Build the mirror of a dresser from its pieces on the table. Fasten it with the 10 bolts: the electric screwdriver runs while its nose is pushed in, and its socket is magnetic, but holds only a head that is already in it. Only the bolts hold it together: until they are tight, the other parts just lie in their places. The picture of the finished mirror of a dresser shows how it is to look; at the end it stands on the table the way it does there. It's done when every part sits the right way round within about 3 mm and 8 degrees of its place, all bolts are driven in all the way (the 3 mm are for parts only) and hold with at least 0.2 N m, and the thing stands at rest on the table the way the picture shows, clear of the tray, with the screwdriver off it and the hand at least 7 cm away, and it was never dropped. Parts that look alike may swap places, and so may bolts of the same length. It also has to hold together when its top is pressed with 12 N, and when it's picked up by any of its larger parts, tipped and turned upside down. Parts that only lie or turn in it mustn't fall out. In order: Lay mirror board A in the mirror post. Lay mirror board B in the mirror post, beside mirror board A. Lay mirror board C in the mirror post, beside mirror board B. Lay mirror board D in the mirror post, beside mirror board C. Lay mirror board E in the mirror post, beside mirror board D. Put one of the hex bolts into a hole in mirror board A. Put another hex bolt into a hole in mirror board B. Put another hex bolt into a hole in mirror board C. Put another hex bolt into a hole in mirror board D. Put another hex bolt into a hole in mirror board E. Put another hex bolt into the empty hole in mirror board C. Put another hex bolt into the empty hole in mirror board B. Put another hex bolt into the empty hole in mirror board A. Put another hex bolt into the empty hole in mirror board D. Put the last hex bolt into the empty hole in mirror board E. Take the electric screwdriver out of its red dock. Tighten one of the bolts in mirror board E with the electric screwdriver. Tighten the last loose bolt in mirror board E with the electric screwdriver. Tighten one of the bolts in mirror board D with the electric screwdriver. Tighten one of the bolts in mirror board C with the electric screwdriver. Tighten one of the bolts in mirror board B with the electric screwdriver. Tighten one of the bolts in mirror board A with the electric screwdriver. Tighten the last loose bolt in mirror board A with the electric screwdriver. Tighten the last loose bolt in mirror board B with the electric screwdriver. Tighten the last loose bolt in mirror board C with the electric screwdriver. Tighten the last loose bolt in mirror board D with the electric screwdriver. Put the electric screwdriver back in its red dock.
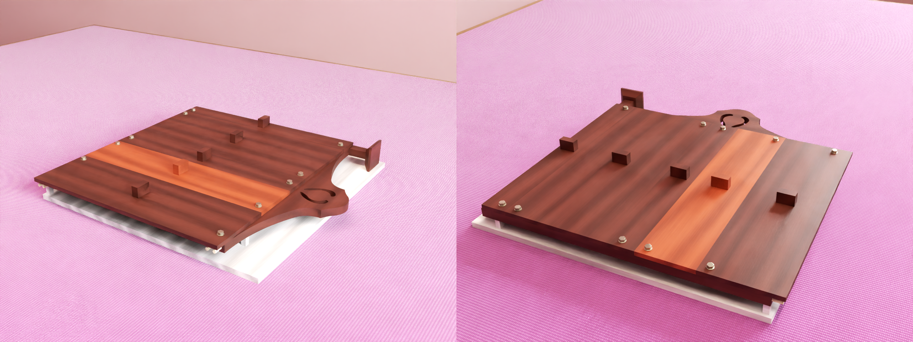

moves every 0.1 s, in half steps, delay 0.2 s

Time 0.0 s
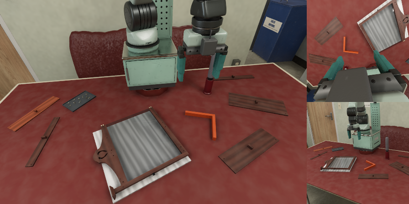C540 R528567351500600500400500491094e499459410

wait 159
R500498500
R498480499
R490460499500502500495
R458466498500512500500
R422488498500524500490
R403516500500530500500
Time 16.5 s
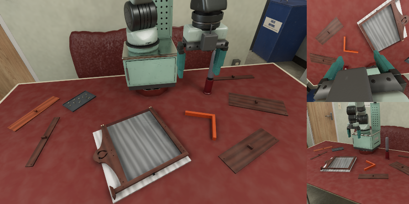C540 R527562351500600500400500493090e496458413

R398536500500532500495
R399544503500530500500
R399542503500530500495
R396538501500532500500
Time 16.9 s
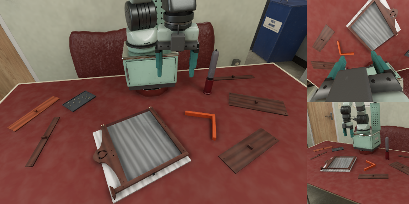C540 R509565351500600500401500512079e492457414

R394538501499532502495
R396542501499530502500
R395546503502530501496
R396542500500532500500
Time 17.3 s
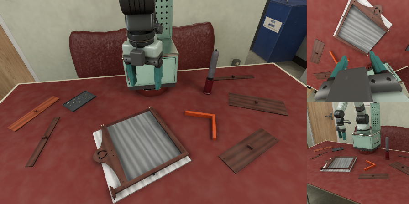C540 R484575352500600500407500537069e486459408

R391540496499532502495
R391540496499532502500
R396542501500532500495
R396540501500530500500
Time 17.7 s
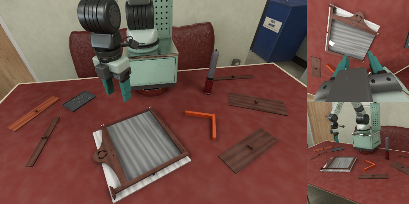C540 R461584351500600500418500557060e478463399

R396542501500530500495
R403542500499530502500
R404544500499532502495
R402544502500532500500
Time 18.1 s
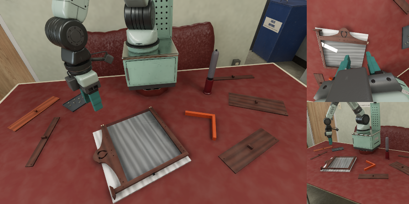C540 R439593352500600500433500575050e467470390

R401542503500530500495
R397542504499532502500
R402542502499532502495
R403544498500532500500
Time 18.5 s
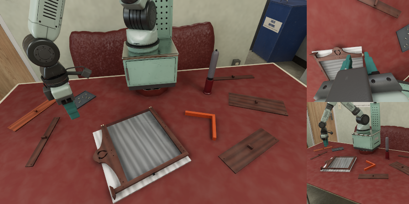C540 R421601352500600501450500587040e457477385

R399546496500532500495
R396544500499532502500
R395542503499530502496
R404548502497528501500
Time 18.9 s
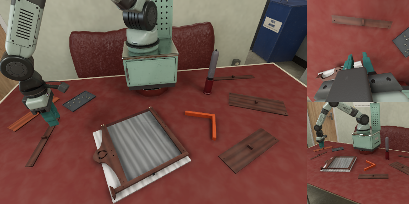C540 R399610352500600501472499596030e444489379

R419554501498524499500
R449552501500516500500
R478544501
R496526499499502502500
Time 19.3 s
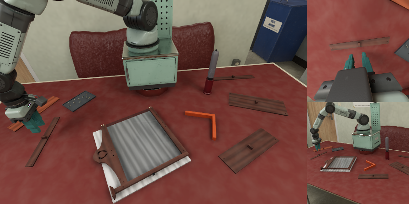C540 R378622352501600500494500600026e429508377

R500512500
hold
hold
hold
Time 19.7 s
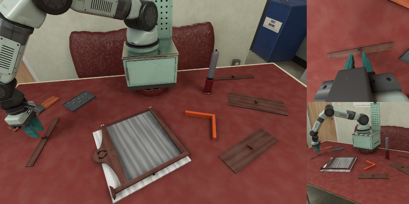C540 R376627352500600500496500600026e428510377

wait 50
R500502500
R501512504
R504524508498500499500
R504532508
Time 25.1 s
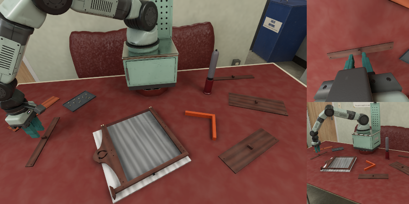C540 R376628353500600500496500600026e428511377

R502534505
R501530503
R501524503
R500514500
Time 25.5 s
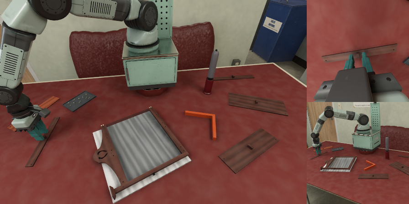C540 R377635354500600500496500600026e426515377

hold
hold
R500500500500500500474
hold
hold
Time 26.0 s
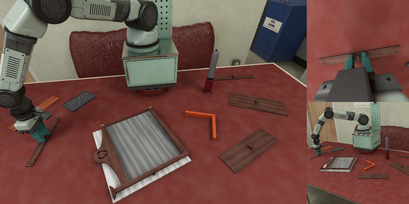C540 R377637354500600500496500600026e425516376

hold
hold
hold
hold
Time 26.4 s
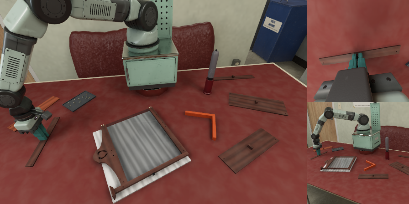C540 R377637354500600500496500600007e425516376

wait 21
R500486500
R501464498
R515442493500492500500
R543430487501480498500
R569438478500468500500
R589464470500458500500
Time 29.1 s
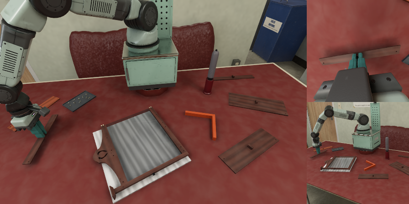C540 R378630353500600499494501600007e428511377

R600486468500452500500
R604492469502450501500
R605494467503450499500
R606496465501450498500
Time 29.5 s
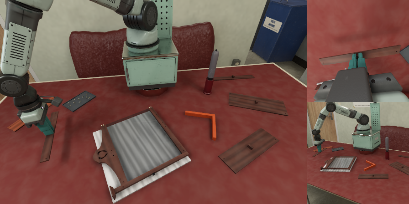C540 R396621348500600499465501594007e438498376

R605496467500450500500
R604492469500450500500
R604492471500448500500
R600492468500448500500
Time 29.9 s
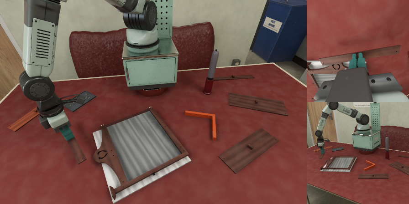C540 R421620340500600500430500571007e452492373

R597494464500450500500
R601496461500450500500
R604498463500450500500
R605496467500450500500
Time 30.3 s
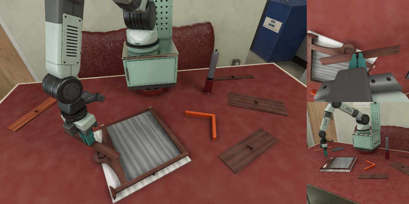C540 R443618333500600500408500540007e464490371

R607496468498450499500
R605498467498450499500
R605498467500450500500
R607498466500448500500
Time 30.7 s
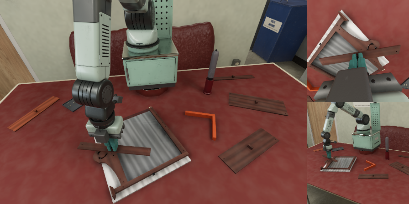C540 R462618326500600500400500508007e473490369

R603498466500450500500
R594502467500454500500
R573512475501464498500
R539528484501478498500
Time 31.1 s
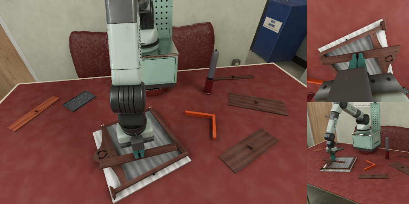C540 R487617318500600500406500467007e486493366

R513530494
R503516497498498499500
hold
hold
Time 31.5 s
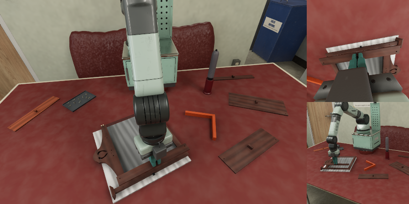C540 R495622315500600500411500454007e488498364

hold
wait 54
R501508504
R502520511501500503500
R502528511
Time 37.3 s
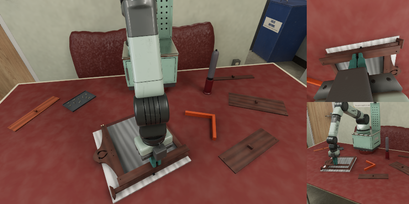C540 R495622315501600499411500454007e488498363

R502528505500500500500
R500522500
R501516498
R500510500
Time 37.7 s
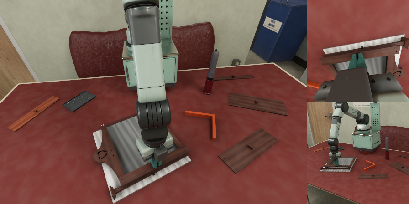C540 R495628317500600500411500454007e489501362

R500508500
R499506502
R499506502
hold
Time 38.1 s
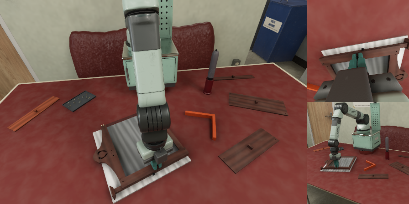C540 R495630317500600500411500454007e489503361

hold
hold
R499504502
hold
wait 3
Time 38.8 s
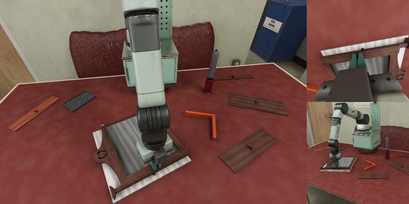C540 R495630317500600500411500454007e489503361

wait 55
R499504502500500500519
hold
R499500502
hold
hold
hold
hold
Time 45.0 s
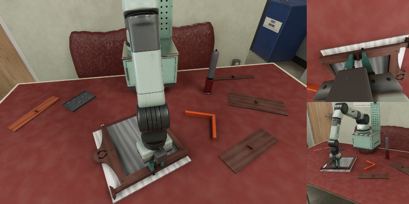C540 R495630317500600500411500454026e489503361

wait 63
R500496500
R501478503
R507456505500502500500
R534446512500506500500
R565448521502510501500
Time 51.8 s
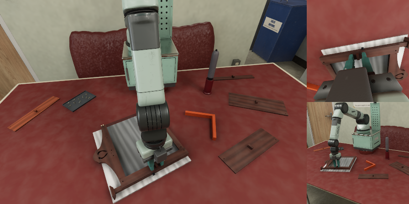C540 R495627318500600500411500454026e489499363

R591460532500514500500
R599476539500518500500
R609482545500518500500
R607482544502516501500
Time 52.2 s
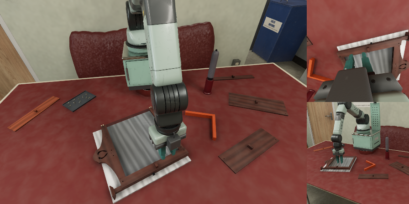C540 R510617323500600500407500462026e501491370

R603480545502516501500
R600482546500518500500
R600486548500518500500
R599490550501518498500
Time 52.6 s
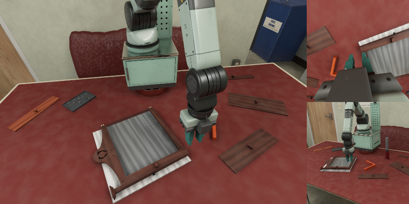C540 R532613332499600500403499474026e516488378

R600492554501518498500
R595494557500516500500
R595498557500516500500
R595502557500518500500
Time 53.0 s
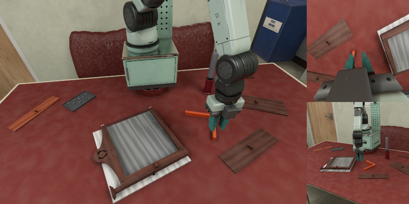C540 R553611343500600500401500487026e529488387

R590504563500518500500
R584504570500516500500
R585508572500518500500
R586512575500518500500
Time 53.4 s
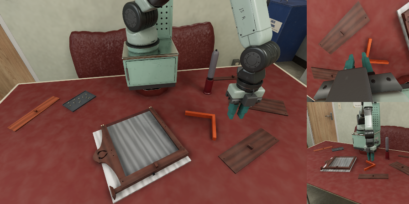C540 R573611357500600500400500500026e541490398

R586514575500518500500
R586514575501516498500
R586514575501516498500
R583514576500518500500
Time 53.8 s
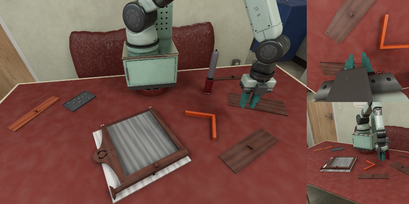C540 R591614372499600500401499513026e552494409

R580514575500518500500
R580514575500516500500
R575522571500514500500
R564532561501514498500
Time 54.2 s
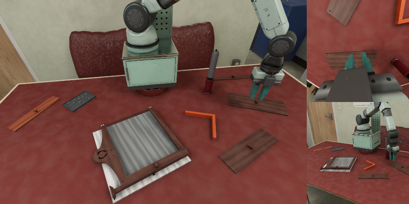C540 R609617388500600500403500526026e561502422

R541542540
R519544519498504499500
R504528506
hold
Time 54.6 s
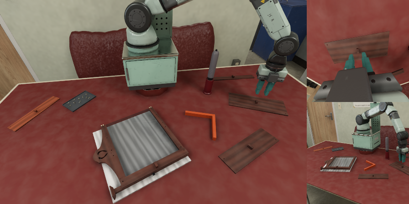C540 R620624399500600500406500534026e567511427

hold
hold
hold
hold
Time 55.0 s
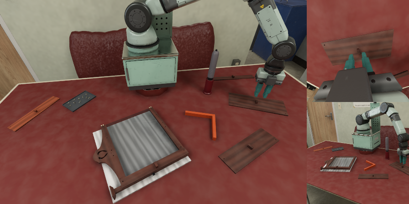C540 R620626400500600499406500534026e567512428

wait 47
R500504500
R499518497503500499500
R497532497
R499538497
R500536500
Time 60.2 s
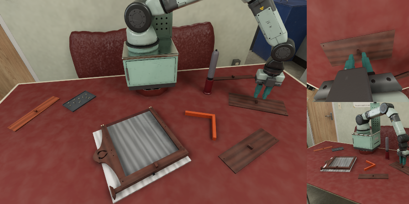C540 R620630399500600501406500534026e568514426

R499530497
R496524499
R498512499
hold
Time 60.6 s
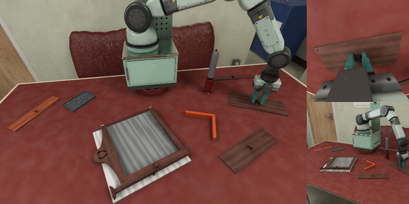C540 R620637399500600501406500534026e569519425

R500500500500500500474
hold
hold
hold
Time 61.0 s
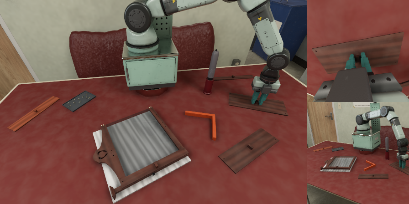C540 R620637399501600501406500534014e569519425

hold
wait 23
R500488500
R500466500
R487446493500508500500
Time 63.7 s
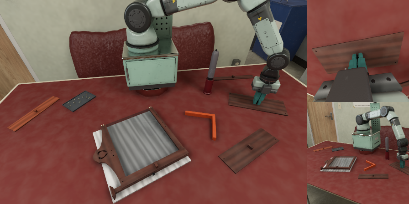C540 R619636399500600501406500534007e569519425

R462432482500518500500
R435440469500530500500
R417464454500542500500
R405488450499548502500
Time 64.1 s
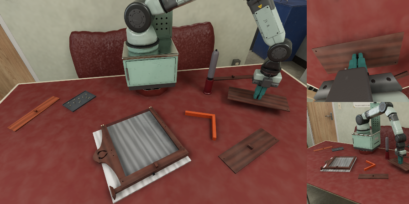C540 R614625397501600500409501542007e566510425

R400496452501550503500
R401496457502550501500
R401494455500550500500
R404494453499550502500
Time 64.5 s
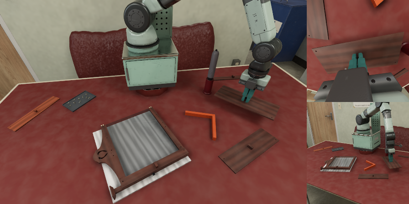C540 R594622387501600501429500571007e559499421

R403492451499550502500
R403492451500550500500
R401492450500550500500
R400492448500550500500
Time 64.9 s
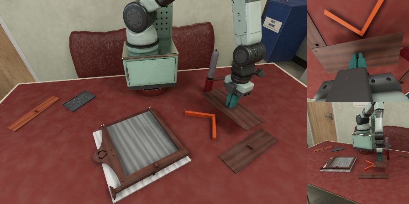C540 R571621375501600500464500593007e550491410

R401492450500548500500
R399494450499548502500
R401494450501548503500
R402492448502550501500
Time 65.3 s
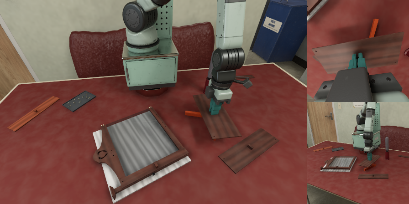C540 R549619364501600500500500600007e541487400

R403490451500550500500
R403490451500550500500
R399492450500550500500
R400494448499548502500
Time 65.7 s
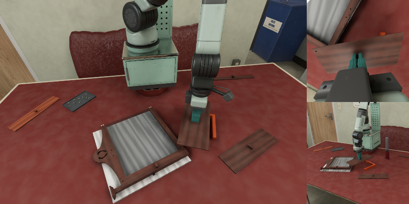C540 R531618355501600500532500595007e534486393

R401494450499548502500
R402492453500548500500
R399492450500550500500
R398500452500550500500
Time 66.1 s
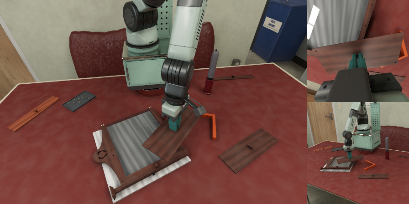C540 R507616343500600500567500575007e522487382

R406508459500546500500
R428518468499534502500
R460532480499520502500
R486530491
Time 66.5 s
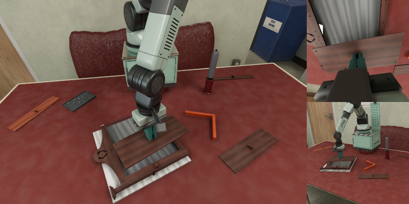C540 R488617334500600500587500549007e515492374

R499514497
hold
hold
hold
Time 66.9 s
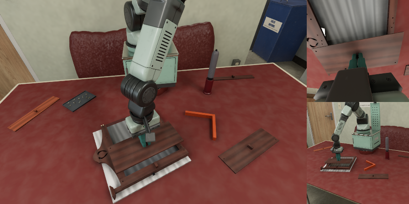C540 R486621333500600500589500546007e513496371

R500500500
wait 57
R500502500
R503514497499502497500
R504530495
R501534496
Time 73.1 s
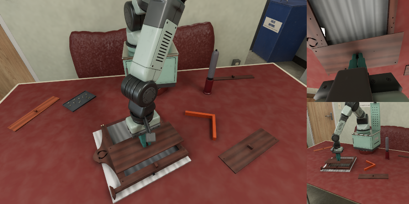C540 R487623333500600500589500546007e513496370

R501530498
R500520500
R502514501
R500508500
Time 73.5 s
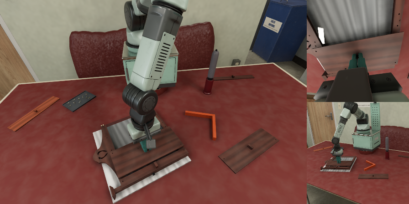C540 R487629332501600499589500546007e512500368

R498506499
R500504500
R500504500
R502504501
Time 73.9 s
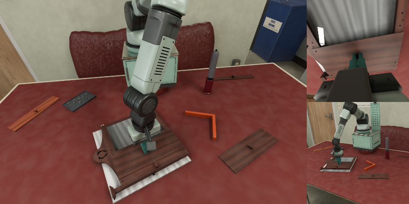C540 R487630332501600499589500546007e511501367

R500504500500502500500
R503504499
hold
hold
hold
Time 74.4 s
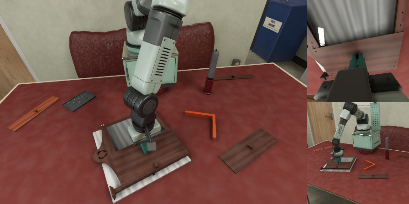C540 R487631332501600499589500545007e512502367

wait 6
Re491498497
hold
hold
hold
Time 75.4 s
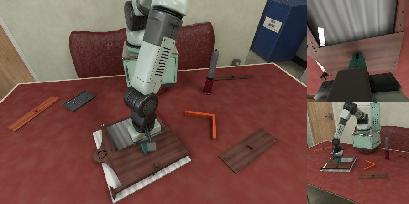C540 R487631332500600499589500545007e511501366

hold
hold
hold
hold
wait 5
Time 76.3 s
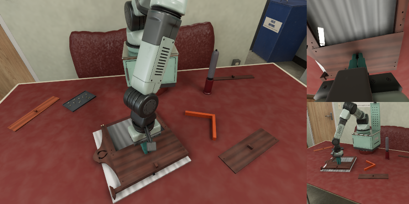C540 R487631332501600499589500545007e510501366

hold
hold
hold
hold
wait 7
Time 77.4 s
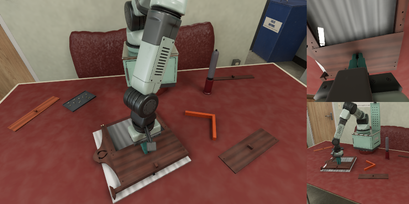C540 R487631332501600499589500545007e510501366

hold
hold
hold
hold
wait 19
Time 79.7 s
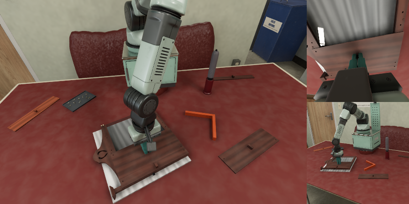C540 R487631332501600499589500545007e510501366

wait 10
R500504500500500500519
R501502498
R501500498
hold
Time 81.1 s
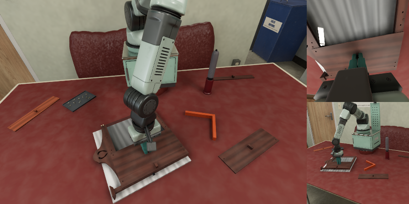C540 R487631332501600499589500546007e510501366

hold
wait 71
R502496501
R501476503
R508456507500496500500
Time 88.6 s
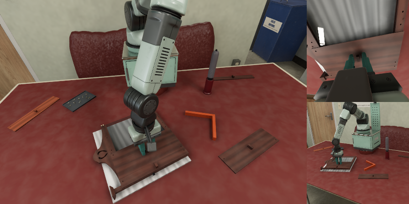C540 R487631332501600499589500545026e511501366

R532450524500484500500
R559456542500470500500
R576470554500460500500
R582482561500456500500
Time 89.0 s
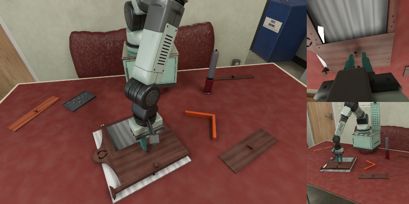C540 R492622336501600499585500552026e514492374

R586490564502456501500
R588490563502456501500
R593492562500454500500
R591492562500454500500
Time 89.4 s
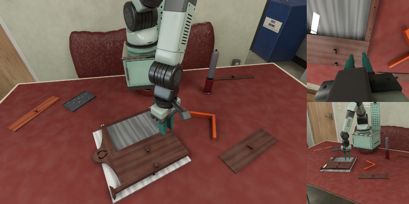C540 R510618348501600499564500577026e522485384

R596490565500454500500
R596488565500454500500
R589488565500454500500
R592488570502454501500
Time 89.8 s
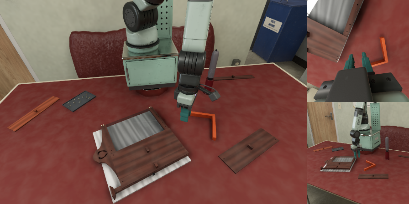C540 R527616360501600499539500592026e529482392

R592492569502454501500
R598494566500454500500
R596492565500454500500
R593490567500454500500
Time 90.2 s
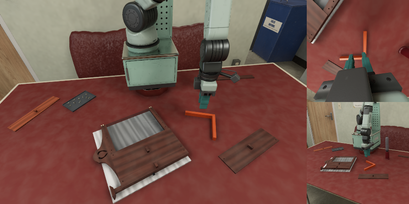C540 R547614374500600500506500600026e538480406

R590490563500456500500
R591490562501456498500
R590494563501454498500
R589498565500454500500
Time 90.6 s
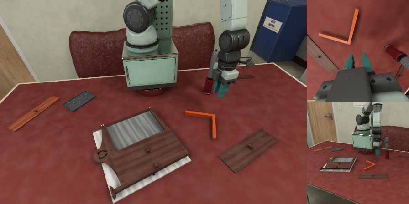C540 R569612390500600500468500595026e547482424

R586498568500454500500
R583496572500454500500
R577498578500452500500
R576502586500450500500
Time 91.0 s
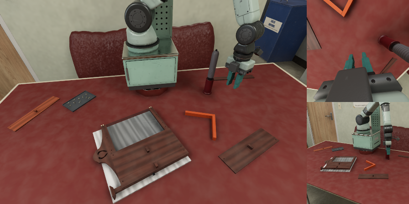C540 R586611403500600500441500581026e552484432

R571506593500450500500
R564508595501452498500
R557512598501450498500
R546518599500452500500
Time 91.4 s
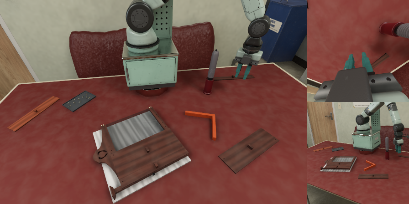C540 R604612423500600500414500551026e557490445

R526524600500454500500
R515528603500454500500
R512534593501458498500
R513544583501464498500
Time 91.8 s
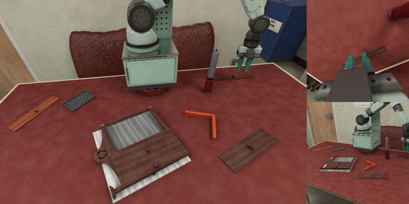C540 R612616445500600500402500518026e560495455

R510548550500478500500
R504544518500490500500
R499526502
hold
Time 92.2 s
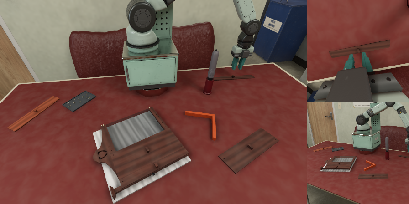C540 R614624459500600500400500497026e562502460

hold
hold
hold
hold
hold
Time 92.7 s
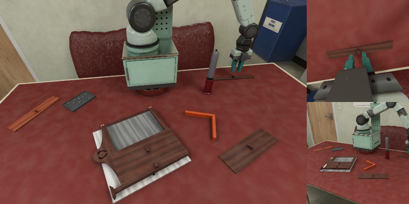C540 R614627459500600500400500495026e564504460

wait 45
R498508499
R496522499498500499500
R494532500
R496532501498500499500
R497532501
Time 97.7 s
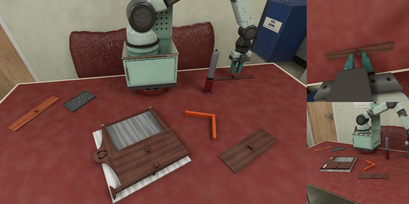C540 R613631459501600499400500495026e565506460

R499528502
R499520502
R500510500
hold
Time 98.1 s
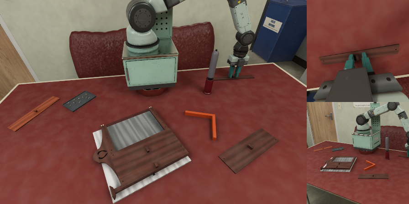C540 R613637459501600498400501495026e566511461

hold
R500500500500500500474
hold
hold
hold
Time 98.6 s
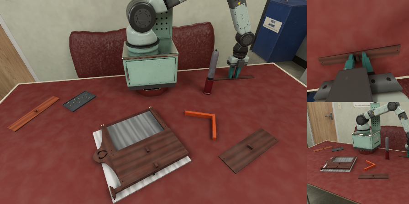C540 R613637459501600498400501495013e566511461

hold
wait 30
R500486500
R501462498
R498440482500492500500
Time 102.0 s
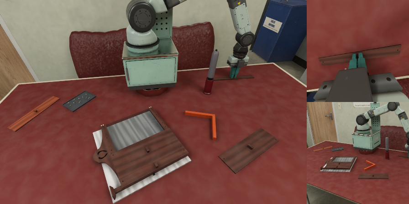C540 R613636459501600498400501495007e566510461

R492428457499480502500
R487438430499468502500
R486462408500458500500
R482480394500452500500
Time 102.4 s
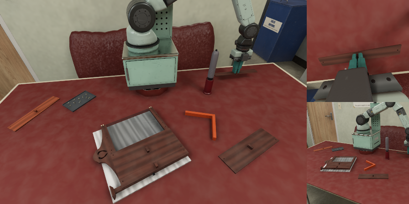C540 R612623451501600498402500482007e562499454

R477488397500450500500
R474490393499450502500
R477490390499450502500
R478488386500450500500
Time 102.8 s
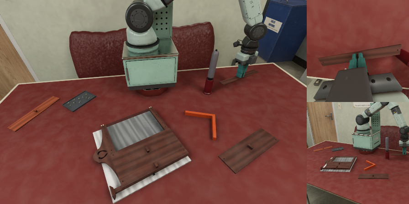C540 R608620431501600499412501452007e560495440

R481484392500452500500
R481482392500452500500
R478484386500450500500
R475484390500450500500
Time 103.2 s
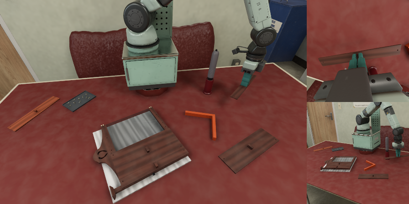C540 R603616405501600499439500421007e554492416

R476480392499450502500
R476478394499448502500
R471482396500448500500
R462486402500446500500
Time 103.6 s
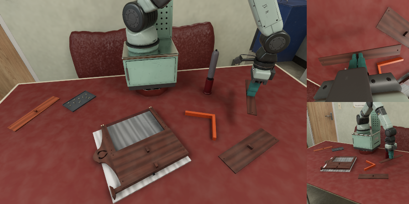C540 R597612381501600500472500404007e545493399

R456488408500444500500
R448492418500444500500
R442494424500444500500
R432494434500444500500
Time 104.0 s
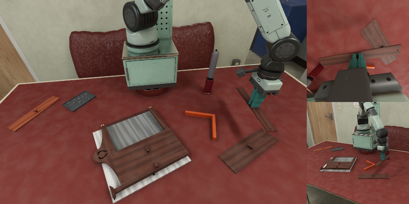C540 R590610363501600500508500400007e537494388

R426496446500446500500
R414500455499444502500
R406504460499444502500
R400506471500444500500
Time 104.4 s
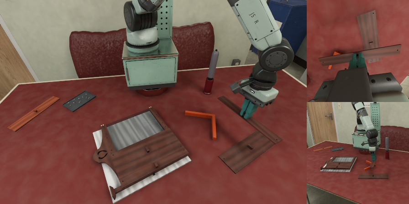C540 R572609349500600500552500414007e520493376

R397506485500446500500
R392508494500446500500
R394510501500448500500
R388512505500450500500
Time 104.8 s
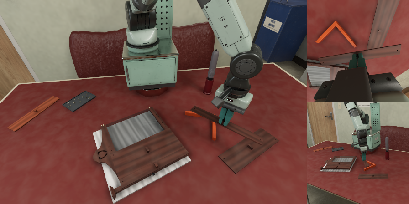C540 R550610345500600500581500442007e504490371

R387510507500450500500
R387508507500450500500
R385506506500450500500
R388502505499450502500
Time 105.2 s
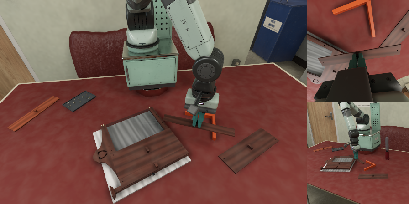C540 R527613346501600500597499475007e487487371

R389498501499450502500
R389500503500450500500
R392504506500450500500
R395514510500452500500
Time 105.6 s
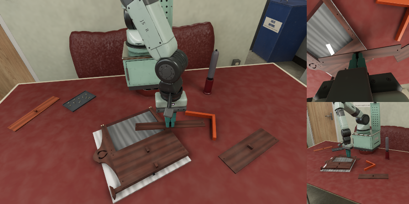C540 R506613347500600500600500508007e473485373

R398522507500454500500
R423532503500466500500
R460538501499482502500
R485532499
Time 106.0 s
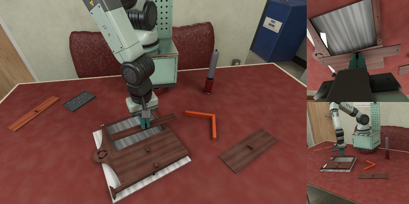C540 R482617348501600500590499543007e452488377

R496514499500498500500
R500502500
hold
hold
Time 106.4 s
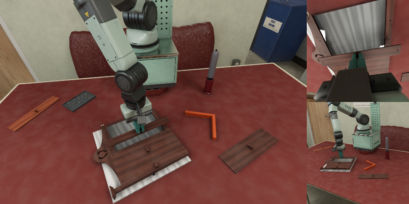C540 R480621348500600500589500546007e452491375

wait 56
R499510497
R494526494501500503500
R494536494
R495532496
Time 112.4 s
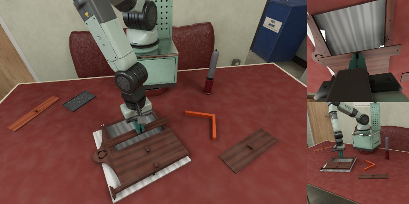C540 R480623348500600500589500546007e452493373

R498524499
R500516500
R500510500
R500506500
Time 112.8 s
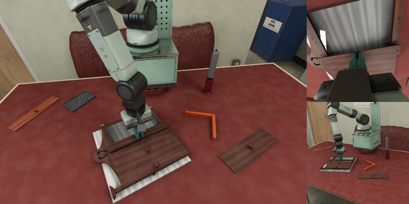C540 R479629347499600501589500546007e454497369

R500506500
hold
R500506500
hold
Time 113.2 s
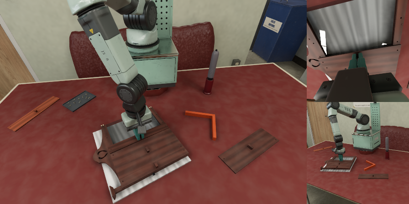C540 R479630347499600500589501546007e454497369

R501504498
hold
hold
hold
R501504498
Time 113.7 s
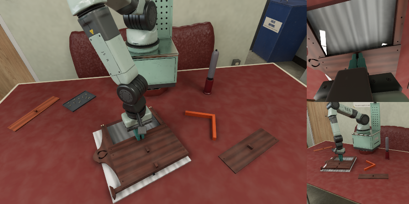C540 R479631347499600501589500546007e454498369

hold
hold
hold
hold
hold
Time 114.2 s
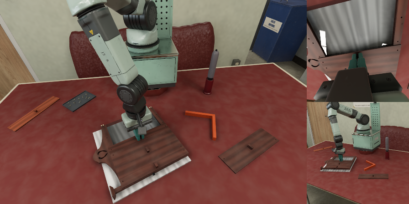C540 R479631347499600501589500546007e454498369

hold
Re518496496
hold
hold
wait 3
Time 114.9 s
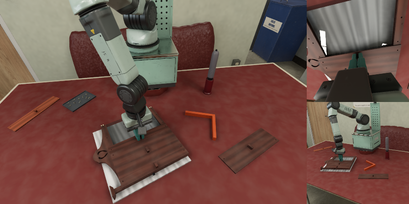C540 R479631347499600501589500546007e455497368

hold
hold
hold
hold
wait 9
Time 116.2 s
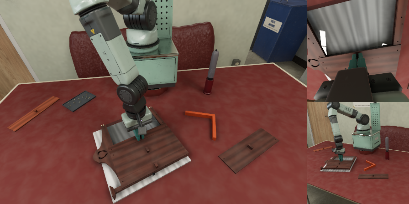C540 R479631347499600501589500546007e456497368

hold
hold
hold
hold
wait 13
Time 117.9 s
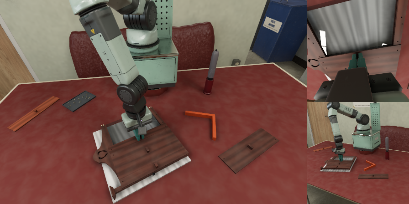C540 R479631347499600501589500546007e456497368

hold
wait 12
R501502498498500499519
hold
R500500500
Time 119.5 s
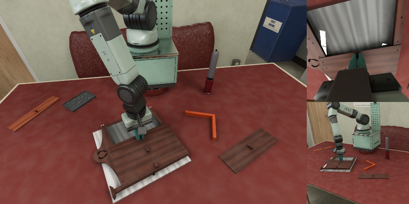C540 R479631347499600501589500546007e456497368

R500498500
hold
hold
hold
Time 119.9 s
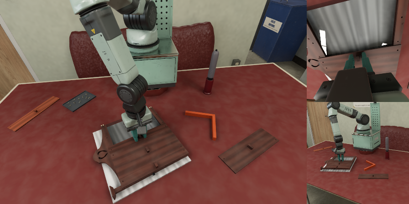C540 R480631347499600500589500546026e456497368

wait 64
R500490500
R497470501
R482452502500508500500
R454446509500524500500
R426450512500538500500
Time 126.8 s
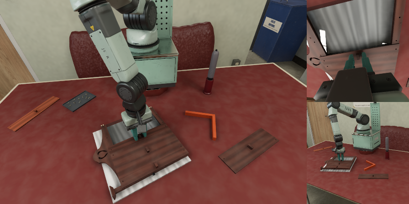C540 R479626347499600500589501545026e454493372

R408466514500546500500
R401478516503550499500
R397480517501552498500
R399482517500552500500
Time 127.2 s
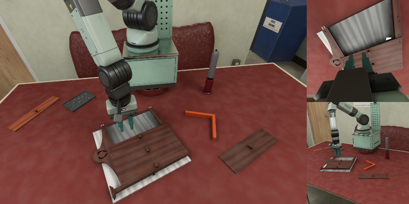C540 R463617349499600500598501518026e442486384

R395484522500552500500
R394486524500552500500
R393488526500552500500
R395490527502554501500
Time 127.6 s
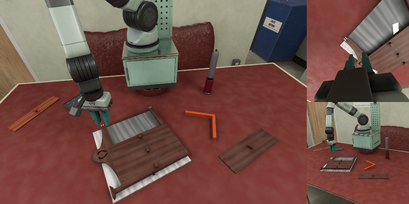C540 R440613354500600500598500479026e431484395

R396492531502552501500
R396498536499552502500
R394504543499554502500
R397508546500554500500
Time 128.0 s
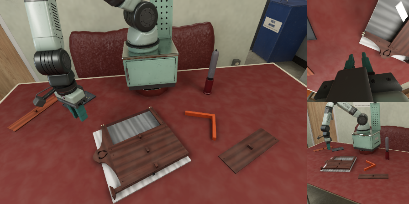C540 R421611359501600501585500448026e425484403

R402508544500552500500
R403508540500552500500
R401508541499552502500
R402510544499552502500
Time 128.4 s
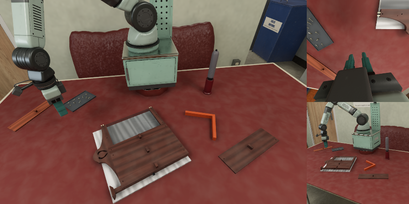C540 R399613368501600500558500419026e417487411

R404512549500552500500
R408512550500552500500
R406510552500552500500
R407510548500550500500
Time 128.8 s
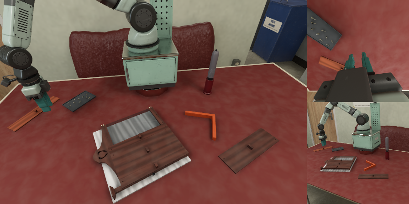C540 R378615378501600500523500403026e410493418

R404512551502552501500
R407518548501550503500
R415530542499546502500
R433542534500536500500
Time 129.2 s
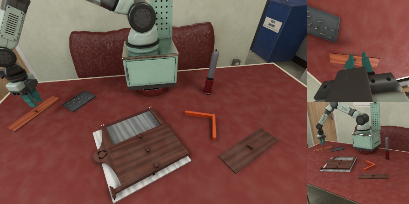C540 R355618390501600500480500402026e402504424

R464546519500518500500
R487538508499506502500
R497518501
hold
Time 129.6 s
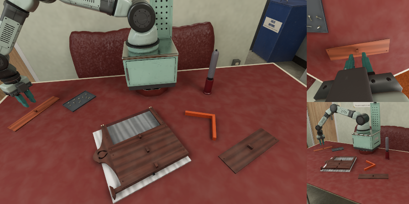C540 R344626396501600500460500409026e397514425

hold
R500500500
hold
hold
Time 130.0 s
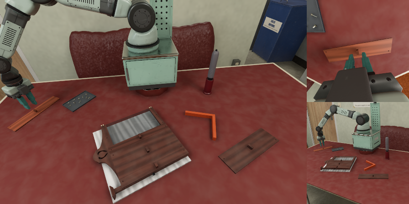C540 R344627396500600500459500409026e397514425

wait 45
R500510500
R501522503502502501500
R501530503
R499530502
R499530502
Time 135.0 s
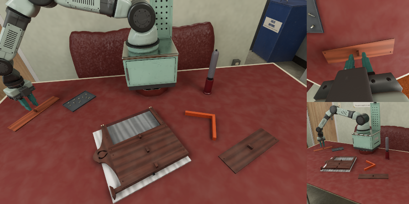C540 R344630396500600500459500409026e397516425

R499528502
R499518502
hold
R500500500
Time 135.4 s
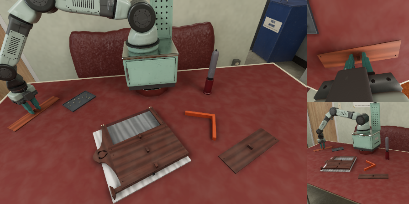C540 R344637396500600501459500409026e395521424

R500500500500500500474
R500500500
hold
hold
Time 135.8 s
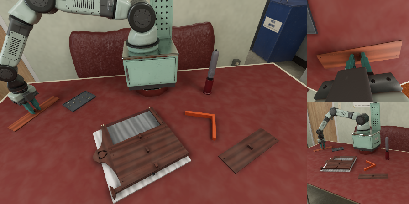C540 R344637396500600501459500409014e395521424

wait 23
R500496500
R500476500
R505452498
R526434492500504500500
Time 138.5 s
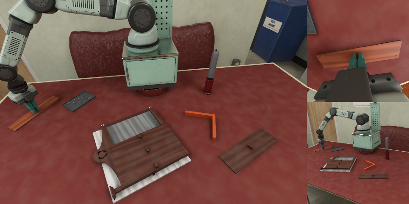C540 R344635396500600501459500409007e396520424

R552430484500508500500
R578452477500512500500
R598478469501514498500
R603492466501516498500
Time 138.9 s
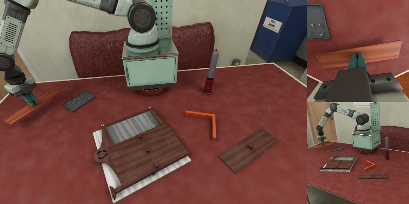C540 R354622393499600500454500411007e402504423

R603492466501516498500
R601494472500516500500
R603496473500516500500
R608496470498516499500
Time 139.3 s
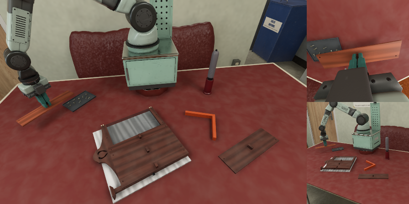C540 R376621387500600500444500417007e411494414

R609496468501514498500
R611494467501514498500
R609490466501516498500
R606490465500516500500
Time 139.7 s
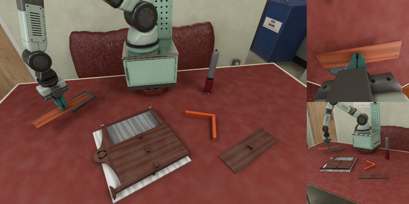C540 R399620380500600500435500424007e422486404

R601490466500514500500
R603492466500514500500
R604494469501516498500
R607496468501516498500
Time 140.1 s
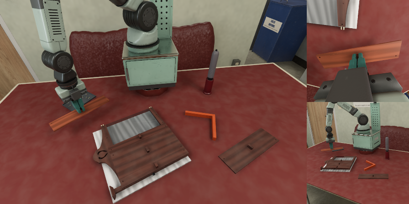C540 R418618374500600500428500431007e433482396

R610496465500516500500
R608496464500514500500
R606494463500514500500
R607492468500516500500
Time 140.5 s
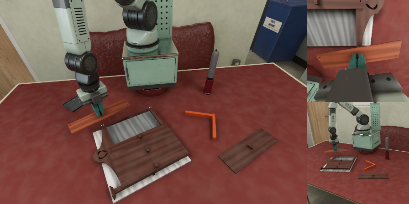C540 R441617366499600500420500440007e449480386

R600494476500516500500
R597500477499514497500
R589510476499512497500
R558526485500508500500
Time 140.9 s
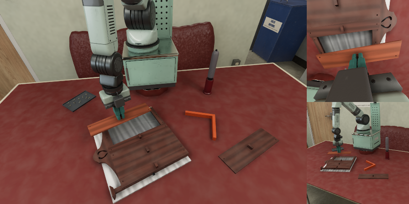C540 R466616360500600500413500451007e471478379

R524534492
R507522498
hold
R500500500
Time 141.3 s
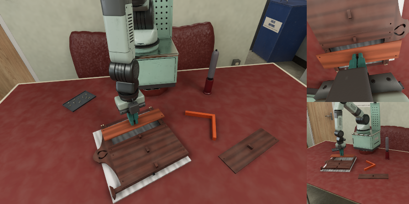C540 R474621357500600500411500454007e477483374

hold
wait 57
R500512500
R500528500501502498500
R501534503
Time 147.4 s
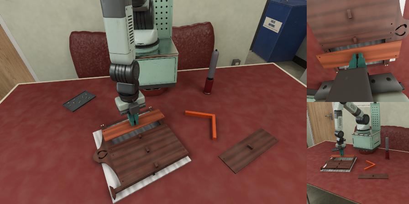C540 R474621357500600500411500454007e477483374

R502530501
R500522500
R498514499
R500510500
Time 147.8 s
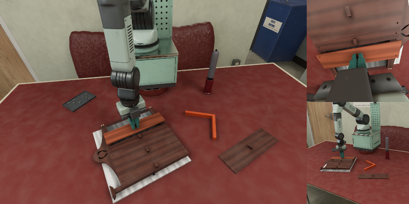C540 R474628357500600500411501455007e475489369

R500506500
R500504500
R500504500
R500504500
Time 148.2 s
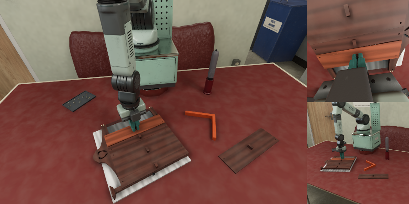C540 R474630357500600500411500455007e475490369

R501504498
hold
hold
hold
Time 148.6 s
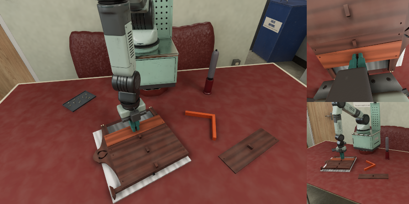C540 R474630357500600500411501454007e475491368

hold
R501504498
hold
hold
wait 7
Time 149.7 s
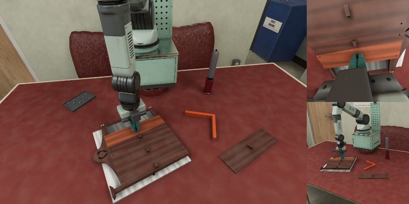C540 R474630357500600500411501454007e475491368

hold
hold
hold
hold
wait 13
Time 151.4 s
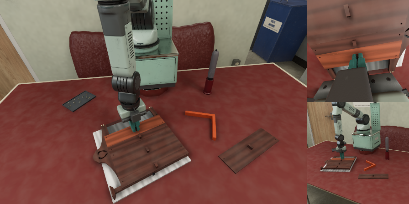C540 R474630357500600500411500454007e475491368

hold
hold
hold
hold
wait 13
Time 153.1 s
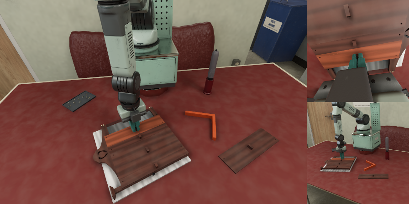C540 R474630357500600500411500454007e475491368

hold
hold
hold
hold
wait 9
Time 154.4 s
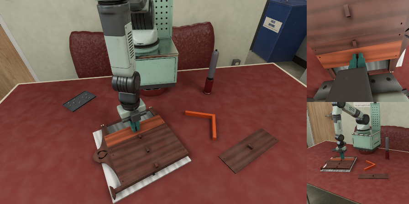C540 R474630357500600500411500454007e475491368

R501504498500500500519
R501502498
R501500498
hold
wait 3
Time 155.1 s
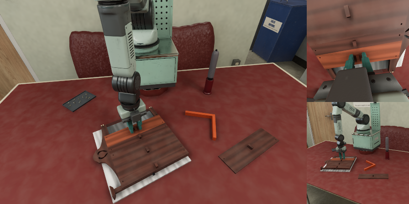C540 R474630357500600500411500454026e475491368

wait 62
R500498500
R503482499
R503460497500504500500
R520440486500520500500
R540432476500538500500
R558436461500552500500e570458537
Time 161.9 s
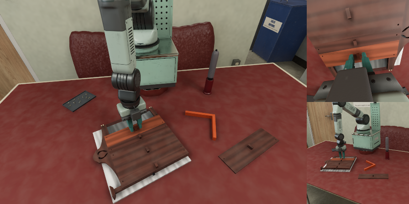C540 R475626356500600500411500455026e476487371

R570446451500562500500
R574454447500564500500
R575454450500564500500
R573454449500564500500
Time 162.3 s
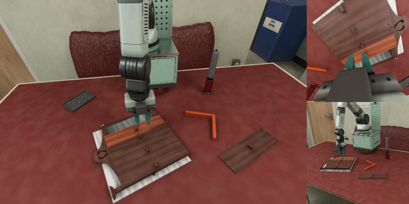C540 R486613349500600500401500490026e490478379

R571454449500566500500
R574458454500566500500
R575464463500566500500
R577472468500566500500
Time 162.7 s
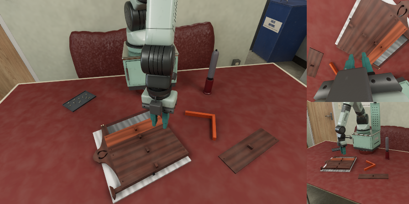C540 R502603338500600500407500537026e508477384

R580478471500566500500
R580488477500566500500
R583494481500566500500
R581502488500566500500
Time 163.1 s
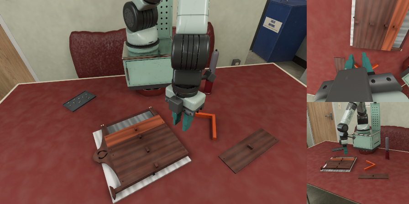C540 R520596330500600500440500580026e525482390

R582510495500566500500
R582518501500566500500
R583524506500566500500
R586534509498566499500
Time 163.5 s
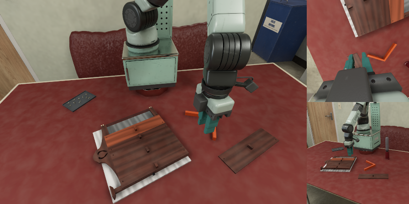C540 R536596328500600500478500598026e534487392

R587542512498566499500
R588546516500566500500
R589546519500566500500
R590550521500566500500
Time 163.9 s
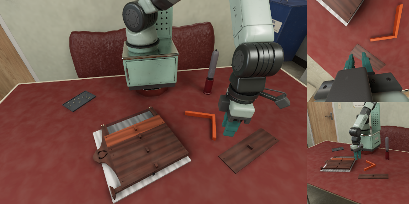C540 R556604330500600500532500595026e550501397

R590552521500566500500
R583556518498562499500
R578560515498554499500
R554556510501536498500
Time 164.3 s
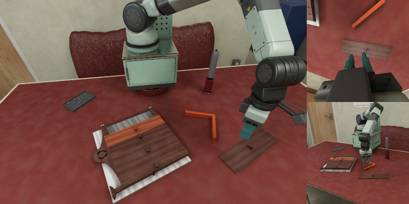C540 R575615335499600500573500569026e560515402

R526548505501518498500
R506528500
hold
hold
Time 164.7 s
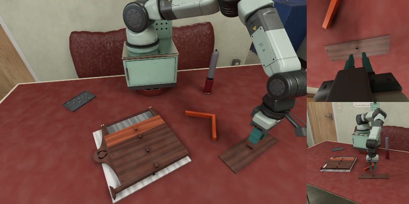C540 R585626337500600500586500551026e563525402

R500500500
R500500500
hold
hold
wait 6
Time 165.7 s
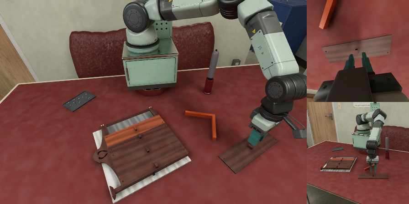C540 R585627336500600500586500551026e562525402

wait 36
R498506499
R497518497500502500500
R495530496
R492536497
R494536498e505528498
R498530499
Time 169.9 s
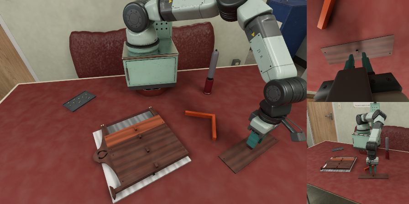C540 R584630336500600500587500550026e562527401

R499524502
hold
R500504500
R500500500499500502474
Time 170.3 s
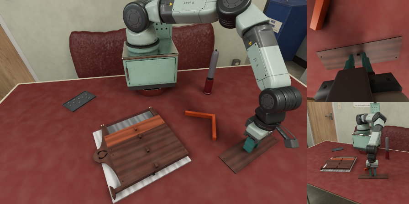C540 R583637336500600500587500550026e563532400

R500500500
R500500500500500500500
hold
hold
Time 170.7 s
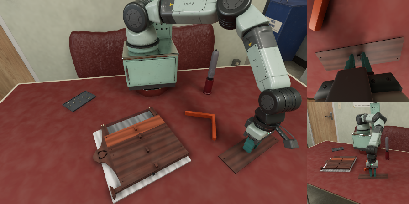C540 R583637336499600500587501550016e563533400

hold
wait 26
R500490500
R500468500
R491446501
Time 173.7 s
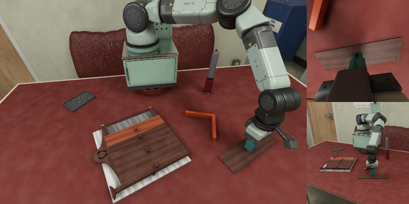C540 R583637336500600500587500550007e563533400

R469430508
R444430514
R419450518
R402470525502502501500
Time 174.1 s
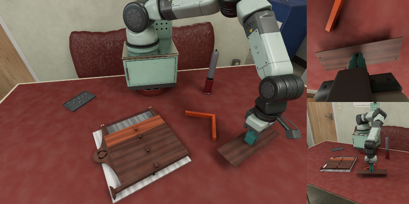C540 R579625337500600499587500550007e562523402

R396480531
R393478532499502502500e473442503
R392478530
R397478527
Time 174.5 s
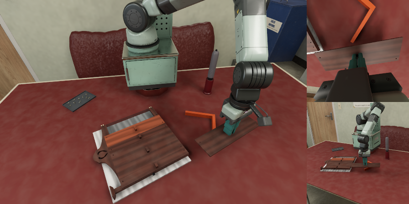C540 R555618343500600500587500549007e556504404

R393478528500502500500
R397480527
R397482527e457460483
R396484529
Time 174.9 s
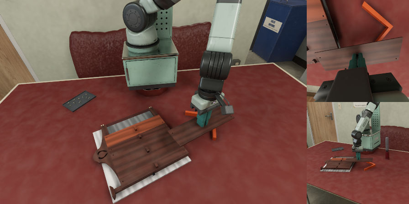C540 R532613349500600499588500548007e546493401

R394488530502502501500
R398492532
R397494534
R394496535499502502500
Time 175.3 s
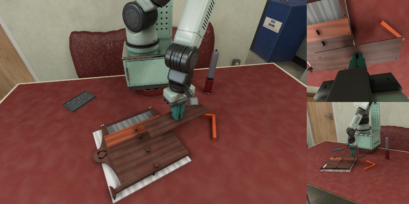C540 R510611356500600500588500547007e535485396

R394500535
R392506541e429490456
R393516545
R397524546500502500500
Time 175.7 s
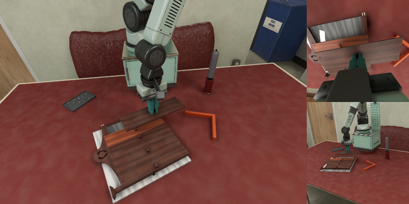C540 R491610362500600499589501547007e524481390

R404528545e431526444
R422532536
R454538518
R479536505
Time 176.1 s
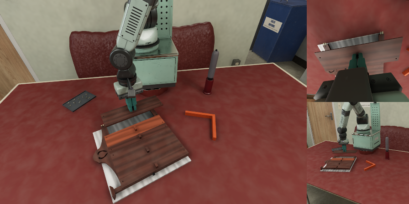C540 R470615372500600500589500545007e508483378

R494520498
hold
hold
hold
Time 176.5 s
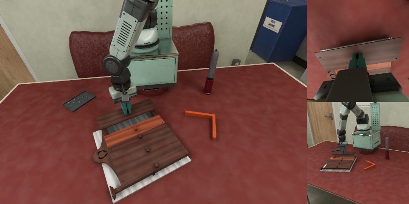C540 R465621373500600500589500546007e504491371

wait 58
R503512499
R508530494502500501500
R508536494
R505530498
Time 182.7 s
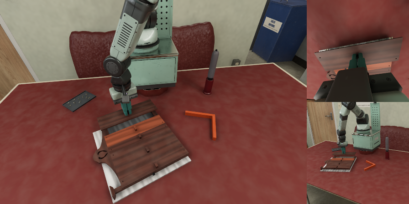C540 R466624373499600500589500546007e505494369

R500522500
R500516500
R500508500
R500504500
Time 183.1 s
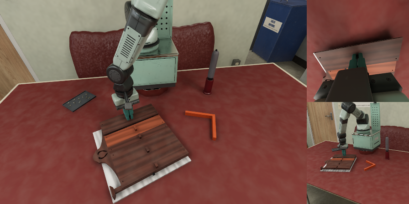C540 R466629372499600501589500546007e507499366

R500504500
R501504498
R501504498
hold
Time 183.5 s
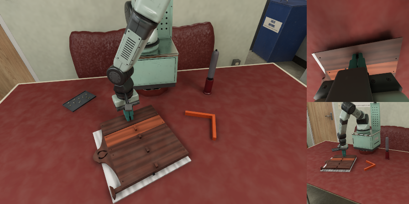C540 R466630372499600500589500546007e507501366

R500502500
hold
R501502498
R501504498
hold
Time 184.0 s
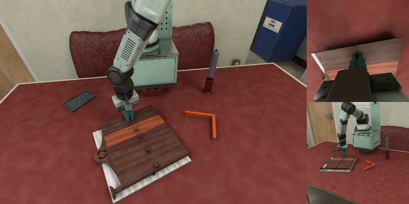C540 R467631372500600500589500546007e507501365

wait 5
Re460484499
hold
hold
hold
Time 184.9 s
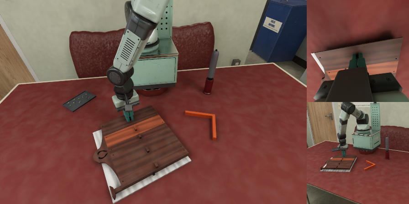C540 R467631372499600500589500546007e502499365

R502504501
hold
hold
hold
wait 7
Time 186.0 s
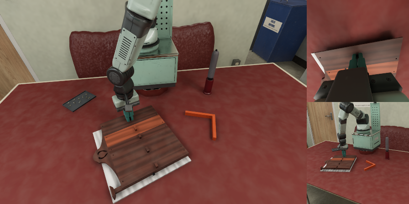C540 R467631372499600500589500546007e502499365

hold
hold
hold
hold
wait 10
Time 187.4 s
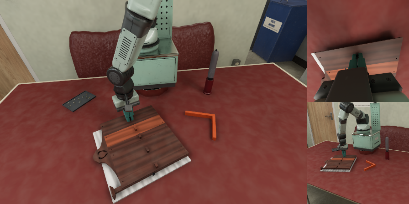C540 R467631372499600500589500546007e502499365

hold
hold
hold
hold
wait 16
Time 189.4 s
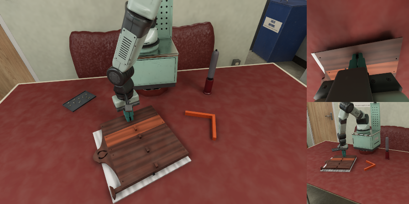C540 R467631372499600500589500546007e502499365

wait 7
R500504500501500498519
R500502500
R500500500500500500500
R499498497
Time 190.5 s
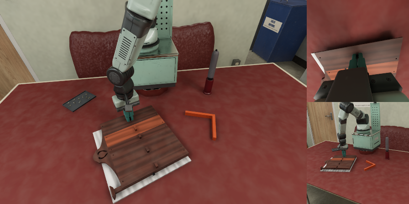C540 R467631372500600501589500546015e501499365

hold
hold
hold
hold
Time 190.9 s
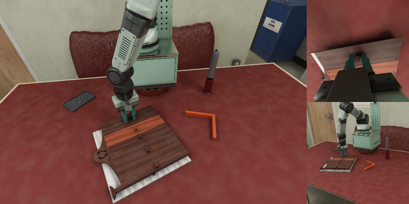C540 R467631372500600500589500546026e501498365

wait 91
R496484501
R491464501500502500503
R465456503498508499500
R434458506498516499495
R409460511498522499500
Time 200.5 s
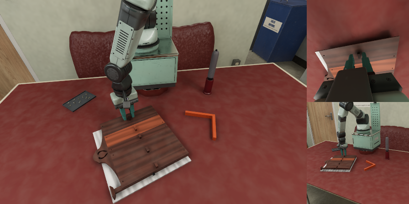C540 R463625372500600500590500544029e497492369

R394460513498524499490
R394462518498524499500e433484510
R397462523498524499500
R398472530496526499500
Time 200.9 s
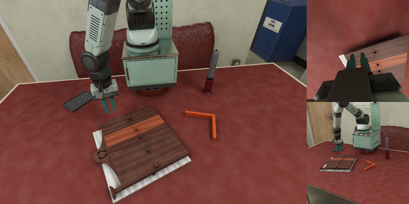C540 R443616375501600498596500528019e481486372

R401484539496526499496
R402498555497526501500
R410510568497526501500
R417522579497526501500e405534505
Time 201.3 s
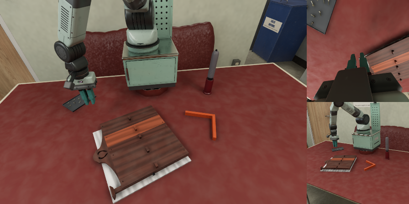C540 R422612383501600496600500509015e466486373

R426530584497526501500
R439534584497524501500
R444536586497524501503
R451540580497522501500
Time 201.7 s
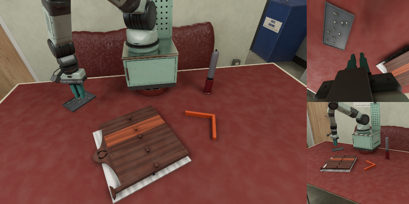C540 R406618401499600494600500490015e445494375

R456548571497520501500e421558519
R468550550497514501495
R483548524
R494532506
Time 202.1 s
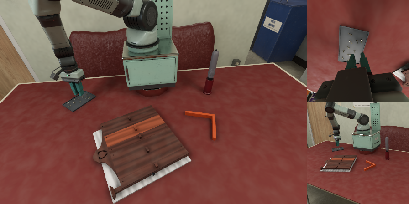C540 R397628415498600492597500476018e428505380

R499514502
hold
hold
hold
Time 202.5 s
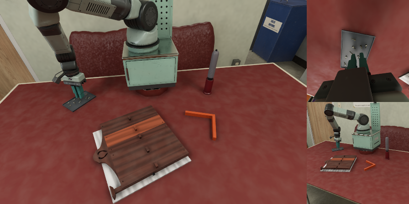C540 R396632416498600492597500476013e425509380

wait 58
R500502500500500500497
R497512497500504500500
R496522494500508500507
R498522495
R499516497
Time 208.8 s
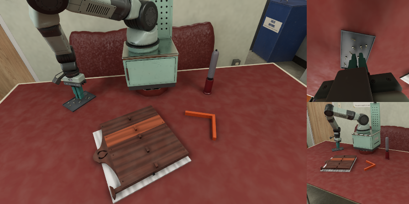C540 R395634416498600492597500474009e425510379

R500510500
R500508500
hold
R500504500
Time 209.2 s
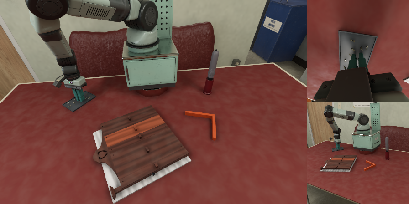C540 R395637415497600492596500473010e424513379

R500504500
R500504500
R500504500
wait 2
R500504500500500500490
hold
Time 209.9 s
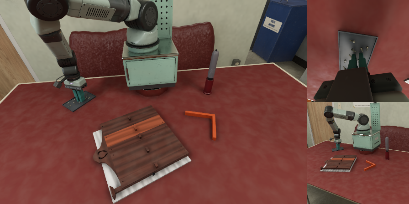C540 R395637416497600492596500473010e424514379

hold
hold
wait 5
Re475468542
hold
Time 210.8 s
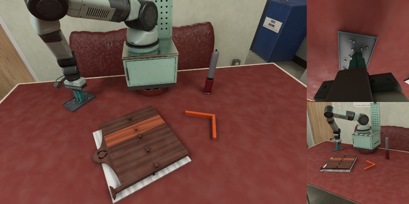C540 R395637416498600492596500473006e424514379

hold
hold
R501504498
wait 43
R503494499500498500500
R507474498503496499500
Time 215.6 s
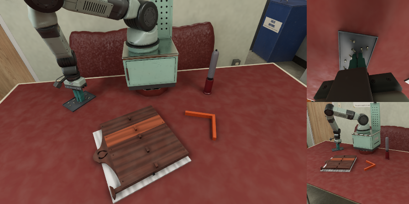C540 R395637416497600492596500472006e420510384

R520460492504484499500
R542458477511462500500
R559460464516446497500
R570462459518440498500
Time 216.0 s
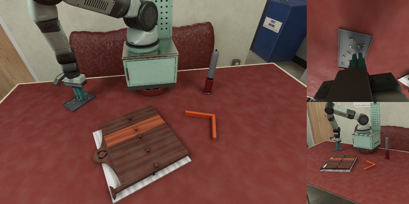C540 R400631413498600496599501486006e427503382

R573464460518438502500
R574462458518438504500
R575460456517438506500
R574462454517436506500
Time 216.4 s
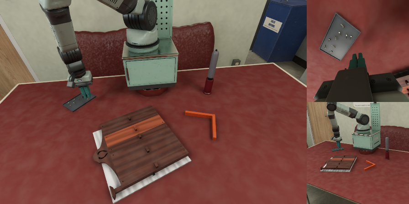C540 R415622404497600508595501531006e448493374

R572468451516438510500
R574472447515438512500
R574476446514438514500
R576480446512438515500
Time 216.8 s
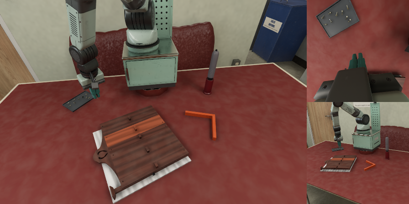C540 R430615394484598515571501570006e473484373

R579484445509438516500
R581488446507436515500
R579490445505438517500
R578490441502438518500
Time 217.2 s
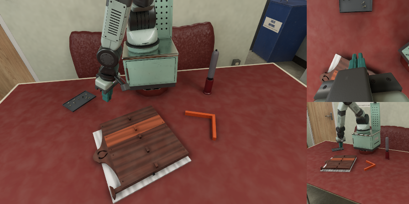C540 R445612384468594512538500593006e494482375

R579492439502438518500
R579496439500438517500
R580500441496438518500
R584502441494436517500
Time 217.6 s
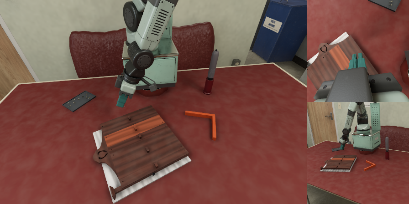C540 R463610370453588494487500599006e524485386

R581504437492438516500
R580508430490438516500
R580512429489438513500
R583516434489438513500
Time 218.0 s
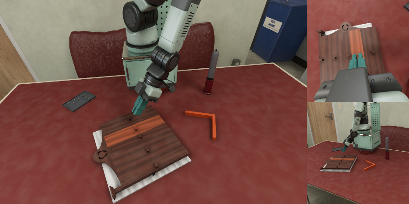C540 R481611356452581467443500582006e531486390

R585516439485438512500
R586514443484438509500
R584514443485436507500
R579514443483438505500
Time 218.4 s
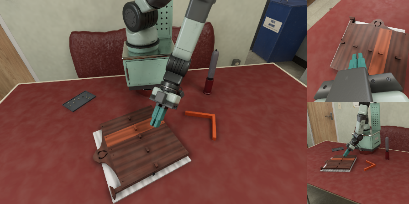C540 R499614343466572440413500549006e536493389

R579516445482438504500
R577520451482440502500
R563526461487452502500
R533534478492472499500
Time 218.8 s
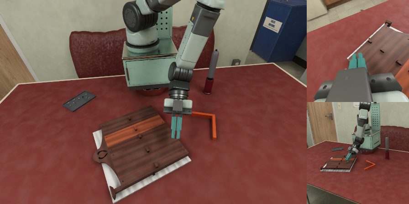C540 R515617333492564424401500510006e538499385

R514534490496486499500
hold
hold
hold
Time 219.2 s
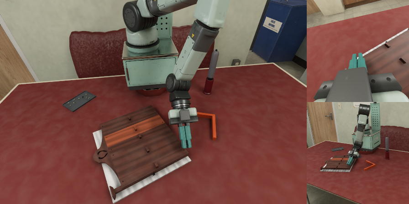C540 R522623328507560420400500491006e539510379

hold
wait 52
R500502500
R496508499
R494514500
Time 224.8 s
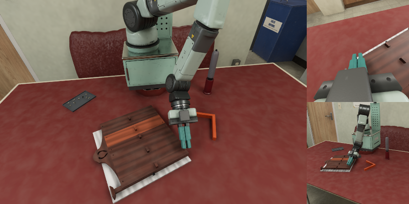C540 R522623328507560420400500491006e539510379

R494512500
R497508501
R500506500
R500506500
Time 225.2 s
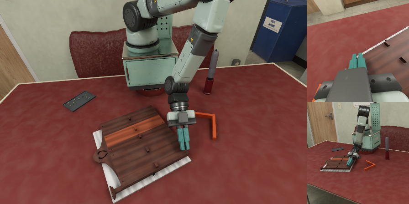C540 R520626328507560420400500491006e539512378

R500506500
R500506500
hold
hold
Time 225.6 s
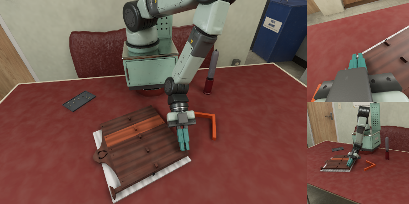C540 R521626328507560420400501491006e539513378

R500504500496500501500
R499504502489500500500
R499504502485500499500
R499502502485500499500
R501502503487500500500
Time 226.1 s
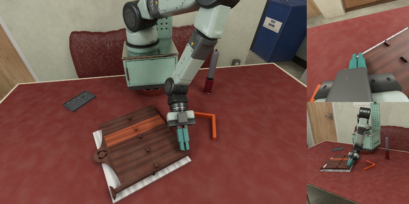C540 R521626329507553416400500491006e541517378

R501502503487500500500
R501502503490500499500
hold
R500502500
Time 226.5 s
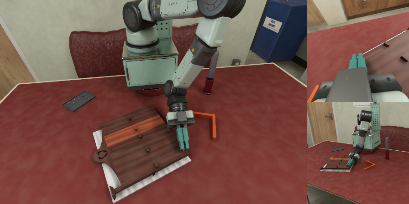C540 R521626329507545411400500492006e544523378

hold
hold
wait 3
Re459490466
hold
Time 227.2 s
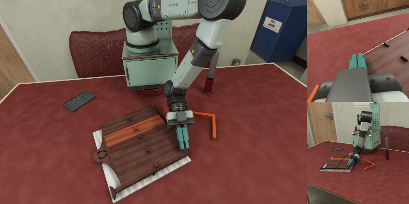C540 R521626329508545411400500492006e544523378

hold
R502502501504498501500
R502498501506498502500
R501496498510500501500
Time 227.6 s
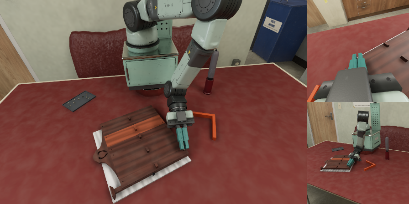C540 R520626329508545411400500492006e539522374

R499494497518502502500
R499496497523502502500
R501498498521500501500
R500498500515500501500
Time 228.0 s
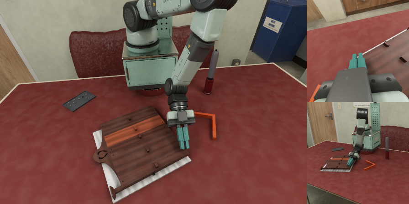C540 R521625329507554416400500492006e537516374

R500498500
hold
hold
hold
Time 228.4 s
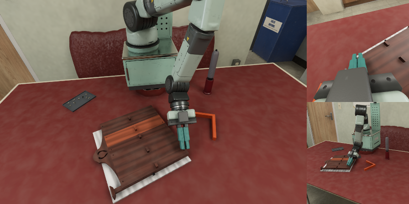C540 R521625329506561421400500492006e534509375

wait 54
R502502501
hold
R501504503
R500506500
R500506500
R500504500
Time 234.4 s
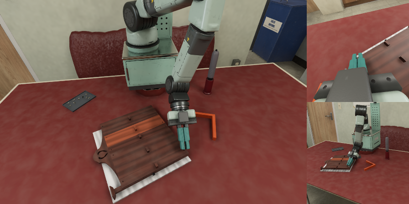C540 R521626329506561421400500492006e534510375

R500504500
R500506500
R500506500
R499506502497500501500
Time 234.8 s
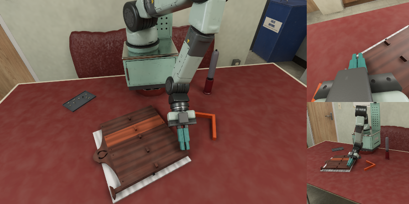C540 R521627329506561421400500492006e534511374

R499506502492500499500
R499504504485500499500
R499502504485500499500
R501502504485500499500
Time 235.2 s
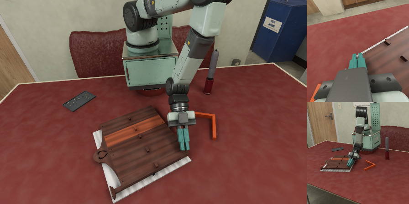C540 R521627329506558419400500492006e535514374

R501500504485500499500
R501500504487500500500
R501502503
hold
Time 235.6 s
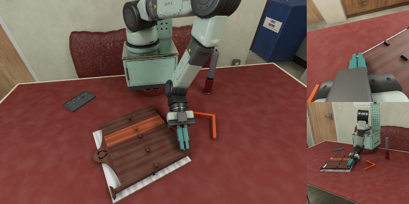C540 R521627330507547412400500492006e539521374

R499502502
R499504502
hold
hold
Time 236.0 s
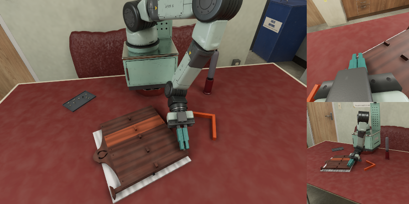C540 R521627330507545411400499492006e540523374

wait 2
Re471494479
hold
R500500500500500500514
R502500501500498500507
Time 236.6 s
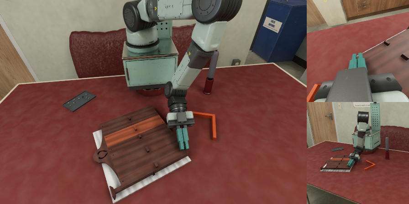C540 R521627330507545411400499492006e536522371

hold
hold
hold
hold
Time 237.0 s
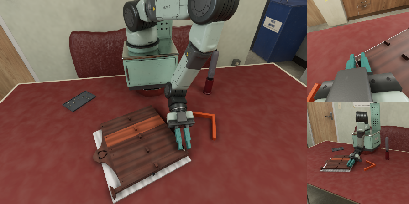C540 R521628330507545411400500491013e536522371

hold
hold
hold
hold
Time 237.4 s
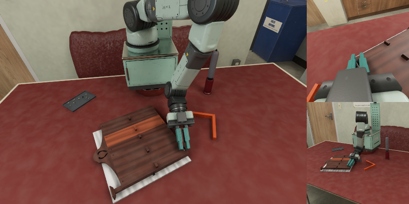C540 R521627330507545411400500492013e536522371

hold
hold
hold
hold
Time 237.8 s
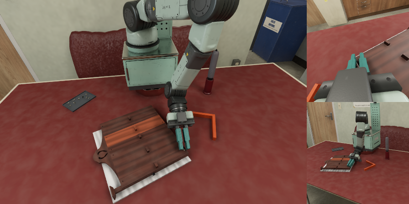C540 R521627330507545411400500492013e536522371

hold
hold
hold
hold
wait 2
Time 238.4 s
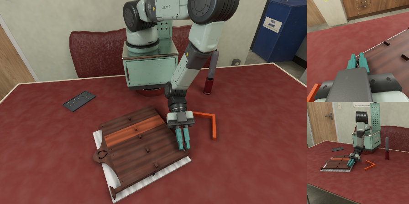C540 R521627330507545411400500492013e536522371

hold
hold
hold
hold
hold
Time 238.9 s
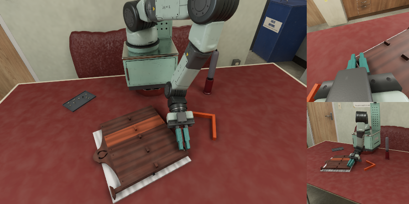C540 R521627330507545411400500492013e536522371

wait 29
R498496499
R496478501
R485458499502500501500
R455450497508500501500
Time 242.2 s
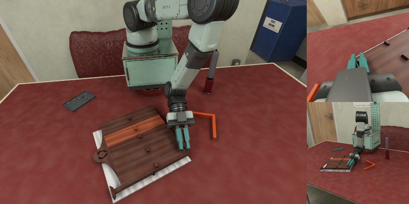C540 R521627330507545411400499491013e536522371

R422454498515500501500
R401456499518498502500
R399462503519498500500
R397466502519498500500
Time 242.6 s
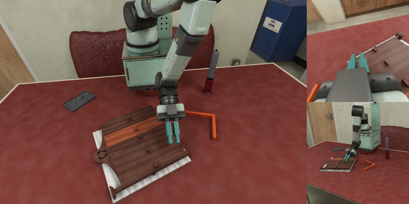C540 R506616329507553416400499491013e524506370

R396466500518498502500
R398466496518498502500
R398466496520500503500
R396466495520498503500e415442525
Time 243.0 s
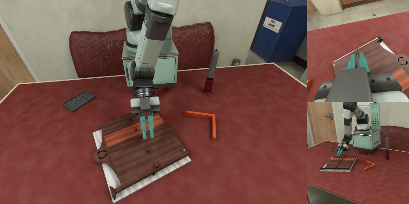C540 R484608329508564424401500489013e504493369

R397468498518498502500
R392468500518498502500
R392468506521498501500
R393472515523498502500e426464535
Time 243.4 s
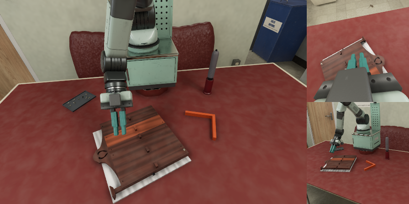C540 R465602329507573432401499489013e491484373

R395478522522498504500
R399486534524498504500
R401492546524498504500
R412500558524498504500e463500510
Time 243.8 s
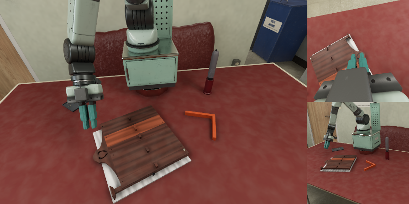C540 R442597333507583445401500487013e474477381

R415508572525498502500
R426518578525496502500
R432524584524498504500
R444530588522498504500
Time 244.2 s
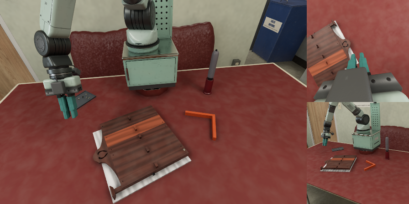C540 R421598348505592462401500485013e463477383

R450534595520498503500
R457538593520498503500
R459542594520498503500
R459540594520498505500
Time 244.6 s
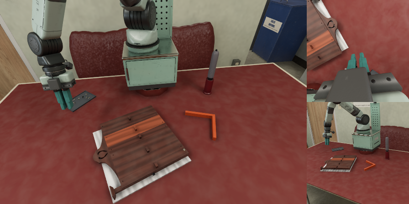C540 R411604365504597475401500484013e457480382

R458536595520498505500
R461538599520498503500
R465540598518500502500
R465542598520500505500
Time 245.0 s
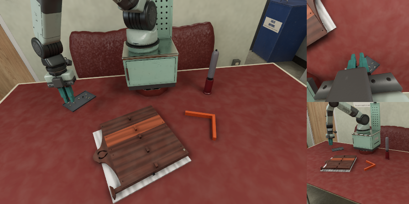C540 R402612385501599489402500482013e448487379

R465544594520498505500
R466550585518498504500
R469556576514498503500
R482554547510500501500
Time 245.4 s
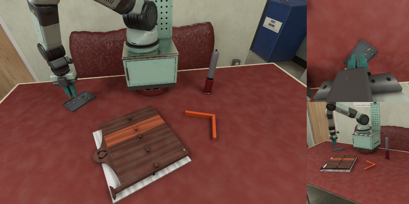C540 R394623408499600504402500481013e434498379

R494544517
R499526502
R501510498
R501500498
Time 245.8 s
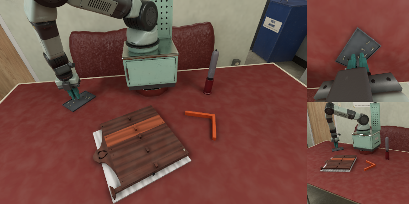C540 R391632414498600509402500481013e428506379

hold
hold
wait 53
R499506504500498500497
R499516510500496500500
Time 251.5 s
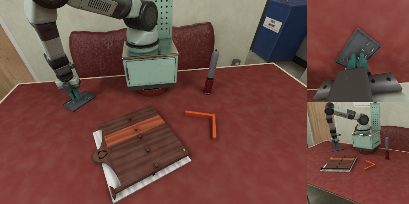C540 R391632414498600509402500481013e428506379

R500520513500496500506
R501518509
R499512502
R500508500
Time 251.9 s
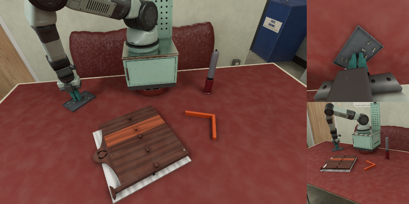C540 R391635416498600509402500479009e425508380

R500506500
R500504500
R500504500
R500504500
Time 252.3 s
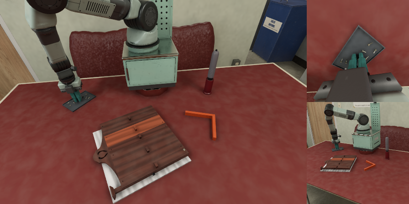C540 R391637416498600509402500479009e424510380

R500504500
R500506500
hold
R500504500
R500504500500500500491
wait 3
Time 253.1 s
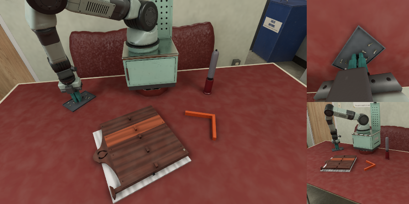C540 R391637416498600508402500479009e424510381

R500502500
hold
R500504500
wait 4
Re496498505
hold
hold
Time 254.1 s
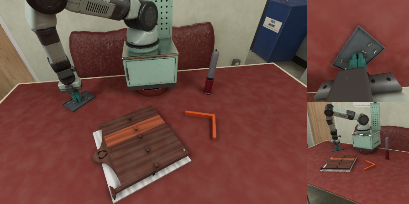C540 R391637416498600508402500479006e424510381

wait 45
R501496498
R502476494
R509456480496500499500
R528452450491502497500
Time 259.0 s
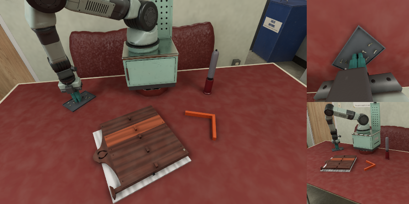C540 R391637416498600509402500479006e425508381

R544458424486502497500
R549462409482502496500
R548466407480502495500
R548470407480502495500
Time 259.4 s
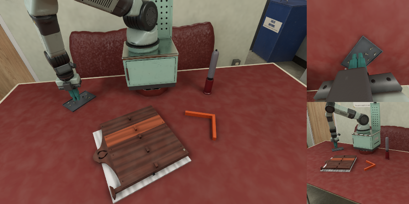C540 R398627404499600501402500480006e435497380

R551472410482502496500
R555468409482502496500
R559466411480502495500
R563468412480502497500
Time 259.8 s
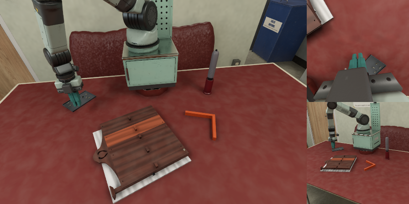C540 R409620384502599487402500482006e445489380

R563472416480502497500
R569476418480502495500
R573480424480502495500
R578482428478502496500
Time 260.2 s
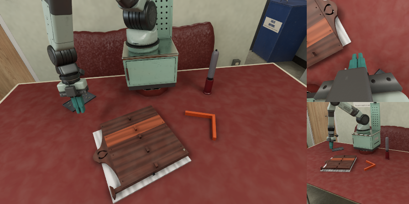C540 R422614365504596473401500483006e453482381

R588484429478504496500
R592488437478504496500e564498480
R600494444478502496500
R603502456480502497500
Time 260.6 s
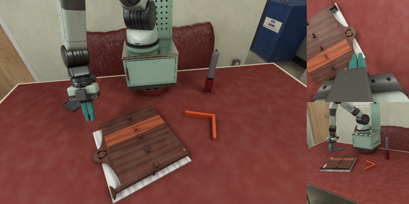C540 R440610350506591459401500486006e464480379

R604508464480502497500
R605512473480502497500
R603514479480502497500e589534470
R606516482480504497500
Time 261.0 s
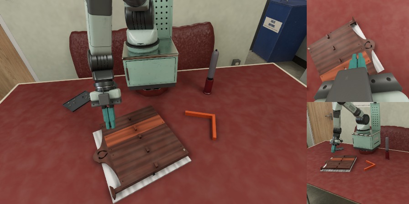C540 R462611341507584446401500487006e480484373

R605516484482504498500
R612516484482502498500
R610512483481502500500
R613512487481502500500
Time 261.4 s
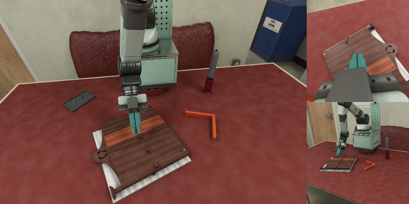C540 R485614337507575434401500489006e500492369

R608514489482502498500
R602520487482502498500
R588526486484502498500
R556534492490502499500
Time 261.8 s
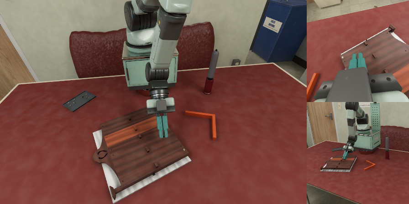C540 R505617335507567426400500490006e516498371

R525536496
R508524501
hold
hold
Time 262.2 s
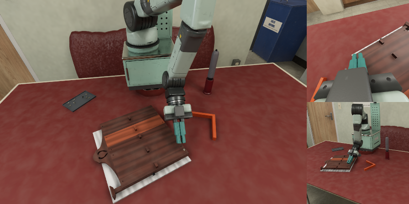C540 R518624333507561421400500492006e528509371

hold
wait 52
R501500498
R501504498
R503508499
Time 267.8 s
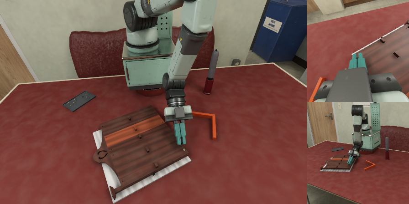C540 R518624333507561421400500491006e528509371

R503508499
R501506498
R500504500
R500504500
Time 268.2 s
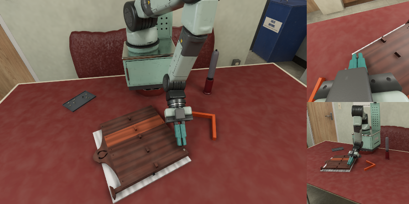C540 R519626333507561421400500491006e528510370

R500506500
R500506500
R499506502
R499506502498500499500
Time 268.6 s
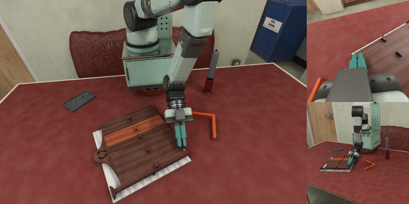C540 R519627333507560421400500491006e528511370

R499504502494500500500
R499504502489500500500
R499504502487500500500
R499502502485500499500
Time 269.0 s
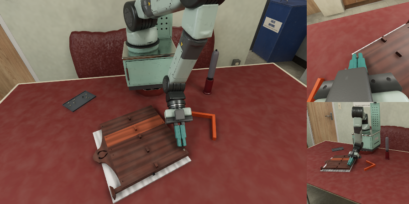C540 R519627333507558419400500491006e529513370

R499502502487500500500
R501500503488500498500
R499500502492500499500
R500502500
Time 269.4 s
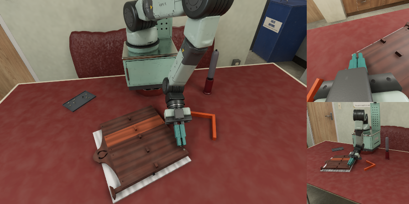C540 R519627333508549413400500491006e532520369

hold
R500502500
R500502500
hold
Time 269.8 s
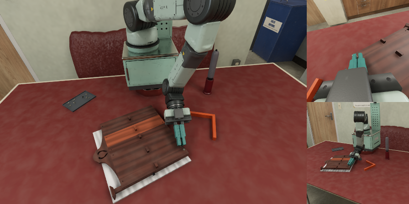C540 R519627334508546412400500491006e533522369

hold
hold
Re488498492
hold
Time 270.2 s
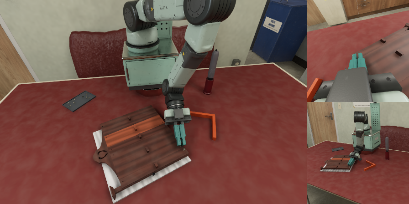C540 R519627334508546412400500491006e533522369

R500500500500500500515
R500500500500500500507
hold
hold
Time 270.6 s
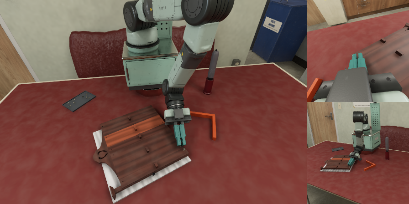C540 R519627334508546412400500491010e531522368

hold
hold
hold
hold
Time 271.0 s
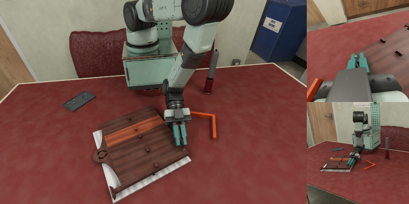C540 R518627334508546412400500491013e531522368

hold
hold
hold
hold
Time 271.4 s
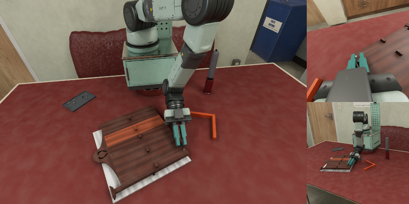C540 R518627334508546412400500491013e531522368

hold
hold
hold
hold
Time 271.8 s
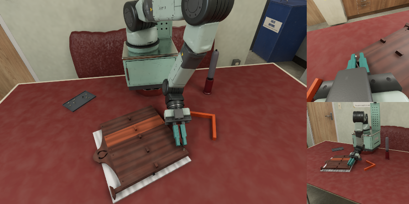C540 R518627334508546412400500491013e531522368

hold
hold
hold
hold
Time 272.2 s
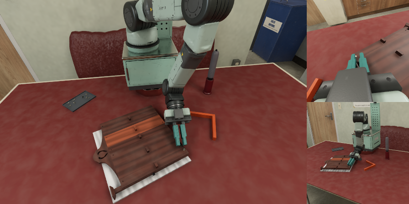C540 R518627334508546412400500491013e531522368

hold
hold
hold
hold
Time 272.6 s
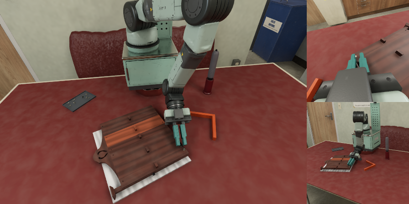C540 R518627334508546412400500491013e531522368

hold
hold
hold
hold
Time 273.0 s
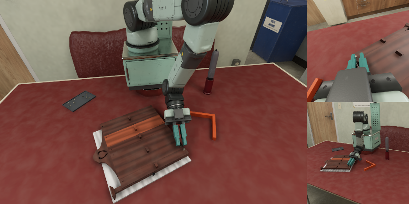C540 R518627334508546412400500491013e531522368

hold
hold
hold
hold
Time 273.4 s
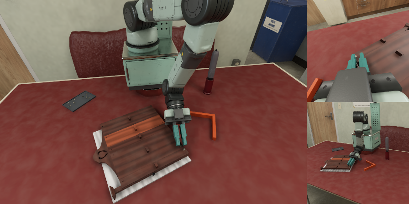C540 R518627334508546412400500491013e531522368

hold
hold
hold
hold
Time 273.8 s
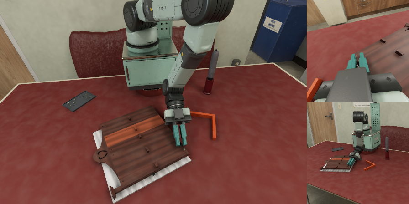C540 R518627334508546412400500491013e531522368

hold
hold
hold
hold
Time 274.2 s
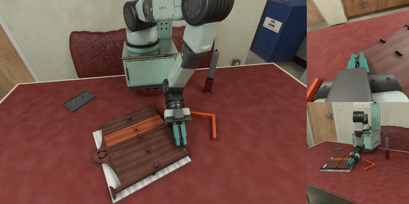C540 R518627334508546412400500491013e531522368

hold
hold
hold
hold
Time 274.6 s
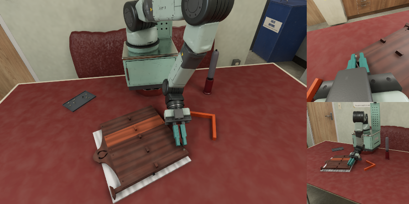C540 R518627334508546412400500491013e531522368

hold
hold
hold
hold
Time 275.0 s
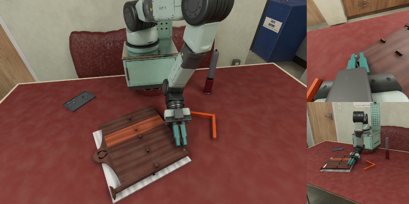C540 R518627334508546412400500491013e531522368

hold
hold
hold
hold
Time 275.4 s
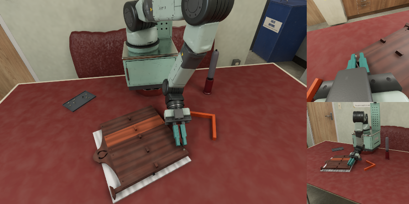C540 R518627334508546412400500491013e531522368

hold
hold
hold
hold
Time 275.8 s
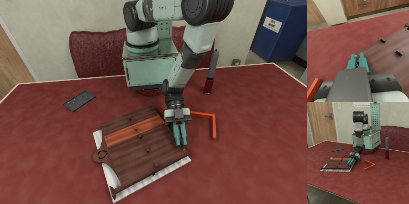C540 R518627334508546412400500491013e531522368

hold
hold
hold
hold
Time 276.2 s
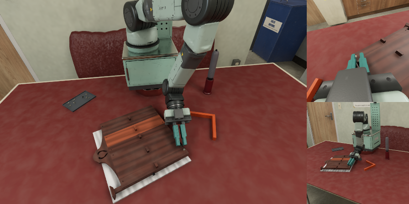C540 R518627334508546412400500491013e531522368

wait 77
R498486499
R492464499502498501500
R465454498506494500500
R433458498513490500500
R410462496516486502500
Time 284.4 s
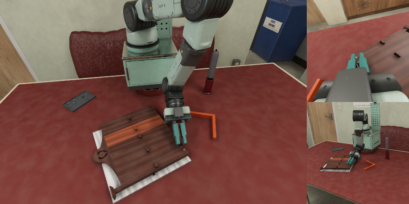C540 R517622333509547412400500490013e528515369

R402464495518484504500
R401466493518484504500
R403468491518486504500
R403466491518484504500e411440511
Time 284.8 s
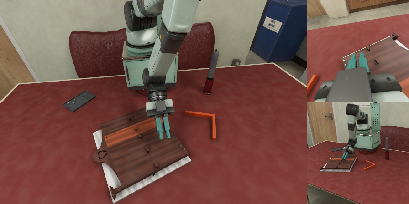C540 R501615333515556419402500482013e515505366

R403464491518484504500
R403460493518484504500
R407460493519484507500e429446532
R401460497519484507500
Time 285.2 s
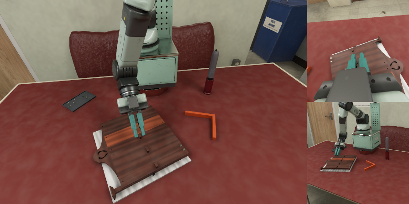C540 R478607331522568430405500470013e491489369

R399464503519482507500e440468526
R397472510518482509500
R397480517519482511500
R403488523521480512500
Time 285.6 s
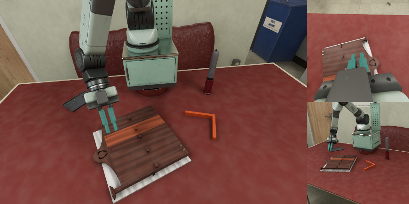C540 R459599330526576441408500460013e481483374

R401492533523478512500e467512492
R407498548521480512500
R410504564521480514500
R419512573518480515500
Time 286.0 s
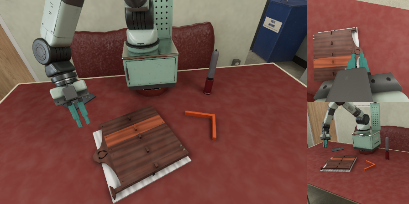C540 R435596337527587459416500445013e470484375

R430520577518480515500
R440530581518480515500
R444536586516482514500
R448542594514484514500
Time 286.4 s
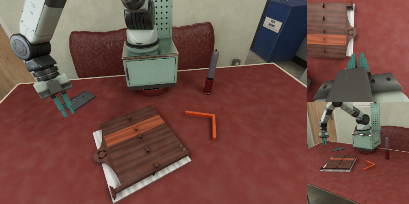C540 R418599352522594475425500434013e463487373

R455542599514484514500
R460544596514484515500
R461544592514484515500e468528493
R462542589512484515500
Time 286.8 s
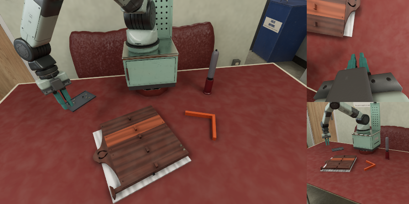C540 R408608372515598488434500425013e455492372

R461542586511484517500
R459540587511484517500
R460538590511484517500
R462544584509486516500
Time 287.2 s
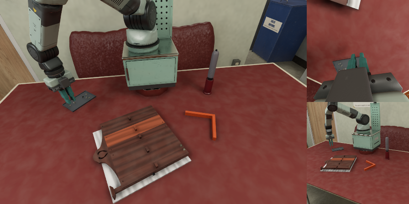C540 R399617391504600497444500417013e446498372

R468554573508488513500e446542509
R476554549507490509500
R490548522
R496530505
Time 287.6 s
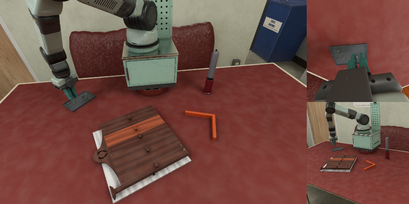C540 R392627408494600504452500412013e434506374

R500512500499500502500
R500502500
hold
hold
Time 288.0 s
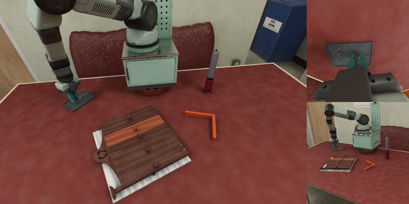C540 R391633409493600504454500411013e432509374

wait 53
R500502500
R496512499500502500500
R494518500
R496518501
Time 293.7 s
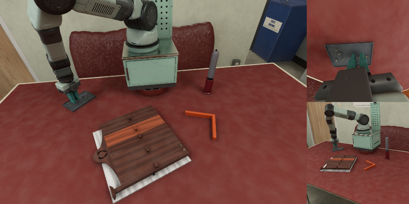C540 R391633409493600504453500412013e432510374

R498512499
R501510498
R500508500
R500506500
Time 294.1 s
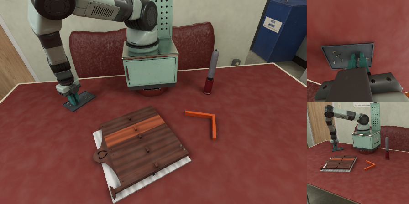C540 R390637409493600504453500412013e431513374

R500504500
R500504500
R500504500
hold
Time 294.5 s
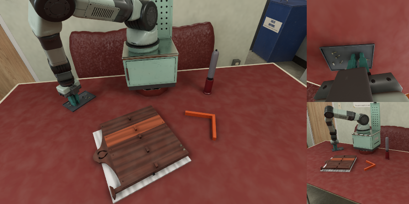C540 R390637409493600504453500412013e430514374

hold
hold
R500504500502500501487
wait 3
R500502500
hold
hold
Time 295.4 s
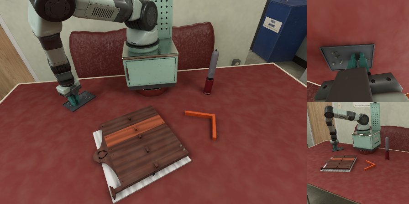C540 R390637409493600505453501412013e430514373

hold
R500504500
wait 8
Re453454562
hold
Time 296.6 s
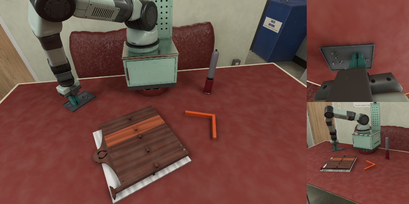C540 R390637409492600505453501412006e431514373

hold
R502504501498500499500
hold
hold
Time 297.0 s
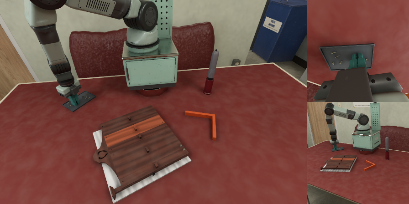C540 R390637409492600505453500412006e425507381

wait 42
R503502499
R504486495501502498500
R507466487499506497500
R514450465498520495500
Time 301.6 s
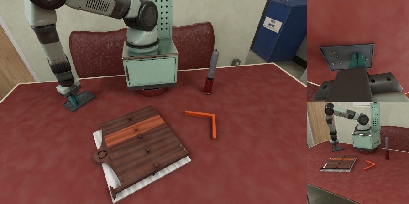C540 R390637409492600504453500412006e425507382

R526448437494534492500
R532448416491542488500
R532450409489546488500
R531452407489550488500
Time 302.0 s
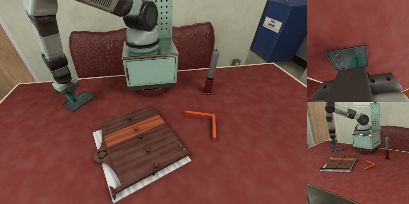C540 R394627399497600502438500422006e437499377

R531452405487550489500
R532450403484550490500
R533448406484552492500
R533448408485552495500
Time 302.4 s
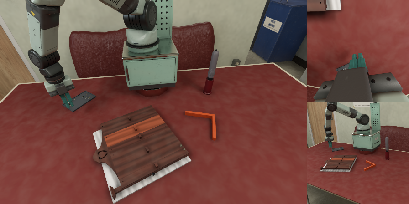C540 R401617379505600493414500448006e450493373

R532448409485550495500
R532448409482552496500
R532450414482554498500
R541458421480558502500
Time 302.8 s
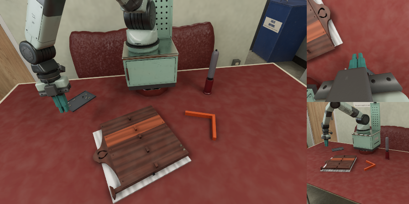C540 R408605360504598480401500483006e462486374

R551464429480560503500
R561474441479560505500
R565482453481560506500e579476517
R575490469482560509500
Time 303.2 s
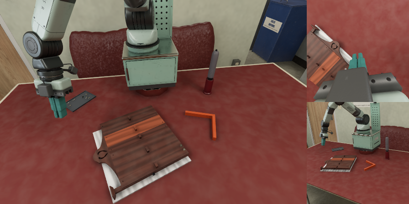C540 R418597343491594467403500526006e476479378

R581498482483558511500
R587506494485558512500e640522505
R591510507486560514500
R591516517488558517500
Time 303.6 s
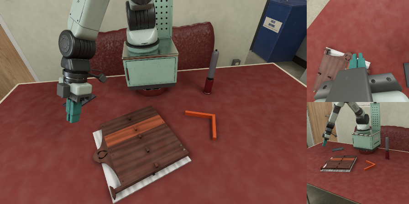C540 R434595337469588464424500565006e500479380

R593524526490556516500
R591526532493552514500
R594528535493550514500
R589532536495546515500
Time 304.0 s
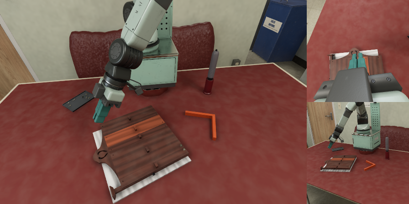C540 R453599342446581475457500590006e530489386

R590538540497546516500e565548525
R590542538499546515500
R592544534501548515500
R596546534503548516500
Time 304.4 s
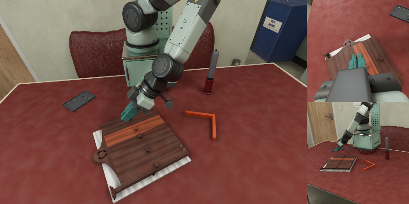C540 R473606350432573493491501600006e545500392

R596542534504548514500
R594542533504546512500
R584542532504542512500
R554542521504528508500
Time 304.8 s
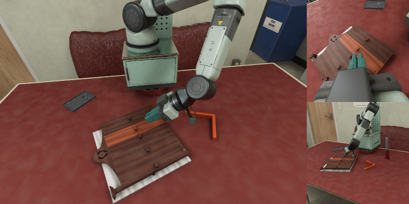C540 R493616357426564520526501597006e553514392

R525540509503514503500
R506524502
hold
hold
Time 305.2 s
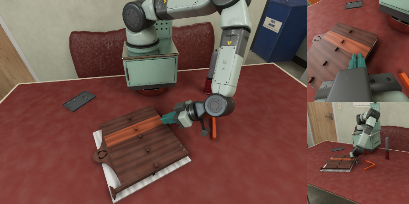C540 R503624361427560534543500591006e554524389

hold
hold
hold
hold
hold
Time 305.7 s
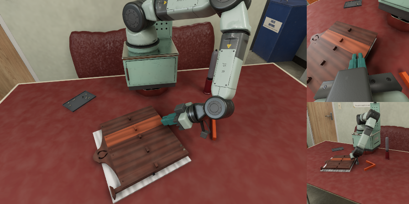C540 R503624361428560534542500591006e554523389

hold
R500502500
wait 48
R497504501
R496506501
R497506501
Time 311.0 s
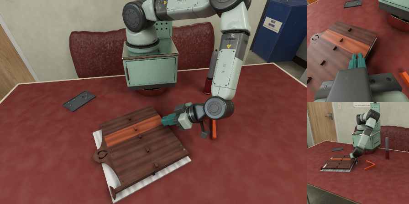C540 R503625361428560534542500591006e554523389

R500506500
R500506500
R500504500
R500504500
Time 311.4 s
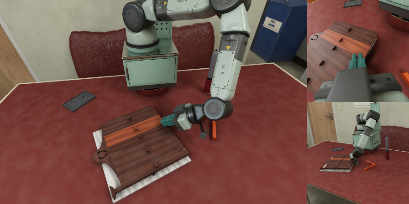C540 R503626362428560534542500591006e554524389

R500504500
R500504500
R500504500501500504500
R500504500505500510500
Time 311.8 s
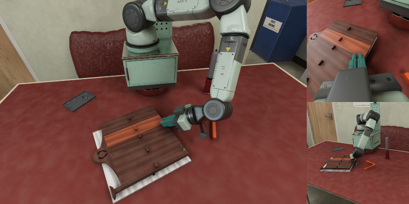C540 R503627362428560534542500591006e554525389

R501504498506500513500
R501502498506500513500
R501500498506500513500
R503500499505500515500
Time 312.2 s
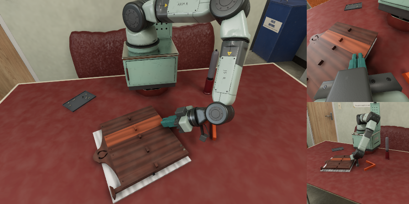C540 R503627361424555536543500590006e555529389

R500500500504500512500
R500500500
R500502500
hold
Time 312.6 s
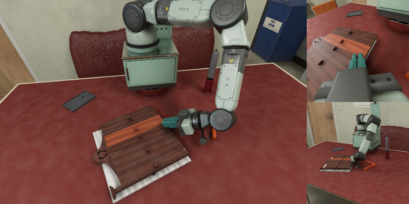C540 R504627361420546538543501590006e556535389

R500504500
hold
hold
hold
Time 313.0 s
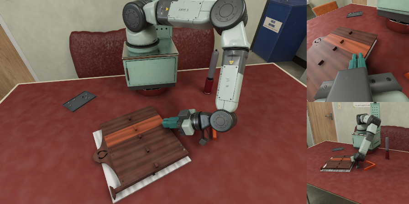C540 R504627361419545538543500590006e556536389

hold
Re515516518
hold
R500500500502498501514
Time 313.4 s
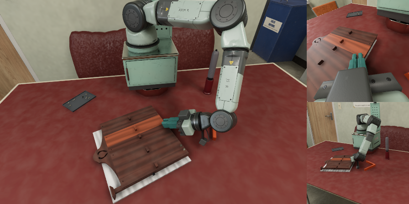C540 R504627361419545538543500590006e557537390

R498500499500500500507
R500500500500500500500
hold
R500500500
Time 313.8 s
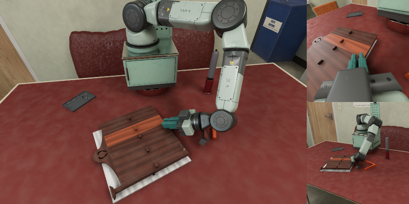C540 R504627361419545538542500591015e558538391

hold
hold
hold
hold
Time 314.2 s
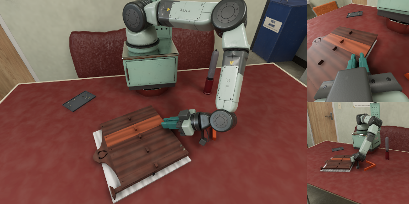C540 R504627361419545538542500591013e558538391

hold
hold
hold
hold
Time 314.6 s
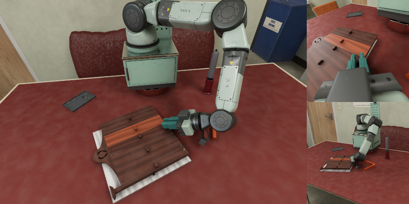C540 R504627361419545538542500591013e558538391

hold
hold
hold
hold
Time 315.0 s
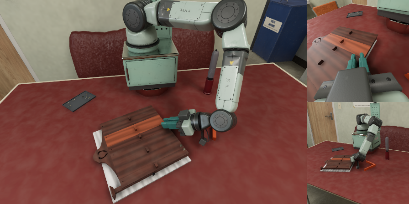C540 R504627361419545538542500591013e558538391

hold
hold
hold
hold
hold
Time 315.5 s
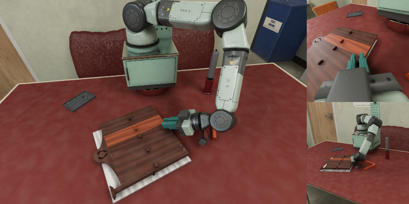C540 R504627361419545538542500591013e558538391

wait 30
R499496502
R497480503500502500500
R487466506497508497500
R458470517493522489500
R428482530489538483500
R411494536486546480500
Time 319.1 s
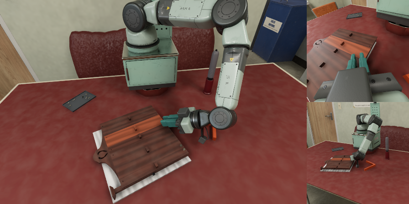C540 R502623362422547541546501589013e556531389

R407500535484548479500
R409502536481550481500
R414504533480548484500
R416504534477548486500
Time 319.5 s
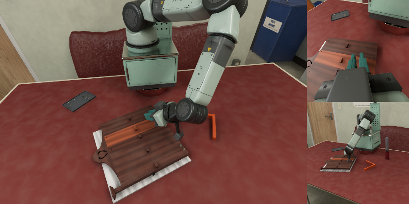C540 R483622370446562557573500568013e541520376

R420500533477548486500
R416496534476550489500
R415496531475548491500
R411500530475546493500
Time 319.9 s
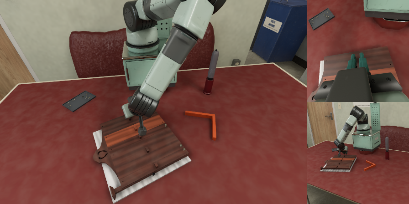C540 R465622377476576560593500537013e518511365

R408502533473548497500
R408502533475550500500
R408500533474550501500
R408500533473550503500
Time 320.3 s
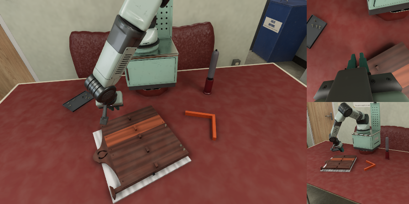C540 R446622384498587549600500503013e489503361

R408502531472550507500
R407502535473550510500
R408502540475550510500
R401502539476552515500
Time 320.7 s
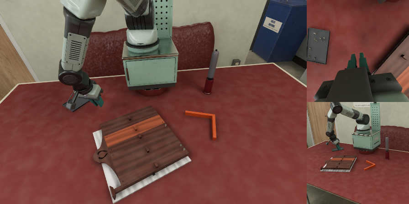C540 R426623391510595529594500466013e460498367

R400502537477552517500
R405500536479550518500
R405502541480552521500
R413514537482548521500
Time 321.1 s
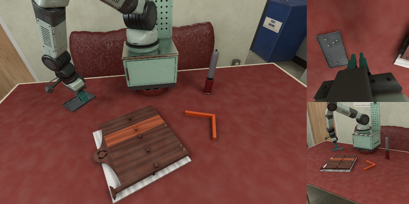C540 R405623400507599509574501433013e438494380

R425528531487542519500
R455540520493526513500
R482542509496510505500e460526522
R496526501
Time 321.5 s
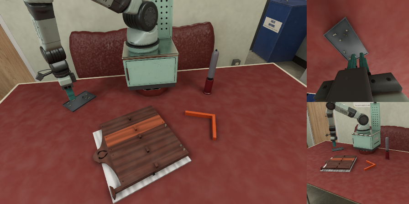C540 R388627407494600497548500412013e423497390

R501510498499500502500
hold
hold
hold
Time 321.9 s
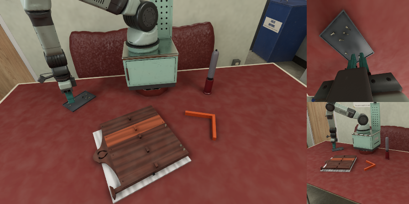C540 R387632407493600496547500412013e420499392

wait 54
R496506499500498500500
R492518497500496500500
R493524495500496500500
R496520499
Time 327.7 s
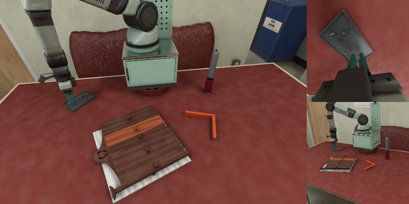C540 R387633407492600496548500412013e420501391

R498510499
R500508500
R502506501
R502504501
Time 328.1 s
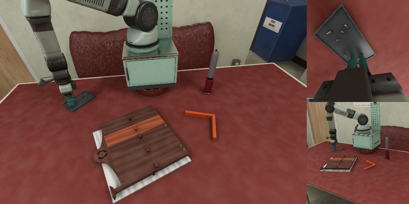C540 R386636407492600496549500413013e418503391

R500504500
R500504500
R500504500
R500504500
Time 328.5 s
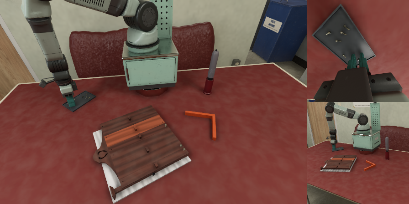C540 R386637407492600496549500413013e418504391

hold
hold
R500504500502500501487
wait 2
R497502503500500500500
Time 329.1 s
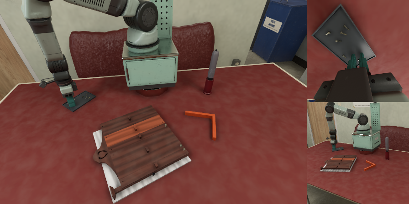C540 R387637407492600497549501413013e418504391

hold
R500504500
hold
hold
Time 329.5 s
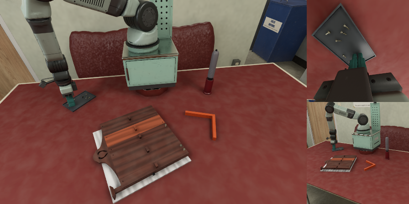C540 R386637407492600496549500413006e418504391

hold
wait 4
Re491496514
hold
hold
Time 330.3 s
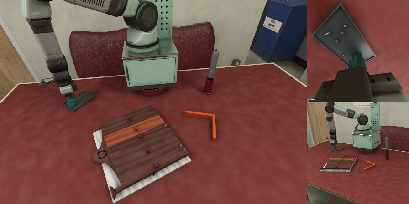C540 R386637407492600496549501413006e417504392

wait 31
R503498499
R507480498501496498500
R519464494504488495500
R550464484508470488500
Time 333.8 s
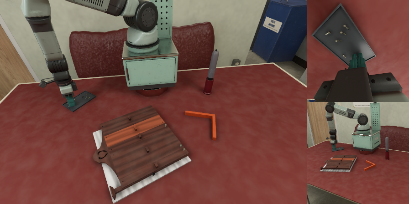C540 R387637407493600496549500413006e418502393

R580474477512456483500
R592484479517448483500
R596488479519446483500
R599486471521444484500
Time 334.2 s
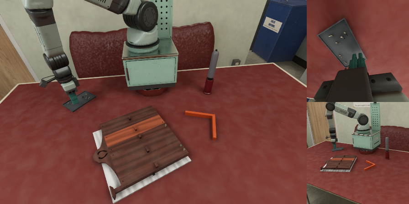C540 R399630403501600502568501427006e429497385

R600484468522444486500
R600488468524446487500
R598492469524448492500
R602492468525444494500
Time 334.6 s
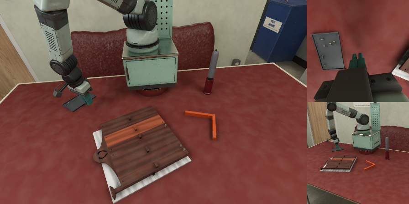C540 R420627397508598519592501461006e452497370

R602492468527444497500
R600488468526446499500
R595486466525446500500
R589486464525446502500
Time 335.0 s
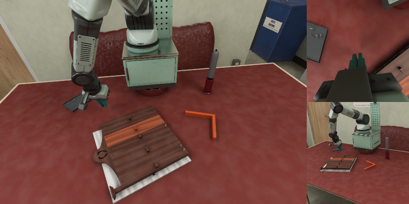C540 R441625390499592539600501501006e487501362

R592488460525446507500
R594490461522448510500
R600492463522448510500
R597490464521448512500
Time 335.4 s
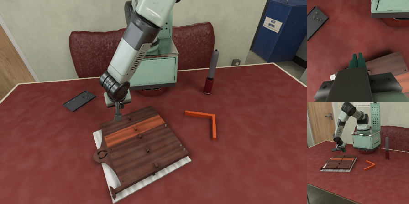C540 R460622382478583551592501539006e521507368

R593490465519450513500
R594494463517450517500
R594498461515450518500
R592502462513452517500
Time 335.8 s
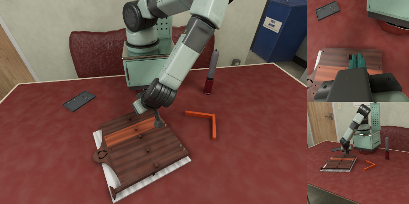C540 R481620374451572549571500571006e547514384

R578510470512460515500
R548524483507474511500
R521532495502488505500
R506522500
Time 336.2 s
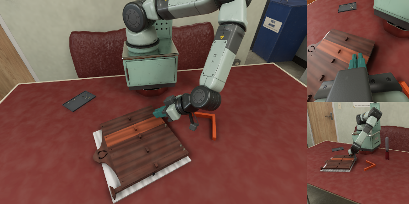C540 R499621367429561536545500589006e559524396

hold
hold
R500500500
hold
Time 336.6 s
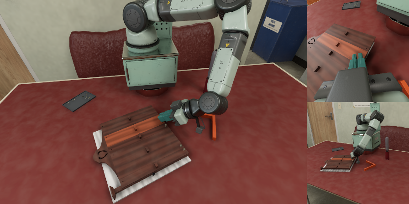C540 R501625367428560534542500591006e560527396

R500500500500498500500
hold
R500500500500500500500
hold
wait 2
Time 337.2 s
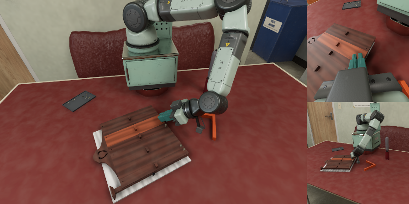C540 R501625367427560533542500591006e560527397

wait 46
R497502501
R495502502
R497504503
R500506500
hold
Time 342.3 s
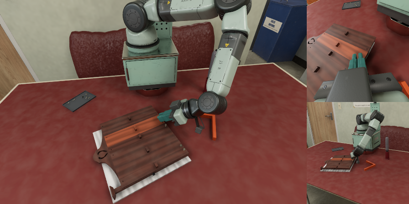C540 R500625367427560534542500591006e560527396

R500504500
R500504500
R500504500
R500504500
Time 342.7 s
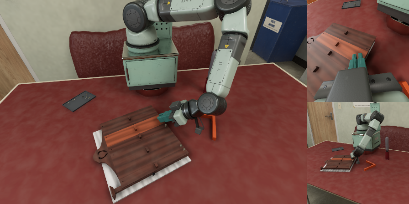C540 R500626367427560533542500591006e560528396

hold
R500504500502500505500
R502504501505500510500
R501500498506500513500
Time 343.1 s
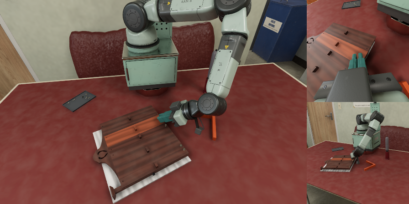C540 R500627367427559534542500591006e560529396

R501498498507500515500
R501500498507500515500
R502502501505500515500
R500504500505500510500
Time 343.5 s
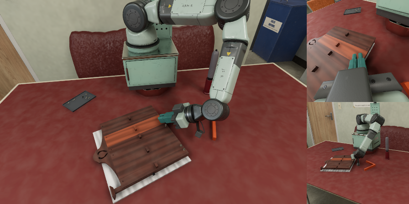C540 R501627367422550536542500591006e561534396

hold
R498504499
hold
hold
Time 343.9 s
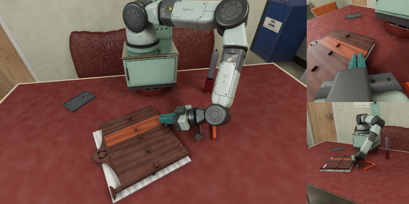C540 R501627367419545538542500591006e561539396

R497502501
hold
hold
Re504506508
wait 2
R497500501500500500515
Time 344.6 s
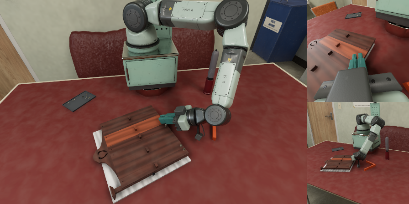C540 R501627367419545538542500591006e562540397

R497500501500500500507
hold
hold
hold
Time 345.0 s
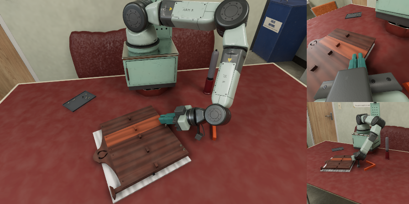C540 R501627367419545538542500591008e562539397

hold
hold
hold
hold
hold
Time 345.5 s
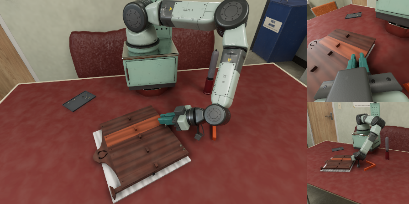C540 R501627367419545538542500591013e562540397

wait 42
R497490501498502499500
R490470503499504497500
R470464513496514492500
R439482529491530484500
R414496540486542478500
R409500542483544477500
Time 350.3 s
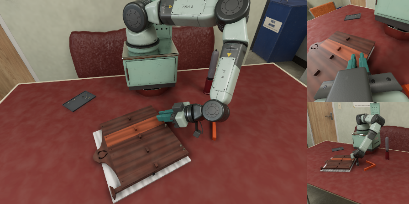C540 R496622369424549542549500587013e559531393

R409500542479544480500
R406500543479546482500
R404500545479546482500
R406500545476546483500
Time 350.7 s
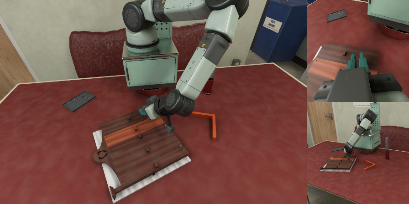C540 R476622378450566556574501567013e542519378

R406500545475546487500
R404500543474544489500
R404500543474544491500
R404500543472546494500
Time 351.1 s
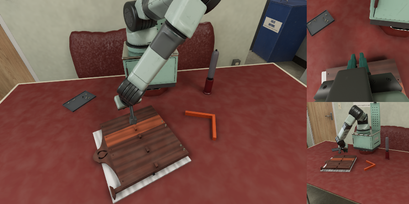C540 R459622387474579556591500542013e521511366

R408502544472546496500
R408500544471544498500
R408502544470544500500
R406506543471546505500
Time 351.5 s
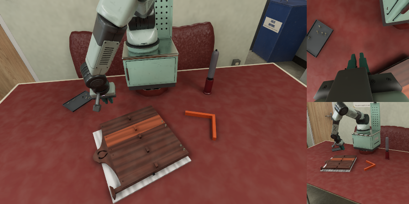C540 R436623397498591541600500505013e474499363

R402508544470548506500
R403504542471548509500
R399502545473548512500
R399504547472548513500e382482624
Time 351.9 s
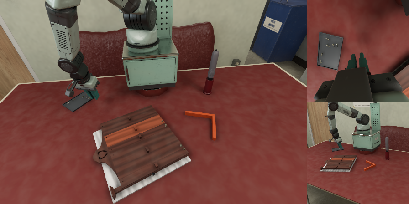C540 R416624406505598520596501471013e440492380

R399510545474546514500
R406518545478544515500e411502628
R428528536482536515500
R466534520491518507500
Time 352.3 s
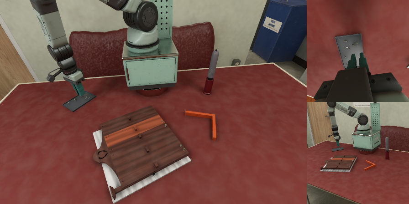C540 R395626416499600500580501440013e417491405

R488532509497506503500
hold
hold
hold
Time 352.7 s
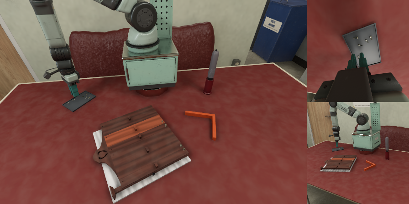C540 R388632420494600494572500430013e410494416

R499500497
hold
hold
hold
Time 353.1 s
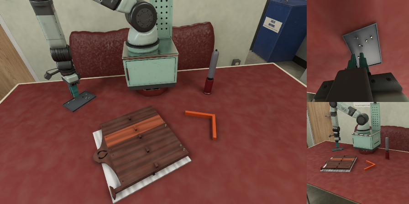C540 R388632420494600494572501430013e409494417

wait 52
R498506499500500500497
R495516496500502500506
R494522494
R495518496
R498512499
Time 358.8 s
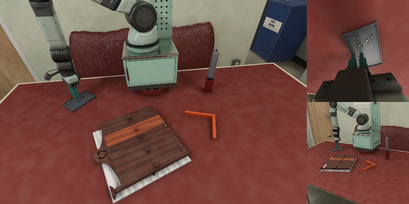C540 R387634419494600494571500430009e408497416

R500508500
R500506500
R500506500
hold
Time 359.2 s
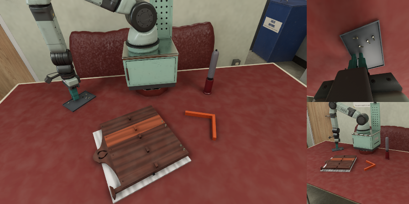C540 R387637419494600494571500430009e407499415

R500504500
hold
hold
hold
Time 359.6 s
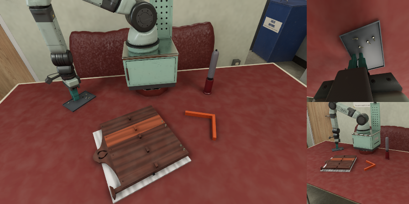C540 R387637419494600494571500430009e407499415

hold
R500504500500500500491
hold
hold
R497504501
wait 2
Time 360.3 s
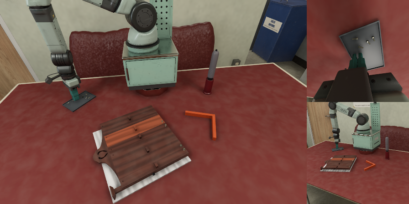C540 R387637419494600494571500430006e407499415

hold
hold
hold
Re513512450
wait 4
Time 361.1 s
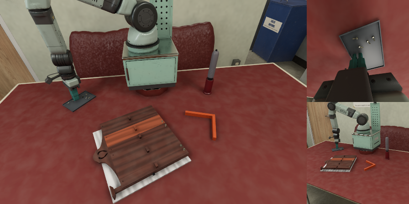C540 R387637419494600494571500430006e409501409

hold
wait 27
R503492499
R506472496503496499500
R521456484506488496500
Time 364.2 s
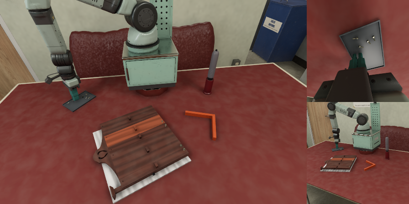C540 R387637419494600494571500430006e409500409

R548454466512474491500
R570458452517462487500
R578462447520456486500
R581462446522454486500
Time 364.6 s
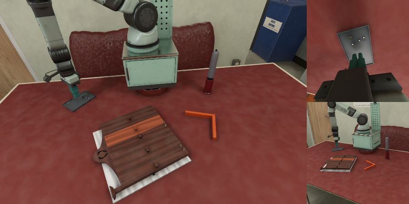C540 R396628412499600501583501444006e421492398

R580460448523452489500
R581462450524452492500
R584464449525452494500
R586466448527452497500
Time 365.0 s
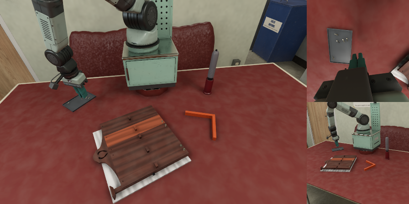C540 R412619401504598518597501475006e447490378

R586470450528452499500
R585474451527452501500
R586480454527452503500
R588486461526452505500
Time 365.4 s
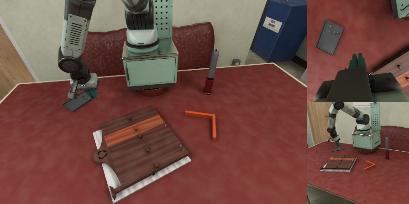C540 R431612390495593537599501511006e481492367

R593492465525452507500
R598498469525450509500
R597504477524452511500
R599512484521454514500
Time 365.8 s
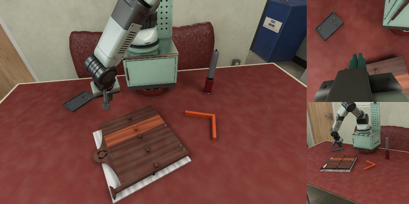C540 R450610383474584548589501546006e514498370

R603520490518454515500
R600526493518456515500
R601528497517456517500
R598530498515458518500
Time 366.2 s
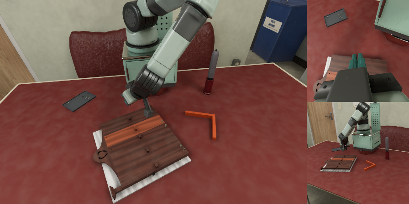C540 R472614380449572547568501573006e543508384

R594532497511460517500
R577534499508468513500
R544538503504482508500
R518534502501494503500
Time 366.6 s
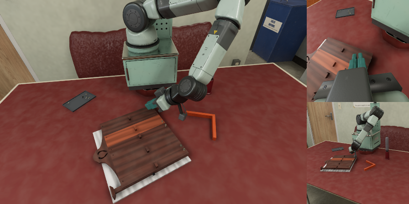C540 R491620380429561535545501589006e561521401

R504520499
R500506500
hold
hold
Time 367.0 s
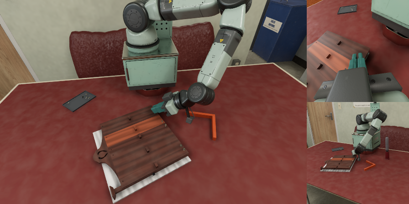C540 R493625380427560533542501591006e563525403

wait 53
R502498501
hold
R502502501
R500504500
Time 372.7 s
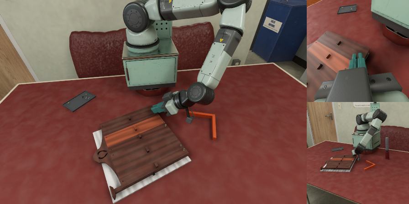C540 R494625380427560533542501591006e563525403

R500506500
R500506500
hold
R500504500
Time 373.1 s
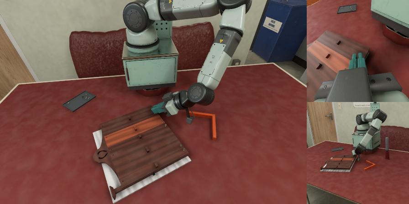C540 R494626380427560533542501591006e563526402

R500504500
R500504500502500501500
R500504500504500506500
R503504499505500510500
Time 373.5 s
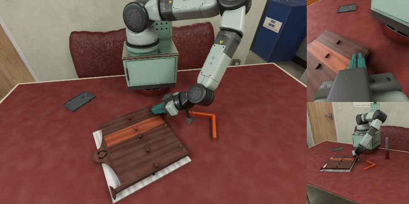C540 R494626380427560534542501591006e563526402

R503504499506500513500
R503500499505500515500
R503498499505498515500
R503500499506498513500
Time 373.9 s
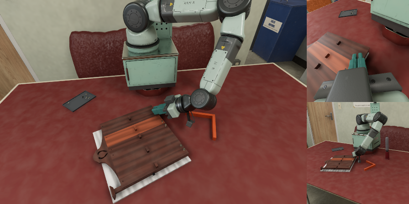C540 R494627380422551536542500591006e564533403

hold
hold
R500502500
hold
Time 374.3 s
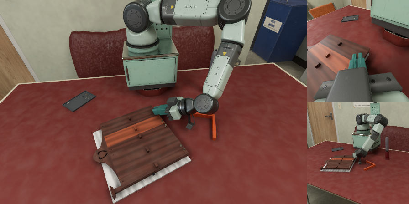C540 R494627380419545537542500591006e565537404

R500504500
hold
R500502500
hold
Re504508506
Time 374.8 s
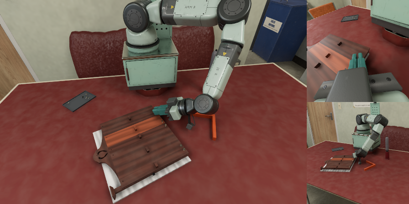C540 R494627380419545537542500591006e565537404

hold
R500500500500500500514
R500500500500500500507
hold
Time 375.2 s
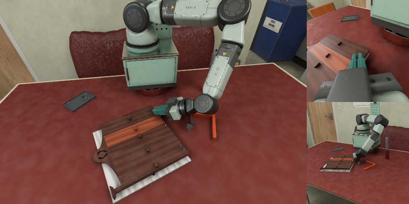C540 R494627380419545537542500591006e566538405

hold
hold
hold
hold
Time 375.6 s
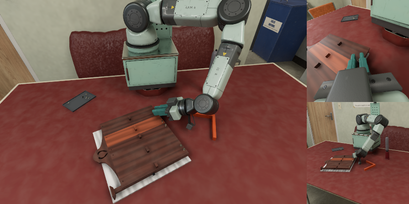C540 R494627380419545537542500591013e566538405

hold
hold
hold
hold
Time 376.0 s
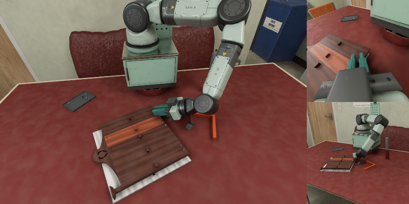C540 R494627380419545537542500591013e566538405

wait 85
R497488501500502500500
R492468504499504497500
R469466517495508490500
R436482531490516481500
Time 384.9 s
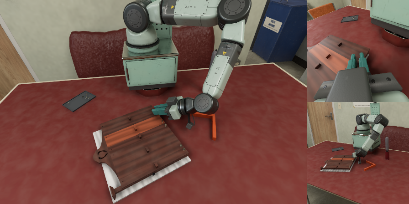C540 R494624380420546538543500590013e565535404

R415494542485522476500
R412498545484524473500
R412498545482524473500
R409498542481526474500
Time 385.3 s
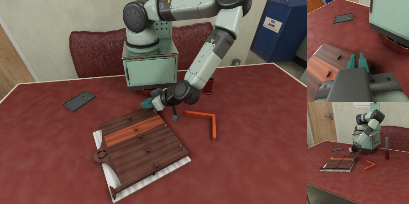C540 R478622388435562543556500583013e557522394

R404498543479526476500
R404498543478524477500
R411498543478522477500
R420502535479522480500
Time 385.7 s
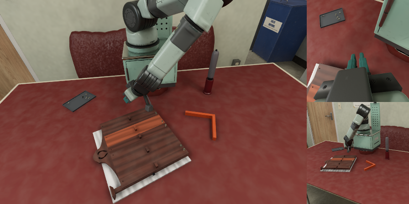C540 R460621396453577544569500573013e538511378

R423504532479522482500
R427506532479520486500
R429506534479518486500
R427504532481518487500
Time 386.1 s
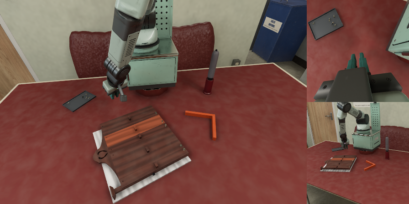C540 R441622405473589536580500560013e484495365

R425502533479520486500
R425502533479520488500
R422502536479520488500
R419502537477520488500
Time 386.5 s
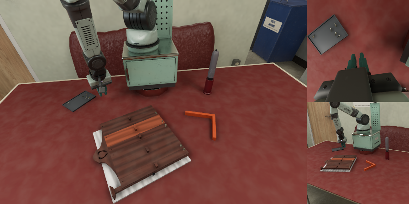C540 R428623411485595526587500550013e453489375

R416502538474522489500
R415504536474522491500
R415508536474522491500
R416518540474522491500
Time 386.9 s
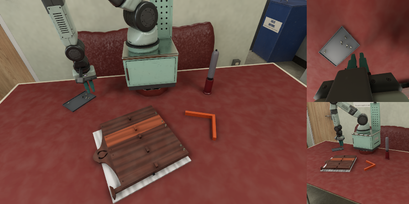C540 R408624419497600508594500535013e420484411

R429530539477520494500
R460540524484512497500
R483538511
R497522503
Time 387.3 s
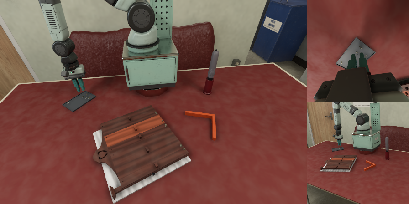C540 R394628426502600494597500522013e410488433

R500506500
hold
hold
hold
hold
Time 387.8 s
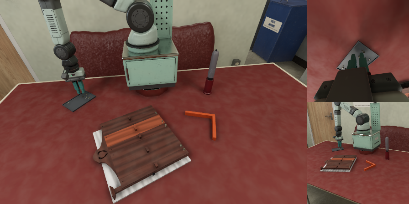C540 R394632427502600492598499522013e405493438

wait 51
R501502496500500500497
R504506489499502502506
R507512481
R507514479500502500500
R507512481500502500500
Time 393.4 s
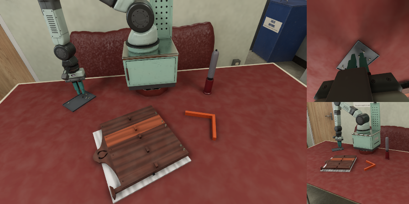C540 R394633425501600492598500521009e405495437

R504512489
R501510496
R500508500
R500506500
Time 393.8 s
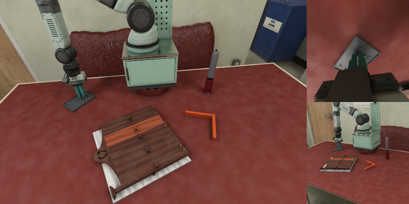C540 R395636422502600492598500520009e404497435

R500506500
hold
R500504500
R500504500
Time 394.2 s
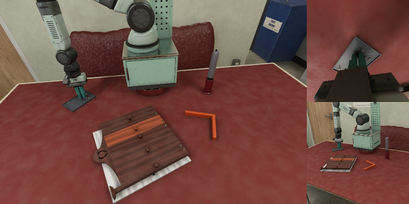C540 R395637422501600492598500520009e403498435

R500504500
hold
hold
R500504500500500500491
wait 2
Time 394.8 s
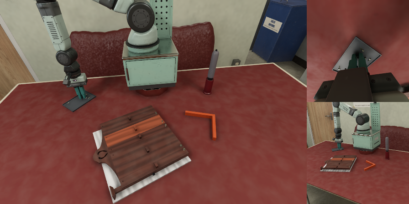C540 R395637422501600492598500520009e403498435

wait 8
R500502500
R500498500
R497496497
R493496491
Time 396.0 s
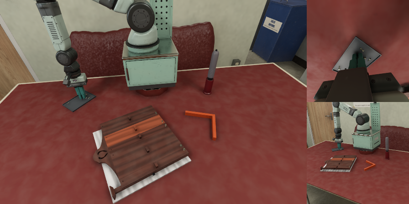C540 R395637422502600492598500520006e403498435

R494500494
R496502499500500500514
R500502500500500500504
hold
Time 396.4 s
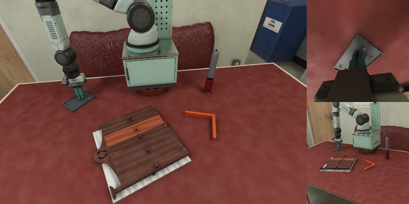C540 R394637421501600492598500520006e403498434

R501500504
R500498513
R498498516
R498500518
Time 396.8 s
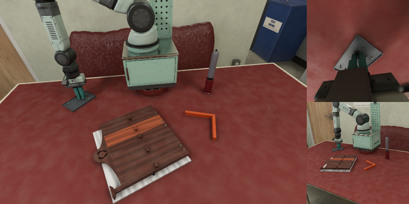C540 R394637421501600492598500520010e403498435

R498502512
R499504504
R500506500
R500506500
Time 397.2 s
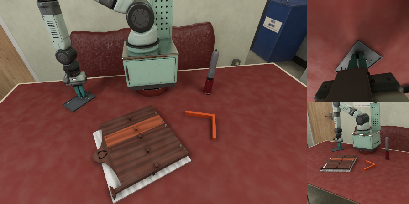C540 R394637424501600492598500520010e403498437

hold
R499506502500500500490
hold
hold
hold
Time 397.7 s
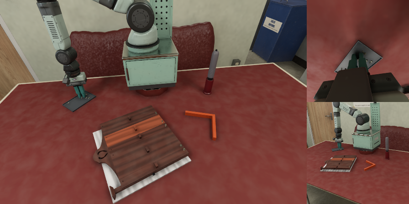C540 R394637424502600492598500520007e403498437

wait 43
R499500497
R500480494
R506458483504498501500
R521446459514492503500
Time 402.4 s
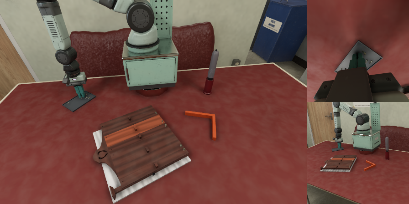C540 R394637424501600492598500520006e403498437

R536448434521488505500
R544452422525486507500
R547454421525486507500e609468347
R545452420525484509500
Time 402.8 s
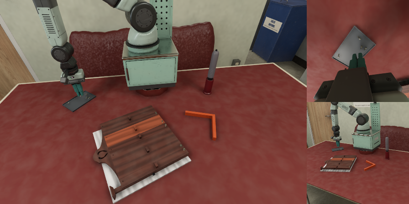C540 R399627414499600502597501526006e413489419

R543452426525484509500
R546458423525484509500e638494396
R549466415526484511500
R553476415528484512500
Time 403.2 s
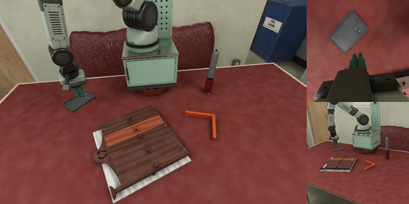C540 R410615396490597522592501539006e446482385

R556482414528484512500
R558490414525484513500
R558500412523482514500
R558508412523482514500
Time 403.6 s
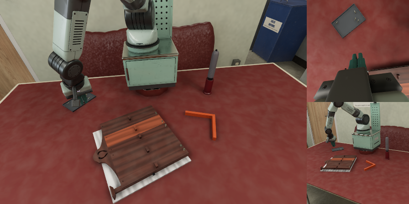C540 R421611377478590538587500549006e475489369

R557512416523484514500
R560516419523484514500e580568471
R564518421522484516500
R561516424520486516500
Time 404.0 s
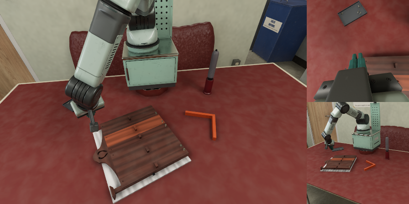C540 R434613359463579549580500560006e496503362

R564516421519486517500
R561524422519486517500
R554534432516486514500
R538540452511490510500
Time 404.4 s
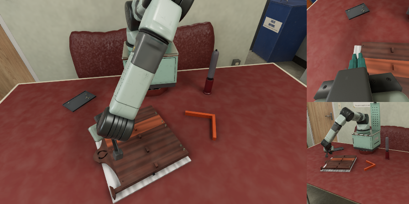C540 R447617343449566555574501568006e509520358

R517538476
R503526492502498501500
hold
hold
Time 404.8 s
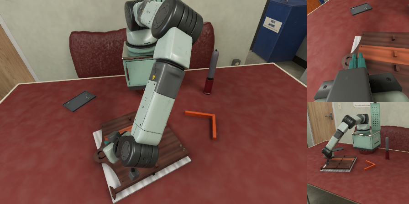C540 R453624336443560556570501571006e511532356

hold
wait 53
R498504499
R496510499
R498512499
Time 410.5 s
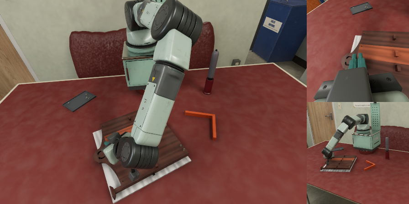C540 R452624336443560556570500571006e511533356

R500508500
R500506500
hold
R500504500
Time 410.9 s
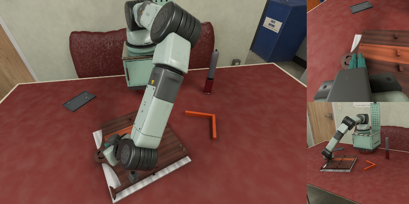C540 R452626336443560556570500571006e510534356

R501504498
R500506500
R500506500
R500506500501500503500
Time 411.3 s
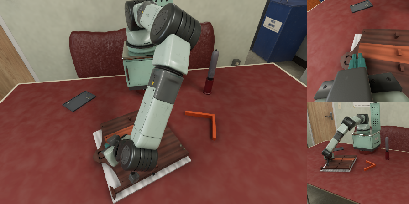C540 R452627336443560556570500571006e510535356

hold
R500506500503500503500
R500504500503500503500
R500504500503500503500
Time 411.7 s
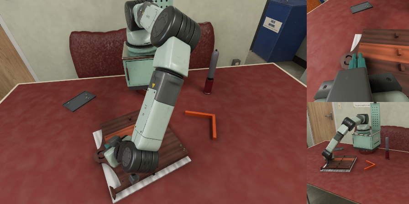C540 R452627336442559557570501571006e510537356

hold
R500504500502500501500
hold
hold
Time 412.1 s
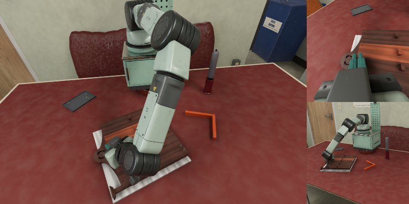C540 R452627335441556558570501571006e510539356

hold
hold
hold
hold
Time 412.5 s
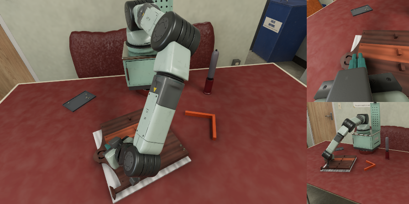C540 R452627335441555559570500571006e510539356

hold
Re519514507
hold
hold
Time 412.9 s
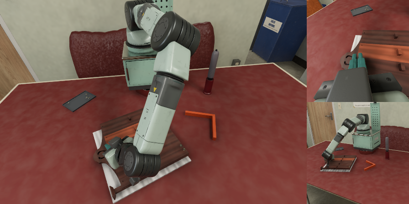C540 R452627335441555559571500571006e512540356

R500504500498500499515
R500504500498500499507
hold
R500500500500500500500
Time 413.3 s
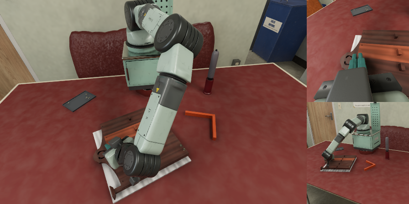C540 R452627335441556558571500571007e513541356

hold
R500500500
hold
hold
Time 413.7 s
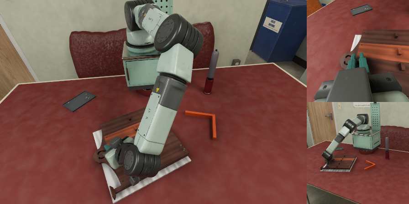C540 R452628335441556558571500571013e513541356

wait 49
R497488501500498500500
R493468502498494499500
R468456501496482494500
R428462505493462489500
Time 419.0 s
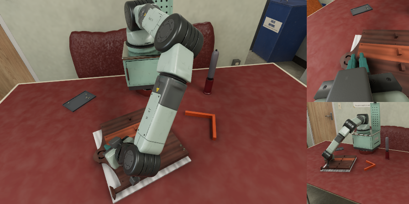C540 R452626336440556558570501572013e514538357

R400470507490448486500
R389480508491442484500
R385484506491438482500
R389486508494438481500
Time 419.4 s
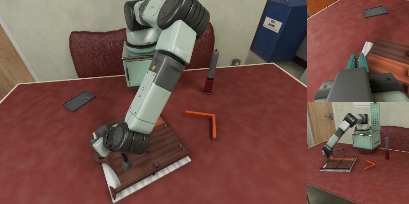C540 R436619337432564536547500588013e514522359

R390484510495438479500
R397484510498440480500
R401484516501440479500
R411488524503440480500
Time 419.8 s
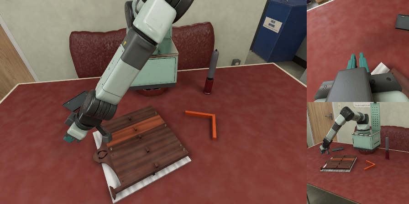C540 R415616338432573506509500600013e504513359

R422490534505438480500e362448526
R434494543507438479500e361452538
R447496549509438480500
R455496554510438482500
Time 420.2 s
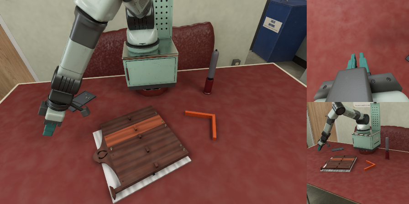C540 R394613344450584478459499591013e470498364

R466500560512438483500e397478553
R475504570516436484500
R488508576517438487500
R497510582519438490500
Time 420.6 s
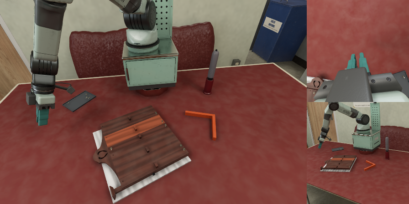C540 R386613356474591468423500564013e447493375

R507514587520438492500
R517518591521438495500
R524520600522438497500
R531520600522440499500
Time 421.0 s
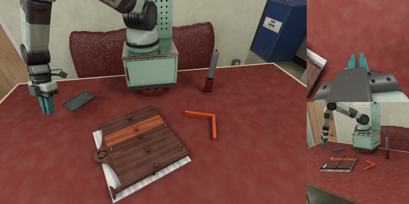C540 R386615374494596474403500523013e438495379

R534520603521440501500
R532520607520440503500
R532520609521438505500
R532518607520438509500
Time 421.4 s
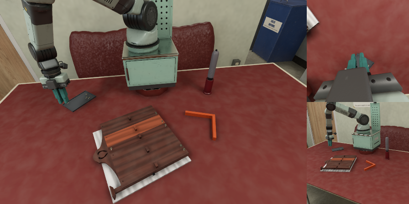C540 R392619393502599487401500484013e435495381

R531522600518442510500e475498523
R526530590516448510500
R516538569512458508500e472538494
R509540539507476505500
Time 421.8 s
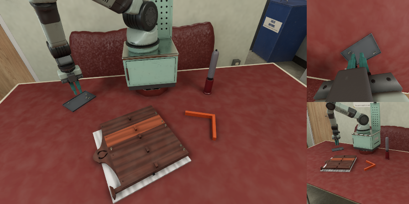C540 R398623416499600501418500443013e430495386

R504534514503490503500
hold
R500504500
hold
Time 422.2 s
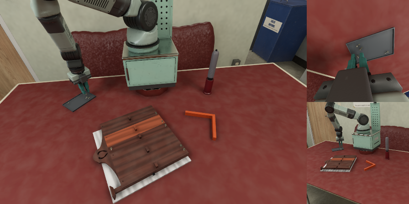C540 R401632425494600506431500427013e425504384

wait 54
R499504504500500500497
R494516511500502500500
R491522514500502500506
R494520511500500500514
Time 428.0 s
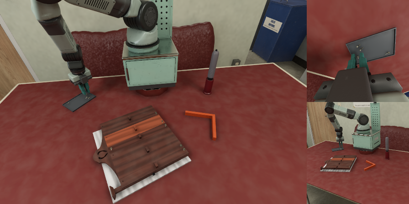C540 R401632425494600506431500427013e424504383

R499514504
R500508500500500500497
R500506500
R500504500
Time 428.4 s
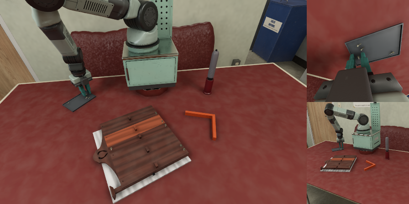C540 R399636428494600506431500428024e422509383

hold
hold
R500502500
R500504500
R500506500
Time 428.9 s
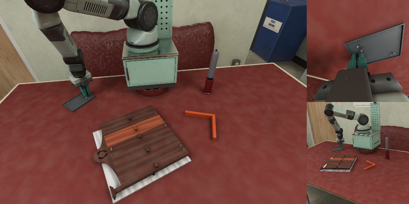C540 R399637428494600506431500428010e421510383

hold
R500504500500500500490
hold
R500502500
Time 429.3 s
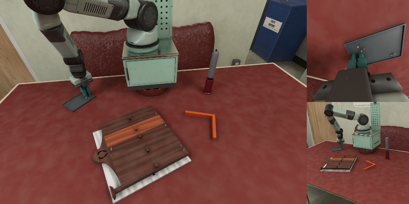C540 R399637428494600506431500428010e421511383

hold
hold
hold
R500504500
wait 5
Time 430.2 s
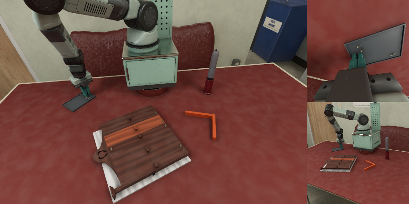C540 R399637428494600506431500428006e421511383

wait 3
Re466464560
hold
R500500500
R500496500
R492494504
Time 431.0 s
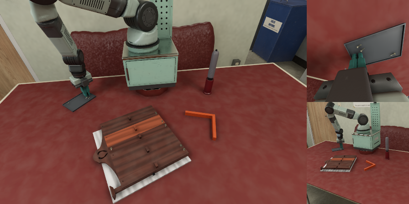C540 R399637427494600506431500428006e417506391

R485496505
R488500504
R495502502500500500514
R500502500500500500504
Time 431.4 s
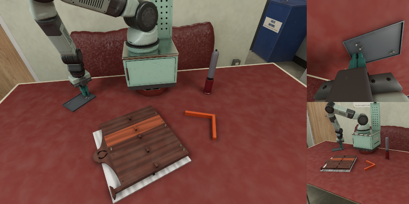C540 R397637428494600506431500428006e416505393

hold
R503500499
R499500496
R502500494
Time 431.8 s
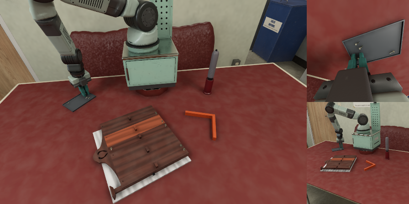C540 R397637428494600506431500428010e416505393

R504500495
hold
R503502499
R501504498
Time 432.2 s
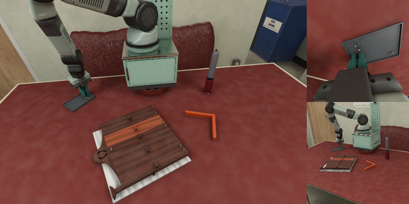C540 R398637427494600506431500428010e416505392

R500506500
hold
hold
R499504502500500500490
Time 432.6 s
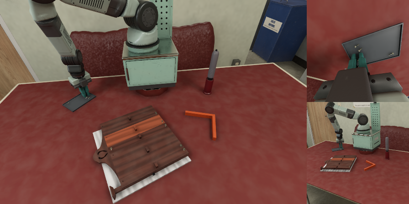C540 R398637427494600506431500428010e416505392

hold
hold
hold
hold
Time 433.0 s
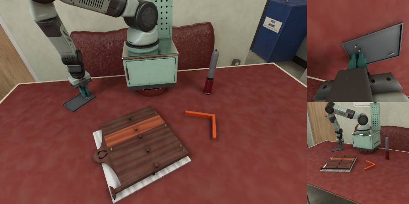C540 R398637427494600506431500428006e416505392

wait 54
R500502500
R501488496500502500500
R506468489499506497500
R520462460494518494500e513442534
R536472428485532488500
R548482407480542484500
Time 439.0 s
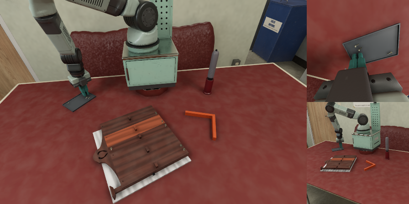C540 R399633425495600505428500430006e418498396

R553488404478546484500
R554488400476548485500
R553486402474548489500
R553486402473548493500
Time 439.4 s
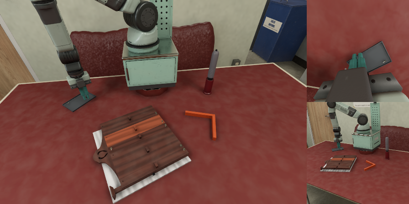C540 R408630408504600493412500452006e420492399

R551488408472546494500
R551490403472548496500e538504452
R549490403471548498500
R547488408472546501500
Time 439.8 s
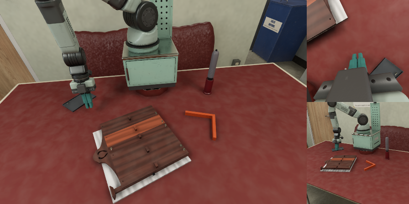C540 R420627385503595470401500489006e427490392

R545486414473546503500
R547486415475548506500
R551488410474548508500
R551488408474548512500
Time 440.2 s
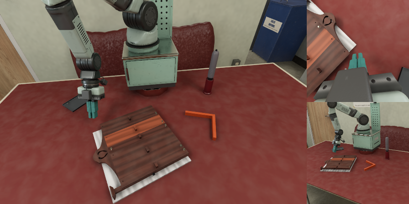C540 R430624366489588453403500524006e440492379

R552490406476548515500
R551490410478546515500
R552488412478546515500
R553490415479546518500
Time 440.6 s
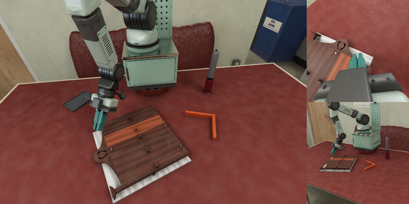C540 R442622346464576446417500555006e464497366

R556494420483544519500
R543508443489534513500
R523526472494518506500
R508526490497506503500
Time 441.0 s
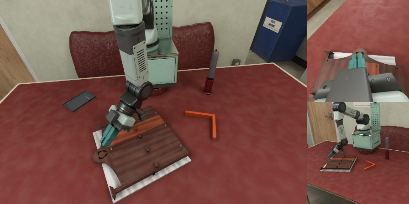C540 R453620329439563452438500579006e488503361

hold
hold
R498500499
hold
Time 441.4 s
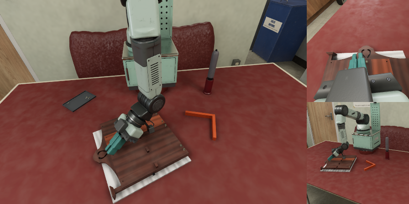C540 R455624327435560454442501582006e490507359

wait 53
R500502500
R500506500
R499508497
R499508497
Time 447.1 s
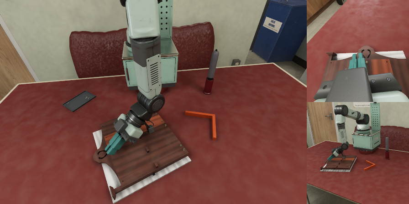C540 R454624327435560454442501582006e490508359

R500506500
R499506502
R500506500
R500506500
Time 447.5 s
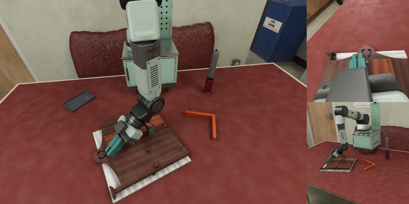C540 R454626327435560454442501582006e490509358

hold
R500504500
R500504500499500502500
R500506500499500504500
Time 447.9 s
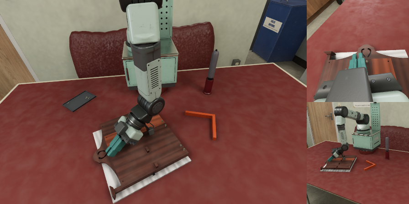C540 R454627327435560454442501582006e490510358

R502506501496500505500
R502504501496500505500
R502502501497500503500
R502504501497500503500
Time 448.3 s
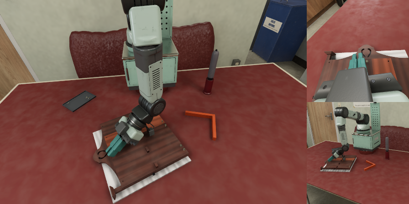C540 R454627327433557452442500582006e492512357

hold
R500504500499500502500
hold
hold
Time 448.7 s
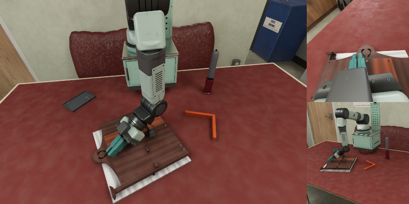C540 R455627327431554451442501582006e494514357

hold
hold
hold
hold
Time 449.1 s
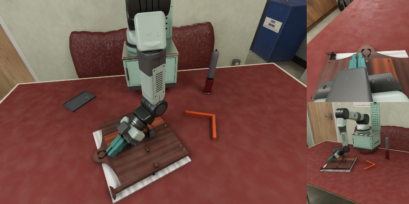C540 R455627327431554451442500582006e494514357

hold
Re570504512
hold
R502504501501500498514
R500504500501502498507
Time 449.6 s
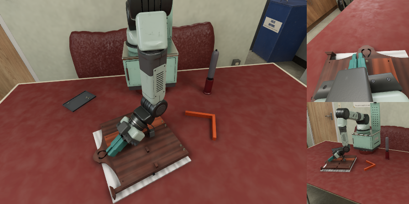C540 R455627327431554451442500582006e503514358

hold
hold
hold
hold
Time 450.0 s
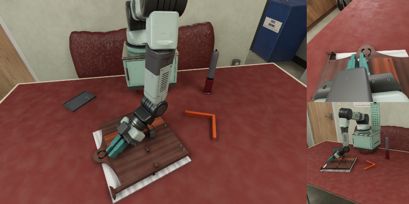C540 R455627327431554452443501582013e503514358

hold
hold
hold
hold
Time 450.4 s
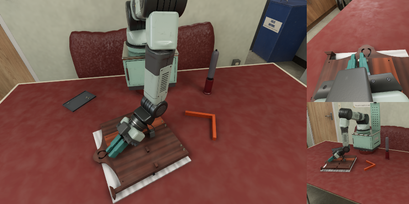C540 R455627327431554452443501582013e502514358

hold
hold
hold
hold
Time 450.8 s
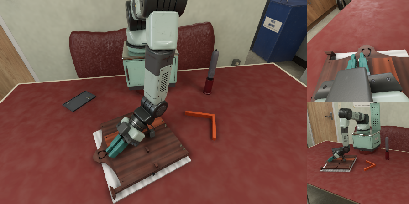C540 R455627327431554452443501582013e502514358

hold
hold
hold
hold
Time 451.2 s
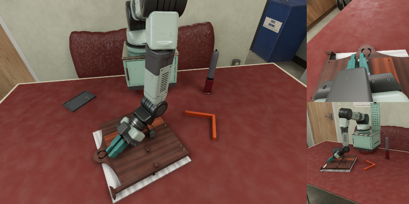C540 R455627327431554452443501582013e502514358

hold
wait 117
R499492502
R497474508
R488466521504504495500
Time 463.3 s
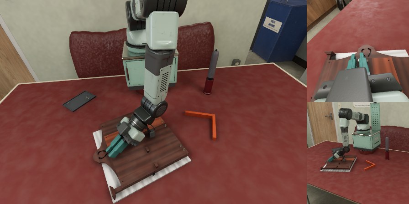C540 R455627327431554452443501582013e502514358

R468474548509510486500
R453486573511516481500
R446500587512520477500
R447508591513520475500
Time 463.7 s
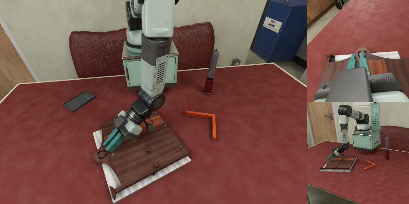C540 R450622334433561457447501585013e496504361

R445508591513520475500
R446506587513520475500
R442502592511520474500e395466529
R443500595509520474500
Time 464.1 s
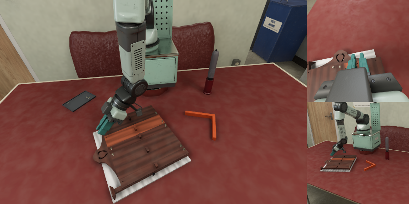C540 R440623351439574471458501591013e483498363

R444500593509520474500
R442500592509520474500
R440502591507520473500
R442502594506520472500
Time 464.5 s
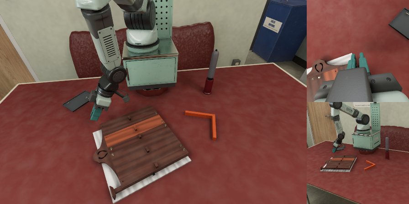C540 R428623370451586485472501596013e461492370

R447502590504520472500
R447500590504520472500
R448502588503518473500
R448502588503518473500
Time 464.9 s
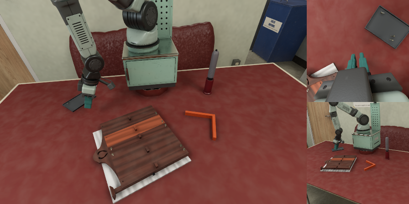C540 R415623392471595496489501599013e433485392

R449504584501520473500
R450508582500520475500
R452520576500516477500
R460528564498512480500
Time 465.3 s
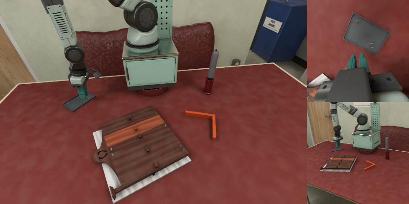C540 R405624408487599500501500600013e421484409

R477534534500508489500
R492532512
R497520501
R500506500500500500500
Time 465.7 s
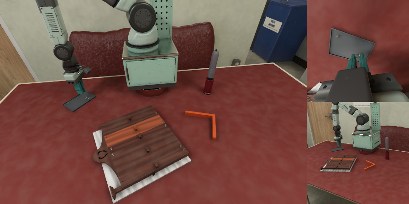C540 R397630421501600500511500599013e409492425

hold
hold
hold
hold
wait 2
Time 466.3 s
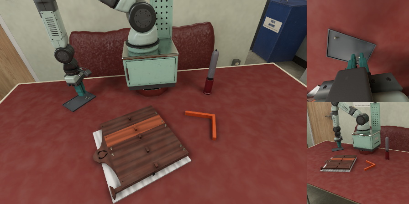C540 R397632421501600500511500599013e408492425

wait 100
R500502500500502500506
R508516496498506499500
R515526495498510499500
R512524496500508500500
R505516498
R500510500
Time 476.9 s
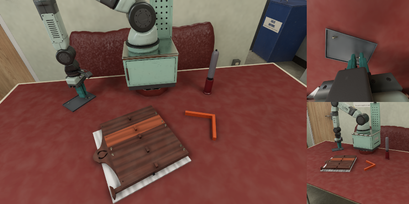C540 R399635421502600499516501599019e406496424

R500506500
R500504500
R500504500
R500504500
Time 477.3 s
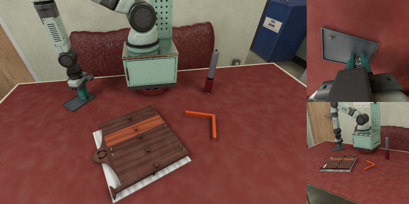C540 R399637421501600499516500599019e405497424

R498504499
hold
hold
hold
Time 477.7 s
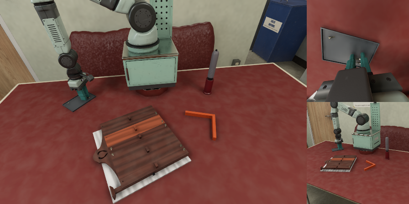C540 R399638421501600500516500599019e405498423

R498504499500500500481
hold
hold
hold
hold
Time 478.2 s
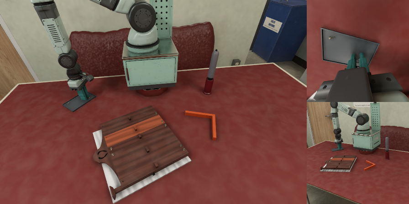C540 R399638421501600500516500599013e405498423

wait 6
R500500500
R502496501
R497496501
R490496503
R489500502
R494502500
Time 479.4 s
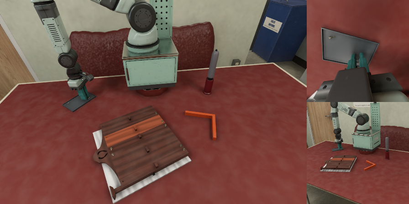C540 R399637421501600500516500599013e405497424

R498504499500500500514
R500502500500500500505
hold
hold
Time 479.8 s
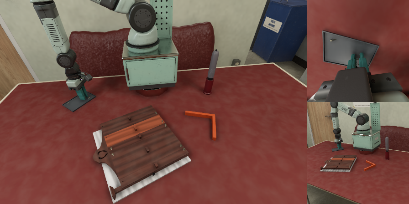C540 R397638421501600500516500599013e405498424

hold
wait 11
R500488500500504500500
R499470502500512500500
R501468504499528497500
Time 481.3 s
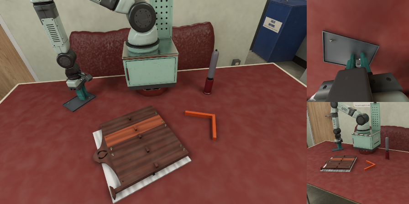C540 R397638421501600500516500599018e405498424

R502484505499548497503
R502496505499560497500
R502498505499564497494
R502498505499564497500
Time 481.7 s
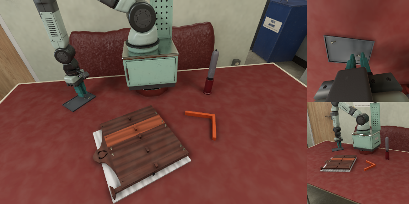C540 R398633422502600499536500593021e408493426

R504500506497564497500
R504500506497564497500
R504500506498566499500
R505498504498564499500
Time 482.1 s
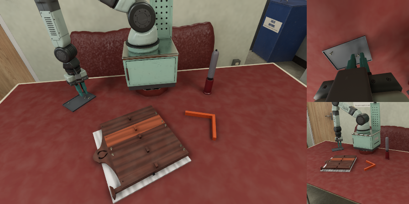C540 R398632423503600496579500562015e407493430

R504498506496564499500
R502498505496564499503
R502498505498560499500
R503500503497548501497
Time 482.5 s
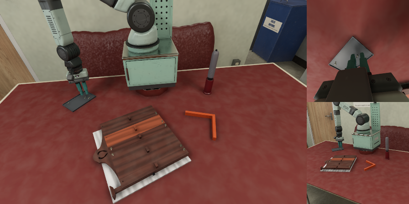C540 R399632424501600493597500525015e406493435

R503502503497536501500
R501504503498522499500
hold
R500500500
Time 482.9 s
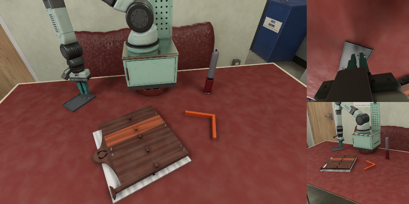C540 R400632425498600491599500485013e405493443

hold
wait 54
R500502500
R499510497502500501500
R498520495
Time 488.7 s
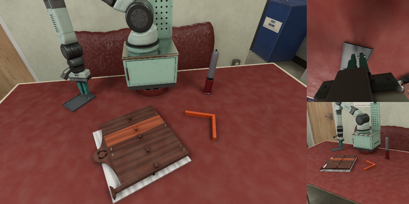C540 R400632425499600491599500484013e405493443

R498520495
R497514497
R498508499
R500506500
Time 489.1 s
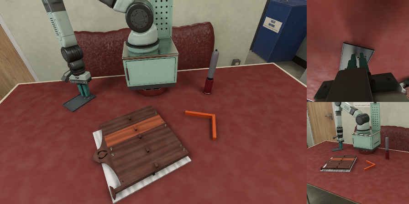C540 R399636424498600492599500484013e403497443

R502506501
hold
R500504500
R500504500
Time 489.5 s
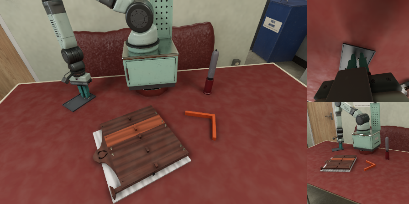C540 R399637424498600492599500484013e402498443

R500504500
R500506500
R500504500
R500504500500500500487
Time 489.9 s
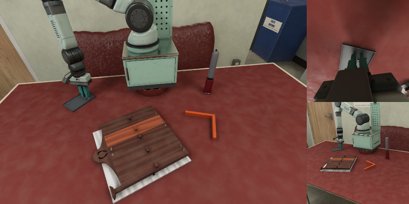C540 R399637424498600492599500484013e402499443

hold
hold
hold
hold
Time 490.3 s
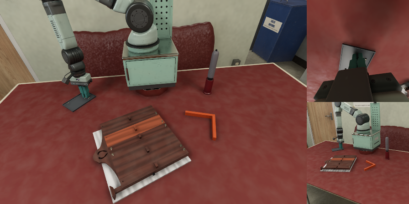C540 R400637424499600492599500484006e402499443

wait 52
R498500499
R501484496502498501500
R507466487502494501500
R519464464509486499500
R533474442515476499500
R539484431519472500500
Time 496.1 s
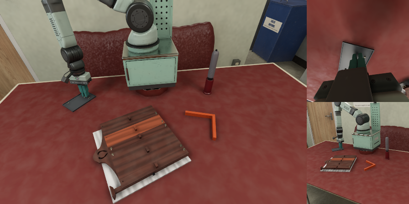C540 R400633422498600493599501487006e406493434

R534490434517472500500
R530492432517472500500
R533490429518472502500
R539488425518470502500e629510357
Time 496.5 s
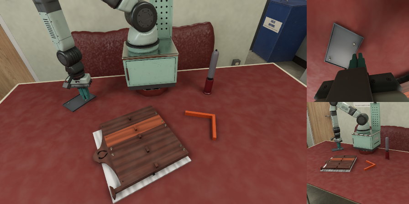C540 R408630408499600505600501507006e421490400

R542488417520468505500e639516377
R543490415521466507500
R547490408521464507500
R550490407521464507500
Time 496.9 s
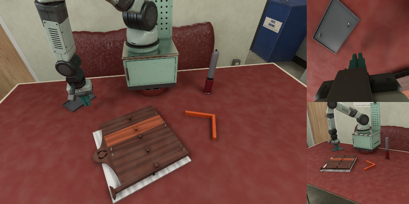C540 R415628394495598517596500526006e442492379

R551490410519464511500
R555490409519462513500
R553492410519464513500
R551492408519464513500
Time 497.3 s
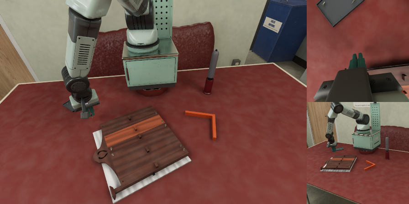C540 R425625375483594529586501551006e477500362

R551492408516464514500
R551488408514464515500
R549488409513464517500
R553490409512462519500
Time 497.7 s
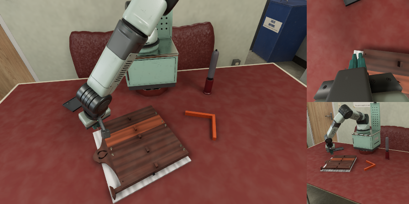C540 R436623355465587534570500572006e505511360

R555492409512462519500
R556492407510464519500
R555492405510464520500
R557494404507464522500
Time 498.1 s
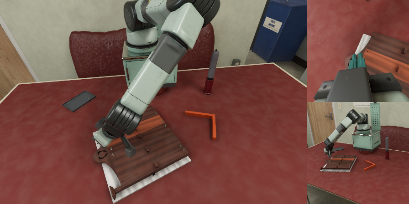C540 R449620333443577528545500590006e526525364

R557498404505464521500
R553502409503464520500
R545514427502470518500
R522528461500482511500
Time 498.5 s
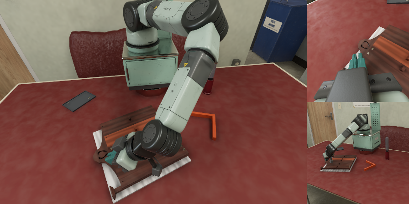C540 R461619312426566515520500598006e533539367

R507532486501492504500
R501518496
hold
hold
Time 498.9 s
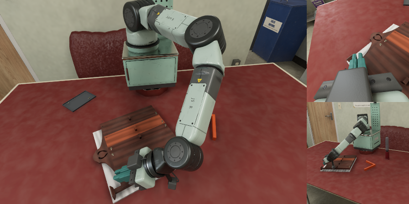C540 R466624305420560506508500600006e534546367

hold
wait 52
R500502500
R501504503
R501508503
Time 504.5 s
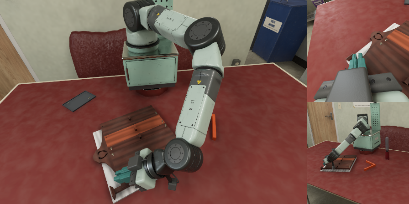C540 R466624305420560506508500600006e534546367

R502508501
R500506500
R500506500
R500506500
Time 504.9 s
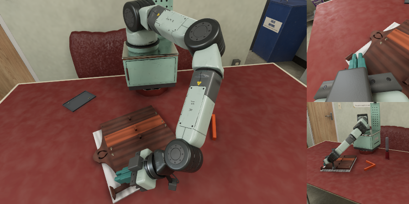C540 R466626305420560506508500600006e534547367

R500506500
R500506500
R500506500
R500506500499500502500
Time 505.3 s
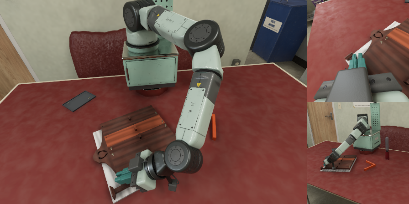C540 R466627305420560506508500600006e534548367

R500506500501500509500
R502504501502500513500
R502502501501500515500
R502502501501500515500
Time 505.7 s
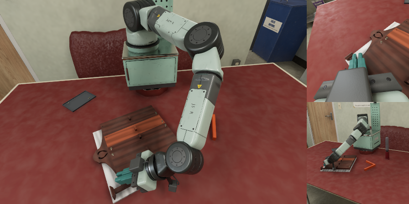C540 R466627305417556507508500600006e534552368

R503502499501500515500
R503500499502500511500
R502502501501500504500
R500502500
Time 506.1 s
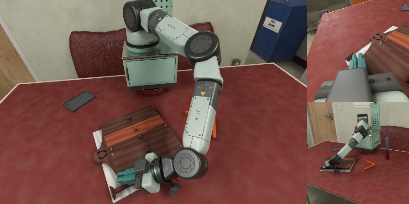C540 R467627305412546507508500600006e534558369

hold
R500504500500500500500
hold
hold
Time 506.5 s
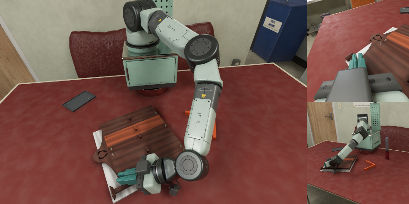C540 R467627305411545507508500600006e535558369

hold
hold
Re496490494
hold
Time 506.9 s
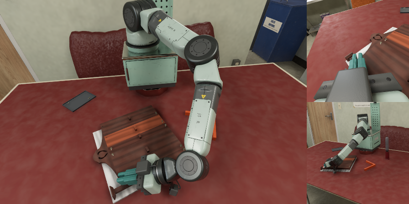C540 R467627305411545507508500600006e534559369

R500500500500500500514
R500500500500500500507
hold
hold
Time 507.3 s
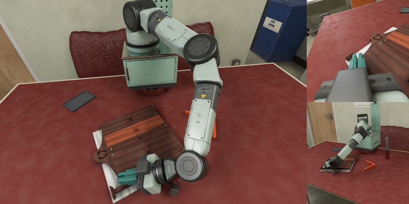C540 R467627305411545507508500600006e534558368

hold
hold
R500500500
hold
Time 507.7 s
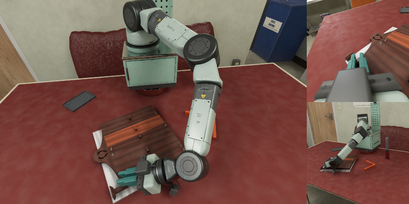C540 R467627305411545507508500600013e534558368

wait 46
R499488504
R497468509501504498500
R486464529499514491500
R468476561498528482500
R456488584493538476500
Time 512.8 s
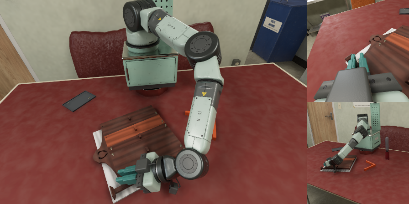C540 R467624306411545508509500600013e535555369

R453496592492542474500
R452498595490544473500
R452500600488546474500
R452500600487546476500
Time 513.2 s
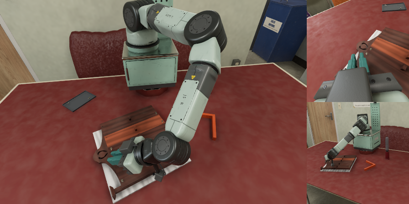C540 R458621321424559526533501594013e533540366

R452502595485546476500
R451504591482544479500
R453506592481544481500
R455508592481544483500
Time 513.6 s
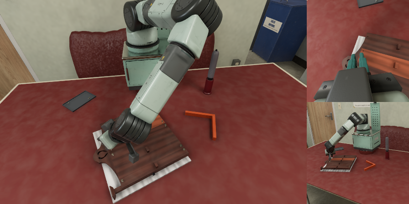C540 R446621344451576542565501576013e519521361

R456508588479542482500
R453504585477540486500
R448502588477542488500
R450500588478542490500
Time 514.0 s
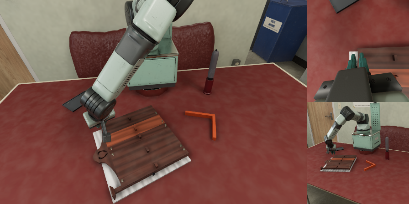C540 R438623362472586542584501555013e504512360

R452498593475540491500
R455500590475540493500
R456500588474542495500
R459500581477538498500
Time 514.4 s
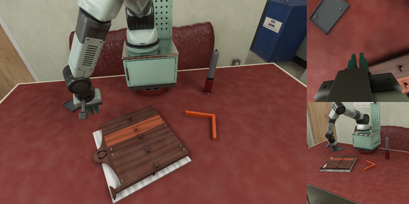C540 R426623384492595530597501523013e468496366

R461502575479534499500
R467506565481528500500
R471506560483526500500
R473504558485526501500
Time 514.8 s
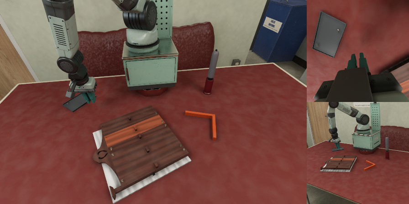C540 R417624400500599514600501496013e437487386

R475502553487524502500
R476502551486524504500
R473508554486524504500
R472516556486524504500e442522653
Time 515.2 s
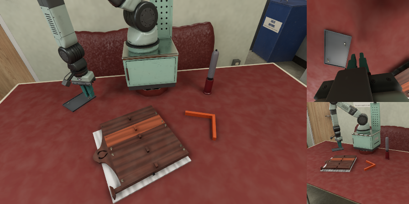C540 R412625412500600503598500478013e417485416

R471522551485524505500e455532639
R482530534490516505500
R492532516495506502500
R498520506
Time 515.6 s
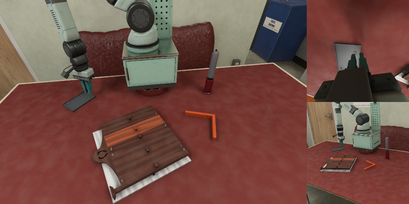C540 R407628422497600494593500463013e409489439

hold
hold
R500500500
hold
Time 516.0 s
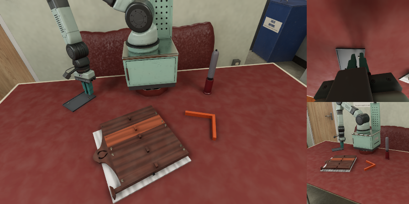C540 R406632424496600492592501461013e405494446

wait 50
R501502498500500500497
R499512496
R497522490500502500507
R498522493
R499516497
R500510500
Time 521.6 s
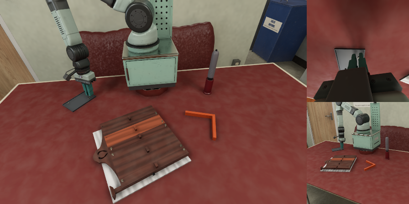C540 R406635422496600492592500460010e403498446

R500506500
R500504500
hold
hold
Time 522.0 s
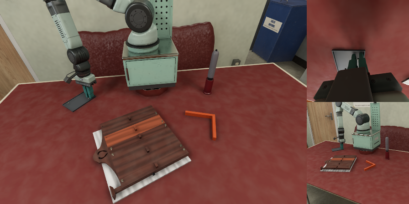C540 R406637422496600492592500460010e402500447

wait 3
R499500502500498500500
R499502502
R499504502
R500506500
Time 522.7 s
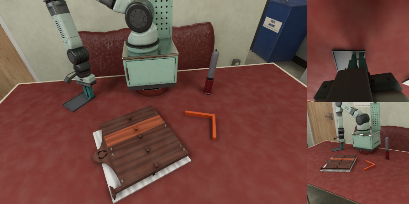C540 R406637423496600492592500461010e402500447

hold
hold
R500504500
R500504500498500499490
hold
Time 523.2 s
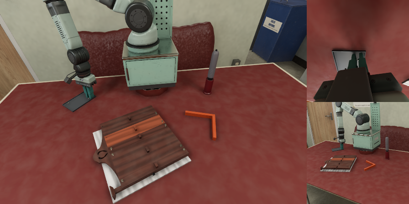C540 R406637423496600492592500461010e402500447

hold
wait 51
R500502500
R501484496503498499500
R503464491
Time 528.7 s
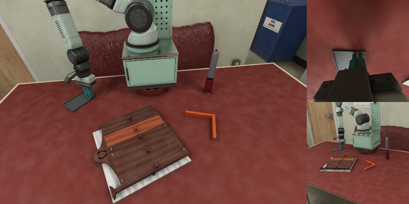C540 R406637423497600492592500461006e402500447

R507456481508496496500
R512462472513494494500
R513466464515494495500
R513468462515492495500
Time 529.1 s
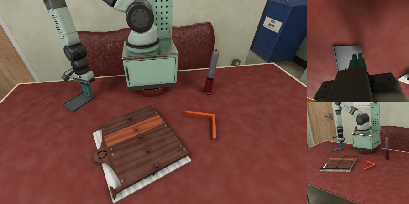C540 R407630419499600497593500463006e408490431

R514470460515492495500e588480340
R513470458515492495500
R513470456517492495500
R515470457517492495500
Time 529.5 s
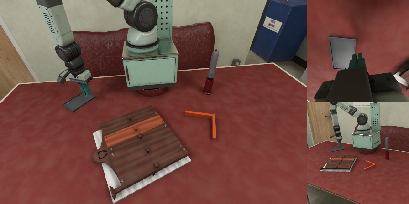C540 R410623411503600507595499468006e426485400

R519468445521488495500
R524464437526486492500
R532460422531484492500
R539464414534484493500e623540429
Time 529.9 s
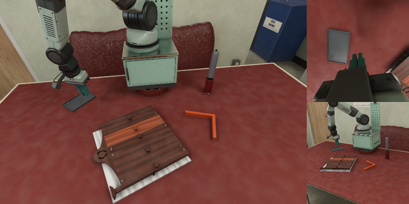C540 R414616399506597522597499476006e451488377

R546474406538482494500
R550490407537482496500
R555504409535482496500
R562514414535482496500
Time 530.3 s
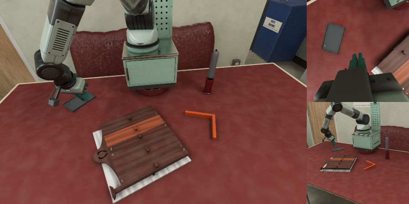C540 R421610383506590544599500486006e470495366

R565522419535484496500
R566528421533484497500
R564532425530484498500
R559536429530486500500
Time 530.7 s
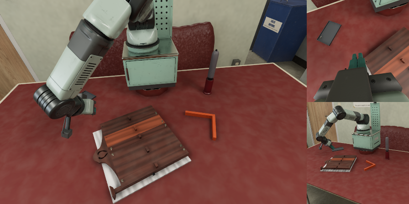C540 R434613365501575566600500499006e485512357

R542540447523490502500
R525546471513494500500
R510538491
hold
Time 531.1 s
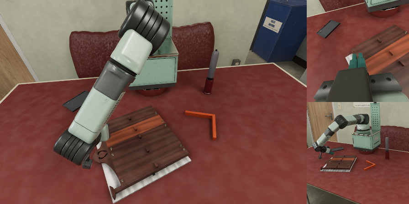C540 R445622351493560579600500509006e491534352

R499504497
hold
R500500500
hold
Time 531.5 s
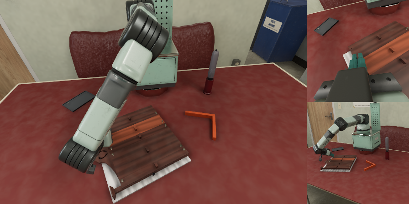C540 R446624351493560579600500508006e490536352

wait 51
R500502500
R503506499
R503508499
R503506499
R500506500
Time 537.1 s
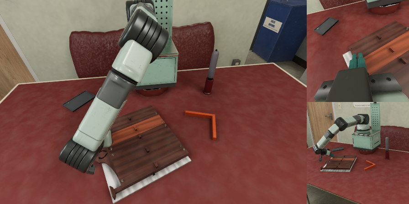C540 R446625351493560579600500508006e490537352

hold
hold
hold
hold
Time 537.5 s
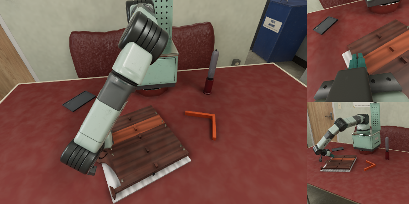C540 R446626351493560579600500508006e490538352

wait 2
R500502500
R502504501
R502504501
R500504500
R500504500
R500506500502500501500
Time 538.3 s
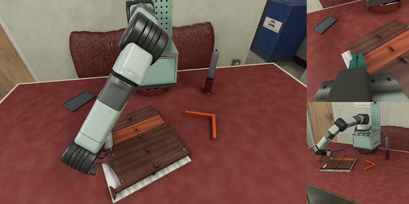C540 R446626351493560579600500508006e490538352

R500504500504500501500
R500506500506500500500
R500506500506500500500
R500504500504500499500
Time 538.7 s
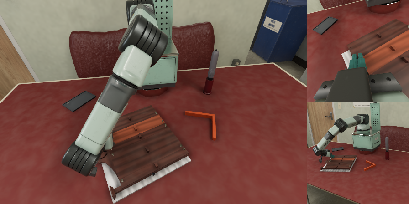C540 R446627351493559581600500509006e489541351

R500504500504500499500
R500504500504500501500
hold
R500504500500500500500
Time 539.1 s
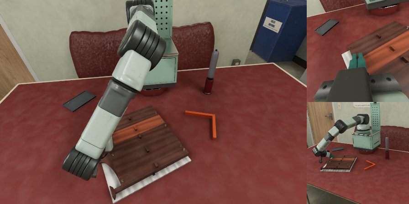C540 R446627350493555583600500509006e489543351

hold
hold
hold
hold
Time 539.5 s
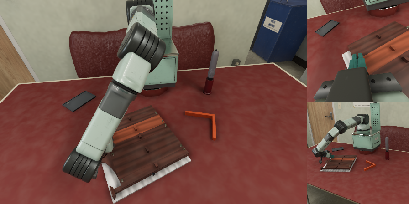C540 R446627350493554584600500508006e489544351

hold
hold
hold
R500504500500500500515
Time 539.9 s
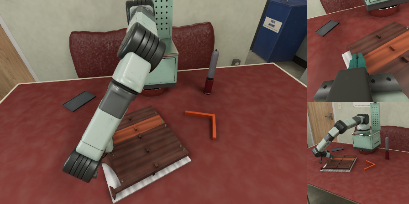C540 R446627350493554584600500509006e489544351

R500504500500500500507
hold
hold
R500500500
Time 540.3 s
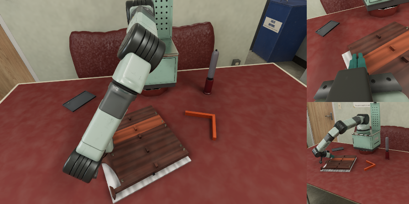C540 R446627350493553584600500509011e488544351

hold
hold
hold
hold
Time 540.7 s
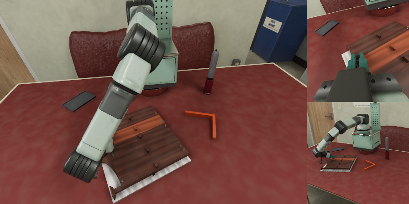C540 R446627350493554584600500509013e488544351

hold
hold
hold
hold
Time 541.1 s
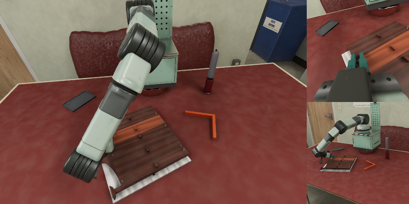C540 R446627350493554584600500509013e488544351

hold
hold
hold
hold
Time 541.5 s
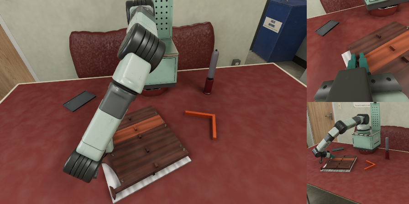C540 R446627350493554584600500509013e488544351

hold
hold
hold
hold
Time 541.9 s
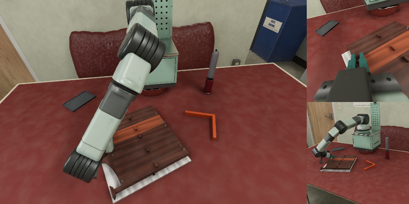C540 R446627350493554584600500509013e488544351

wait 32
R500494500498498499500
R496474501498496499500
R484456498496488499500
R451446494490470499500
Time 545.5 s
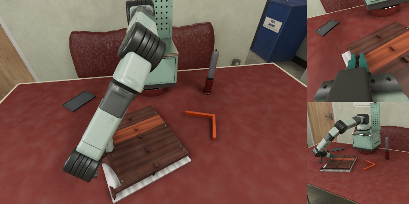C540 R446625351492554583600500510013e489542351

R421444489484454497500
R403444487481444493500
R396446487482438491500
R398450489482438491500
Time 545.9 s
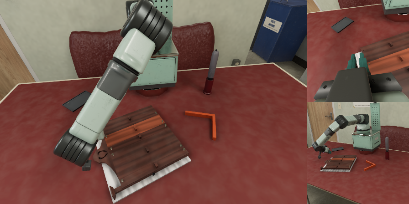C540 R434615349474561575594499533013e492531352

R398452489482440490500
R398454488484438486500
R400456488486436485500
R408462495487438483500
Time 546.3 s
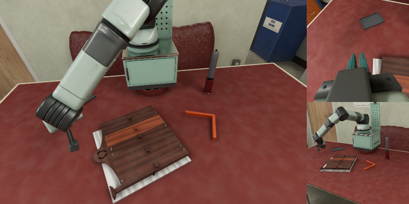C540 R412604347452573549571499571013e492514357

R420472506490440481500
R426478516492438480500
R439490523495438479500
R444498533495438479500
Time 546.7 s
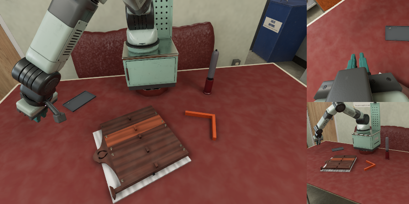C540 R392597347447584516527499596013e474492367

R450506540497438478500
R459512549501440479500
R467516558503440480500
R477524564507442481500e385490610
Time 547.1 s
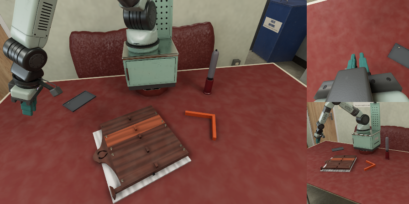C540 R381598356459591493482499598013e448480386

R481532572509442480500
R493544580509440480500
R499550593510440482500
R503552594514440484500e427534593
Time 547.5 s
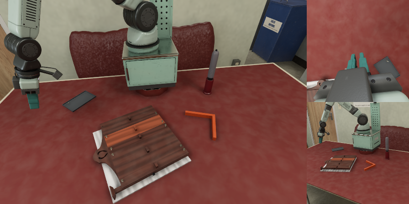C540 R378605370478596485442499581013e424480410

R498552597516440484500
R500552597517440487500
R501552594519440490500
R500560585518444491500
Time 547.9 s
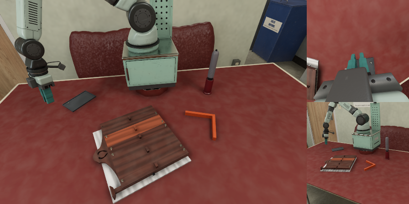C540 R378616391494599490413500549013e411488428

R500562568515456495500
R501558545511472498500
R502544518504488499500
R502526505
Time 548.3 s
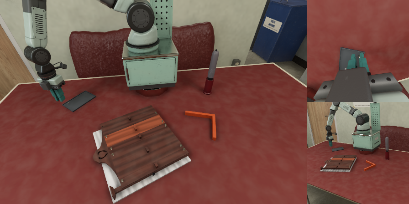C540 R378627405500600499402500519013e405495433

hold
hold
R500500500
hold
hold
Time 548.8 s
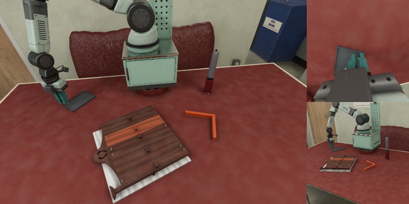C540 R378632406500600500401500516013e403499432

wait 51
R501506503
R504516508497502501500
R503520510
R502518505497502501500
R500512500
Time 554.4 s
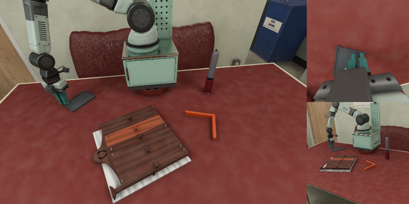C540 R379634407500600499401500517013e402501432

R500508500
R500506500
hold
R500504500
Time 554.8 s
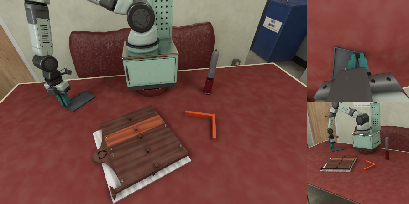C540 R379636407499600498402500518013e401502431

hold
R500504500
hold
hold
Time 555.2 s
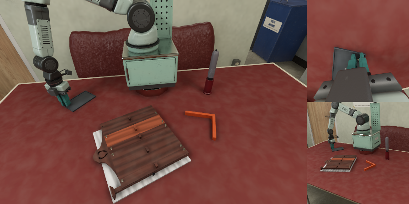C540 R379637407499600498402500518013e401503431

R500502500500500500494
hold
hold
R502504501
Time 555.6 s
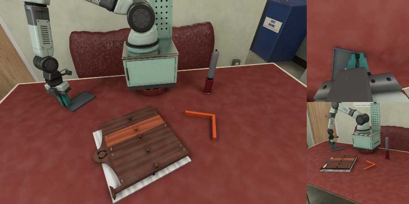C540 R379637407499600498402499518011e401503431

hold
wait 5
Re504498476
hold
R502500501
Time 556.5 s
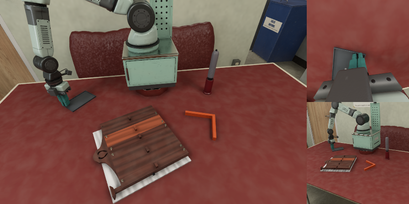C540 R379637407499600498402499518006e401503430

R502496501
R507496505
R512496508
R515498512
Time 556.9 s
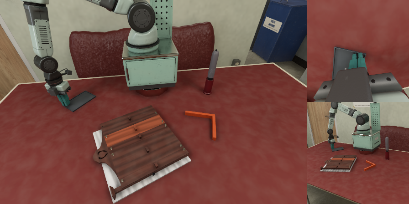C540 R379636407499600498402500518006e402502428

R513498511
R507502505
R502504501500500500504
hold
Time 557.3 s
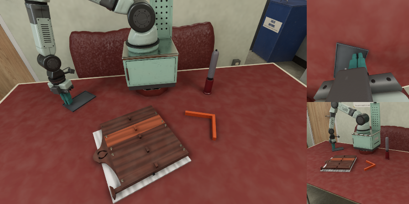C540 R382636410499600498402500518006e403500428

hold
hold
hold
hold
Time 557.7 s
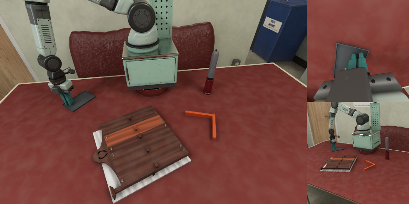C540 R382636410499600498402500518010e403500427

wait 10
R500494500502500501500
R503478499504500499500
R503470497510500497506
R501484496514500496500
R501498496514500496500
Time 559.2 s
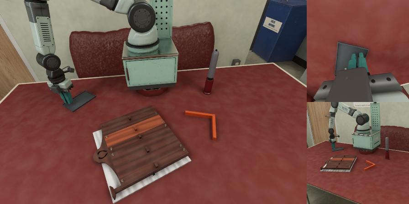C540 R382633409500600502402500518010e405498426

R501502496510500497497
hold
hold
hold
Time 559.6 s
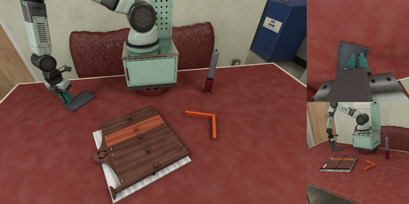C540 R383632409502600509402500518012e405498422

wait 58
R499502502
R499512504499498502500
R496520505
R499520504
R497514501
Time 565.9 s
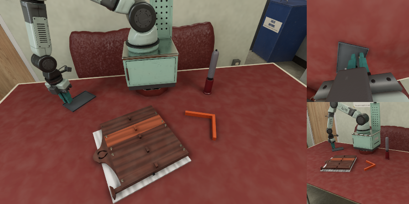C540 R382634409501600509401500517012e405500421

R498508499
R500506500
R500506500
R500506500
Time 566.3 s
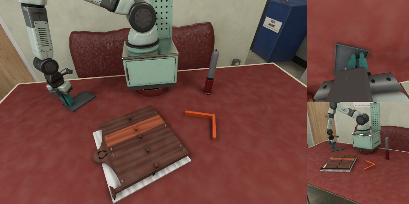C540 R382637410501600508401500517012e404501421

R500504500
R500504500
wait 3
R500504500500500500487
hold
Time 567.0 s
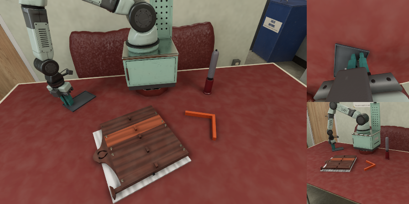C540 R382637410501600508401500517013e404502420

hold
hold
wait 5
Re505500480
hold
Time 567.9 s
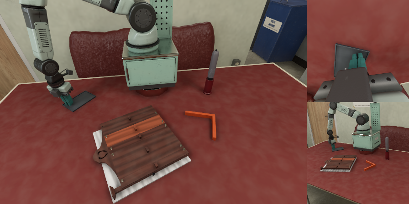C540 R382637409501600508401500517006e404502421

hold
hold
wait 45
R503492499
R506474496497498501500
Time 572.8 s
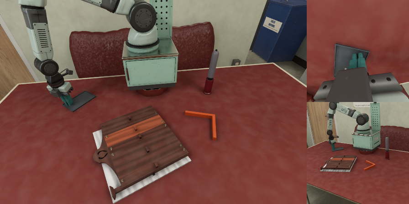C540 R382637409501600508401500517006e404502418

R523462478489496502500
R546462459476494502500
R567470443467492503500
R579476432463490504500
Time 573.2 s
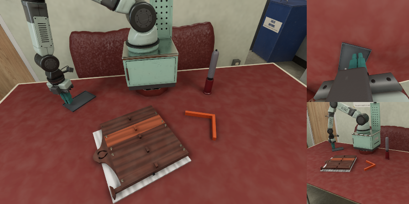C540 R385632406500600503401499515006e406497420

R580480430461490503500
R574480433461490503500
R572482434461490503500
R575480431459490502500
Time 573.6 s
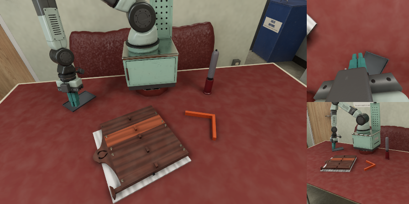C540 R401627392498597476400500508006e409491424

R575482431460490501500
R578484434460490499500
R580488435460490499500
R578488436460490499500
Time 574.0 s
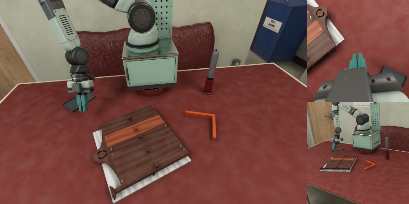C540 R419622376500584446400500500006e406495427

R575492437460490499500
R569496442463492497500
R554510455473494497500
R530526475485496499500
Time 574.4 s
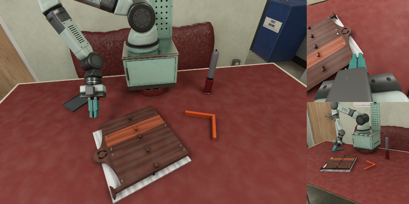C540 R435621363505566425400500493006e399509424

R512526491494498500500
R504514499
hold
hold
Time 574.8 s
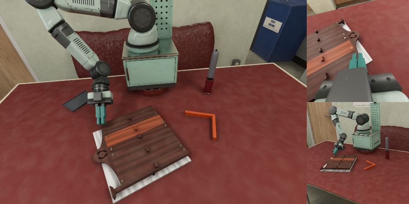C540 R440625360507560420400500492006e396519422

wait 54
R498502499
R496502501
R496504501
R497504501
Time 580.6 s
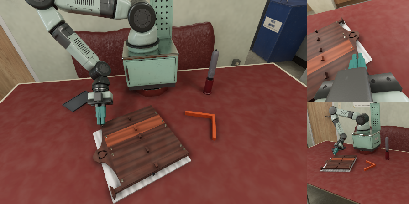C540 R439625360507560421400500492006e396519422

R500504500
R500504500
R500504500
R500504500
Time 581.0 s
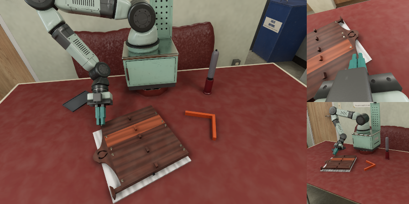C540 R439626360507560421400500492006e396520422

R500504500
R500506500
R499504502494500500500
R501504503487500500500
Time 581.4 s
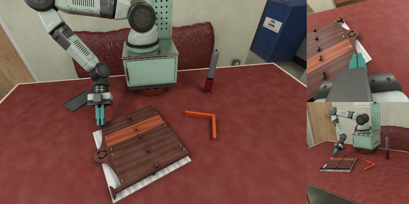C540 R439626360507560420400500492006e396521422

R499500502484500498500
R499498502484500498500
R499500502484500498500
R499502502485500499500
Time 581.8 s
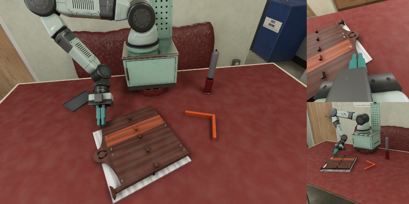C540 R439627361507553415400500492006e393528428

R499502502492500499500
R500502500
R500504500
hold
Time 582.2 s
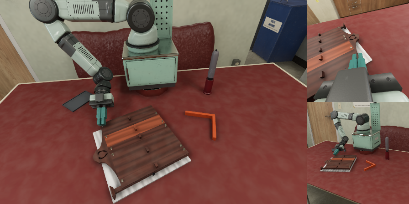C540 R439627361507545411400500492006e392533431

R500502500
hold
hold
hold
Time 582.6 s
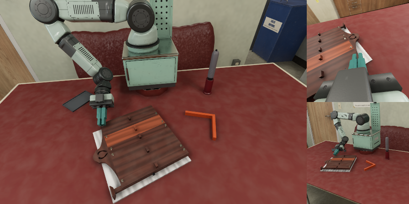C540 R439627361507546411400500492006e392533431

Re521474410
hold
hold
R500500500500500500515
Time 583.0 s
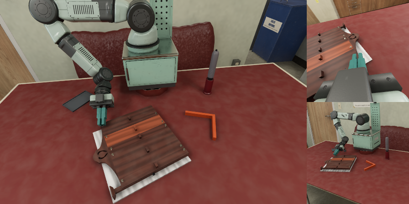C540 R439627361508545411400500491006e394530420

R500500500500500500507
hold
hold
hold
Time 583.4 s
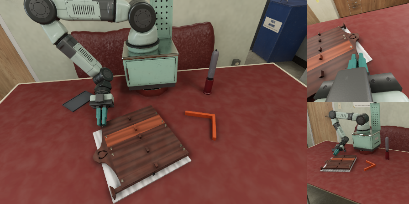C540 R439627361507546411400500492013e394530420

hold
hold
hold
hold
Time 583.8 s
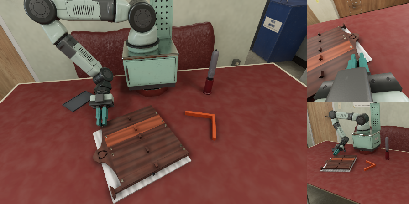C540 R439627361507546411400500492013e394530420

hold
hold
hold
hold
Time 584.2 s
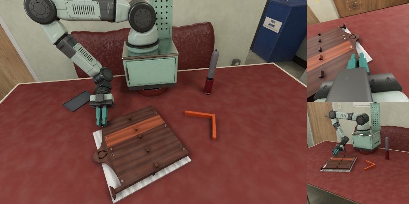C540 R439627361507546411400500492013e394530420

hold
hold
hold
hold
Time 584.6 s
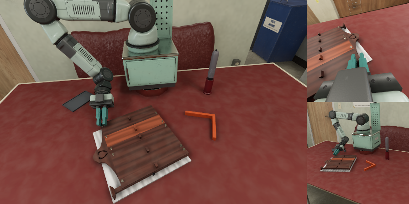C540 R439627361507546411400500492013e394530420

hold
hold
hold
hold
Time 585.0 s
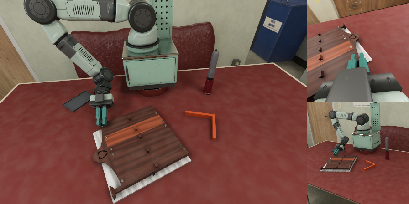C540 R439627361507546411400500492013e394530420

hold
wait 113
R501494498
R504476495500498500500
R515458486502496501505
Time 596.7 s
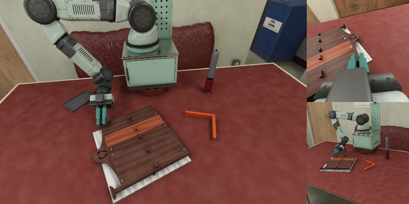C540 R439627361507546411400500492013e395529420

R540448470504490499500
R564442450508484501504
R574444441510480501500
R578444436509478503500
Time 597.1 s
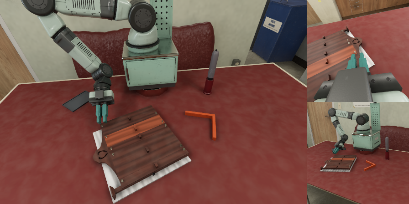C540 R445618356512547413401500486018e400517413

R575448437509478503500
R579446439512478502505
R574446441511478504500
R571446442509478503507
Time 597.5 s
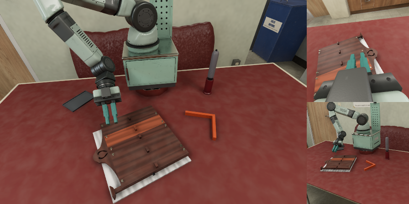C540 R459608345523553418404499473017e411503402

R572448439509480503500
R577450438509480503500
R578448441509478505500
R579446439509478505504
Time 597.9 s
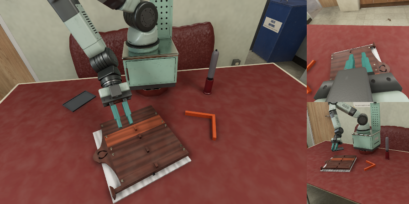C540 R477595330534561428410500457024e431485395

R572448440509480505500
R571448442510478508503
R576446448510476508500
R579444458510474508503
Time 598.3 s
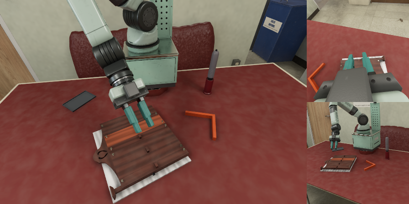C540 R493584317542567439418500443031e440479393

R585444475511470510500
R588450497511466512503
R589454529511464512500
R579462559512464515500
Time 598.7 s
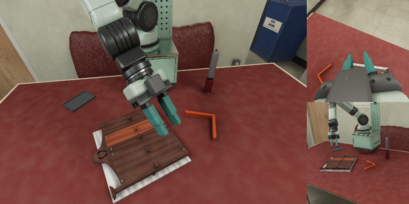C540 R511572310548575454431500427037e443480389

R569472581510466514500
R558482595509470512503
R544490603507474511500
R538492609505476510500
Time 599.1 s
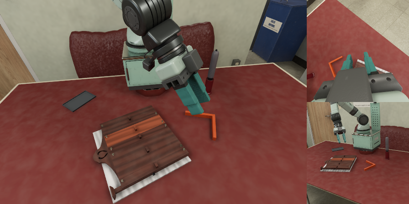C540 R527565323549582472452500412040e448476391

R533498605505478510500
R532502607505478510500
R529504605503480510500
R527504609503478510503
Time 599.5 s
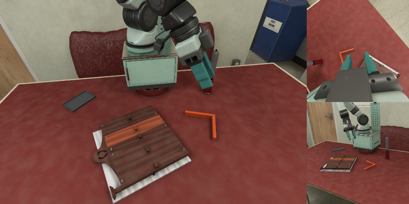C540 R535564346546587484468499405040e453469398

R530502612505478510500
R532502609505478510504
R532504613502478511500
R531504611500478511500
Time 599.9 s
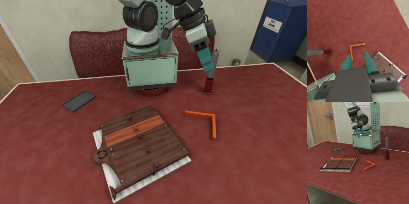C540 R541564369541591493483500401044e459463405

R534502609500478511500
R537502611502478511500
R539504607503478510500
R541504606500478511505
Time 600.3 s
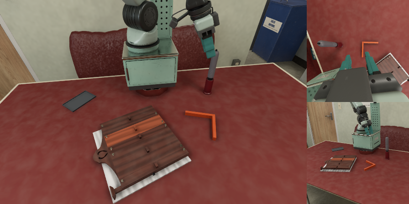C540 R548565393534594499499499400044e469458413

R546502597500478511500
R554498589500478511500
R555498572499482508497e565500502
R555500560500484506500e560510479
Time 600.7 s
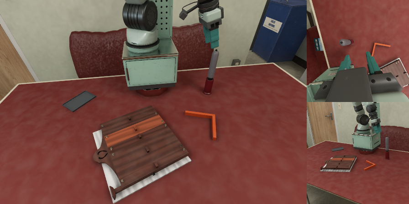C540 R556566412527596503513500401049e479455417

R545514541501488504500
R526530524499492502500
R513528511
R503514503500500500500
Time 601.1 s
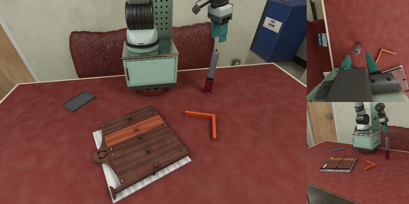C540 R567568426521598506525500403046e495457415

hold
hold
hold
hold
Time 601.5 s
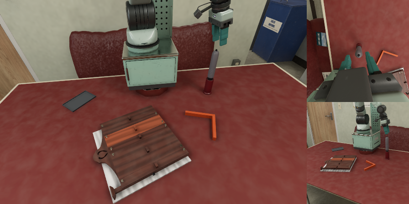C540 R568570427521598506526500403046e497457414

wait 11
R500510500
R500528500
R500546500
R500558500
R499560497
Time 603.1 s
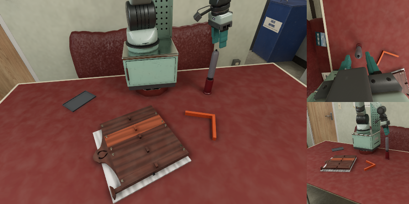C540 R568576426521598506526500403046e501459413

R499562497
R498560499
R499554502
R497548501
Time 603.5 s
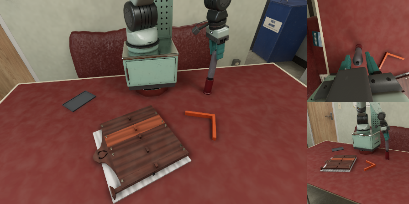C540 R568587426520598506526500403046e510462411

R498538499
R498524499
hold
hold
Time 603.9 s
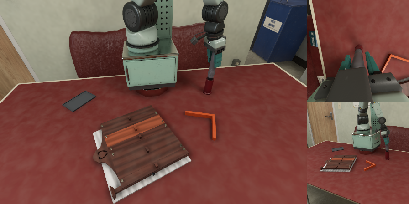C540 R568597426521598506526500403046e522466415

R500500500500500500460
R500500500500500500460
R500500500500500500460
R500500500500500500490
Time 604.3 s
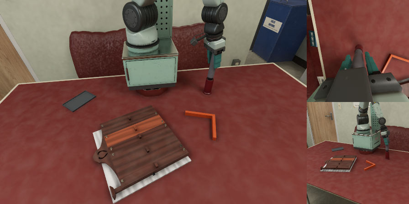C540 R568598426521598506526500403036e523466415

R500500500500500500490
R500500500500500500490
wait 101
R500486500
R501464498
R501434498
R501408498
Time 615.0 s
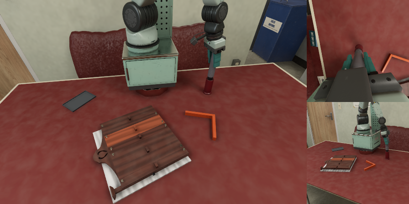C540 R568596426520598506526500403035e522465415

R500394494500502500500
R500394489500508500500
R499412472500524500500
R498438446501544498500
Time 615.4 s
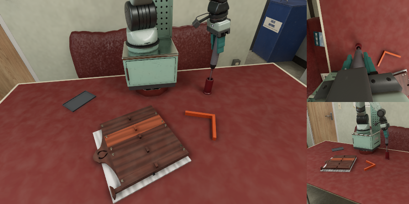C540 R567574425520598505523500403035e499458414

R494464426501560498500
R491482416500566500500
R488486413500566500500
R484486412500566500500
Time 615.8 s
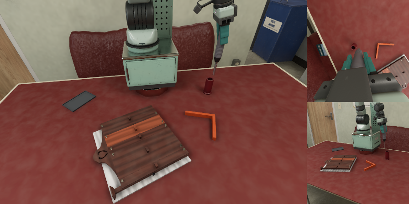C540 R566565413521598499491501400035e492455421

R481486415498566499500
R482484417497566501500
R482488424500566500500
R478496429500566500500
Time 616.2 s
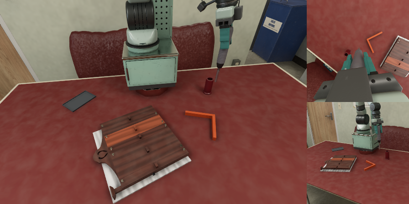C540 R563562395518598489444500417035e492454423

R471502437500564500500
R465504443500566500500
R462502453498564499500
R455502459499566502500
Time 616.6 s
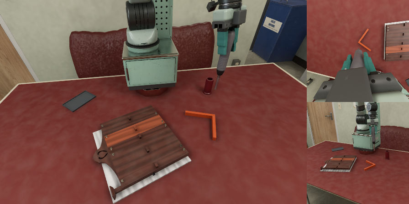C540 R557562379509598482409501458035e494455420

R449504469500566500500
R444510478500566500500
R439514487500566500500
R435514492500566500500
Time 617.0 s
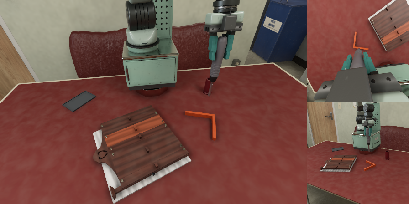C540 R546564371499598479400500505035e494455420

R431514497500566500500
R428518505499566502500
R428522511499566502500
R427522515500566500500
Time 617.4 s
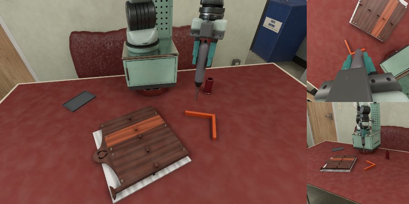C540 R531568371489598482414500552035e493455421

R422522517500566500500
R421524519500564500500
R419524518500564500500
R420524516500566500500
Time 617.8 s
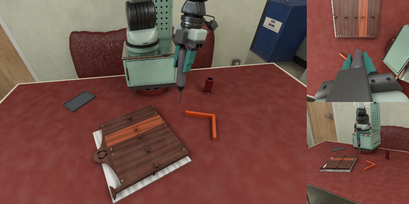C540 R517572374483598488444500583035e492454422

R422524517502564501500
R424526518502562501500
R440528515499550502500
R464534511499530502500
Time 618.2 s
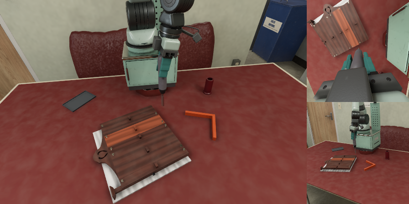C540 R498579378480598499494500600035e489455420

R488528504500512500500
R497514501
hold
hold
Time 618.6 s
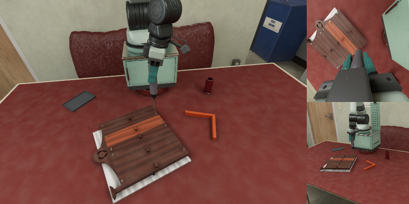C540 R493585379479598502509500600035e489456415

hold
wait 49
R500502500
R505516498
R507526498
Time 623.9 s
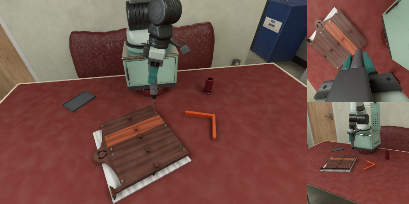C540 R493585379479598502508500600035e489456415

R506522500
R502512501
R501508498
R500508500
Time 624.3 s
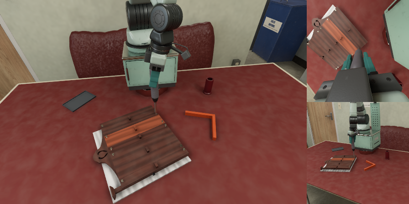C540 R494589379479598502508500600035e491458410

R500506500
R500504500
R500504500
R500506500
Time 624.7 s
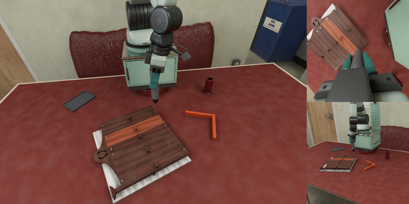C540 R495590379479598502508500600035e491459408

hold
R500506500
hold
hold
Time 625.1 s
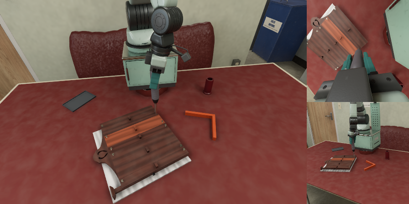C540 R495591379479598502508500600035e492459408

R500506500
hold
hold
R500506500
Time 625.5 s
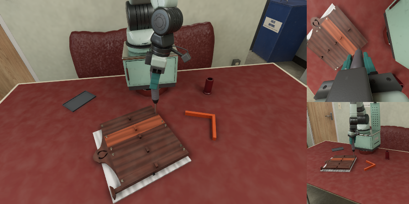C540 R495591379479598502508500600035e492459408

hold
hold
hold
R500506500
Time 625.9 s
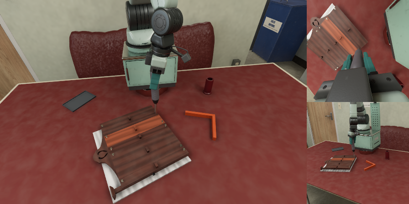C540 R495591379479598502508500600035e492459407

hold
hold
R500506500
hold
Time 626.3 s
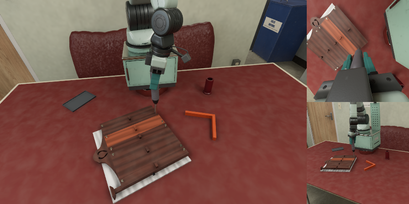C540 R495592379479598502508500600035e492460407

hold
hold
R500506500
hold
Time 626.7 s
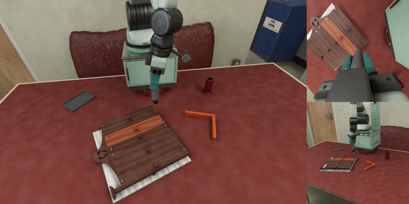C540 R495592379479598502508500600035e492460407

R500506500
hold
R500506500
hold
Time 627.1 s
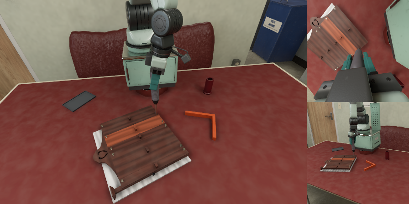C540 R495592379479598502508500600035e492460407

R500506500
hold
hold
R500506500
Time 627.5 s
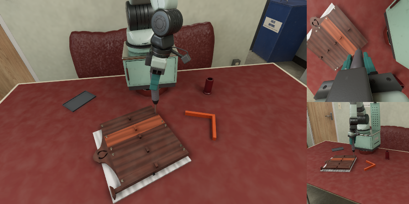C540 R495592379479598502508500600035e492460407

hold
hold
hold
hold
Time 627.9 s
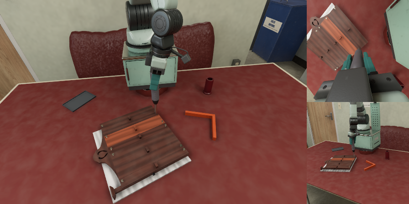C540 R495592379479598502508500600035e492460407

Re580506520
Re580506520
Re580506520
Re580506520
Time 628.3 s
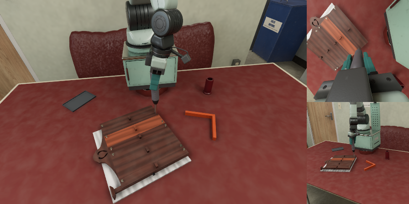C540 R495592379479598502508500600035e492460407

Re580506520
Re580506520
Re580506520
Re580506520
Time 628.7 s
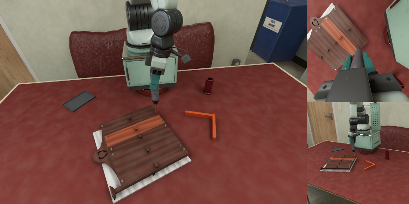C540 R495592379479598502508500600035e492460407

Re580506520
Re580506520
Re580506520
Re580506520
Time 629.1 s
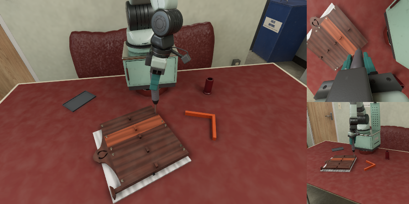C540 R495592379479598502508500600035e492460407

Re580506520
Re580506520
Re580506520
Re580506520
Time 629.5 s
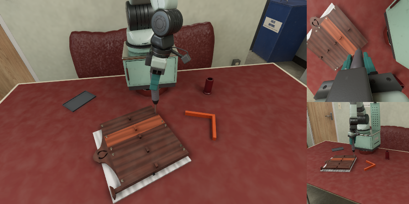C540 R495592379479598502508500600035e492460407

Re580506520
Re580506520
Re580506520
Re580506520
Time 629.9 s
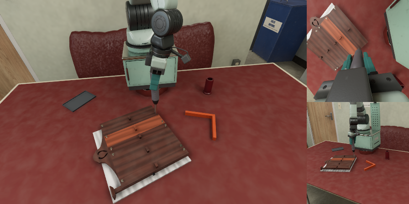C540 R495592379479598502508500600035e492460407

Re580506520
Re580506520
Re580506520
Re580506520
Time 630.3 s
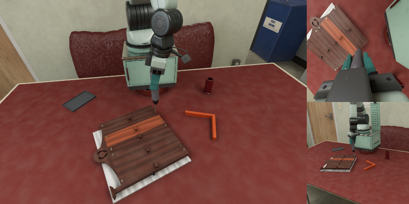C540 R495592379479598502508500600035e492460407

Re580506520
Re580506520
Re580506520
Re580506520
Re580506520
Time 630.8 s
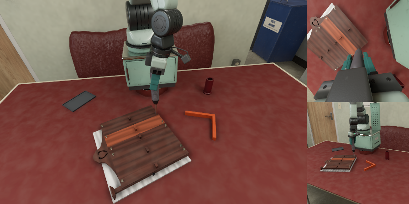C540 R495592379479598502508500600035e492460407

Re580506520
Re580506520
Re580506520
Re580506520
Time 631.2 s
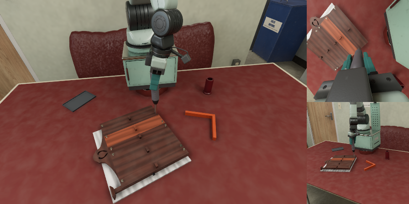C540 R495592379479598502508500600035e492460407

Re580506520
Re580506520
Re580506520
Re580506520
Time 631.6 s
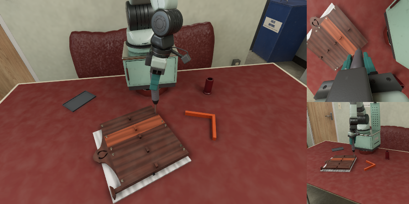C540 R495592379479598502508500600035e492460407

Re580506520
Re580506520
Re580506520
hold
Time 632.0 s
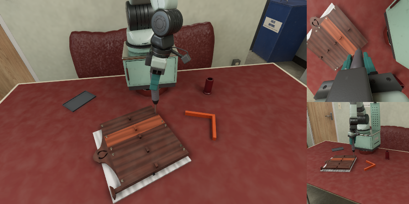C540 R495592379479598502508500600035e492460407

hold
hold
hold
R499494502
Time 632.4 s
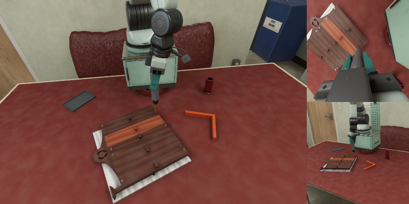C540 R495592379479598502508500600035e492460407

R497474501
R477466494500504500500
R438470483500510500500
R411480477500516500500
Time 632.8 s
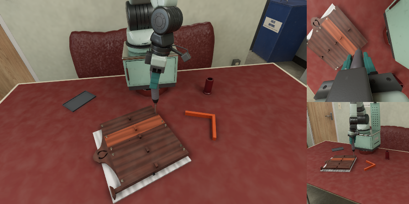C540 R495590379479598502508500600035e491459409

R396488476499518502500
R392492477499518502500
R392494477499518502500
R390494474499518502500
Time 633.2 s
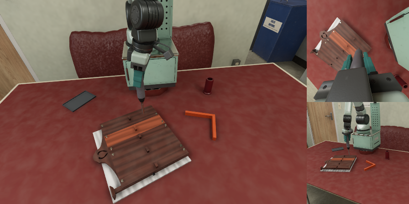C540 R475585374479598504520500598035e482457412

R391498472500518500500
R397500474500518500500
R400498476499516502500e453516477
R418500480499514502500
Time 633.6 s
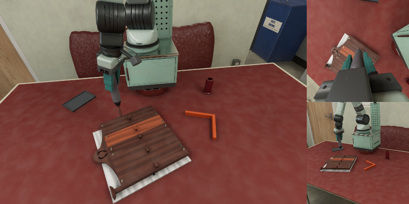C540 R451585369480598507533500594035e473460407

R440504485499510502500
R467506491
R487502495500502500500
hold
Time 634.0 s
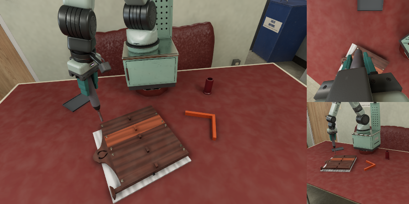C540 R436586365480598509541500591035e467462403

hold
hold
hold
hold
hold
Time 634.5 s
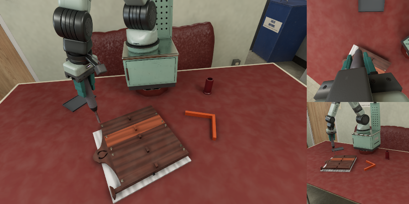C540 R435586365480598509542500591035e466463403

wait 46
R505506498
R513516492
R515518493
R508514494
R503510499
R500510500
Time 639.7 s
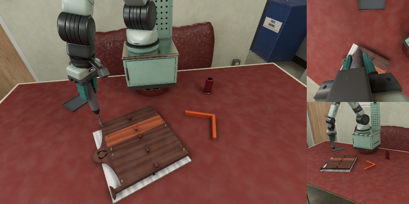C540 R437589363480598509542500591035e467464399

hold
R501506503
hold
R499506502
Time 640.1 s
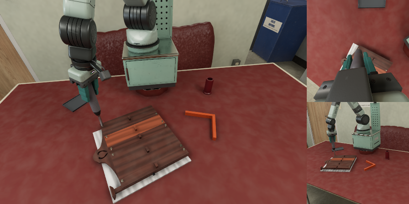C540 R438590363481598509542500591035e467465399

hold
R499506502
R500506500
R500508500
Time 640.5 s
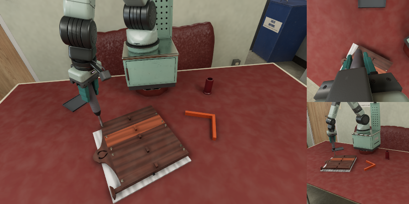C540 R437591363481598508542500591035e467465399

hold
hold
R501506503
hold
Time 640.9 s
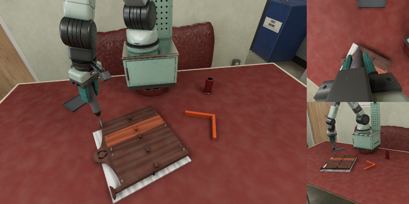C540 R438591363481598509542500591035e467465398

R499508502
hold
hold
hold
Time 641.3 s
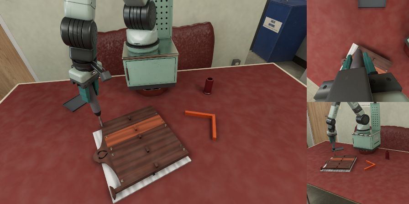C540 R438591363481598508542500591035e466465398

hold
R499508502
hold
hold
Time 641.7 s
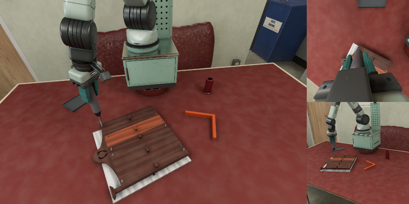C540 R438592363481598508542500591035e466465398

hold
R500508500
hold
hold
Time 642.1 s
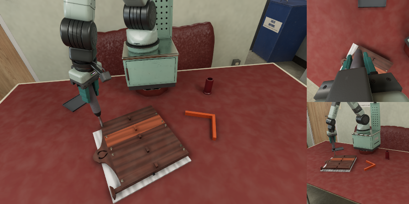C540 R437592363481598508542500591035e466465398

hold
R501508503
hold
hold
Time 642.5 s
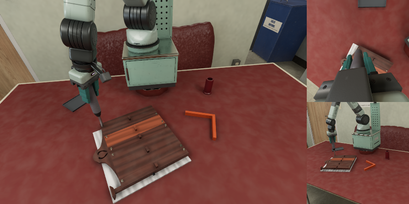C540 R438592363481598509542500591035e466465398

R499508502
hold
hold
hold
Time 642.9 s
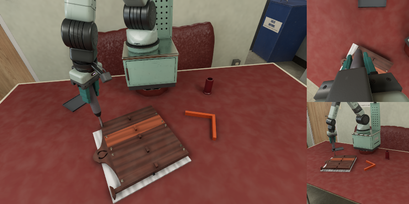C540 R438592363480598508542501591035e467465397

R499508502
hold
hold
hold
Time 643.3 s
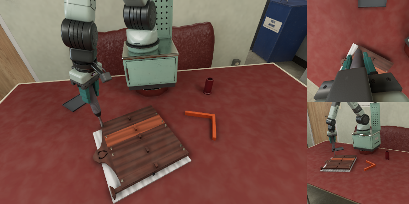C540 R438592363481598508542500591035e466465397

hold
Re594516455
hold
hold
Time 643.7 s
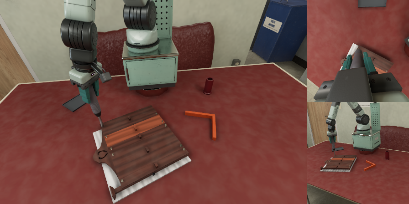C540 R437592363481598509542500591035e470466396

hold
hold
hold
hold
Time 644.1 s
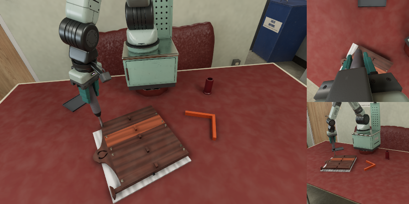C540 R438592363481598508542500591035e478467393

R499502502
R499488502
R504476495
R511468474
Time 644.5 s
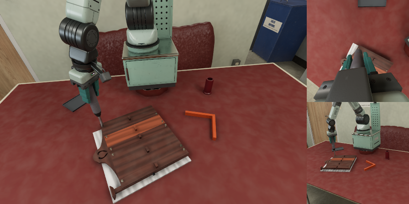C540 R438591363481598508542500591035e478466394

R518468453
R522482444
R522494444
R516502459
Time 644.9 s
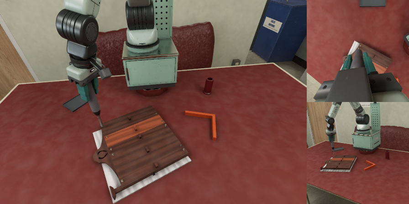C540 R440586358480598509542500591035e481465395

R511504476
hold
hold
hold
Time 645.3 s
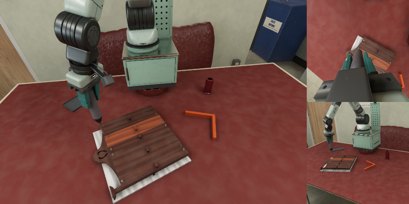C540 R443586349480598509542500591035e483468390

hold
hold
hold
hold
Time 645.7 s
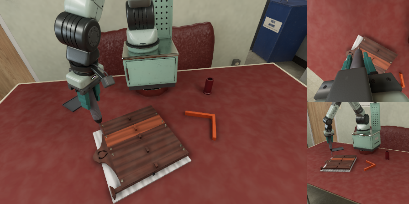C540 R443586349480598509542500591035e483468390

hold
hold
hold
hold
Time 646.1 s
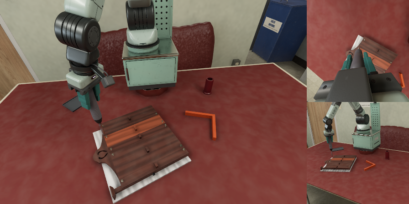C540 R443586349480598509542500591035e483468390

hold
hold
hold
hold
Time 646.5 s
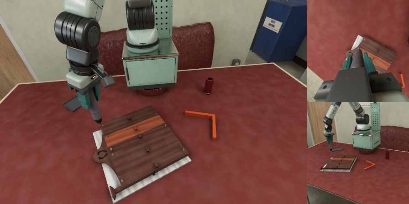C540 R443586349480598509542500591035e483468390

hold
hold
hold
hold
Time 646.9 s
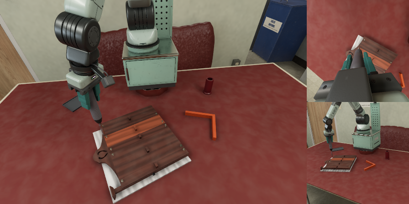C540 R443586349480598509542500591035e483468390

hold
hold
hold
hold
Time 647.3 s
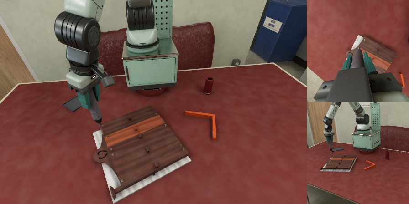C540 R443586349480598509542500591035e483468390

hold
hold
hold
hold
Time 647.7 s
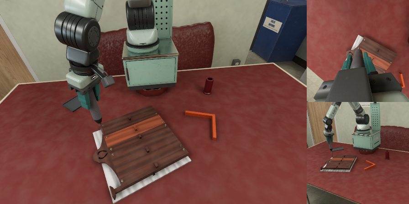C540 R443586349480598509542500591035e483468390

hold
hold
hold
hold
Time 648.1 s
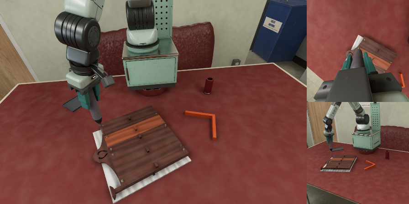C540 R443586349480598509542500591035e483468390

hold
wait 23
R507504498
R514514496
R512514496
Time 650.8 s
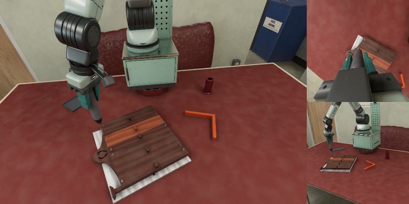C540 R444587349480598509542500591035e483468390

R505504498
hold
hold
hold
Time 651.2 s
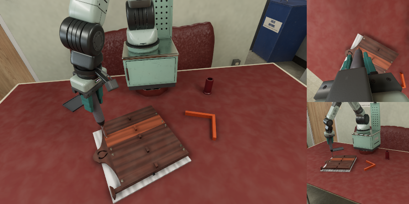C540 R446589348480598509542500591035e484469389

hold
R500502500
R500506500
R500508500
R500510500
R500510500
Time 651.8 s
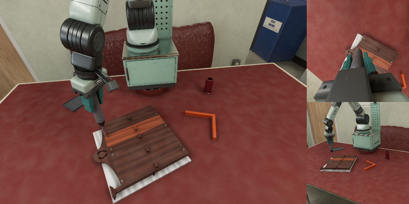C540 R446590348480598509542500591035e484470388

R502510501
hold
R500506500501500498500
R500508500
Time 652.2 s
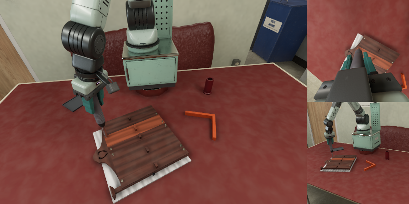C540 R446591348480598509542500591035e484470387

hold
R502508501
hold
R502508501
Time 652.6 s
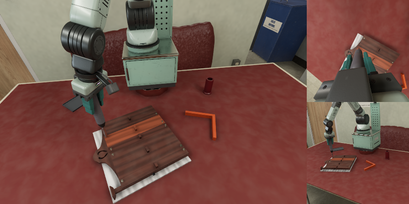C540 R446591348480598509542500591035e484471387

hold
R502508501
hold
R502508501
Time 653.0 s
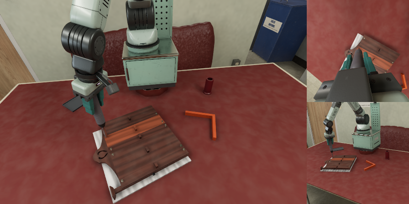C540 R446591348480598509542500591035e484471387

hold
R502510501
hold
hold
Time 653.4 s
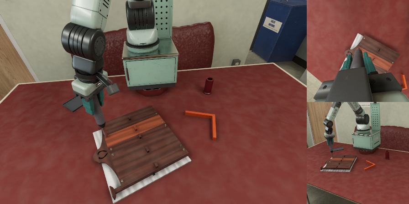C540 R446592348480598509542500591035e484471387

R501508503
hold
hold
R502508501
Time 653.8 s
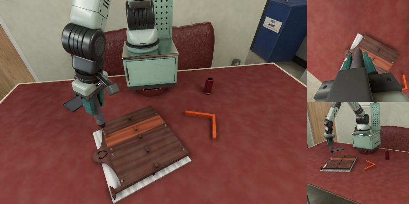C540 R446592348480598509542500591035e484471387

hold
R502508501
hold
R502510501
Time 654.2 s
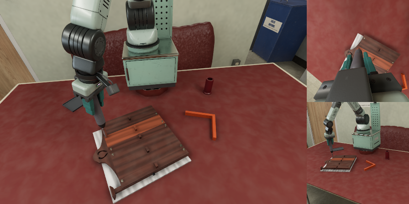C540 R446592348480598509542500591035e484471386

hold
hold
R501508503
hold
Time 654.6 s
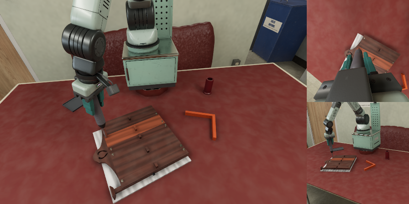C540 R446592348480598509542500591035e484471386

hold
R502508501
hold
R502510501
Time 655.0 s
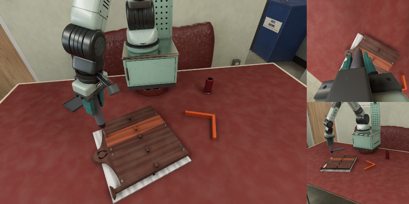C540 R446592348480598509542500591035e484471386

hold
hold
hold
hold
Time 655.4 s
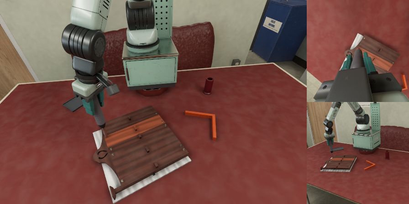C540 R446592348480598509542500591035e484471386

Re550520479
hold
hold
hold
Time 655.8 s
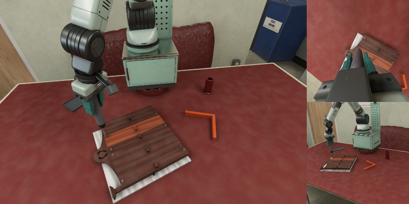C540 R446592348481598509542500591035e490473385

hold
hold
hold
hold
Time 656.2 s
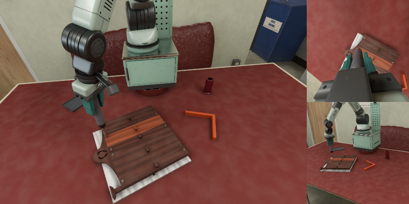C540 R446592348481598509542500591035e490473384

hold
hold
hold
hold
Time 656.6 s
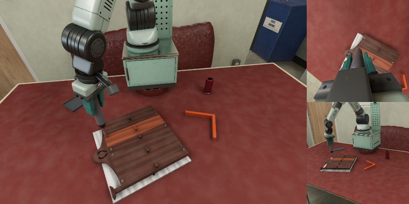C540 R446592348481598509542500591035e490473384

hold
hold
hold
hold
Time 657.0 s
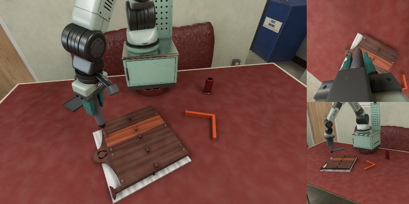C540 R446592348481598509542500591035e490473384

hold
hold
hold
hold
hold
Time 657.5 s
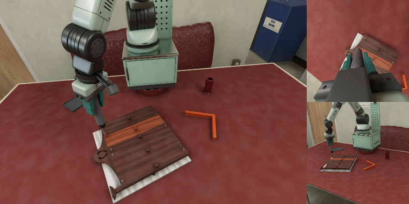C540 R446592348481598509542500591035e490473384

hold
hold
hold
hold
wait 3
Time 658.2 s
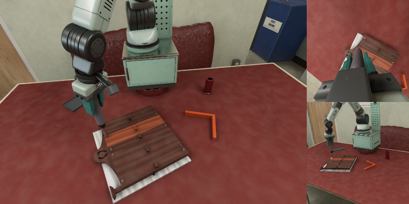C540 R446592348481598509542500591035e490473384

hold
hold
hold
hold
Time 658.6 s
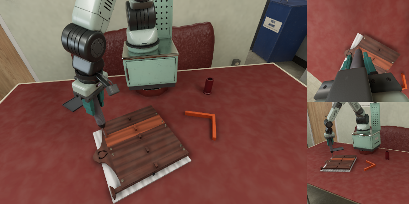C540 R446592348481598509542500591035e490473384

hold
hold
hold
hold
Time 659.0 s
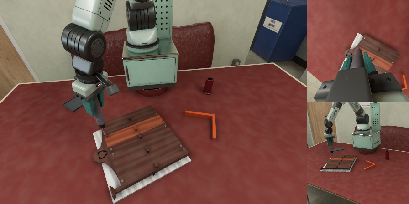C540 R446592348481598509542500591035e490473384

hold
hold
hold
hold
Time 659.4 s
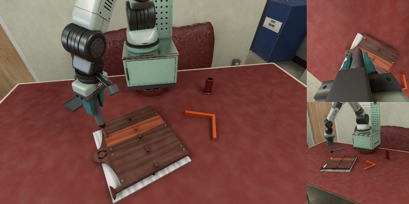C540 R446592348481598509542500591035e490473384

hold
hold
hold
hold
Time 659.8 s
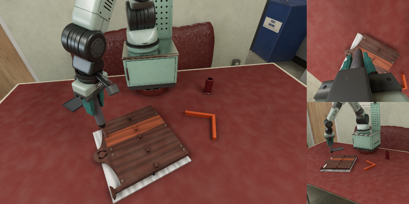C540 R446592348481598509542500591035e490473384

R502502501
R503482499
R507468487
R522466457
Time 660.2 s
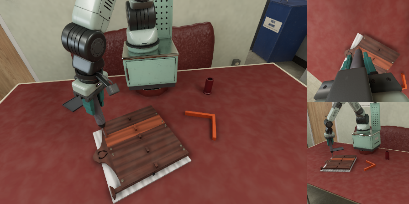C540 R446591348480598509542500591035e491473385

R531474435
R527492442
R516504461498500499500
R507504481
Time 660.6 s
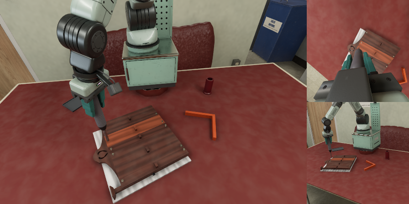C540 R451586338481598509542500591035e494474384

R502500494
hold
hold
hold
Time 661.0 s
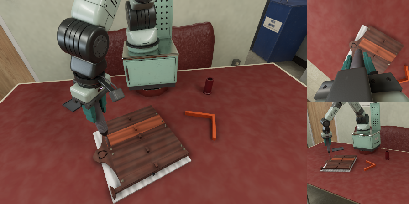C540 R452587335481598509542500591035e494475383

hold
hold
hold
hold
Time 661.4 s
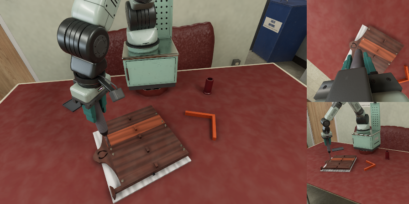C540 R452587335481598508542500591035e494475383

hold
hold
hold
hold
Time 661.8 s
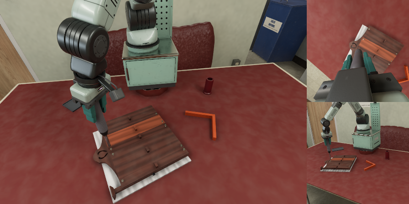C540 R452587335481598508542500591035e494475383

hold
hold
hold
hold
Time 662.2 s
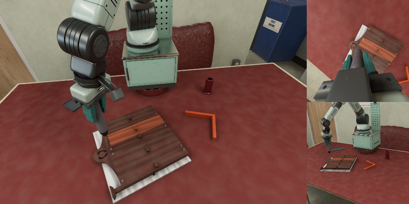C540 R452587335481598508542500591035e494475383

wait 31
R500500500
R504506495
R507514492
R506514494
R503512499
R500510500
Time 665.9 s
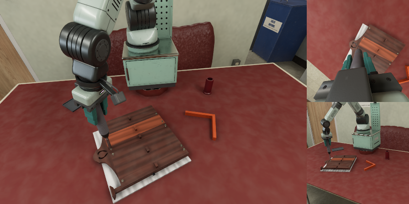C540 R453589334481598508542500591035e495477381

R500512500
hold
hold
hold
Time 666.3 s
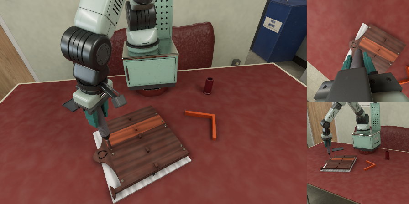C540 R453590334481598509542500591035e495478380

R501508503
hold
hold
R500508500
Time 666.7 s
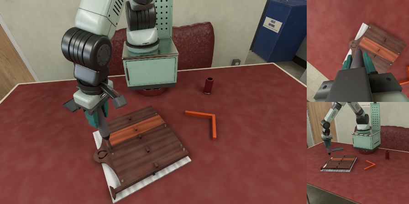C540 R453591334481598509542500591035e495478380

hold
R500508500
hold
hold
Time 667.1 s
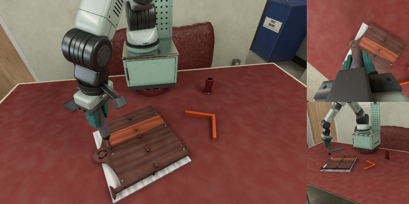C540 R453591334481598509542500591035e495478380

R499508502
hold
R502508501
R502508501
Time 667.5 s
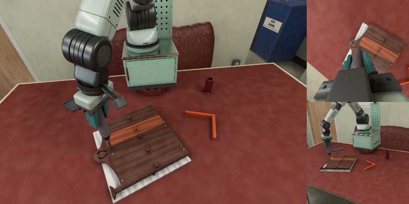C540 R453592334482598509542500591035e495478380

hold
R499510502
hold
hold
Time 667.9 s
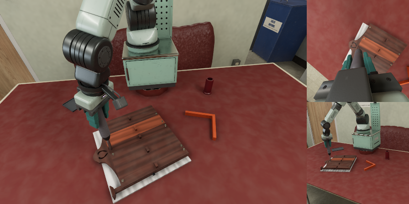C540 R453592334481598509542500591035e495478379

hold
hold
hold
hold
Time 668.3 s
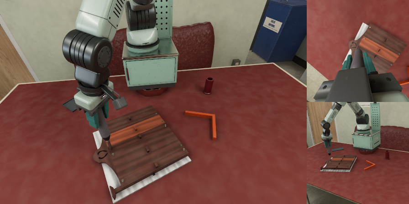C540 R453592334481598509542500591035e495478379

hold
hold
R500508500
R500510500
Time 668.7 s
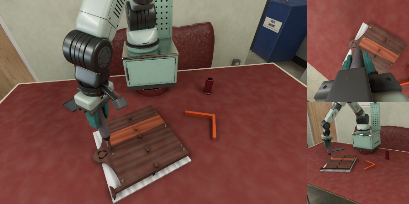C540 R453592334481598509542500591035e495478379

hold
hold
hold
hold
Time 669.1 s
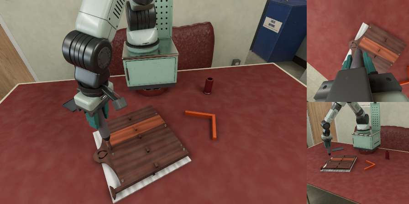C540 R453592334481598509541500591035e495479379

hold
hold
hold
hold
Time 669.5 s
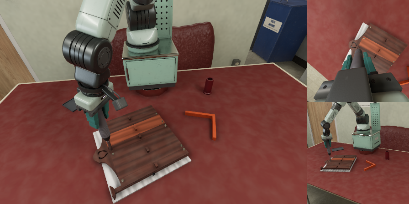C540 R453592334481598509542500591035e495479379

hold
Re522512493
hold
hold
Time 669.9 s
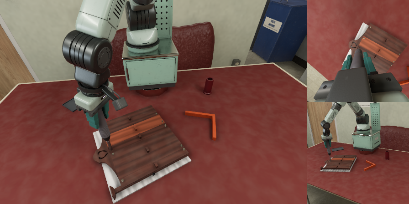C540 R453592334482598509542500591035e496479379

hold
hold
R501500503
R501488503
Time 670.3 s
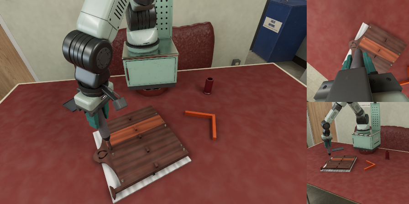C540 R453592334481598509542500591035e497480379

R502476494
R504466482
R506468477
R508486477
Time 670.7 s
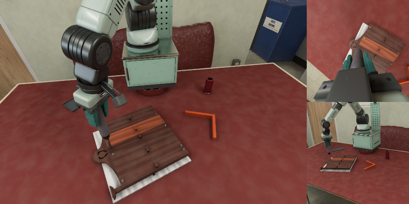C540 R453588332481598509542500591035e498478380

R507500486
R503502492
R501500498
hold
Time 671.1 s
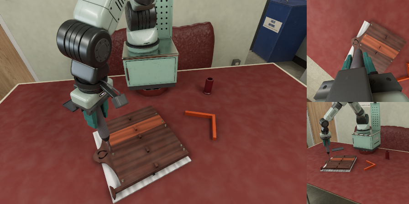C540 R455587329481598509542500591035e498479380

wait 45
R505506498
R508514494
R508516496
R503512499
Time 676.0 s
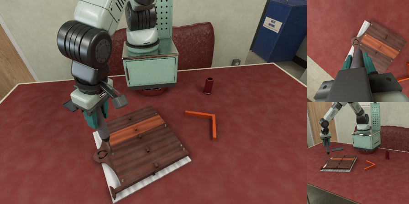C540 R455588329481598508542500591035e499480379

R502510501
R500512500
hold
R501508498
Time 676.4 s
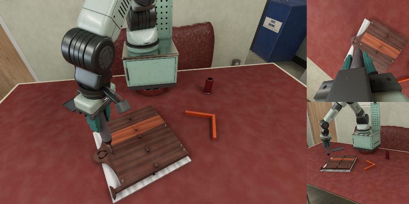C540 R456590328481598509542500591035e499481378

hold
R500506500
R500508500
hold
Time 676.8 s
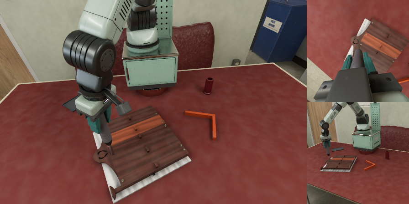C540 R456591328481598509542500591035e499482377

hold
R500508500
hold
hold
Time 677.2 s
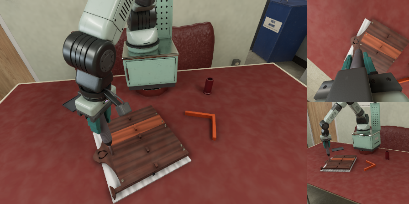C540 R456591328481598509542500591035e499482377

R502508501
hold
R500508500
hold
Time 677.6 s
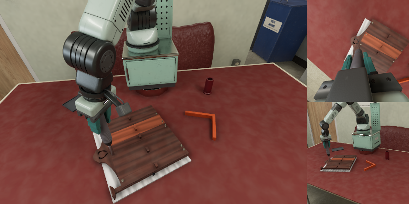C540 R456591328481598509542500591035e499482377

R500508500
hold
R500510500
hold
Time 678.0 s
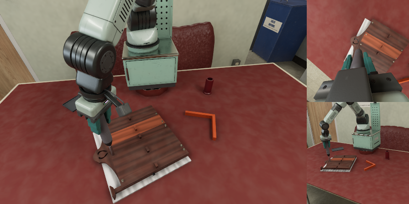C540 R456592328481598509542500591035e499482377

hold
R501508503
hold
R500508500
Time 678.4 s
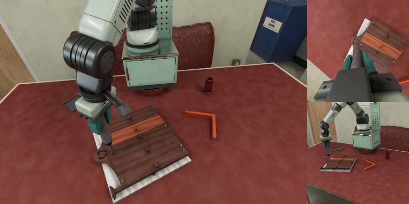C540 R456592328481598509542500591035e499482377

R500508500
hold
R500510500
hold
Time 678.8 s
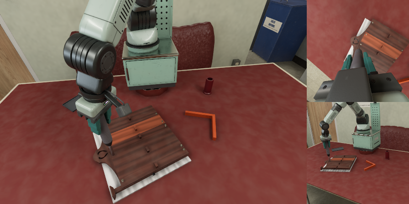C540 R456592328481598509542500591035e499482377

hold
hold
hold
hold
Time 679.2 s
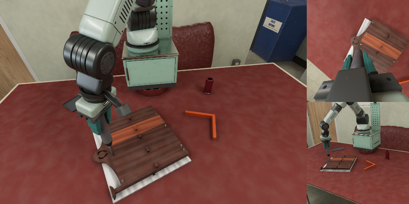C540 R456592328481598509542500591035e499482376

hold
hold
hold
hold
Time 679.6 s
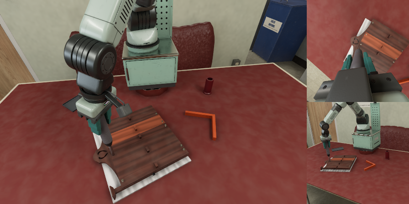C540 R456592328481598509541500591035e499482377

hold
hold
Re508506496
hold
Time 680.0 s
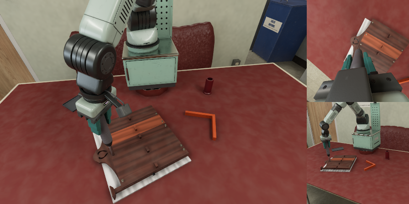C540 R456592328481598509542500591035e499482376

hold
hold
hold
R502506501
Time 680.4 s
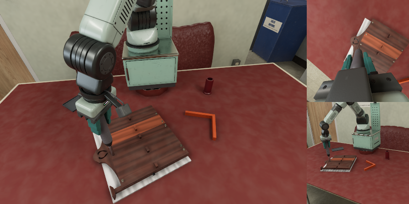C540 R456592328481598509542500591035e500483376

R502488501
R505468493498498499500
R519466464498484499500
R533470429498470499500
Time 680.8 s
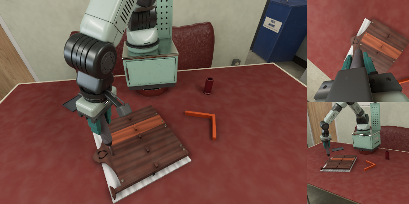C540 R456590328481598509542500591035e500481378

R542484411500462500500
R540492406500462500500
R530500428497470501500
R520504454498480499500
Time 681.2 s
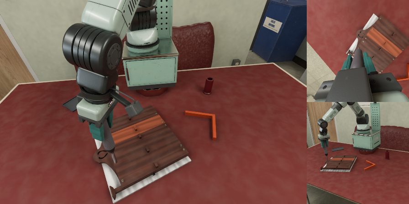C540 R462586316480598505525500597035e501484376

R512504477498490499500
R505502493500496500500
hold
hold
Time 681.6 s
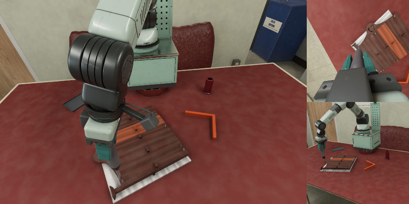C540 R467586304480598501509501600035e501489371

R500496500
hold
hold
hold
hold
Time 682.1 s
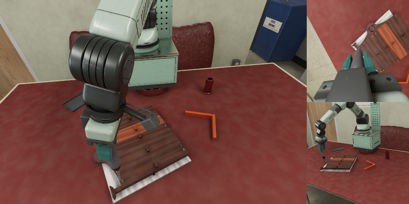C540 R467586304480598501508501600035e501489371

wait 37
R500500500
R501508503
R503516503
R503518503
R502516501
R502514501
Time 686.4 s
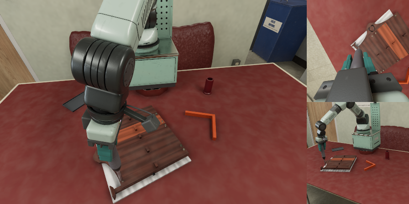C540 R467588305480598501508501600035e502490371

R500512500
R500510500
hold
R502508501
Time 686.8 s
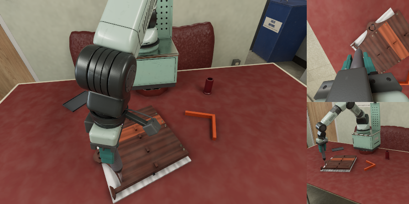C540 R468591305480598501508501600035e502491370

R502510501
hold
hold
hold
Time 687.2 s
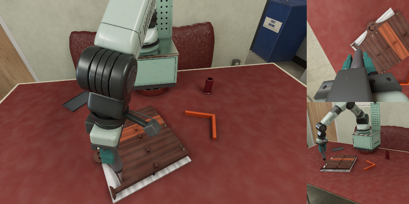C540 R468591305480598501508501600035e502491370

R500510500
hold
hold
hold
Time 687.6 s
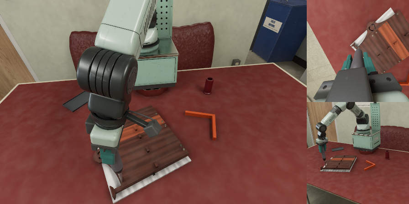C540 R468591305480598501508500600035e502491370

R499510502
hold
hold
R502510501
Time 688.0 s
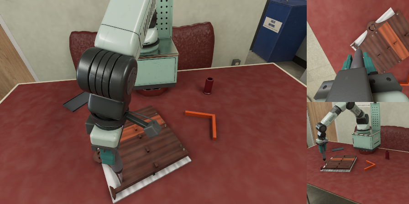C540 R468591305480598501508501600035e502491370

hold
R500510500
hold
hold
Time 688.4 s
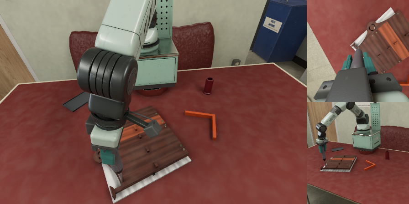C540 R468592305480598501508501600035e502491370

R501510503
hold
R500510500
R500512500
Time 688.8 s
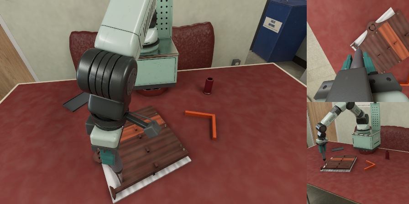C540 R468592305480598501508501600035e502491370

hold
hold
R499510502
hold
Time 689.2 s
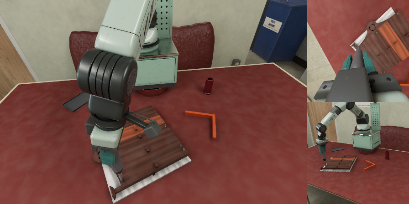C540 R468592305480598501508500600035e502492370

hold
hold
hold
R500510500
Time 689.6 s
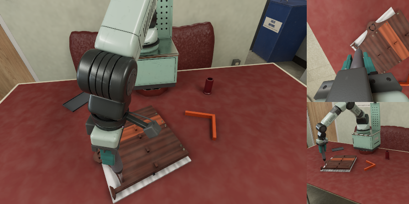C540 R468592305480598501508501600035e502491370

hold
hold
hold
hold
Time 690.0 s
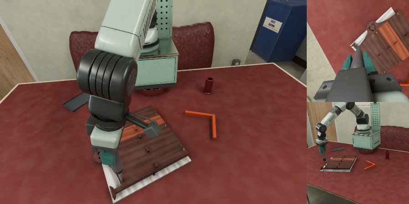C540 R468592305480598501508500600035e502492370

hold
hold
hold
hold
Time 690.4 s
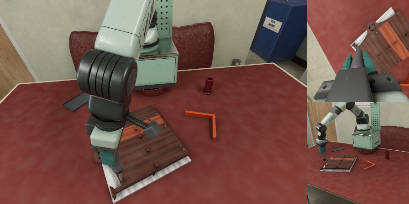C540 R468592305480598501508500600035e502492370

hold
hold
hold
hold
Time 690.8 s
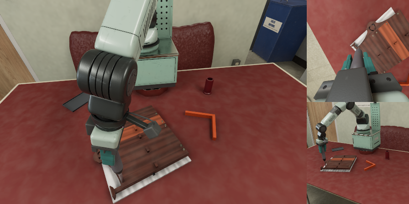C540 R468592305480598501508500600035e502492370

hold
hold
hold
hold
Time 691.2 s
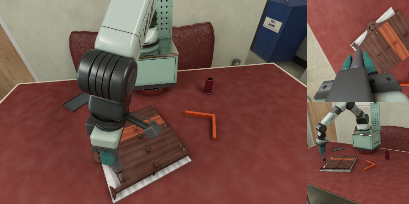C540 R468592305480598501508500600035e502492370

hold
hold
hold
hold
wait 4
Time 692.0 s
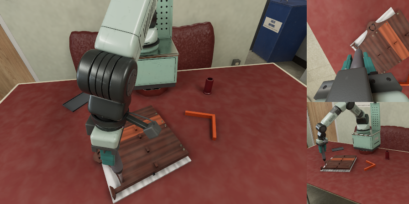C540 R468592305480598501508500600035e502492370

hold
hold
hold
hold
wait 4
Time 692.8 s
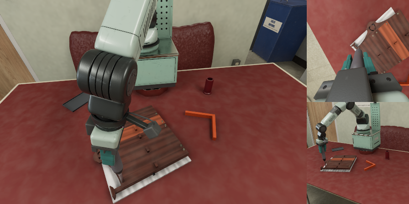C540 R468592305480598501508500600035e502492370

hold
hold
hold
hold
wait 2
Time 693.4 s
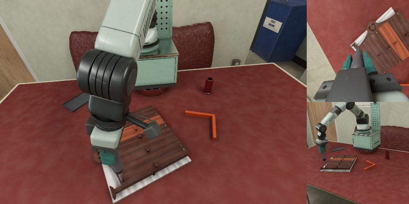C540 R468592305480598501508500600035e502492370

hold
hold
hold
R501498503
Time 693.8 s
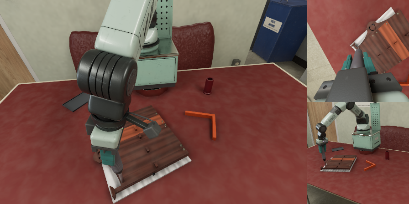C540 R468592305480598501508500600035e502492370

R501478503
R519466511500490500500
R551468524500470500500
R580480537500454500500
R592494541500450500500
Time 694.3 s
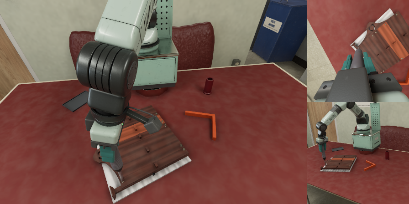C540 R471588306480598500502501600035e504486375

R597498543500446500500
R597498545500446500500
R596496547501446498500
R596498547503444499500
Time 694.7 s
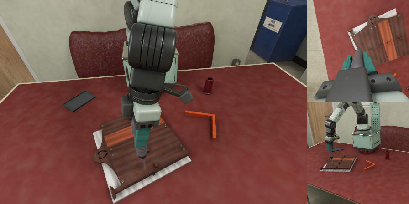C540 R490586315481598492465501594035e510478385

R592500545502446501500
R587500543500448500500
R574498537500456500500
R555500524500470500500
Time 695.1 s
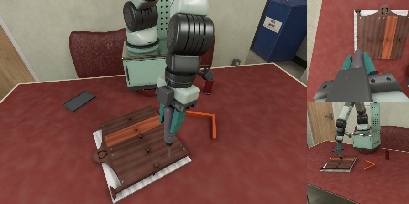C540 R510587325486598485431501572035e514473393

R531502513500482500500
R513502505
hold
hold
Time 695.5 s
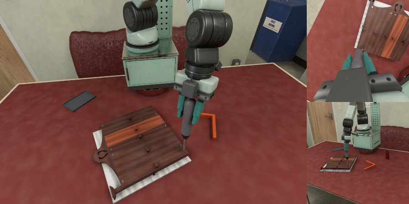C540 R520587329489598483418501557035e515472396

hold
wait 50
R501504504
R499510510
R499512510
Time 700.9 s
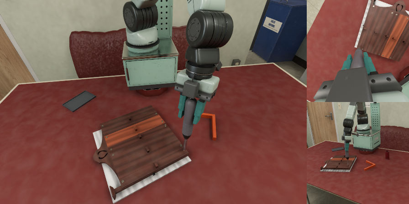C540 R520587329489598483418501557035e515472396

R501512504
R502512501
R500512500
hold
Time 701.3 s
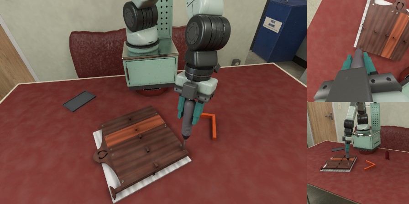C540 R520590331489598483418501557035e516473395

hold
R501506498
R501508498
hold
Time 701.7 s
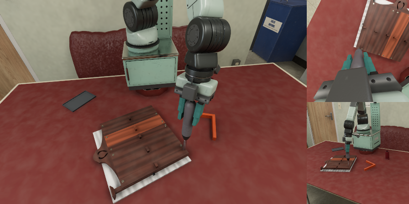C540 R520591331489598483418501557035e516473395

hold
R500508500
hold
R500508500
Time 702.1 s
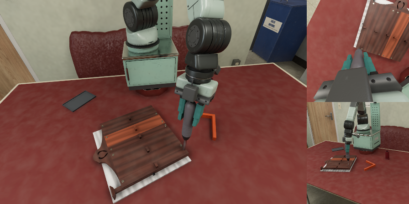C540 R520591330489598483418500557035e517473395

R500508500
hold
R500508500
R500510500
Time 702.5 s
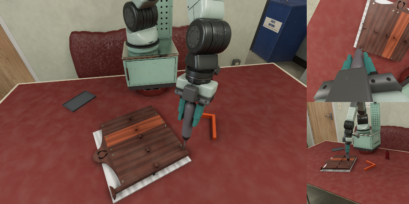C540 R520591330489598483418500557035e517474394

hold
hold
hold
hold
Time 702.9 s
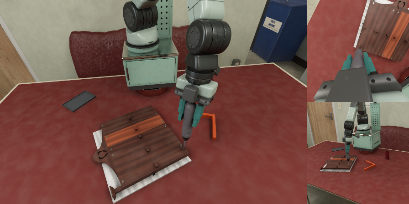C540 R520592330489598483418500557035e517474394

R500510500
hold
hold
hold
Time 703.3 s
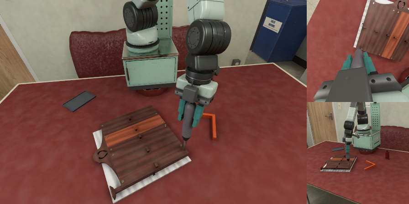C540 R520592330489598483418500557035e517474394

hold
hold
R500510500
hold
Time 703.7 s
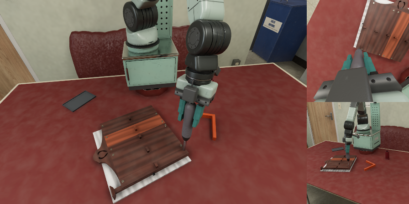C540 R520592330489598483418500557035e517474394

hold
hold
hold
hold
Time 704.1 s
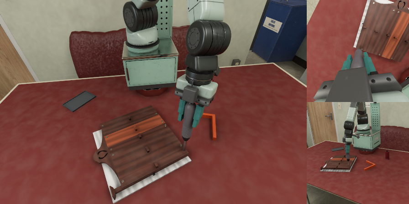C540 R520592330489598483418500557035e517474394

R500510500
hold
hold
hold
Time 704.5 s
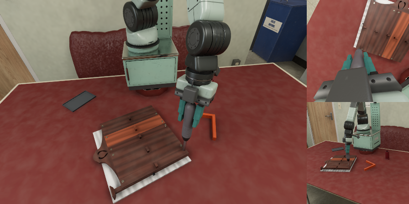C540 R520592330489598483418500557035e517474394

hold
hold
hold
Re507506498
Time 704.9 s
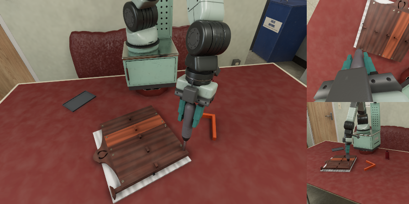C540 R520592330489598483418500557035e517474394

hold
hold
hold
hold
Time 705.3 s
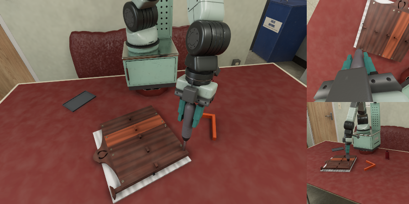C540 R520592330489598483418500557035e518474394

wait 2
R500508500
R500498500
R500486500
R496472505
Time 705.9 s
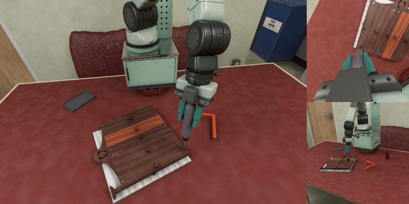C540 R520592330489598483418500557035e517474395

R490464509
R487474512
R487494512
hold
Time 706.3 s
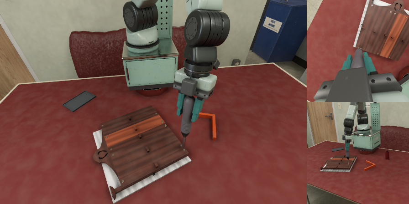C540 R519586332489598483418501557035e515470398

R497500503
hold
hold
hold
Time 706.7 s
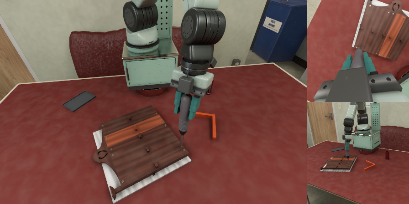C540 R518587333489598483418501557035e515470398

hold
hold
hold
hold
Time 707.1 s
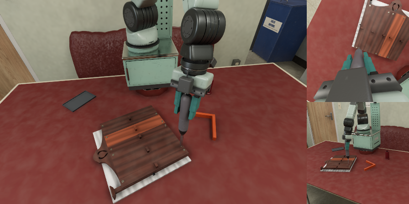C540 R518587333489598483418501557035e515470399

hold
hold
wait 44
R501504504
R503510510
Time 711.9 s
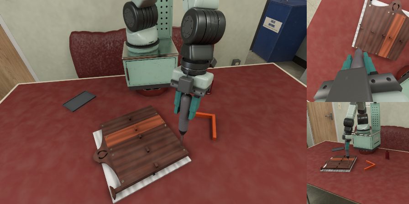C540 R518587333489598483418501557035e515470399

R503514510
R502512505
R499510502
R500512500
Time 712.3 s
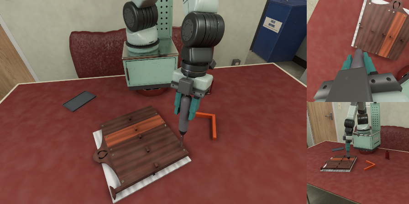C540 R518590335489598483418501557035e516471398

hold
hold
hold
hold
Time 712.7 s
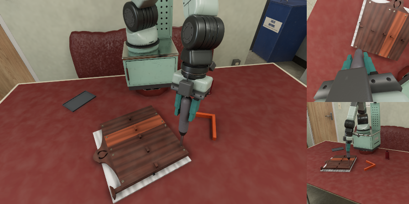C540 R518590335489598483418501557035e516471397

R499508502
R499510502
hold
hold
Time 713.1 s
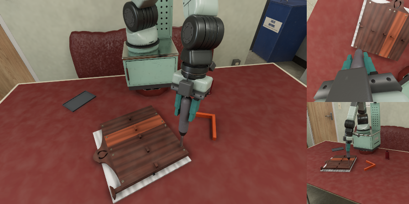C540 R518591335489598482418501557035e516471398

hold
R500508500
hold
hold
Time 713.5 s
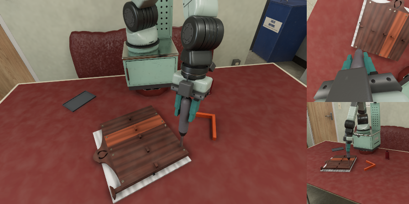C540 R518591335489598482418501557035e516471397

R497508501
hold
R499508502
R500508500
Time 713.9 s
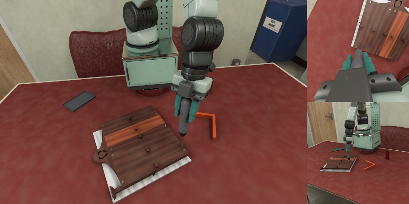C540 R518591335489598483418501557035e516472397

hold
hold
R499510502
hold
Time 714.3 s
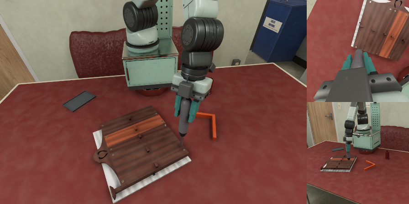C540 R518592335489598483418501557035e516472397

hold
hold
hold
hold
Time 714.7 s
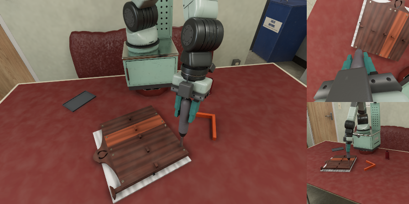C540 R518592335489598483418501557035e516472397

hold
hold
R500510500
hold
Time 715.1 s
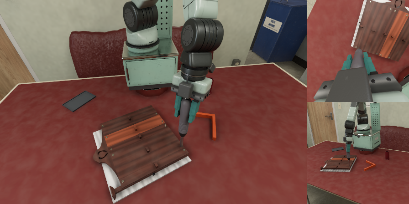C540 R518592335489598483418501557035e516472397

hold
hold
hold
hold
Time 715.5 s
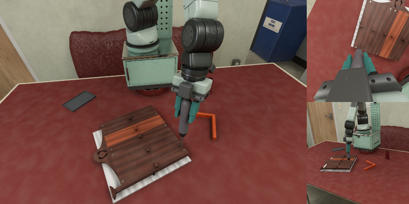C540 R518592335489598483418501557035e517472397

hold
hold
hold
hold
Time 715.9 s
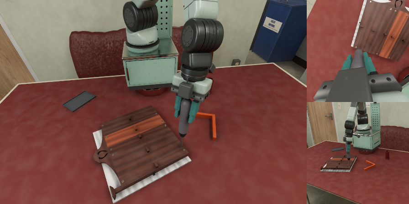C540 R518592335489598483418501557035e517472396

Re508506496
hold
R499508502
hold
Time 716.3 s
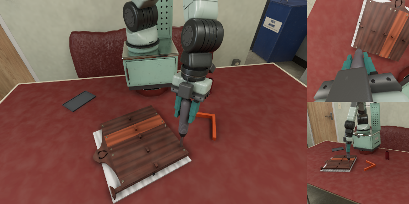C540 R518592335489598483418501557035e517472397

hold
hold
hold
R499492502
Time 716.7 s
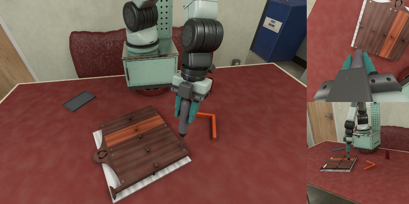C540 R518592335489598483418501557035e517472397

R497474503500502500500
R488468523501518498500
R475468548501540498500
R463480568500554500500
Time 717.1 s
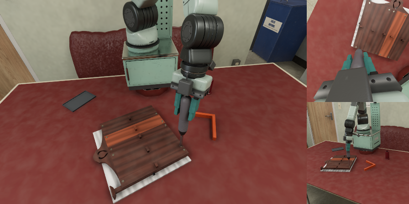C540 R517588336489598483421501561035e516470400

R457492574502558501500
R455498573502558501500
R456500571500556500500
R468500555500542500500
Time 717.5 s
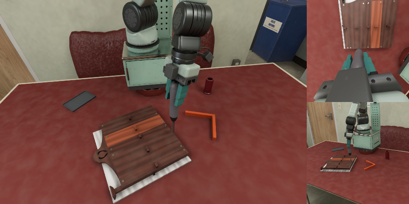C540 R508586351483598490452501588035e516465409

R479504537502528501500
R490502518502516501500
R495500507
hold
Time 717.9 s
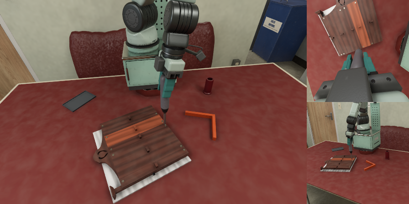C540 R503587360481598494473501596035e516464412

hold
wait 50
R504504499
R509510499
R510512497
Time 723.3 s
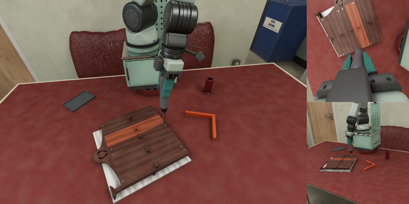C540 R503587360481598494474501597035e516464413

R505512498
R500510500
R499508502
R499510502
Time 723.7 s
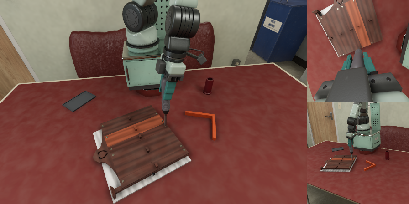C540 R505590360481598494474501597035e518466410

hold
hold
hold
R500506500
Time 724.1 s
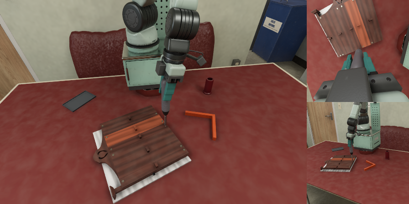C540 R504590360481598494474501597035e519466410

hold
R500506500
R500506500
R500506500
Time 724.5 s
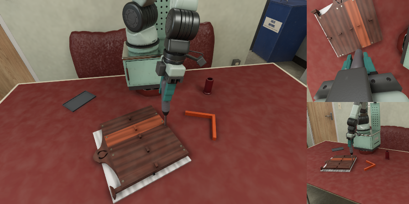C540 R504591360481598494474500597035e519466410

R500506500
R500508500
hold
hold
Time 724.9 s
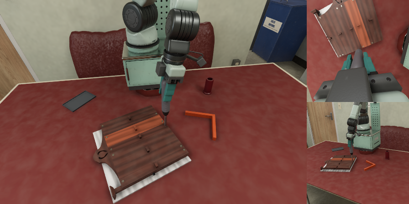C540 R505591360481598494474500597035e519466409

R500506500
hold
R500508500
hold
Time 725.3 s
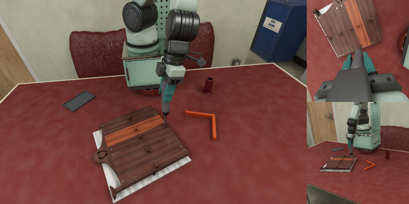C540 R505591360481598495474500597035e519467409

hold
hold
hold
hold
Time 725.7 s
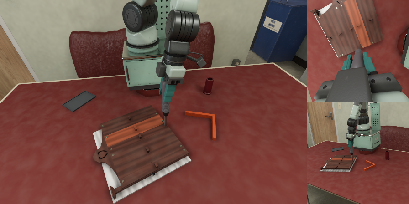C540 R505592360481598495474500597035e520467409

R499508502
hold
hold
hold
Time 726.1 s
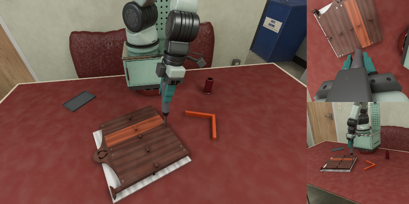C540 R504592360481598494474500597035e519467409

hold
hold
hold
R500508500
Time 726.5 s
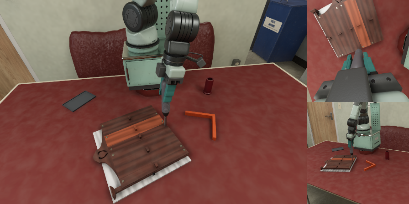C540 R504592360481598494474501597035e520467409

hold
hold
R500506500498500499500
hold
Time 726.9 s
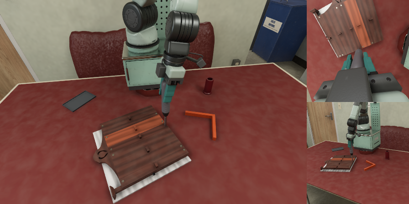C540 R504592360481598495474500597035e520467409

R500506500
hold
hold
hold
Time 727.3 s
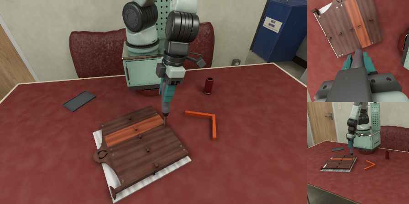C540 R504592360481598494474500597035e520467409

Re513506500
hold
hold
hold
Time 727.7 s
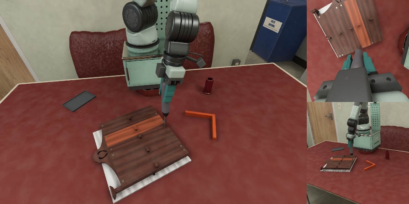C540 R504592360481598494474500597035e520467409

hold
hold
hold
R500498500
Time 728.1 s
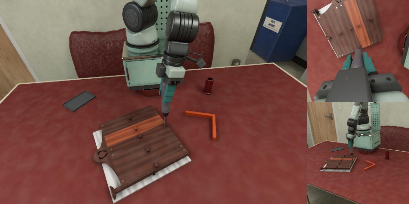C540 R504592360481598494474500597035e521467409

R500484500
R495472507
R486464521
R482470528
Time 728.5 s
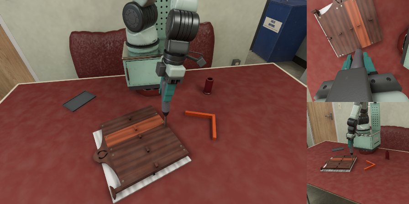C540 R505591360481598494474501597035e521467410

R482488526
R488500517
hold
hold
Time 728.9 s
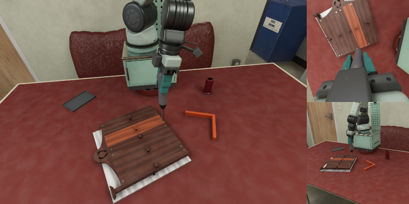C540 R501586365481598494474501597035e516462416

R500498500
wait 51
R502504501
R504514501
R504518501
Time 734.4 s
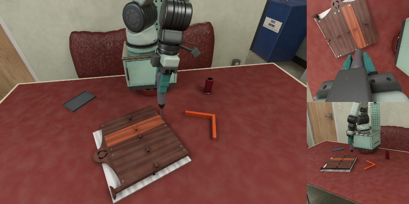C540 R501586365481598494474501597035e516462416

R501512503
R502508501
R500508500
R501508498
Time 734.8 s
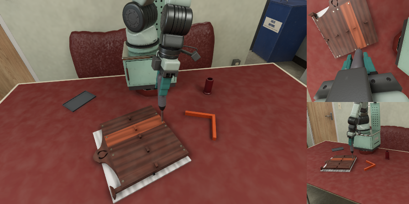C540 R501590366481598494474501597035e518464414

R500510500
hold
R500506500
hold
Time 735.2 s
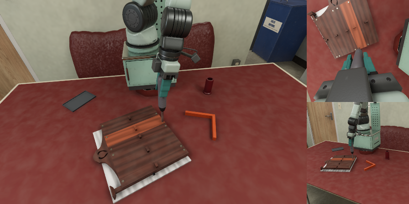C540 R501591366481598494474501597035e518464413

hold
R500506500
hold
R500508500
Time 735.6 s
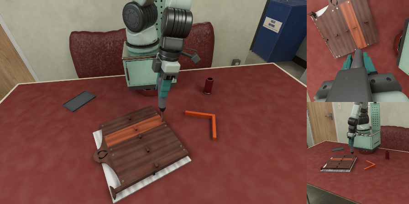C540 R501591366481598494474501597035e518465412

hold
hold
hold
hold
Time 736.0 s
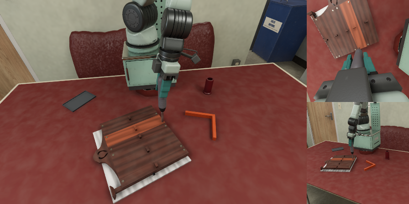C540 R502591366481598494474501597035e519465412

hold
R500506500
R500508500
R500508500498500499500
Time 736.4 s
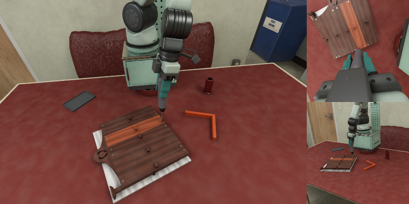C540 R502592366481598494474501597035e519465412

hold
R500506500
hold
R500506500
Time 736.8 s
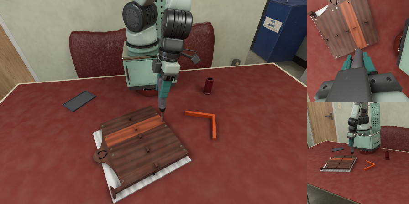C540 R502592366481598494474501597035e519465412

hold
R500508500
hold
hold
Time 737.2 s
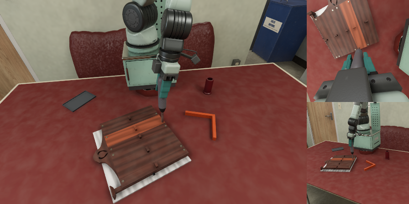C540 R501592366481598494474501597035e519465412

R500506500
hold
R500506500
hold
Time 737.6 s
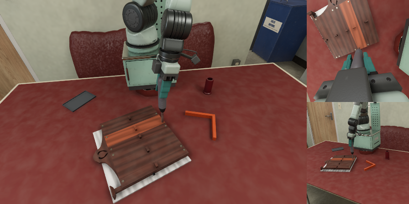C540 R501592366481598494474501597035e519465412

R500508500
hold
R500506500
hold
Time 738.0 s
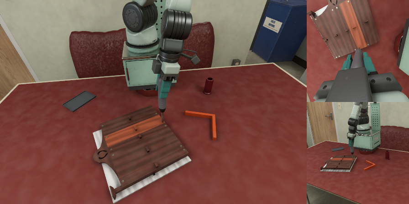C540 R502592366481598494473501596035e519465412

hold
hold
hold
hold
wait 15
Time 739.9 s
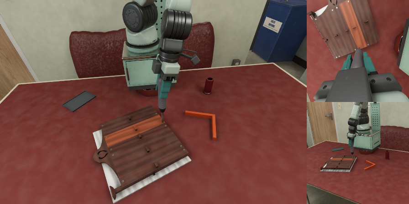C540 R501592366481598494474501597035e519465412

hold
hold
hold
hold
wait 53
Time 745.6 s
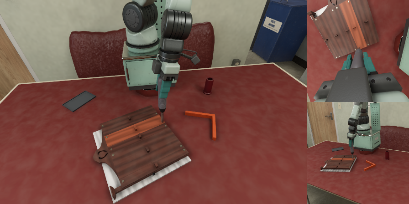C540 R501592366481598494474501597035e519465412

hold
hold
hold
hold
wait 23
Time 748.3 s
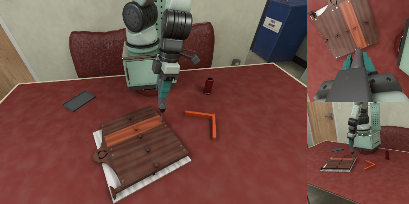C540 R501592366481598494474501597035e519465412

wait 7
R500504500e511506500
R501486498
R505466498500498500500
R531452492498486499500
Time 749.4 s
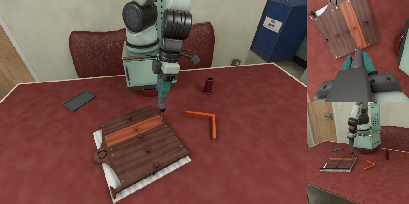C540 R502591366481598494474501597035e520465413

R560444485497470501500
R585450475499458502500
R596464468500450500500
R601472466500446500500
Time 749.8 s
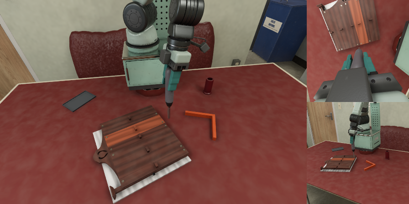C540 R510582363482598490460502592035e518462420

R600474468500446500500
R602474470501446498500
R601474472501446498500
R605474473500446500500
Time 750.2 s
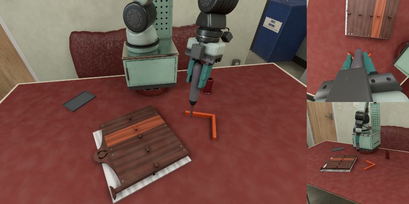C540 R534575356488598484425501566035e521463422

R604476475498446499500
R609474479499442497500
R607474485500440500500
R598476494500438500500
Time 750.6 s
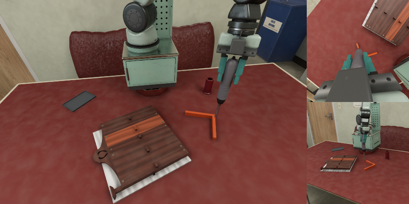C540 R554571351494598481406501535035e524465420

R585476506500436500500
R569478520499436497500
R557482531499438497500
R546488544500438500500
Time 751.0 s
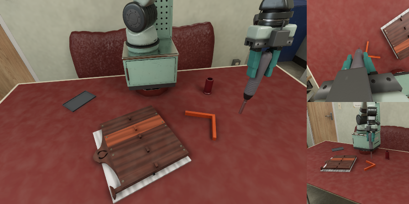C540 R575566352504598480401501484035e526467417

R533490556500438500500
R518494568500438500500
R508496579500436500500
R495502594500438500500
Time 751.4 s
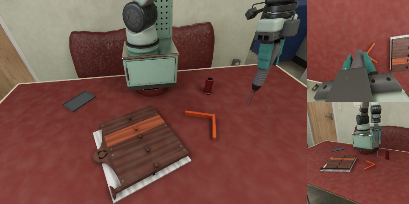C540 R583564363513598484419501441035e522464418

R486504601502440501500
R480508605502442501500
R476508604500446500500
R472508605500446500500
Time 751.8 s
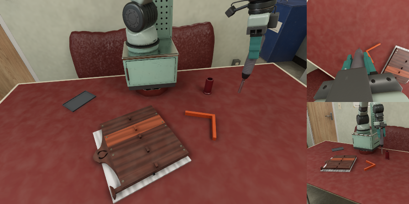C540 R581565381518598491449501414035e516460422

R468508603502446501500
R468506608502446501500
R473506607500448500500
R475510601500450500500
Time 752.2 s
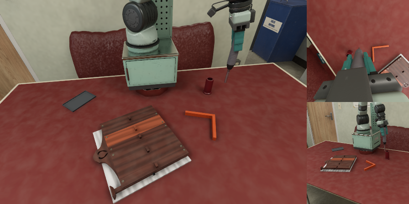C540 R574567407520598500492501400035e505456430

R474518593502454501500
R481526565502466501500
R490534535500484500500
R496524511
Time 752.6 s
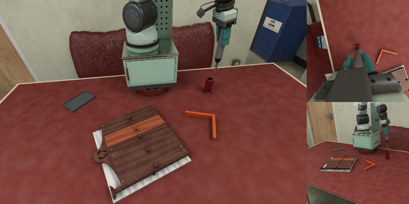C540 R569571426520598506524501403035e503454434

hold
hold
hold
hold
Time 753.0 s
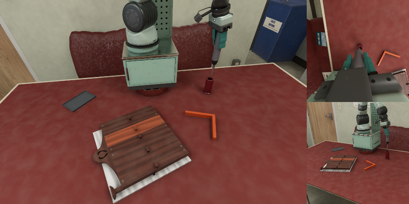C540 R569574427520598506526501403035e505455433

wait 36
R500500500e500502489
R498500499499500502500
Re496502482
R500498500500500500500
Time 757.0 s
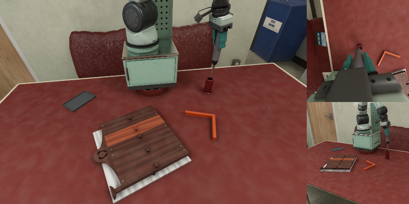C540 R569575427519598506526501403035e505455431

R502496501501500498500e494502481
hold
hold
R500498500
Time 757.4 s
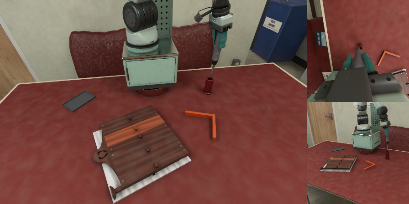C540 R569574427519598506526501403035e504455428

hold
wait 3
R498502499
R492510497
R492528497
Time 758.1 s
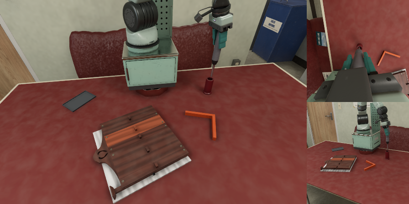C540 R569574427519598506526501403035e504455428

R494550498
R498562499
R500566500
R500558500
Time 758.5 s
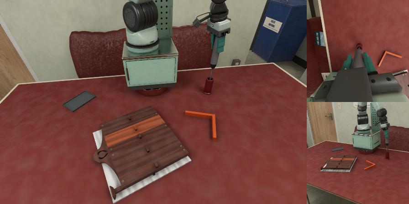C540 R568583427520598506526501403035e511459423

R500546500
R500532500
R498522499
R498512499
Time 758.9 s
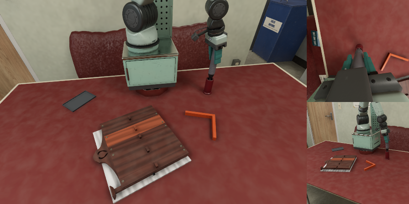C540 R568593427520598507526501403035e520463421

R500508500
R500506500
R500504500
hold
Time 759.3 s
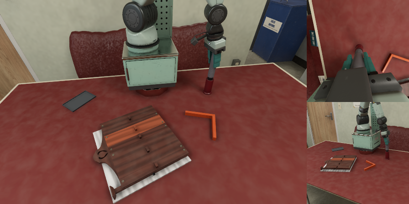C540 R568597427519598506526501403035e524465420

R500502500
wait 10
R500504500501500498515
R500504500501500498511
hold
hold
R499492502
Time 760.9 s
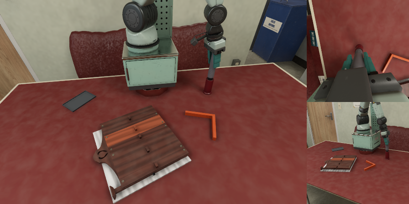C540 R568598427520598507526501403042e524465420

R499474502
R499454502
R498430499
R499414497
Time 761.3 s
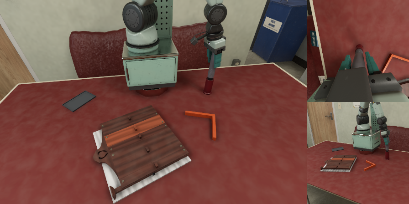C540 R568596427520598507526501403046e522464420

R499410496
R501422498
R502440501
R502462501
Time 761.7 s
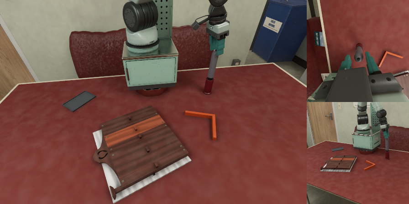C540 R567579426520598506526501403046e506457424

R502484501
hold
hold
hold
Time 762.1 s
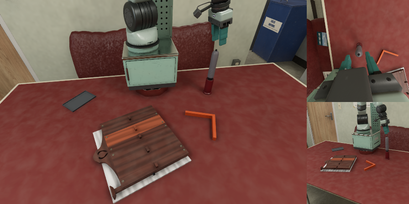C540 R568570426520598507526501403046e499454430

hold
hold
hold
hold
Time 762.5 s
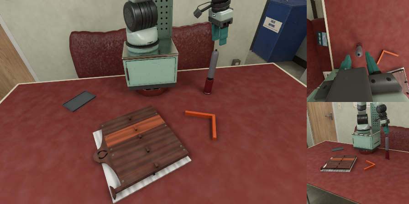C540 R568570426520598507526501403046e499454430

hold
hold
hold
hold
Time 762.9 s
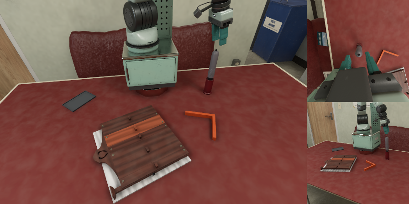C540 R568570426520598507526501403046e499454430

done
